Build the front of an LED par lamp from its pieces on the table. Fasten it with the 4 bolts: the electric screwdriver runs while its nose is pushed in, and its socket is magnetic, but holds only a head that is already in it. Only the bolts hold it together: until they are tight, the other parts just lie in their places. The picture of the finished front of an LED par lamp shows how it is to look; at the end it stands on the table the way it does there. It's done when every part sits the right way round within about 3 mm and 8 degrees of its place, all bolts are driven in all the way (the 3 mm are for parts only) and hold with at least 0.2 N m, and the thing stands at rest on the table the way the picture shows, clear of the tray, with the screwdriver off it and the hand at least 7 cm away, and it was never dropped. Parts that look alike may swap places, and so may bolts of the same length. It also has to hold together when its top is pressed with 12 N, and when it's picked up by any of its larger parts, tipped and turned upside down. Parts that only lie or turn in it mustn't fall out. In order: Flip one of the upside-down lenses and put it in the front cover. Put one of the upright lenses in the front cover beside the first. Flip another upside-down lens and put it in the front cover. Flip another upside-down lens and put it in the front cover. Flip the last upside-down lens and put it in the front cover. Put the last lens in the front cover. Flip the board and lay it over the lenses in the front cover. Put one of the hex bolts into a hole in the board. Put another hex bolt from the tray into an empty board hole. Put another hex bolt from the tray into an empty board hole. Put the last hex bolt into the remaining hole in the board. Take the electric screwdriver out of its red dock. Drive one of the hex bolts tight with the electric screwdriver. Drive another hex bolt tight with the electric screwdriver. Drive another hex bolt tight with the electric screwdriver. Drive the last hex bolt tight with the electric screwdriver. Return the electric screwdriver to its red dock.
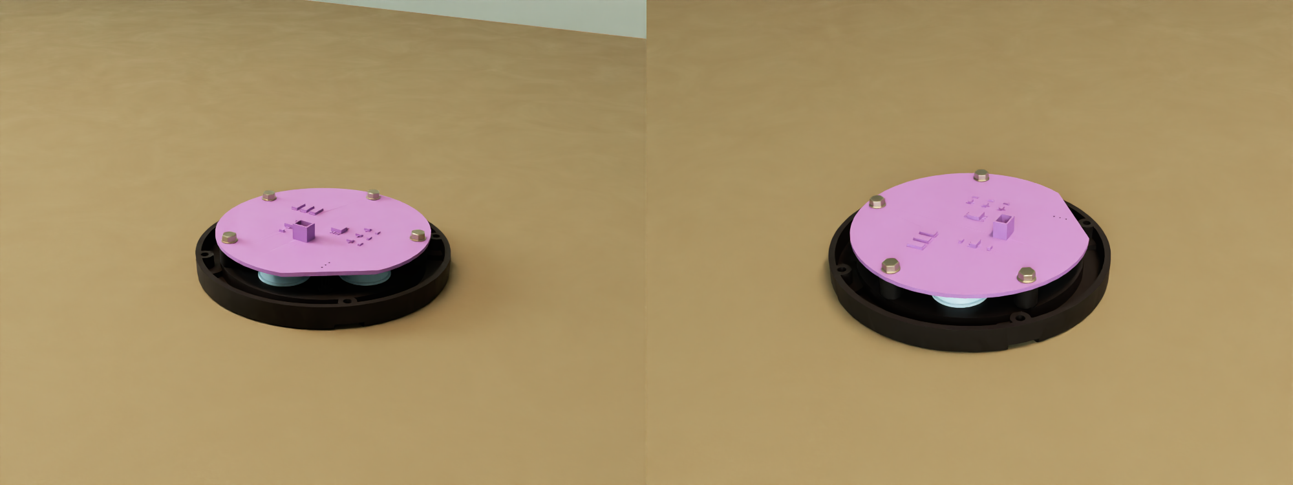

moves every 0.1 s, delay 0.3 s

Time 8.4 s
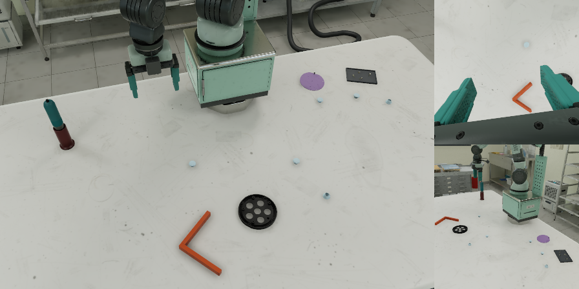C550 R462665435500600500596500528094e493559493

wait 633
R500500500500500500460
R502505500500502500460
R504512499500504500460
R506520498500506500460
R508525497500508500460
R510533496500511500468
R512539495500513500500
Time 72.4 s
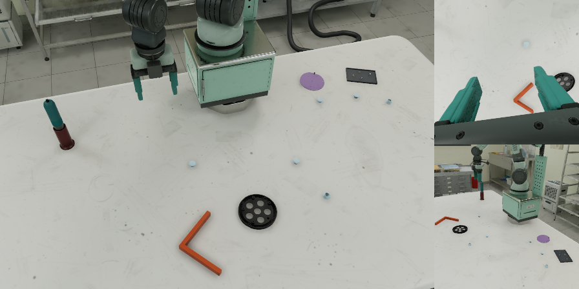C550 R464670435500600500597500523063e492560491

R513544496500514500500
R513545497500514500500
R514547497499514500500
R515548497499513500500
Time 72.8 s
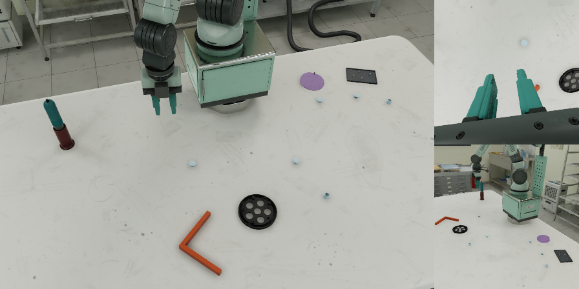C550 R469687433500600501600500505031e490564479

R515548498501512500500
R515546499504511499500
R514545500508510498500
R513544501513507497500
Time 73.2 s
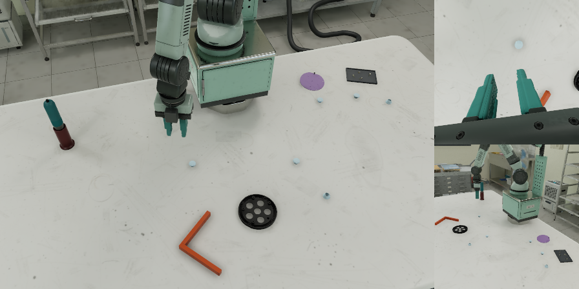C550 R475707432500600501599500485031e488574461

R512542503519504495500
R510534504522501494500
R506524504523500494500
R503513504522500494500
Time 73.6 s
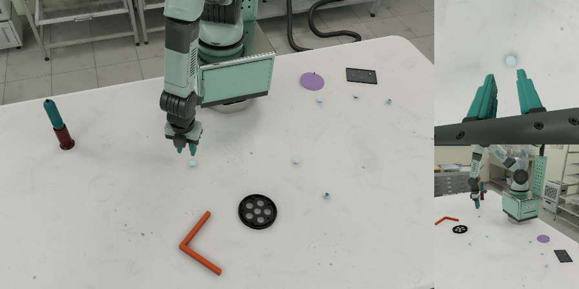C550 R480725432504599516597500475031e488587447

R501507505520500494500
R501504504516499495500
R501503503514500496500
R501503502512500497500
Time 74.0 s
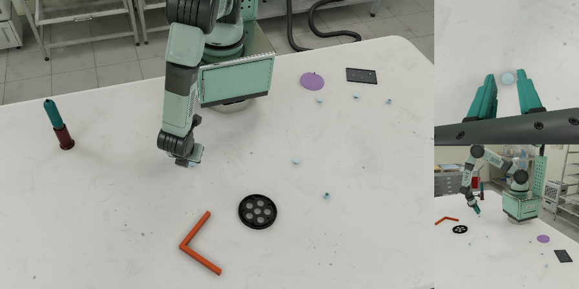C550 R482734434513585551597500474031e488608432

R500502502509500497500
R500501502507500498500
R500500501505500499500
hold
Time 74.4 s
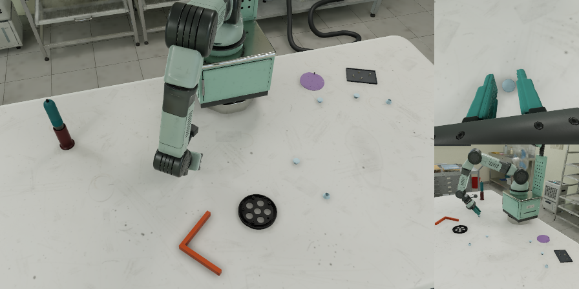C550 R483735435517574565597500474031e487618428

hold
hold
hold
hold
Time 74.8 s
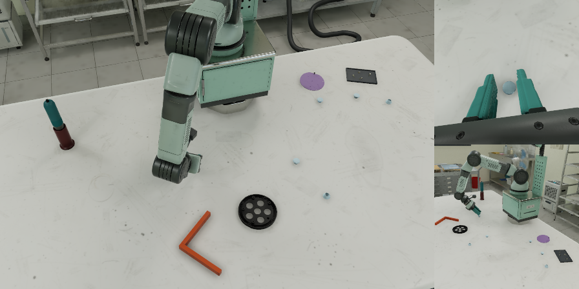C550 R483735435518571568597500474031e487620427

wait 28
R500503500
R500507501
R500508501
R501507500
R501506500
R500506500
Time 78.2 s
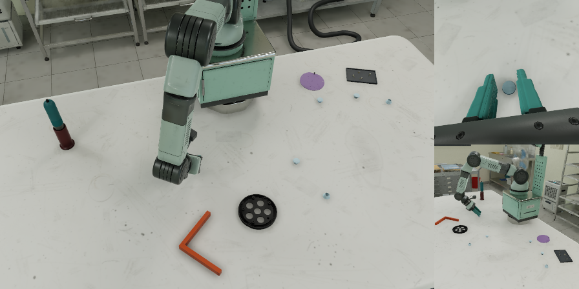C550 R483737436518571568597500474031e487622427

R499504499
R499503499
R500502500
hold
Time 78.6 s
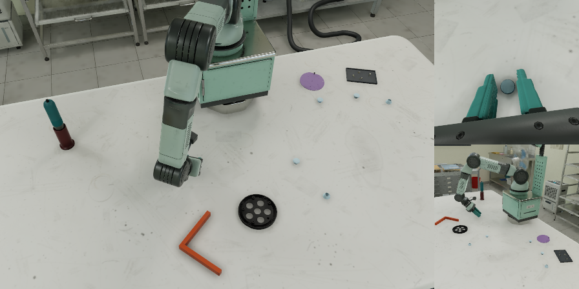C550 R483740436518571568597500474031e487624426

R500501500500500500496
hold
hold
R500500500500500500496
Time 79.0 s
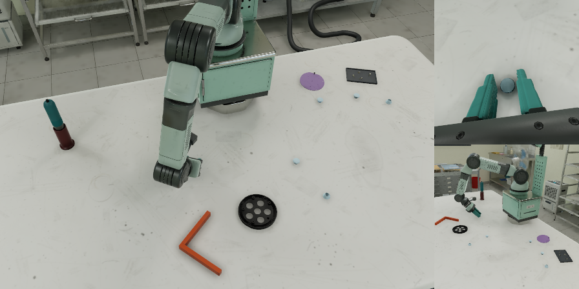C550 R483740435518571568597500474031e487625426

hold
R500500500500500500496
hold
hold
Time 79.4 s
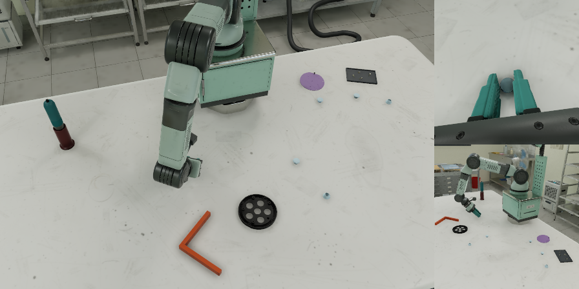C550 R483740435518571568597500474023e487625426

R500500500500500500496
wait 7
R500500500499500500500
R500499501494500501500
R500498501487500503500
R501499500484500504500
R501500501483500505500
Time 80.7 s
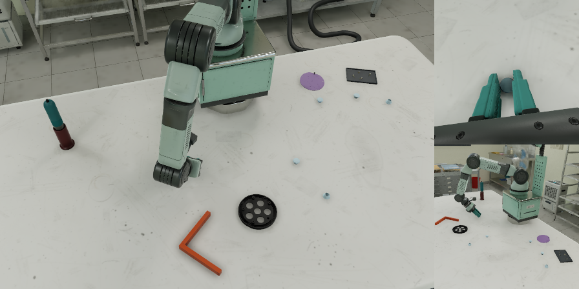C550 R483740436517573566597500475021e487623427

R500501502483500505500
R500501502484500505500
R501502502489500503500
R502502502494500502500
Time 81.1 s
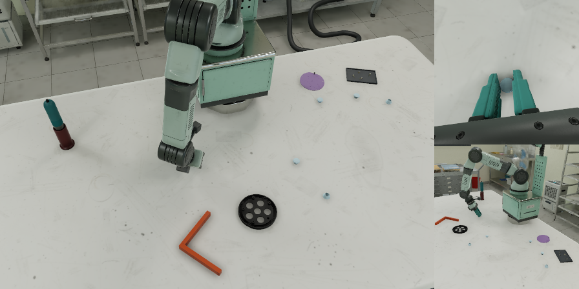C550 R483740436513587548597500475021e487613430

R501503503497500501500
R501503504
R501503505
R501503506
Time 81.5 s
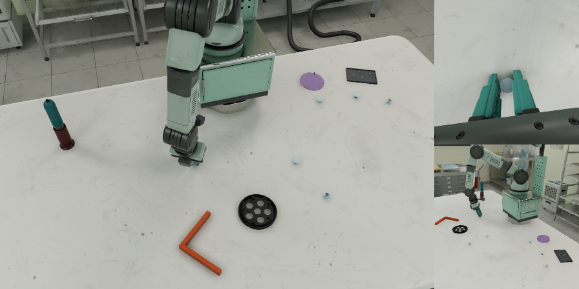C550 R483741437509594534597500475021e488606433

R501504506500500500500
R501503504498500500500
R501503503493500502500
R501503504489500503500
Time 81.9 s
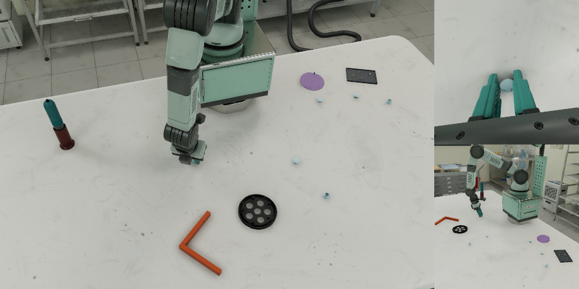C550 R483741438509594534597500475022e487606433

R501503505487500504500
R501503505485500504500
R501503504486500504500
R500503503487500503500
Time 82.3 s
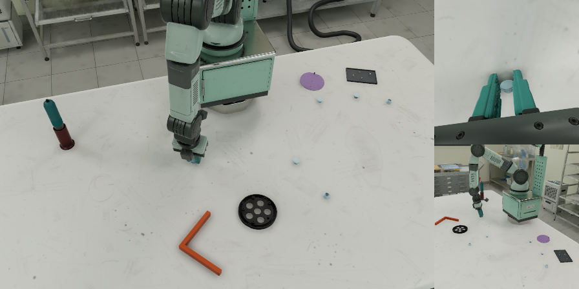C550 R484741439506598521597500475021e486604435

R500503504492500502500
R501502505
R501502506
R502502505
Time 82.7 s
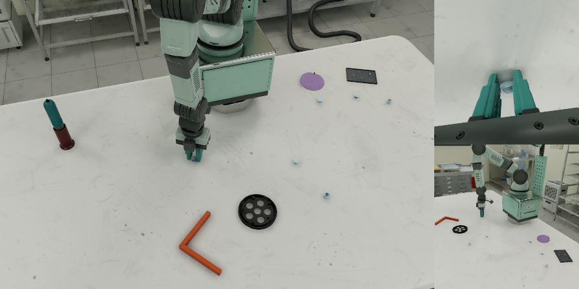C550 R484742440500600500597500475021e481601437

R502502505
R502503504
R502503504
R502502503
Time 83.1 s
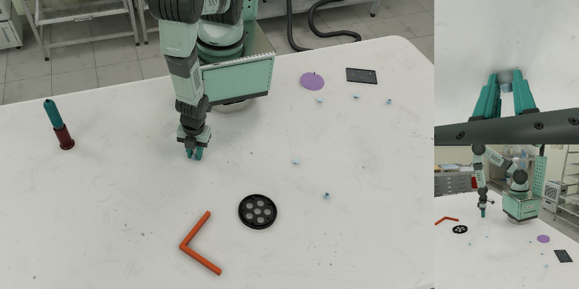C550 R484742442500600500597500475022e480602437

hold
R500501501500500500515
R500501501500500500507
hold
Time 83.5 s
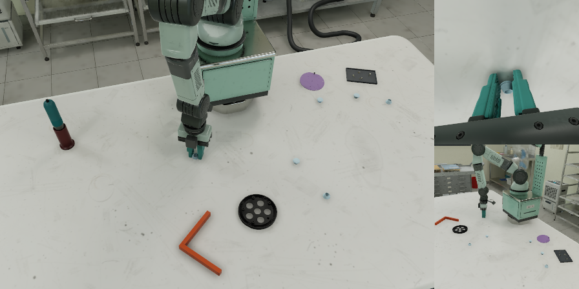C550 R485743444500600500597500475021e480603437

R500500500500500500496
hold
R500500499500500500497
hold
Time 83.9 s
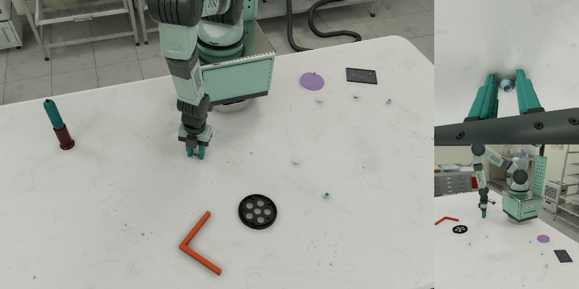C550 R485743444500600500597500475028e480603437

hold
hold
hold
hold
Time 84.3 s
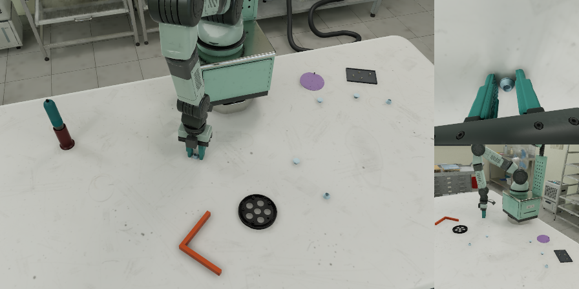C550 R485743444500600500597500475028e480603437

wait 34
R500499500
R499498499
R499498497
R499498496
R499498497
R499498499
hold
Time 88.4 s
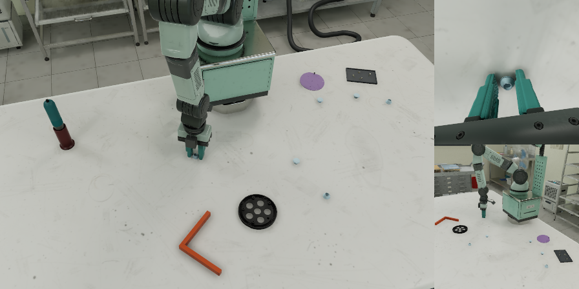C550 R485743443500600500597500475028e480603437

R500499500
hold
hold
hold
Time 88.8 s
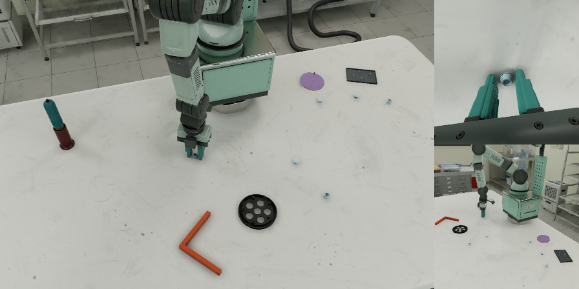C550 R484742442500600500597500475028e480602437

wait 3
R500500500500500500494
hold
R501500500
R501500500500500500494
hold
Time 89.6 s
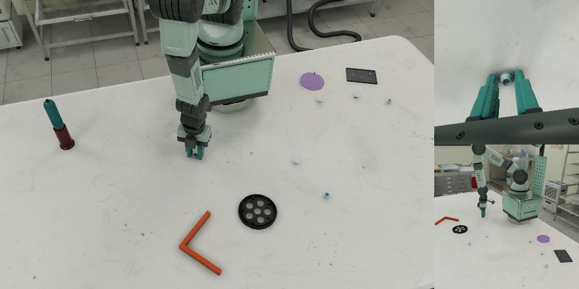C550 R485742442500600500597500475022e480602437

R500500500500500500494
hold
R500500500500500500494
hold
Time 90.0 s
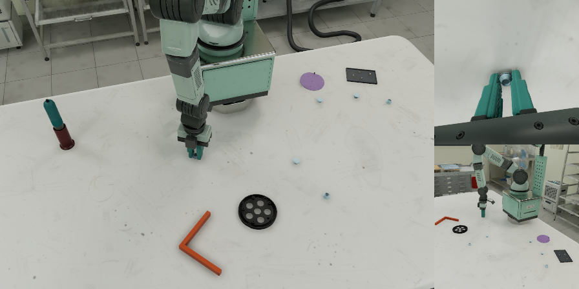C550 R485742442500600500597500475017e481602437

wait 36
R500498500
R500496500
R500491500
R500485501
R501478497500499500500
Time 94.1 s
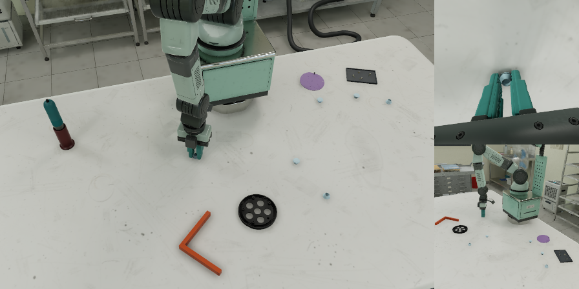C550 R485741442500600500597500475017e481601438

R502474492500498499500
R508479479500495499500
R516490467499492499500
R522497459499490499500
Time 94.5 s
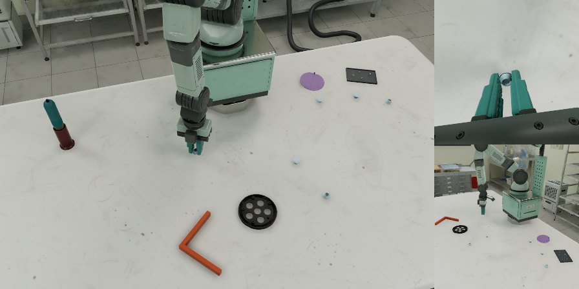C550 R485734441500600500597500476017e482595441

R526500457499490498500
R529502458498490498500
R531502459498490498500
R532501461499490498500
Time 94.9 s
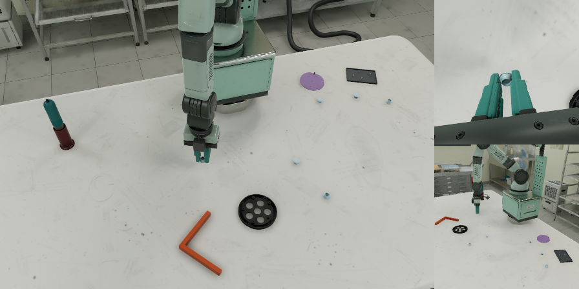C550 R493730427502600499599498488017e491590443

R534500463499490498500
R536499466499490498500
R536498469498491498500
R535499473499492498500
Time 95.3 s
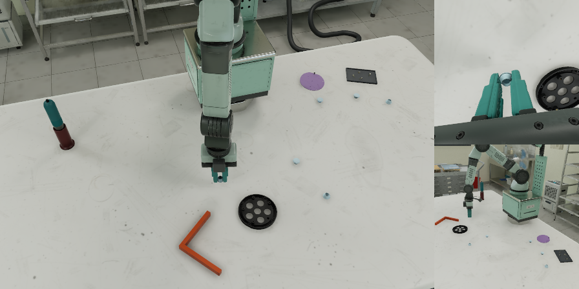C550 R508730408505600498600495505017e503595438

R533500478499493498500
R530501482499494499500
R526502486499495499500
R517508490500497499500
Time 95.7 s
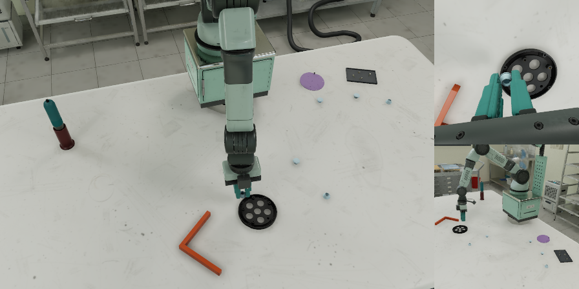C550 R522730397508600498598493516017e509598436

R509514495500498499500
R503515498
R501512499
R500507499
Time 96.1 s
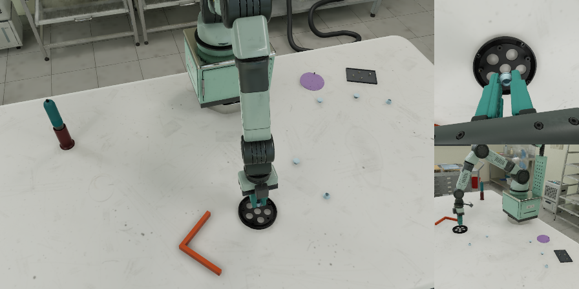C550 R531732392509600498597491522017e515603434

R500503500
hold
hold
hold
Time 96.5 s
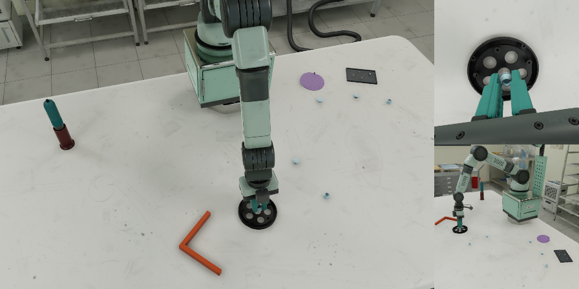C550 R532736392510599498597491523017e515607432

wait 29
R500502500
R500506500
R499507500
R499505501
R499504501
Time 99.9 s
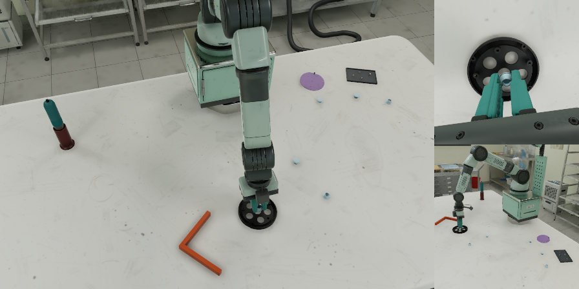C550 R532737392510599497597491523017e515607432

R500504501
R500504500
hold
R499501500
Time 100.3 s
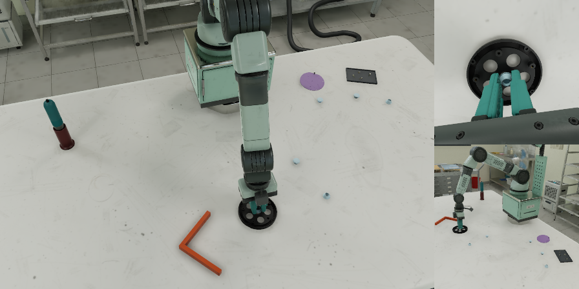C550 R531739392510599497597491523017e515609431

R499501500
R499501500
R499501500
R499501500500500501500
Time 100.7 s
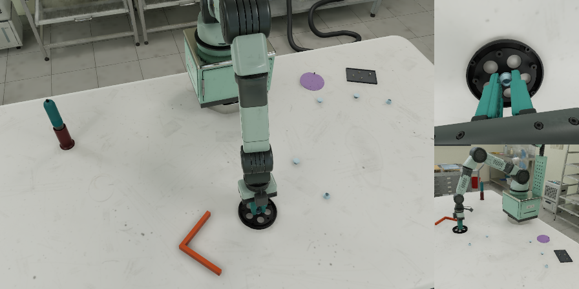C550 R531740392510599497597491523017e515610431

R499501500499500503500
R499501500499500505500
R499501500499500505500
R499501500499500504500
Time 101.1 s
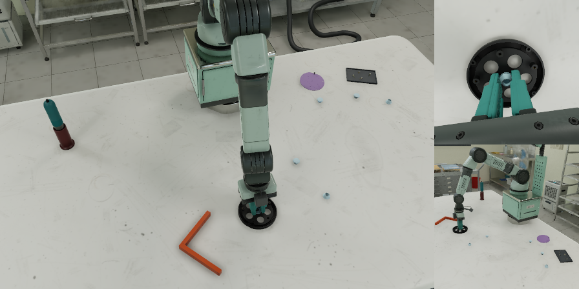C550 R531740392508600497597493523017e517610431

R500501500499500504500
hold
R501501500500500501500
hold
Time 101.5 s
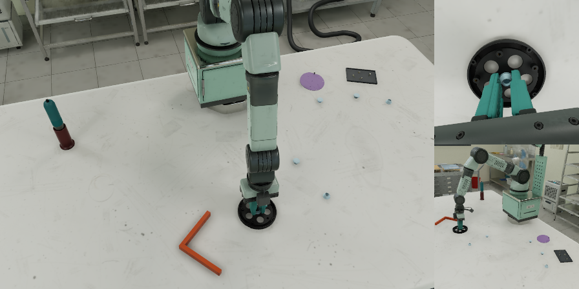C550 R531741392502600495597499523017e522610432

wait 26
R501501500500500500515
R500501500500500500503
R500500500
R501498500
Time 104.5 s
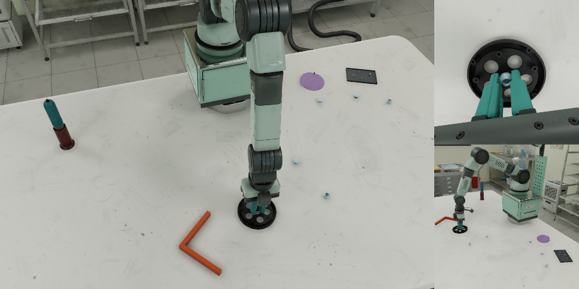C550 R531741392500600495597501522017e524610432

R501496500
R500494500
R500495500
R500497500
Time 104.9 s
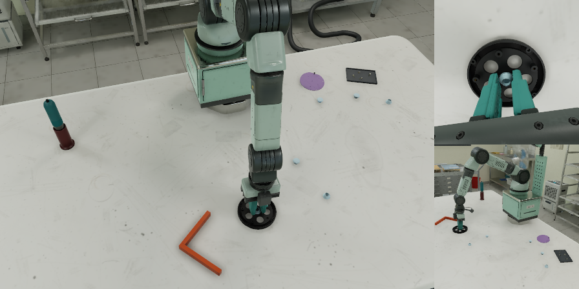C550 R531740392500600495597501522020e524610432

hold
hold
hold
hold
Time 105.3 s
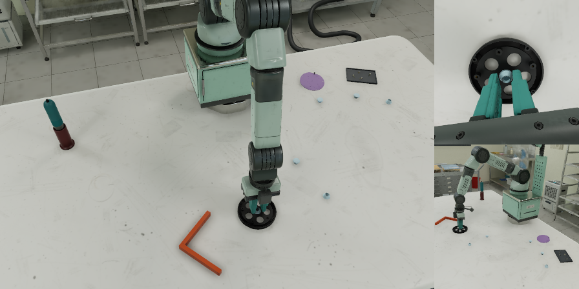C550 R531738392500600495597501522020e524608433

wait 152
R500497500
R500493500500500500509
R500488500
R501484501
R511485501500497500500
R523489501501494500500
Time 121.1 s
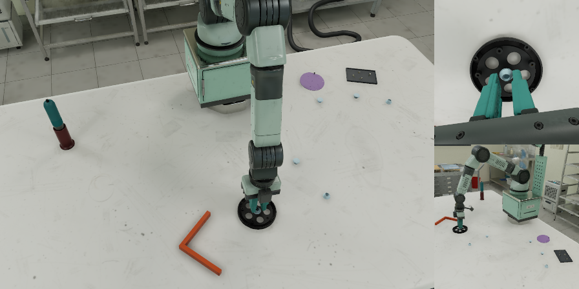C550 R531736392500600495597501522025e524606434

R535495503501492500500
R544499505501491500500
R549501508501489501500
R549501509501489501500
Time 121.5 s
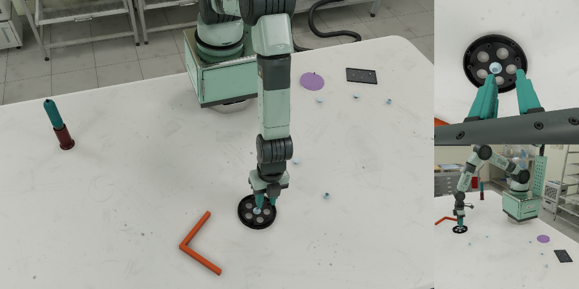C550 R537731392501600496596501528029e526603437

R549500511501489500500
R547499512501490500500
R542500513501490500500
R537501514501491500500
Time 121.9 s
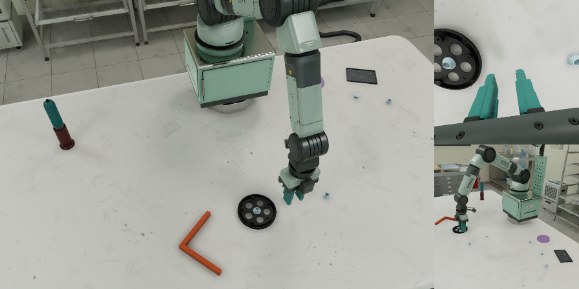C550 R558731396500600497590501543029e538605440

R532501512501493500500
R529502512501494500500
R520508508500495500500
R512514505500497500500
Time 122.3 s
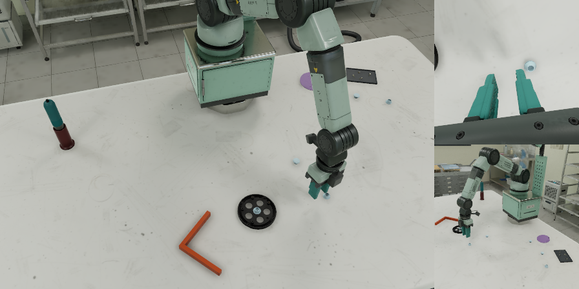C550 R577731403500600499583500556029e550608445

R505515502
R502512501
R501507500
hold
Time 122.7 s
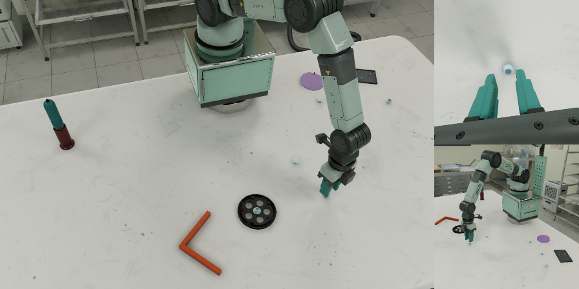C550 R583735405500600500580500560029e554611446

hold
R499500500
hold
hold
hold
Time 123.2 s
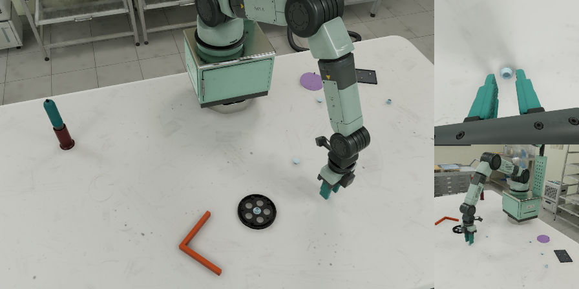C550 R584738405500600500580500560029e555614445

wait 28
R500503500
R500506501
R500507501
R501506500
R501505500
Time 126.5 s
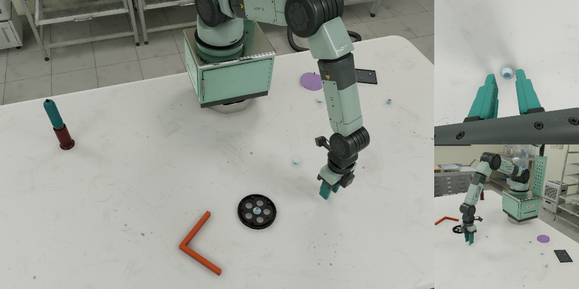C550 R584738405500600500580500560029e555614445

R500505500
hold
R499502500
hold
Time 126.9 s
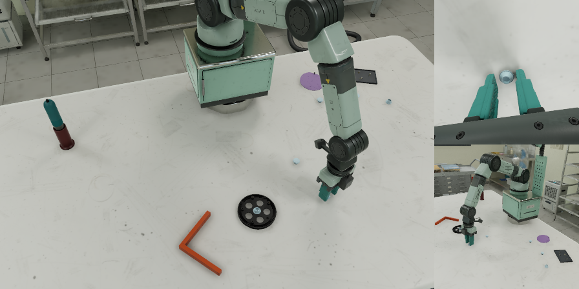C550 R584741406500600500580500560029e555616444

R500501500
hold
hold
hold
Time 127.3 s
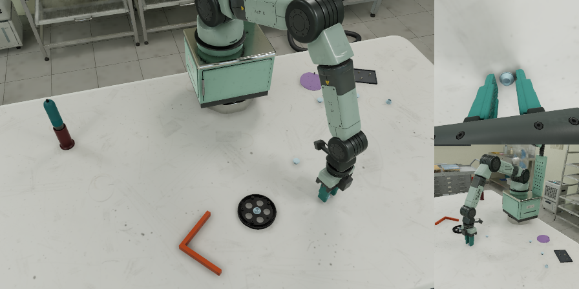C550 R584742405500600500580500560029e555617444

hold
hold
R500500500500500500494
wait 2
R500500500501500500494
hold
R500500500500500500494
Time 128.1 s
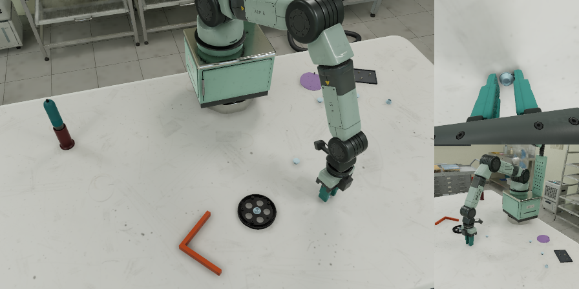C550 R584742405500600500580500560023e555617444

R500500500
R500500500500500500494
hold
hold
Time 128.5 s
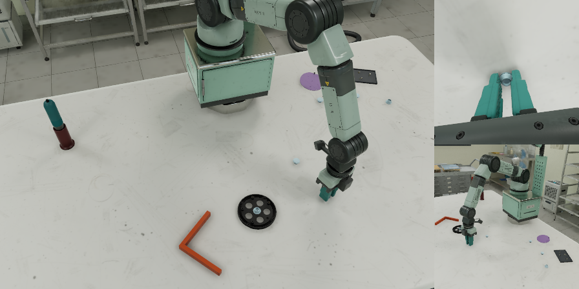C550 R584742406500600500580500560017e555617444

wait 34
R500499500
R500497500
R500494500
R500488500
R498481499500501501500
R494476498500503501500
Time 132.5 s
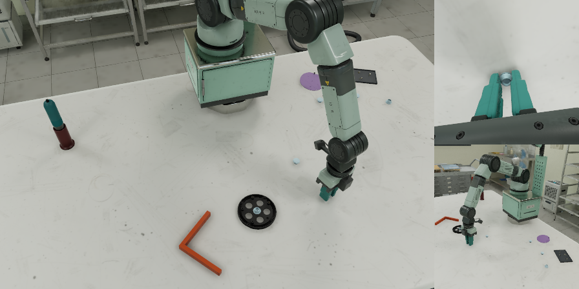C550 R584741405500600500580500560017e555616444

R485476494500507501500
R471485487500512502500
R460492481500517503500
R454498482500520503500
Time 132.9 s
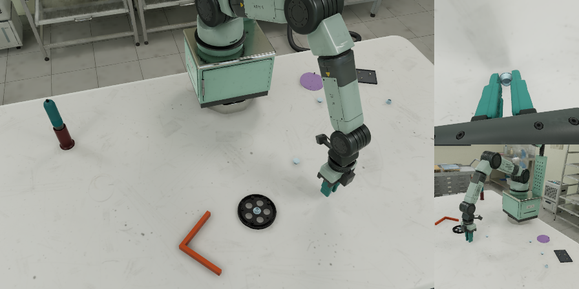C550 R582733405499600500582501557017e552609446

R452499484499521503500
R453500487499520503500
R455500489500518503500
R458501492500517503500
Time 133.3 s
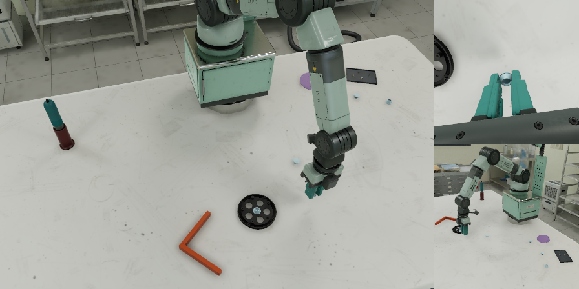C550 R567730398496600501592504538017e547607444

R465501494500515503500
R471502495499513502500
R477506496500510502500
R485512498500506501500
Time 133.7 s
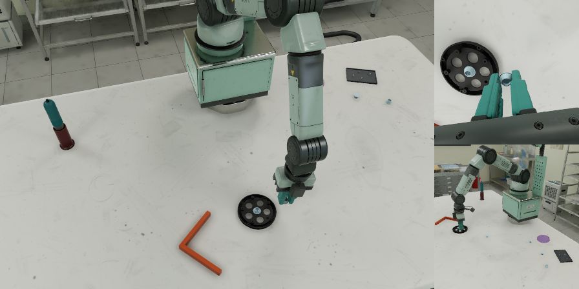C550 R546730393492600502599508508017e540606440

R494515499500503501500
R499514500
R501509499
R501505500
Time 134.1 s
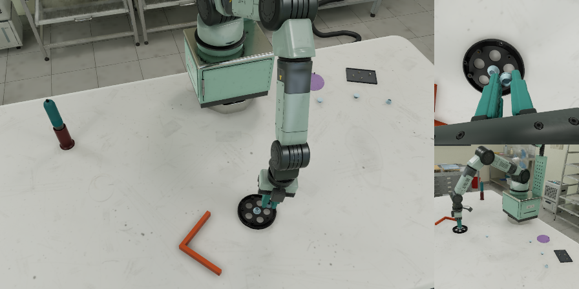C550 R538732391490599503599510495017e538608438

R500501500
hold
hold
R500500500
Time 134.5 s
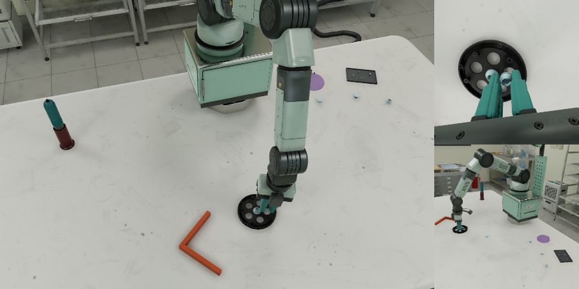C550 R537737391489599503599511495017e539612437

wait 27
R500503500
R500507500
R500507500
R501505500
R501504500
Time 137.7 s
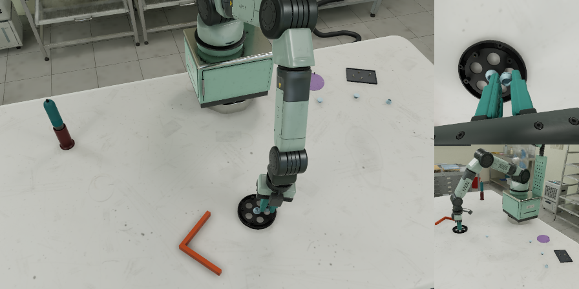C550 R537738391489599503599511495017e539613436

R500504500
hold
R500502500
R501501500
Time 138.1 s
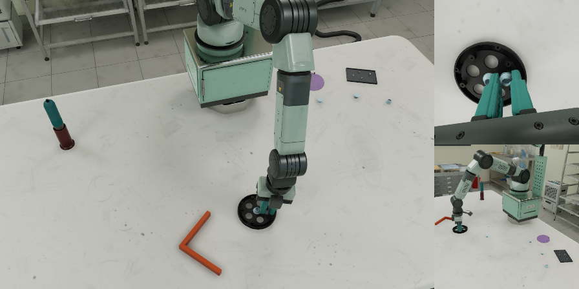C550 R538740391489599503599511495017e539614436

R502502500
hold
R502502500499500499500
R502501500499500498500
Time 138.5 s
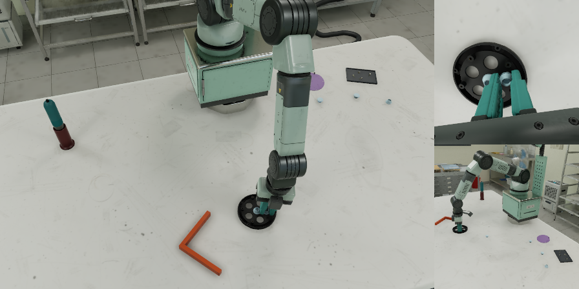C550 R538740391489599503599511495017e539615436

R502501500500500496500
R501501500500500495500
R500501500500500495500
R500501500500500496500
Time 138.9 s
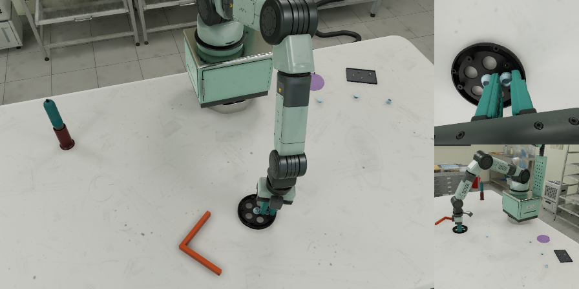C550 R538741391490599502599510495017e539614436

R500501500500500497500
R500501500500500498500
hold
hold
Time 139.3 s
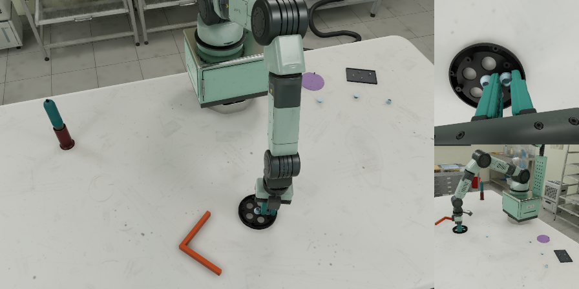C550 R538741391497600502600503495017e534613434

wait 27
R500500500500500500515
R500500500500500500503
hold
R499499500500500500494
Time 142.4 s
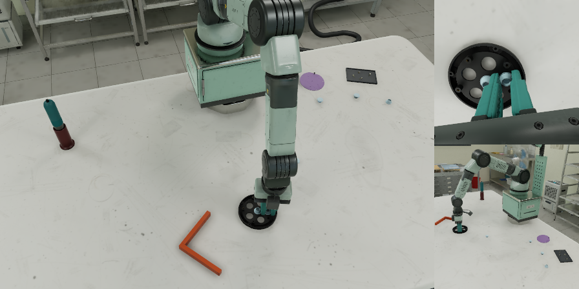C550 R538741391499600502600501495017e532613433

R500498501
R500495500
R500494500500500500494
R500495500
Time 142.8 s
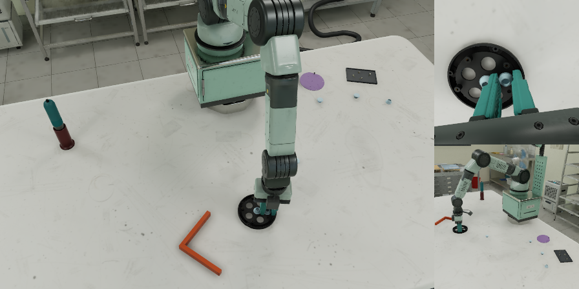C550 R538741391499600502600501495020e532613433

R500498500
hold
hold
hold
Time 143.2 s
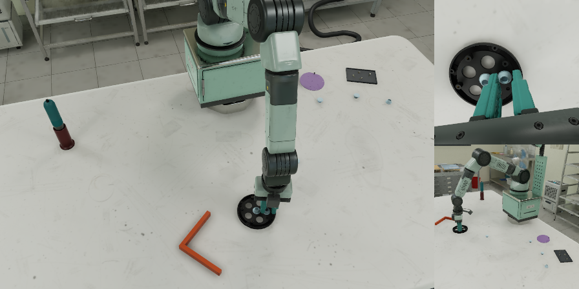C550 R538739391499600502600501495020e532611434

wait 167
R500499500
R500496500
R500492500500500500511
R501487501
R504483503500498500500
R513485511500493500500
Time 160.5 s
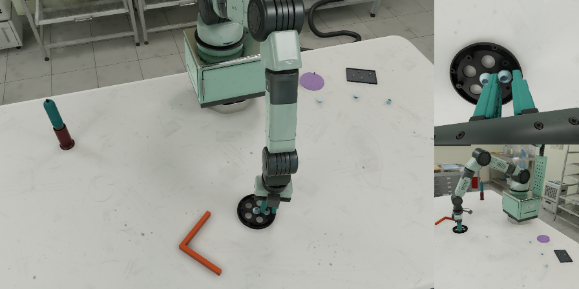C550 R538738391499600502600501495020e532611434

R523491521500488500500
R529496531500484500500
R531498536500481500500
R532499540501479500500
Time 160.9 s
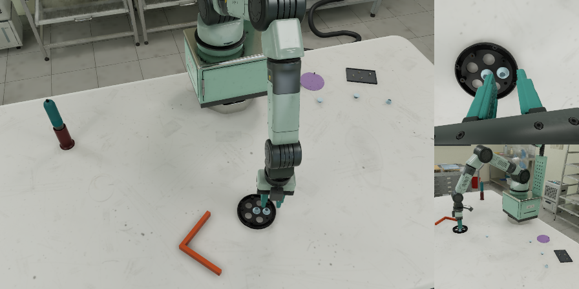C550 R542731395499600502600501502031e534604439

R530499542502478500500
R528501546506478503500
R524501547512479506500
R517500543518482509500e525510510
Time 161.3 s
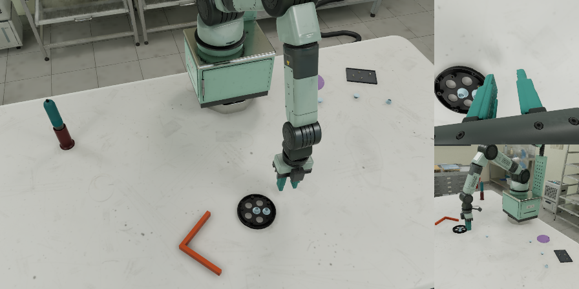C550 R554731408499600502597501526031e540600444

R512499537521486512500
R506501528521491514500
R501503519520494514500
R499505511517497512500
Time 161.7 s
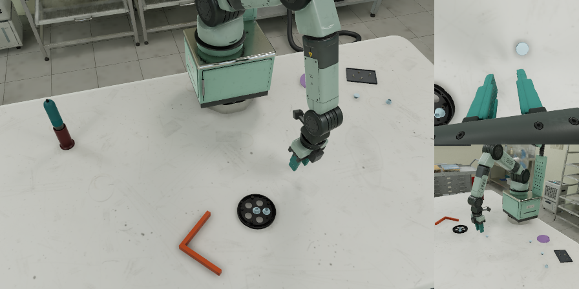C550 R564730430486597520582501557031e553603450

R499507507515499511500
R498508505513500510500
R498508504510500508500
R498507502507500506500
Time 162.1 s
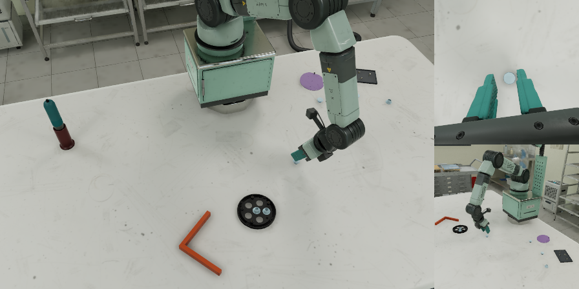C550 R565732437465584543578500563031e558616447

R498505501505500505500
R499502500503500503500
hold
hold
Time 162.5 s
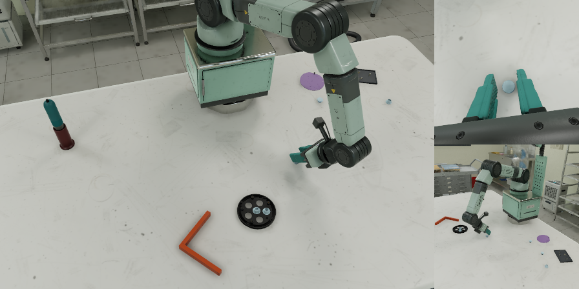C550 R564735439457573553578500563031e561627444

hold
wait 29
R500502500
R500505500
R500507500
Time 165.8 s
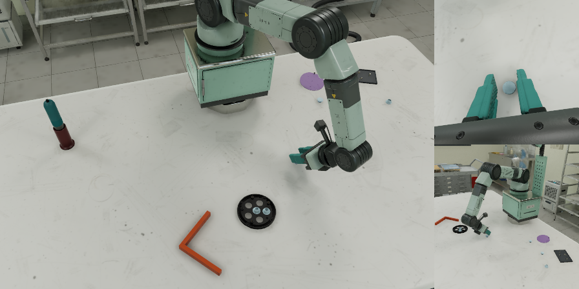C550 R564735439455571555578500563031e561628444

R500508500
R500507500
R500506500
R500504500
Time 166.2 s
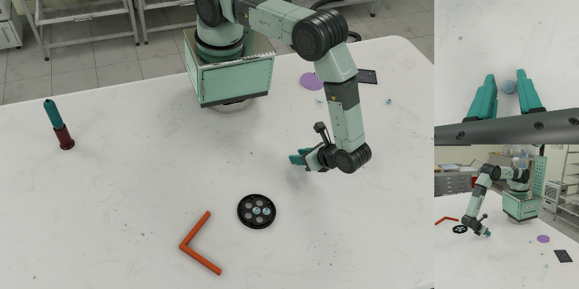C550 R564738439455571555578500563031e561630444

R500503500
R500502500
R500502500
R500501500500500500496
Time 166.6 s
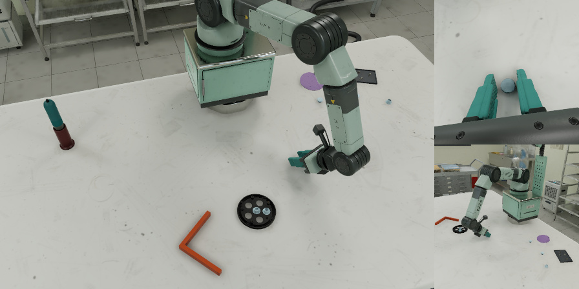C550 R564740439455571555578500563031e561632444

hold
R500500500500500500496
R500500500500500500496
hold
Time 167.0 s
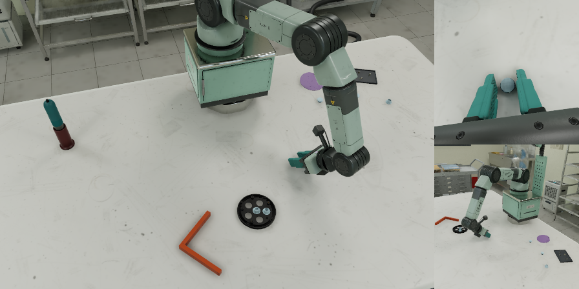C550 R564740439455571555578500563027e561632444

R500500500500500500496
hold
hold
hold
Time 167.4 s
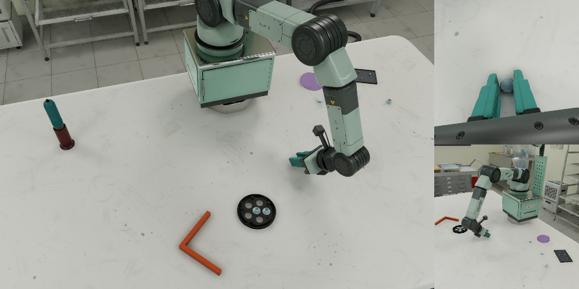C550 R564740439455571555578500563021e561632444

R500500500500500500496
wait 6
R500500500499500499500
R500499500495500495500
R500499501490500491500
R500499501487500489500
R500499501486500489500
R499501501486500489500
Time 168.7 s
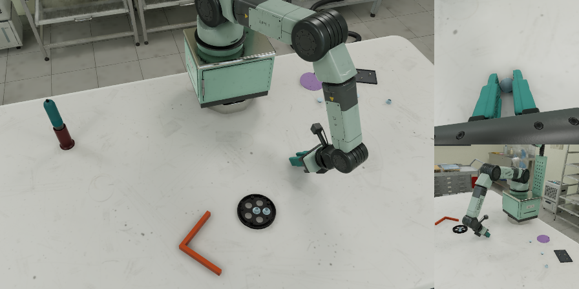C550 R564740439459576551578500563021e561629444

R499502502487500490500
R498502502491500493500
R498502502495500496500
R497503502
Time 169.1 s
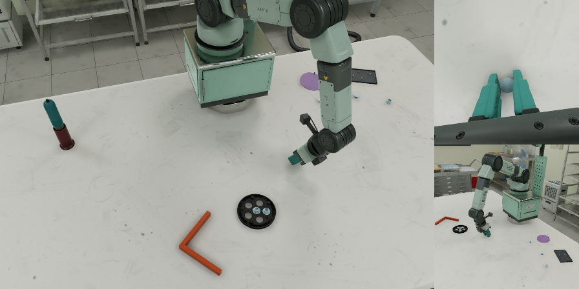C550 R563741439473590534578500563021e558616447

R496503504
R496503504
R496503504
R497503503500500500500
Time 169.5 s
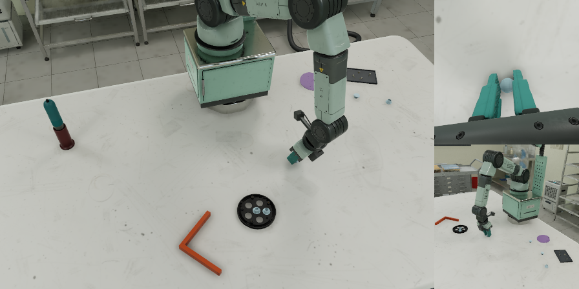C550 R563741440478594528578500563022e557611449

R497502503498500499500
R497503504494500496500
R497503504490500492500
R497503504489500491500
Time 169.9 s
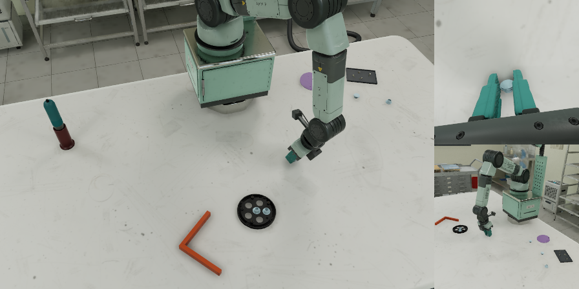C550 R562741441479594527578500563021e556610449

R497504504489500491500
R498504503489500491500
R498503503490500492500
R497503503494500495500
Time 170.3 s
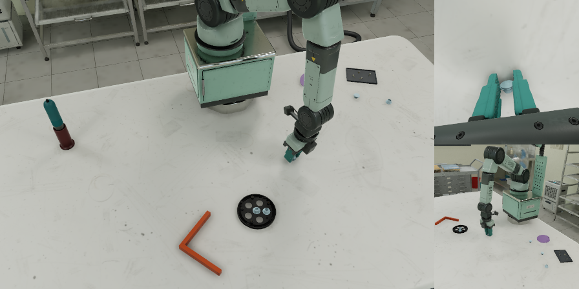C550 R561741442490599512578500563022e555605451

R497503504
R497502503500500500500
R497502503
R497503503
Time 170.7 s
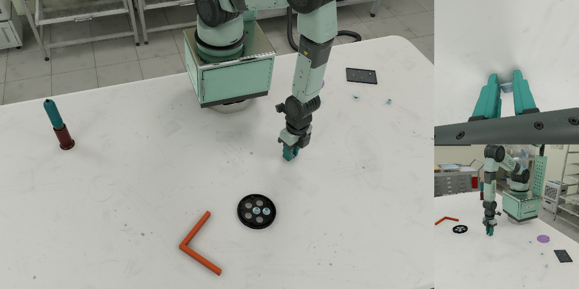C550 R560742443500600500577500563022e553602451

R497503504
R497502503
R498501502
R498501502
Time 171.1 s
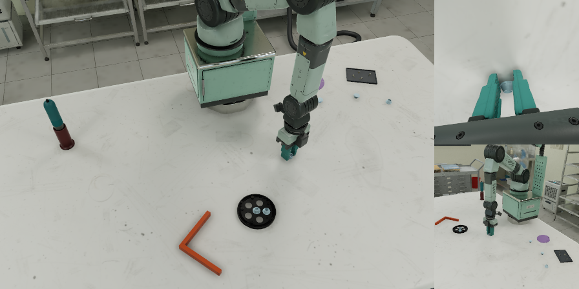C550 R559743444500600500577500563022e553603451

R499501501500500500514
R500501500500500500507
R500500500
hold
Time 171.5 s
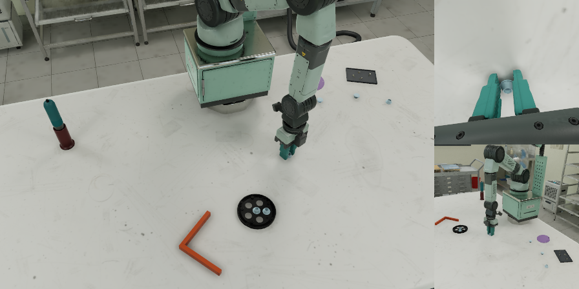C550 R558743445500600500577500563021e553603451

R500500500
hold
hold
hold
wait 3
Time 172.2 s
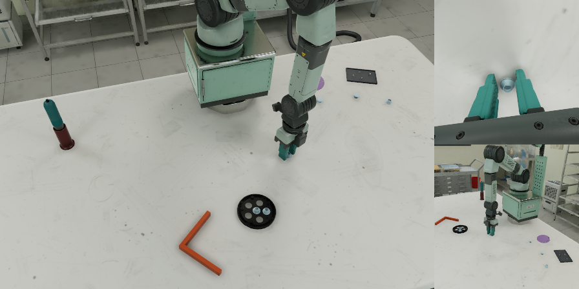C550 R558743445500600500577500563028e553603451

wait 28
R501499499
R502497497
R503497497
R502498498
hold
R499499500
R499499500
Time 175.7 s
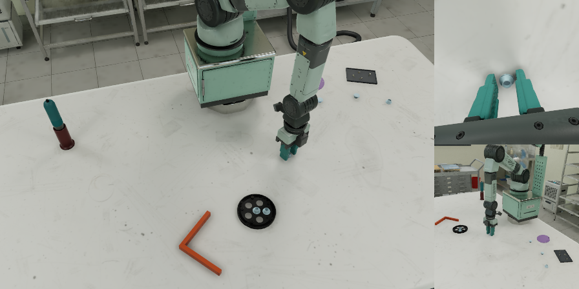C550 R559742444500600500577500563028e553603451

hold
hold
hold
hold
hold
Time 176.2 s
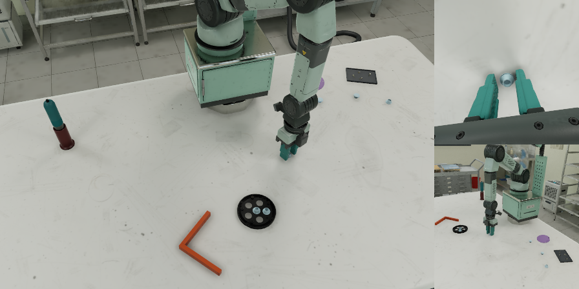C550 R559742444500600500577500563028e553602451

hold
R500500500500500500494
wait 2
R500500500500500500494
hold
R500500500500500500494
hold
R500500500500500500494
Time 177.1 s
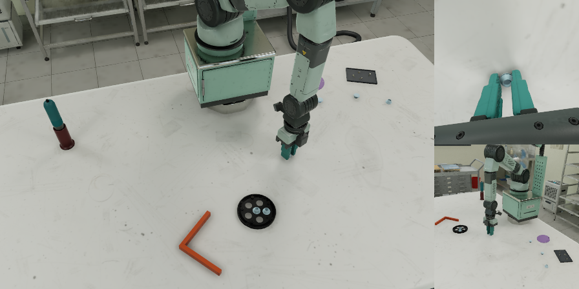C550 R559742444500600500577500563019e553602451

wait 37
R500499500
R500497500
R501492500
R501486500
R500480498
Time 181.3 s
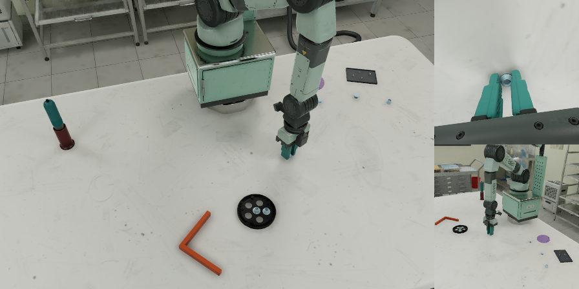C550 R559742444500600500577500563018e553602451

R499474494
R495478482501501500500
R490488468501503499500
R486495459501503498500
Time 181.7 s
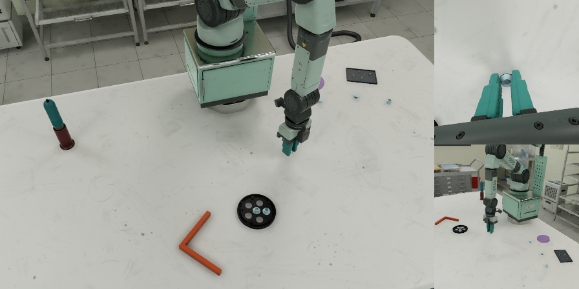C550 R559736444500600500577500563018e551597454

R483499458501502498500
R480500458501502498500
R478499458501503498500
R475499458501503498500
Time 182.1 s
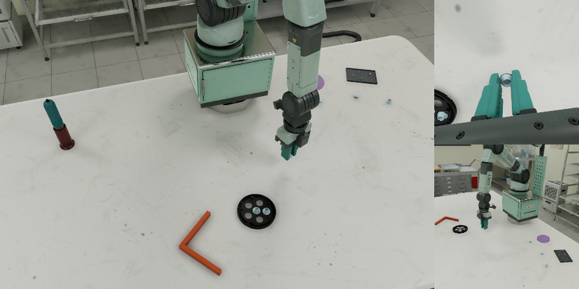C550 R556730432501600501579498561018e541593450

R474499459500503497500
R471500461
R471500464500502498500
R472500468500502498500
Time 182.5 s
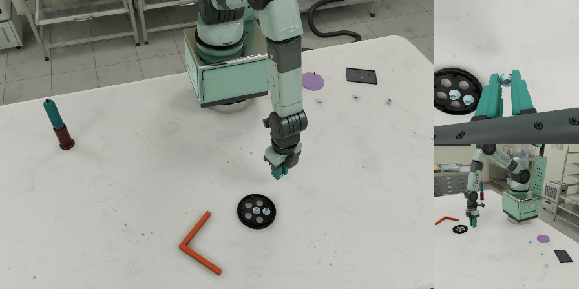C550 R545729411505600503582494557017e523598439

R475501472500502498500
R478503477500502499500
R480504482500502499500
R485508488
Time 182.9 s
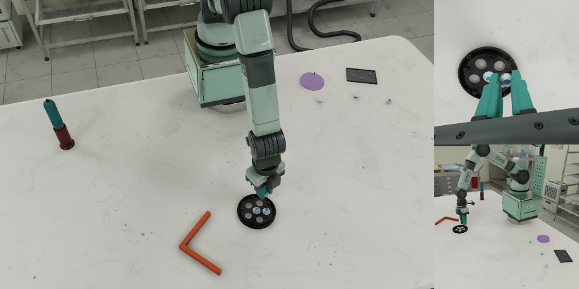C550 R533729396508600503583491555017e511602434

R492513493
R497515497499500500500
R498513499
R499508500
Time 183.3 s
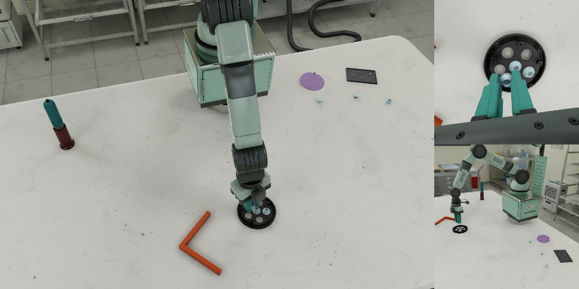C550 R526731389510599503584490553017e506606432

hold
hold
R500500500
hold
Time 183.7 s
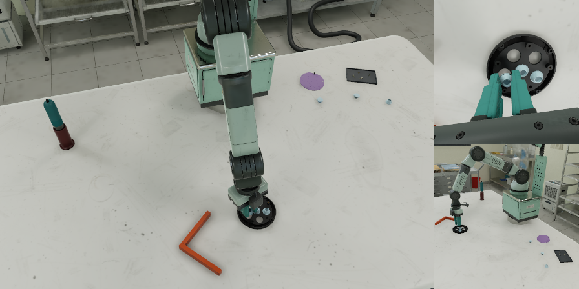C550 R525737389510599502584490553017e506610430

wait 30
R500501500
R500504500
R500507500501500500500
R500507500
R500505500
R500503500
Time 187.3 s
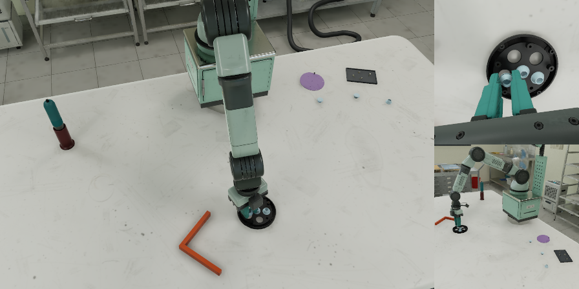C550 R525738389510599503584490553017e506610430

R500503500
R500503500
R500503500
hold
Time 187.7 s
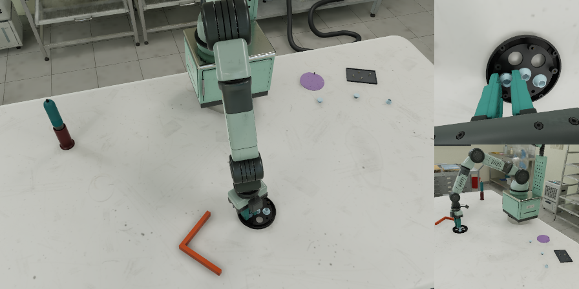C550 R525740389510599503584490553017e506613428

R499502499
hold
R498502499
R499502499498500502500
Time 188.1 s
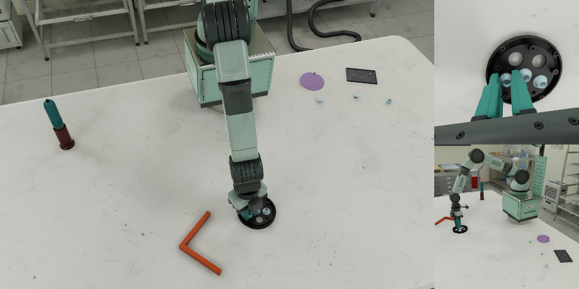C550 R525740389510599503584490553017e506613428

R499501499497500503500
R499501499497500504500
R499501499498500504500
R499501499498500504500
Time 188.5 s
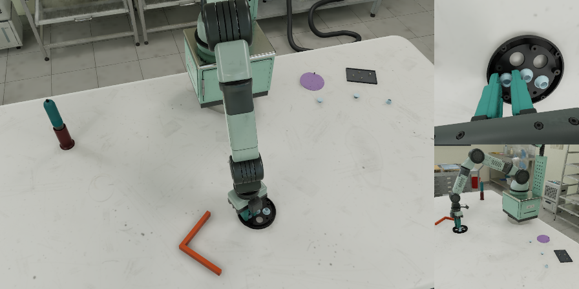C550 R524741388508600501584493553017e508613429

R500501499498500503500
hold
hold
hold
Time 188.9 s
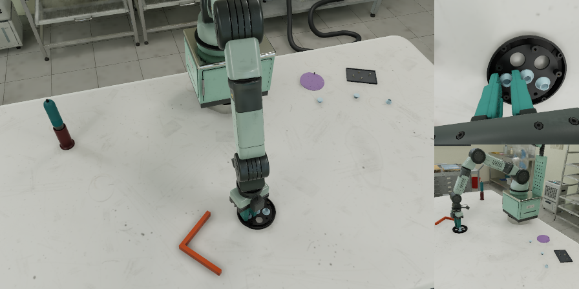C550 R524741388503600499585499553017e512612429

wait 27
R500501500500500500515
R500501500500500500503
R500500500
R500499501
R499497501
R499495500
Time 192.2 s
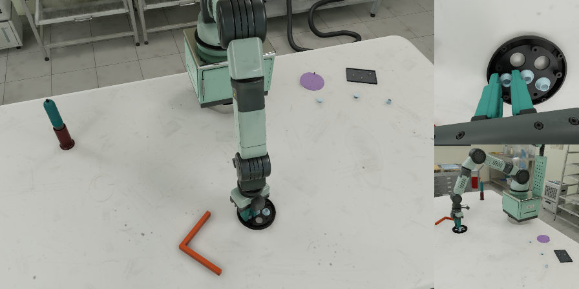C550 R524741388502600498585499553020e513612429

R500495500
hold
R500499500
hold
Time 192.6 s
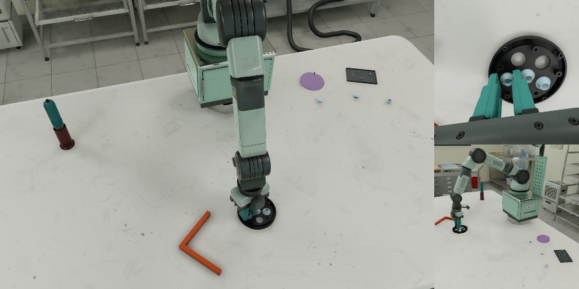C550 R524739388502600498585499553020e513610430

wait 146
R500499500
R500495500
R500490500500500500511
R500484500
R504483501500499500500
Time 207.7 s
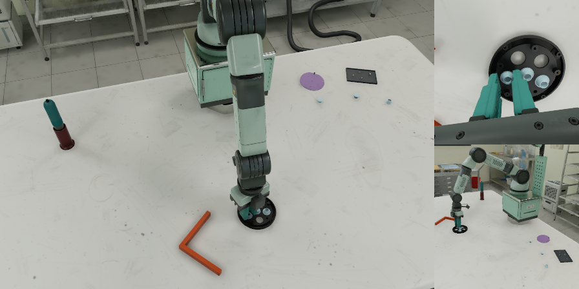C550 R524739388502600498585499553020e513610430

R516487506500497500500
R529493512500496500500
R539496516500494500500
R543498520500493500500
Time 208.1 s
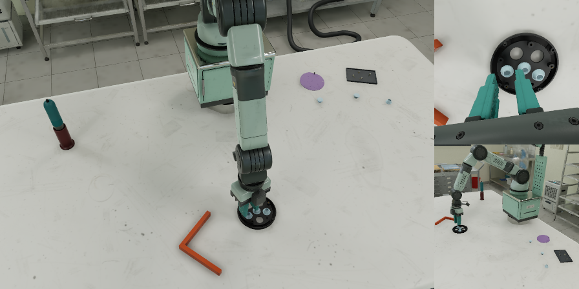C550 R525733388502600498584500554031e513606432

R544500523500492500500
R544500526500492500500
R545500529501491500500
R543500532501491500500
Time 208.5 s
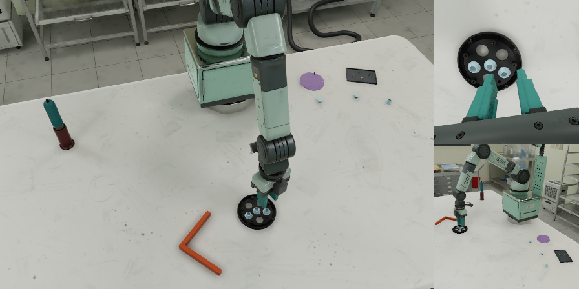C550 R540731395502600498580500561031e523603436

R542500534500492500500
R540500534500492500500
R540500536500491499500
R537500538500491499500
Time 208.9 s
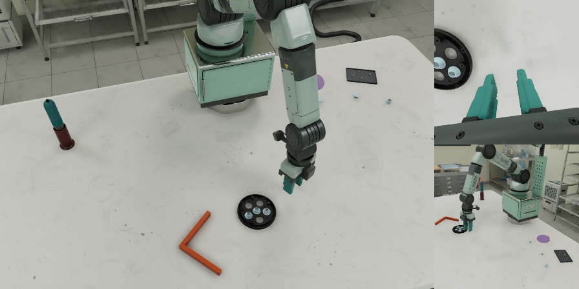C550 R559731408502600499571499570031e536601442

R535499540500491500500
R533500542501491500500
R531500544501491500500
R527500545500491500500
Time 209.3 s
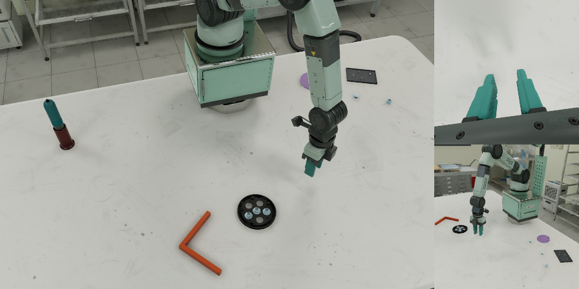C550 R575731423503600499562499579031e548599450

R525500546501491501500
R523501549502491502500
R520500549502490503500
R517499550502490504500
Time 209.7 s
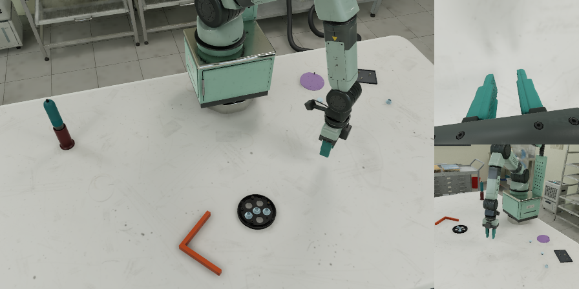C550 R588731442503600500550499586031e559597461

R512499551503490506500
R508501553504490508500
R505501553504490510500
R503501552503490513500
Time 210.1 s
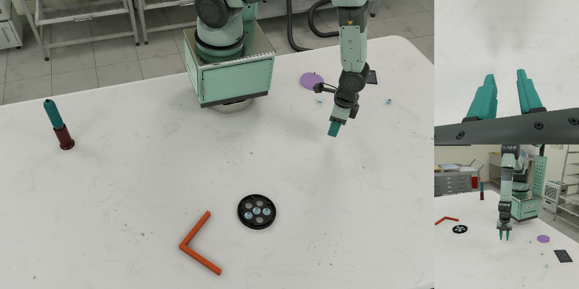C550 R597731463498600502537499593031e569597474

R499500552503489517500
R494499547503489519500
R493498540503491521500
R493498532502493521500
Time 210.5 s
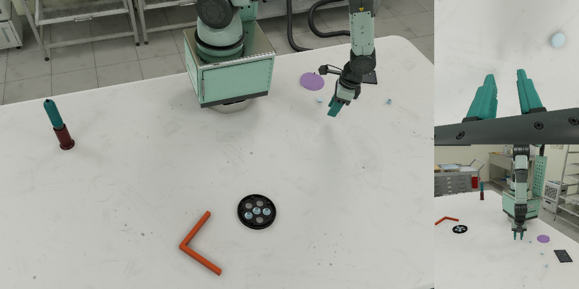C550 R599731489479598506521499598031e579600491

R493499523502494520500
R494501515502496518500
R495507508501498516500
R496512504501499512500
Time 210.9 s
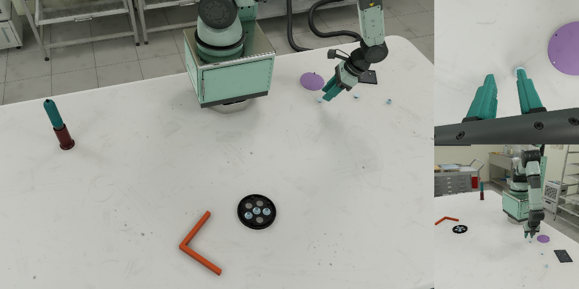C550 R596730505450587504508500600031e586610500

R497513501501499509500
R498510500500500507500
R499506500
R500502500
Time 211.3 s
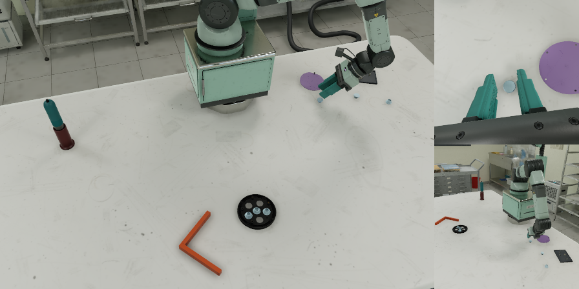C550 R594733508433574504505500600031e591622502

hold
hold
hold
hold
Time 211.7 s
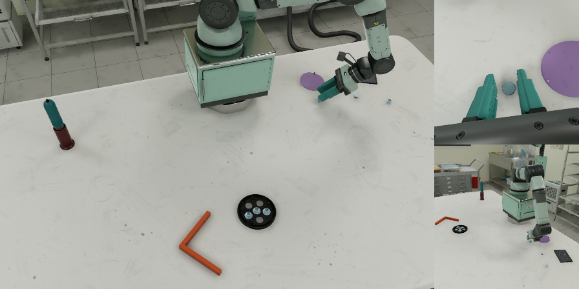C550 R594735508429571504505500600031e592625502

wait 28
R500501500
R500504500
R500506500
R500507500
R500506500
R500506500
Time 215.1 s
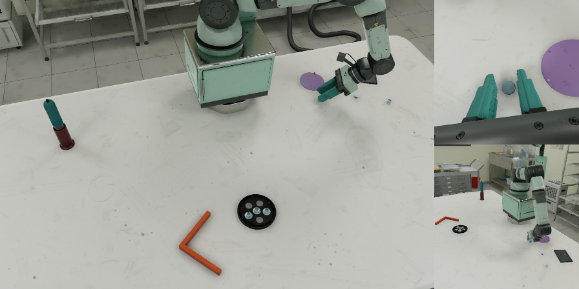C550 R594737508429571504505500600031e592626502

R500505500
R500504500
hold
R500501499
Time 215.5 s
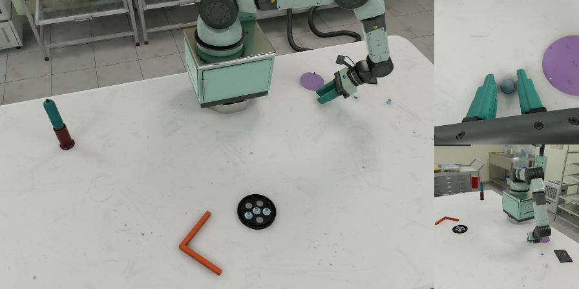C550 R594739508429571504505500600031e592628502

R500501499500500500496
R500501500
hold
R500500500500500500496
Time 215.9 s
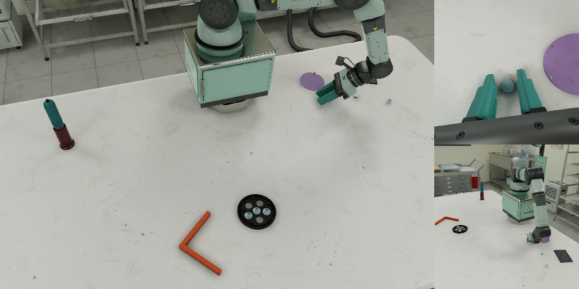C550 R594740508429571504505500600031e593629502

hold
R500500500500500500496
hold
R500500500500500500496
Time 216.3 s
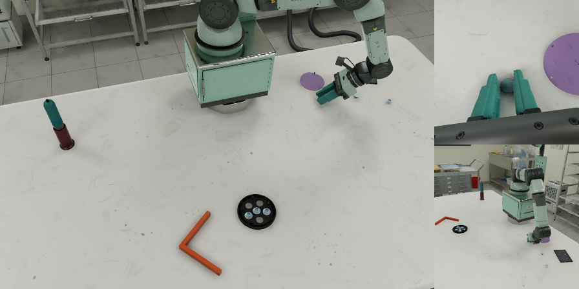C550 R594740508429571504505500600023e593629502

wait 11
R500500500500500496500
R499499500500500489500
R499498500500500484500
R499499500499500483500
R499501500499500483500
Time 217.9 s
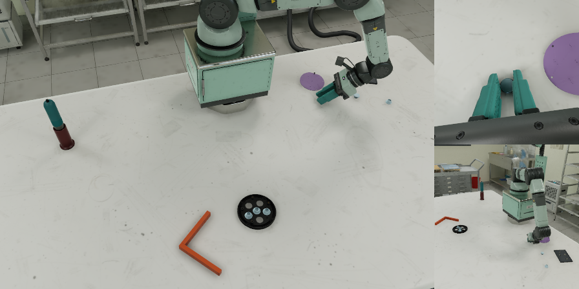C550 R594740508433574504505500600021e592625502

R499502500499499482500
R498502500499500485500
R497502501499500491500
R496502500
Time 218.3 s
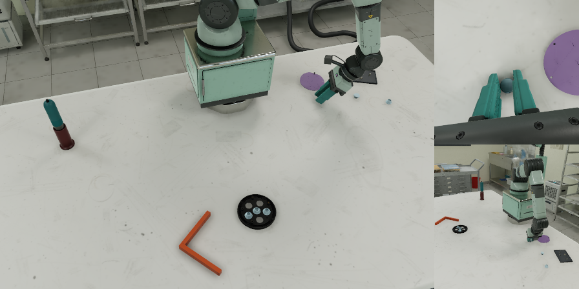C550 R593740508451587503505500600021e588615502

R495503500500500500500
R494503500
R495503500
R496503500500500500500
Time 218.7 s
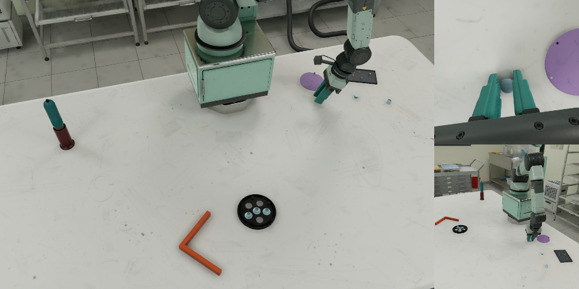C550 R593741508465593502505500600022e586609502

R496502500500500499500
R496502500499500495500
R495503500499500490500
R495503501499500486500
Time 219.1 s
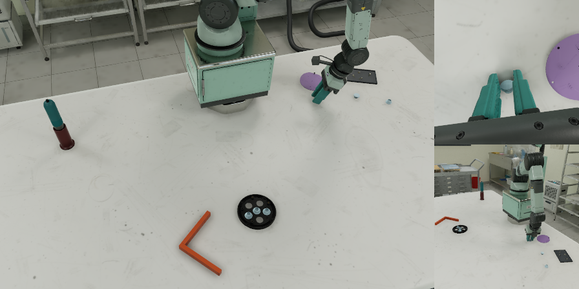C550 R591741508465594502505500600021e585608502

R495503501499500485500
R496503501499500486500
R496503501499500486500
R496503501500500489500
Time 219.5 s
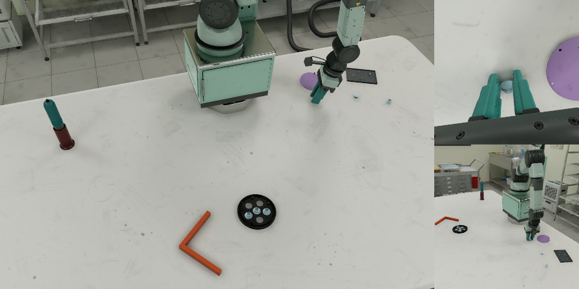C550 R590741508479598501505500600021e584604504

R496502501
R496502501
R496502500
R495503500
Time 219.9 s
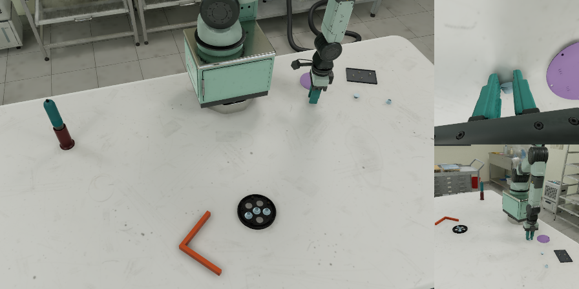C550 R589742509500600500505500600021e582602509

R494504500
R494504500
R496503500
R497501500
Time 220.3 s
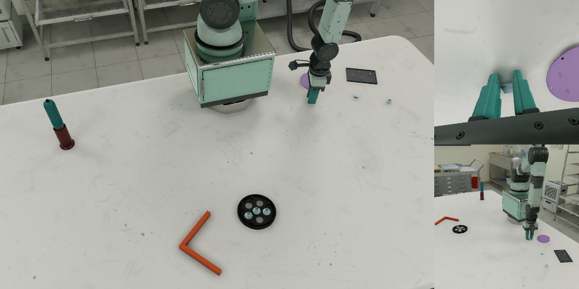C550 R587742509501600500505499600022e583602509

hold
R500500500499500500514
R501500500499500500507
hold
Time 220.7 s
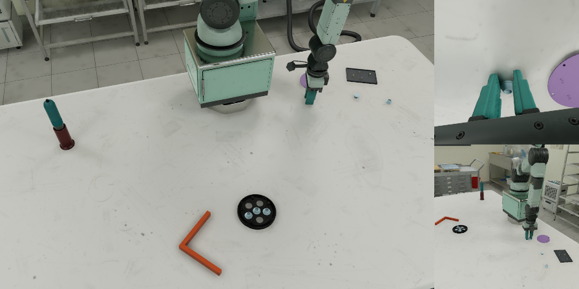C550 R585743509500600500505500600021e583603509

hold
hold
hold
hold
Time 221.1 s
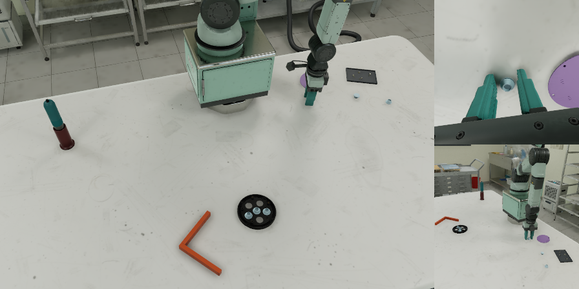C550 R585743509500600500505500600028e583603511

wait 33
R501499499
R503498499
R504497500
R503497501
R502498500
R501499500
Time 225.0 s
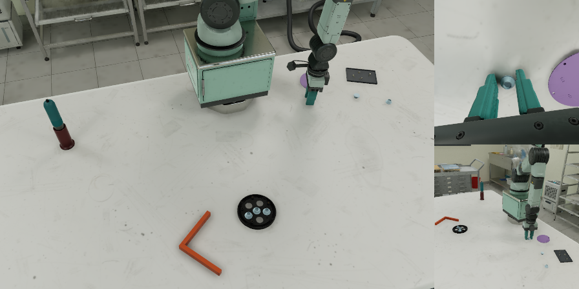C550 R586743509500600500505500600028e583602510

hold
hold
hold
hold
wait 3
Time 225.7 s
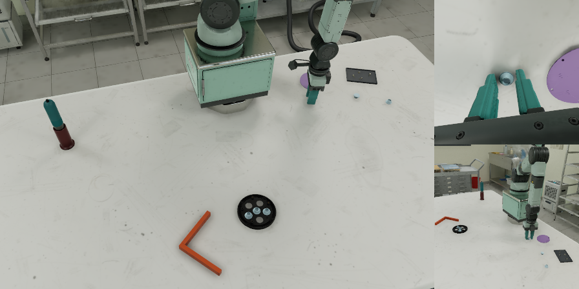C550 R587742509500600500505500600028e582602510

R500500501500500500494
hold
R500500500501499500500
R500500499501499500494
R500500499500500500500
R500500500500500500494
hold
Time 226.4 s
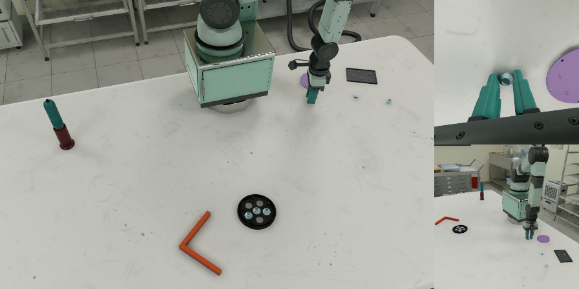C550 R587742509500600500504500600018e582602509

hold
hold
R500501500500500500494
hold
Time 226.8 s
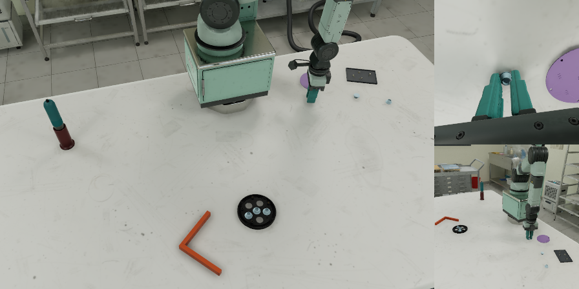C550 R587742509500600500504500600016e582601509

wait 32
R500499500
R500497500
R499492500
R499485500
R501477496500502500500
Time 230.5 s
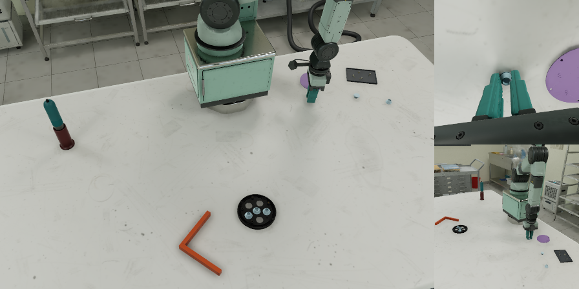C550 R587741509500600500504500600016e582601509

R502471491500505500500
R504478478500512500500
R507491463500520500500
R506499453501525500500
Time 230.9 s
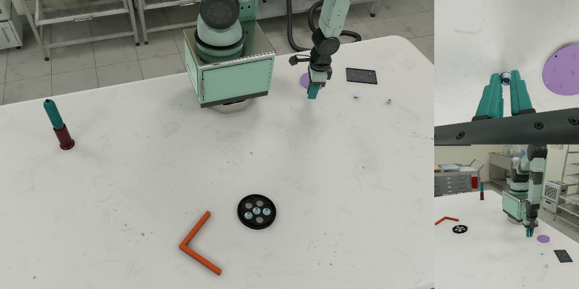C550 R587735508500600500506500600016e578595508

R502500451501526499500
R499499449500526499500
R496499449500525499500
R492499450500525499500
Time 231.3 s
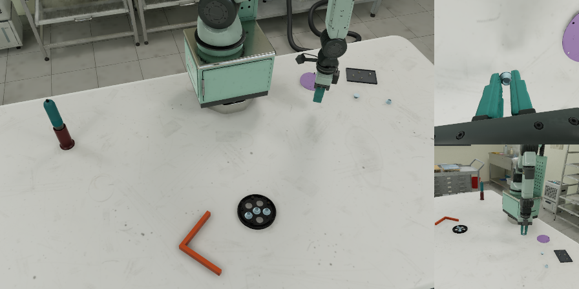C550 R589730491501600501536499593016e571591490

R490500450501525499500
R488500451501524499500
R485500449500525499500
R482500451500524500500
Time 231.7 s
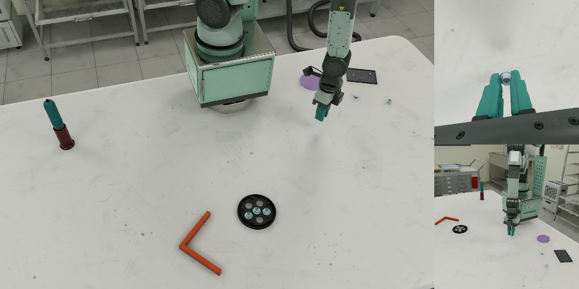C550 R587729470502600501568497573016e565592475

R480500454501523500500
R477499456500523499500
R475499457500523499500
R472500458500523499500
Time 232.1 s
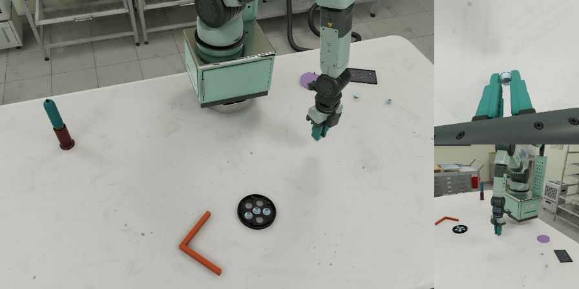C550 R581729448504600501590496543016e556593462

R470501459500522499500
R467501461500522499500
R465500462501521500500
R463501464501521500500
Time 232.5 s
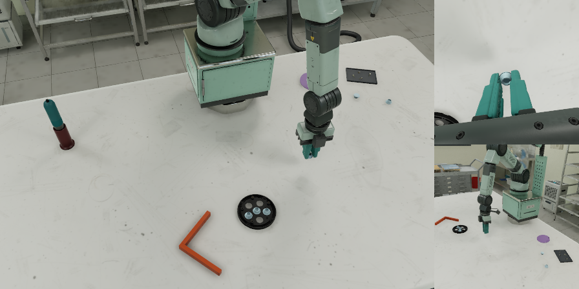C550 R569729429505600500599495510016e546595452

R462501466500521499500
R460500469500521499500
R458499471500520499500
R461500476500518499500
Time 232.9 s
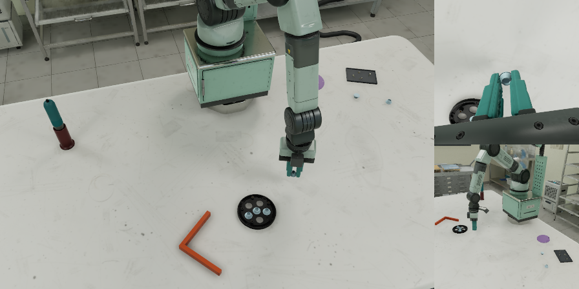C550 R556729415506600500598494482016e538596446

R463501480500517500500
R466501484500515500500
R471502488500513499500
R480507491500509500500
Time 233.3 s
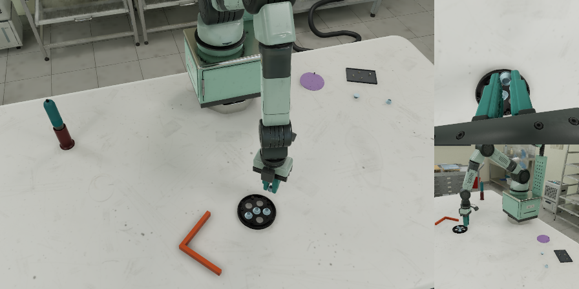C550 R539729402507600498588493454016e526598440

R489513495500505500500
R496515498
R499514499
R501509499
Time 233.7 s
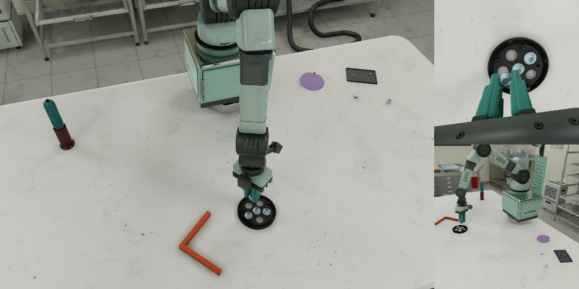C550 R526732396507600497577492437016e519602436

hold
hold
hold
hold
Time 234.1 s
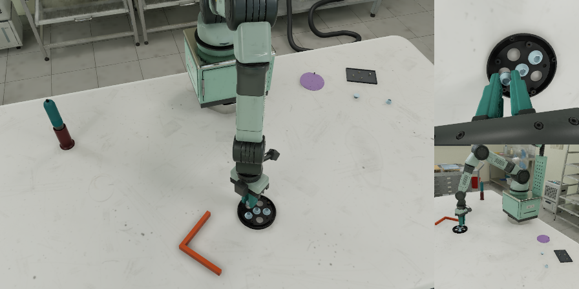C550 R525736396507600497577492436016e518605434

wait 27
R500501500
R500504501
R500506501499500501500
R500506500
R499505500
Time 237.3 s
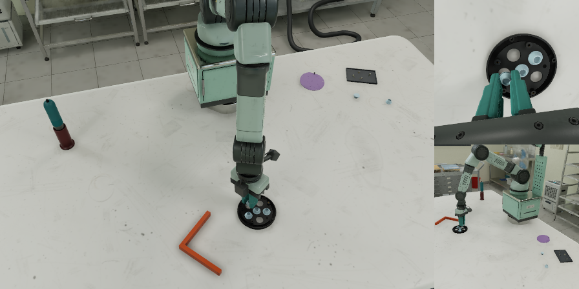C550 R525737396507600497577492436016e518605433

R499504500
R500503500
R500502500
R500502500
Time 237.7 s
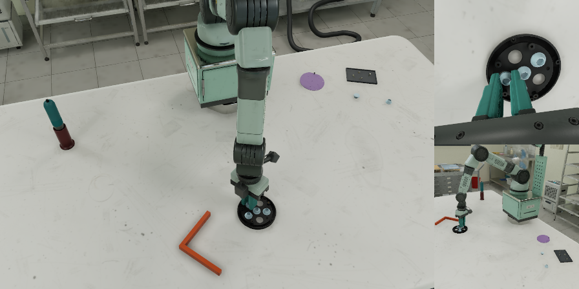C550 R525739396506600496577492436016e519606433

R499501500
R499501501
R498501501
R498502501
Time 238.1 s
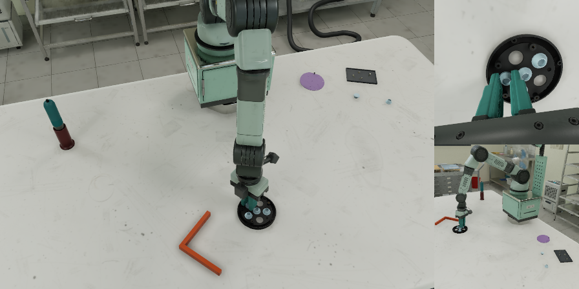C550 R525740396507600496577492436016e518607432

R498501501502500502500
R498501501503501504500
R500500500503500504500
R500500500503500503500
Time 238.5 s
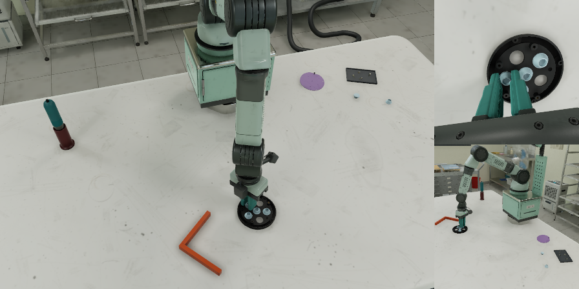C550 R525740396507600496577492436016e518607432

R500500500503500503500
R501501500502500503500
hold
R500500500
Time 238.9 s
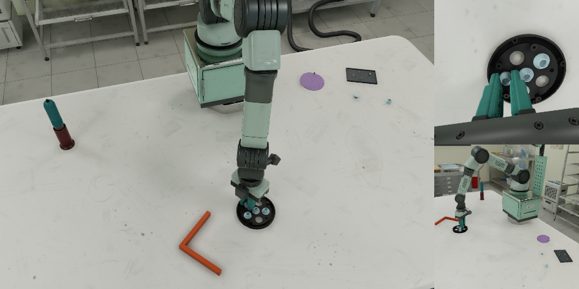C550 R524740396501600501577500436016e525609433

hold
hold
hold
hold
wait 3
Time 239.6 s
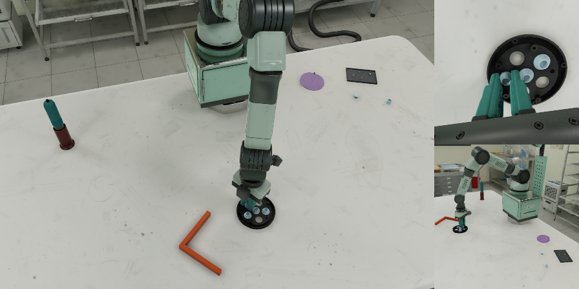C550 R525740396499600502577502436016e526609433

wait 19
R501500500500500500515
R501500500500500500503
hold
R500499500500500500494
R500498500
R500496500
R500494500500500500495
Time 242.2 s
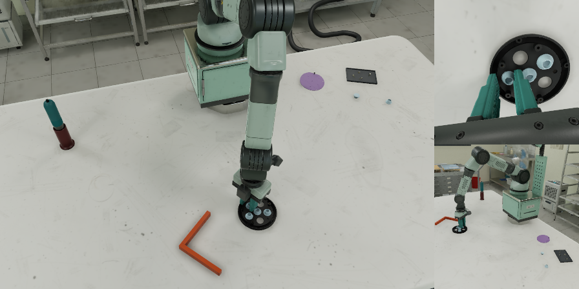C550 R525740396499600502577502436019e527609433

R500495500
hold
hold
hold
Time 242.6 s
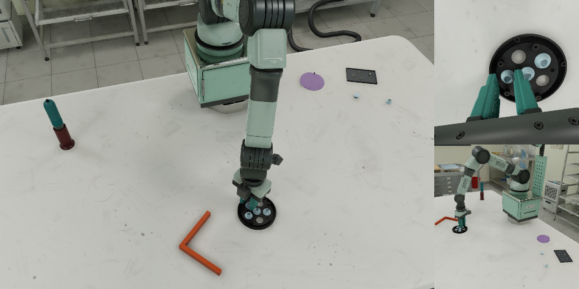C550 R525739396499600502577502436024e526608434

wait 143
R500497500
R500493500500500500511
R500488500
R500484500
R510485502500494500500
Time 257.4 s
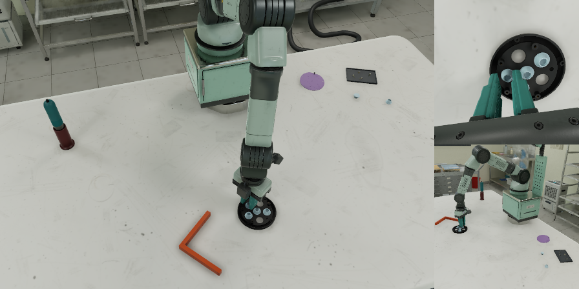C550 R525738396499600502577502436020e527607434

R524491505500485499500
R537497509501478499500
R545499511501474500500
R551499514500471500500
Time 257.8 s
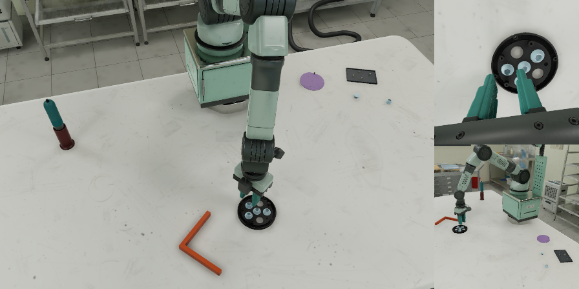C550 R526732396499600501579502439031e527603437

R550500516500471500500
R551500519500471500500
R548501520500472500500
R550500523500471499500
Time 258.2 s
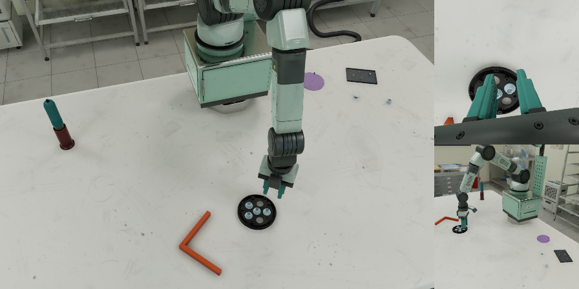C550 R544731401499600502596502471031e536602441

R546500525500471499500
R546499529501471499500
R542499531501472500500
R540500533500472500500
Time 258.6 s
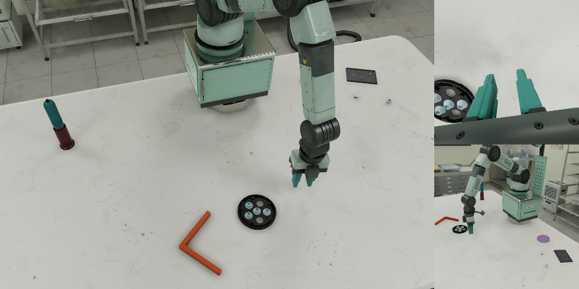C550 R566731410498600502599501514031e547602446

R539501535500472500500
R537501536500473500500
R535500537500474500500
R535499541500473499500
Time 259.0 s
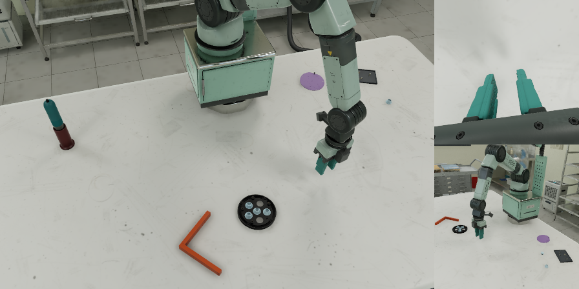C550 R584731424498600501584501555031e556602453

R533500541500474498500
R531499541500474497500
R529499544501474497500
R526499545500475496500
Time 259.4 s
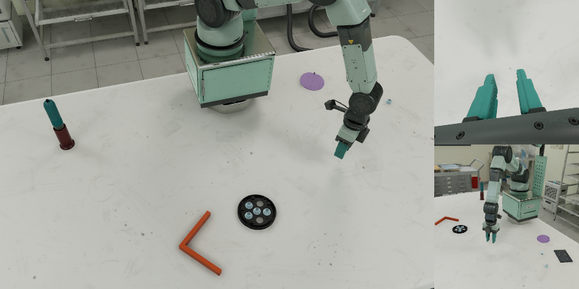C550 R600731441498600501555501584031e564603462

R527500548500475494500
R526500548500476493500
R524500550501476492500
R521500550501478490500
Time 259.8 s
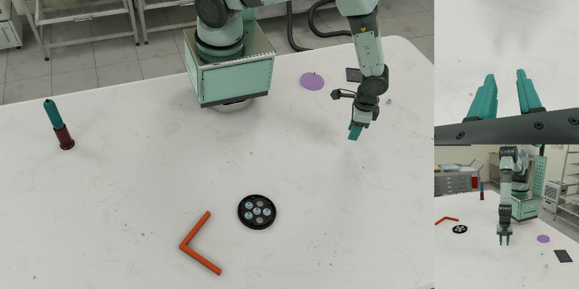C550 R614731462504600501515499599031e571602472

R519500552501478488500
R517499552503480486500
R514498550504482485500
R511498548506485483500
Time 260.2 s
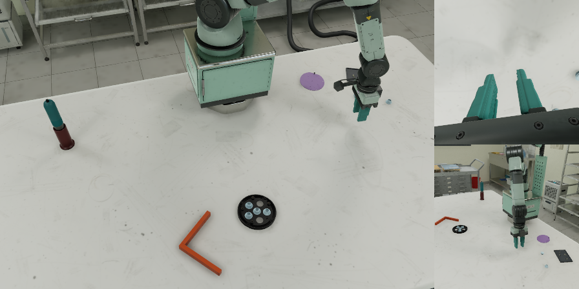C550 R624731484516599505479498598031e575601480

R509498544508488481500
R507499533509492482500
R505499524509495483500
R503504515508498485500
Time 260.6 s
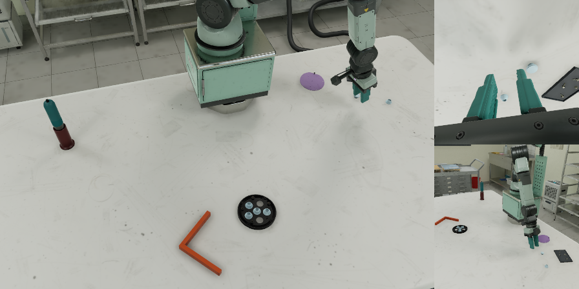C550 R629730503533593516457500590031e576601483

R502510508507499488500
R502514503506499491500
R502513501505500493500
R501509501503500495500
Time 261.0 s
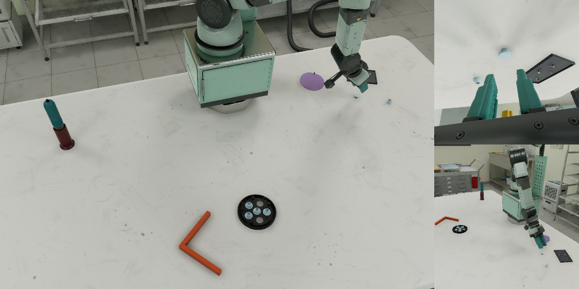C550 R631730514553579530449501586031e578607480

hold
hold
hold
hold
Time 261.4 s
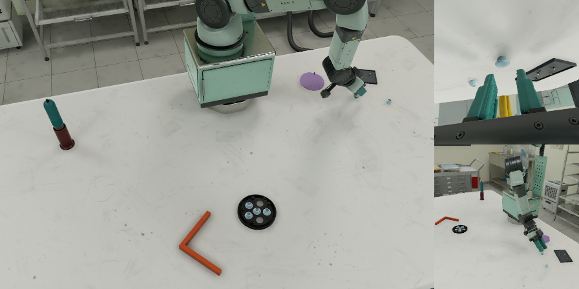C550 R632735515561571536449500586031e580616474

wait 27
R500503499
R501506499
R501508500
R501507501
R500506500
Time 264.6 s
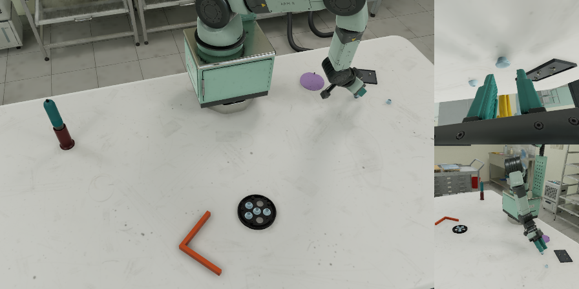C550 R632736515561571536449500586031e580617474

R500505500
R500504500
R500503500
R500502500
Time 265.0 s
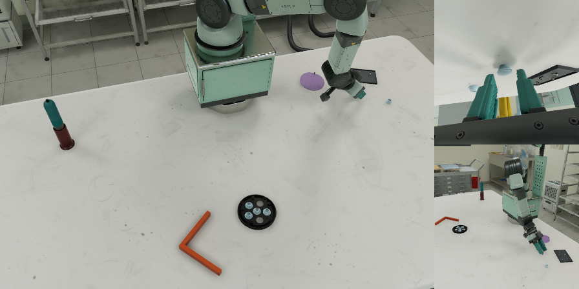C550 R632739515561571536449500586031e581620474

R500502500
hold
hold
R500500499500500500496
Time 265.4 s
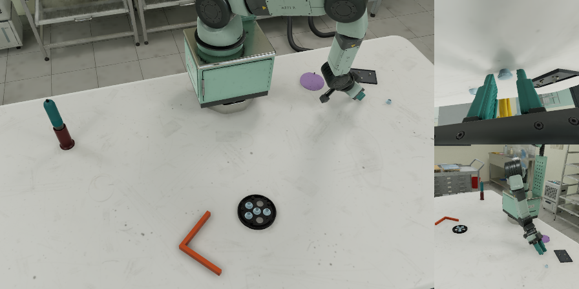C550 R632740515561571536449500586031e582621474

hold
R500500500
R500500501500500500496
hold
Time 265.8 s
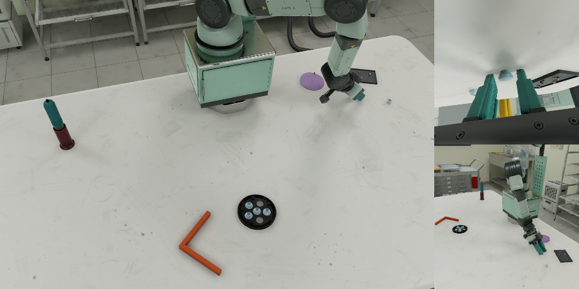C550 R632741515561571536449500586027e582621474

R500500500500500500496
hold
hold
hold
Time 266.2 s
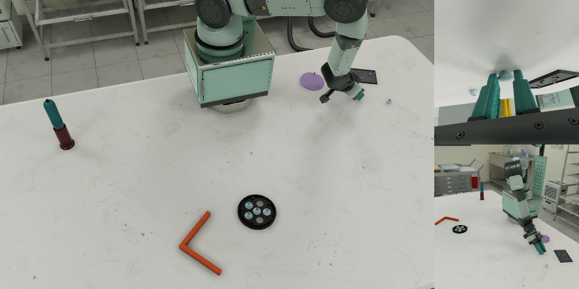C550 R632741515561571536449500586021e582621474

R500500500500500500496
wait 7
R500500500497500505500
R500499500493500511500
R501499500492501514500
R502500500491501515500
R502501501491500516500
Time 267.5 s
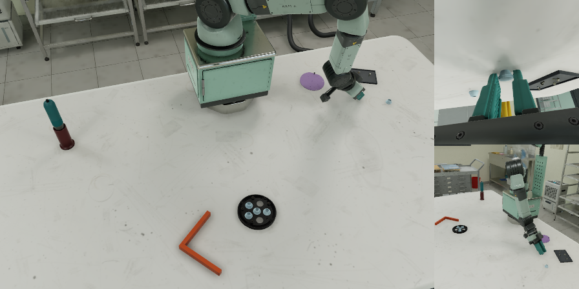C550 R632741515555577533449501586021e583618478

R501501501491500516500
R501501501493500512500
R502502501496500506500
R503503502
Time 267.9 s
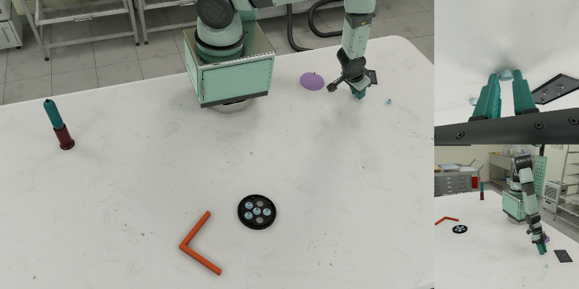C550 R633741515539589523449500586021e584613487

R504502502499500501500
R504503503500500500500
R504503502
R503502502500500500500
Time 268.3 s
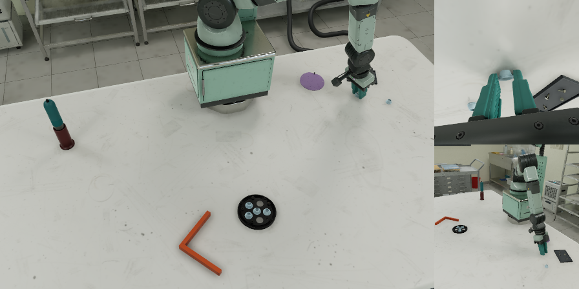C550 R634741516531594518449500586022e585611493

R503502502499500502500
R503502502497500505500
R503502503494500510500
R503503503493500513500
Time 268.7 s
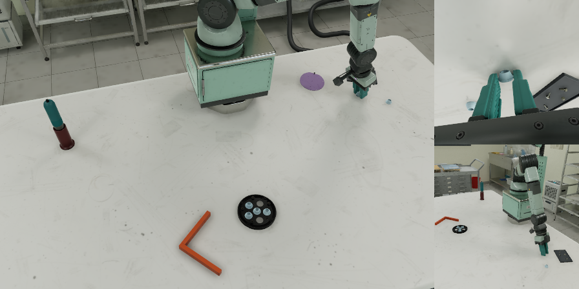C550 R635741517530594517449500586021e586612494

R503503503492500514500
R502503501492500513500
R502503501493500512500
R503502501495500508500
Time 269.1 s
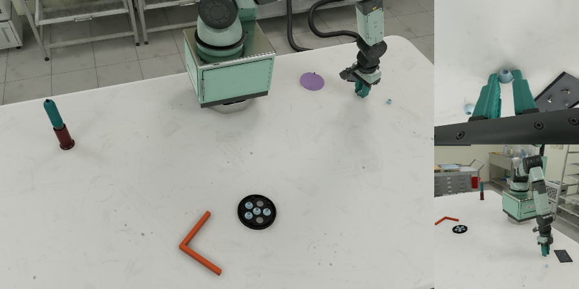C550 R636742518512599507449500586021e588614502

R503502501
R504502502
R504502502
R504503502
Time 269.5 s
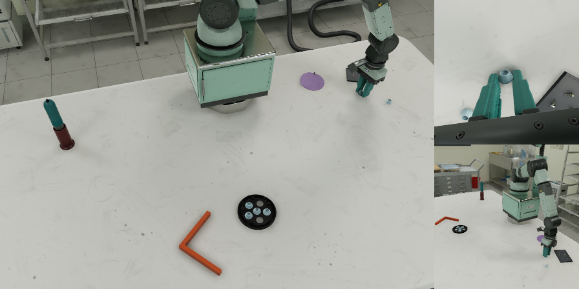C550 R637742518500600499449500586021e590617507

R504504502
R504504502
R503503502
R502501502
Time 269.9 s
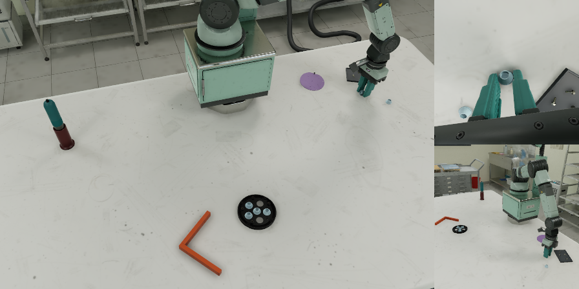C550 R638742519500600499449501586022e590619508

R502501501501500500514
R501500500500500500507
R500500499500500500500
R500500500
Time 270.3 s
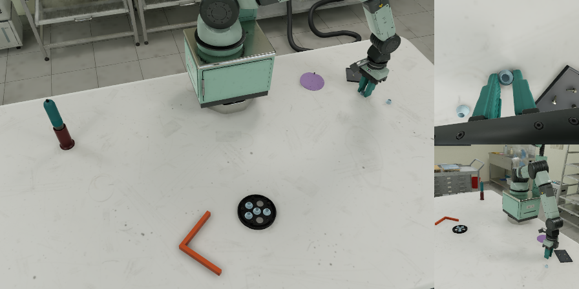C550 R639743520500600499449501586021e591620508

hold
hold
hold
hold
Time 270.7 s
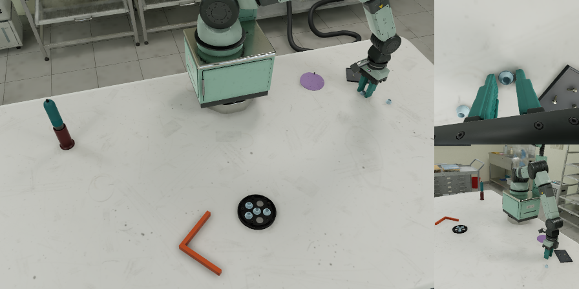C550 R639743519500600500449500586028e591620508

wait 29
R499499499
R497498498
R497498498
R497498499
hold
R500499500
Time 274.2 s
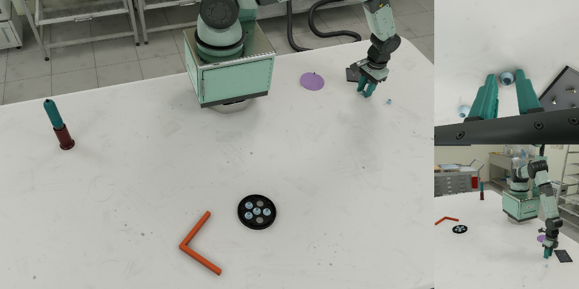C550 R638742519500600500449500586028e590619507

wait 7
R500499500500500500494
hold
R500500500
R500500500500500500494
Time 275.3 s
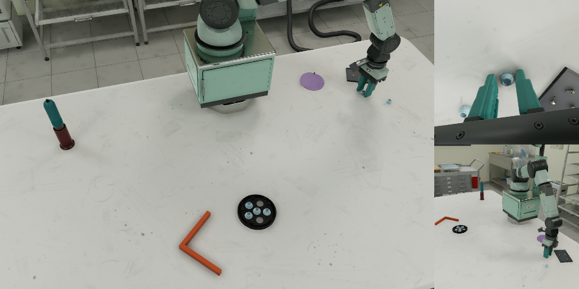C550 R638742519500600500449500586028e590618507

hold
R500500500500500500494
hold
R500501500500500500494
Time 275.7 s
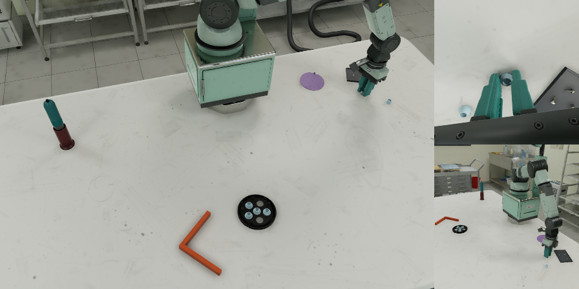C550 R638742519500600500449500586018e590618507

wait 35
R499500500
R499498500
R500493500
R501486500
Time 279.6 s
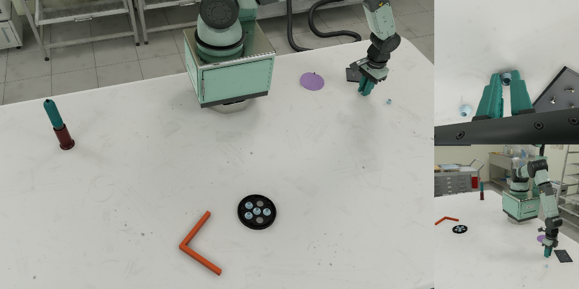C550 R638742519500600500449500586016e590618507

R500479498
R499473493
R499475483500502500500
R497486467500505500500
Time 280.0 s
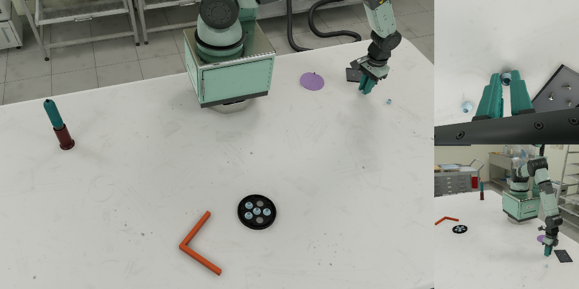C550 R638739519500600500449500586016e589616507

R494494454499507500500
R493499449499508500500
R491500450499508500500
R488501449499508499500
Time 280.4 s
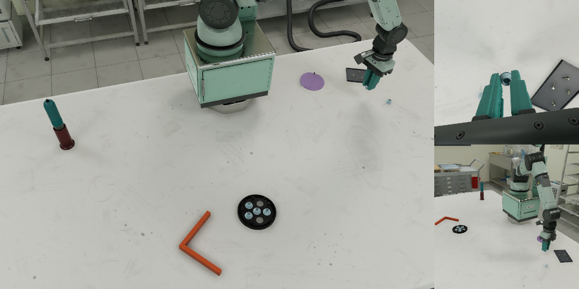C550 R637729508500600499453501589016e585608499

R485500451499507499500
R483500452499507500500
R481500453499508500500
R479501453499508500500
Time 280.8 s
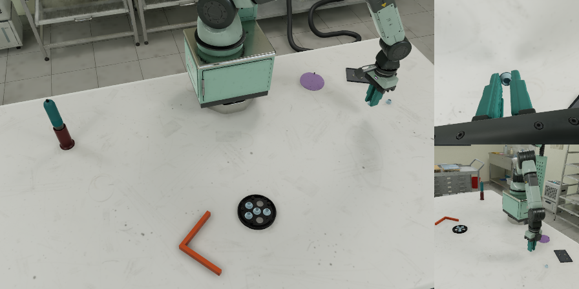C550 R634729489501600498463502593016e582607490

R477500454499508500500
R475500454499508500500
R473500455499508500500
R471500457499507500500
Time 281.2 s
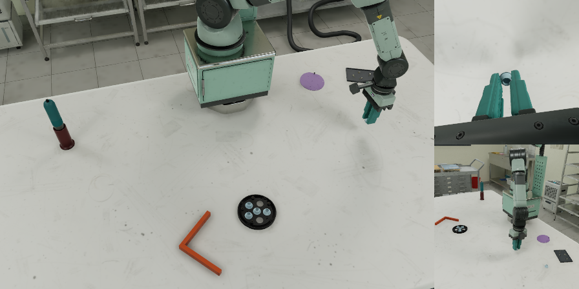C550 R626729469501600497474503596016e577605479

R469500458499507500500
R468501460499508500500
R467502464499508500500
R465502464499508500500
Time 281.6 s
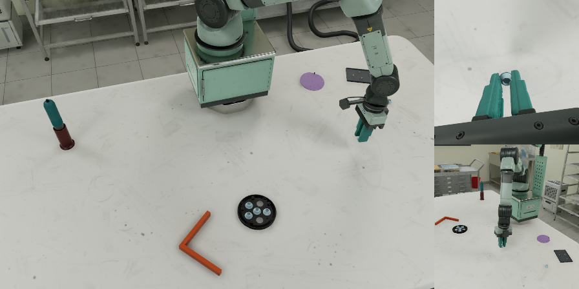C550 R614729449500600495485505599016e570604468

R463501464499508501500
R462499466499508501500
R460498467499508500500
R458499469499508500500
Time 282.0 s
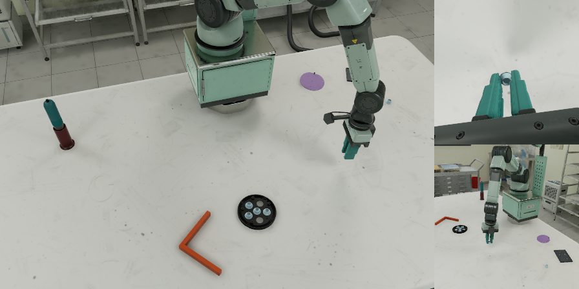C550 R600730432500600494497506600016e562603459

R457500471499508501500
R456499473499509501500
R457499475499508501500
R456501476499508501500
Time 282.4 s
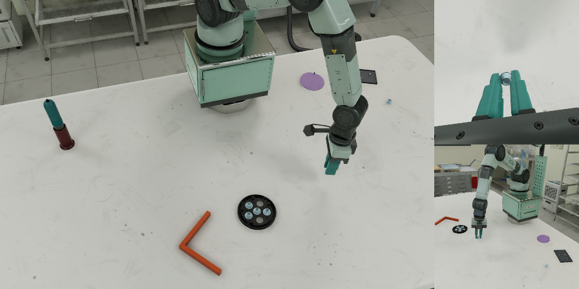C550 R583729418499600493509507599016e552601451

R454502479499508500500
R454500483500508500500
R454499486500508501500
R458500488499507501500
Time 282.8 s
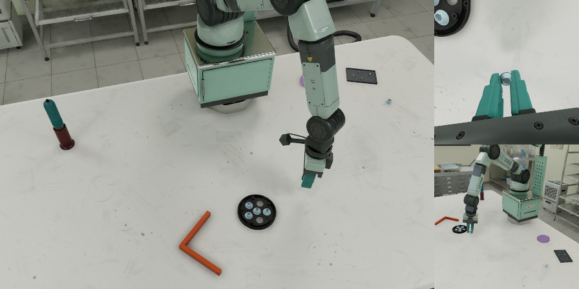C550 R564729407496600492521509597016e542601445

R462500490499506501500
R468500493500506501500
R475504495500505501500
R485511498
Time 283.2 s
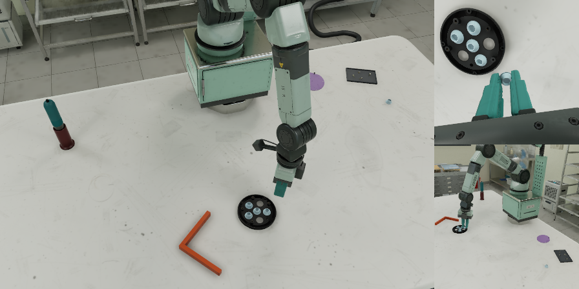C550 R542730399495599491533510594016e529599440

R494515500
R499514501
R500510501
hold
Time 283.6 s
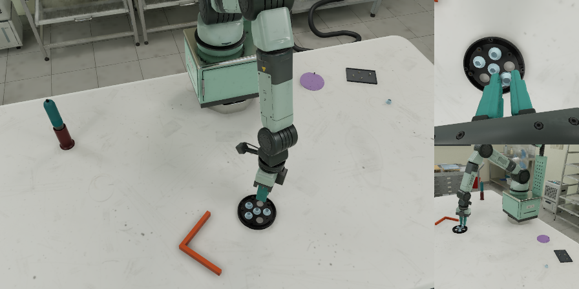C550 R533733398493599492538510592016e526602437

hold
hold
hold
hold
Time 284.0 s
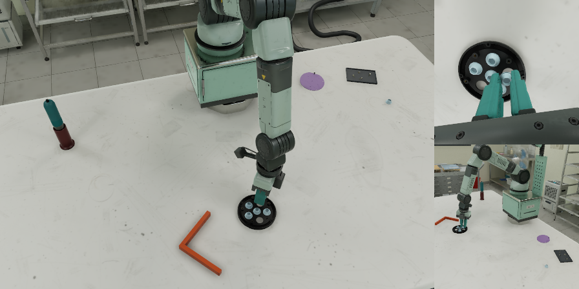C550 R533736398493599492538510592016e527604436

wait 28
R500501500
R500504500500500499500
R500507500
R500506500
R501504500
R500504500
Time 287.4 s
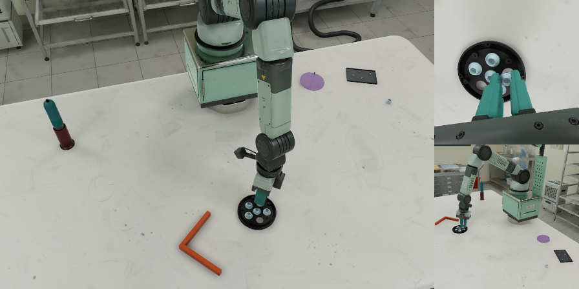C550 R533737398494599492538510592016e526604436

R500504500
R500503500
R501502500
hold
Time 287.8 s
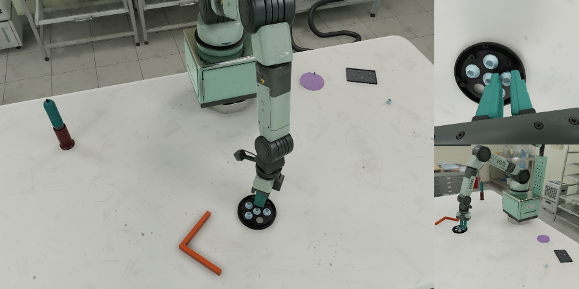C550 R533739398494599492538510592016e527607435

R501501501
hold
R500501502
R500501501502500499500
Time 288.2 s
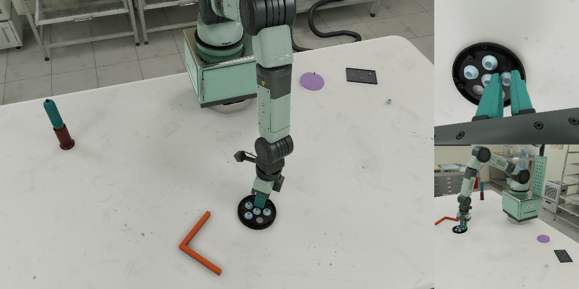C550 R533740398494599492538510592016e527607435

R500501502504500498500
R500501501504500498500
R500500501504500498500
R500500500504500499500
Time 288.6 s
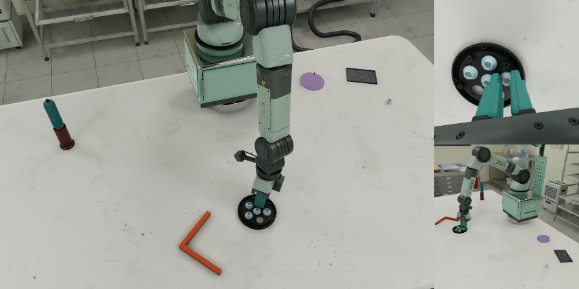C550 R533740398495600493538509592016e526607434

R500501499503500499500
R500501499502500499500
hold
R500500500
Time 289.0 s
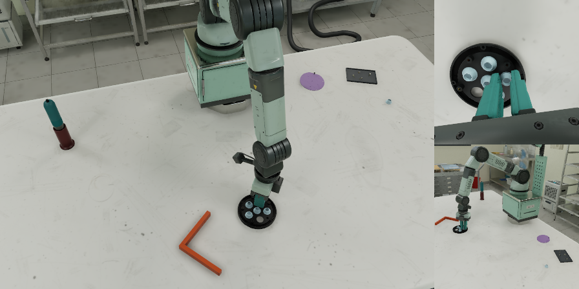C550 R534740399497600499538502592016e521608432

hold
hold
hold
hold
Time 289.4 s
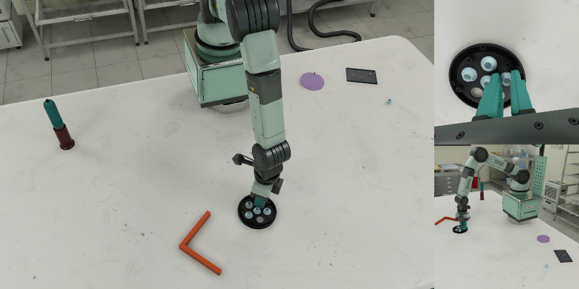C550 R533740399498600500538500592016e519609432

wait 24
R500500500500500500515
R500500501500500500503
R500499500
R500498500
R500496500500500500494
R500495500
R500495500
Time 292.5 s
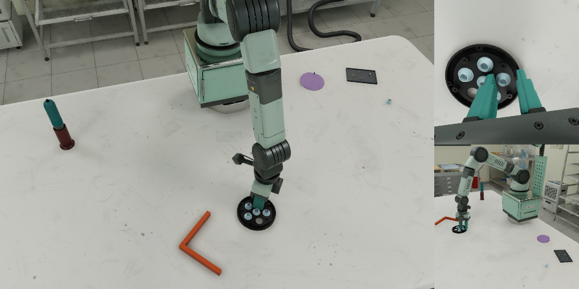C550 R533740399498600500538500592029e519609432

R500498500500500500496
hold
hold
R500499499500500500506
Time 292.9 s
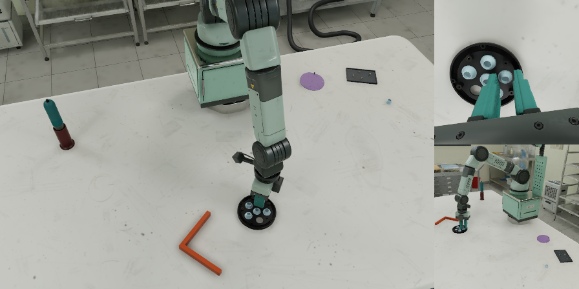C550 R533738399498600500538500592023e519607432

hold
R500500500
hold
hold
hold
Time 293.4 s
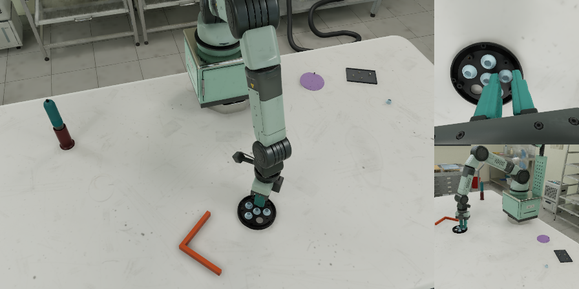C550 R533738399498600501538500592019e519607433

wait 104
R500497499
R500492499500500500510
R500487499
R501484500
R511487501
R524492502500499500500
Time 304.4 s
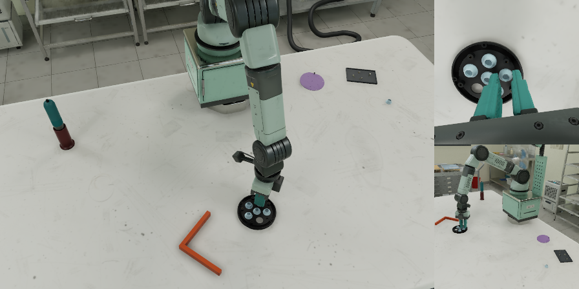C550 R534737398498600500538500592020e519606433

R537496503500497500500
R545498505500497500500
R551500507500497500500
R550501509500497500500
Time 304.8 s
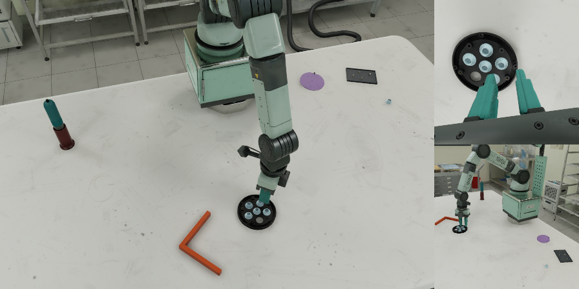C550 R540731399498600500537500593029e523603436

R551501512499496500500
R551500515499496499500
R550500517500497499500
R549501519500497500500
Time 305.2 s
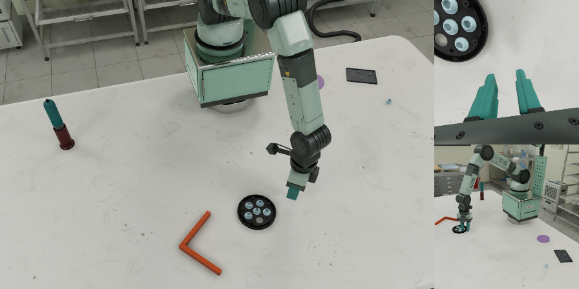C550 R559731402498600500533501594029e534605438

R547500521500497500500
R544499522500497499500
R545498524500497499500
R543498526500497500500
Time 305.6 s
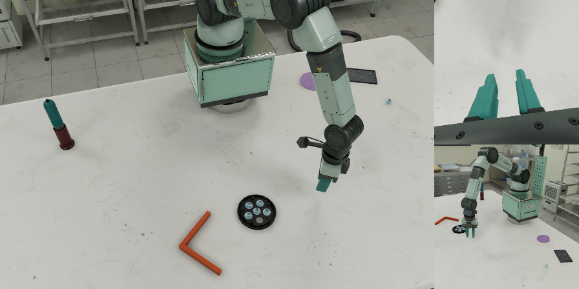C550 R581731409498600500529501596029e547607444

R542499529500497500500
R541499530500497500500
R539499531500497499500
R538500533500497499500
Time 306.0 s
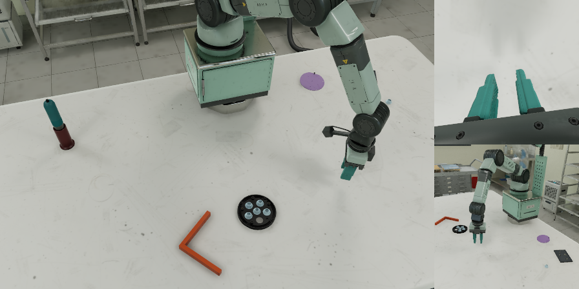C550 R599731420499600499524501597029e558609451

R539500537500497500500
R538500539500497500500
R535500539500497500500
R532500539500497500500
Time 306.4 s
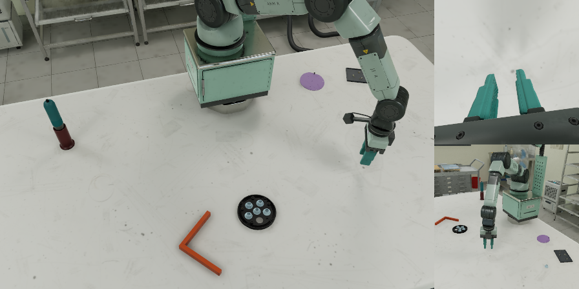C550 R619730435499600499519501598029e571612462

R530500540500497499500
R529500543500497499500
R528500544500497500500
R527500545500497500500
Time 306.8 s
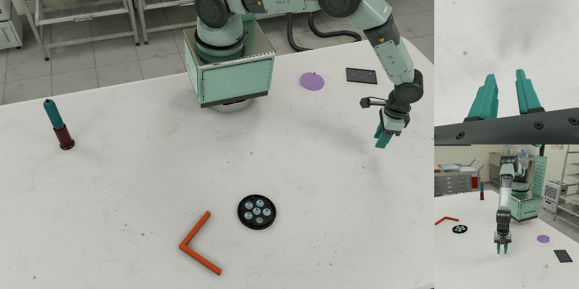C550 R632730450499600499516501599029e577615470

R525499545500497500500
R524499546500497499500
R522500546
R519502544501498500500
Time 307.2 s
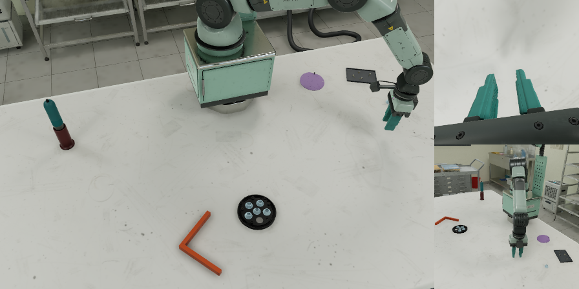C550 R644730469499600499511501599029e584618481

R516501543501497500500
R513500539
R510501535500498500500
R509502530500498500500
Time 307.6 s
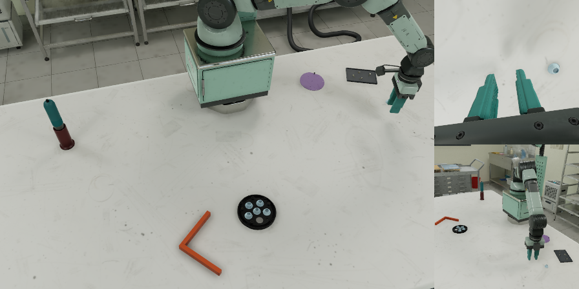C550 R653730489500600500507500600029e589621493

R506508521
R503515512
R501516504
R500513501
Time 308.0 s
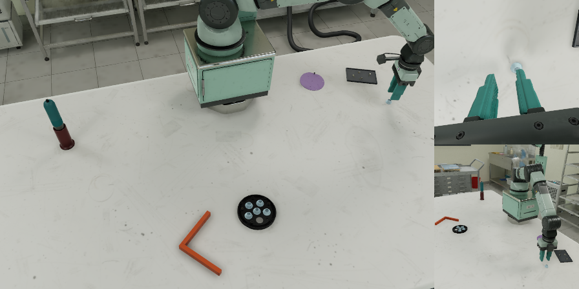C550 R658731506500600500504500600029e592626503

R500508500
R500503499
hold
hold
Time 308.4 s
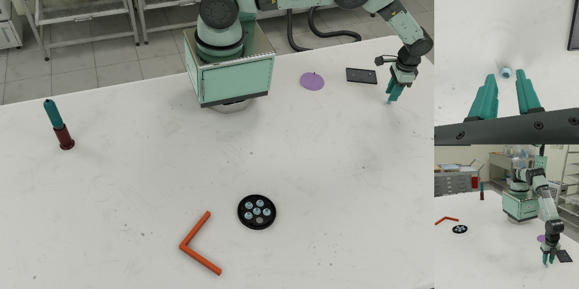C550 R658737508499600500504500600029e593630504

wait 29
R500501500
R500504500
R501506500
R501507500
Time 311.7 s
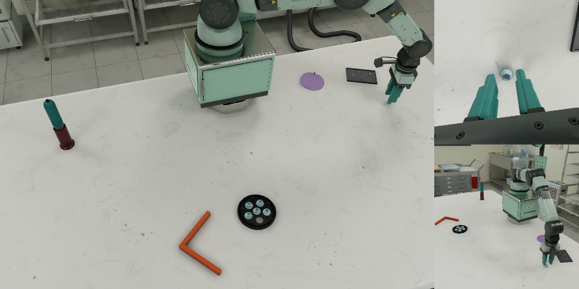C550 R658738507500600500504500600029e593630504

R501506500
R500505500
R500504500
R500504500
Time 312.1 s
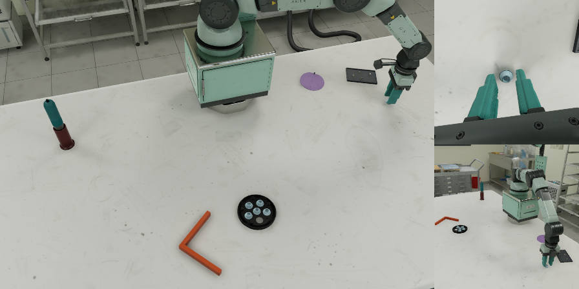C550 R659740508500600500504500600029e593632504

hold
hold
hold
hold
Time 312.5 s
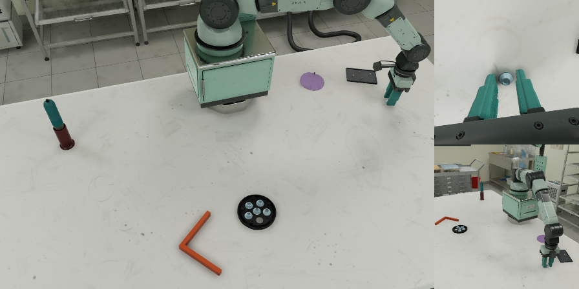C550 R659742508500600500504500600029e594634504

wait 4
R500500499500500500494
hold
R500500500500499500494
R500500500500499500494
hold
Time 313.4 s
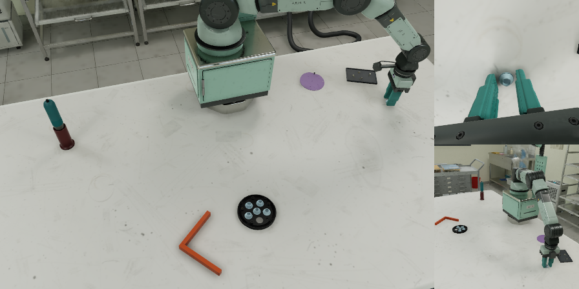C550 R659742507500600500504500600023e594634504

R500500500500500500494
hold
R500500500500500500494
hold
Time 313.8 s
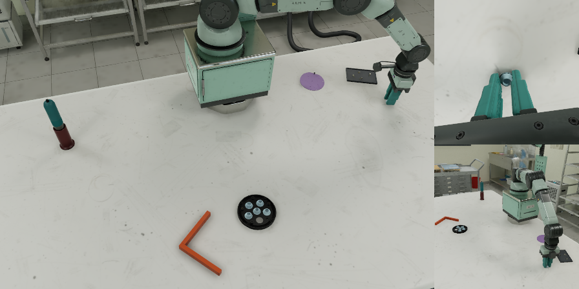C550 R659742507500600500503500600018e594634504

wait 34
R500499500
R500497501
R500490501
R499483500
R499477495500502500500
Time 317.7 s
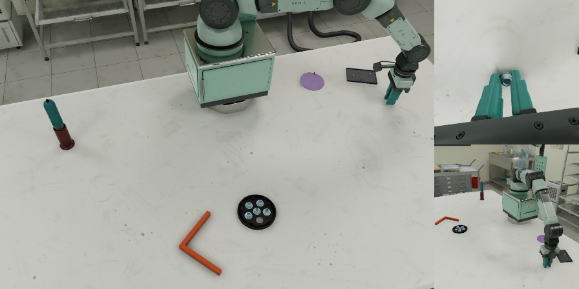C550 R659742507500600500503500600017e594634504

R499472489500504500500
R496479476500510500500
R493492461500516501500
R489500451500520501500
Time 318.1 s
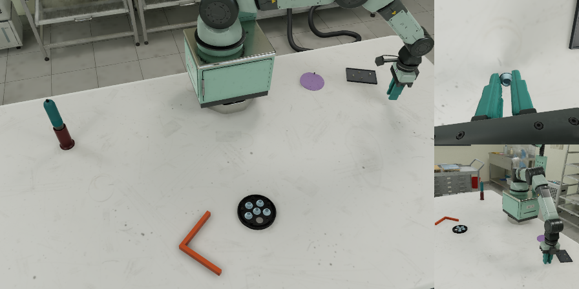C550 R659734506500600500505500600017e593628504

R486501449500522501500
R483500452500521501500
R481500450500522501500
R480500451500522501500
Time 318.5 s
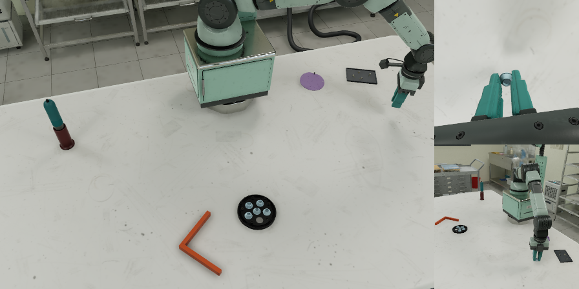C550 R655730489499600500529500596017e590623496

R478500453500522501500
R476499454499521501500
R474500453499521501500
R473500454500522501500
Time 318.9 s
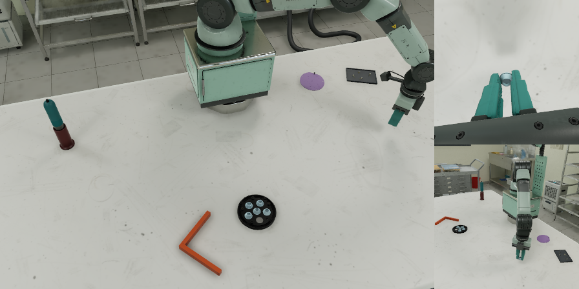C550 R646730465498600501562501578017e586621483

R470499454500523501500
R469498458500522501500
R468499459500522501500
R467499461500522501500
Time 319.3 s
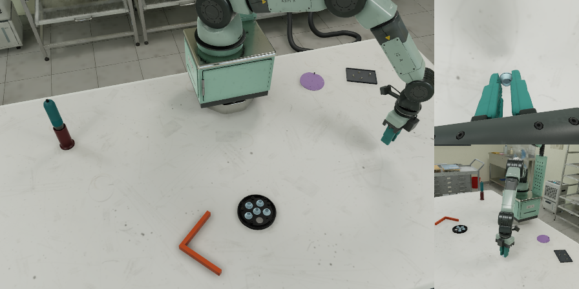C550 R634730445497600501584502554017e581618473

R466499462499522501500
R465500463500522501500
R463500463500522501500
R461500465500523501500
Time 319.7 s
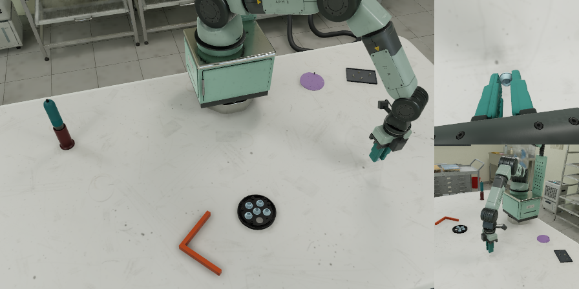C550 R620729428496600502597503523017e575616465

R459500467500523501500
R458501470500523501500
R457501471500523501500
R457500473500523502500
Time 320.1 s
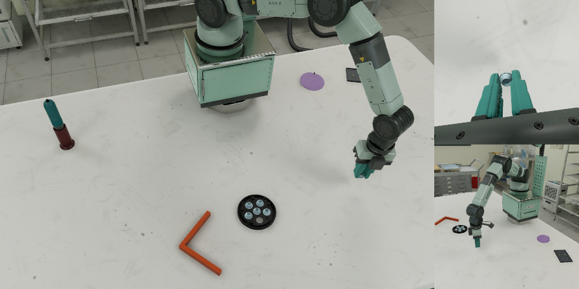C550 R605729414496600504600505493017e570616459

R454500472500524502500
R454500475500523501500
R453500479500523501500
R452499481500523502500
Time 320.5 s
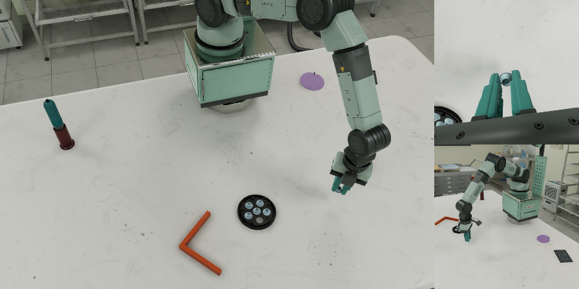C550 R584729400495600506589507455017e560615449

R449498481500524502500
R450499484500524502500
R451500486500523501500
R453501488500522501500
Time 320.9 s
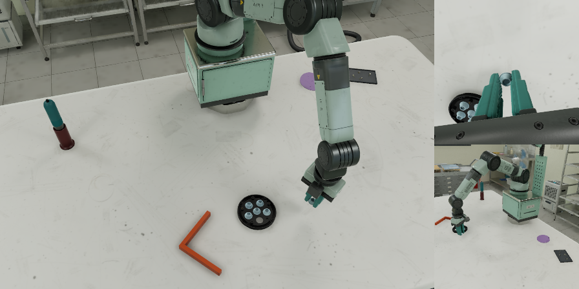C550 R566729392495600507571508430017e554614444

R458501492500520501500
R462501495500518502500
R467501497500516502500
R476507499500511501500
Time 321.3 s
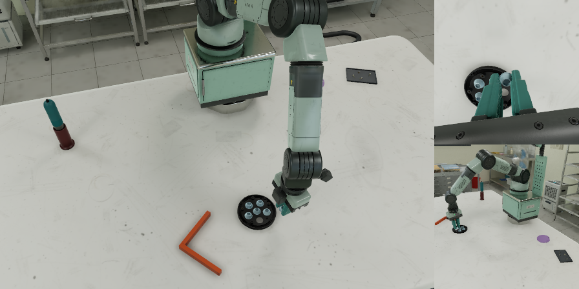C550 R545729386497600509543509410017e544613439

R487514500500506500500
R495517500
R499514500
R500508500
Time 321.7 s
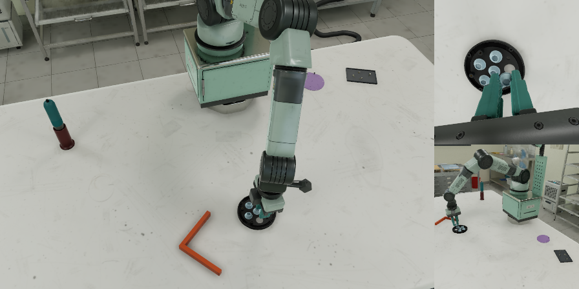C550 R532732385497600509523510403017e538615435

hold
hold
R500500500
hold
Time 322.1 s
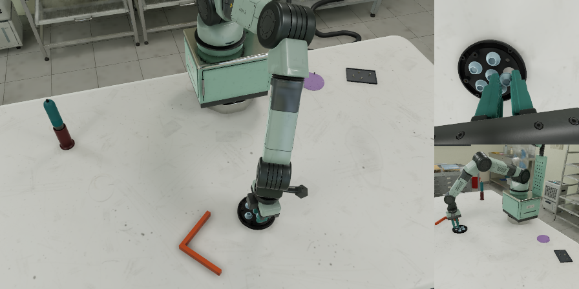C550 R532736385497600509523510403017e538617434

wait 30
R500503499
R501506499
R501507500
R500505500
R500504500
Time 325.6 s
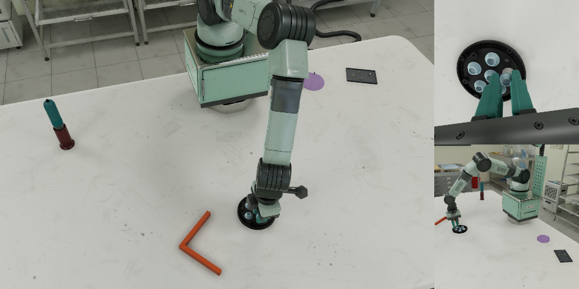C550 R532737385497599509523510403017e538618434

R500504500
R500504500
hold
R500501500
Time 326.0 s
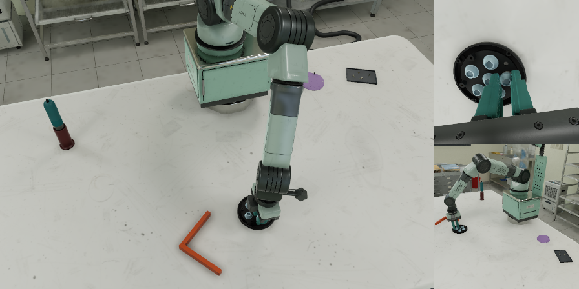C550 R532740385497600509523510403017e538620433

R500501499
hold
R500502499
R501501499499500500500
R501501498497500499500
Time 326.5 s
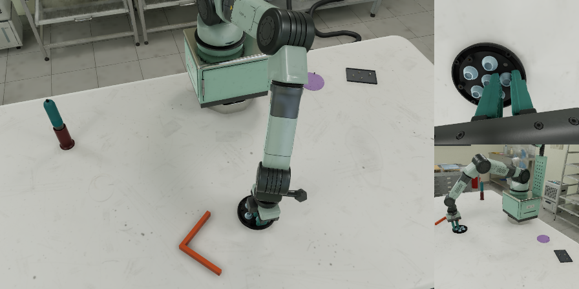C550 R532741384497600509523510403017e538621433

R501501498495500499500
R500501499495500499500
R500501501496500499500
R500500501496500499500
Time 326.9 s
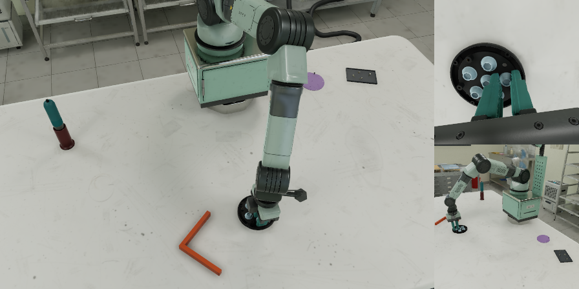C550 R532741384498600506523506403017e538620433

R500500501
hold
hold
hold
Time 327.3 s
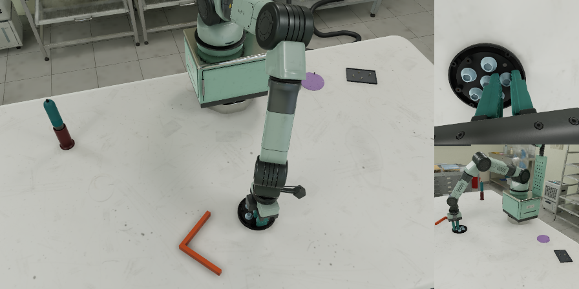C550 R532741384499600500523500403017e537618433

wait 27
R500500500500500500515
R500500500500500500503
hold
R500498500
R500497499
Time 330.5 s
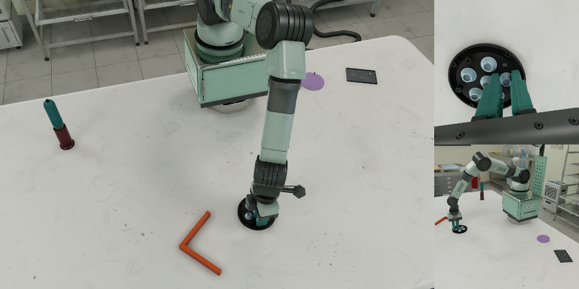C550 R532741384499600500523501403017e537617434

R499495500
R499494500
R500496500
hold
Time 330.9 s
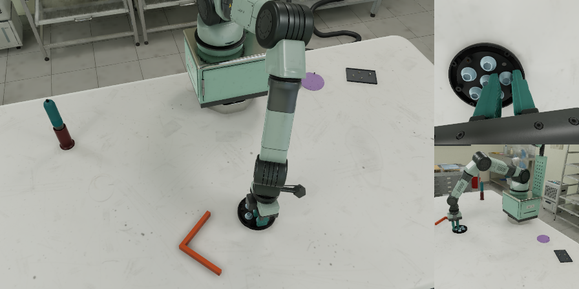C550 R532740384499600500523501403020e537617434

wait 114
R500499500
R500495500
R499491500
R499493500e492492500
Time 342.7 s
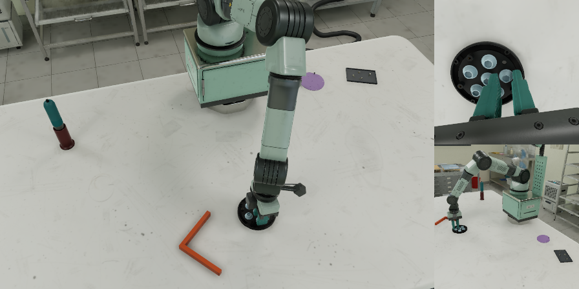C550 R532738384499600500523501403020e537616434

R500497500e483493496
Re478495494
Re478496494
Re478497495
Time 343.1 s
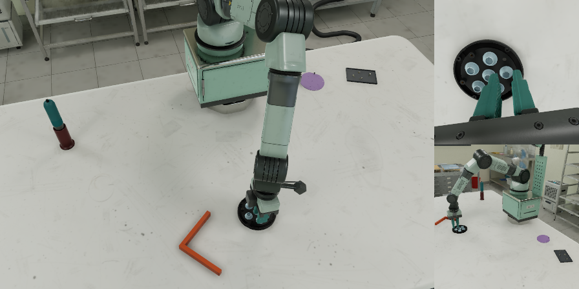C550 R532736384499600500523501403020e534613434

Re478498495
Re478499495
Re478500495
R500498500500500500494e480499497
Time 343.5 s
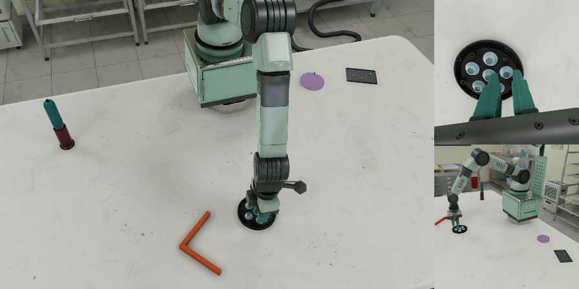C550 R532736384499600500523501403020e524611432

R501490501
R505484502500498500497
R515486506500492500500
R526491511500485500500
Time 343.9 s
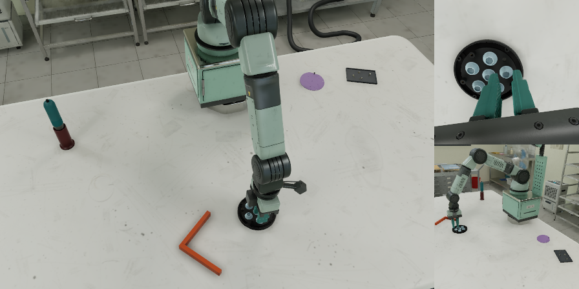C550 R532735384499600500523501403014e517610431

R536496517500479500500
R541499522501475500500
R545500525501473500500
R544499527500473500500e519497507
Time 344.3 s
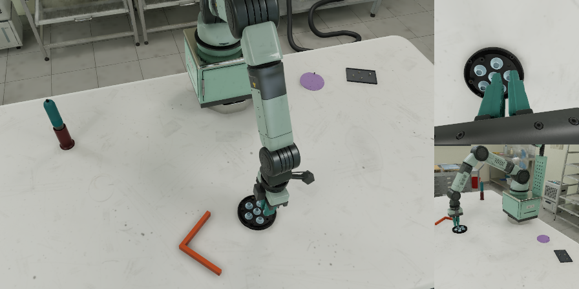C550 R538730387499600500534500406012e520607433

R543499529500473500500
R541500532500473500500
R540500534501472500500
R536501534501473500500
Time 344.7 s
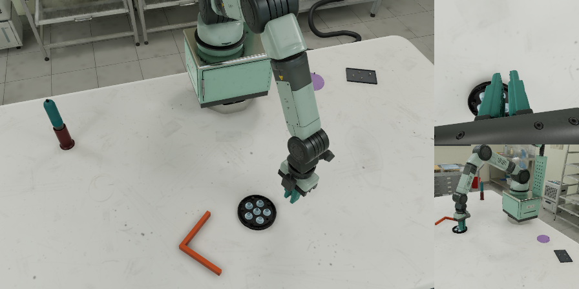C550 R559729399499600500571501429012e531605437

R536501536500473499500
R535501539500473499500
R532499540500474500500
R530499541501474500500
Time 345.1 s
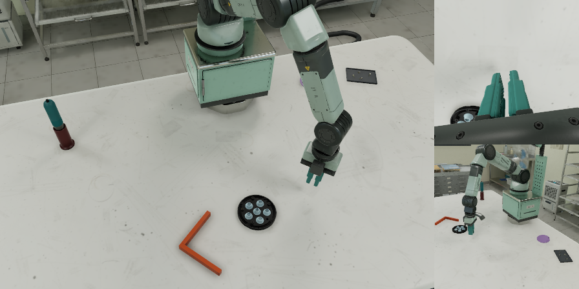C550 R575730413499600500593501464012e540603442

R529500544501473500500
R527501544500473500500
R524501543500473500500e518499515
R522500544500473500500
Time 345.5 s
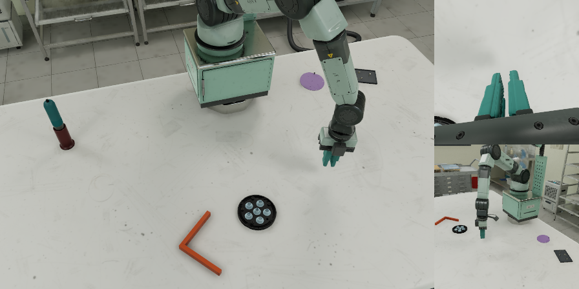C550 R589730431499600500600501503012e550602449

R520500546500474500500
R519500547500474500500
R516500549501474500500
R512500547500475500500
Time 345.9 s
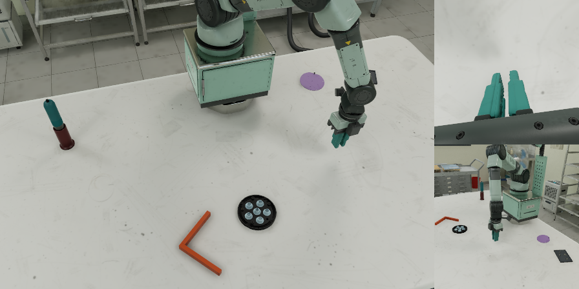C550 R598730448499600499592501538012e556601454

R510501549500474501500e517499522
R508501550499474501500
R504501551499475501500
R502500551498476501500e517497532
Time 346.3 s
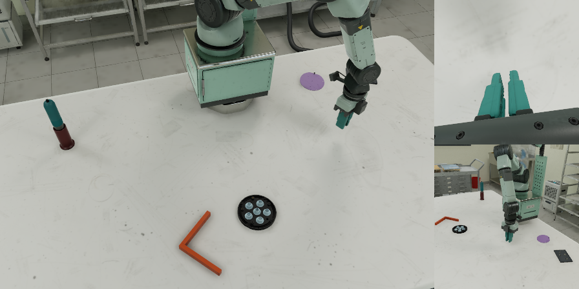C550 R605730471499600499567501574012e566600467

R499500551497476501500
R497500552496476501500
R494500550495477501500
R491500549494478501500e512497545
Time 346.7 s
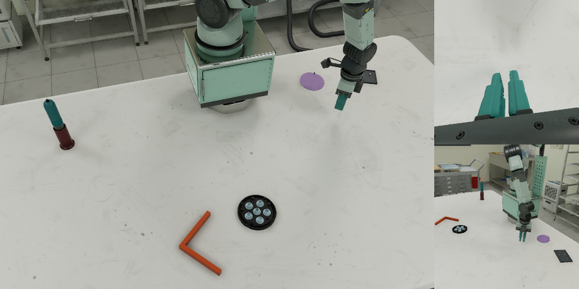C550 R607730490498600497540504592012e572600477

R489500546493481501500
R486499547491481501500
R484498545490483500500
R481497543488485498500
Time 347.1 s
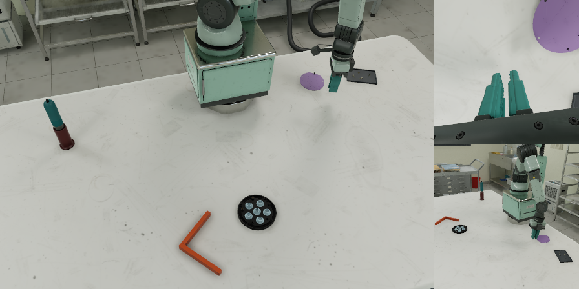C550 R603730515500599487503513599012e579598501

R480496540485485497500
R479496538483485496500
R481497531482488494500
R484499523482490493500
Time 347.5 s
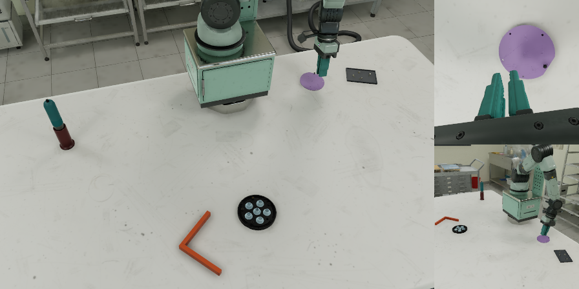C550 R596729534506596471479529593012e578597527

R489503514483494493500
R493509507484496494500e498527536
R497515502487498495500e506532523
R500518500491499496500e511533511
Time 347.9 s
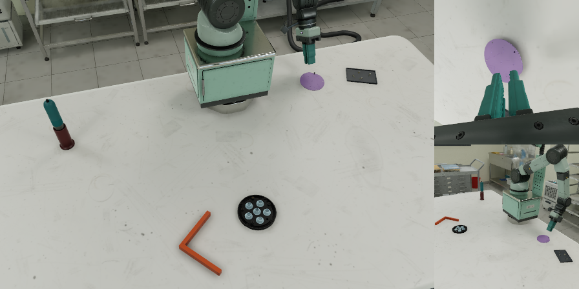C550 R588728546521584450468554578012e574603550

R500517499494500497500
R500512499496500498500e506519503
R500506500
hold
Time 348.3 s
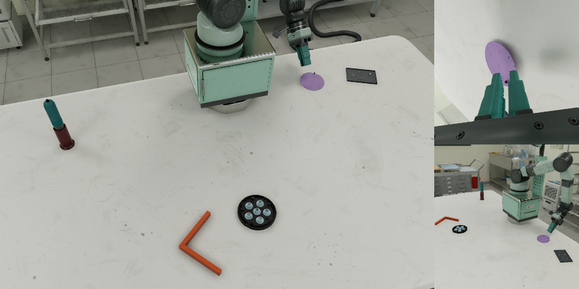C550 R587734547528573438470568567012e576614557

R500500500
hold
hold
hold
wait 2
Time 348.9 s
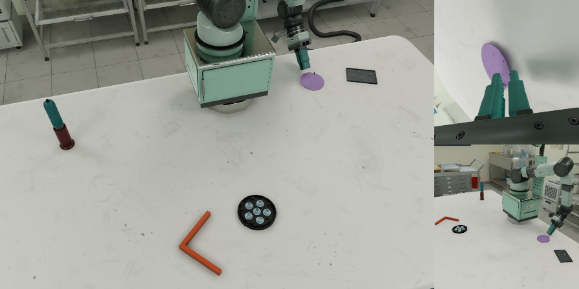C550 R587737547529571435471571564012e578619558

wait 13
R500502499
R502504496500501500500
R503506494
R502505496
R501504498
R501504497
R502504496
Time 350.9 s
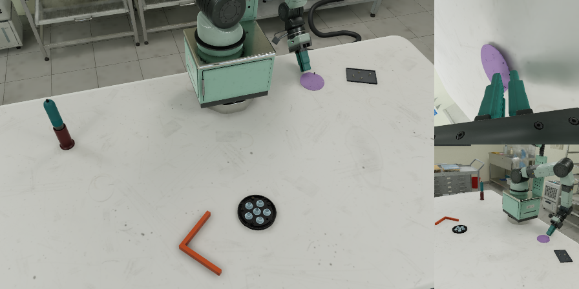C550 R588739545528571435472571565012e579620557

R502503497
R501502498
R501501497
R502500496
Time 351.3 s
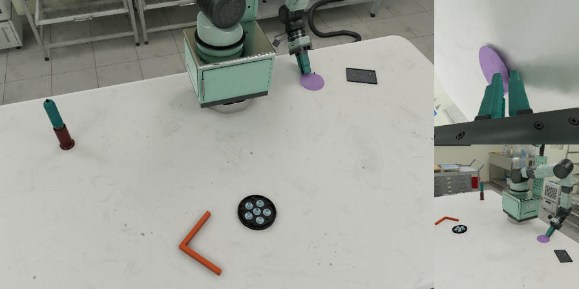C550 R588740544528571435472571565012e579621557

hold
hold
hold
hold
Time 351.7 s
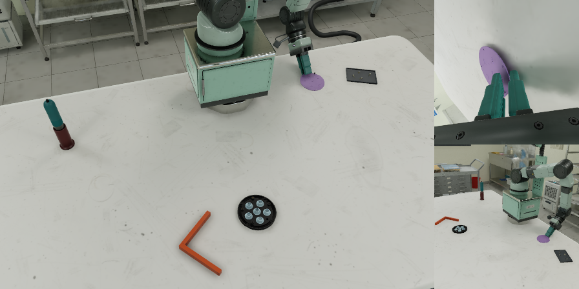C550 R589741543528571435472571565012e580621556

hold
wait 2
R500499499
R500496498
R501492497
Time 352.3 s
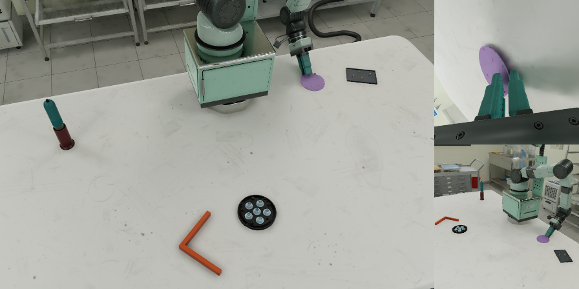C550 R589741543528571435472571565012e580621556

R502489496
R503487495
R503485494
R503485493
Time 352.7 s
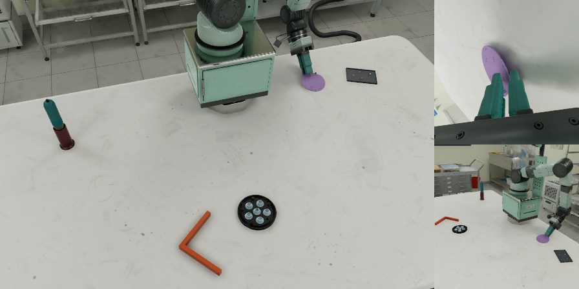C550 R589738542528571435472571565012e580620555

R503487491
R503490491
R503495492
R503499493
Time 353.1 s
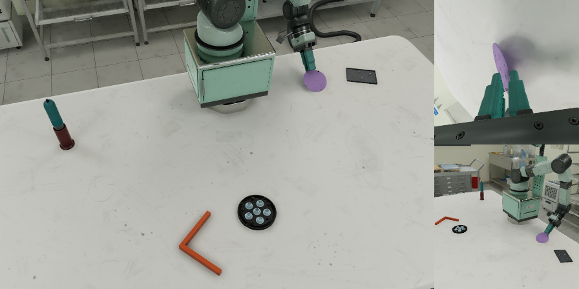C550 R591732539529571435472571565012e579613552

R503501494
R502502496
hold
hold
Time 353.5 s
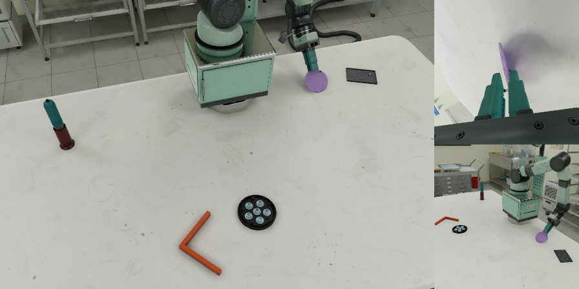C550 R592730536528571435472571565012e579611550

R500500500500500500488
hold
hold
hold
hold
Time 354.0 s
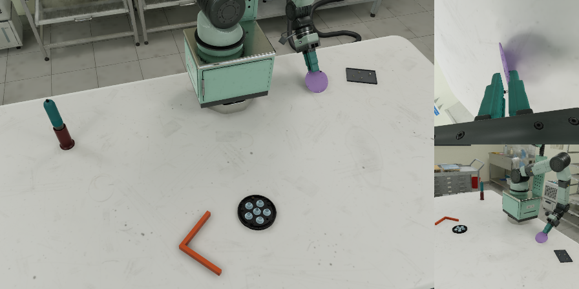C550 R592731535528571435472571565010e579611549

hold
hold
hold
hold
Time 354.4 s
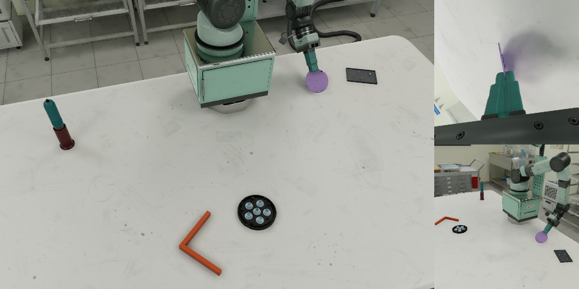C550 R592731535529570435472571564002e579611549

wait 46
R500495500
R499487500
R499480500503501503500
R501477499507502506500
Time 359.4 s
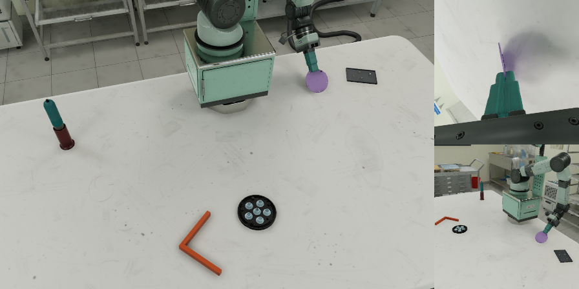C550 R592730535529570435472571564001e579611550

R501482498512502511500
R500489499517502517500
R500494499520501520500
R501497500521500521500
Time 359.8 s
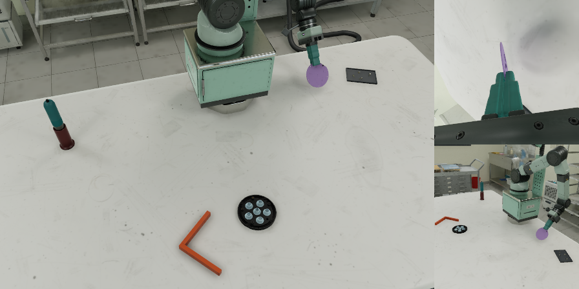C550 R592722535523576440469565570001e577602543

R501499500522498521500
R501501499522497520500
R501501499523496519500e507521432
R501500500523496519500
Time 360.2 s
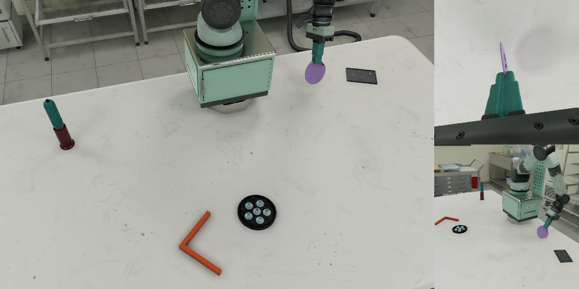C550 R592720534497593464455531584001e577594521

R501499500524495518500
R501499500525495516500
R501499499525495515500
R501498498525494513500
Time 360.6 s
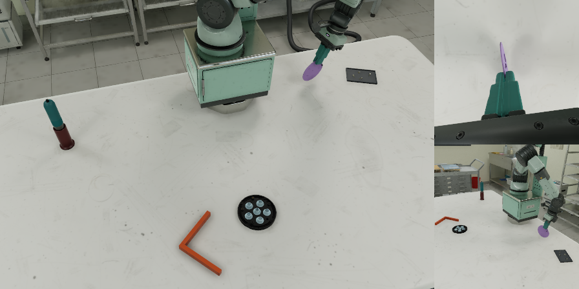C550 R593719534470595496447487584001e580602493

R502499497525494511500
R503500497523494508500e494545468
R504504495520493504500
R504510494516492500500
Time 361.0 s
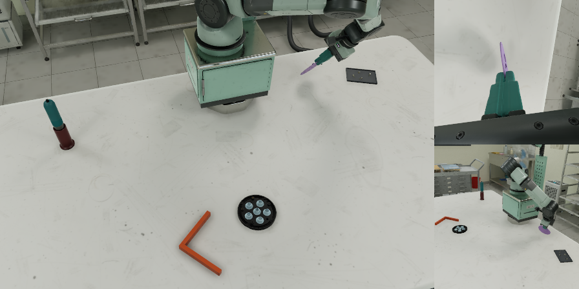C550 R593718533449581529448444564001e579624467

R504516494510494498500
R502519497504497498500
R501518498
R500514499
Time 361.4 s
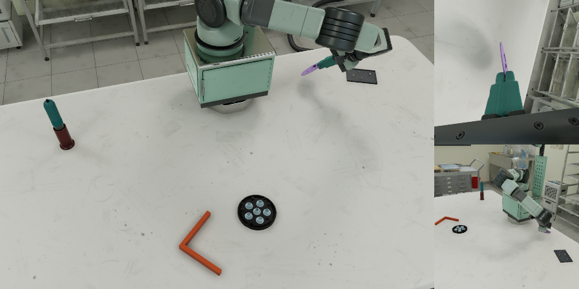C550 R595722531443571542444429543001e577638459

R501510500
R501506500
R500503500
R500503500500500500514
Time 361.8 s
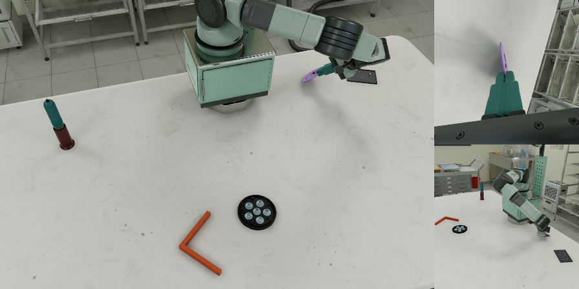C550 R595729531443571542443429542001e578643460

R499503500500500500513
hold
hold
hold
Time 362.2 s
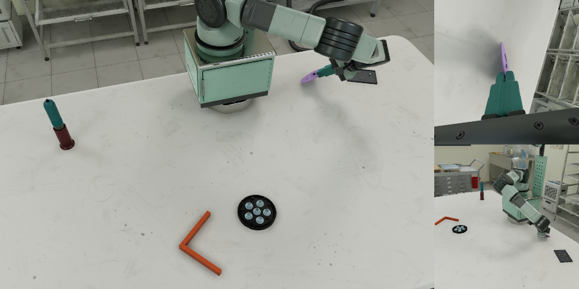C550 R596729530443570542443429541002e578643460

R502501499
R505504496
R506508495
R506511495
R506514496
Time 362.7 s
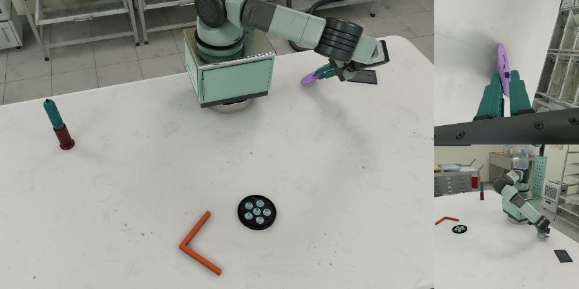C550 R596730530443571542443429542014e578644460

R506516496
R504515497
R503512498
R502508499
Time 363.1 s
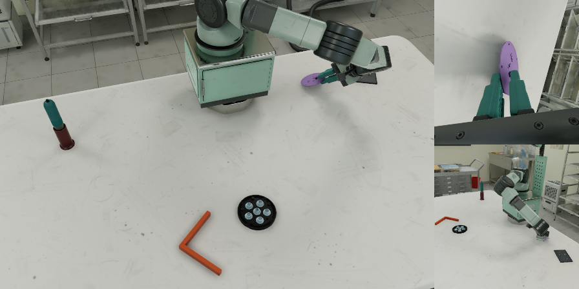C550 R598734528443571542443429542014e579647461

R502505499
R503503498
R504501498
R505500496
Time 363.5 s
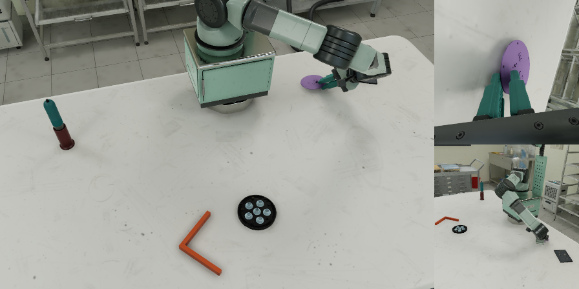C550 R600740527443570542443429542014e580651463

R506499495
R505498496
hold
hold
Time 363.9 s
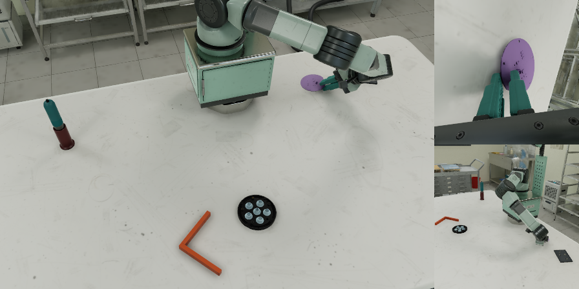C550 R602740526443571542443429542014e580652463

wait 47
R500499500
R501495499
R502489498500500500505e498495496
R502484499
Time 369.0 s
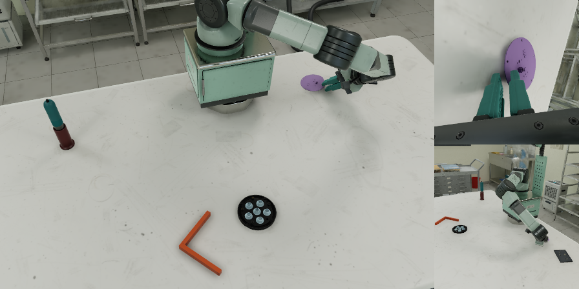C550 R603740525443571542443429542014e581652463

R502482500499500498500
R506484501495500492497
R512488501491500486500
R517493502488500481500
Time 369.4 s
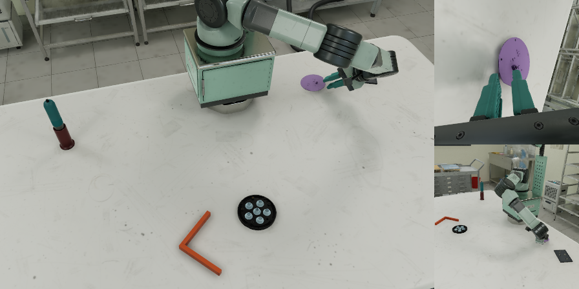C550 R604735525443571542443430542019e580650462

R520496502486500478500
R522497503485500475500e502457519
R521498504485502476500
R518499504486508479500
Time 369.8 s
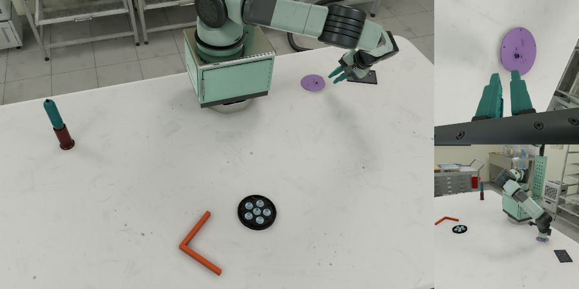C550 R610730526465590528427456552016e580631465

R515499504487515482500
R509500503490522487500
R505499503494526490500
R502499502497528493500e500479532
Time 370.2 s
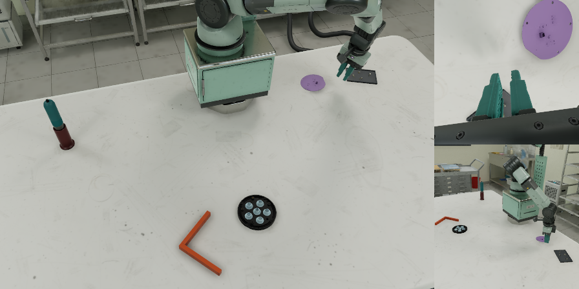C550 R618730527498600509425492566016e581614479

R499499502499529495500
R497500502501529496500
R496500502502529497500
R494500502503529499500
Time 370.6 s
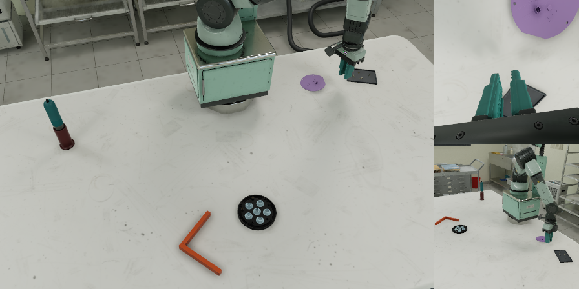C550 R619729529511599501457504590016e581604494

R493500502504529500500e498494513
R492501502504529500500
R492500503504529500500
R492500502504529500500
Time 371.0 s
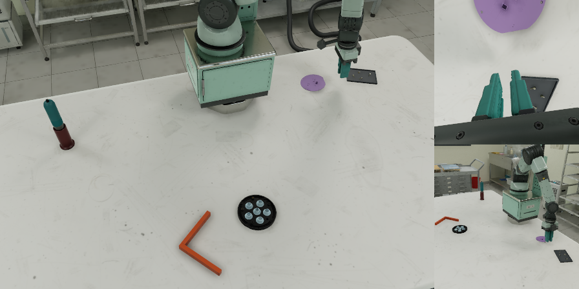C550 R617729529514599500494501600016e581600502

R491501501504529500500
R490500501504528500500
R490500500505529500500
R490500500504529500500
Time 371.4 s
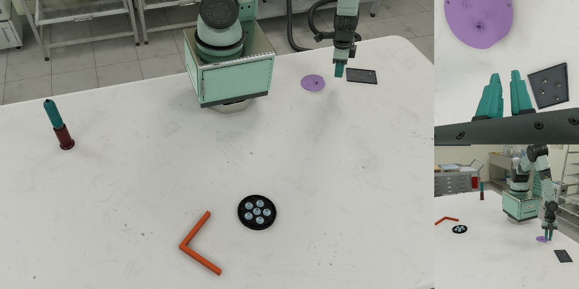C550 R613730530514599500541494591016e579596511

R490499501504528500500
R490499501504528500500
R488500500504529500500
R488500500504528500500
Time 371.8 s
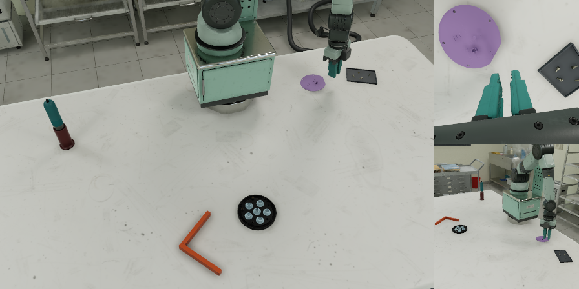C550 R610730531514599500572489569016e578594519

R489500500504528500500
R489501500504529501500
R489501500504528501500
R489501500504527500500
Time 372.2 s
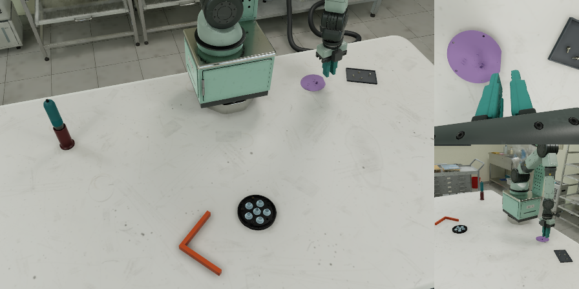C550 R605729530514599500594486531016e575593527

R490502500504526500500
R491502500504525500500
R492502499503522500500
R492503500502519500500
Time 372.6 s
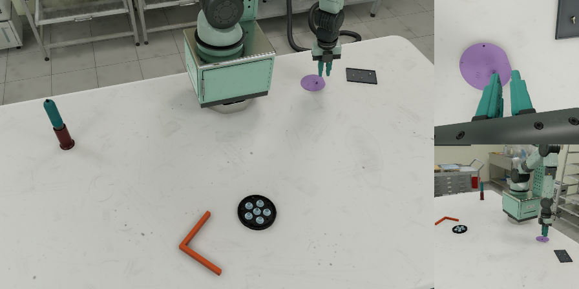C550 R600730530514599501598486484016e574592531

R493504500502516500500
R494505500502513500500
R496506500502510500500
R498508500501505500500
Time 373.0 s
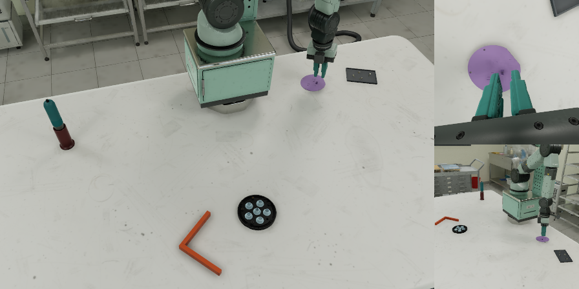C550 R596731530514599500589487456016e574593532

R499509500e506508498
R500505500500500500500
hold
hold
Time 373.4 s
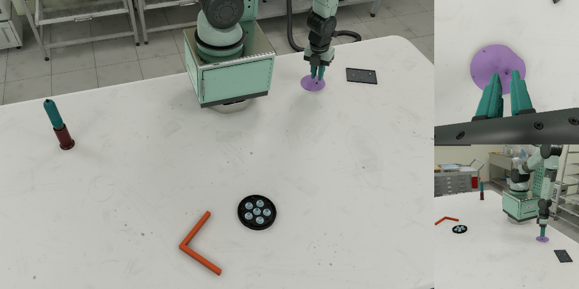C550 R595734530514599501584488447016e575595533

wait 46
R501503500
R502506500
R502508500
R502508500499500500500
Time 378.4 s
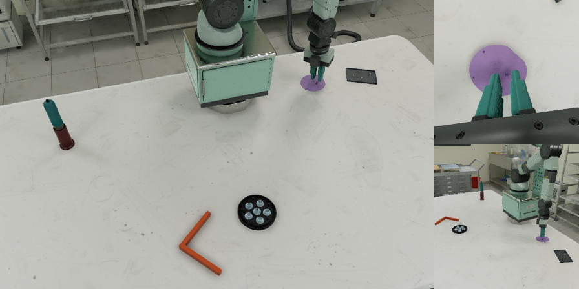C550 R595735530514599501584488447016e577596532

R501507499
R500505500
R500504500
R501503500
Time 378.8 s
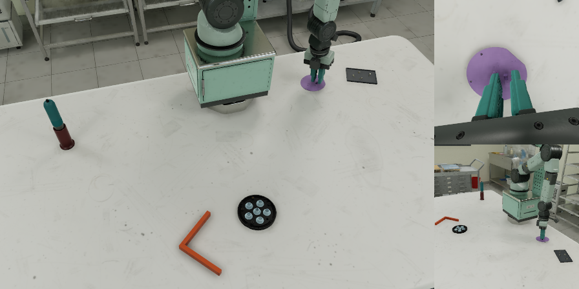C550 R596738530514599500584488447016e578599533

R500502500
hold
hold
hold
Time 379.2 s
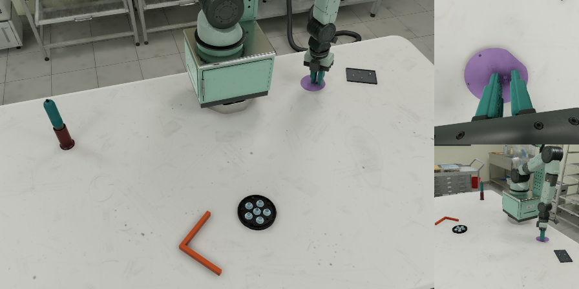C550 R596740530514599500584488447016e579601534

hold
hold
hold
hold
R500500500500500500484
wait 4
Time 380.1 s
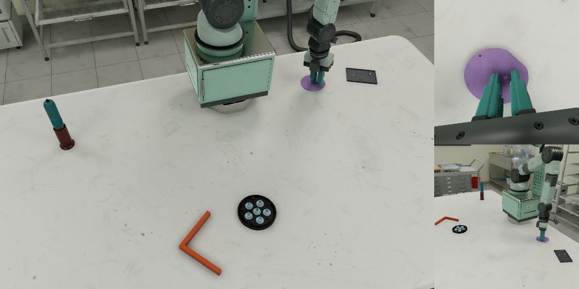C550 R596740530514599500584488447016e579601534

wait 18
R500497500
R500493500
R500487500
R500481499500501500500
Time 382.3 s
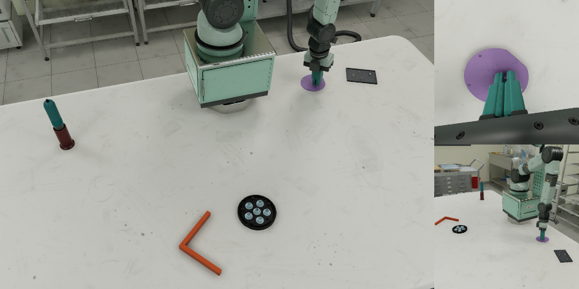C550 R596740530514599500584488447005e579601534

R502475495
R505475487500502501500
R511484472500505501500
R514496459499507502500
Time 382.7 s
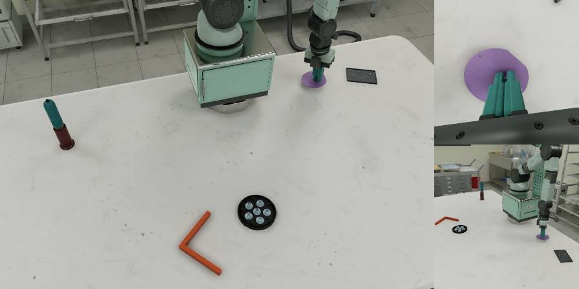C550 R596735530515599500584488447005e576596532

R513502454499507502500
R511502452499507501500
R508501450499507501500
R505500450500507501500
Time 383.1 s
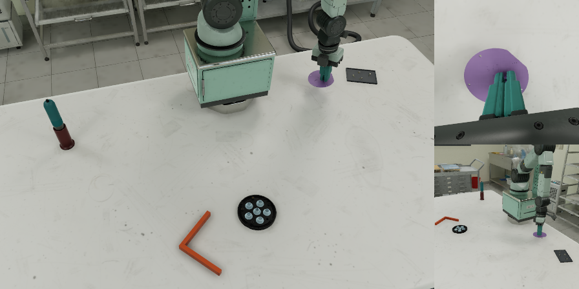C550 R600728519513599498580489442005e574590521

R502499449500508501500
R498499449500507502500e492502458
R495499450499507502500
R493498449499507501500
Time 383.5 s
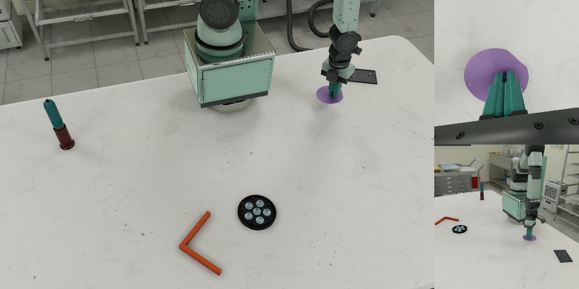C550 R604728495510599497573490432005e574592499

R491499448500507501500e485503459
R489500449500507501500
R486500448500507501500
R484500451501506501500
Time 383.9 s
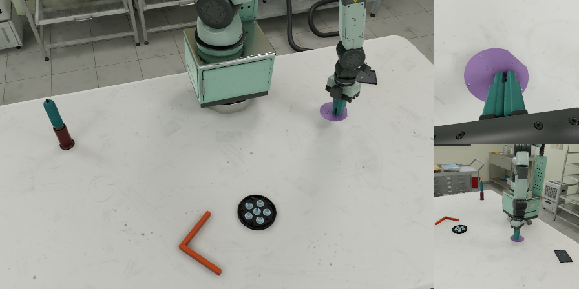C550 R602728473508600495566491425005e570593482

R481501452501506501500
R479501454500507501500
R477500455500507501500
R475499455500507501500e474505470
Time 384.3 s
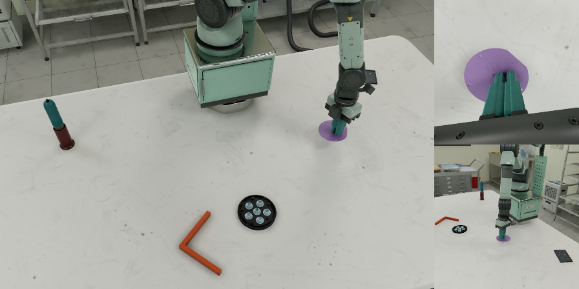C550 R596728451505600495558493419005e561595466

R473499458501506501500
R470499458501506501500
R468501461501506501500
R465501461501506501500
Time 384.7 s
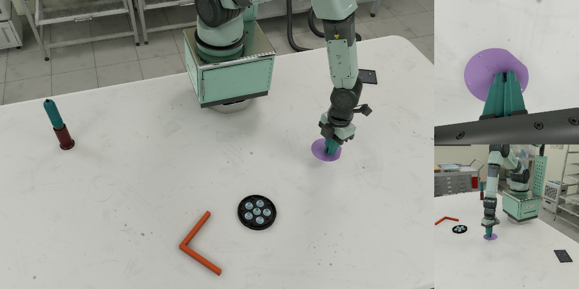C550 R587728434504600495551494414005e554596456

R464501462501506501500
R463500463500507501500
R460500466500506501500
R459500469501506501500
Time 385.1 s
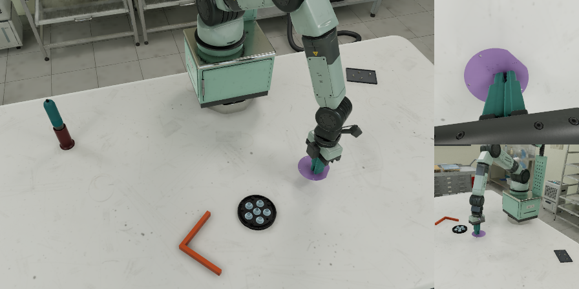C550 R572728414502600497542497409005e538600444

R457500471501506500500e466506485
R460500475501505500500
R462501479501505500500
R465501483501505500500
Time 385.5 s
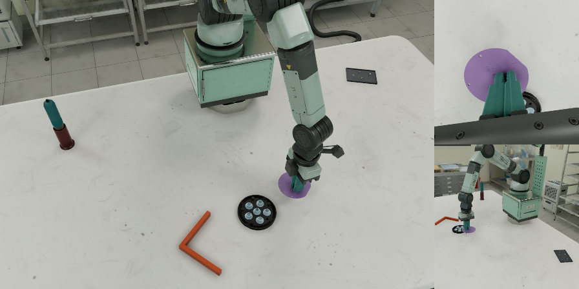C550 R554728400500600498533498406005e525602437

R468501484500504501500
R474502488500503501500
R481506491500502500500
R489510494
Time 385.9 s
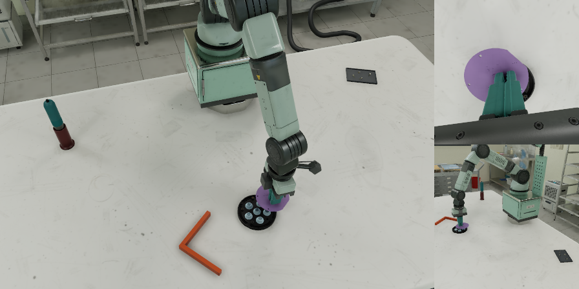C550 R540728392500600500527500404005e517603434

R496511498500501500500
R499509500
R500504500500500500500
hold
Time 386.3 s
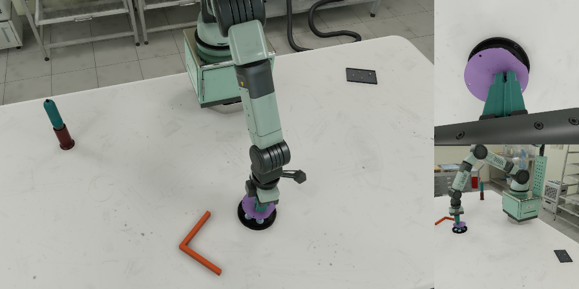C550 R531731387500600500524500403005e512607431

hold
R500500500
hold
hold
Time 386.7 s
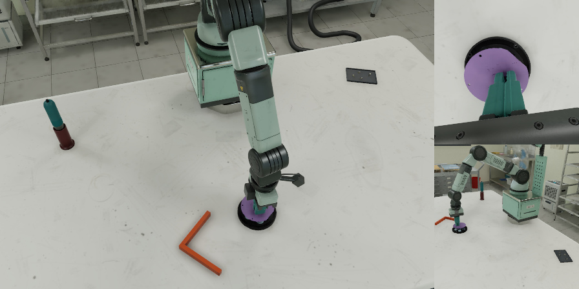C550 R531733387500600500523500403005e512608431

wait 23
R500504500499500501500
R501507500499499501500
R501507500499499501500
R500505500
R500504500
R500504500e497504498
R500504500
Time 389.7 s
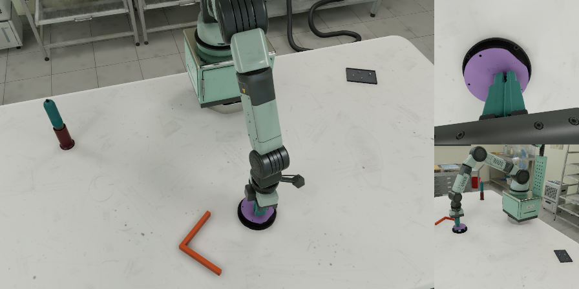C550 R531735387499600499524499403005e514609431

R500503500
R500502500
hold
hold
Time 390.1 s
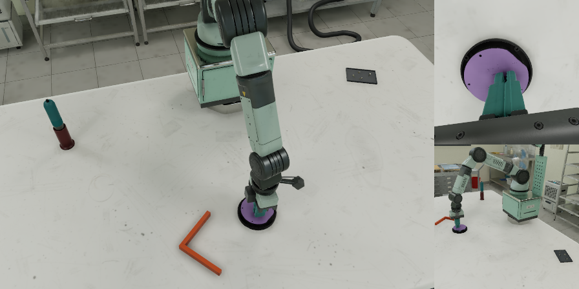C550 R531737387499600499524499403005e513611430

hold
R500501499
hold
hold
hold
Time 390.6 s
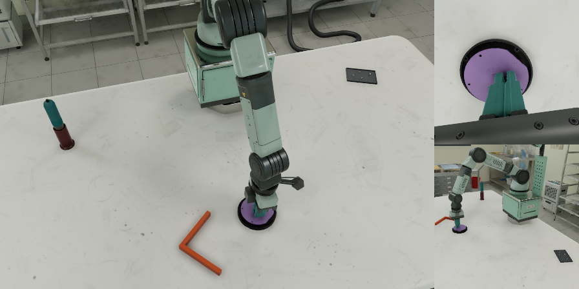C550 R531737387499600499524499403005e513611430

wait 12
R500500500
hold
R500499500
hold
hold
hold
hold
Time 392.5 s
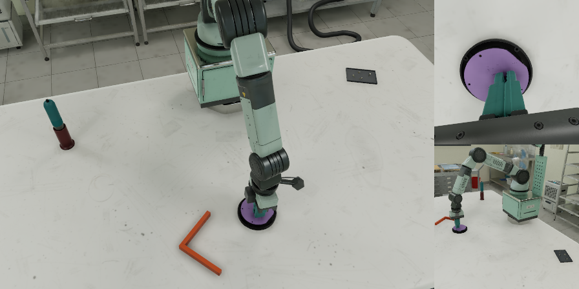C550 R531737387499600498524499403005e513611430

hold
hold
hold
hold
hold
hold
hold
hold
hold
hold
hold
hold
hold
hold
R500500501
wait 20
R500501500
hold
hold
hold
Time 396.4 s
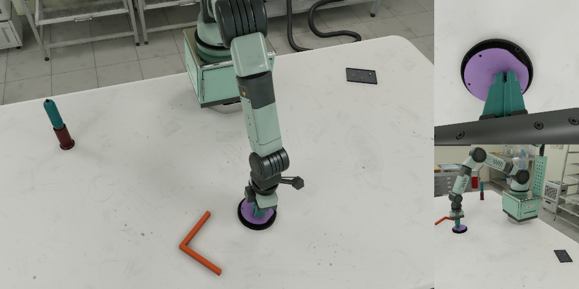C550 R531737387499600499524499403005e513611430

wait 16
R500500500500500500514
R500500500500500500506
hold
hold
hold
hold
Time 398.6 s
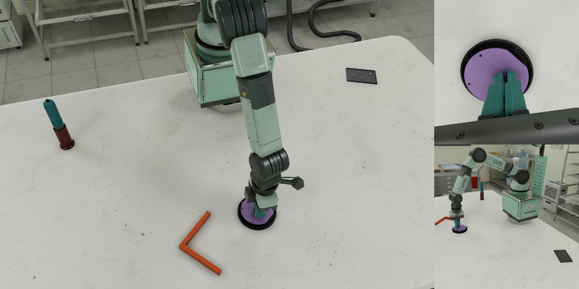C550 R531737387499600498524499403016e514611430

hold
R500499500
R500496500
R500494500
R501493500
hold
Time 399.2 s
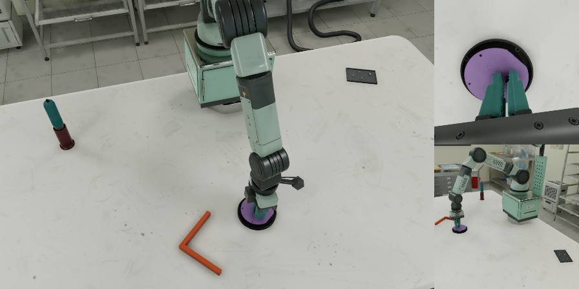C550 R531737387499600499524499403011e513610430

R500498500
hold
hold
hold
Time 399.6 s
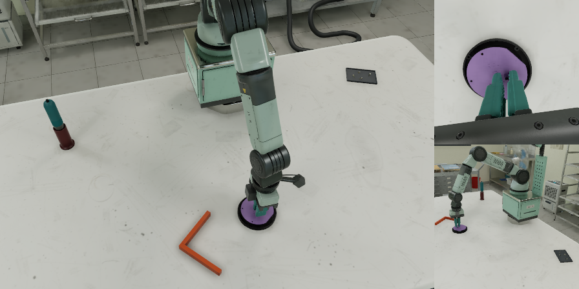C550 R531735388499600499524499403011e513609431

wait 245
R500499500
R500496500
R502493500500499500500
R508493501500496500500
R516496502500493500500
R526499504501489500500
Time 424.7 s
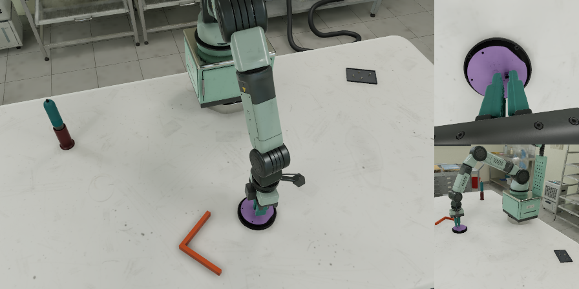C550 R532733387499600498525499403011e513608431

R535500506501485500500
R542500510500481500500
R547501514501478501500e523504503
R548501517501477501500
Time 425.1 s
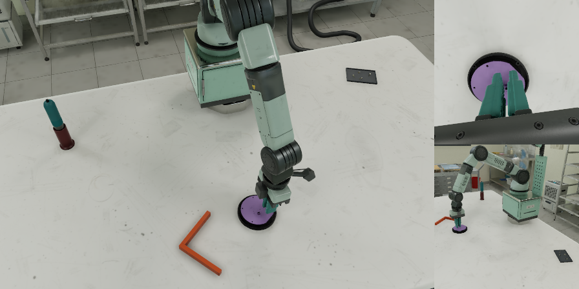C550 R542732389499600499539500408011e518608432

R548500519501477500500
R548500521501477500500
R547501522501477500500
R547500525501478500500
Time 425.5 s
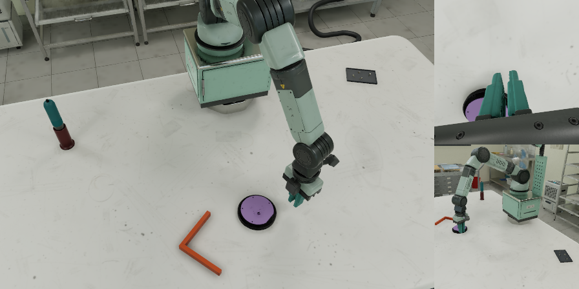C550 R560733395498600500564501424011e526609433

R544499526500478500500e522505507
R544499529501478500500
R543500530501478500500
R541500531501478500500
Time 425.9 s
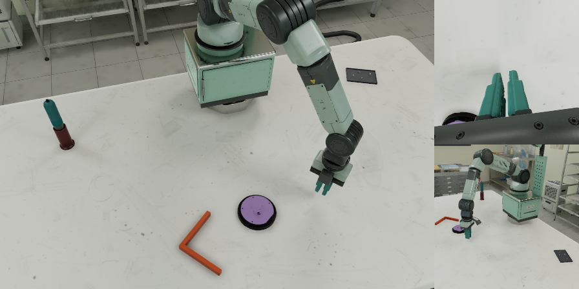C550 R580732406498600500586502449011e538611436

R540500533501477500500
R538501534501478500500
R537501536501478500500
R536500538501478500500
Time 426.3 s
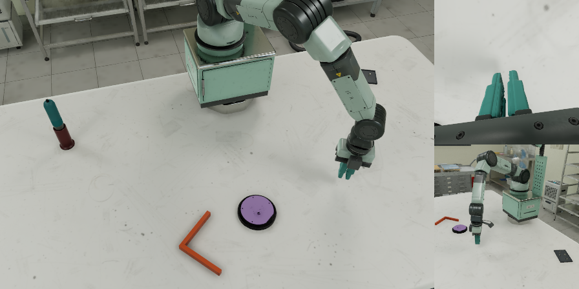C550 R598732419497600501598503481011e548614441

R534499539501478500500e520506513
R532499540501478500500
R530500542501478500500
R527500542500479500500
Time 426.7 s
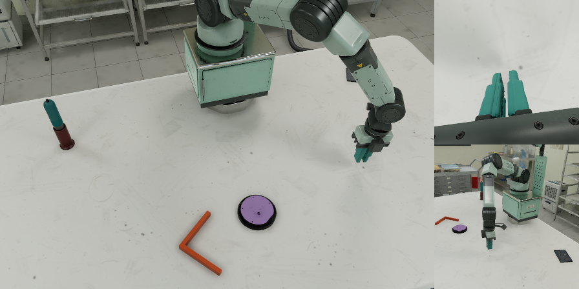C550 R614732435497600501599503515011e558616447

R526500545500478500500
R524500545501479501500
R524500548501478501500e519509518
R520499548501478500500
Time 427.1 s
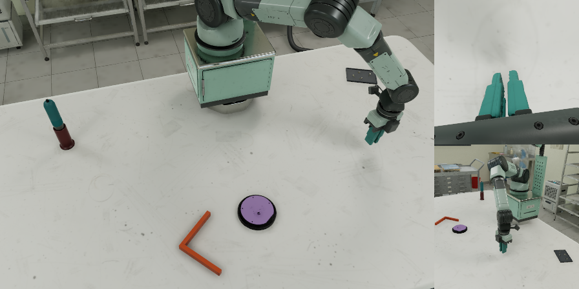C550 R628732456496600501587503549011e569619456

R519499549501478500500
R517499549501479500500
R515500550501479500500
R512500549501479501500
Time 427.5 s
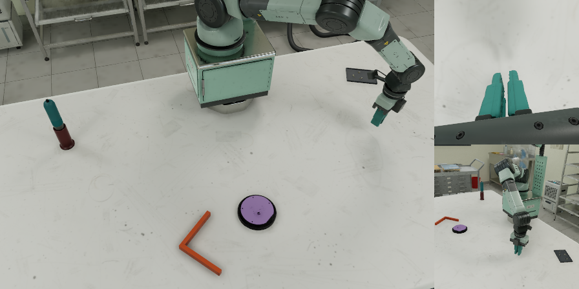C550 R637732477495600501566503575011e577622465

R511499551501478501500
R510499550501479500500e513508523
R508500552501479500500
R505501550501480501500
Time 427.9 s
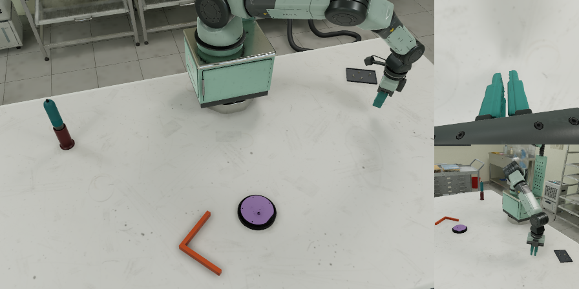C550 R642732496494600500543503590011e582624473

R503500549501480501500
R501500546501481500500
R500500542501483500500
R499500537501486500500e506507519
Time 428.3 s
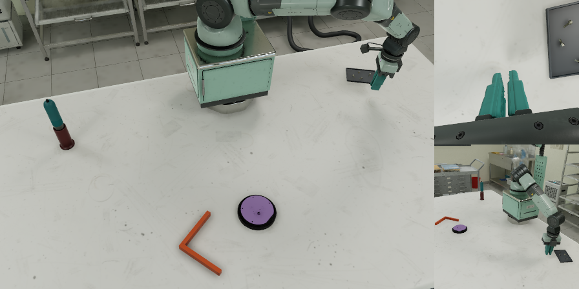C550 R644732518493600499512501599011e588627484

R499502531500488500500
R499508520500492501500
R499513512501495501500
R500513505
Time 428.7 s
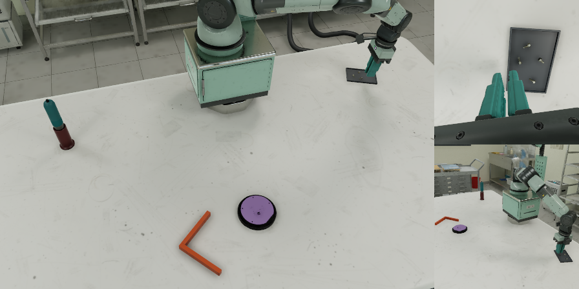C550 R644732537493600498486501599011e592631497

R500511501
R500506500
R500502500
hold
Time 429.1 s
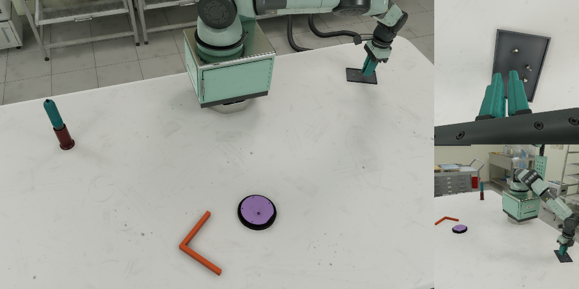C550 R644737540492600499482500598011e593634499

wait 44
R500499500
R500496500
R500492500499501499500
R500494501499504499500
R499499502500509500500
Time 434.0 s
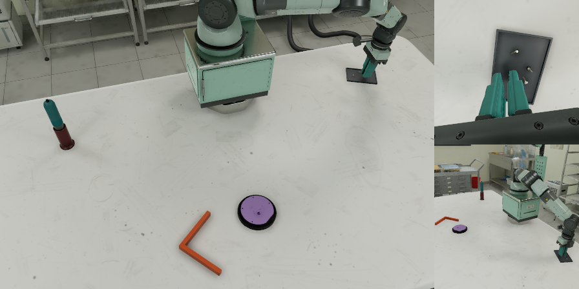C550 R644738540492600499482500598011e593635499

R499501501500515499500
R499501501499518499500
R499501503499523499500
R498501503499526498500e499495503
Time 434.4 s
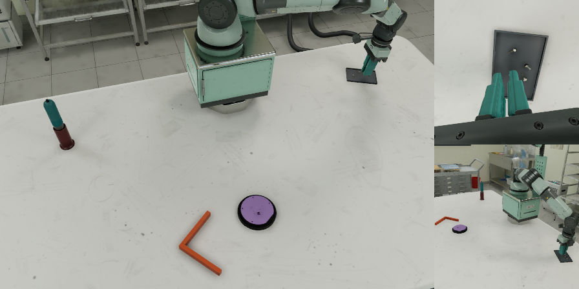C550 R644736540493600499491500600011e593632500

R498501502499528498500
R498501501499529499500
R498500502500529499500
R498500503500528498500
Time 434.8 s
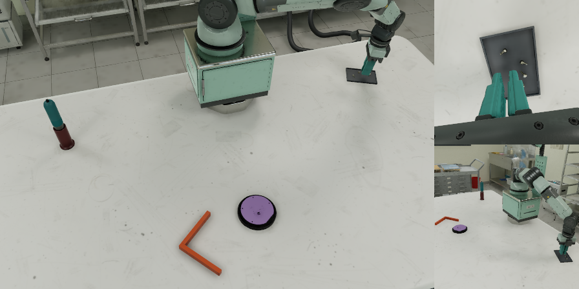C550 R643736541495600499521502598011e593631501

R498501503500528498500
R498501503500529499500
R498501503500529499500e499494506
R498501502500529499500
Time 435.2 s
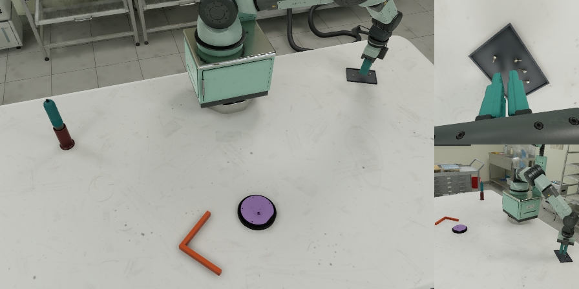C550 R642737542497600501560501580011e592627504

R497501502500529499500
R497500503501529499500
R498500503501529499500
R498501502501528499500
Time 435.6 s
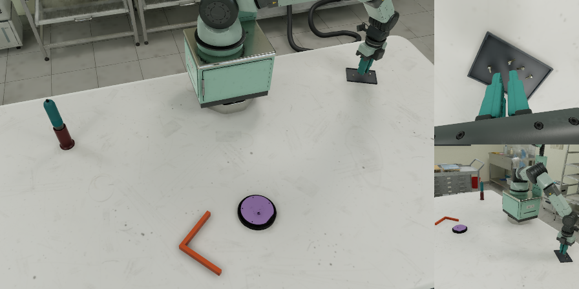C550 R641737543499600502591500542011e592623508

R498501503501528500500
R498501502501529500500
R498500502502528499500e498494507
R498500502502527499500
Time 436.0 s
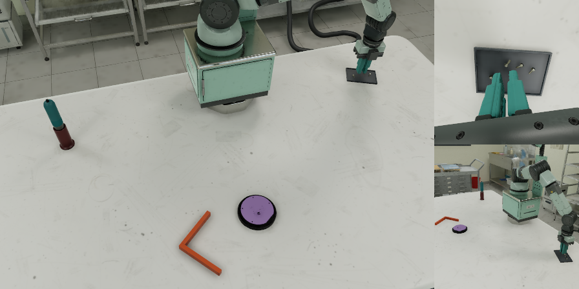C550 R640737544502600503600498500011e591620512

R498500502501525500500
R498501502501522500500
R498501502502520500500e498495513
R499501502502517500500
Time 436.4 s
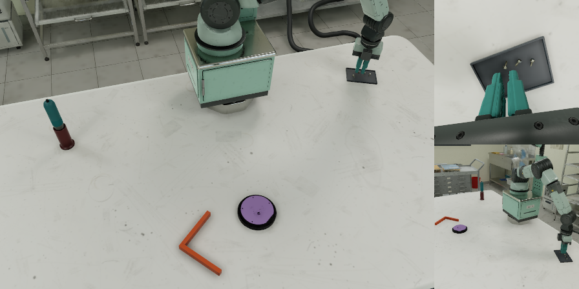C550 R640737545504600504593498464011e590618515

R500500501501514500500e498496514
R500501500500512500500
R499500501500509500500e498497512
R499500500501506500500
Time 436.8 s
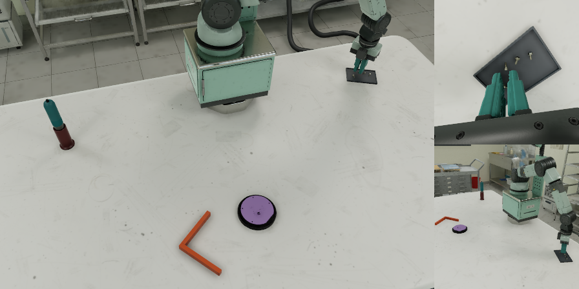C550 R639738546505600505578499437011e589616520

hold
R500500500500501500500
hold
hold
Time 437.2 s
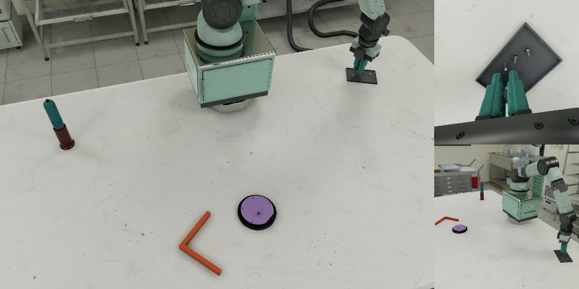C550 R639738546506600506568500426011e588615524

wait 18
R500501500
R500504500500498500500
R501508500500497500500e502506504
R501509499
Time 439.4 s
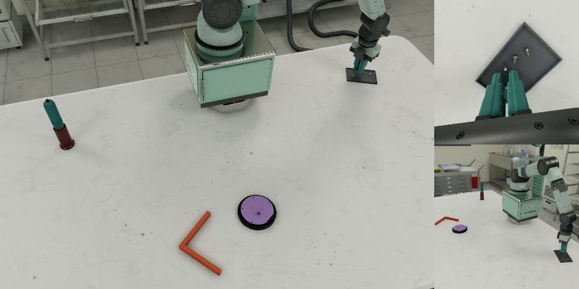C550 R639738546506600505567500426011e588615524

R500507500500499500500
R500505500e500503504
R500503500
R500502500
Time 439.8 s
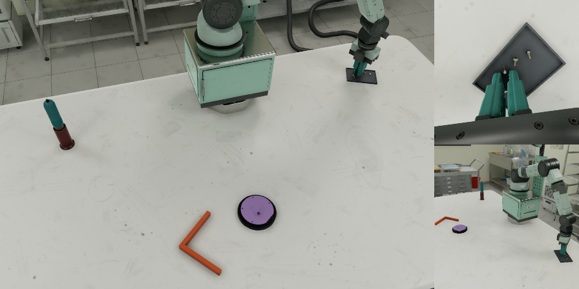C550 R639741546506600505570500428011e589617525

R500502499
R500501500500500500496
R500501500
R500501500500500500496
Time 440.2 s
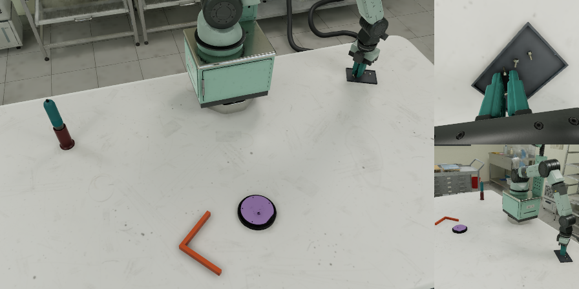C550 R639742546506600506570500428011e589618527

R500501500500500500497
hold
hold
hold
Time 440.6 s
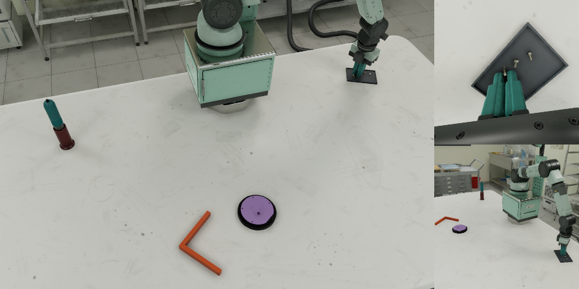C550 R639742546506600506570500428006e589618527

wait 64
R500500500
R500498500
R500496500
R500493500
R500489500
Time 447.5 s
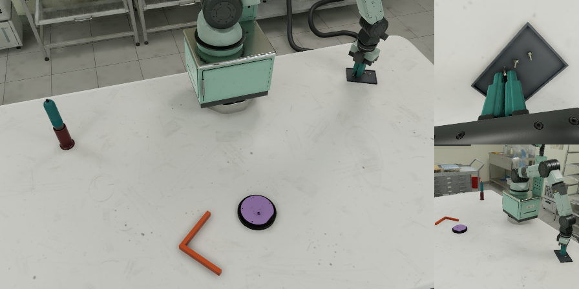C550 R639742546505600506570500428006e589618527

R500484500
R500483495500496500500
R502486483499489499500
R503492469498483499500
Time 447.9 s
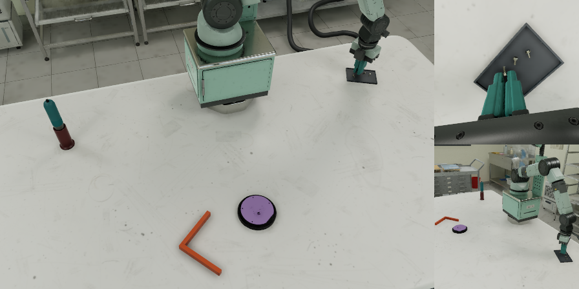C550 R639737546506600506570500428006e588615526

R505496459498477498500
R505499452498473498500
R504500449498473499500
R501501447498473499500
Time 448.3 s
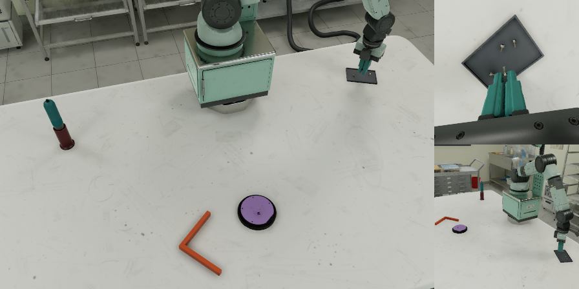C550 R640733536506600505582498443006e587611521

R498500448498473499500e494502454
R496500447497474498500
R495501448497476498500
R493501450498476499500
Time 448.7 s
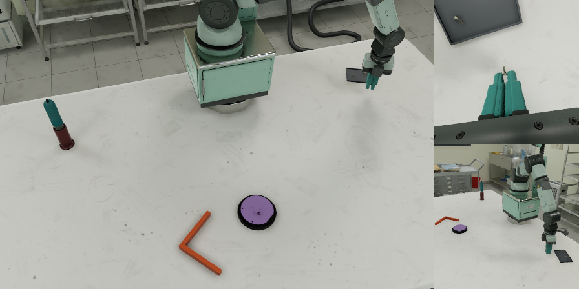C550 R641733515506600504598495480006e587612503

R491500449498477499500
R489499448497477499500
R486499450497478499500e481503461
R484500451497480500500
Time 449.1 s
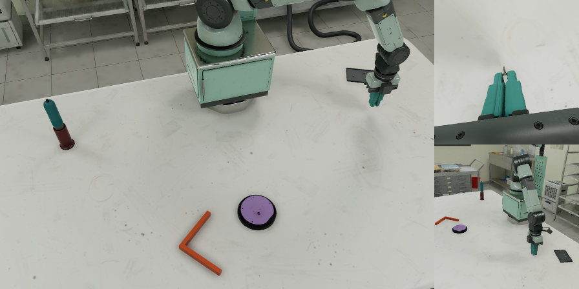C550 R638733489508600503597492521006e581613480

R481500449498480500500
R480500451498481500500
R478501451498482500500
R477501452498483500500
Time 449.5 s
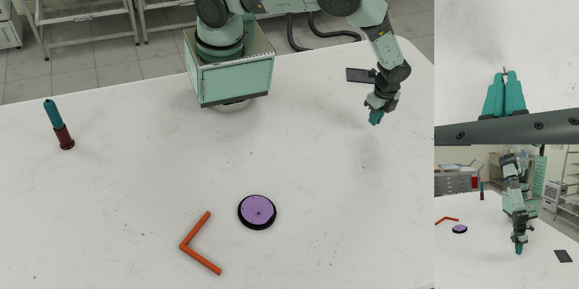C550 R632733468508600502586493551006e573614464

R474500454497485500500
R471500457497486500500
R468500456498486499500
R467500458498488499500e465502473
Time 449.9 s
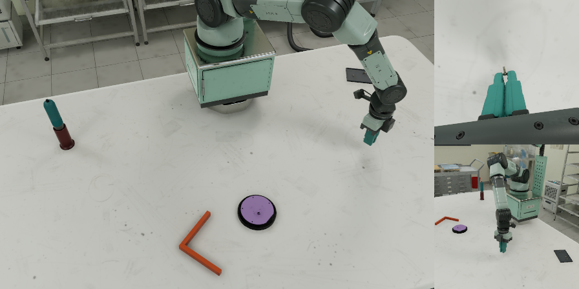C550 R623734449507600501572494569006e565615454

R467500461498490499500
R465501461498491499500
R464501461497493498500
R464501464497495497500
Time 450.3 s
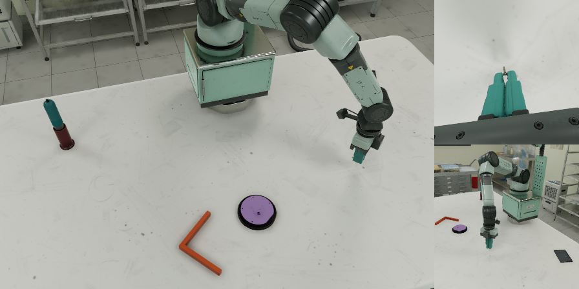C550 R608733429509600498556496583006e548615440

R462501465497497497500
R460500467496499496500
R460499469495502495500
R458498469495505494500
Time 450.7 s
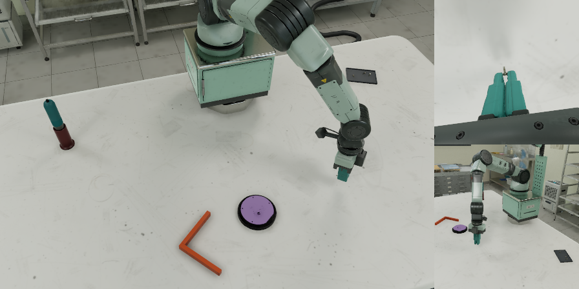C550 R592734413513599495548498587006e534614433

R458499473495508494500
R455499475495510493500
R454499476494511492500
R453499477492512490500
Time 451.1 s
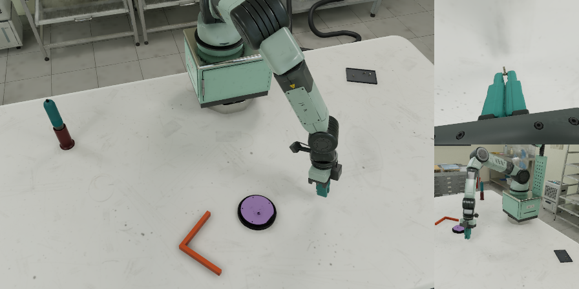C550 R576734401520597488553500585006e523611431

R454499480491512489500
R453497480489512488500
R455496481486511487500
R457495482483510486500
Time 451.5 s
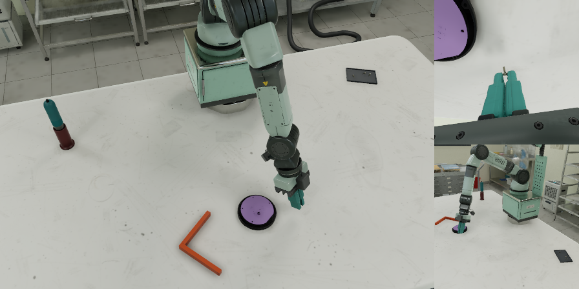C550 R554733390531591472568499574006e519605434

R462495486482509486500
R468495490483508487500e483519488
R479496494484505489500
R486497496485503490500
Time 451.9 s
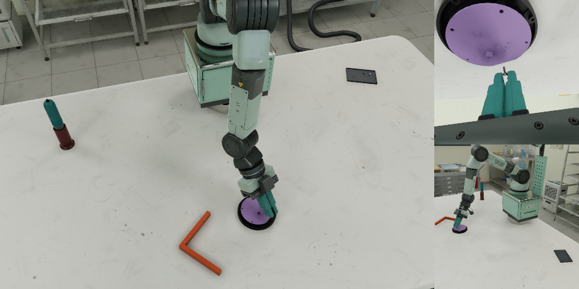C550 R535731382542574448578500563006e517608431

R492499497488502491500
R497501498490501493500
R500504499492501495500
R500504499495501496500
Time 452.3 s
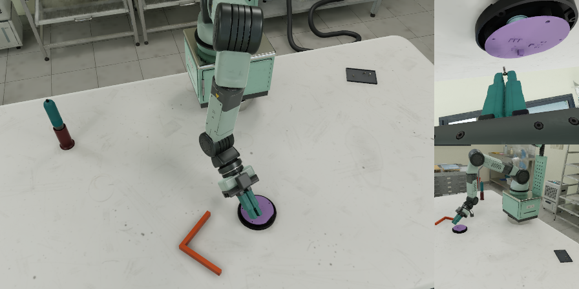C550 R528730380548557433581501558006e511615428

hold
R500501500
hold
hold
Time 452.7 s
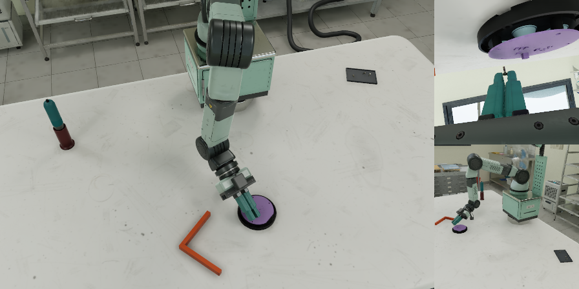C550 R528731380550546427582500557006e508622425

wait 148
R500502500
R499503500
R499503500
R499503500
R500503500
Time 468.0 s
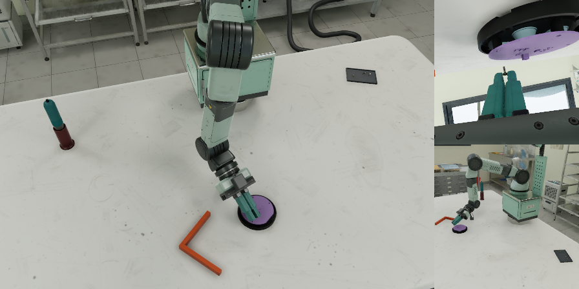C550 R528732380550546427582500557006e507623425

R500503499
R500502500
hold
hold
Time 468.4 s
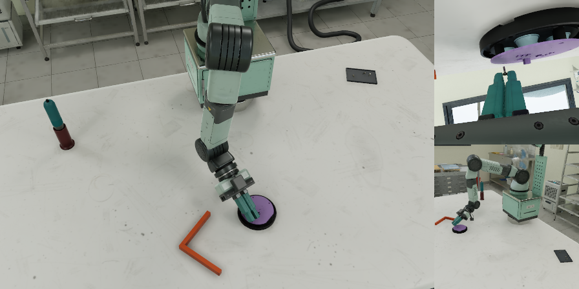C550 R528733380551546427582500557006e507625424

hold
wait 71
R500501500501500499500
hold
hold
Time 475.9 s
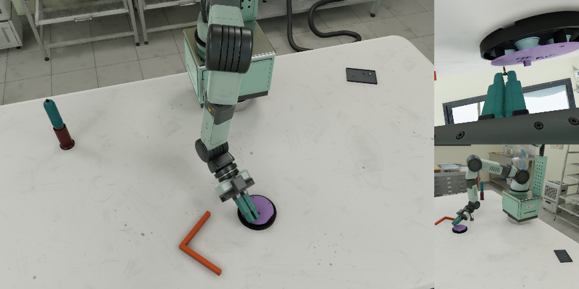C550 R528733380550546427582500557006e507625424

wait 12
R500501500
hold
R500501500
R500501500
R500501500
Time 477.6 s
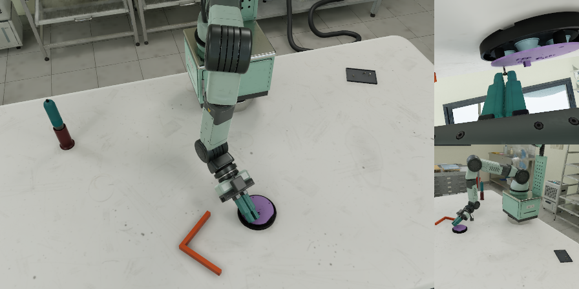C550 R528734380551547428582499557006e507625424

R500501500
R500501500
R500501500
hold
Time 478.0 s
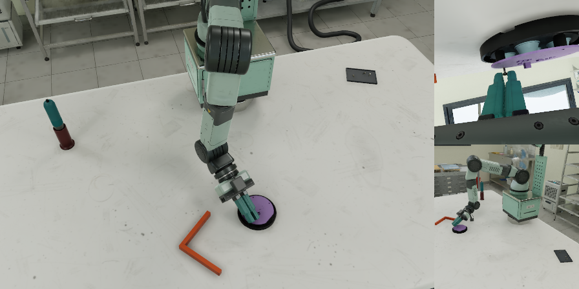C550 R528734380551547428582499557006e507626424

R500501500
hold
R500501500
R500501500
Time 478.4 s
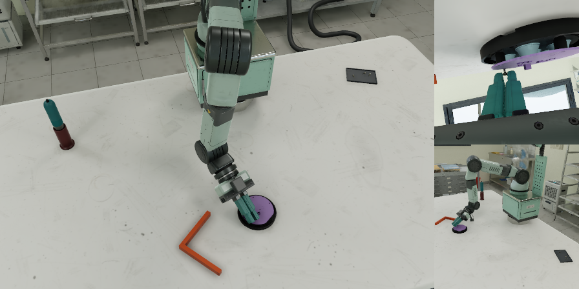C550 R528735380551547428582499557006e507626424

R500501500
hold
hold
hold
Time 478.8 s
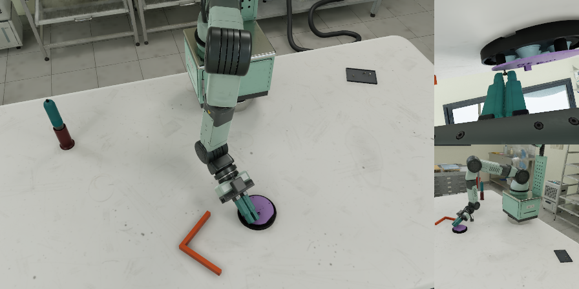C550 R528735380551547428582499557006e507627424

hold
Re476499500
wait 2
R501500500
hold
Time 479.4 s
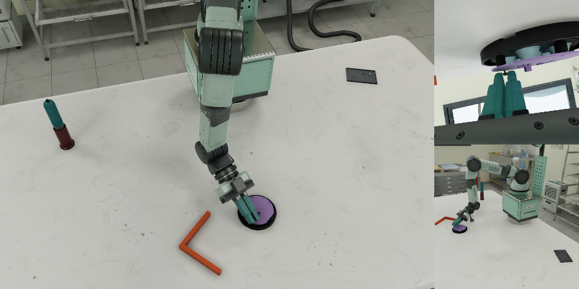C550 R527735380551546427582499557006e501626424

hold
R500500500
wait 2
R500501500500500499500
R500501500501500499500
R501501500
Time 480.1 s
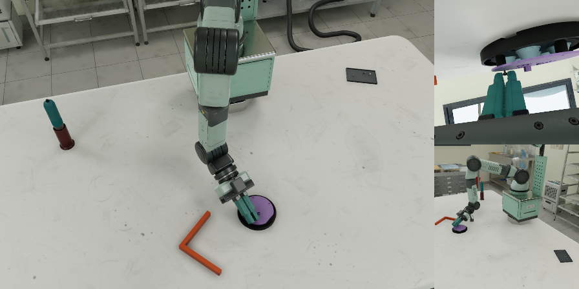C550 R528735380551547428582499557006e501626424

R501501500
hold
hold
hold
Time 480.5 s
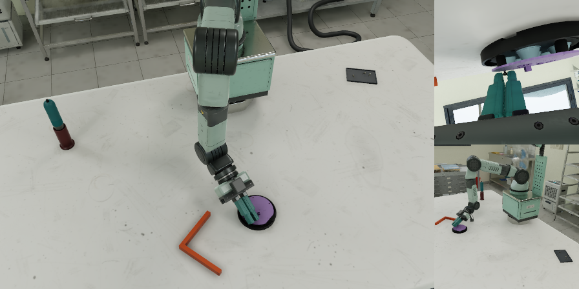C550 R528735380551547428582498557006e500626424

hold
Re495501500
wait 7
R501500500
R501499500
hold
R500498500
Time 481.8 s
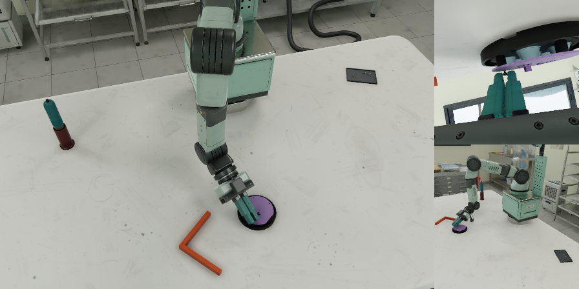C550 R528735380551547428582498557006e499626424

hold
hold
hold
hold
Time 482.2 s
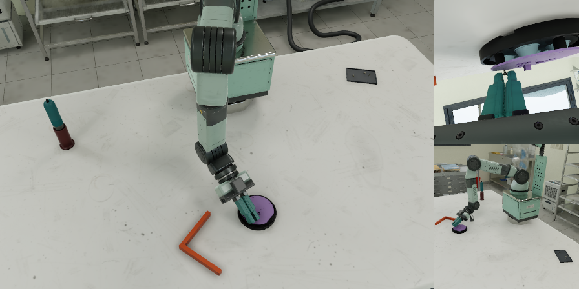C550 R528735380551547428582498557006e499626424

R500499500
hold
hold
hold
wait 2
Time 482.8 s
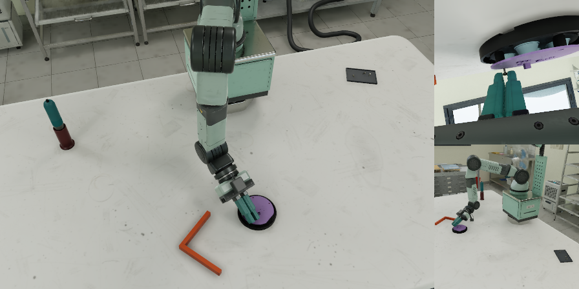C550 R528734380551547428582498557006e499625424

Re488501501
hold
hold
R500500500500500500505
hold
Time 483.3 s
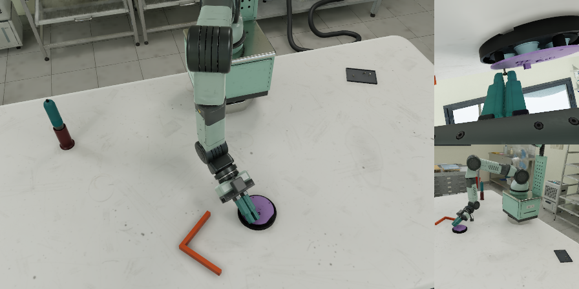C550 R528734380551547428582498557006e496626424

hold
hold
hold
R500498500
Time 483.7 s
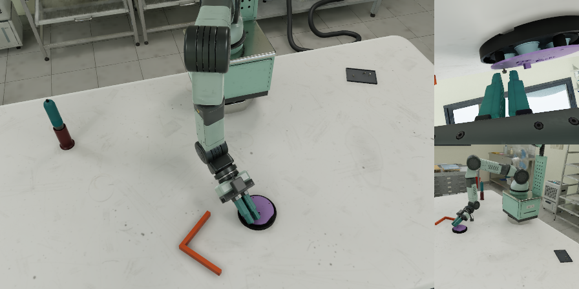C550 R528734380551547428582498557011e496626424

R500497500
R501495500
R501494500
R500494500
R500495500
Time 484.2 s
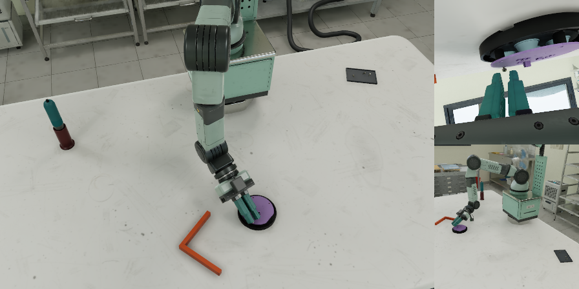C550 R528734380551547428582498557011e496624425

R500497500
hold
hold
hold
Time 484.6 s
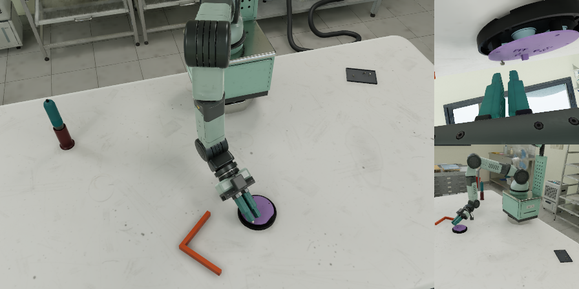C550 R528731380551547428582498557011e496622425

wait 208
R500499500
R500496500
R499493500500500501503
R500494500504500503500
R501497501508500506500
R504500503512499509500
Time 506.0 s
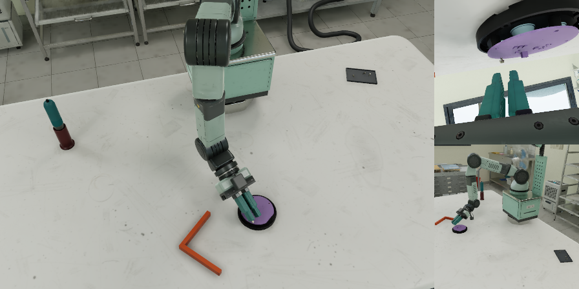C550 R528730380551547428582498557011e496621426

R510503504515498512496
R519504506518496515500
R529505510520494518500
R538504515520492519506
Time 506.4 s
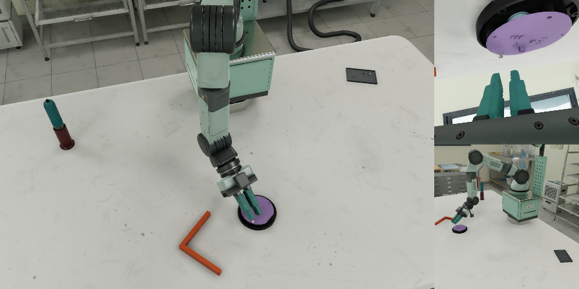C550 R529729380547558434582499557014e500614428

R543503517518490518500
R546502519515490517500
R545501521512490515500
R545501523510489513500
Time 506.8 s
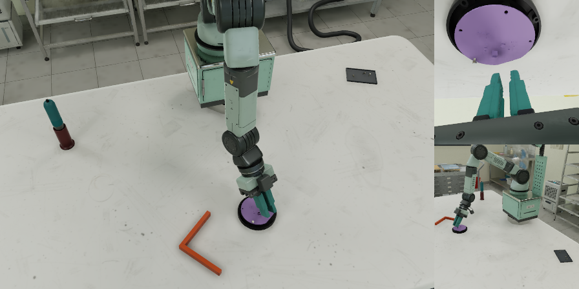C550 R540731385534583457577502564014e514604433

R545502525509488512500
R544502526507488510500
R544501527506487509500
R542501527504487509500
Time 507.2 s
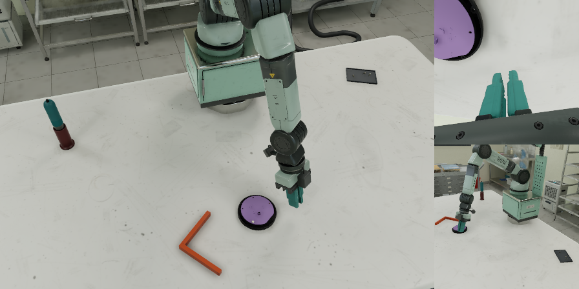C550 R562732395517596479563506577010e528604437

R543501530503485508500
R541500532503483507500e527508509
R538499531502483506500
R538499534501482506500
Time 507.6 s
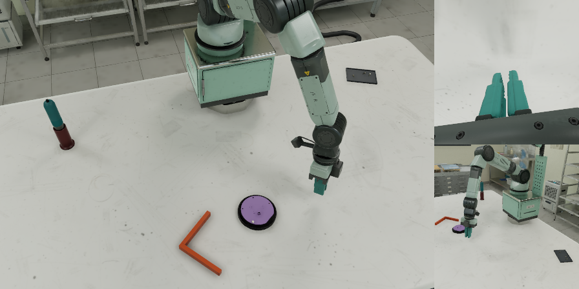C550 R578732405507599488549507587010e538606439

R537500536501481505500
R535500538501480504500
R533501539501480503500
R531502541501479502500e520506514
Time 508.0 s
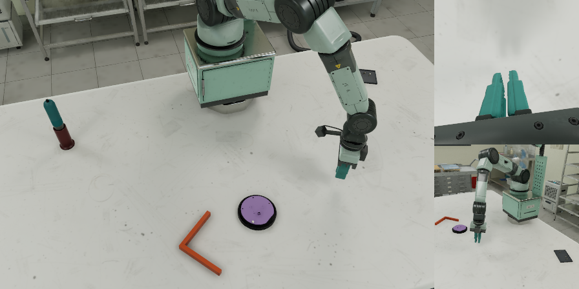C550 R595732419499600492524508597010e550609444

R530502543500478501500
R529501543500478501500
R527501544500478501500
R525500545501478501500
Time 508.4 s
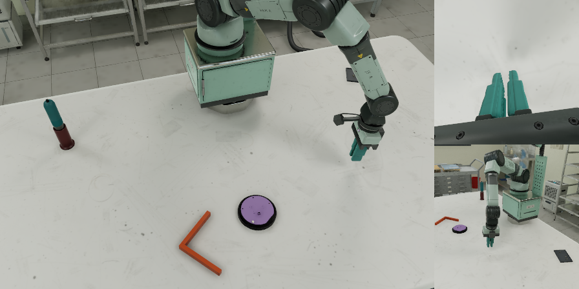C550 R610732437497600493493507600010e560612451

R524499546501478501500
R523499547500477501500
R521500548500476501500
R520500550501475500500
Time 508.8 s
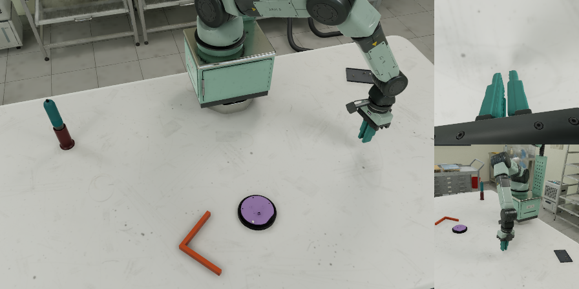C550 R623733458498600492457506590010e571614461

R518500549500476501500e515507518
R515500551500475501500
R512500550500475501500
R508499551500474501500
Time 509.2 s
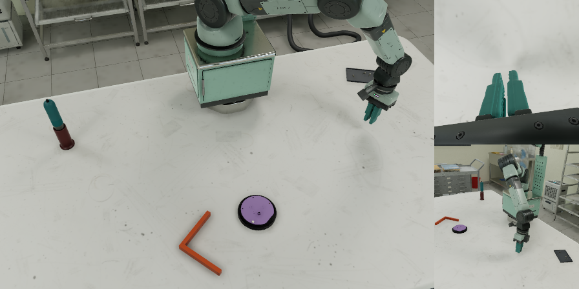C550 R630732476499600492431505572010e576615468

R505499550500475501500
R504499552500474501500
R503499553500474501500
R500499551500475501500
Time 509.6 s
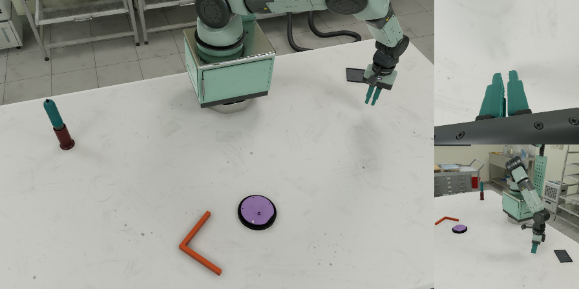C550 R636732501501600492407504537010e583618480

R496500551500474501500
R495501546500476501500
R495501542500478501500e507507518
R495501538500480501500
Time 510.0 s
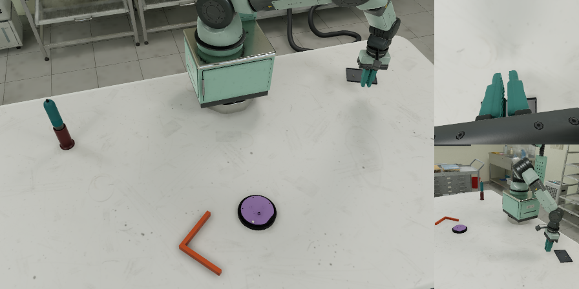C550 R636732524502600492400502498010e588619491

R495502531500483501500
R496506521500489500500
R498512512500494500500
R499514505500497500500
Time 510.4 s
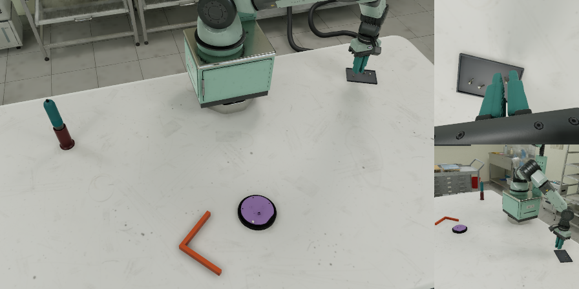C550 R634732539503600492405500470010e590622498

R500511501
R500506500
hold
hold
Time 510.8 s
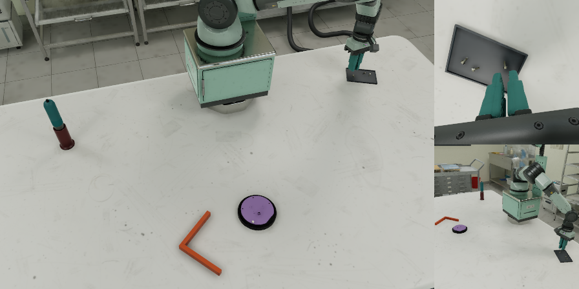C550 R633736546503600492409500458010e592625502

hold
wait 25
R501501498503501501500
R502502496507502503500
R503504493506502503500
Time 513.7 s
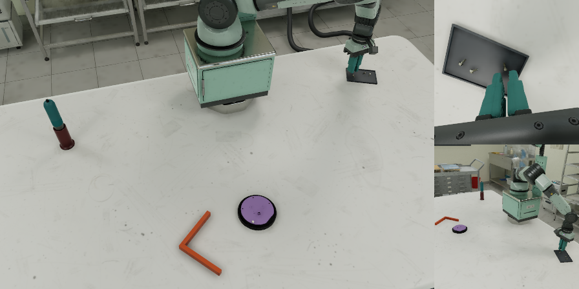C550 R633738546504600493409500458010e592626502

R503506492
R502507494
R501507497
R500506499
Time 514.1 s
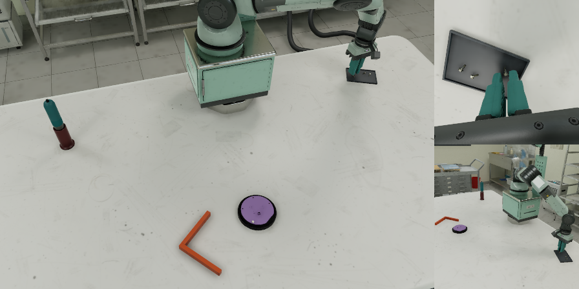C550 R634739544500600499408500460010e592628497

R500504500
R500502500
R499502500
R499501500501500500496
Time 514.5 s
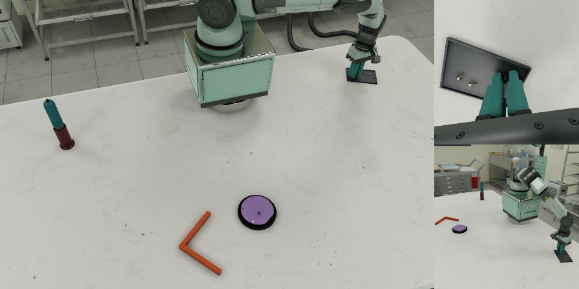C550 R634742542500600499408500461010e592631496

hold
hold
hold
R500500500499500500497
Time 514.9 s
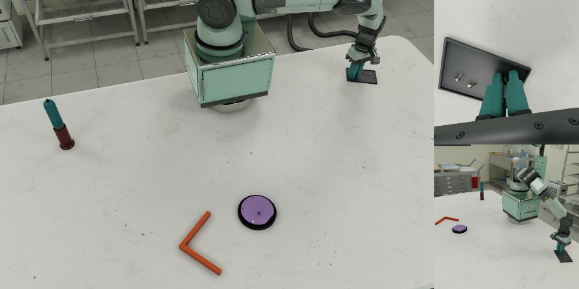C550 R634742542500600500408500461010e592631496

hold
hold
hold
hold
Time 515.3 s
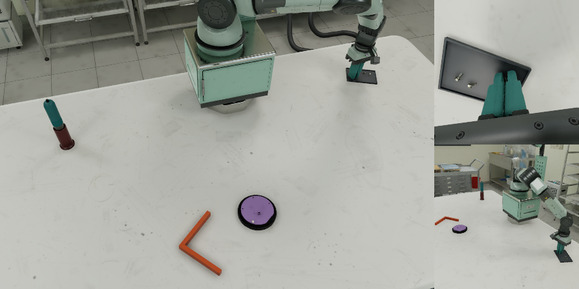C550 R634742542500600499408500461006e592631497

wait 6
R500498500
R501496500
R501495500
R500495500501502500500
R500496500501506500500
R501499500500510500500
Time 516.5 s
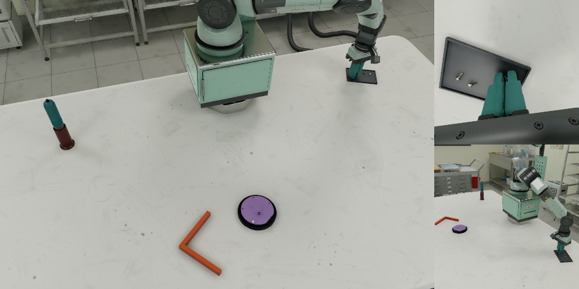C550 R634741542500600499408500460006e592630496

R501500499500511500500
R501500499500511500500
R501500499500511500500
R501500500500512500500
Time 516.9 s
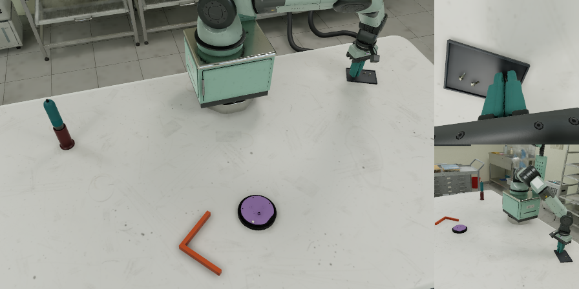C550 R634740542500600500405500468006e592629496

R500502499500512500500
R500503499500510500500
R501505500500506500500
R501505500
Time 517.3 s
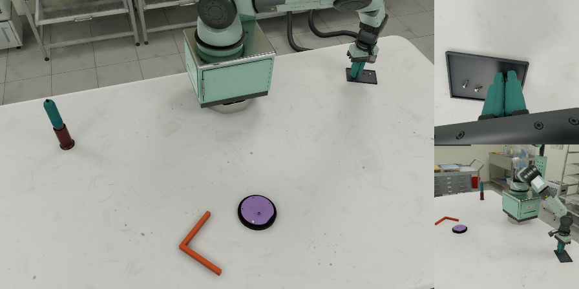C550 R635740542500600500401500487006e592628498

R500504500
R500502500500500500504
hold
hold
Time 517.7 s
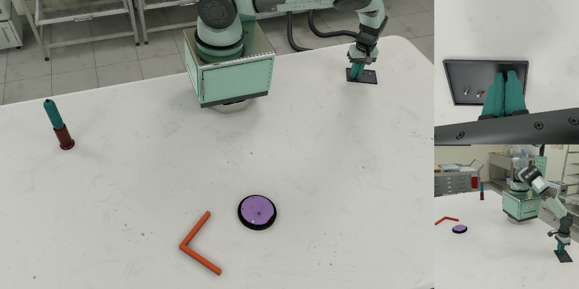C550 R635742542500600500400500495006e592629498

hold
hold
hold
hold
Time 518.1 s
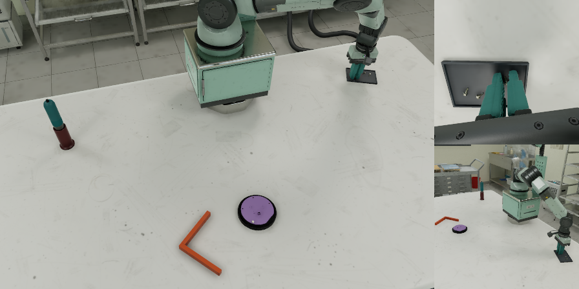C550 R635743542500600500400500495010e592629499

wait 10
R500496500
R500493501499500500500e499498498
R500492505497500500500
R500493508495500500500
R500493509495500500500
R500495506496500500500
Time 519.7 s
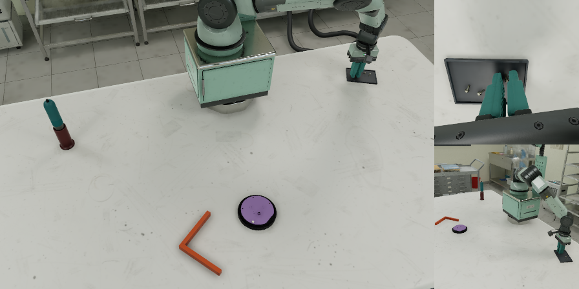C550 R635740543500600498400500495010e592628499

R500497503497500500500
hold
R500500500
hold
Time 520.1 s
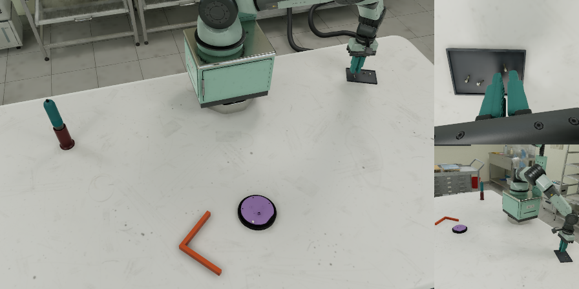C550 R635738545501600493400500495010e592627504

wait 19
R500502500500499500500
R499507499500496500500
R498509499500494500500
R499508500
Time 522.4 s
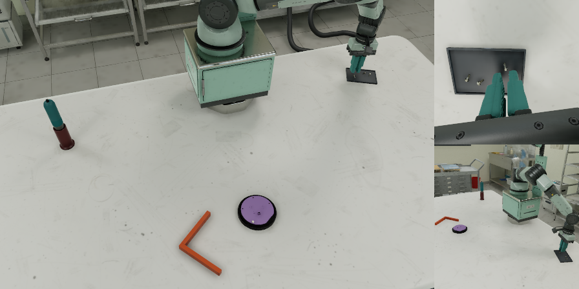C550 R635738546501600492400500495010e592627505

R500506501
R500504500
R500502500
R500502499
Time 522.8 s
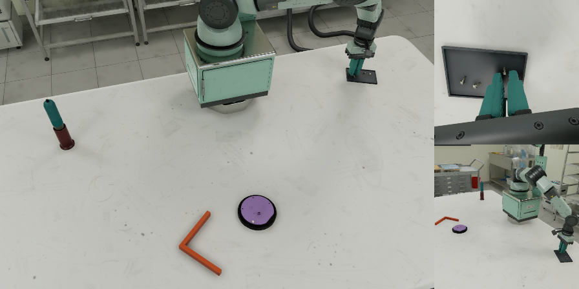C550 R634741545501600492401500489010e593629505

R500501500500500500496
hold
hold
R500501500500500500497
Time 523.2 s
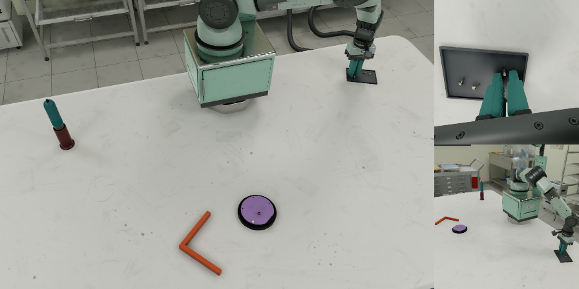C550 R634742545501600492401500489010e593630505

hold
hold
hold
hold
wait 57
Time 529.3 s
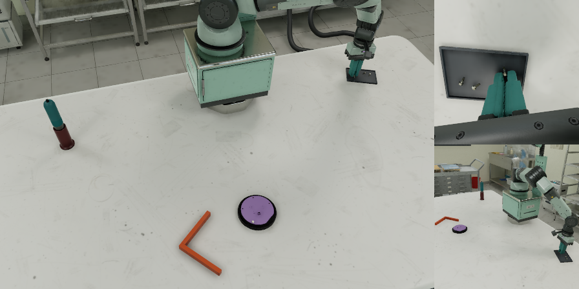C550 R634742545501600492401500489006e593630505

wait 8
R500500500
R499499500
R499496500
R500493500
R501490500
R501485499
R502483493500502500500
R503484482500507500500
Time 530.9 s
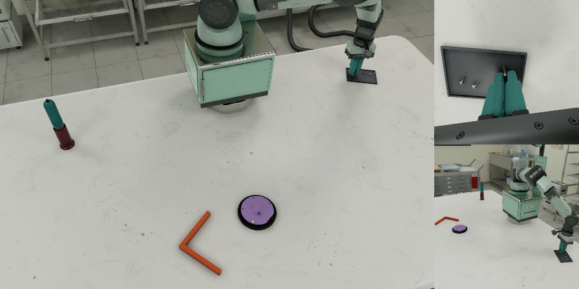C550 R634740545501600492401500489006e592628504

R503491469500513500500
R503496458500517499500
R502499451500520499500
R501499448500521499500
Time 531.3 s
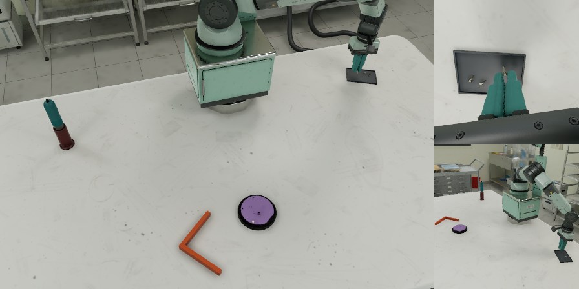C550 R635734542501600492400500493006e591623502

R500500448500521500500
R499501450500521500500e490498471
R496501448500521499500
R492500451500521499500
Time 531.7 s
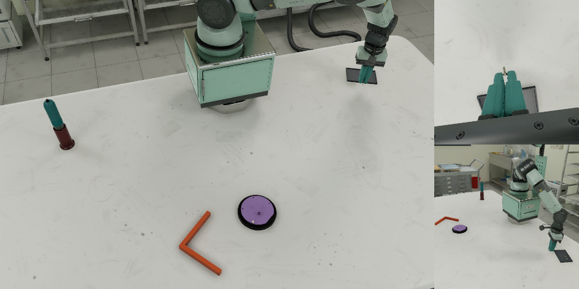C550 R636733522500600492402502522006e588620491

R490499450499521499500
R488499450499521500500
R486499451500521500500
R483499451500520499500
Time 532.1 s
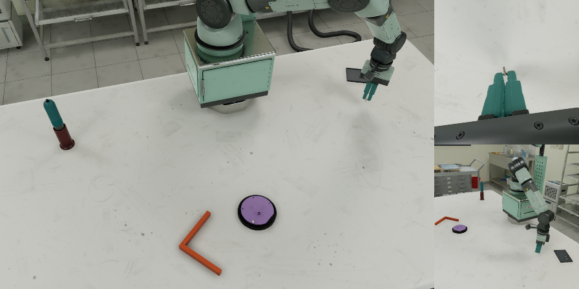C550 R635733500498600493414502551006e583618479

R481500452499520499500
R480500452499520499500
R478500454500520500500
R475500455500520500500e479497476
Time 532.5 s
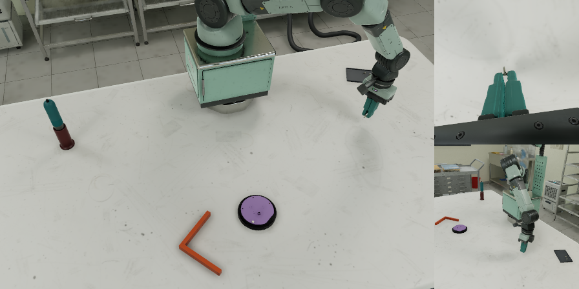C550 R629733479497600493434503575006e576615469

R473500456500520500500
R471500457499520499500
R468500457499520499500
R467500459500520499500
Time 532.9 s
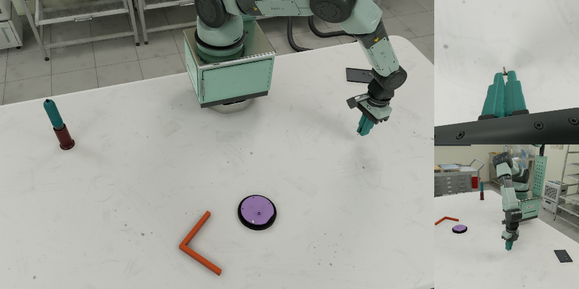C550 R618733456495600494463504593006e566612457

R466500461500519499500
R464500462499519499500
R465500465499519498500
R463500466499519497500
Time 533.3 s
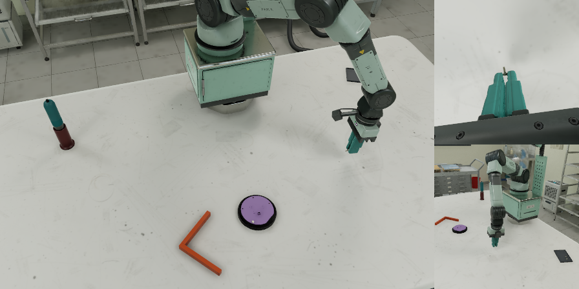C550 R604733438495600495493505600006e556610449

R461500467498518495500
R460501468498518494500
R458501469498518494500
R458501472497517493500
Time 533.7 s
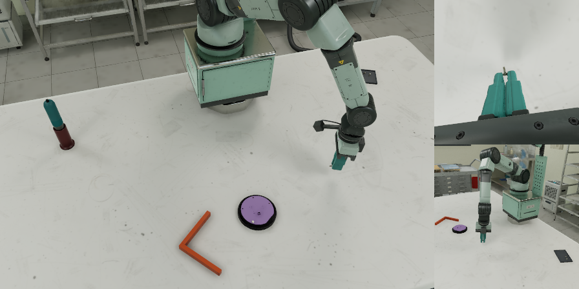C550 R590733424497600494518506598006e549608444

R457500475496517492500
R455500476495516491500
R455501478494515490500
R453501478493515489500
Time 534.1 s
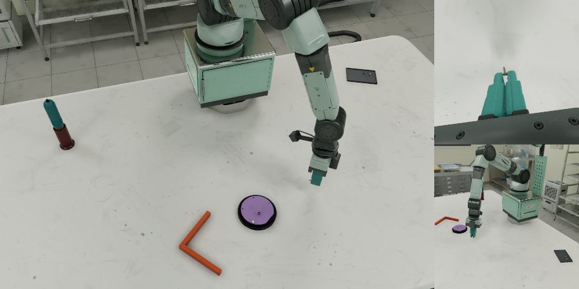C550 R573734411505599491544506590006e537604440

R453500480491514488500
R452498481489512487500
R453497483486511485500e484504494
R457497487483511484500
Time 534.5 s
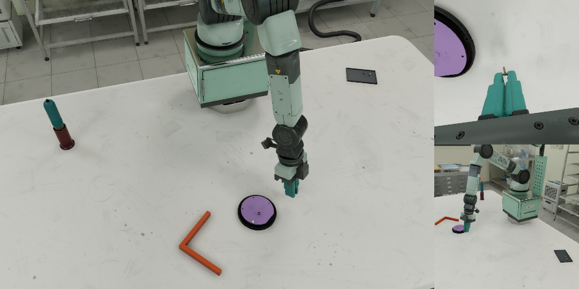C550 R553734401516597480564505577006e526601438

R462496490482510484500
R469494492481507485500
R477495495482505486500
R485496497484504488500
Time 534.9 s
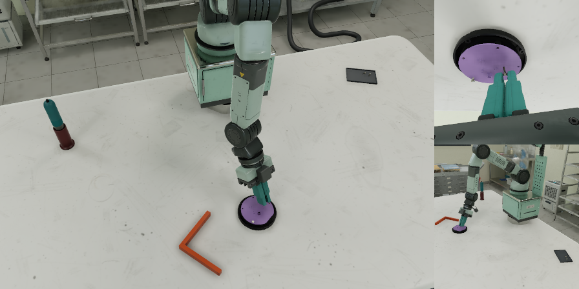C550 R531733393533583454579503561006e516605433

R492497497486502490500
R495498498487501491500
R498500499490500493500
R500504499492500495500
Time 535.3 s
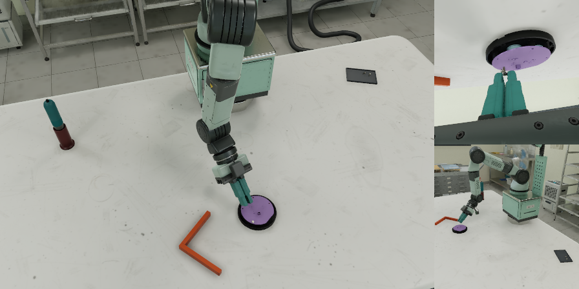C550 R523731391542564435583501555006e507612429

R501505498495500496500
hold
R500500500499500499500
hold
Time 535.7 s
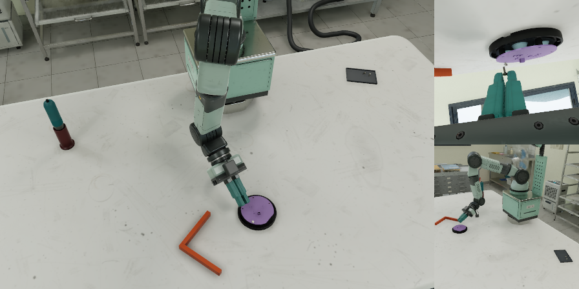C550 R521731390547548426584501554006e500623425

hold
hold
hold
hold
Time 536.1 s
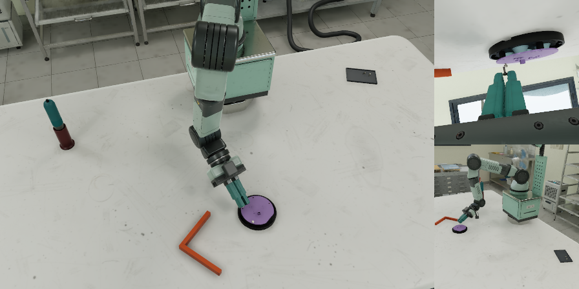C550 R521732390548546425584500554006e500624425

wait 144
R500502500
R500503501
R500503501499500500500
R500503500
R500502500
R500502500
hold
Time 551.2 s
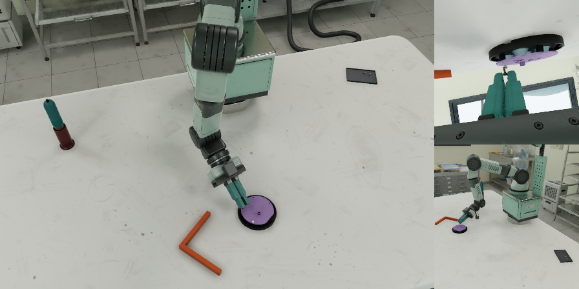C550 R521732390548546425584501554006e500625424

hold
R500500500
hold
hold
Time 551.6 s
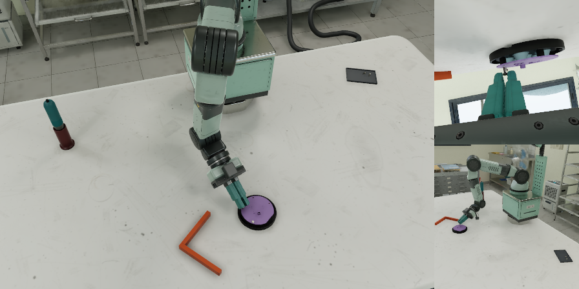C550 R521733390548545425584501554006e500626424

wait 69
R500501500
hold
R500501500
R500501500
R500501500
R500501500
R500501500
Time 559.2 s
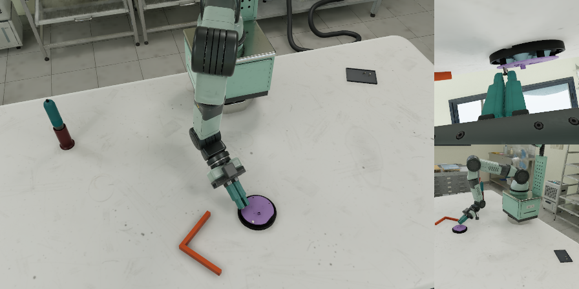C550 R521734390548545425584501554006e500627424

R500501500
R500501500
R500501500
R500501500
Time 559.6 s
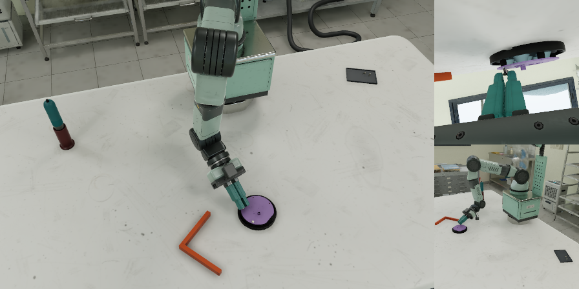C550 R521734390548545425584501554006e500627424

R500501500
R500501500
R500501501
R500501500
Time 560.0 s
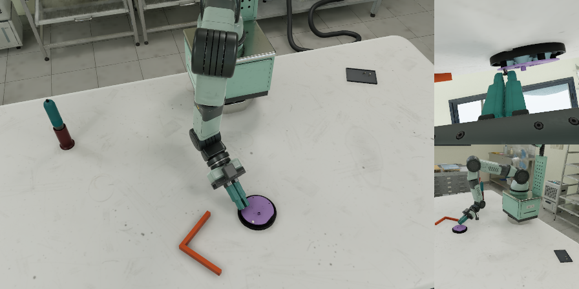C550 R521735390548545425584501554006e500627424

R500501500
R500501500
hold
hold
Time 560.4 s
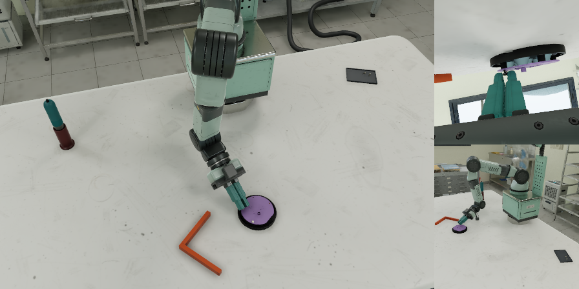C550 R521735390548545425584501554006e500628424

hold
hold
Re476499502
hold
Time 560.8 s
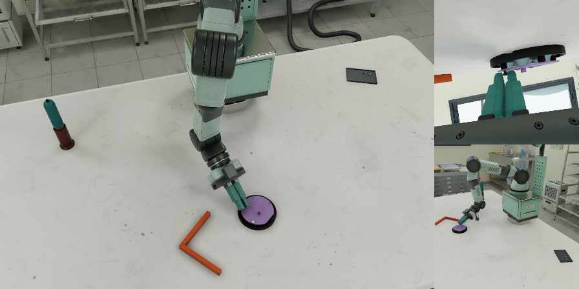C550 R521735390548545425584501554006e500628424

hold
hold
hold
hold
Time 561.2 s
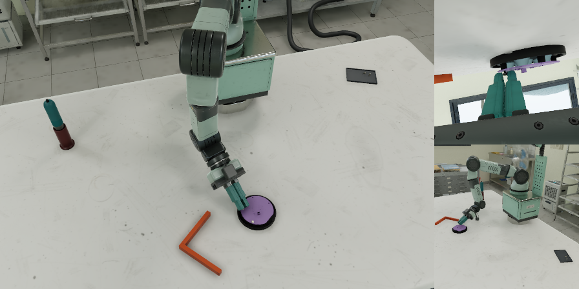C550 R521735390548545425584501554006e493628424

hold
hold
hold
R501501500
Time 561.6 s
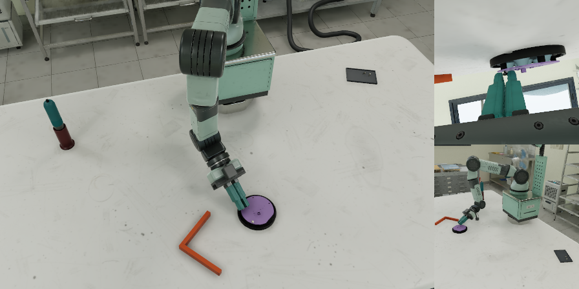C550 R521735390548545425584501554006e494628424

hold
hold
hold
hold
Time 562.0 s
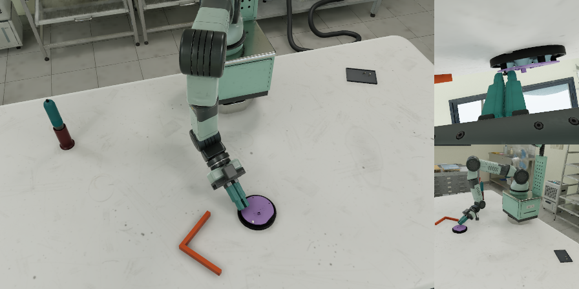C550 R521735390548545425584501554006e494628424

hold
hold
hold
Re495501500
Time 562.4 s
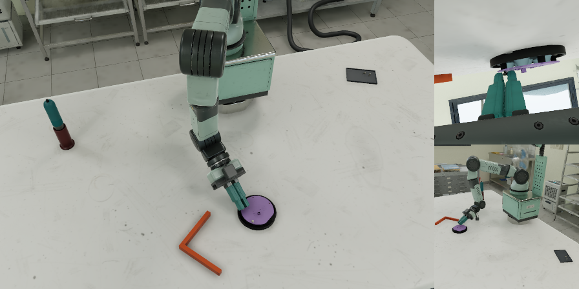C550 R521735390548545425584501554006e494628424

hold
hold
hold
hold
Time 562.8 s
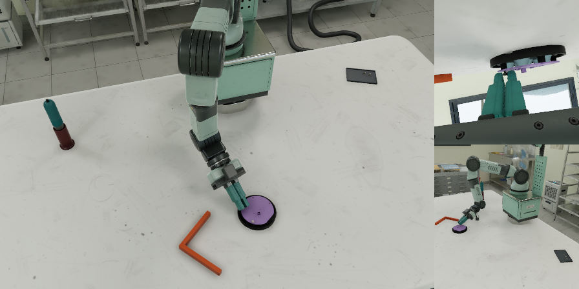C550 R521735390548545425584501554006e493628424

hold
hold
hold
hold
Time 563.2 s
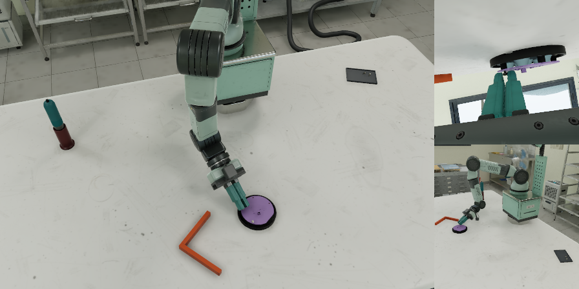C550 R521735390548545425584501554006e492628424

R501500500
R501499500
R501498500
hold
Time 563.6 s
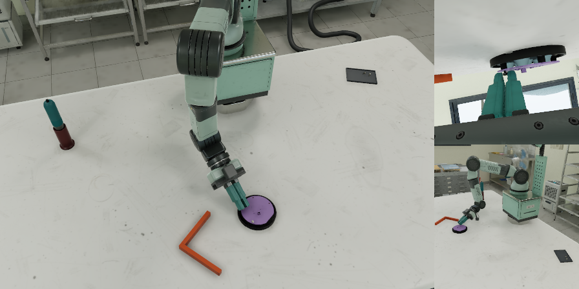C550 R521735390548545425584501554006e492628424

hold
hold
R500499500
hold
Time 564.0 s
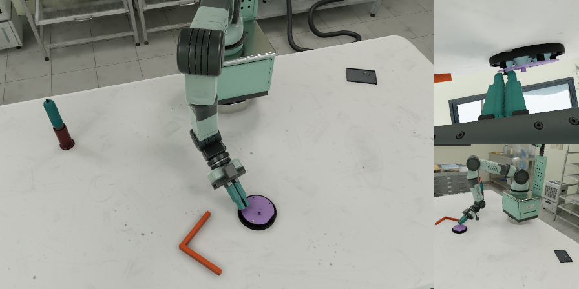C550 R522735390548545425584501554006e492627424

hold
hold
hold
Re492500501
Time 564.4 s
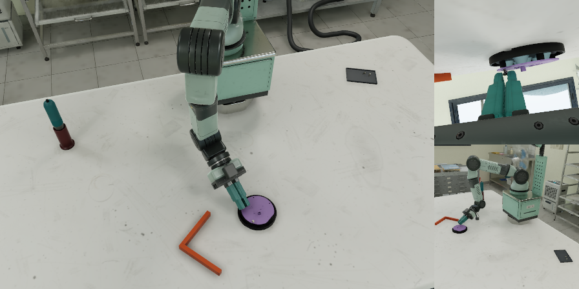C550 R522735390548545425584501554006e492627424

hold
hold
R500500500500500500505
hold
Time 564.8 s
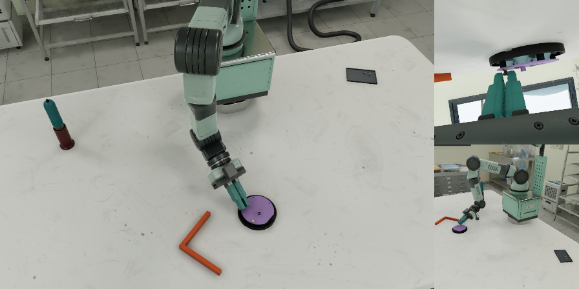C550 R521735390548545425584501554006e491627425

hold
hold
hold
R500499500
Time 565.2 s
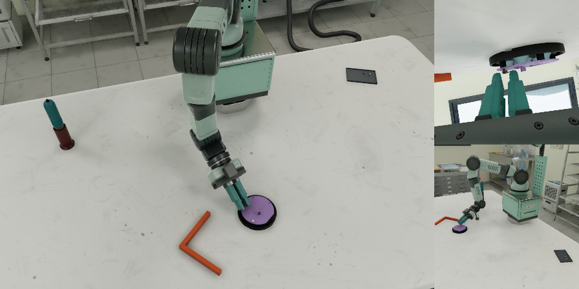C550 R522735390548545425584501554011e490627425

R500497500
R500495500
R500494500
R500494500
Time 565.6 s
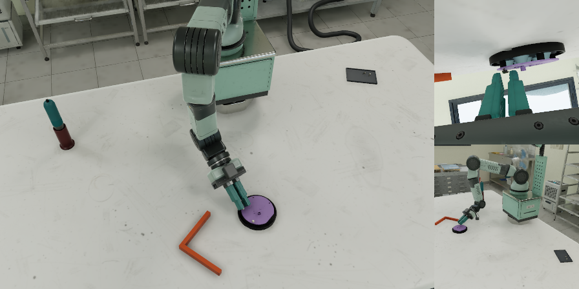C550 R522734390548545425584501554011e490627425

R500494500
R500496500
hold
hold
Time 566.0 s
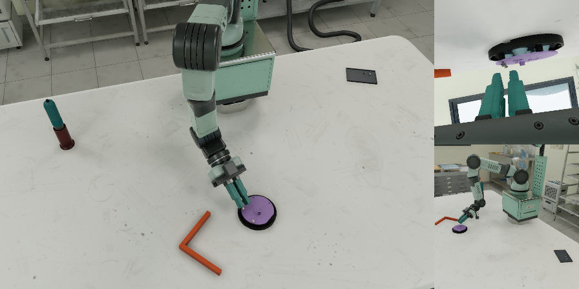C550 R522732391548545425584501554011e491624425

hold
hold
hold
hold
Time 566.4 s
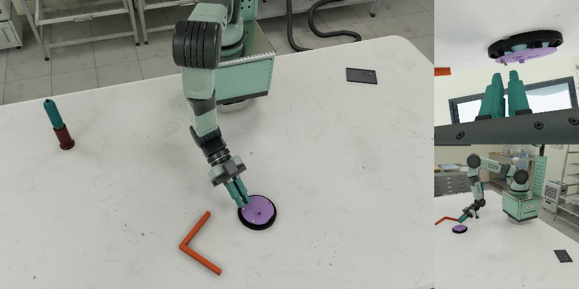C550 R522731391548545425584501554011e491623426

hold
hold
hold
hold
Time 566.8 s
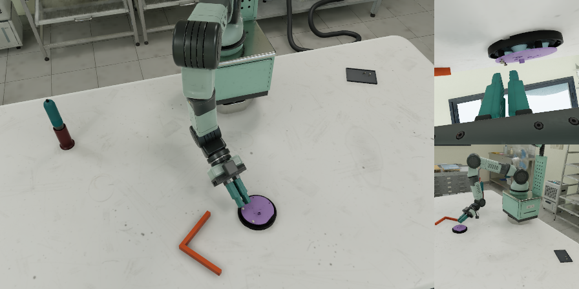C550 R522731390548545425584501554011e491623426

hold
hold
hold
hold
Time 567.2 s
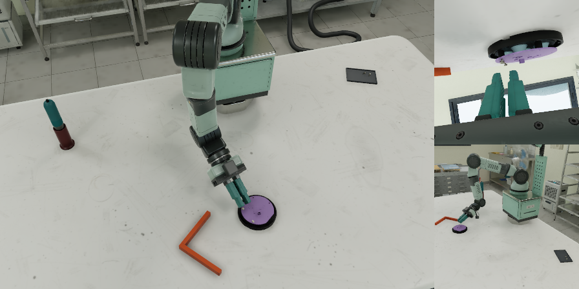C550 R522731391548545425584501554011e491623426

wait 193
R500498500
R500495500
R500494500502500501503
R500495500506500504500
R501498501510499507500
R505502502514498509496
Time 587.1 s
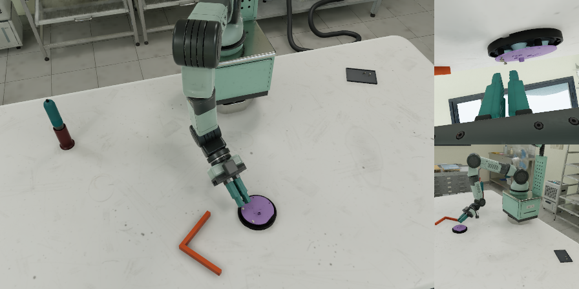C550 R522730391548545425584501554011e491622426

R511504503518497511500
R520505503521495514500
R529505505523493515500
R538504508523491516500
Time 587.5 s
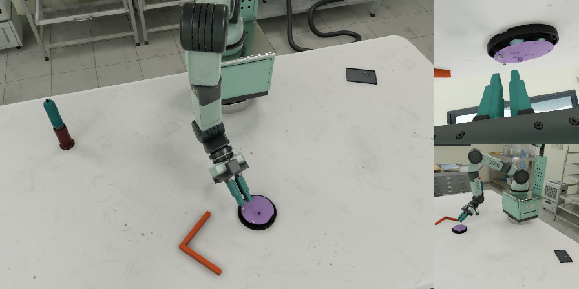C550 R523730391543562435583501556012e499610430

R542503510521490517500
R546503513518489516500
R547503515515489514500
R547502516512489512500
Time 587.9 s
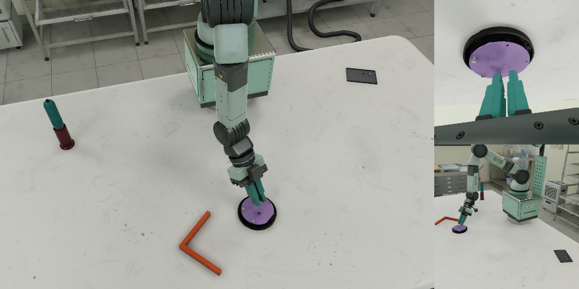C550 R537732394532588464576499565010e511601435

R548501517510489511500
R545500519509489510500
R546500521507489510500
R546500522506489509500
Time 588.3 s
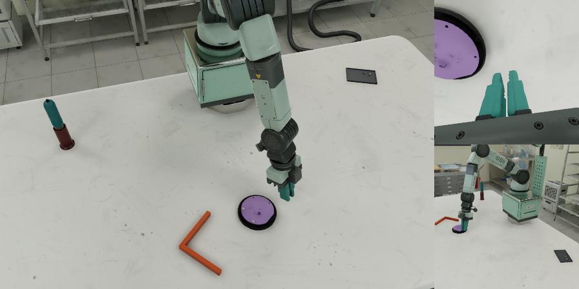C550 R555732399518597485566499576010e517603435

R546500524505489507500
R545500524504490506500
R544500526502490505500e532512508
R543500528502490505500
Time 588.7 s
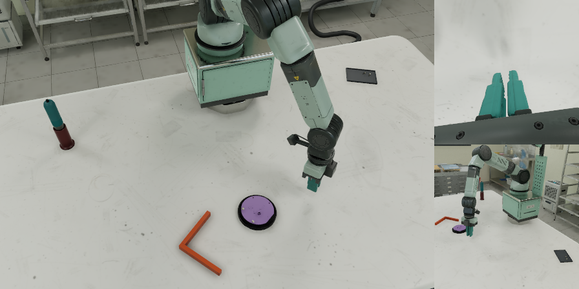C550 R577732409504600499551499586010e534609436

R541500529501490504500
R541500532501489503500
R539501534501490502500
R539502536500490501500
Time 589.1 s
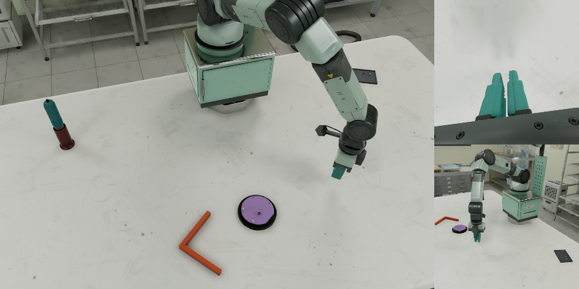C550 R593732419497600502539499592010e545613439

R537501537500490500500
R536499539500490500500
R533499541500490500500
R531499544500490500500
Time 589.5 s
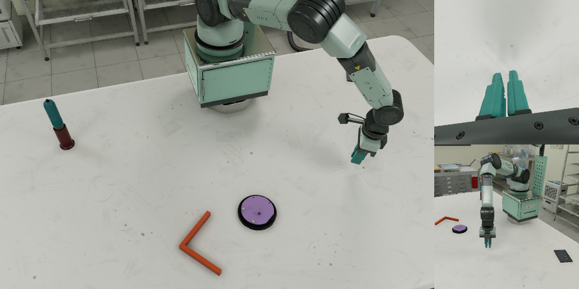C550 R610733434493600503525499597010e558617446

R528499544500491500500
R528499545500490500500
R526500544500490500500e519508522
R525500545500490500500
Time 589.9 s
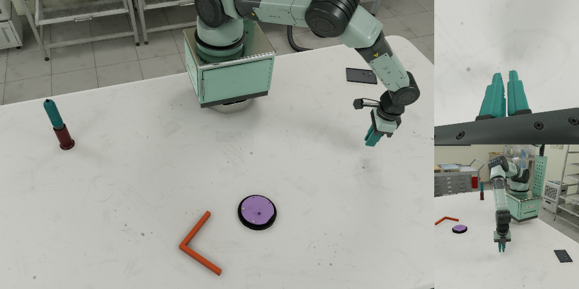C550 R626732454492600501508499600010e571619459

R523501545500491500500
R521500547500491499500
R518499549500491499500
R516499548500491500500
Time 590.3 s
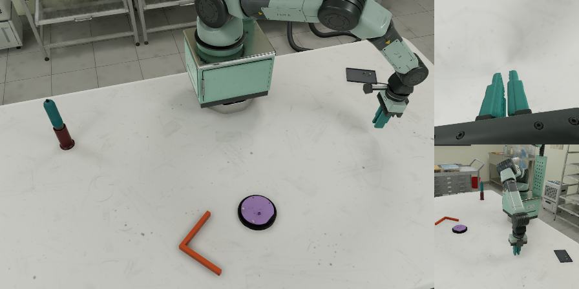C550 R637732474492600500493499600010e580623469

R514500549500491500500
R513501552500491500500
R511500553500491500500
R508499551500491500500e510507529
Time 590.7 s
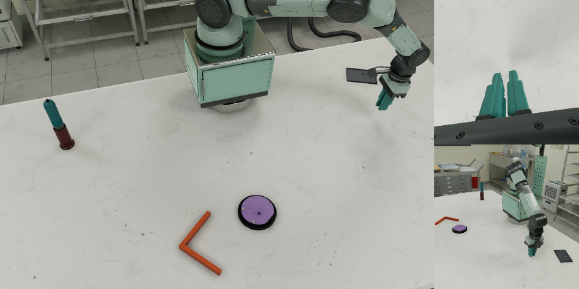C550 R644732492492600499482500598010e585624478

R506500552500491500500
R506500552500491500500
R504501550500491499500
R501502546500492499500
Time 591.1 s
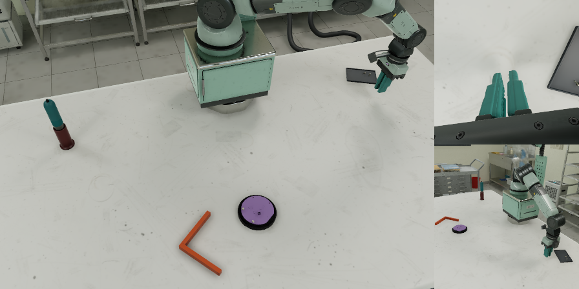C550 R648732515492600498468500595010e590627492

R499502539500493500500
R498501535500494500500
R498503528500495500500
R499508517500497500500
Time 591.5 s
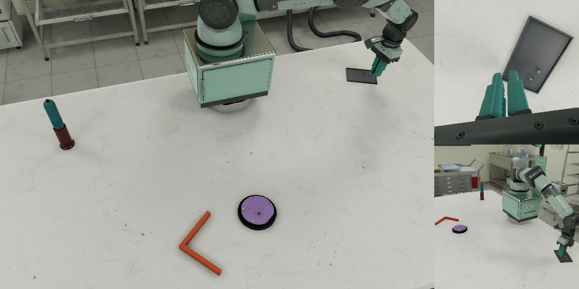C550 R650732538493600496455500589010e593631508

R499513508
R499513504
R499510501
hold
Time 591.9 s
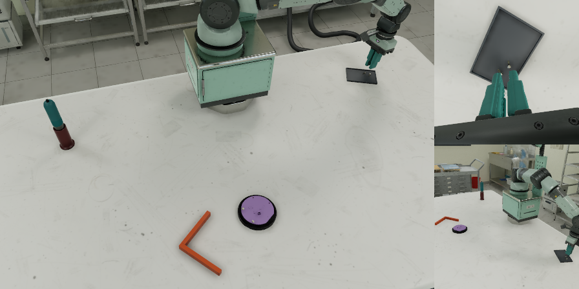C550 R649734548493600496450500586010e594633513

R500501500
hold
R500500500500499500500
hold
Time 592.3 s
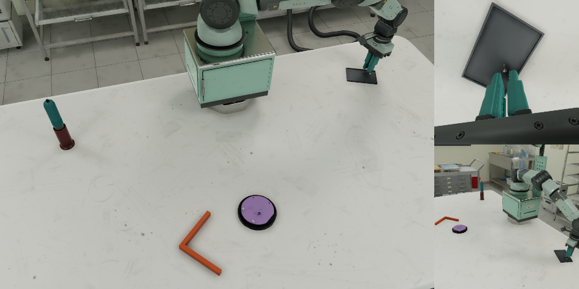C550 R649738549493600496450500586010e594635515

hold
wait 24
R500500499501501499500
R496501498502502496500e498490488
R492502496503503493500
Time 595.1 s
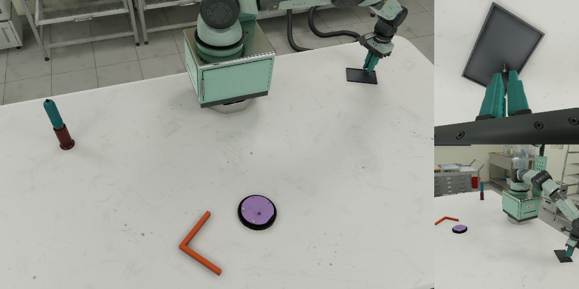C550 R649738549493600496449500586010e594635514

R489504495503502495500
R490505494
R494507496
R497508498
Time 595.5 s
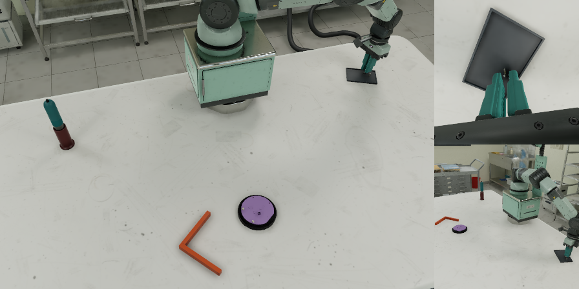C550 R646739548500600499452501588010e594632511

R499506500
hold
R500501500
R500502499500500500496
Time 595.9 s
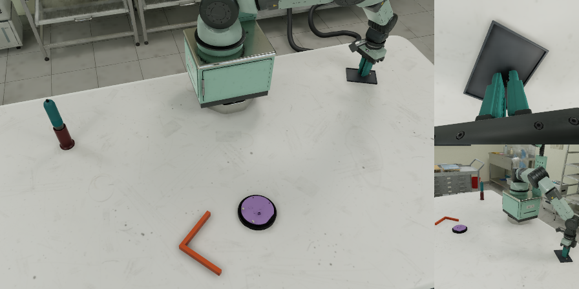C550 R644742546500600500452500588010e593631509

hold
R500500500
hold
R500500500500500500497
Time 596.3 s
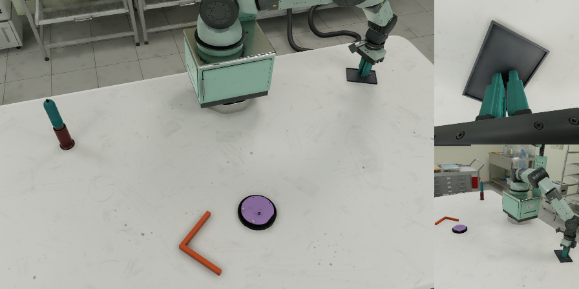C550 R644743546500600500452500588010e594631509

R500500500
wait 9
R500498500
R500496500
R500495500
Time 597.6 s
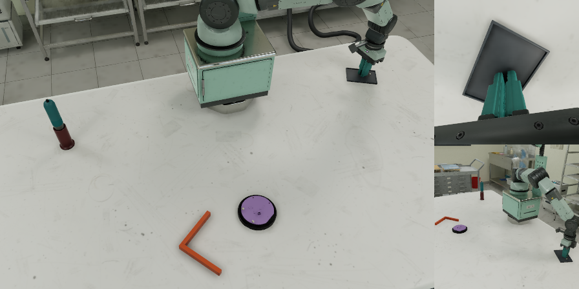C550 R644743546500600500452500588006e594631509

R499495500500501500500
R496497500500506500500
R494499499500510500500
R493499499500511500500
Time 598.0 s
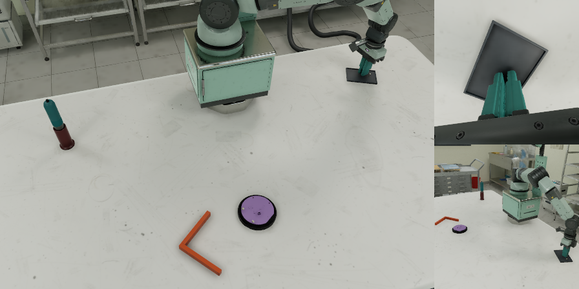C550 R644741546500600500452500588006e593630509

R493499500500511500500
R493500500500511500500
R493501499500511501500
R494502499500511500500
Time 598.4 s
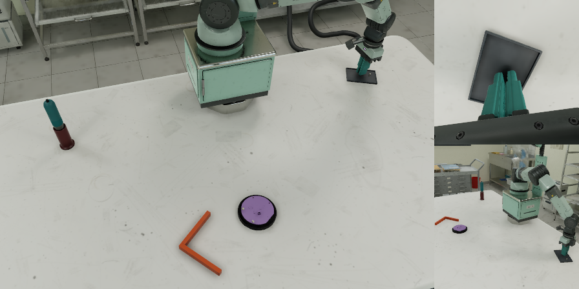C550 R641740546500600500465500594006e593627509

R494503498500511500500
R496504499
R499504499500502500500
R500504500
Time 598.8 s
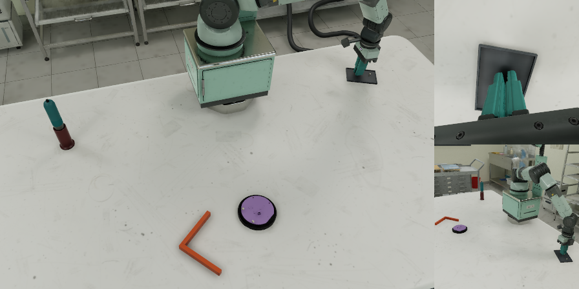C550 R638741546500600500481500598006e592625510

R501502500500500500504
R501501500
hold
hold
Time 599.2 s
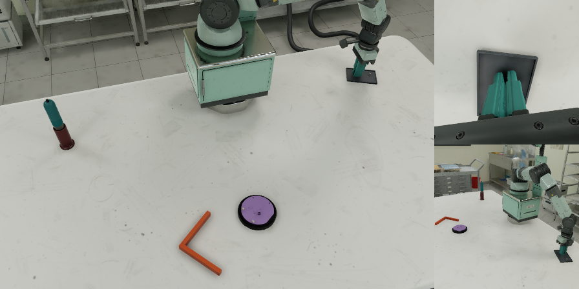C550 R638742545500600500485500599006e592625511

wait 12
R500499500
R500496500
R501493500
R505493501499500502500
R508495502499500504500
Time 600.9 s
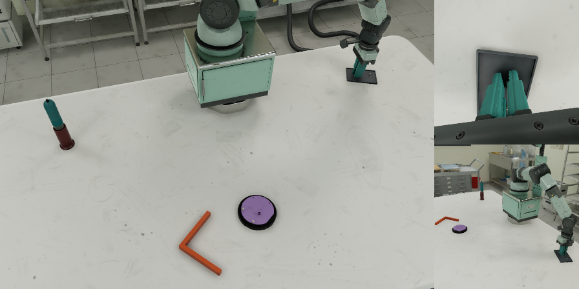C550 R638742545500600500485500599010e592625511

R509496502500500504500
R509496501500500504500
R507497500499500503500
R505497501500500502500
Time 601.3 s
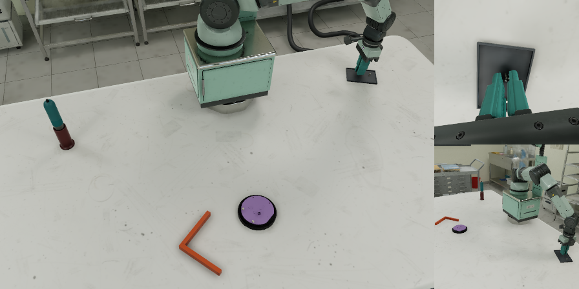C550 R641739546496600499485500599010e593627511

R502499501500500501500
R500500500
hold
hold
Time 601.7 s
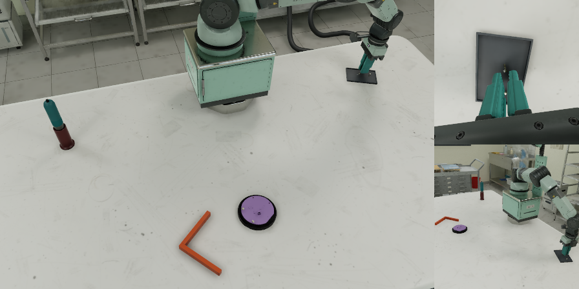C550 R643738546493600499485500599010e593629511

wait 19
R500501500
R501505500
R501509500
R501509500
R501506500
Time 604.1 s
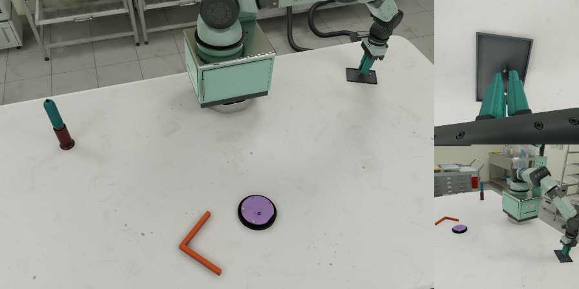C550 R643738546493600499485500599010e593630512

R500504500
R500503500
R500502500
R500502500
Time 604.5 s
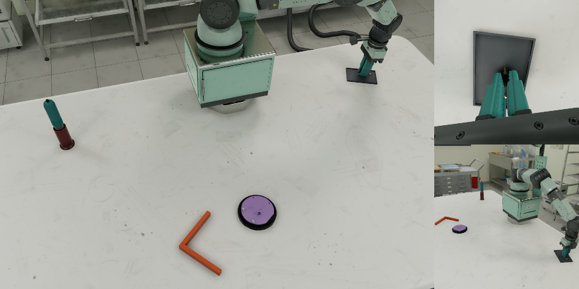C550 R644742546492600499485500599010e594633512

R500501500500500500496
hold
hold
R500501500500500500497
hold
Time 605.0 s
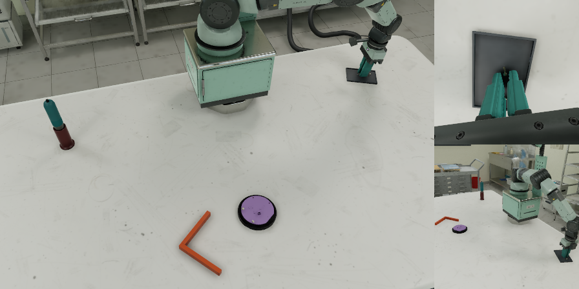C550 R644742546493600499485500599010e594633512

hold
hold
hold
hold
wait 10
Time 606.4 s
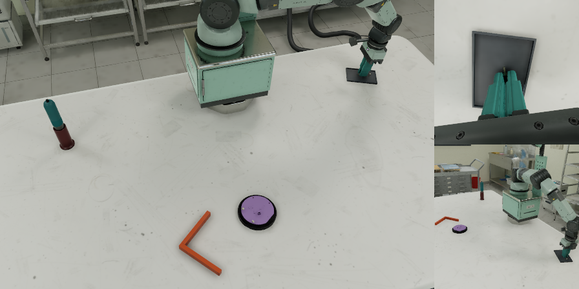C550 R644742546493600499485500599006e594633512

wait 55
R500499500
R500497500
R500494500
R500491500
R500485500
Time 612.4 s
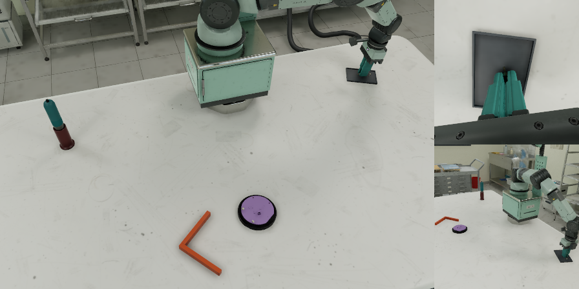C550 R644742546493600499485500599006e594633512

R500482497500501500500
R501484486500503500500e497489486
R501489473500504501500
R501494460500506501500
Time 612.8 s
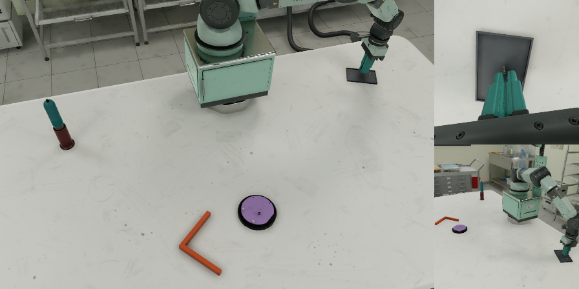C550 R644737546493600499485500599006e593630512

R501498455500507500500
R500500449500508500500
R497500449500508500500
R495500450500508500500
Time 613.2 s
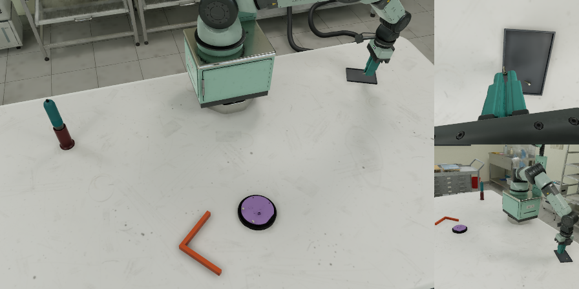C550 R644733531492600499494500600006e591625501

R493501450500509500500
R492501451500508500500
R489500450500508500500
R487500450500509500500e485496467
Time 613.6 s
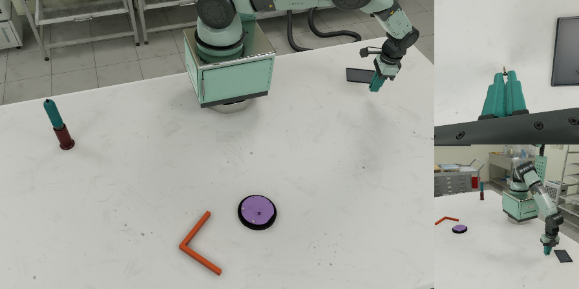C550 R642733508492600501506500600006e588622488

R485501453500509500500
R483502452500508500500
R481502452500508500500
R479501454500509500500
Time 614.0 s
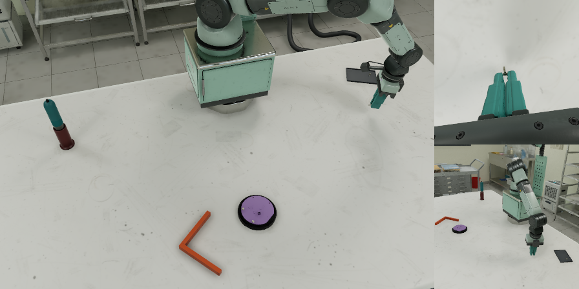C550 R638733490492600502517500598006e584621478

R478500455500509500500
R476499455500508500500
R475499455501508500500
R473499456500509500500
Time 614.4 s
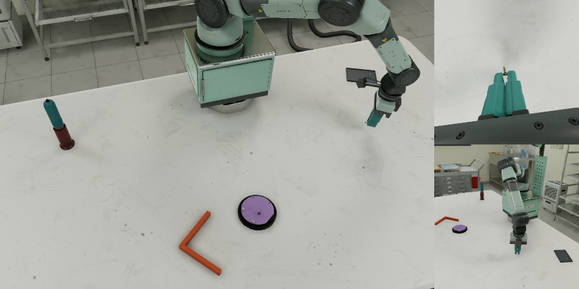C550 R630734469493600503530500595006e576619466

R471499458500509500500
R468499460500509500500
R466500462500509499500
R467500464499509498500
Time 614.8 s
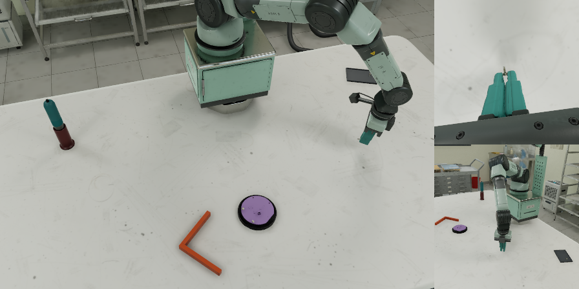C550 R617733448494600504543499590006e565616453

R465499462498509497500
R465499465498509496500e469491483
R462499466497509495500
R459500467495509494500
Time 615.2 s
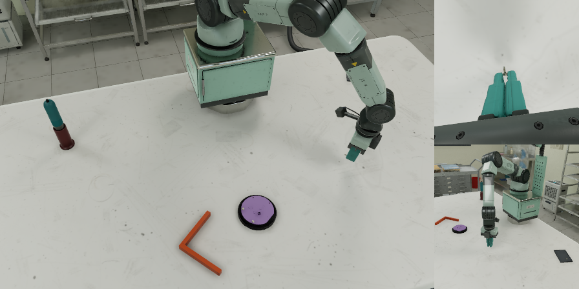C550 R604733433496600504554498584006e557613447

R458501470494509493500
R457500471494510492500
R456499472492510491500
R456499474490510491500
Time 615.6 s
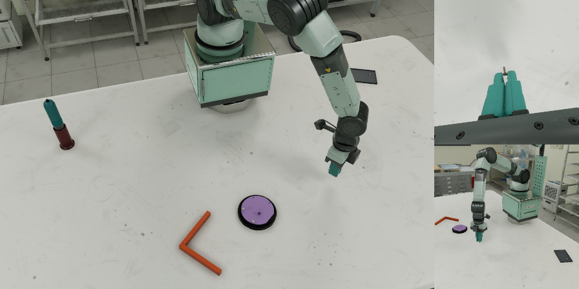C550 R588733419505600498564498576006e544609441

R457500477488509490500
R456500479486510488500
R454498480483510487500
R458496482480509487500
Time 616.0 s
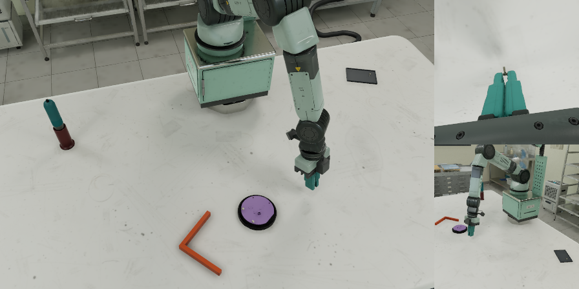C550 R567733406519596482576498565006e534602440

R464495484477508487500
R472495488477507488500
R479495491479505489500
R486496493482503490500
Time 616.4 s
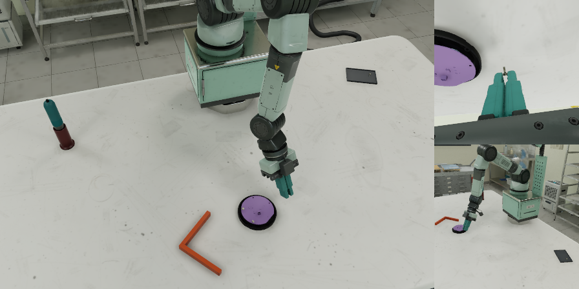C550 R550732399531585457583498556006e539602442

R491497495484502491500
R496499498486502493500
R499501499488501494500
R501504499491500495500
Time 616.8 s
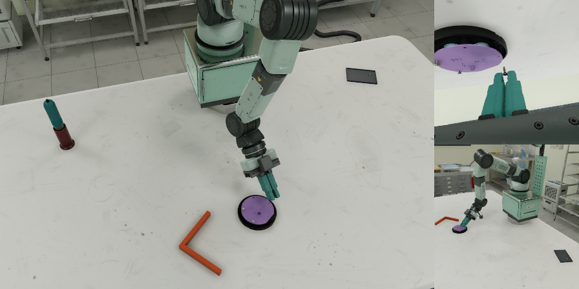C550 R542730395539563433586500550006e539613436

R500505499494500496500
R500504499496500498500
hold
hold
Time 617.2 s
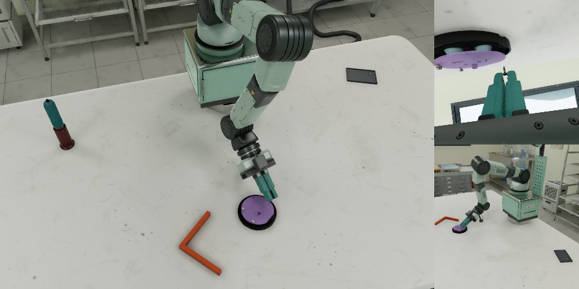C550 R541731395543547423587500549006e537625431

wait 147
R500501501
R500502501e503503501
R500503501
R499503501
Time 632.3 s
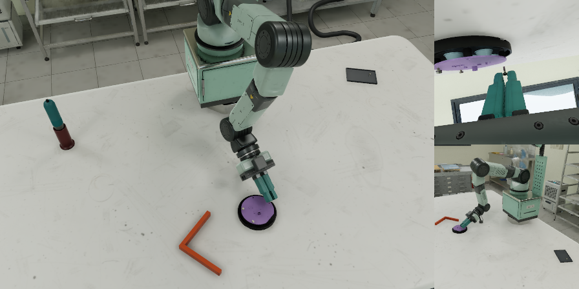C550 R541732395544546423587501549006e537627431

R499503501
hold
R500502500
hold
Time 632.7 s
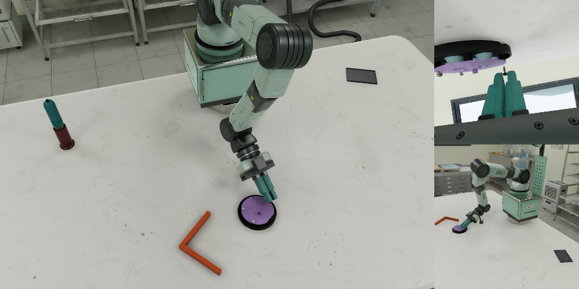C550 R541733395544546423587501549006e538628431

R500501500
hold
hold
hold
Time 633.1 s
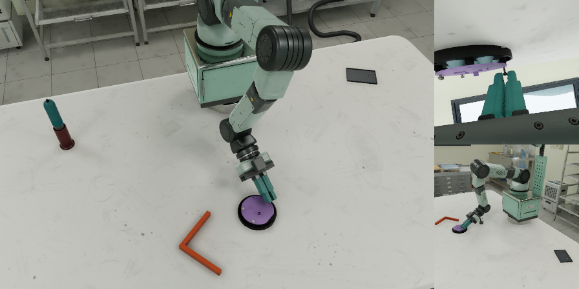C550 R541734395544546423587501549006e538629430

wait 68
R500500499
hold
hold
hold
hold
hold
hold
hold
hold
hold
hold
hold
hold
hold
hold
R500501500
hold
R500501500
hold
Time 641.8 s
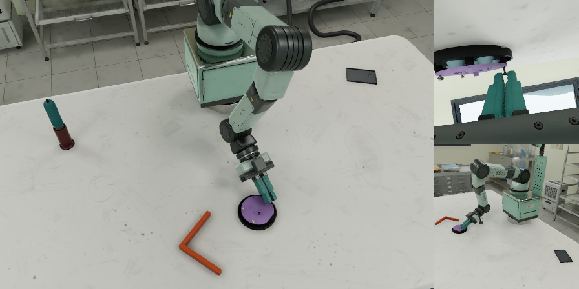C550 R541734395544546423587501549006e538629430

R500501500
hold
R500501500
R500501500
R500501500
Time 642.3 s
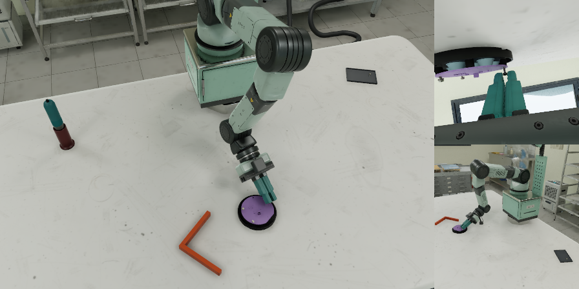C550 R541734395544546423587501549006e538630430

R500501500
R500501500
R500501500
R499501500
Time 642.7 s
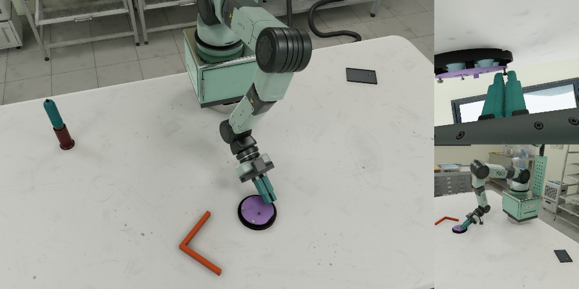C550 R541734395544546423587501549006e538630430

R499501500
R500501500
hold
hold
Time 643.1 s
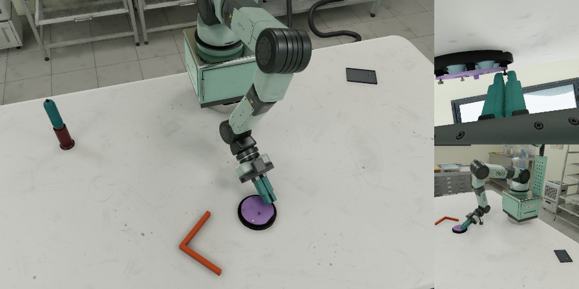C550 R541735395544546423587501549006e538630430

hold
hold
Re469494490
hold
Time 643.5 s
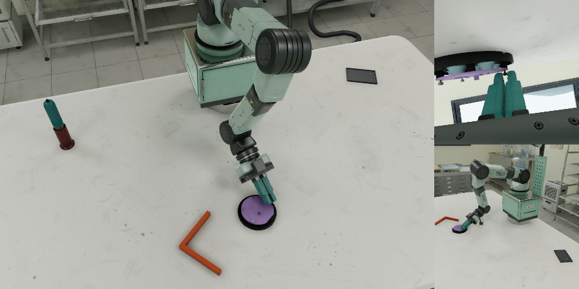C550 R541735395544546423587501549006e538630430

hold
hold
hold
hold
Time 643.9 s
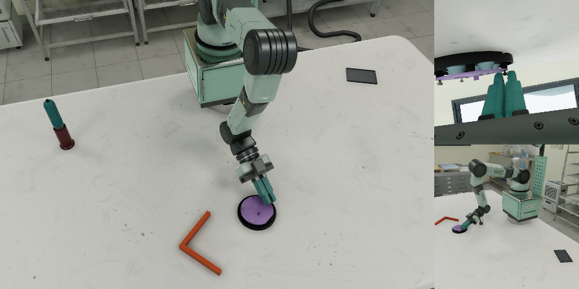C550 R541735395543546423587501549006e530629427

hold
hold
hold
R500501500501500499500
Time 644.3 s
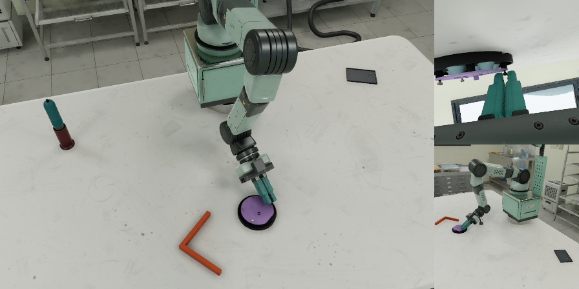C550 R541735395544546423587501549006e530629427

hold
hold
hold
hold
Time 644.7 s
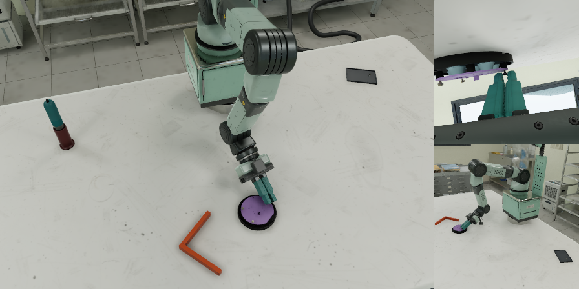C550 R541735395544546423587500549006e530629427

hold
hold
hold
Re493499498
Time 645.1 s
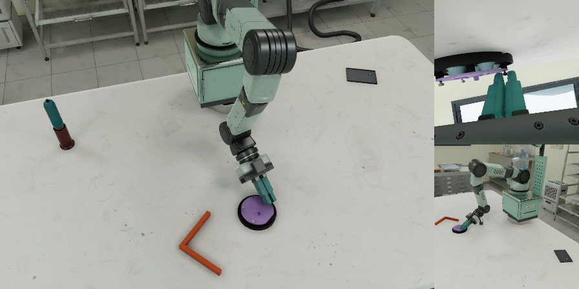C550 R541735395544546423587500549006e530629427

hold
R500501500
hold
hold
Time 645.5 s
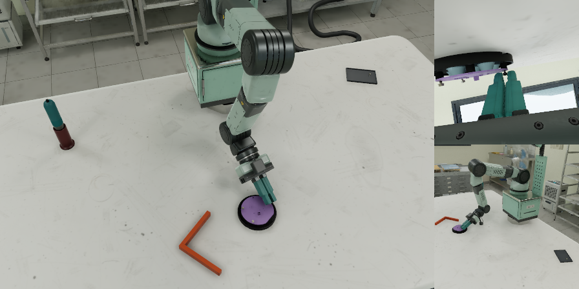C550 R541735395544546423587500549006e529629427

hold
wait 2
R500500500
R500499500
R500498500
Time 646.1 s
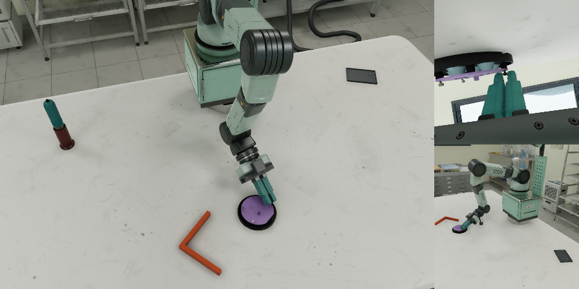C550 R541735395544546423587500549006e528629427

R500498500
hold
hold
hold
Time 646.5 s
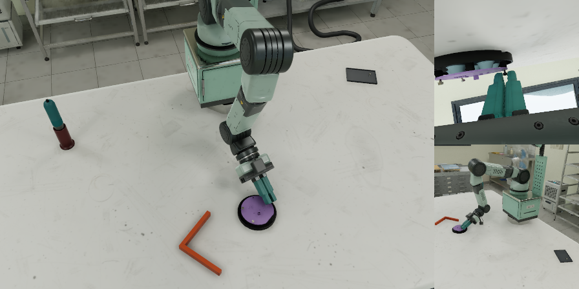C550 R541735395544546423587500549006e528628427

R500499500
hold
hold
hold
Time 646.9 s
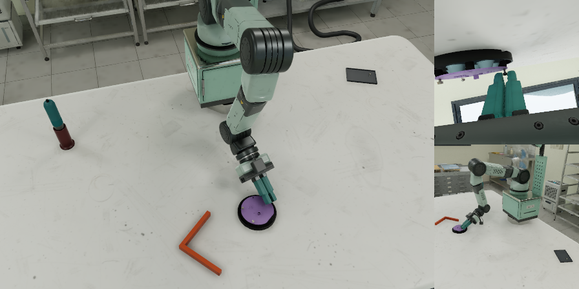C550 R541735395544546423587500549006e528628427

hold
Re488499497
hold
hold
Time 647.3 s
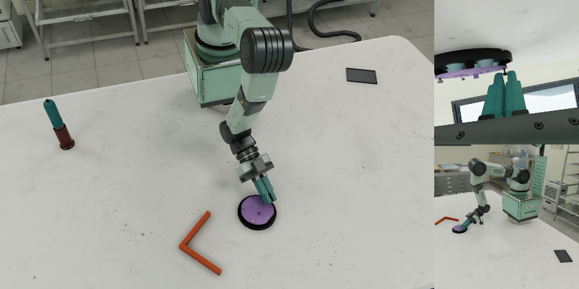C550 R541734395544546423587500549006e528628427

R501500500500500500505
hold
hold
hold
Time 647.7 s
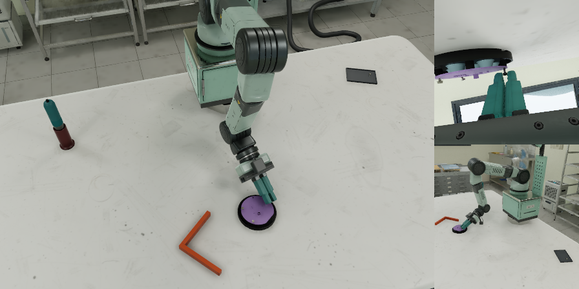C550 R541734395544546423587500549006e525627426

hold
R500498500
R500497500
R500495500
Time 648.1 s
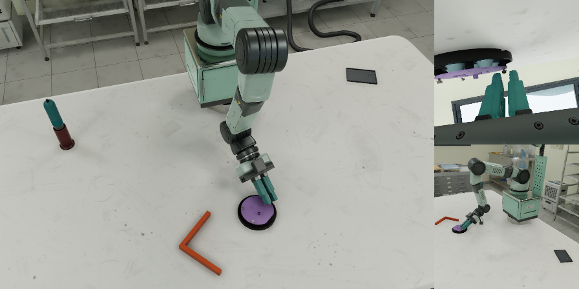C550 R541734395544546423587500549011e525627426

R500494500
R500494500
R500495500
R499497500
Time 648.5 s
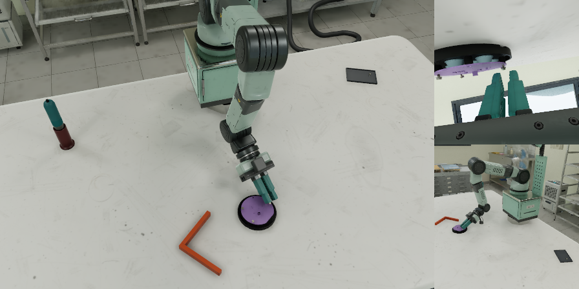C550 R541733395544546423587500549011e525626427

hold
hold
hold
hold
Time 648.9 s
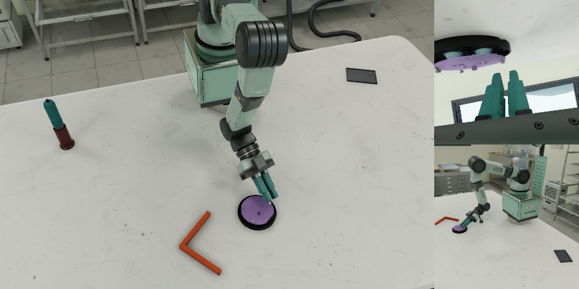C550 R541731395544546423587500549011e525624427

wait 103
R500497500
R501493501500500500503
R500493501503500502500
R500496501507500504500
R502500502512500507496
R506503503516499510500
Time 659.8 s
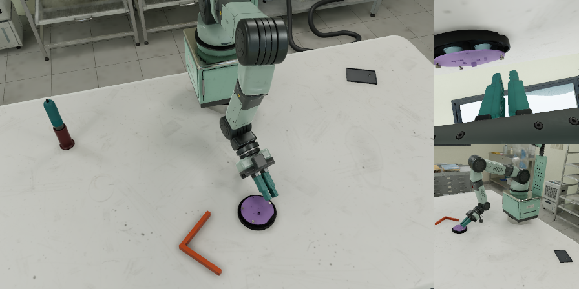C550 R541729395543548424587500549014e525621428

R513504505520497512500
R520504507523495514500
R530504510524492516500
R537504514523490517500
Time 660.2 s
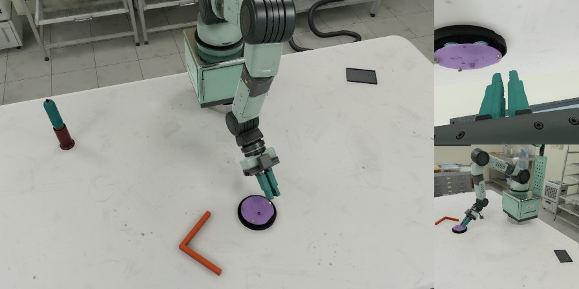C550 R542730396538565434586500550010e527612432

R544502517520488518500
R545501519517487517500
R546501521514486515500
R546501523512485513500
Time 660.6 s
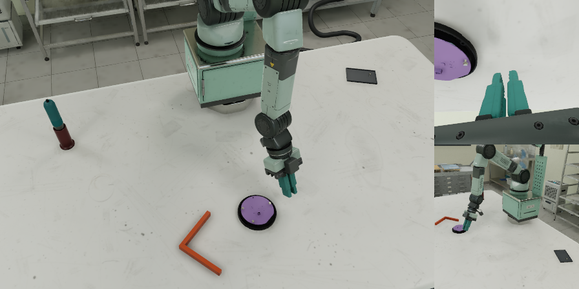C550 R556731401525590465579502561010e534600441

R546500525510485511500
R546500527508485510500
R546500529506484509500
R544499529505484508500
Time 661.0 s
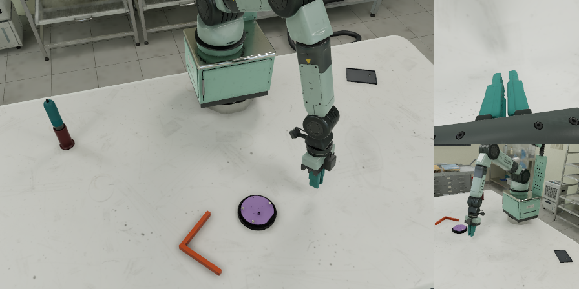C550 R576731410510599486564504577010e542601445

R542499530504485507500
R542501532503485506500
R539502532502485504500
R538502534502485503500
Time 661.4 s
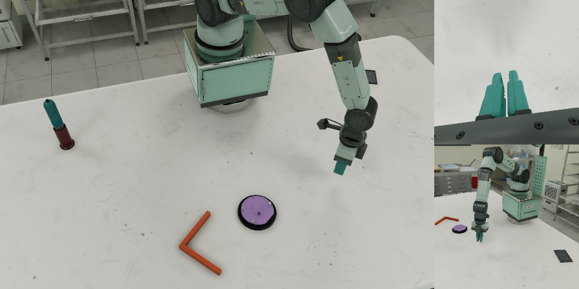C550 R598731424498600497541504591010e556607450

R537501536502485502500
R535500536501485502500
R535499539500485501500
R533500541500485500500e518507518
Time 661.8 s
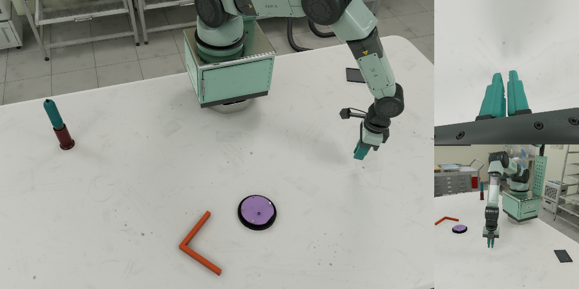C550 R613732437493600499522503598010e565611456

R529500541500485500500
R527500543501485500500
R527500544501485500500
R525501543500486500500
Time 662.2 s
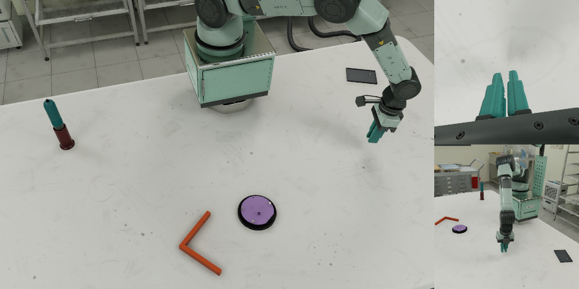C550 R627732454492600497499503600010e573615464

R525500546500485499500
R523500547500486500500
R522499550501485500500
R519499550501486500500
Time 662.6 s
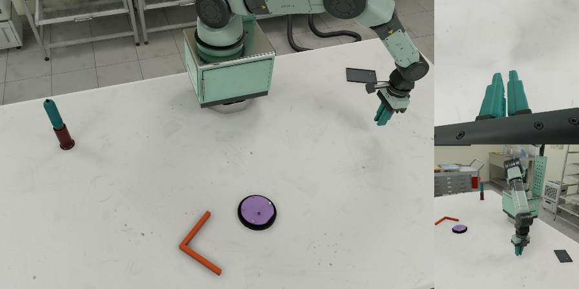C550 R638732473493600496477502597010e581618474

R516500550500486500500
R514501552500485500500
R512500550500486500500
R512499554501486500500
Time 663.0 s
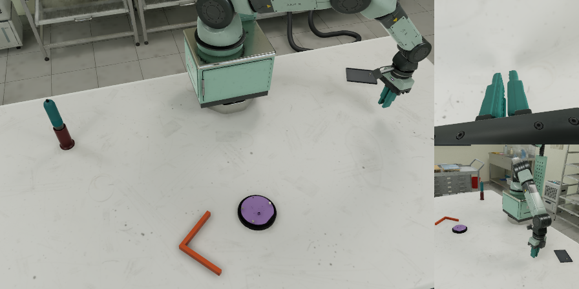C550 R647731498493600495454501589010e588623489

R509500552500486500500
R506500550500486500500
R503501547501487500500
R502502543501488500500
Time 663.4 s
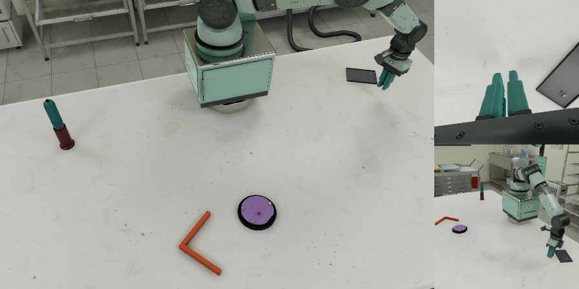C550 R652731518494600494438501579010e591625498

R500502538500490500500
R499502534500491500500
R498505525500493500500
R499511515500496500500
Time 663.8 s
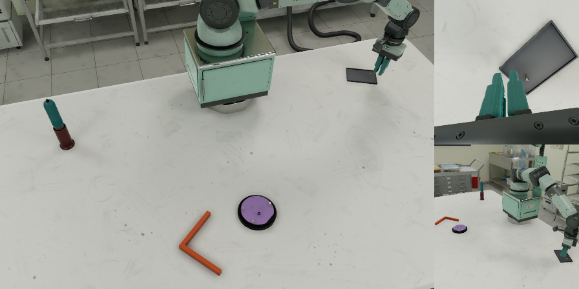C550 R653732539495600494423500564010e593630513

R499514507
R499514503
R500508500
R500504500
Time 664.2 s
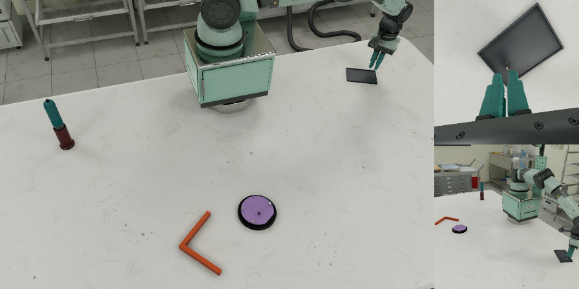C550 R652735547495600493419500558010e594632518

hold
hold
hold
hold
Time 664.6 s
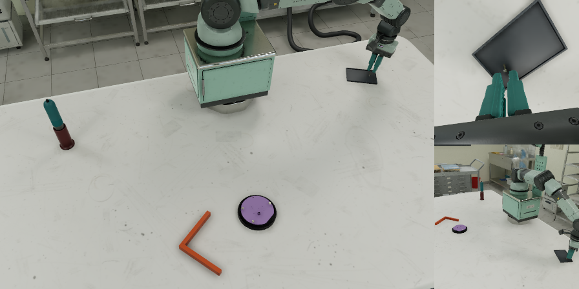C550 R652738547495600493419500559010e594635519

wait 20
R499500499501499499500
R498502497505498497500
R496503494506498496500
R495504493504498497500
R495506495
R497508496
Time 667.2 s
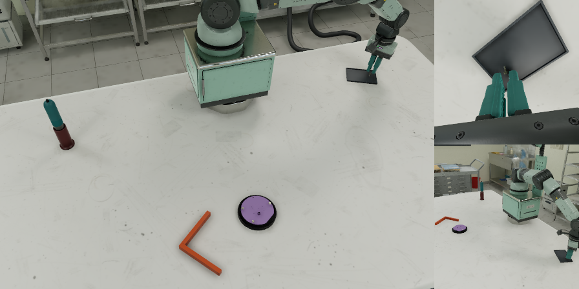C550 R651739546499600498418500557010e594632514

R499507499
R500504500
R501502500
R501501500
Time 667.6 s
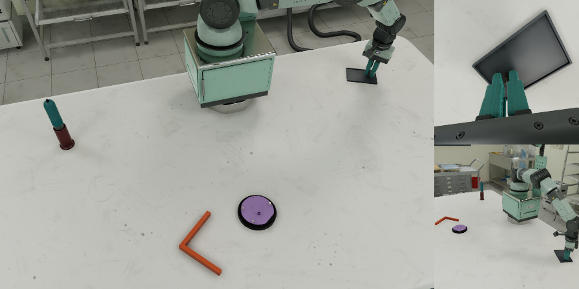C550 R650742544500600500417500556010e594633512

hold
R500500500500500500496
hold
R500500500500500500497
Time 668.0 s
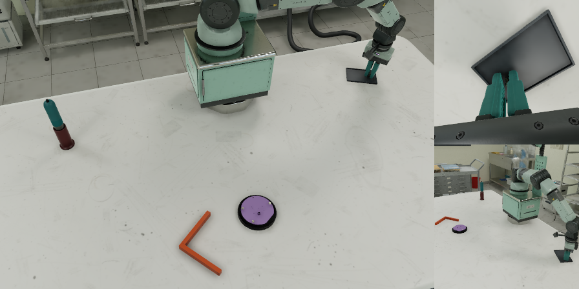C550 R650742544500600500417500556010e594633513

hold
hold
hold
hold
hold
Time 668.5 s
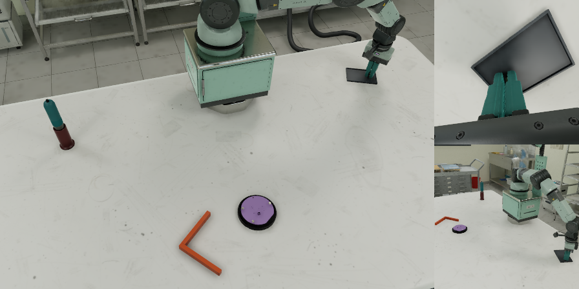C550 R650742544500600500417500556006e594633513

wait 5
R500498500
R500496500
R500495500
R500495500
R498496500
R497498499
R495500496
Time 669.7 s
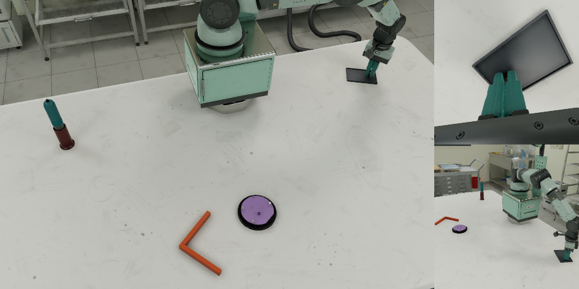C550 R650741544500600500417500556006e594632512

R494500494
R494501495
R496503497e500500494
R498504498
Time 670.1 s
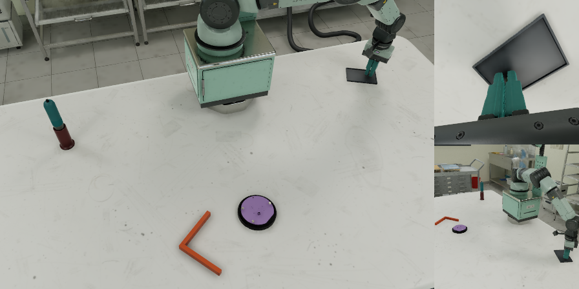C550 R648740543500600500417500556006e593630511

R498505499
R499504500
R500503500500500500504
hold
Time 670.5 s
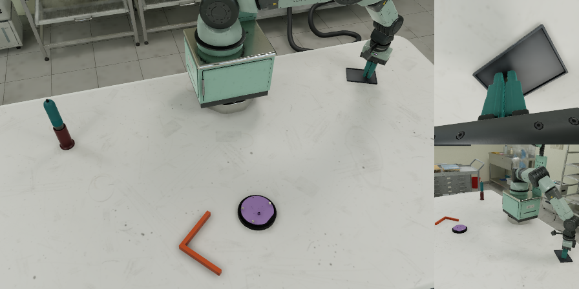C550 R647741542500600500417500556006e593630509

hold
hold
hold
hold
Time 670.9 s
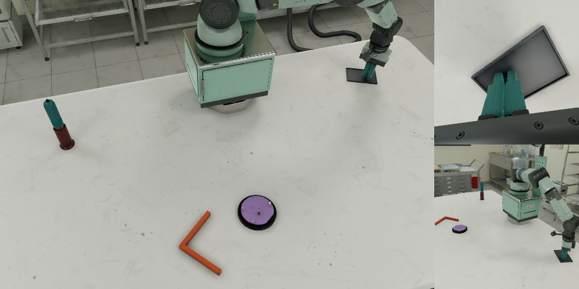C550 R647742542500600500417500556010e594631510

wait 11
R500497500
R500494500
R502492504498500501500
R505493507496500503500
R506494508495500503500
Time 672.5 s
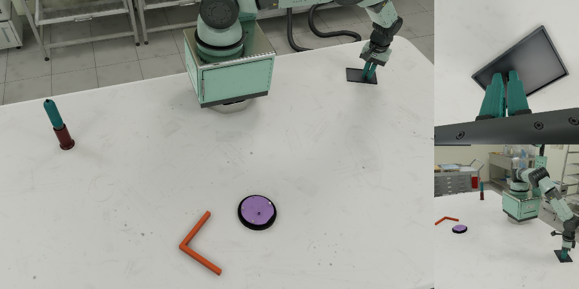C550 R647741542500600500417500556010e593630509

R505495507496500503500
hold
hold
R500500500
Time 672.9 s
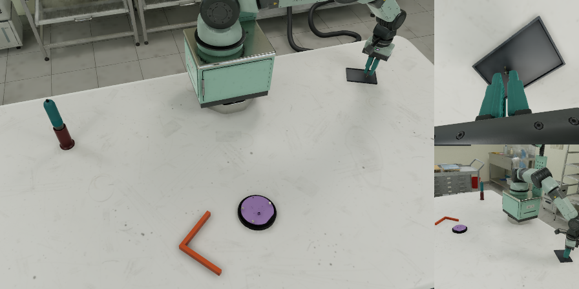C550 R649738545497600494417501556010e594631514

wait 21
R500504500
R499508500
R499509500
R500506500
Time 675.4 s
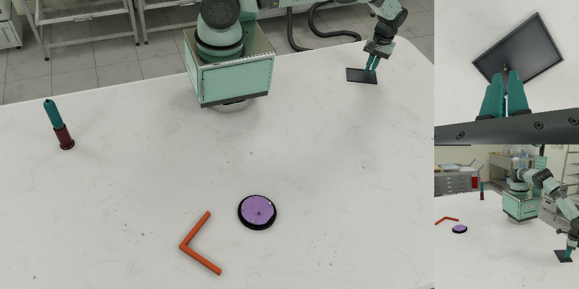C550 R649738545496600493417500556010e594633516

R501505499
R501504499
R500503500
R500502500
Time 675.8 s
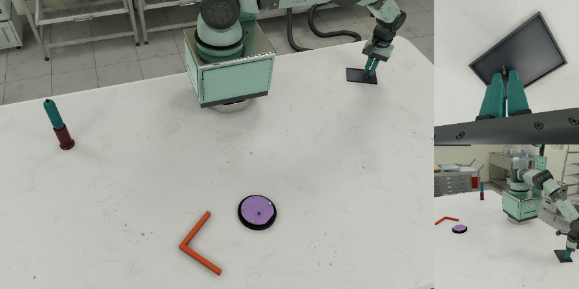C550 R649741545496600493417500556010e594634516

hold
R500501500500500500496
hold
hold
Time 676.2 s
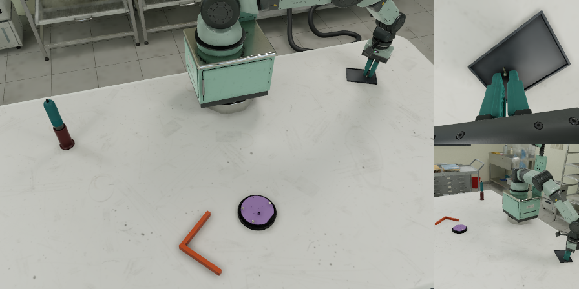C550 R649742545496600493417500556010e594636516

R500501500500500500497
hold
hold
hold
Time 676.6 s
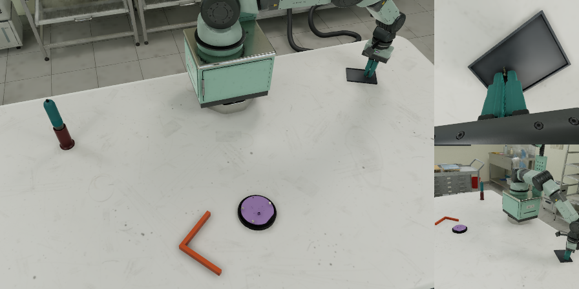C550 R649742545496600493417500556006e594636516

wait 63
R500500500
R500498500
R500495500
R500492500
R500489500
R500484500
R500483493500502500500
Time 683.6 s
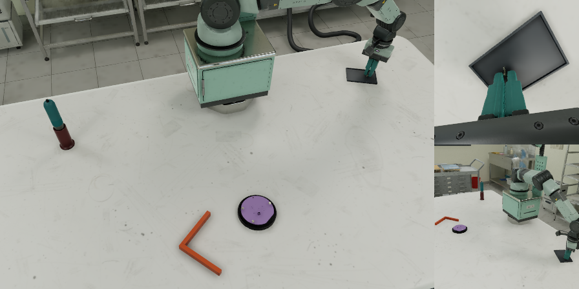C550 R649741545496600493417500556006e594635516

R501487482500505500500
R500492469500508500500
R497497459499511500500
R496498452499513500500
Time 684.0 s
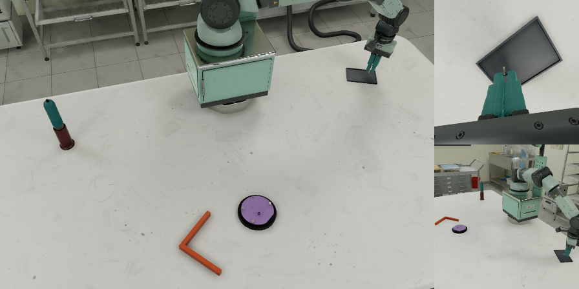C550 R649734541496600494419500559006e593629513

R495500451500514500500
R494500451500514500500
R492500451500514500500
R490500451500514500500
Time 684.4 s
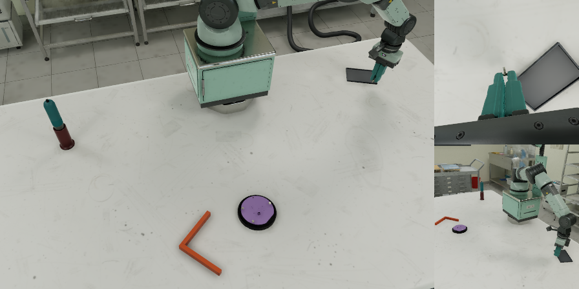C550 R648733525495600494429501571006e592625505

R488501451500514500500
R486502452499515500500
R486501452499515500500
R484500453500514500500
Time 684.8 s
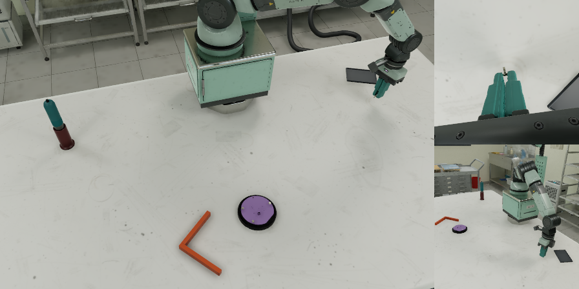C550 R644733501494600495448501586006e588621490

R480500451500515500500e485494470
R478501455499514500500
R477501455499514500500
R475499456500515500500
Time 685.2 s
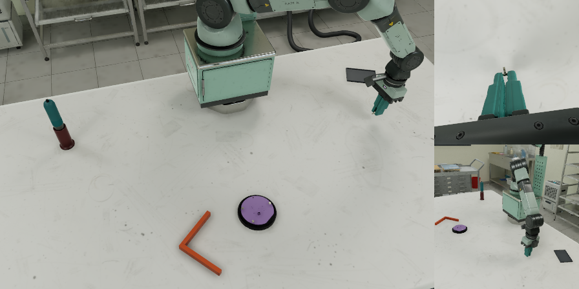C550 R638734482493600496466501594006e584619481

R473498458500515500500
R471499458499515500500
R470499458499515500500
R469499460500515500500
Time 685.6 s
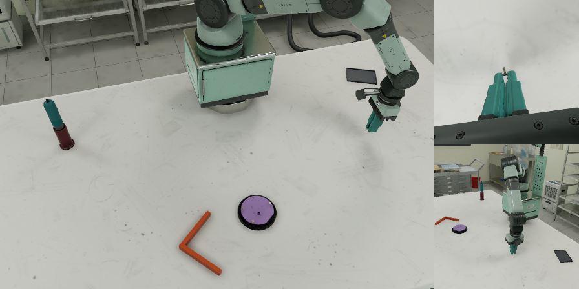C550 R626734461493600497490502600006e576615468

R466499461500515500500
R465499464499515499500
R464499467499515499500
R462500469499515498500
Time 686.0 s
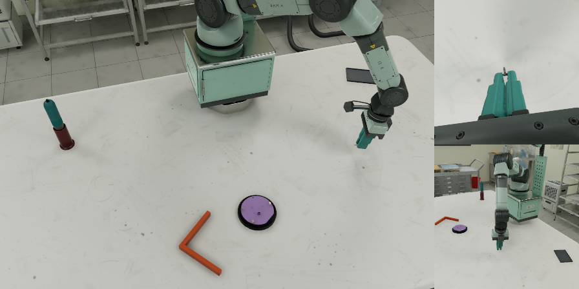C550 R614733445492600498510503599006e570612461

R459501468498516497500
R458501470498516497500
R458500472498515496500
R457500473496515494500
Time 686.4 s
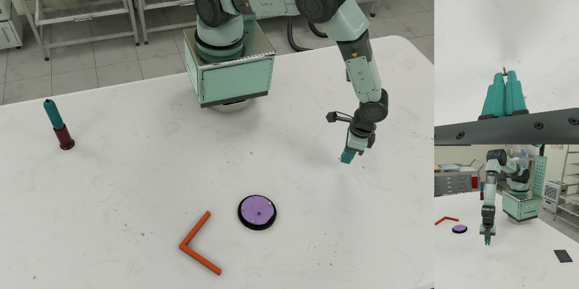C550 R596733429495600498536504593006e558607452

R455500475495516494500
R455500477494516493500
R455500477493516492500
R455499479492515491500
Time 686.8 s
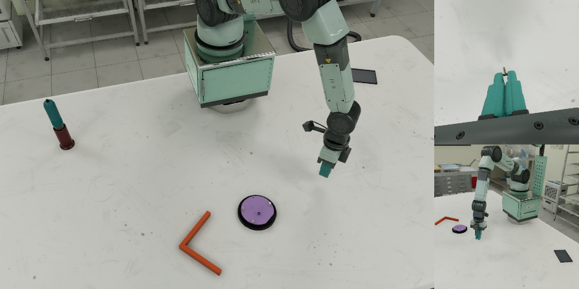C550 R578733417502600493556505582006e547603446

R454498482490515489500
R454498485487515488500
R453498486485514487500
R454497487482513486500
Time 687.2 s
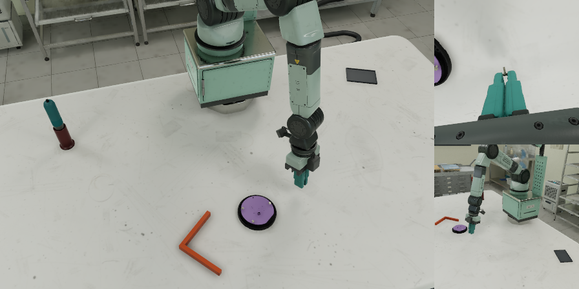C550 R558733408513597479575504566006e537599443

R459496488480512486500e487515485
R466496490479510487500
R474496493479507488500
R481497495480504490500
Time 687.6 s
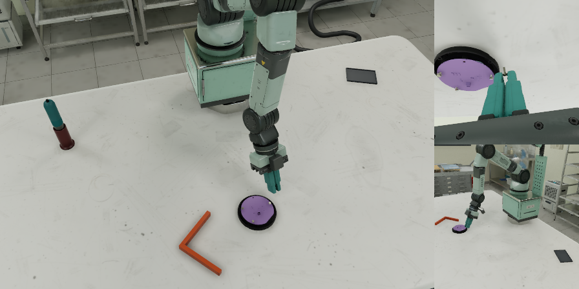C550 R539732402525584453587502550006e531601439

R488497496482503491500
R493498498484502492500
R497499499487501494500
R499502498490500495500
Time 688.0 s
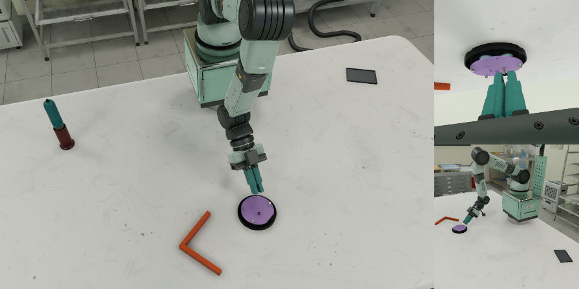C550 R530730400532563429591501542006e525614431

R500505498492499496500
R501505499494500498500
R501502500497500499500
hold
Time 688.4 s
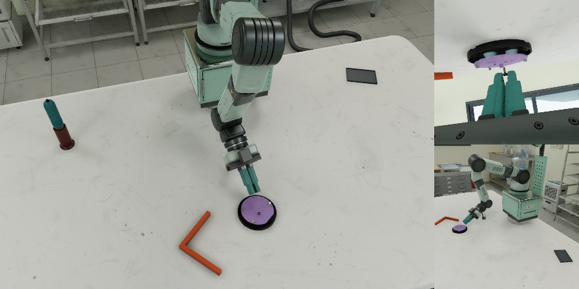C550 R529731400536550421591500541006e523622427

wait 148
R500501500
R500503500
R500503500
R500503500
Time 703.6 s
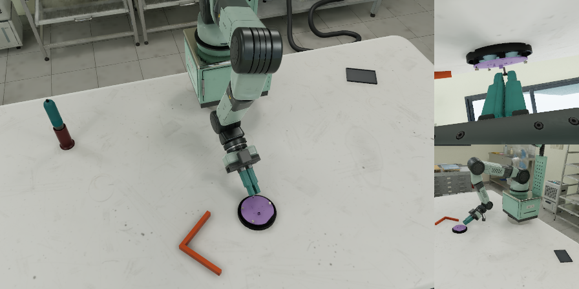C550 R529732400537546419591501541006e522627426

R500502500
R500502500
R500502500
hold
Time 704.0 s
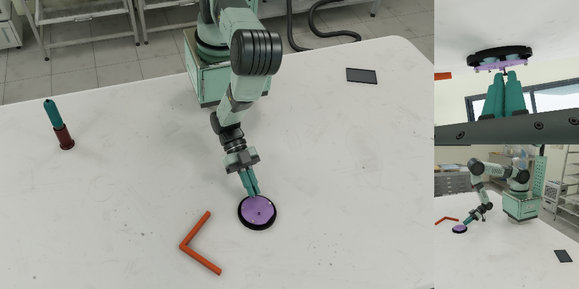C550 R529733400537546419591501542006e522629425

hold
hold
hold
hold
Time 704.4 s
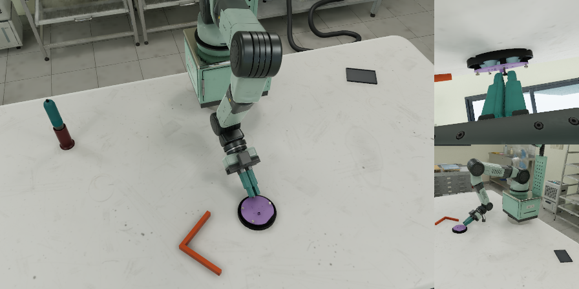C550 R529734400537546419591501541006e522629425

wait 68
R500501500
hold
R500501500
hold
R500501500
hold
R500501500
hold
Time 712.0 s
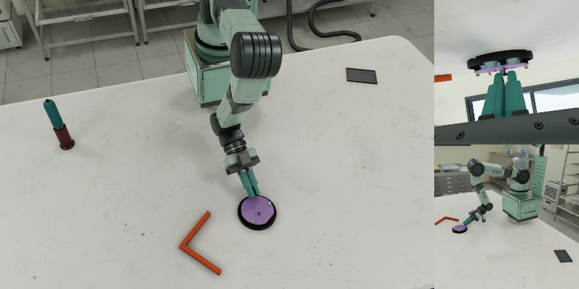C550 R529734400537546419591501541006e522630425

R500501500
hold
R500501500
hold
R500501500
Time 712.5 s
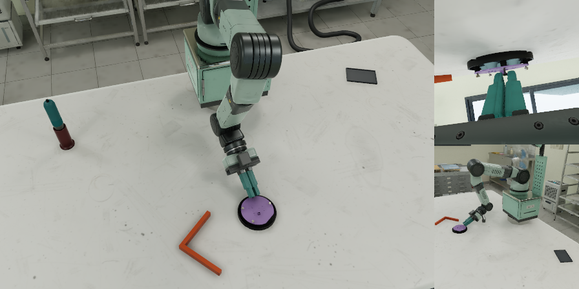C550 R529734400537546419591501541006e522630425

hold
R500501500
hold
R500501500
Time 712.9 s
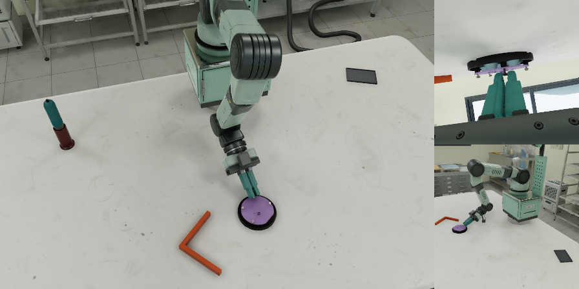C550 R529735400537546419591501541006e522630425

hold
R500501500
hold
hold
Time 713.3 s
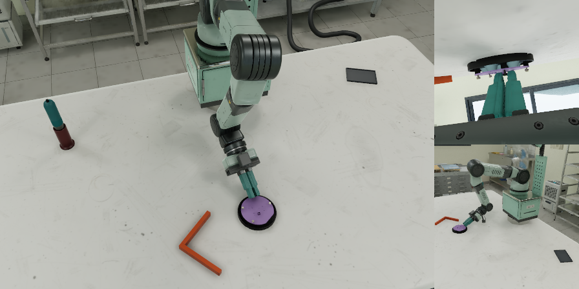C550 R529735400537546419591501541006e522631425

hold
hold
hold
Re476497496
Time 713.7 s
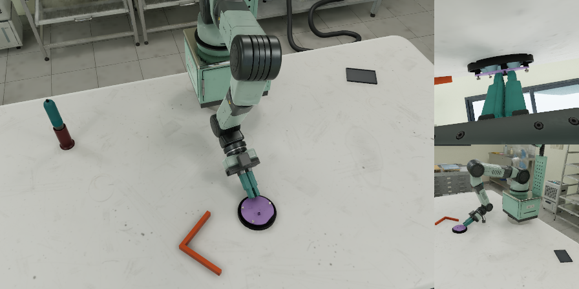C550 R529735400537546419591501542006e522631425

hold
hold
hold
hold
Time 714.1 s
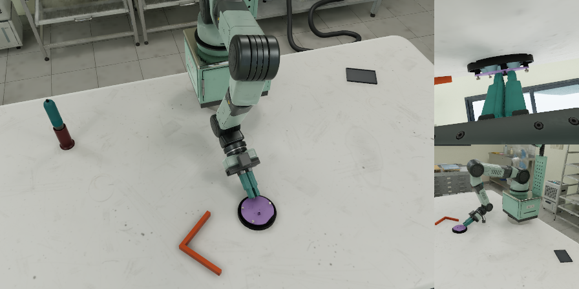C550 R529735400537546419591501541006e518631424

hold
hold
hold
hold
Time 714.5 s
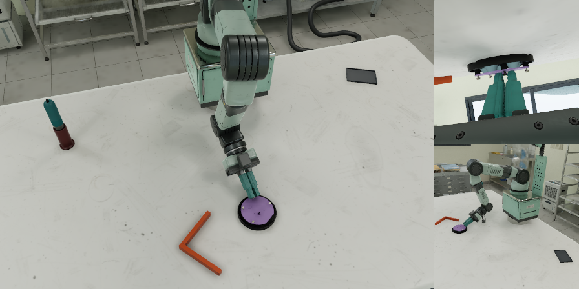C550 R529735400537546419591501541006e516630424

R501501500501500500500
hold
R501501500
hold
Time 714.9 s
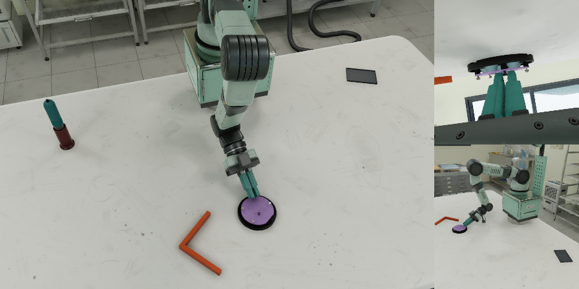C550 R529735399537546419591501541006e516630424

hold
hold
hold
hold
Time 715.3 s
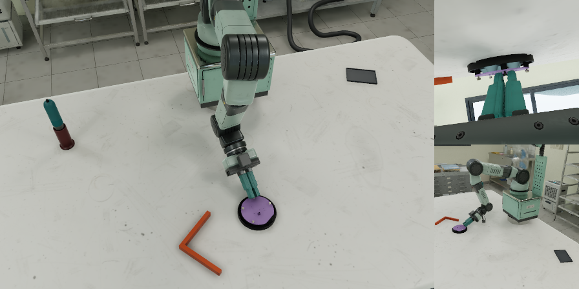C550 R529735399536547419591500541006e516630424

Re496500499
hold
hold
hold
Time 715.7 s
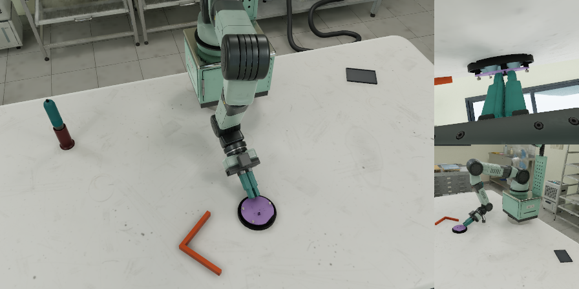C550 R529735399536547419591500541006e515630424

hold
hold
hold
hold
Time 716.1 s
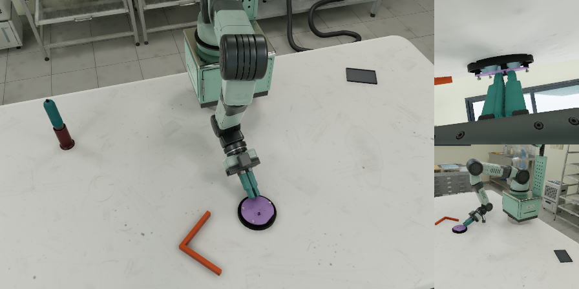C550 R529735399536547419591500541006e515630424

hold
R500499500
hold
R500498499
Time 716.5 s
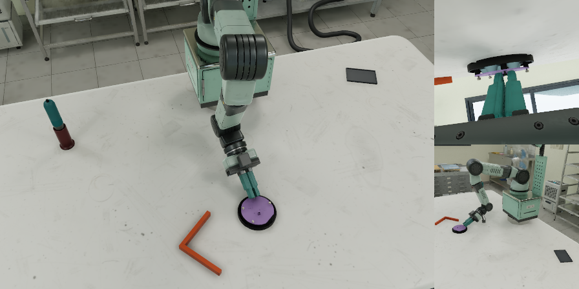C550 R529735399536547419591500541006e515630424

hold
hold
hold
R500499500
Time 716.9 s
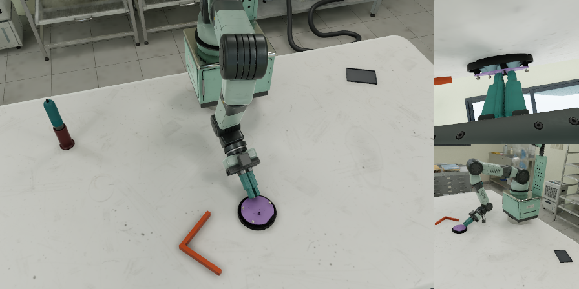C550 R529735399537547420591500542006e515629424

hold
hold
hold
hold
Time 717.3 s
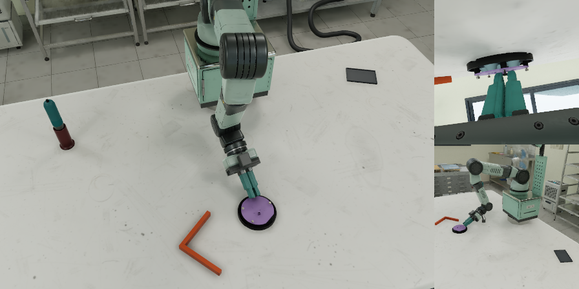C550 R529735399537547420591500542006e515629424

hold
hold
Re491500499
hold
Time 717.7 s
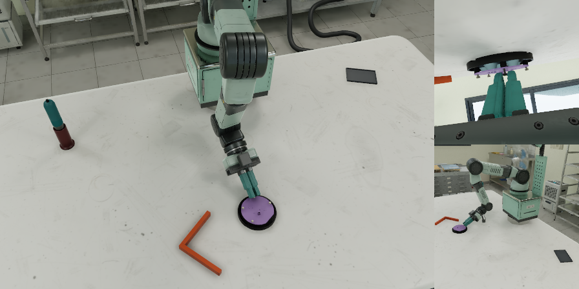C550 R529735399537547420591500541006e515629424

hold
R500500500500500500505
hold
hold
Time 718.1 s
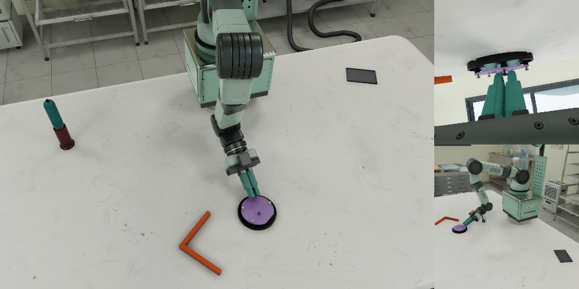C550 R529735399537547419591500541006e513629424

hold
hold
R500499500
R500497500
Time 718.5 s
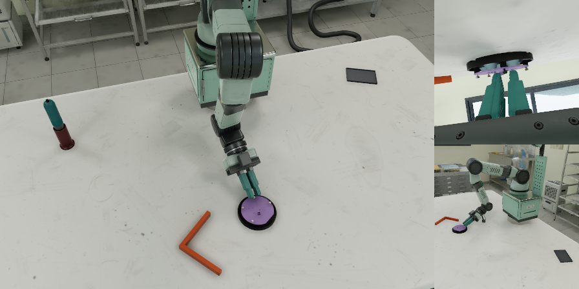C550 R529735399537547419591500541011e513629424

R500495499
R500494500
R499494501
R499494501
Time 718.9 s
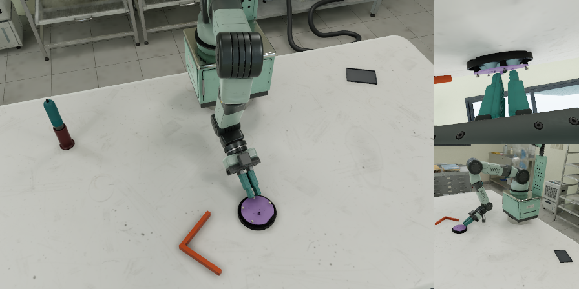C550 R529734399537547419591500541011e513628424

hold
hold
hold
hold
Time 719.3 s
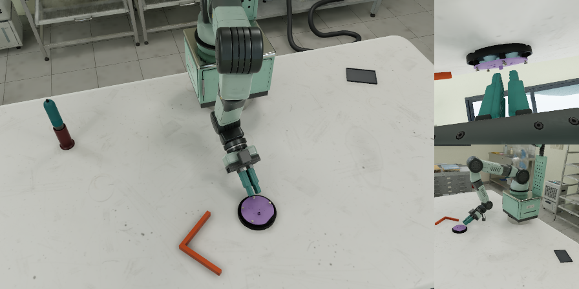C550 R529731400537547419591500541011e513625425

hold
hold
hold
hold
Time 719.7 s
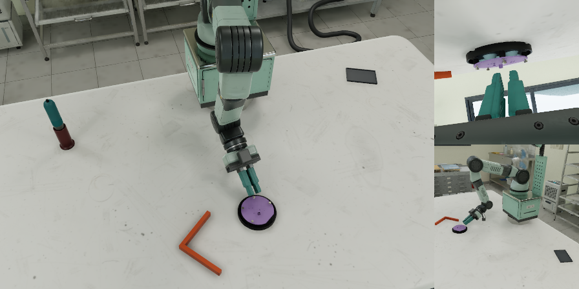C550 R529731400537547420591500541011e513625425

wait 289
R500498500
R500494500
R500491500503500501540
R500489501507500503540
R498491501511501505540
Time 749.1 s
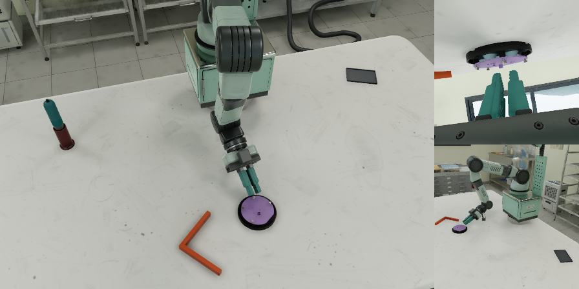C550 R529731400537547419591500541011e513625425

R495495500516502507530
R489498499520503508500
R481498498523505509500
R472496496526507509500
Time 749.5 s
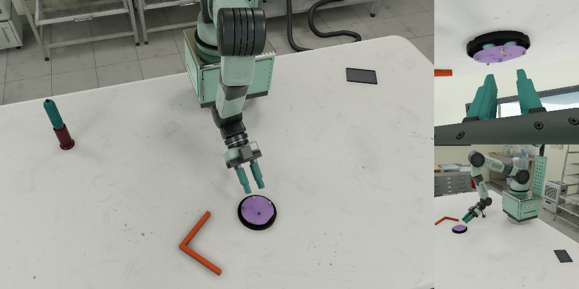C550 R529727400534555424591500541038e514615428

R462492495527510508500
R454488495526512507500
R450486496523513506500
R448485496520514504500
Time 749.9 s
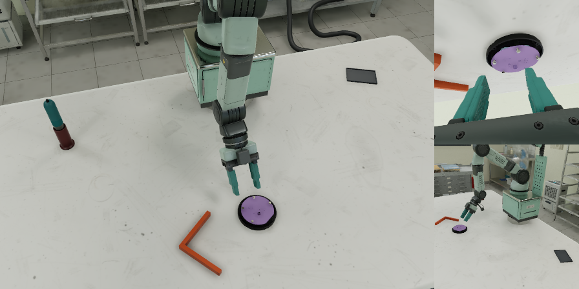C550 R521726399521581445594499534054e512597437

R449486499517514502500
R447486500514515502500
R450488501512514501500
R450488502510513500500
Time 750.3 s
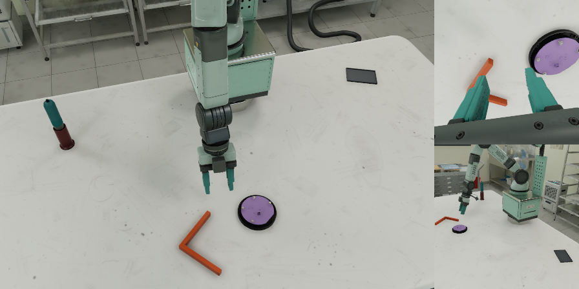C550 R497719396504597476599499512054e487588445

R450486504509514500500
R452485505507513500500
R452485508505513499500
R452485511503513499500
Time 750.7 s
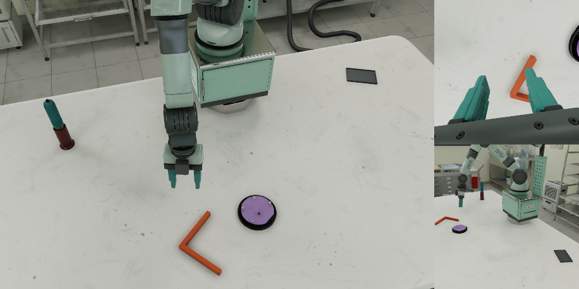C550 R475713397500600492600500491054e474589450

R452484512502513500500
R451483513502513500500
R451484515501514500500
R453486517500513500500
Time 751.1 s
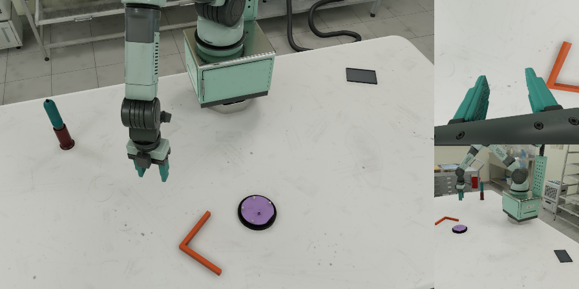C550 R457708400500600498597500474054e467588454

R455487519500512500500
R455486522500513500500
R457486524500513501500
R459486526500513501500
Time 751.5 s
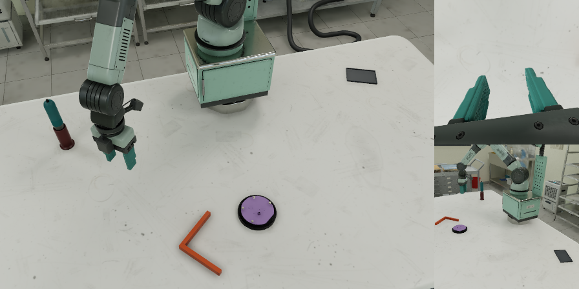C550 R436701406500600500589500455054e460587461

R459487527500513500500
R459488529500512500500e485500519
R461487531500512500500
R462486533500513500500
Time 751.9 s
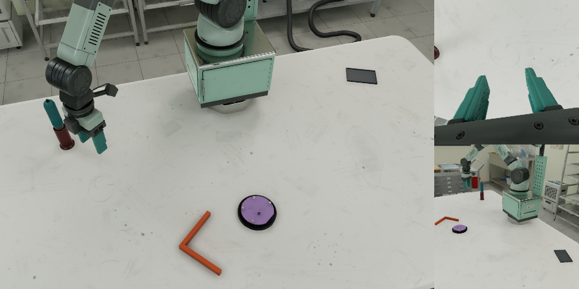C550 R415694417500600500577500437054e453585470

R465486533500512500500
R466487535501512500500
R469488534501512500500
R470488534500511500500
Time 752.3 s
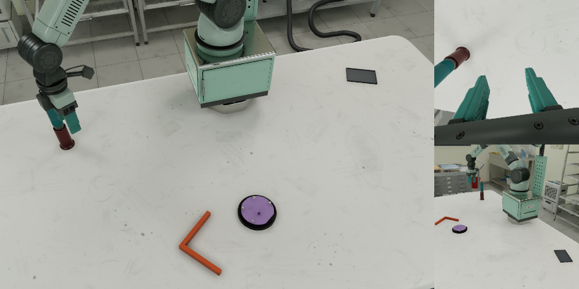C550 R400689429500600500566500425054e449584476

R473488533500510500500
R477493530500509500500
R483503523500507501500
R489513517500505500500
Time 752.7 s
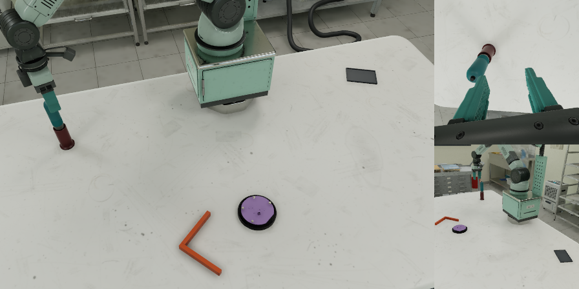C550 R386683444500600500552500415054e445584483

R495519508
R498519502
R500515499
R500510499
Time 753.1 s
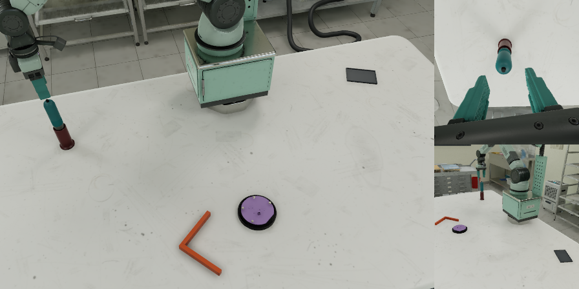C550 R379684454500600500543500410054e442585487

R500505500
hold
hold
hold
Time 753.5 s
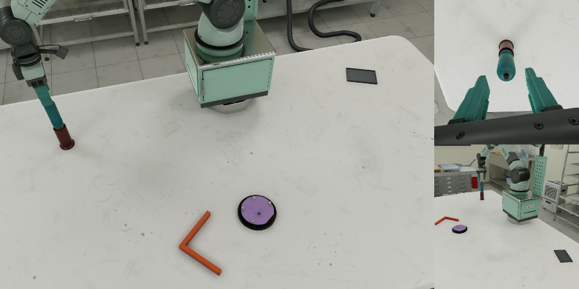C550 R378690454500600500542500409054e439588486

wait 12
R500505500
R500516499e493507500
R500525499
R500526500
R499524501
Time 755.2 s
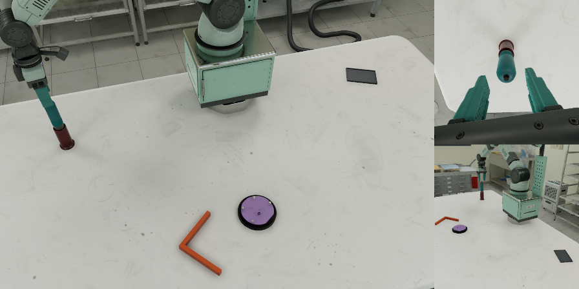C550 R378694454500600500542500409054e438590486

R499522501
R500520500
R500517500
R500514500
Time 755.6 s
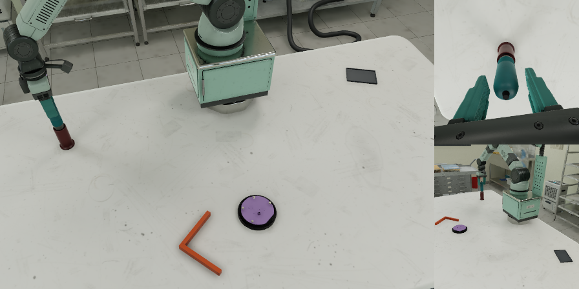C550 R378703454500600500542500409054e435594485

R500511500
R500507500
hold
R500501500
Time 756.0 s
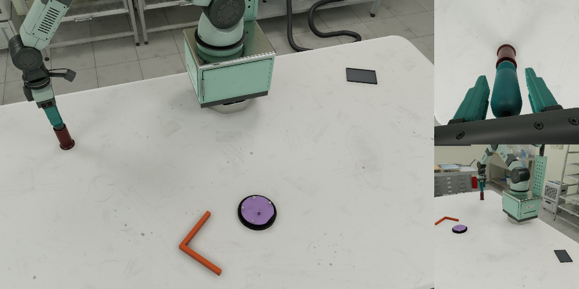C550 R378711454500600500542500409054e432599483

hold
R500500500
hold
hold
hold
R500500500500500500460
R500500500500500500460
R500500500500500500460
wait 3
R500500500500500500460
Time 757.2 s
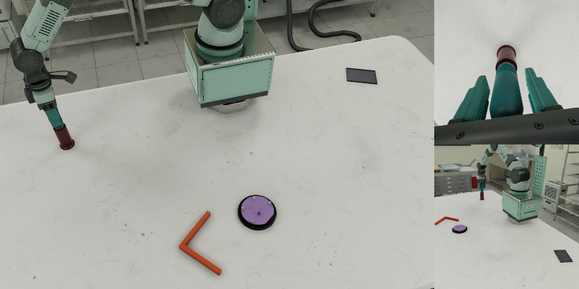C550 R378712454500600500542500409054e432599483

hold
hold
hold
hold
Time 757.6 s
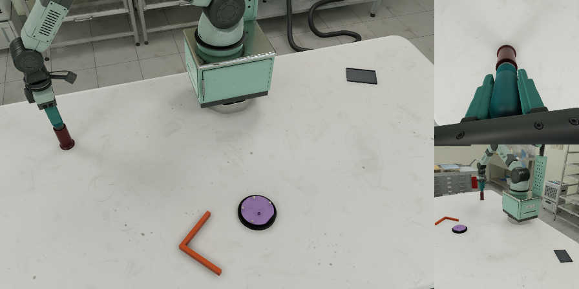C550 R378712454500600500542500409033e432599483

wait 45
R500498500
R500495500
R500488500
R500480500
R500471500
R500463500
R500458500
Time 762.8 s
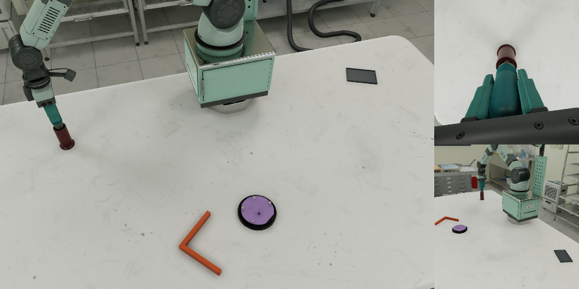C550 R378708454500600500542500409033e433598483

R500458500
R502466496500499500500
R506483490500498500500
R510497482500496500500
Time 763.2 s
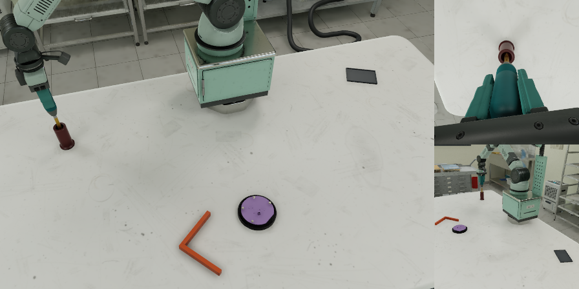C550 R378691454500600500542500409033e439588486

R514502476500494500500e504500492
R519502470500492500500
R525502466500490500500
R529502462500489500500
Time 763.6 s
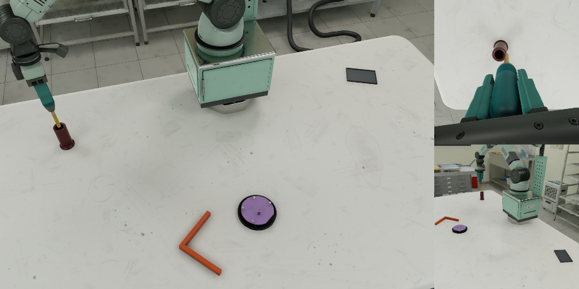C550 R381687449500600500546500411033e442587485

R530503460500489500500
R533503460500489500500
R535503463500489500500
R538502464500488500500
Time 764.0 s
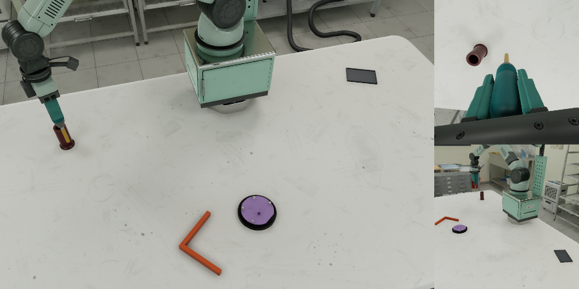C550 R394688432500600500560500420033e446586477

R539502466500488500500
R540502467500489500500e513499486
R540502470499489500500
R541503472499489500500
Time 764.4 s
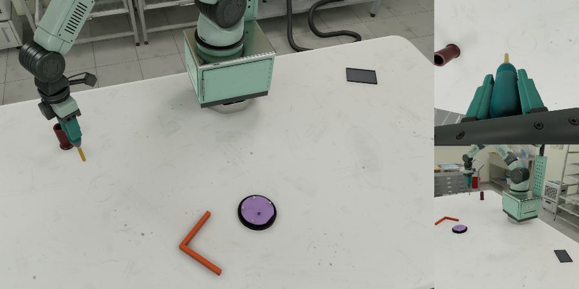C550 R410690416500600500574500432033e453586469

R543503473500488500500
R544502474500488500500
R544502476500488500500
R544501479500489500500
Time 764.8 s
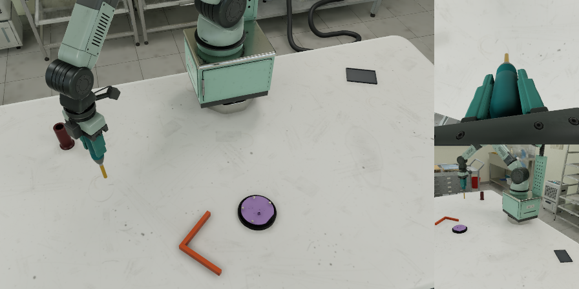C550 R426691405500600499583500444033e457585465

R545502481500489500500
R546502483500488500500
R547501485500488499500
R549501487500488499500
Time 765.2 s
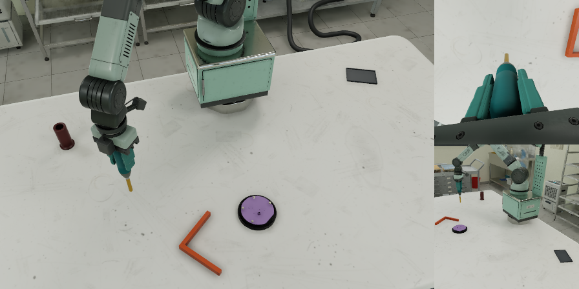C550 R447692394499600500592500461033e467585457

R548501489500488500500e516499492
R550502490500488500500
R550502491500488500500
R550502493500488500500
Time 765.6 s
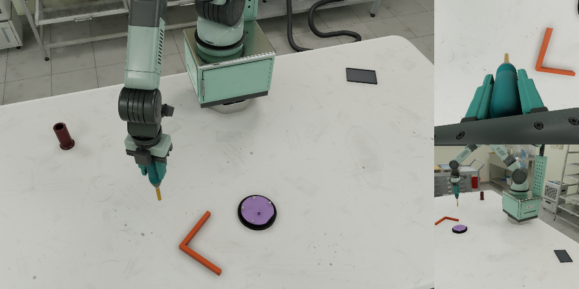C550 R466693389500600500597500476033e473585454

R551502496500488500500
R552503498500488500500
R552503500500488500500
R548503503500489499500
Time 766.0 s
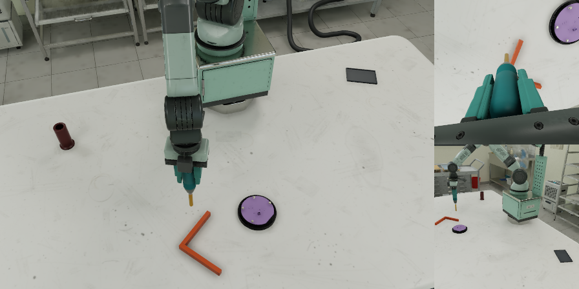C550 R490695386500600500600500496033e484585450

R542502505500490499500
R539503505500491500500
R532503505500492500500
R524506505500494500500e507503496
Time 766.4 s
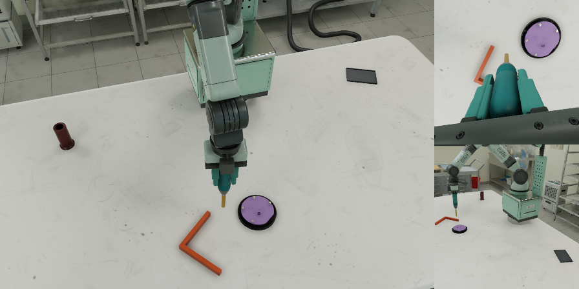C550 R509696387500600500599500511033e491585448

R511511502
R504515500500499500500
R501514500
R500509500
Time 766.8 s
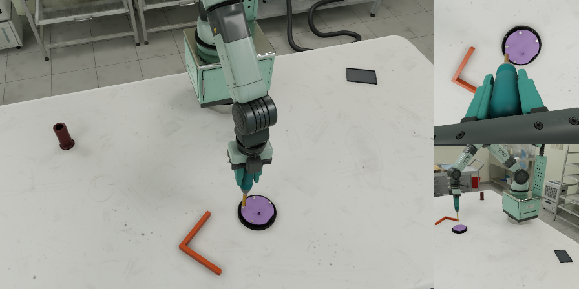C550 R521699389500600500598500521033e497586446

R499504500
R500500500
hold
hold
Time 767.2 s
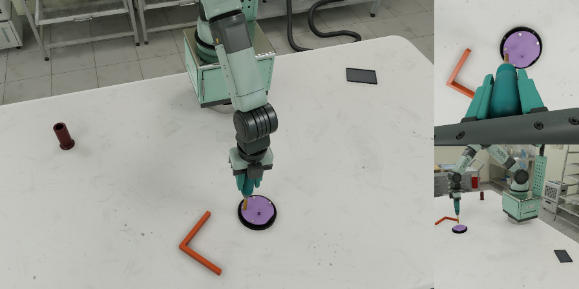C550 R521704389500600500598500522033e497589443

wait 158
R500500501
R499501503
R498502506
R497502506
R498502505
R499501503
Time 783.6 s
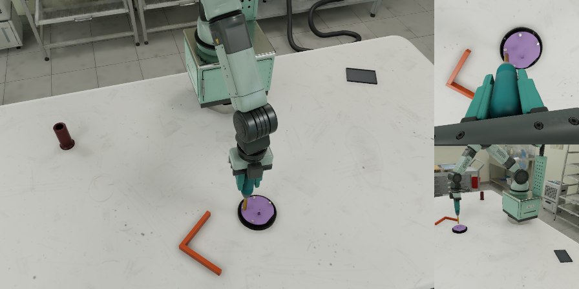C550 R521705390500600499598500522033e497589444

R499501502
R499501501
hold
R500500500
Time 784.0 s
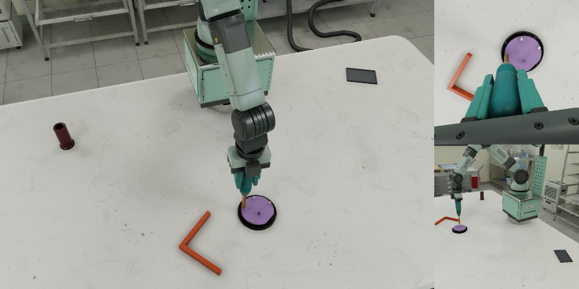C550 R520706392500600500598500522033e497588444

hold
hold
hold
hold
hold
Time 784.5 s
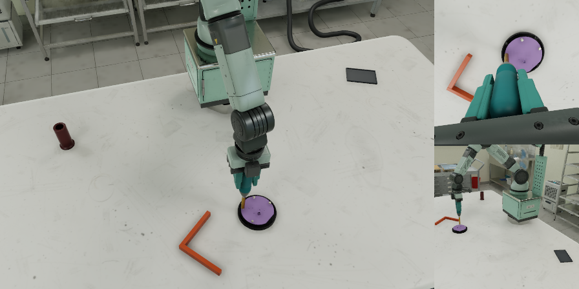C550 R520706392500600500598500522033e497589444

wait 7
R500500500
hold
R500501500
hold
R500501500
hold
R500500500
R500500500
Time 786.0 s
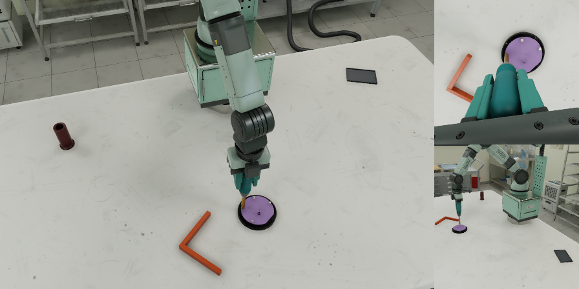C550 R520707392500600500598500522033e497589443

hold
R500500500
hold
hold
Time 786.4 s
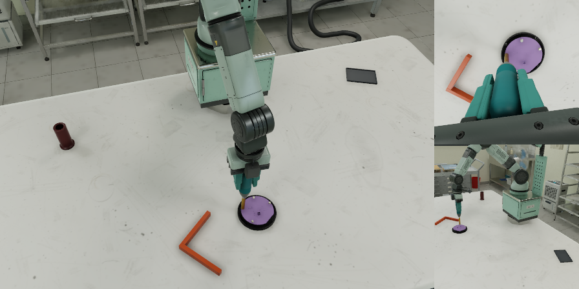C550 R520707392500600500598500522033e497589443

hold
hold
hold
hold
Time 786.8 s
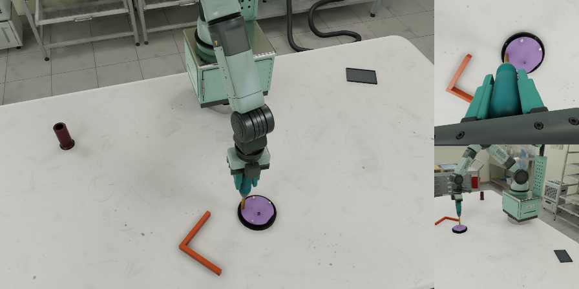C550 R520707392500600500598500522033e497589443

Re514497502
hold
hold
hold
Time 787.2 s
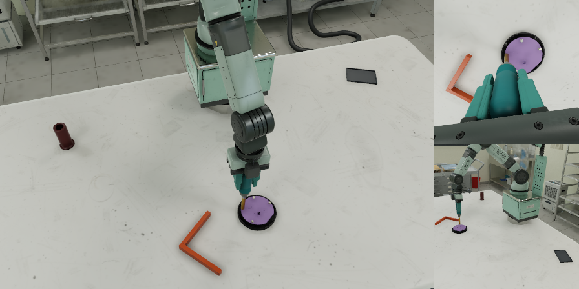C550 R520707392500600500598500522033e499589443

hold
hold
hold
hold
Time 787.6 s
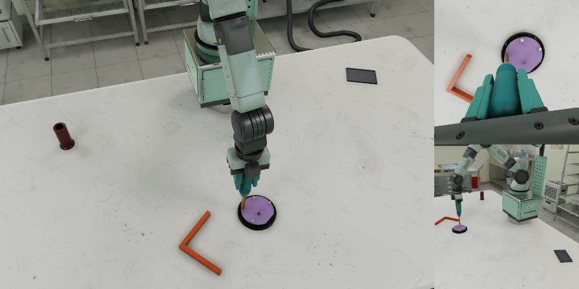C550 R520707392500600500598500522033e501588444

hold
hold
hold
R500502500
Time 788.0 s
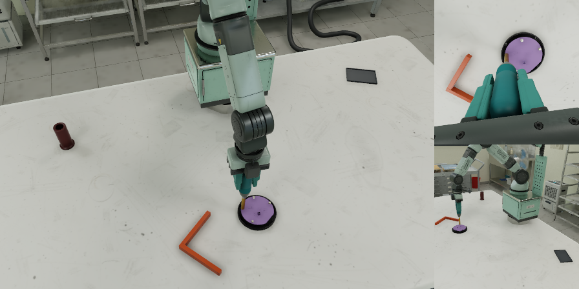C550 R520707392500600500598500522033e501588444

R500503500
R500504500
R500504500
R500505500
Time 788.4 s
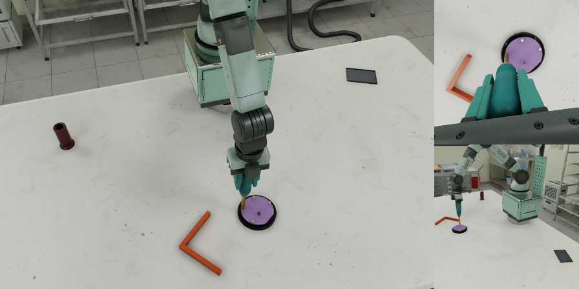C550 R520707392500600500598500522033e501588444

hold
R500505500
hold
R500505501
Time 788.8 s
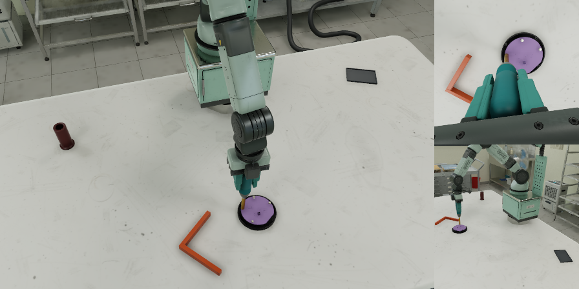C550 R520708392500600500598500522033e501589443

R500506501
hold
R500506500
R500507500
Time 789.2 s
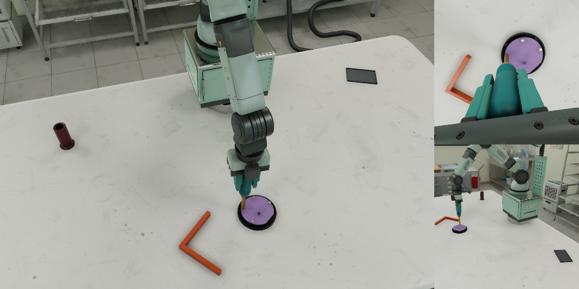C550 R520709392500600500598500522033e501589443

hold
R500508501
hold
R500509501
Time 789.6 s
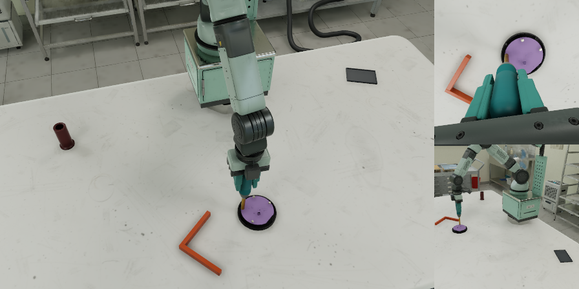C550 R520709392500600500598500522033e501589443

hold
R501510500
hold
R500511501
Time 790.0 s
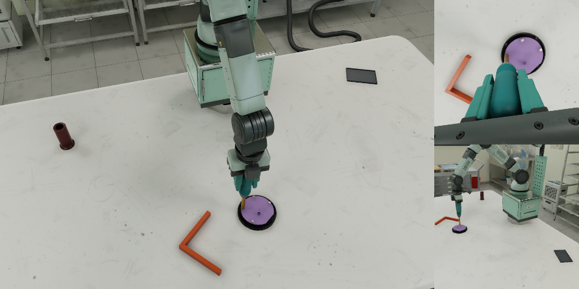C550 R520709392500600500598500522033e501589443

R500511501
R500512501
hold
hold
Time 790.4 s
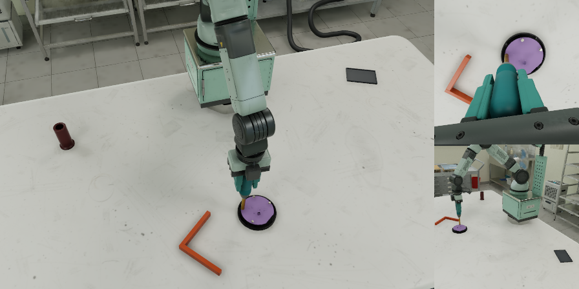C550 R520709392499600500598501522033e501590443

hold
hold
hold
hold
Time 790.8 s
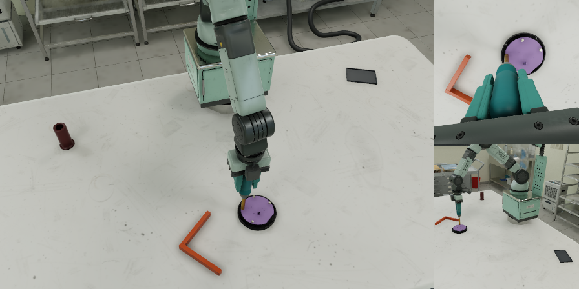C550 R520709392499600500598501522033e501590443

hold
hold
hold
hold
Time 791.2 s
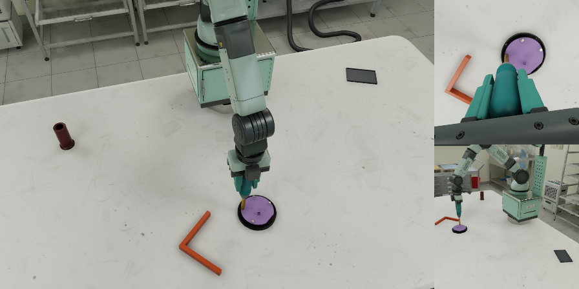C550 R520709392499600500598501522033e501590442

hold
hold
hold
hold
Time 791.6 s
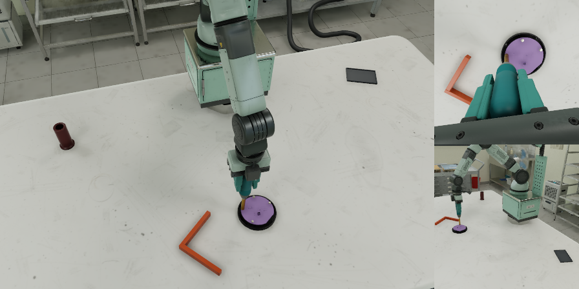C550 R520709392499600500598501522033e501590442

hold
hold
hold
hold
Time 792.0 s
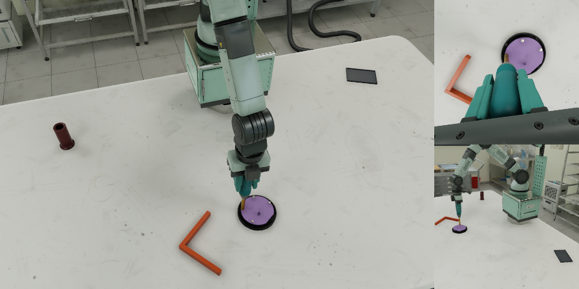C550 R520709392499600500598501522033e501590442

hold
hold
R500509501
R500507501
R500504500
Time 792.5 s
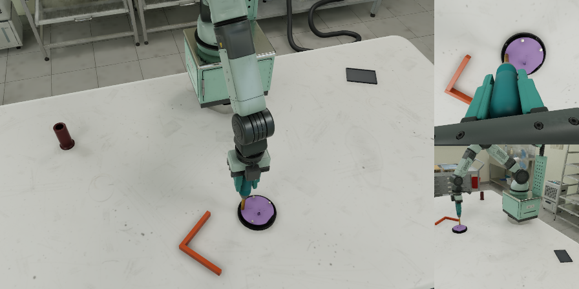C550 R520709392499600500598501522033e501590442

R500501500
R501498501
R501498501
R502499501500500501500
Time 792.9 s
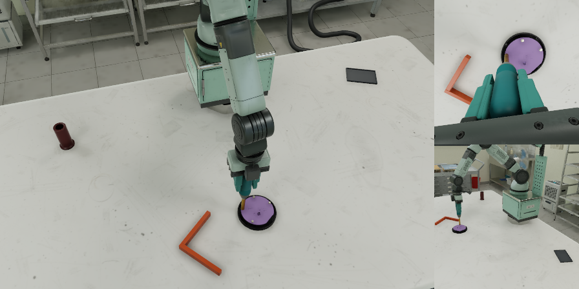C550 R520709392500600500598500522033e501590443

R505499500501500504500
R509499499501500508500
R511500499501500509500
R511500498501500510500
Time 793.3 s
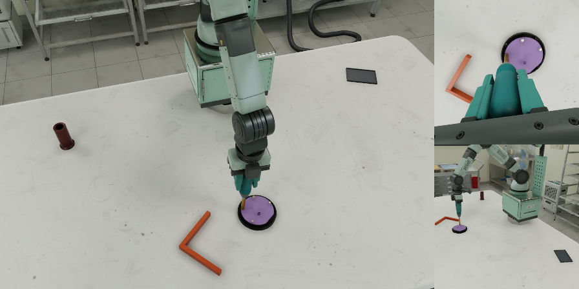C550 R521708392499600499598501522033e502589443

R510500498501500510500
R510500498501500510500
R510502499501500509500
R510502499501500509500
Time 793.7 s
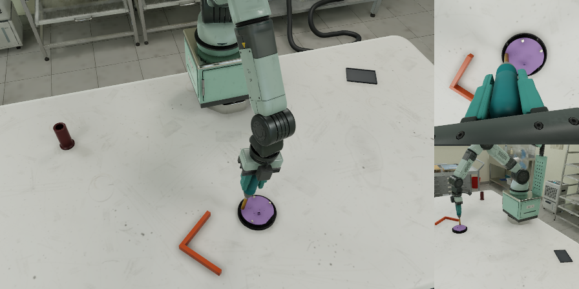C550 R525709392485599501597514522033e513591442

R510503498501500510500
R510503499501500509500
R511504499501500509500
R510503499501499508500
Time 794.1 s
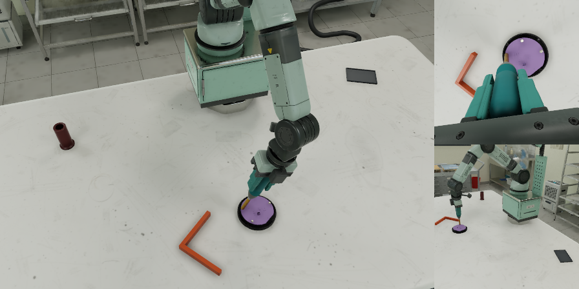C550 R529709391470596503593528522033e524594442

R506501499500500505500
hold
R500498501500500500500
hold
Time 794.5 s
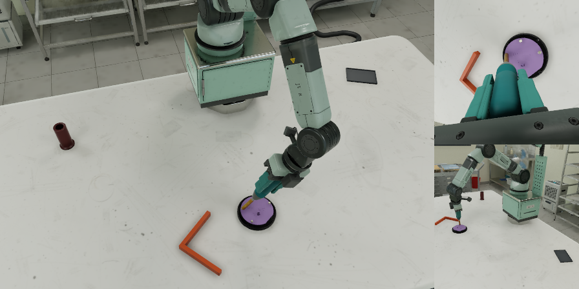C550 R533711391458590504589540523033e533600441

R500497500
R500495500
R502490501500500497500
R504488502499500494500
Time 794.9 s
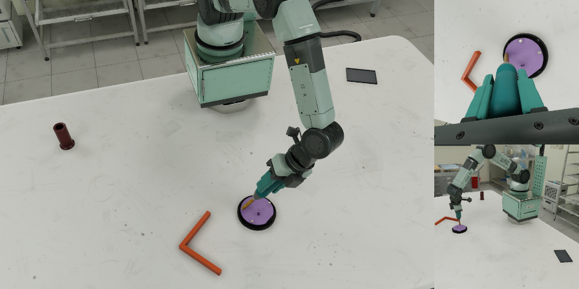C550 R534711391457590504588542523033e534600441

R506488502499500490500
R508490503499500486500
R508493504499500484500
R508495504498500483500
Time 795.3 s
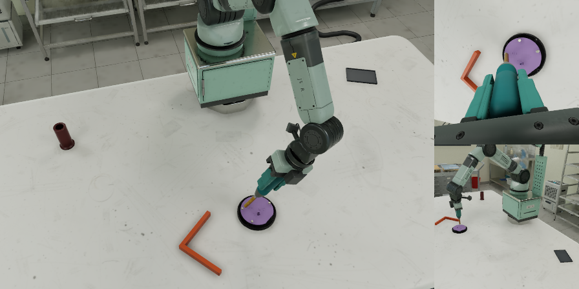C550 R535707391462593503591536523033e530595443

R508496503498500483500
R507498503499500486500
R505500502499500490500
R503500501499500493500
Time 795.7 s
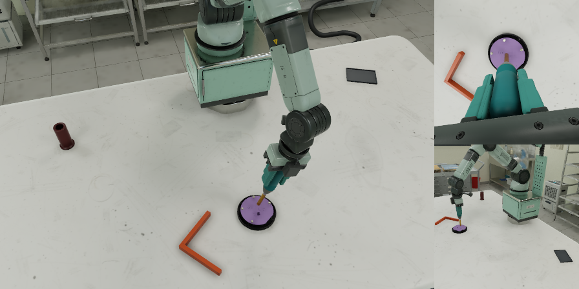C550 R538704393482598501596517522033e522590444

hold
hold
hold
hold
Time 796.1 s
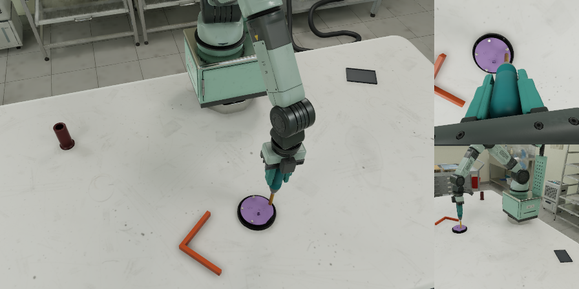C550 R540704394499600500598501522033e514588445

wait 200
R500500502
R500502505
R499503505
R499502505
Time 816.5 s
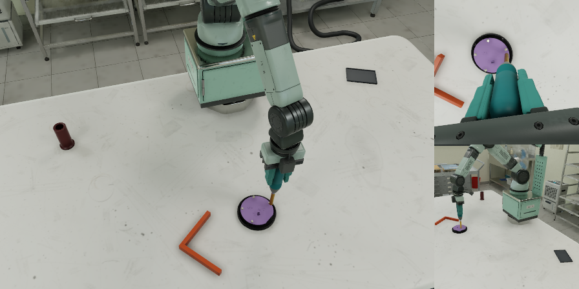C550 R540704394500600500598500522033e513588445

R499502504
hold
R500501501
hold
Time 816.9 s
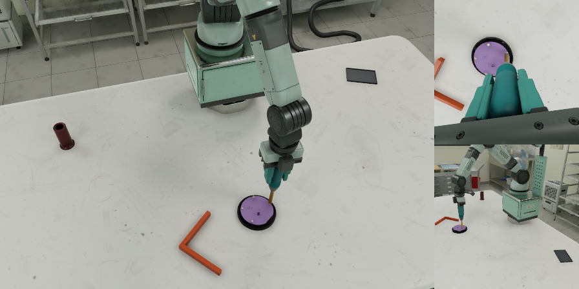C550 R540706396500600500598500522033e514588445

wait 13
R500500500
hold
R500501500
hold
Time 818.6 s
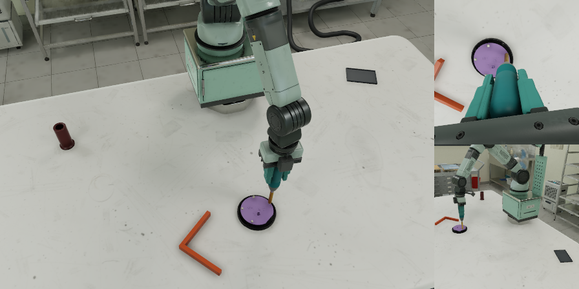C550 R540706396500600500598500522033e514588445

R500500500
R500500500
hold
R500501500
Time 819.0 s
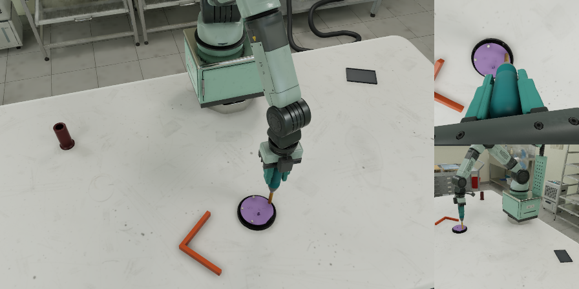C550 R540707396499600500598501522033e514588445

hold
R500500500
hold
hold
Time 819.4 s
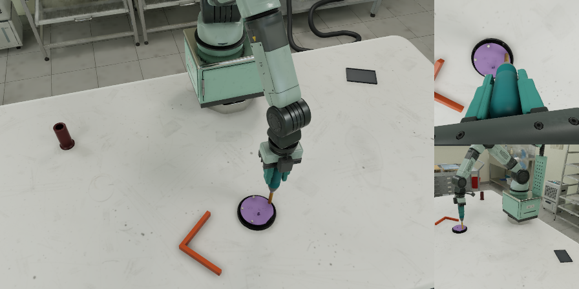C550 R540707396499600500598501522033e514588445

hold
hold
hold
hold
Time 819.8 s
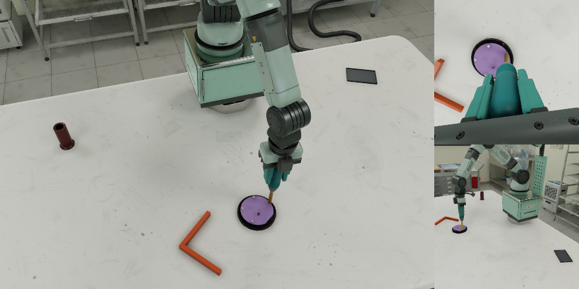C550 R540707396499600500598501522033e514588445

Re508499502
hold
hold
hold
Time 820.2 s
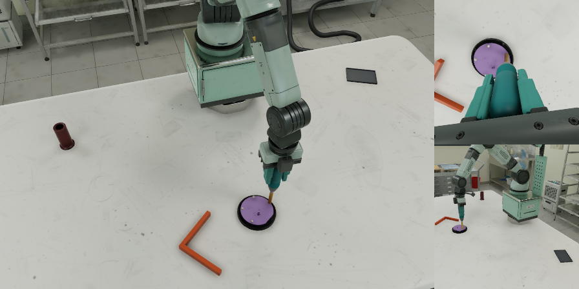C550 R540707396499600500598501522033e514588445

hold
hold
hold
hold
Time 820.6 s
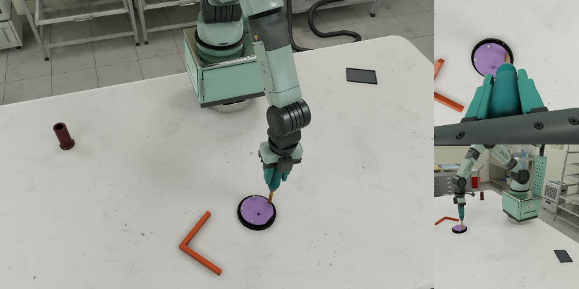C550 R540707396500600500598501522033e516588445

hold
R499501501
R499502501500500499500
R498503500
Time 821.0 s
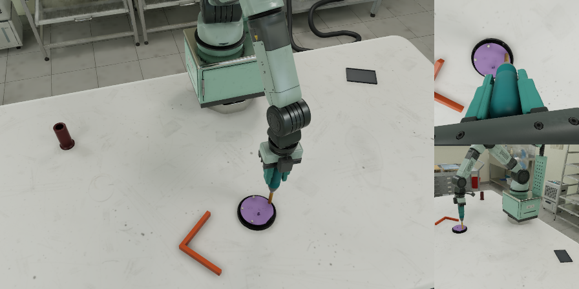C550 R540707396499600500598501522033e516588445

R499504500
R500505500
R500506500
hold
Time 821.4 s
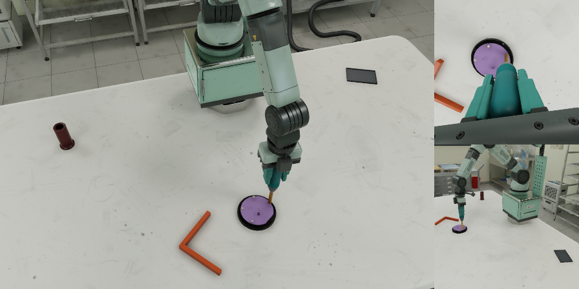C550 R540707396500600500597500522033e515588445

R500504500
R500505500
R500505500
R500505500
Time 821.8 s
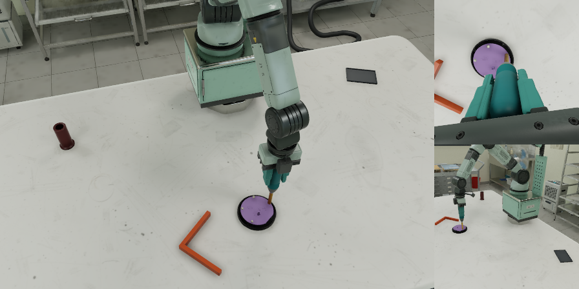C550 R540708396500600500597500522033e515588445

hold
R500506500
hold
R500507500
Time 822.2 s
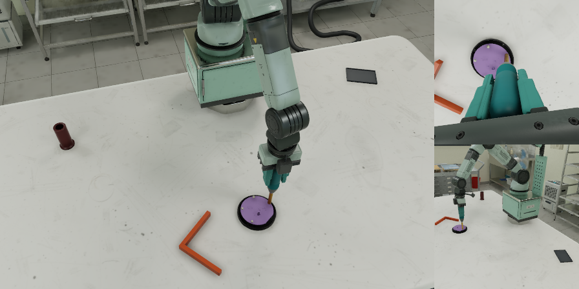C550 R540709396500600500597500522033e515589444

hold
R500508500
R500509501
hold
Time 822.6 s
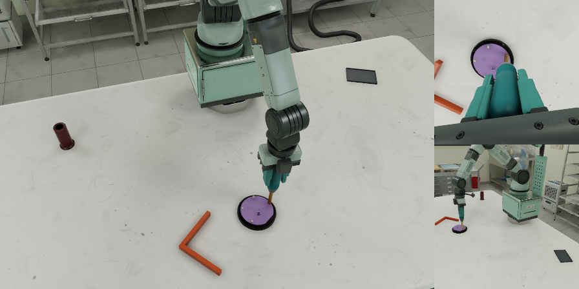C550 R540709396500600500597500522033e515589444

hold
R500510501
hold
R500511501
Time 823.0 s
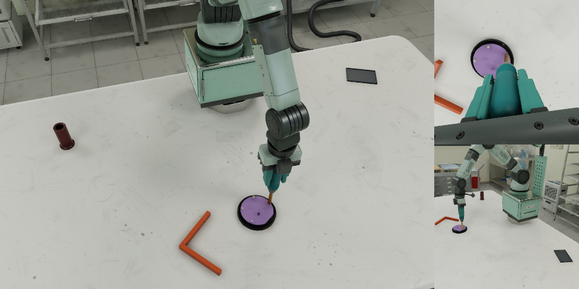C550 R540709396500600500597500522033e516589444

R499511501
R499512501
hold
hold
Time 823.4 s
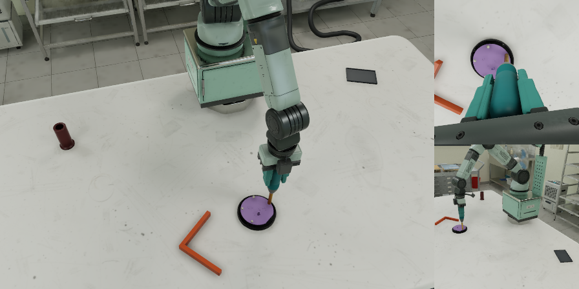C550 R540709396500600500597500522033e516589444

hold
hold
hold
hold
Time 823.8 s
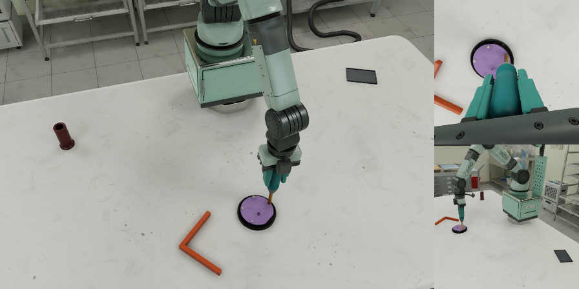C550 R540709396500600500597500522033e515589444

hold
hold
hold
hold
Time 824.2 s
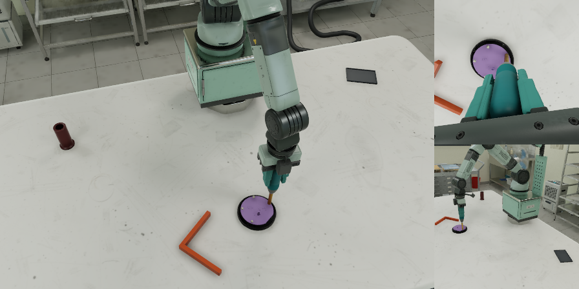C550 R540709396500600500597500522033e516589444

hold
hold
hold
hold
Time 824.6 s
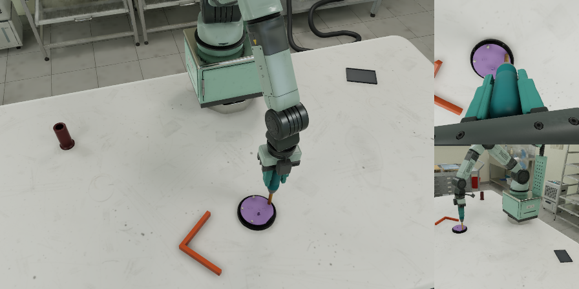C550 R540709396500600500597500522033e515589444

hold
hold
hold
hold
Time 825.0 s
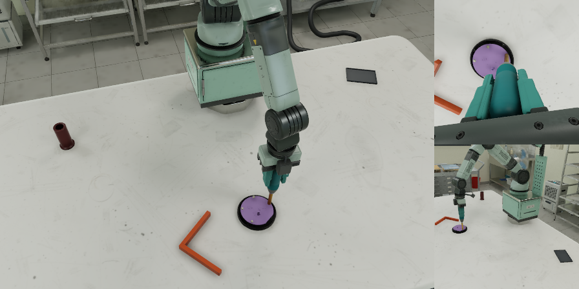C550 R540709396500600500597500523033e515589444

hold
hold
hold
R500508500
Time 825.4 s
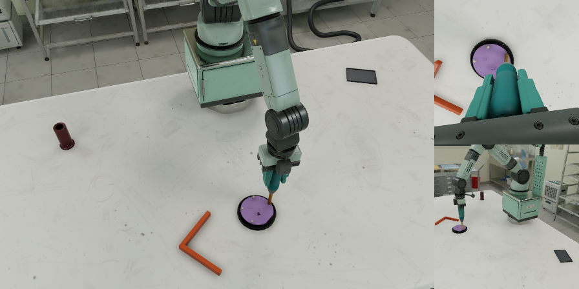C550 R540709396500600500597500522033e516589444

R500505501
R500502501
R500499501
R500498501
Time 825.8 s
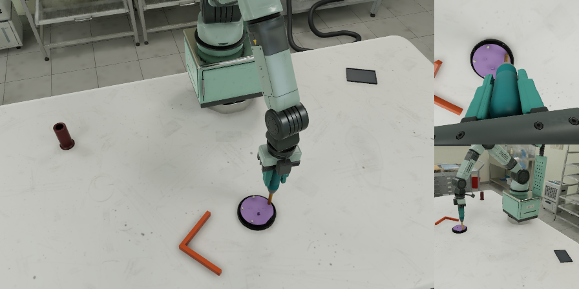C550 R540709396500600500597500522033e516589444

R500499500
R497500498502500496500
R492500496504500493500
R490500495505500491500
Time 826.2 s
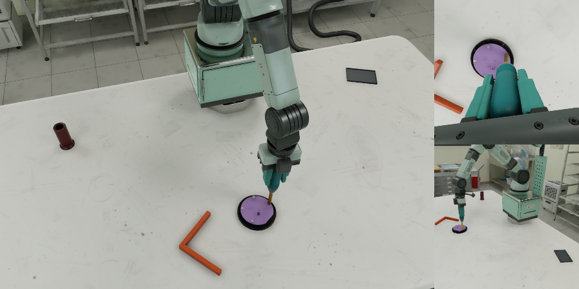C550 R540708396500600499597500522033e515588445

R490501495505500492500
R491501495505500492500
R491501495505501492500
R490502495505500492500
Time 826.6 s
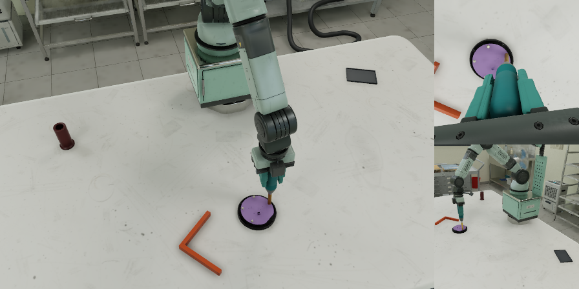C550 R536709395511599506597488522033e504591441

R491503495504500492500
R491503495504500492500
R491503495504500492500
R491503494505500492500
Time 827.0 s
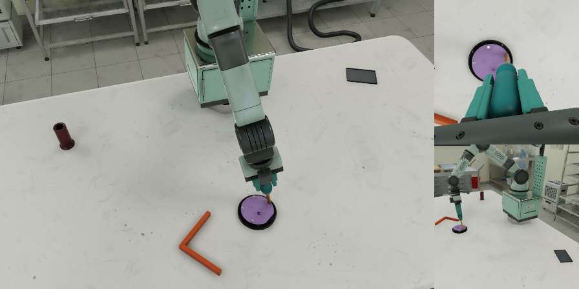C550 R533709393522597513595476521033e496595439

R492503494505500493500
R496501497503500496500
R499499499
hold
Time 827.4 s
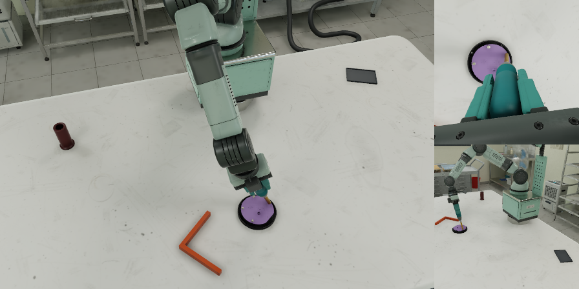C550 R529711390535591521590461518033e484604435

R500498500
R500497500
R499495500
R499493498499500501500
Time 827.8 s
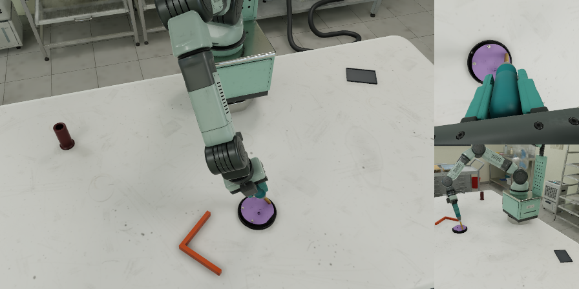C550 R528711390538590522589459517033e484605435

R499491496498501503500
R499489494496500506500
R499490492495500509500
R499492489494500511500
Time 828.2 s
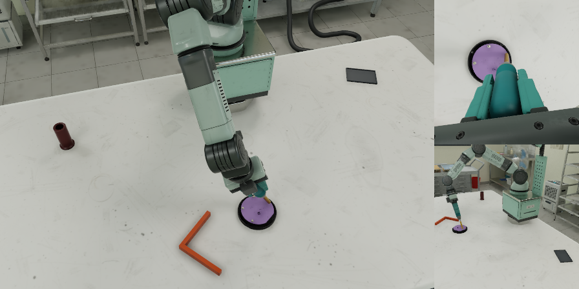C550 R528709389537590521590459518033e484604435

R498494488493500512500
R498495488493500512500
R499497489493500512500
R500498489493500511500
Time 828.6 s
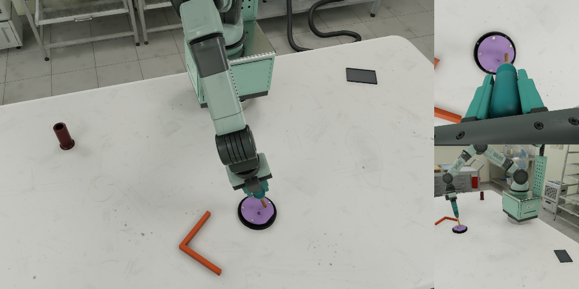C550 R528706386526596515594472520033e491598437

R500499491494500510500
R499499493496500508500
R500500495497500505500
hold
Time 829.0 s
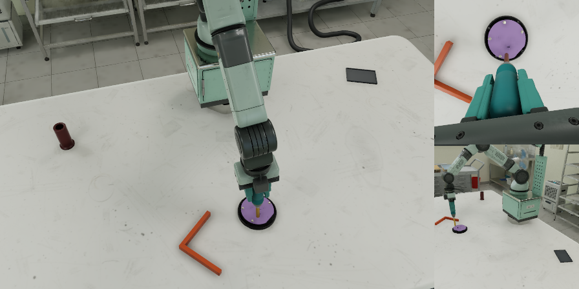C550 R527704381509600504597491522033e502595439

hold
hold
hold
hold
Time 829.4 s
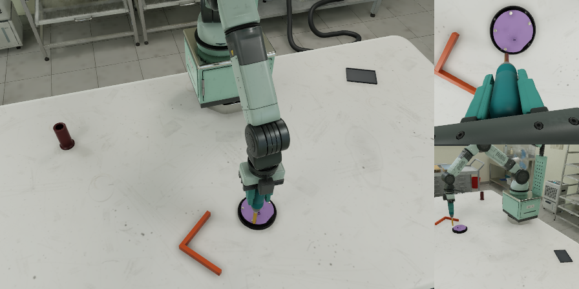C550 R527705379500600500598500522033e507594439

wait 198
R499500503
R498501505
R498502506
R498502505
R499501503
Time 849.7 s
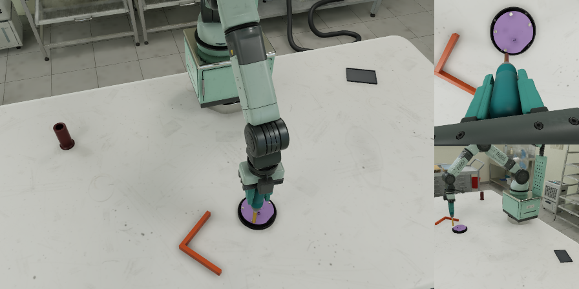C550 R527705380501600499598499522033e507594439

R499501502
hold
hold
hold
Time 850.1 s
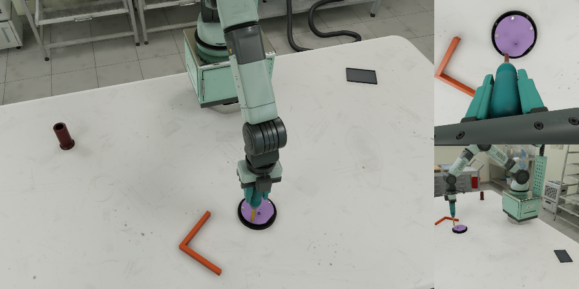C550 R526706382501600500598499522033e506593440

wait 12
R501500500
hold
R501499500
hold
hold
hold
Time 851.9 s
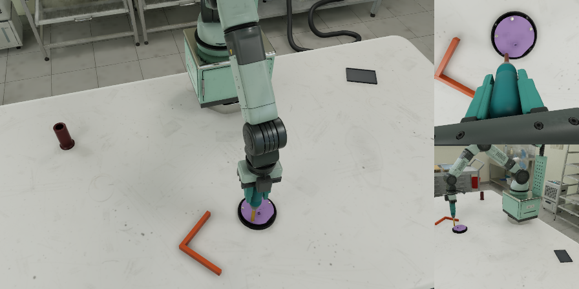C550 R527706382501600500598499522033e506593440

hold
hold
hold
hold
hold
hold
hold
hold
hold
R499499500
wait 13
R500500500
hold
R500501500
hold
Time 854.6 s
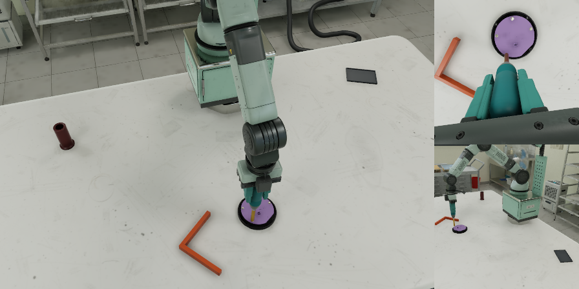C550 R526706382501600500598499522033e506593440

R500500500
R500500500
R500501500
hold
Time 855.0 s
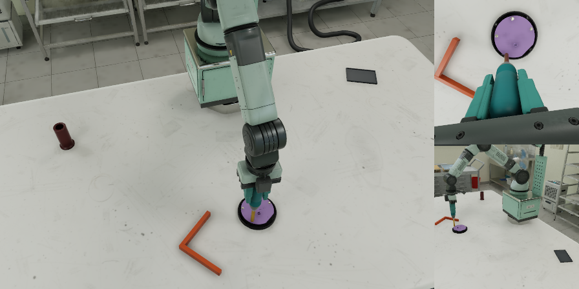C550 R526707382501600500598499522033e506594439

R499501500
hold
hold
R500500500
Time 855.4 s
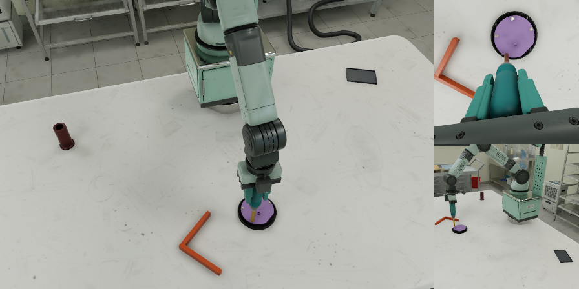C550 R526707382501600500598499522033e506594439

hold
hold
hold
hold
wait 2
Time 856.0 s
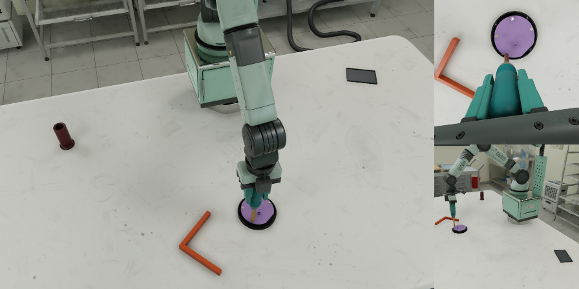C550 R526707382501600500598499522033e506594439

Re509499501
hold
hold
hold
hold
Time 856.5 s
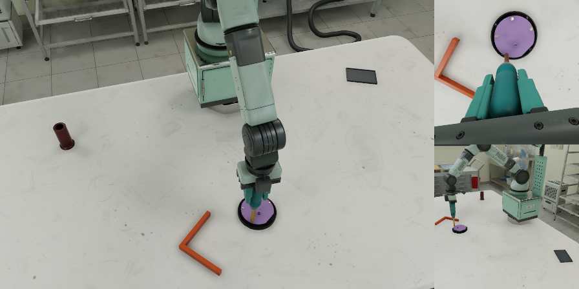C550 R526707382501600500598499522033e508594440

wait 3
R500501500
R501502500500500501500
R501503500
R501504500
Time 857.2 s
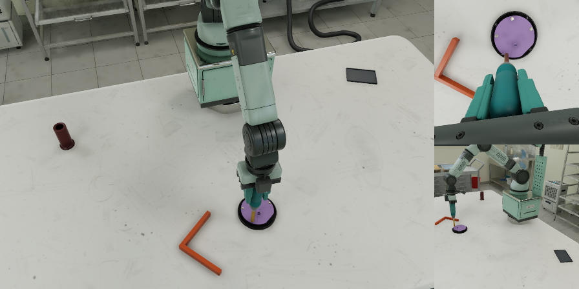C550 R526707382501600500598499522033e508594440

R500505500
R500505501
R500505501
R500506500
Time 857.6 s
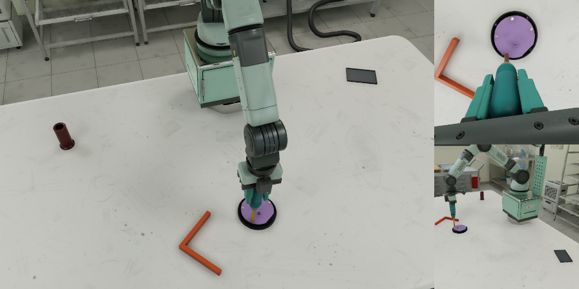C550 R527708382500600500598500522033e509594439

R500506500
R500506501
R500505501
hold
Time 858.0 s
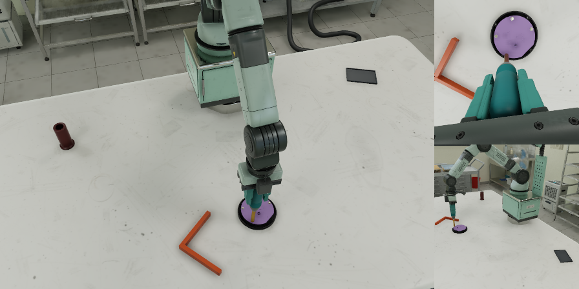C550 R527709382500600500598500522033e509594439

R500505500
R500506500
hold
R500507500
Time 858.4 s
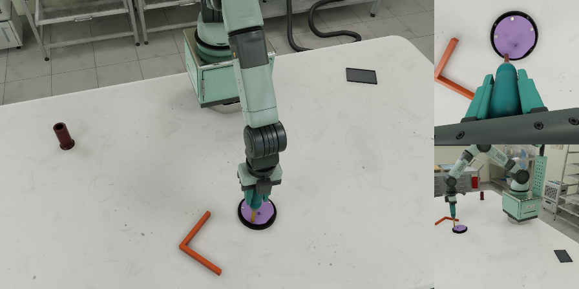C550 R527709382500600500598500522033e509595439

hold
R500508501
R500509501
hold
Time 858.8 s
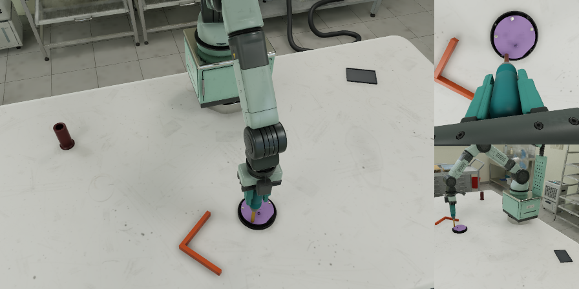C550 R527709381500600500598500522033e509595439

R500510500
R500510501
R500511501
hold
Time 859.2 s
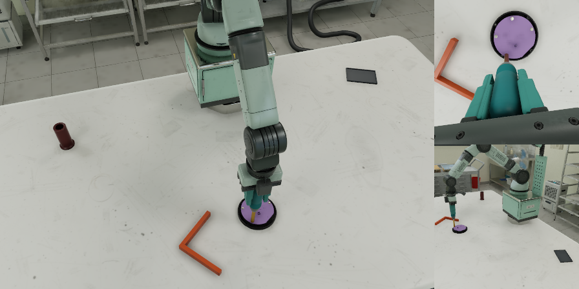C550 R527709381500600500598500522033e509595439

hold
R500512501
hold
hold
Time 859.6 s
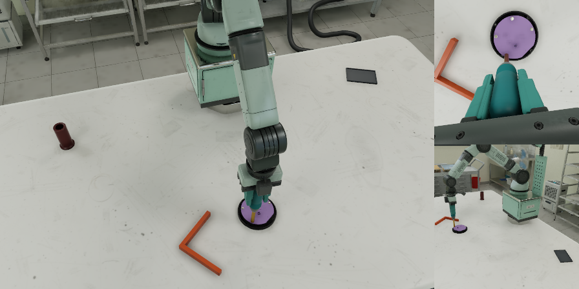C550 R527709381500600500598500522033e509595438

hold
hold
hold
hold
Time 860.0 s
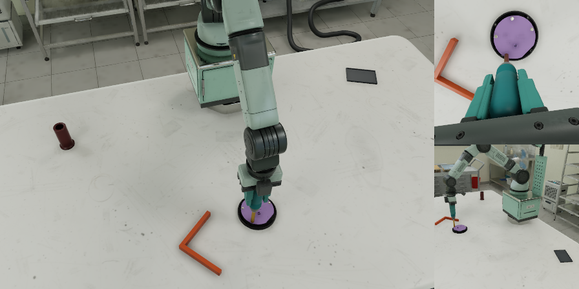C550 R527709381500600500598500522033e509595438

hold
hold
R500511500499501500500
hold
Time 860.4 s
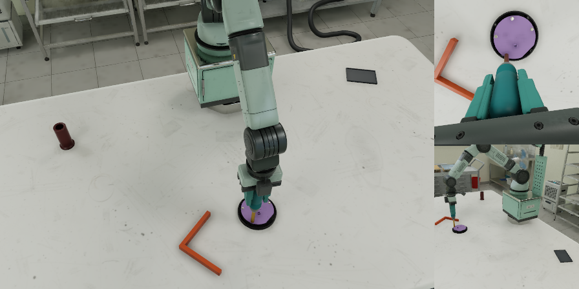C550 R527709381500600500597500523033e509595438

hold
R500511501
hold
hold
hold
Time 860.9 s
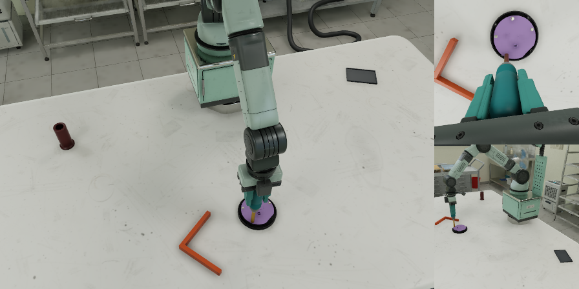C550 R527709381500600500598500522033e509595438

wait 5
R500509501
R500506501
R500503501
R500499501
R500497501
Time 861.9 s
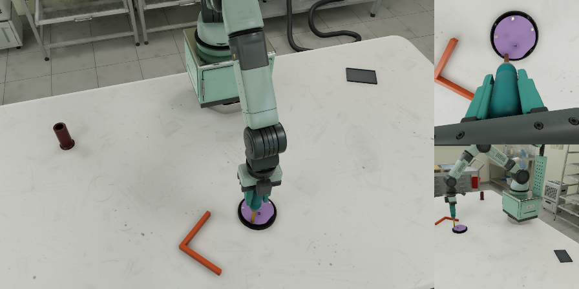C550 R527710382500600500598500522033e509595439

R500498500
R501499503498500501500
R503500506494500503500
R505500509492500504500
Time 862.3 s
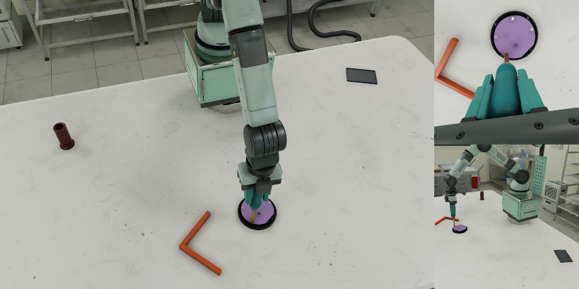C550 R527708382500600499598500522033e509594439

R505500510492500504500
R504501510491500504500
R504502510492500504500
R504502509492500504500
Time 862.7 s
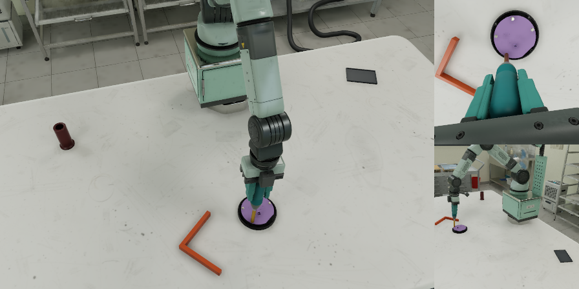C550 R528709385496599489597506521033e513591442

R504503510492500504500
R504503510492500504500
R504503510493500504500
R504503510493500504500
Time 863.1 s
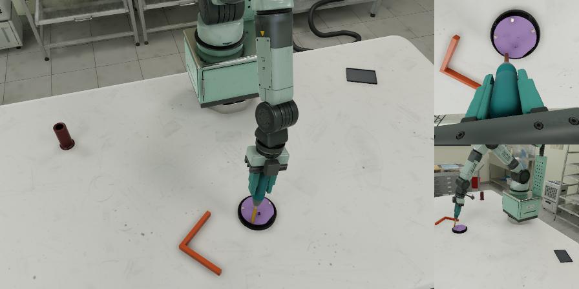C550 R530709389490596475597515520033e525586449

R504503509493500504500
R504501507494500503500
hold
R500499501
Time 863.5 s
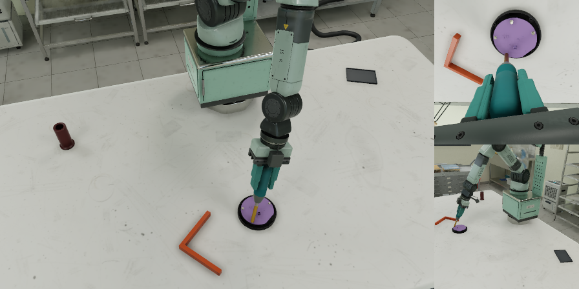C550 R531711393484591461595524517033e546588458

R500498500
R500496501
R500496501
R500494501501500500500
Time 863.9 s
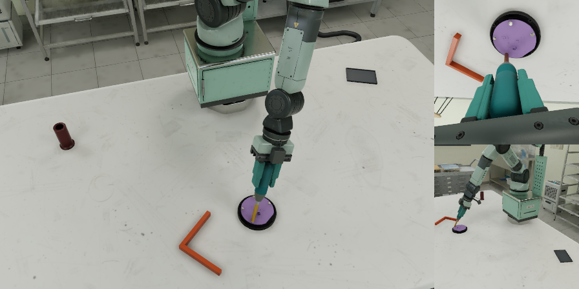C550 R532711394483590459595525517033e549589460

R499490501504500499500
R498488502507500497500
R498490505511500495500
R497493506514500494500
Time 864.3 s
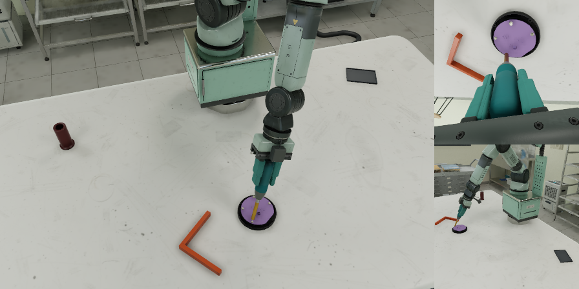C550 R532709394483590461595525517033e548587461

R496493506515500493500
R497495506515500493500
R497497506515500493500
R498499505512500494500
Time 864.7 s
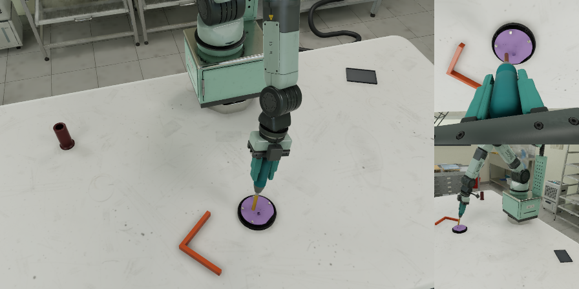C550 R531705396490597477597515520033e529581456

R499500503508500495500
R499501502505500497500
hold
hold
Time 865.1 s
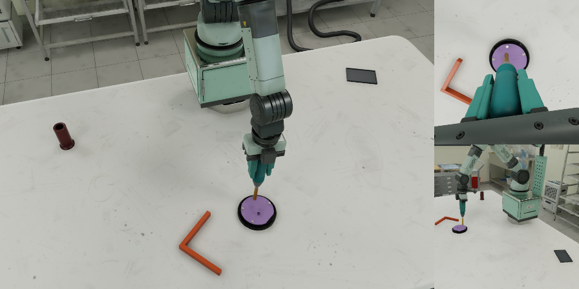C550 R529704399499600497598501522033e512583449

hold
hold
hold
hold
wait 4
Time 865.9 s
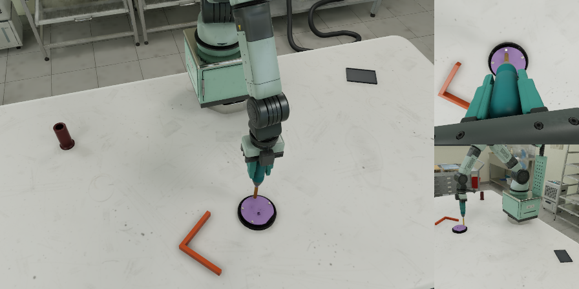C550 R529705399500600499598500522033e511583449

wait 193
R500499501
R500500503
R500502504
R499502504
R499502504
R499502502
R500501501
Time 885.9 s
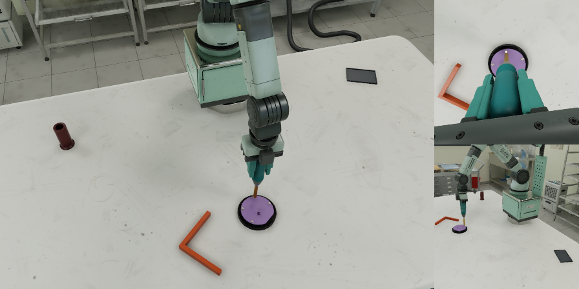C550 R529705400500600499598500522033e511583449

R500500501
hold
R500500500
hold
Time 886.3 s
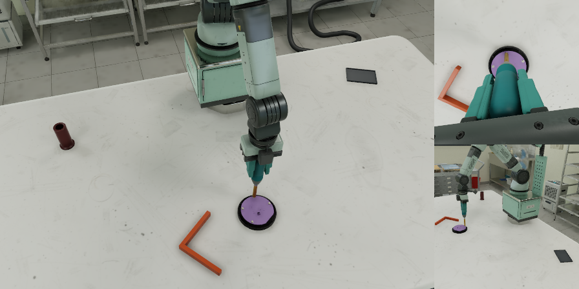C550 R529706401500600499598500522033e511583449

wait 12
R500500500
hold
R500501500
hold
R500500500
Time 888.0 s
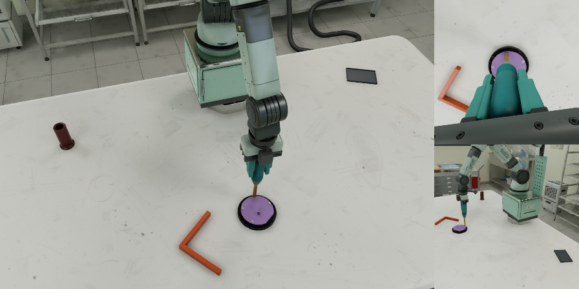C550 R529707401500600499598500522033e511584448

R500500500
R500501500
hold
R500500500
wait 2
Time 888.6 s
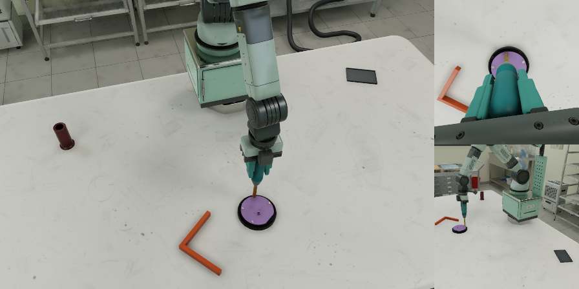C550 R529707401500600499598500522033e511584448

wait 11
R500500500500501500500
R500500500500508500500
R500500500500515500500
R500500500500518500500
R500500500500518500500
R500499500500518500500
R500500500500519500500
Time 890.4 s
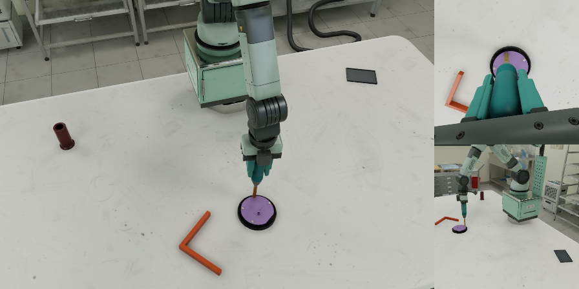C550 R529707401500600499600500504033e513584449

R500500500500519500500
R499500500500518500500
R499500500500518500500
R500500500500518501500
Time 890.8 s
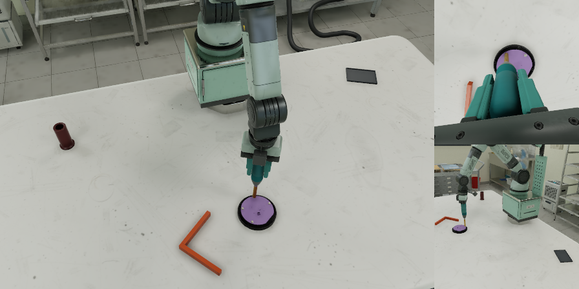C550 R529707401500600500597500476033e516584449

R500500501500518501500
R500499501500519501500
R499500501500519500500
R500500500500517500500
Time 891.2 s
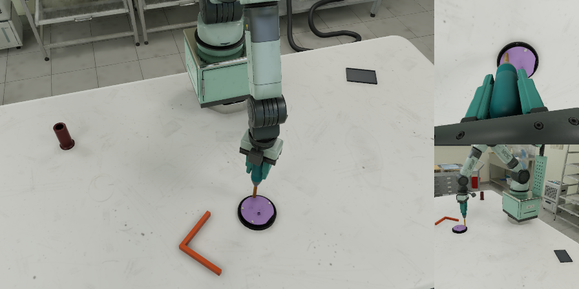C550 R529707401500600499587500450033e519584450

R499500500500510500500
hold
R498500500
hold
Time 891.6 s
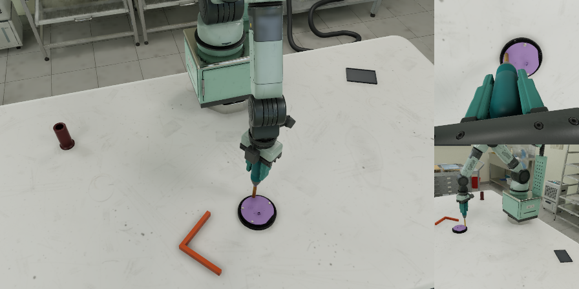C550 R529707401500600499574500432033e521584450

hold
hold
hold
hold
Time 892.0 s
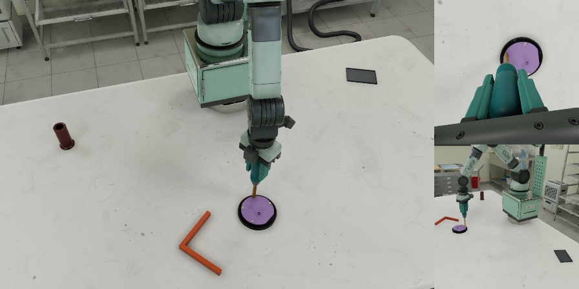C550 R528708401501600499573499431033e521584450

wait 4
Re514502502
hold
hold
hold
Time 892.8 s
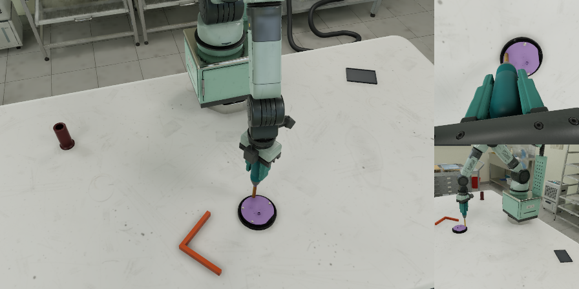C550 R528708401501600499573499432033e521584450

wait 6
R500501500
R500502500
R499503500
R499504500500500501500
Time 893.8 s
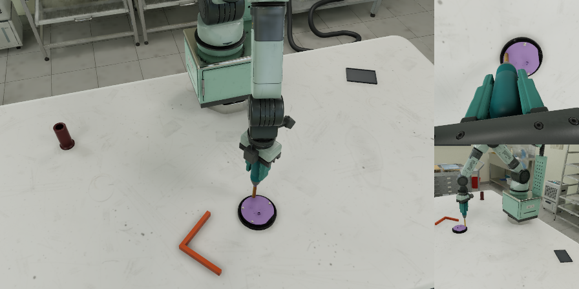C550 R528708401501600499573499432033e524584451

R499505500
R499505500
R499505500
R500505500
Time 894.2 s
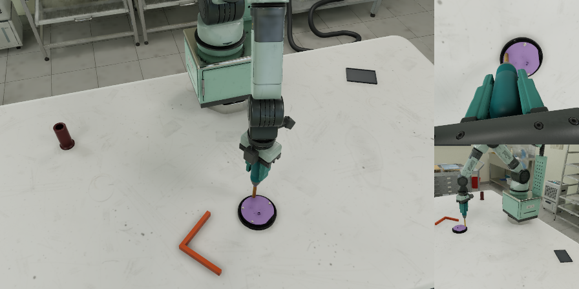C550 R528708401501600500573499432033e524584451

R499505500
R499506500
hold
R499507500
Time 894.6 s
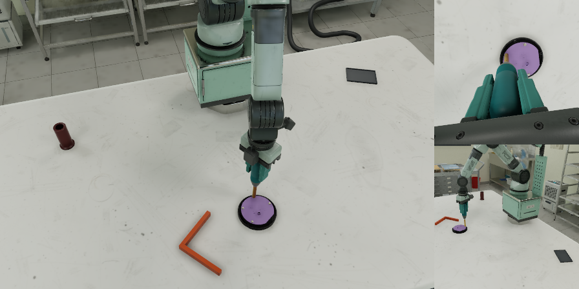C550 R528709401500600500573500432033e524585450

hold
R499508500
hold
R500509500
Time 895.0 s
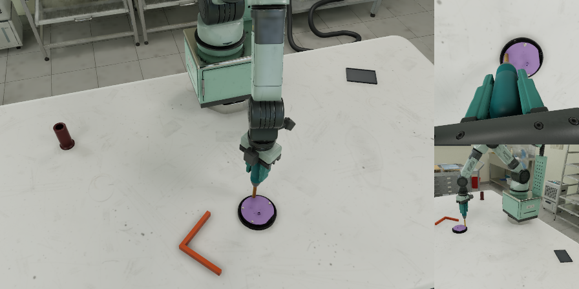C550 R528709401500600500573500432033e524585450

hold
R499510501
R499510501
R499511501
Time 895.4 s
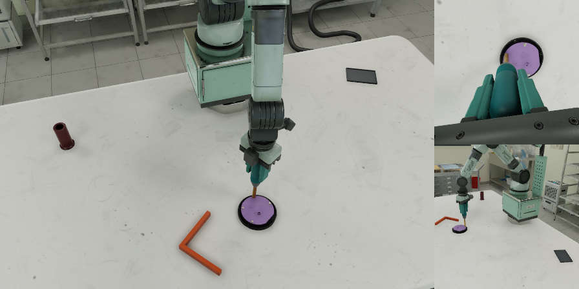C550 R529709401500600500573500432033e524585450

hold
R499512501
R499513501
hold
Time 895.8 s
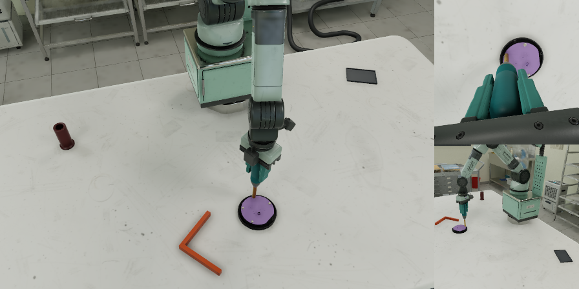C550 R528709401500600500573500432033e524585450

hold
hold
hold
hold
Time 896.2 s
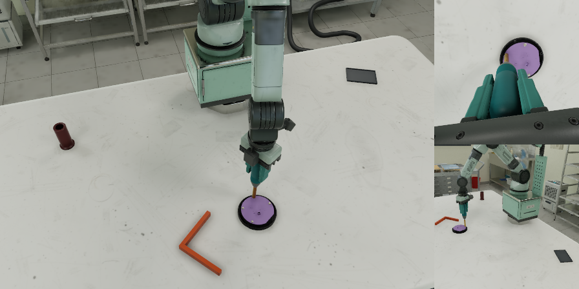C550 R528709401500600500573500432033e524585450

hold
hold
hold
R499512501
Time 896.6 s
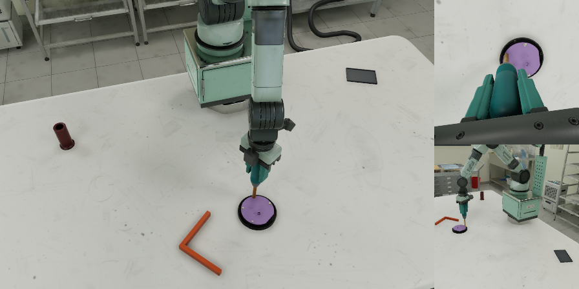C550 R528709401500600500573500432033e524585450

hold
hold
hold
hold
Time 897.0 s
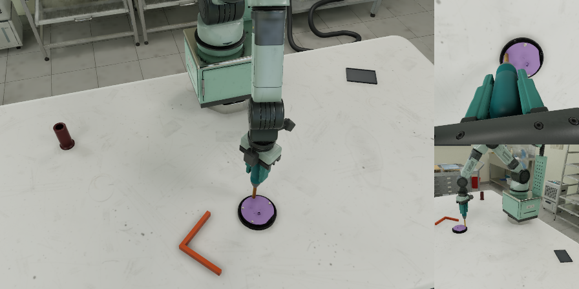C550 R528709401500600500573500432033e524585450

hold
hold
hold
hold
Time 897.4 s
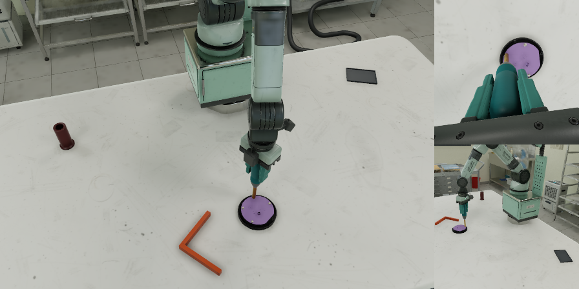C550 R528710401500600500573500432033e524585450

hold
hold
hold
hold
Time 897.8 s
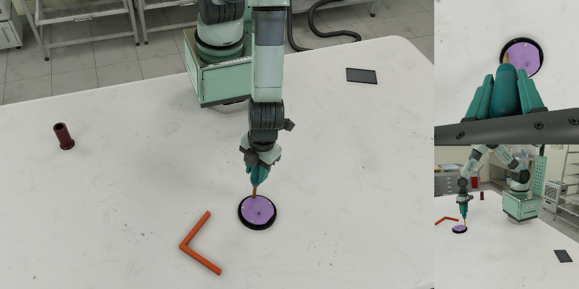C550 R528710401500600500573500432034e524585450

hold
R500508501
R500505501
R500502501
R499500501
R499499501
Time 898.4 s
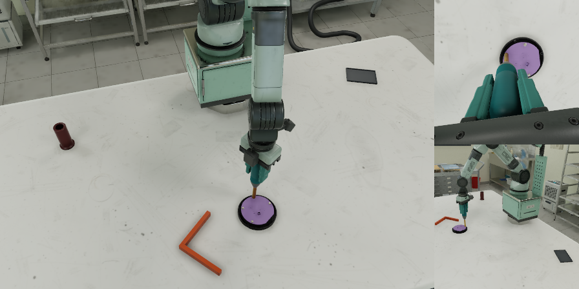C550 R528710401500600500573500432034e525585450

R499499500
R500499497504500502500
R501500493508500503500
R502500490509500502500
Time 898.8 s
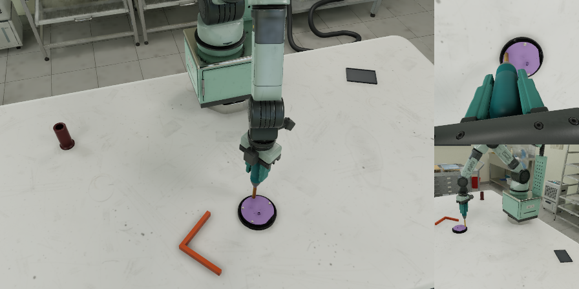C550 R528709401500600499573499432034e524585450

R502500489509500502500
R503501489509500502500
R503502490509500502500
R503502489509500502500
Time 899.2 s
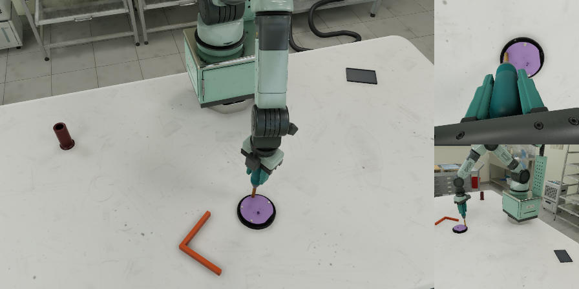C550 R529709399497600509573508432034e526589447

R502503489508500502500
R503503489509500502500
R503503490509500501500
R503503491508500501500
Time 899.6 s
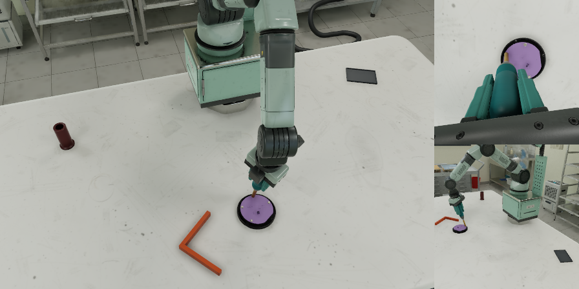C550 R530709394494597524572521434034e528598441

R502504491508500501500
R501502493506500501500
hold
R500499500
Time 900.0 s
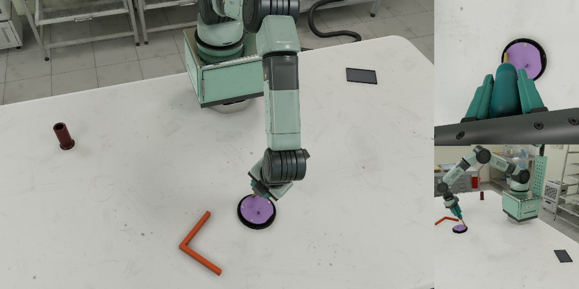C550 R531711390490592539571533439034e529612433

R500498500
R500496500
R500495500
R500490501499496498500
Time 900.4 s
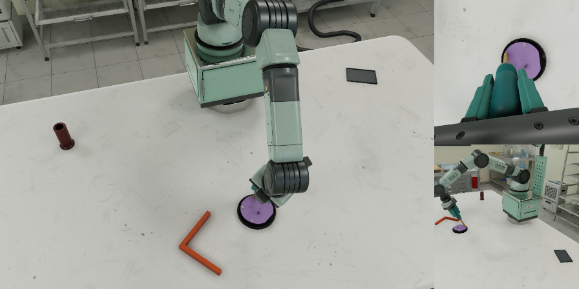C550 R531711389490590542571536440034e528614432

R500484503497491495500
R499484504495487493500
R499490505494486493500
R500494505494485493500
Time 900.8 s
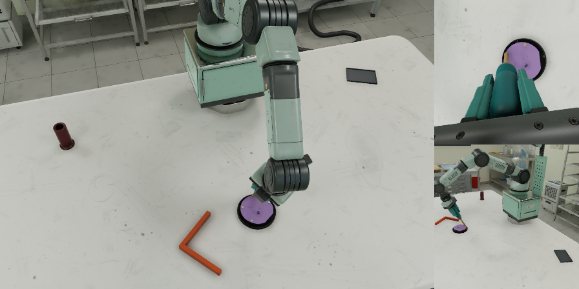C550 R531708389490591541575534442034e528609434

R500494505494485494500
R499495504494486495500
R498496504495487495500
R498498504496488496500
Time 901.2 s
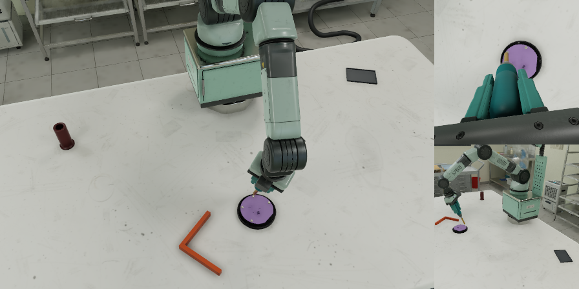C550 R531705391492595532587522455034e526601438

R498497504495488496500
R499497504495488496500
R499498504495488496500
R499499505495486496500
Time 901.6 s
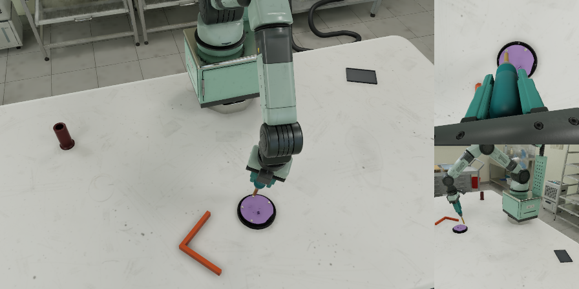C550 R530703393494597522596512475034e522593442

R499499505494485497500
R499499506493484497500
R499498506493484497500
R499499505494485497500
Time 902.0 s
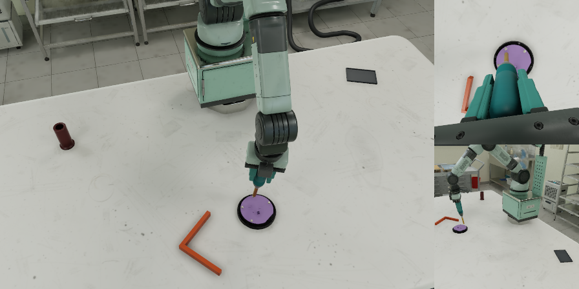C550 R530703395497599513600504494034e520588446

R499499505494487498500
R499500504496491499500
R500499501
hold
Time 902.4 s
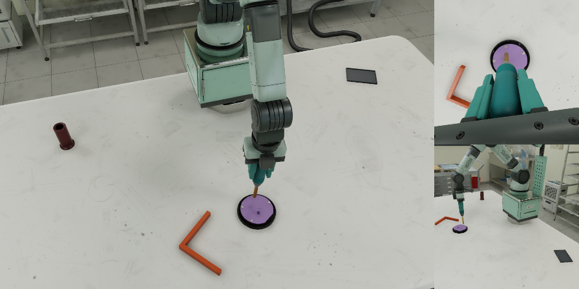C550 R529703397499600502599500517034e516583450

hold
hold
hold
hold
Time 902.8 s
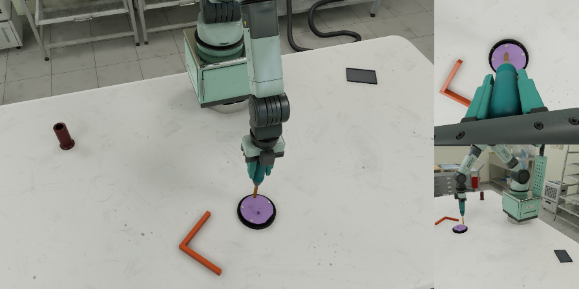C550 R529703398500600500598501522034e516583450

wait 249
R500496500
R500493500
R501487500
R501481500
R499474499
R497468498
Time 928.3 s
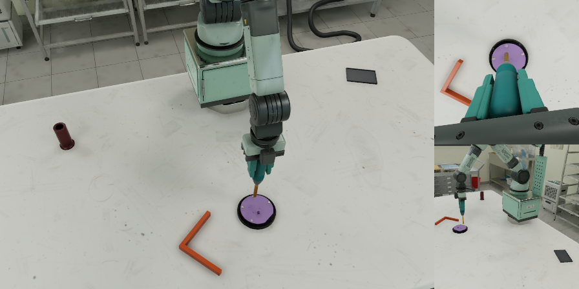C550 R529700398500600500598501522034e516581451

R485469496500504500500
R470474492499508500500
R458486490500510500500
R452495489500512500500
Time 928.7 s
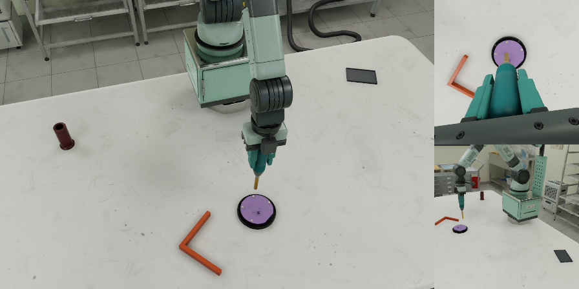C550 R528690397500600499598500521034e514577456

R451500490500512500500
R449499491500512500500
R447498494500512500500
R448498496499512500500
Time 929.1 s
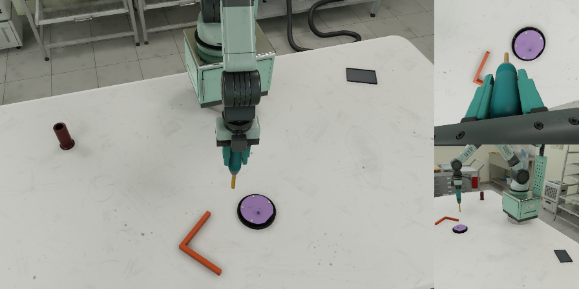C550 R510685393500600499600500506034e508575458

R448499499499512500500
R449500503500512500500
R449500506500512501500
R449500508500512501500
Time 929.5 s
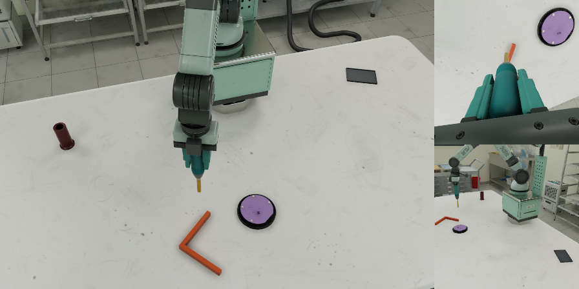C550 R485684390500600499599500485034e497577456

R451499509500511500500
R449499512500512500500
R451499514500512500500
R451499515500511500500
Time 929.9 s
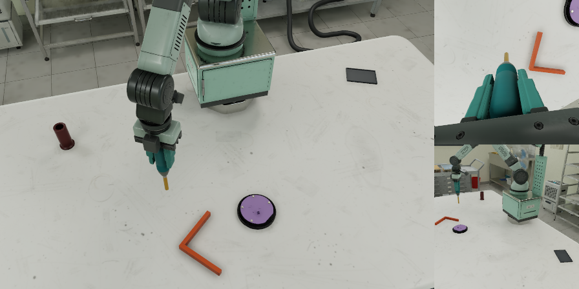C550 R462685393499600499595500468034e488579455

R450499518500511500500
R452500521500511501500
R453500522500512501500
R454499524500512500500
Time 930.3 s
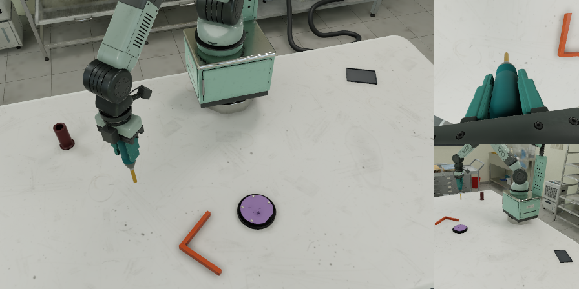C550 R441685400500600499588500452034e479580457

R457499525500511500500
R457498527500511501500
R457499529500511500500
R458500532500511500500
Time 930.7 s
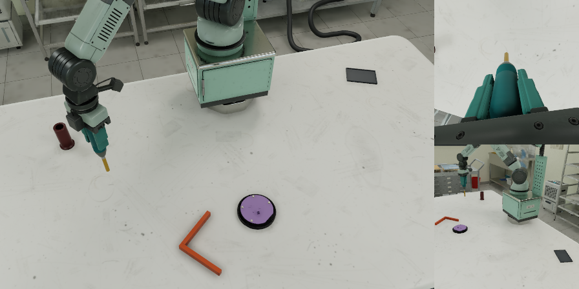C550 R421685410499600499578500438034e470582459

R459500535500511500500
R463499535500511500500
R465498535500511501500
R465498537500511501500
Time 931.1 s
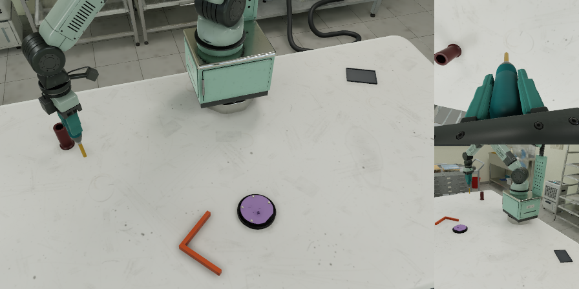C550 R403685424499600499567500426034e461584463

R471498536500509500500
R474499535500508500500
R478500530500508500500
R480501526500507500500
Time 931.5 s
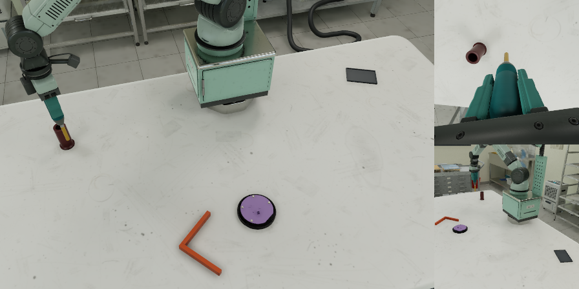C550 R390685437498600500556501417034e455585467

R484500522500505500500
R487500520500505500500
R492502513
R496505507
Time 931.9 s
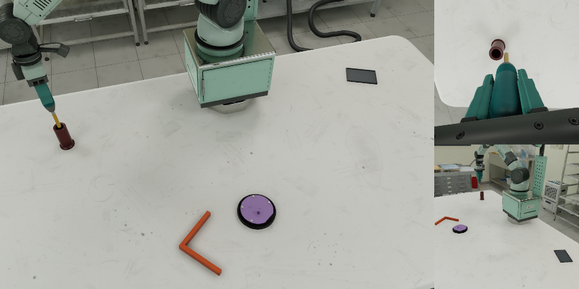C550 R380685450499600500546500411034e449586472

R499504502500501501500
hold
R500499500500500500500
hold
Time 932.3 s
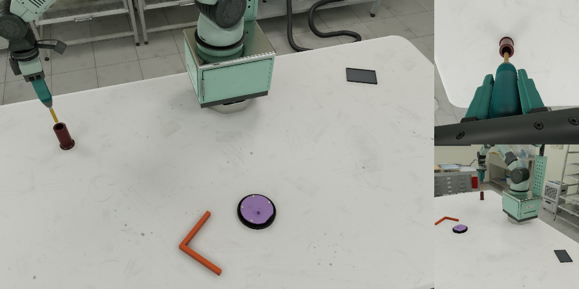C550 R377687455499600500543500410034e447588474

hold
hold
hold
hold
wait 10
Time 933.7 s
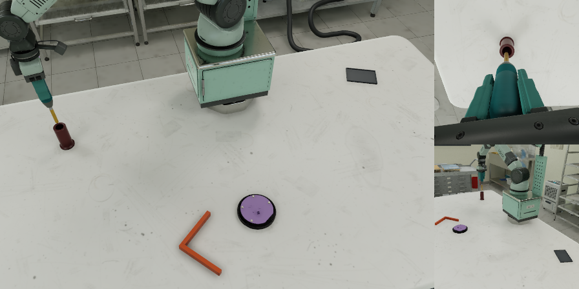C550 R377687455498600500543500410034e447588474

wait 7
R500501499
R500507499
R500515500
R500523500
R499527499
R500529499
R500529500
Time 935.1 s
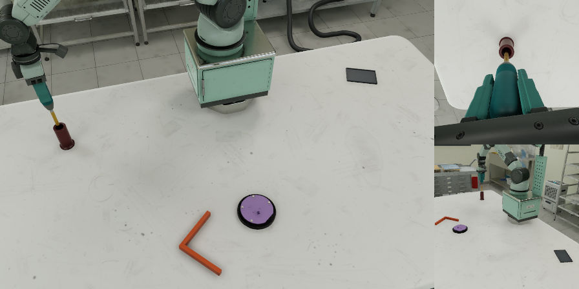C550 R377691454498600500543500410034e445590473

R501525500
R501520501
R501516500
R501511500
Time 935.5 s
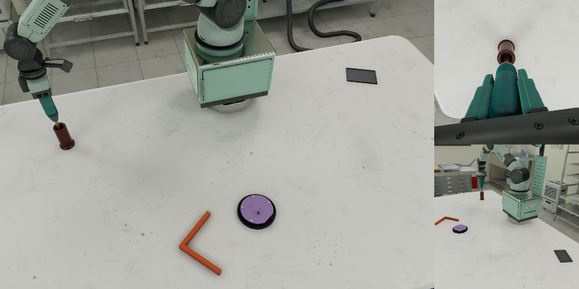C550 R377703454498600500543500410034e441595471

R501507500
R500504500
R499502500
R499501500
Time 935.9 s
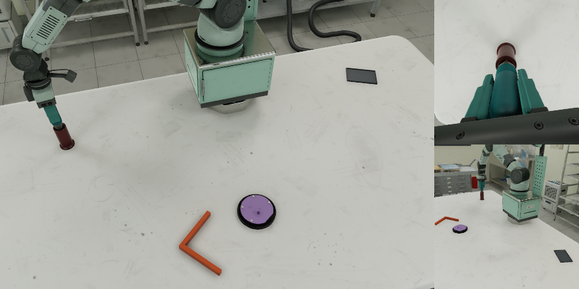C550 R378711454498600500543500410034e439599470

R500500500
hold
hold
hold
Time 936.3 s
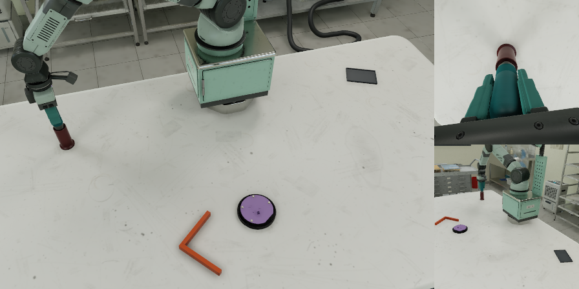C550 R377712454499600500543500410034e438600470

hold
hold
hold
R500500500500500500521
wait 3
R500500500
R500495500
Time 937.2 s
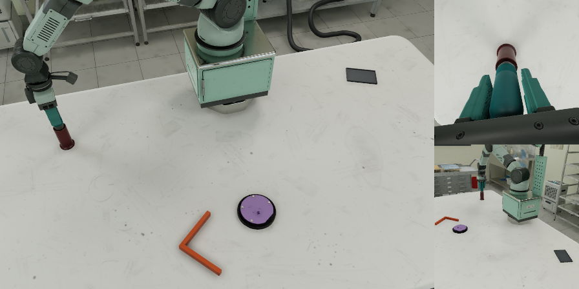C550 R377712454498600500543500410050e438600470

R500489500
R501480500
R501472500
R500466499
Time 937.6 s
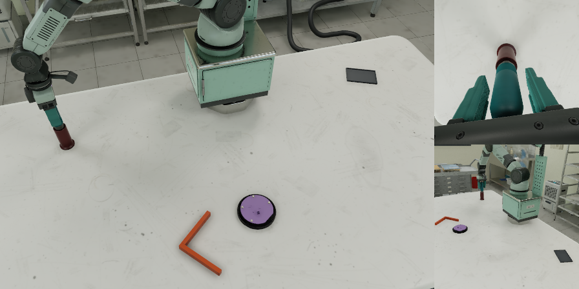C550 R377710454498600500543500410055e439600470

R499466500
R499468500
R500472501
R500481500
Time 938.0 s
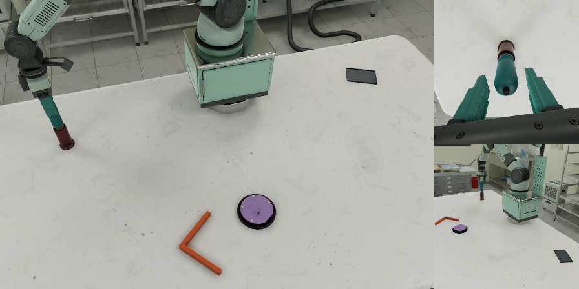C550 R378696454498600499543500410055e444592472

R499489500
hold
R500499500
hold
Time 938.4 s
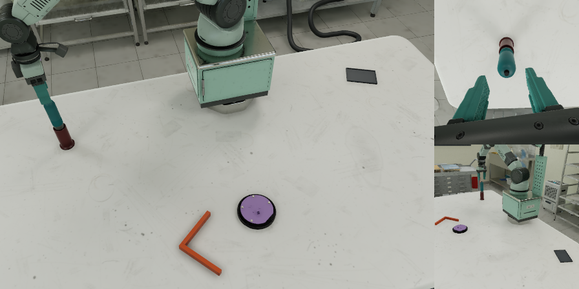C550 R378688454498600500543500410055e446588474

hold
hold
hold
hold
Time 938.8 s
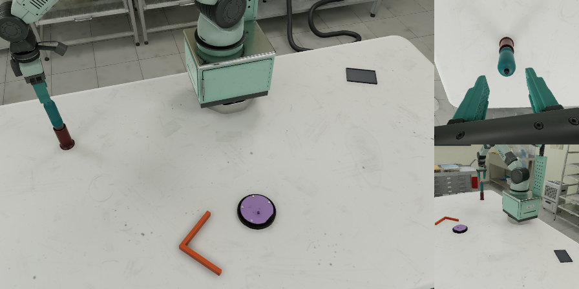C550 R377687454498600500543500410055e446588474

hold
hold
hold
hold
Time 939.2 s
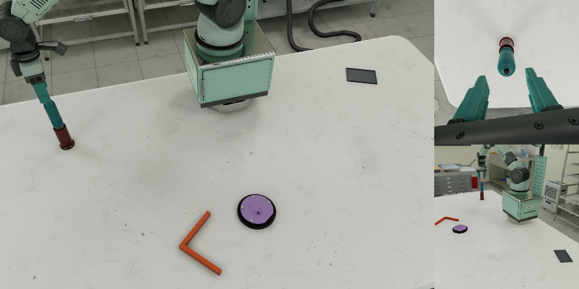C550 R377687454498600500543500410055e446588474

done
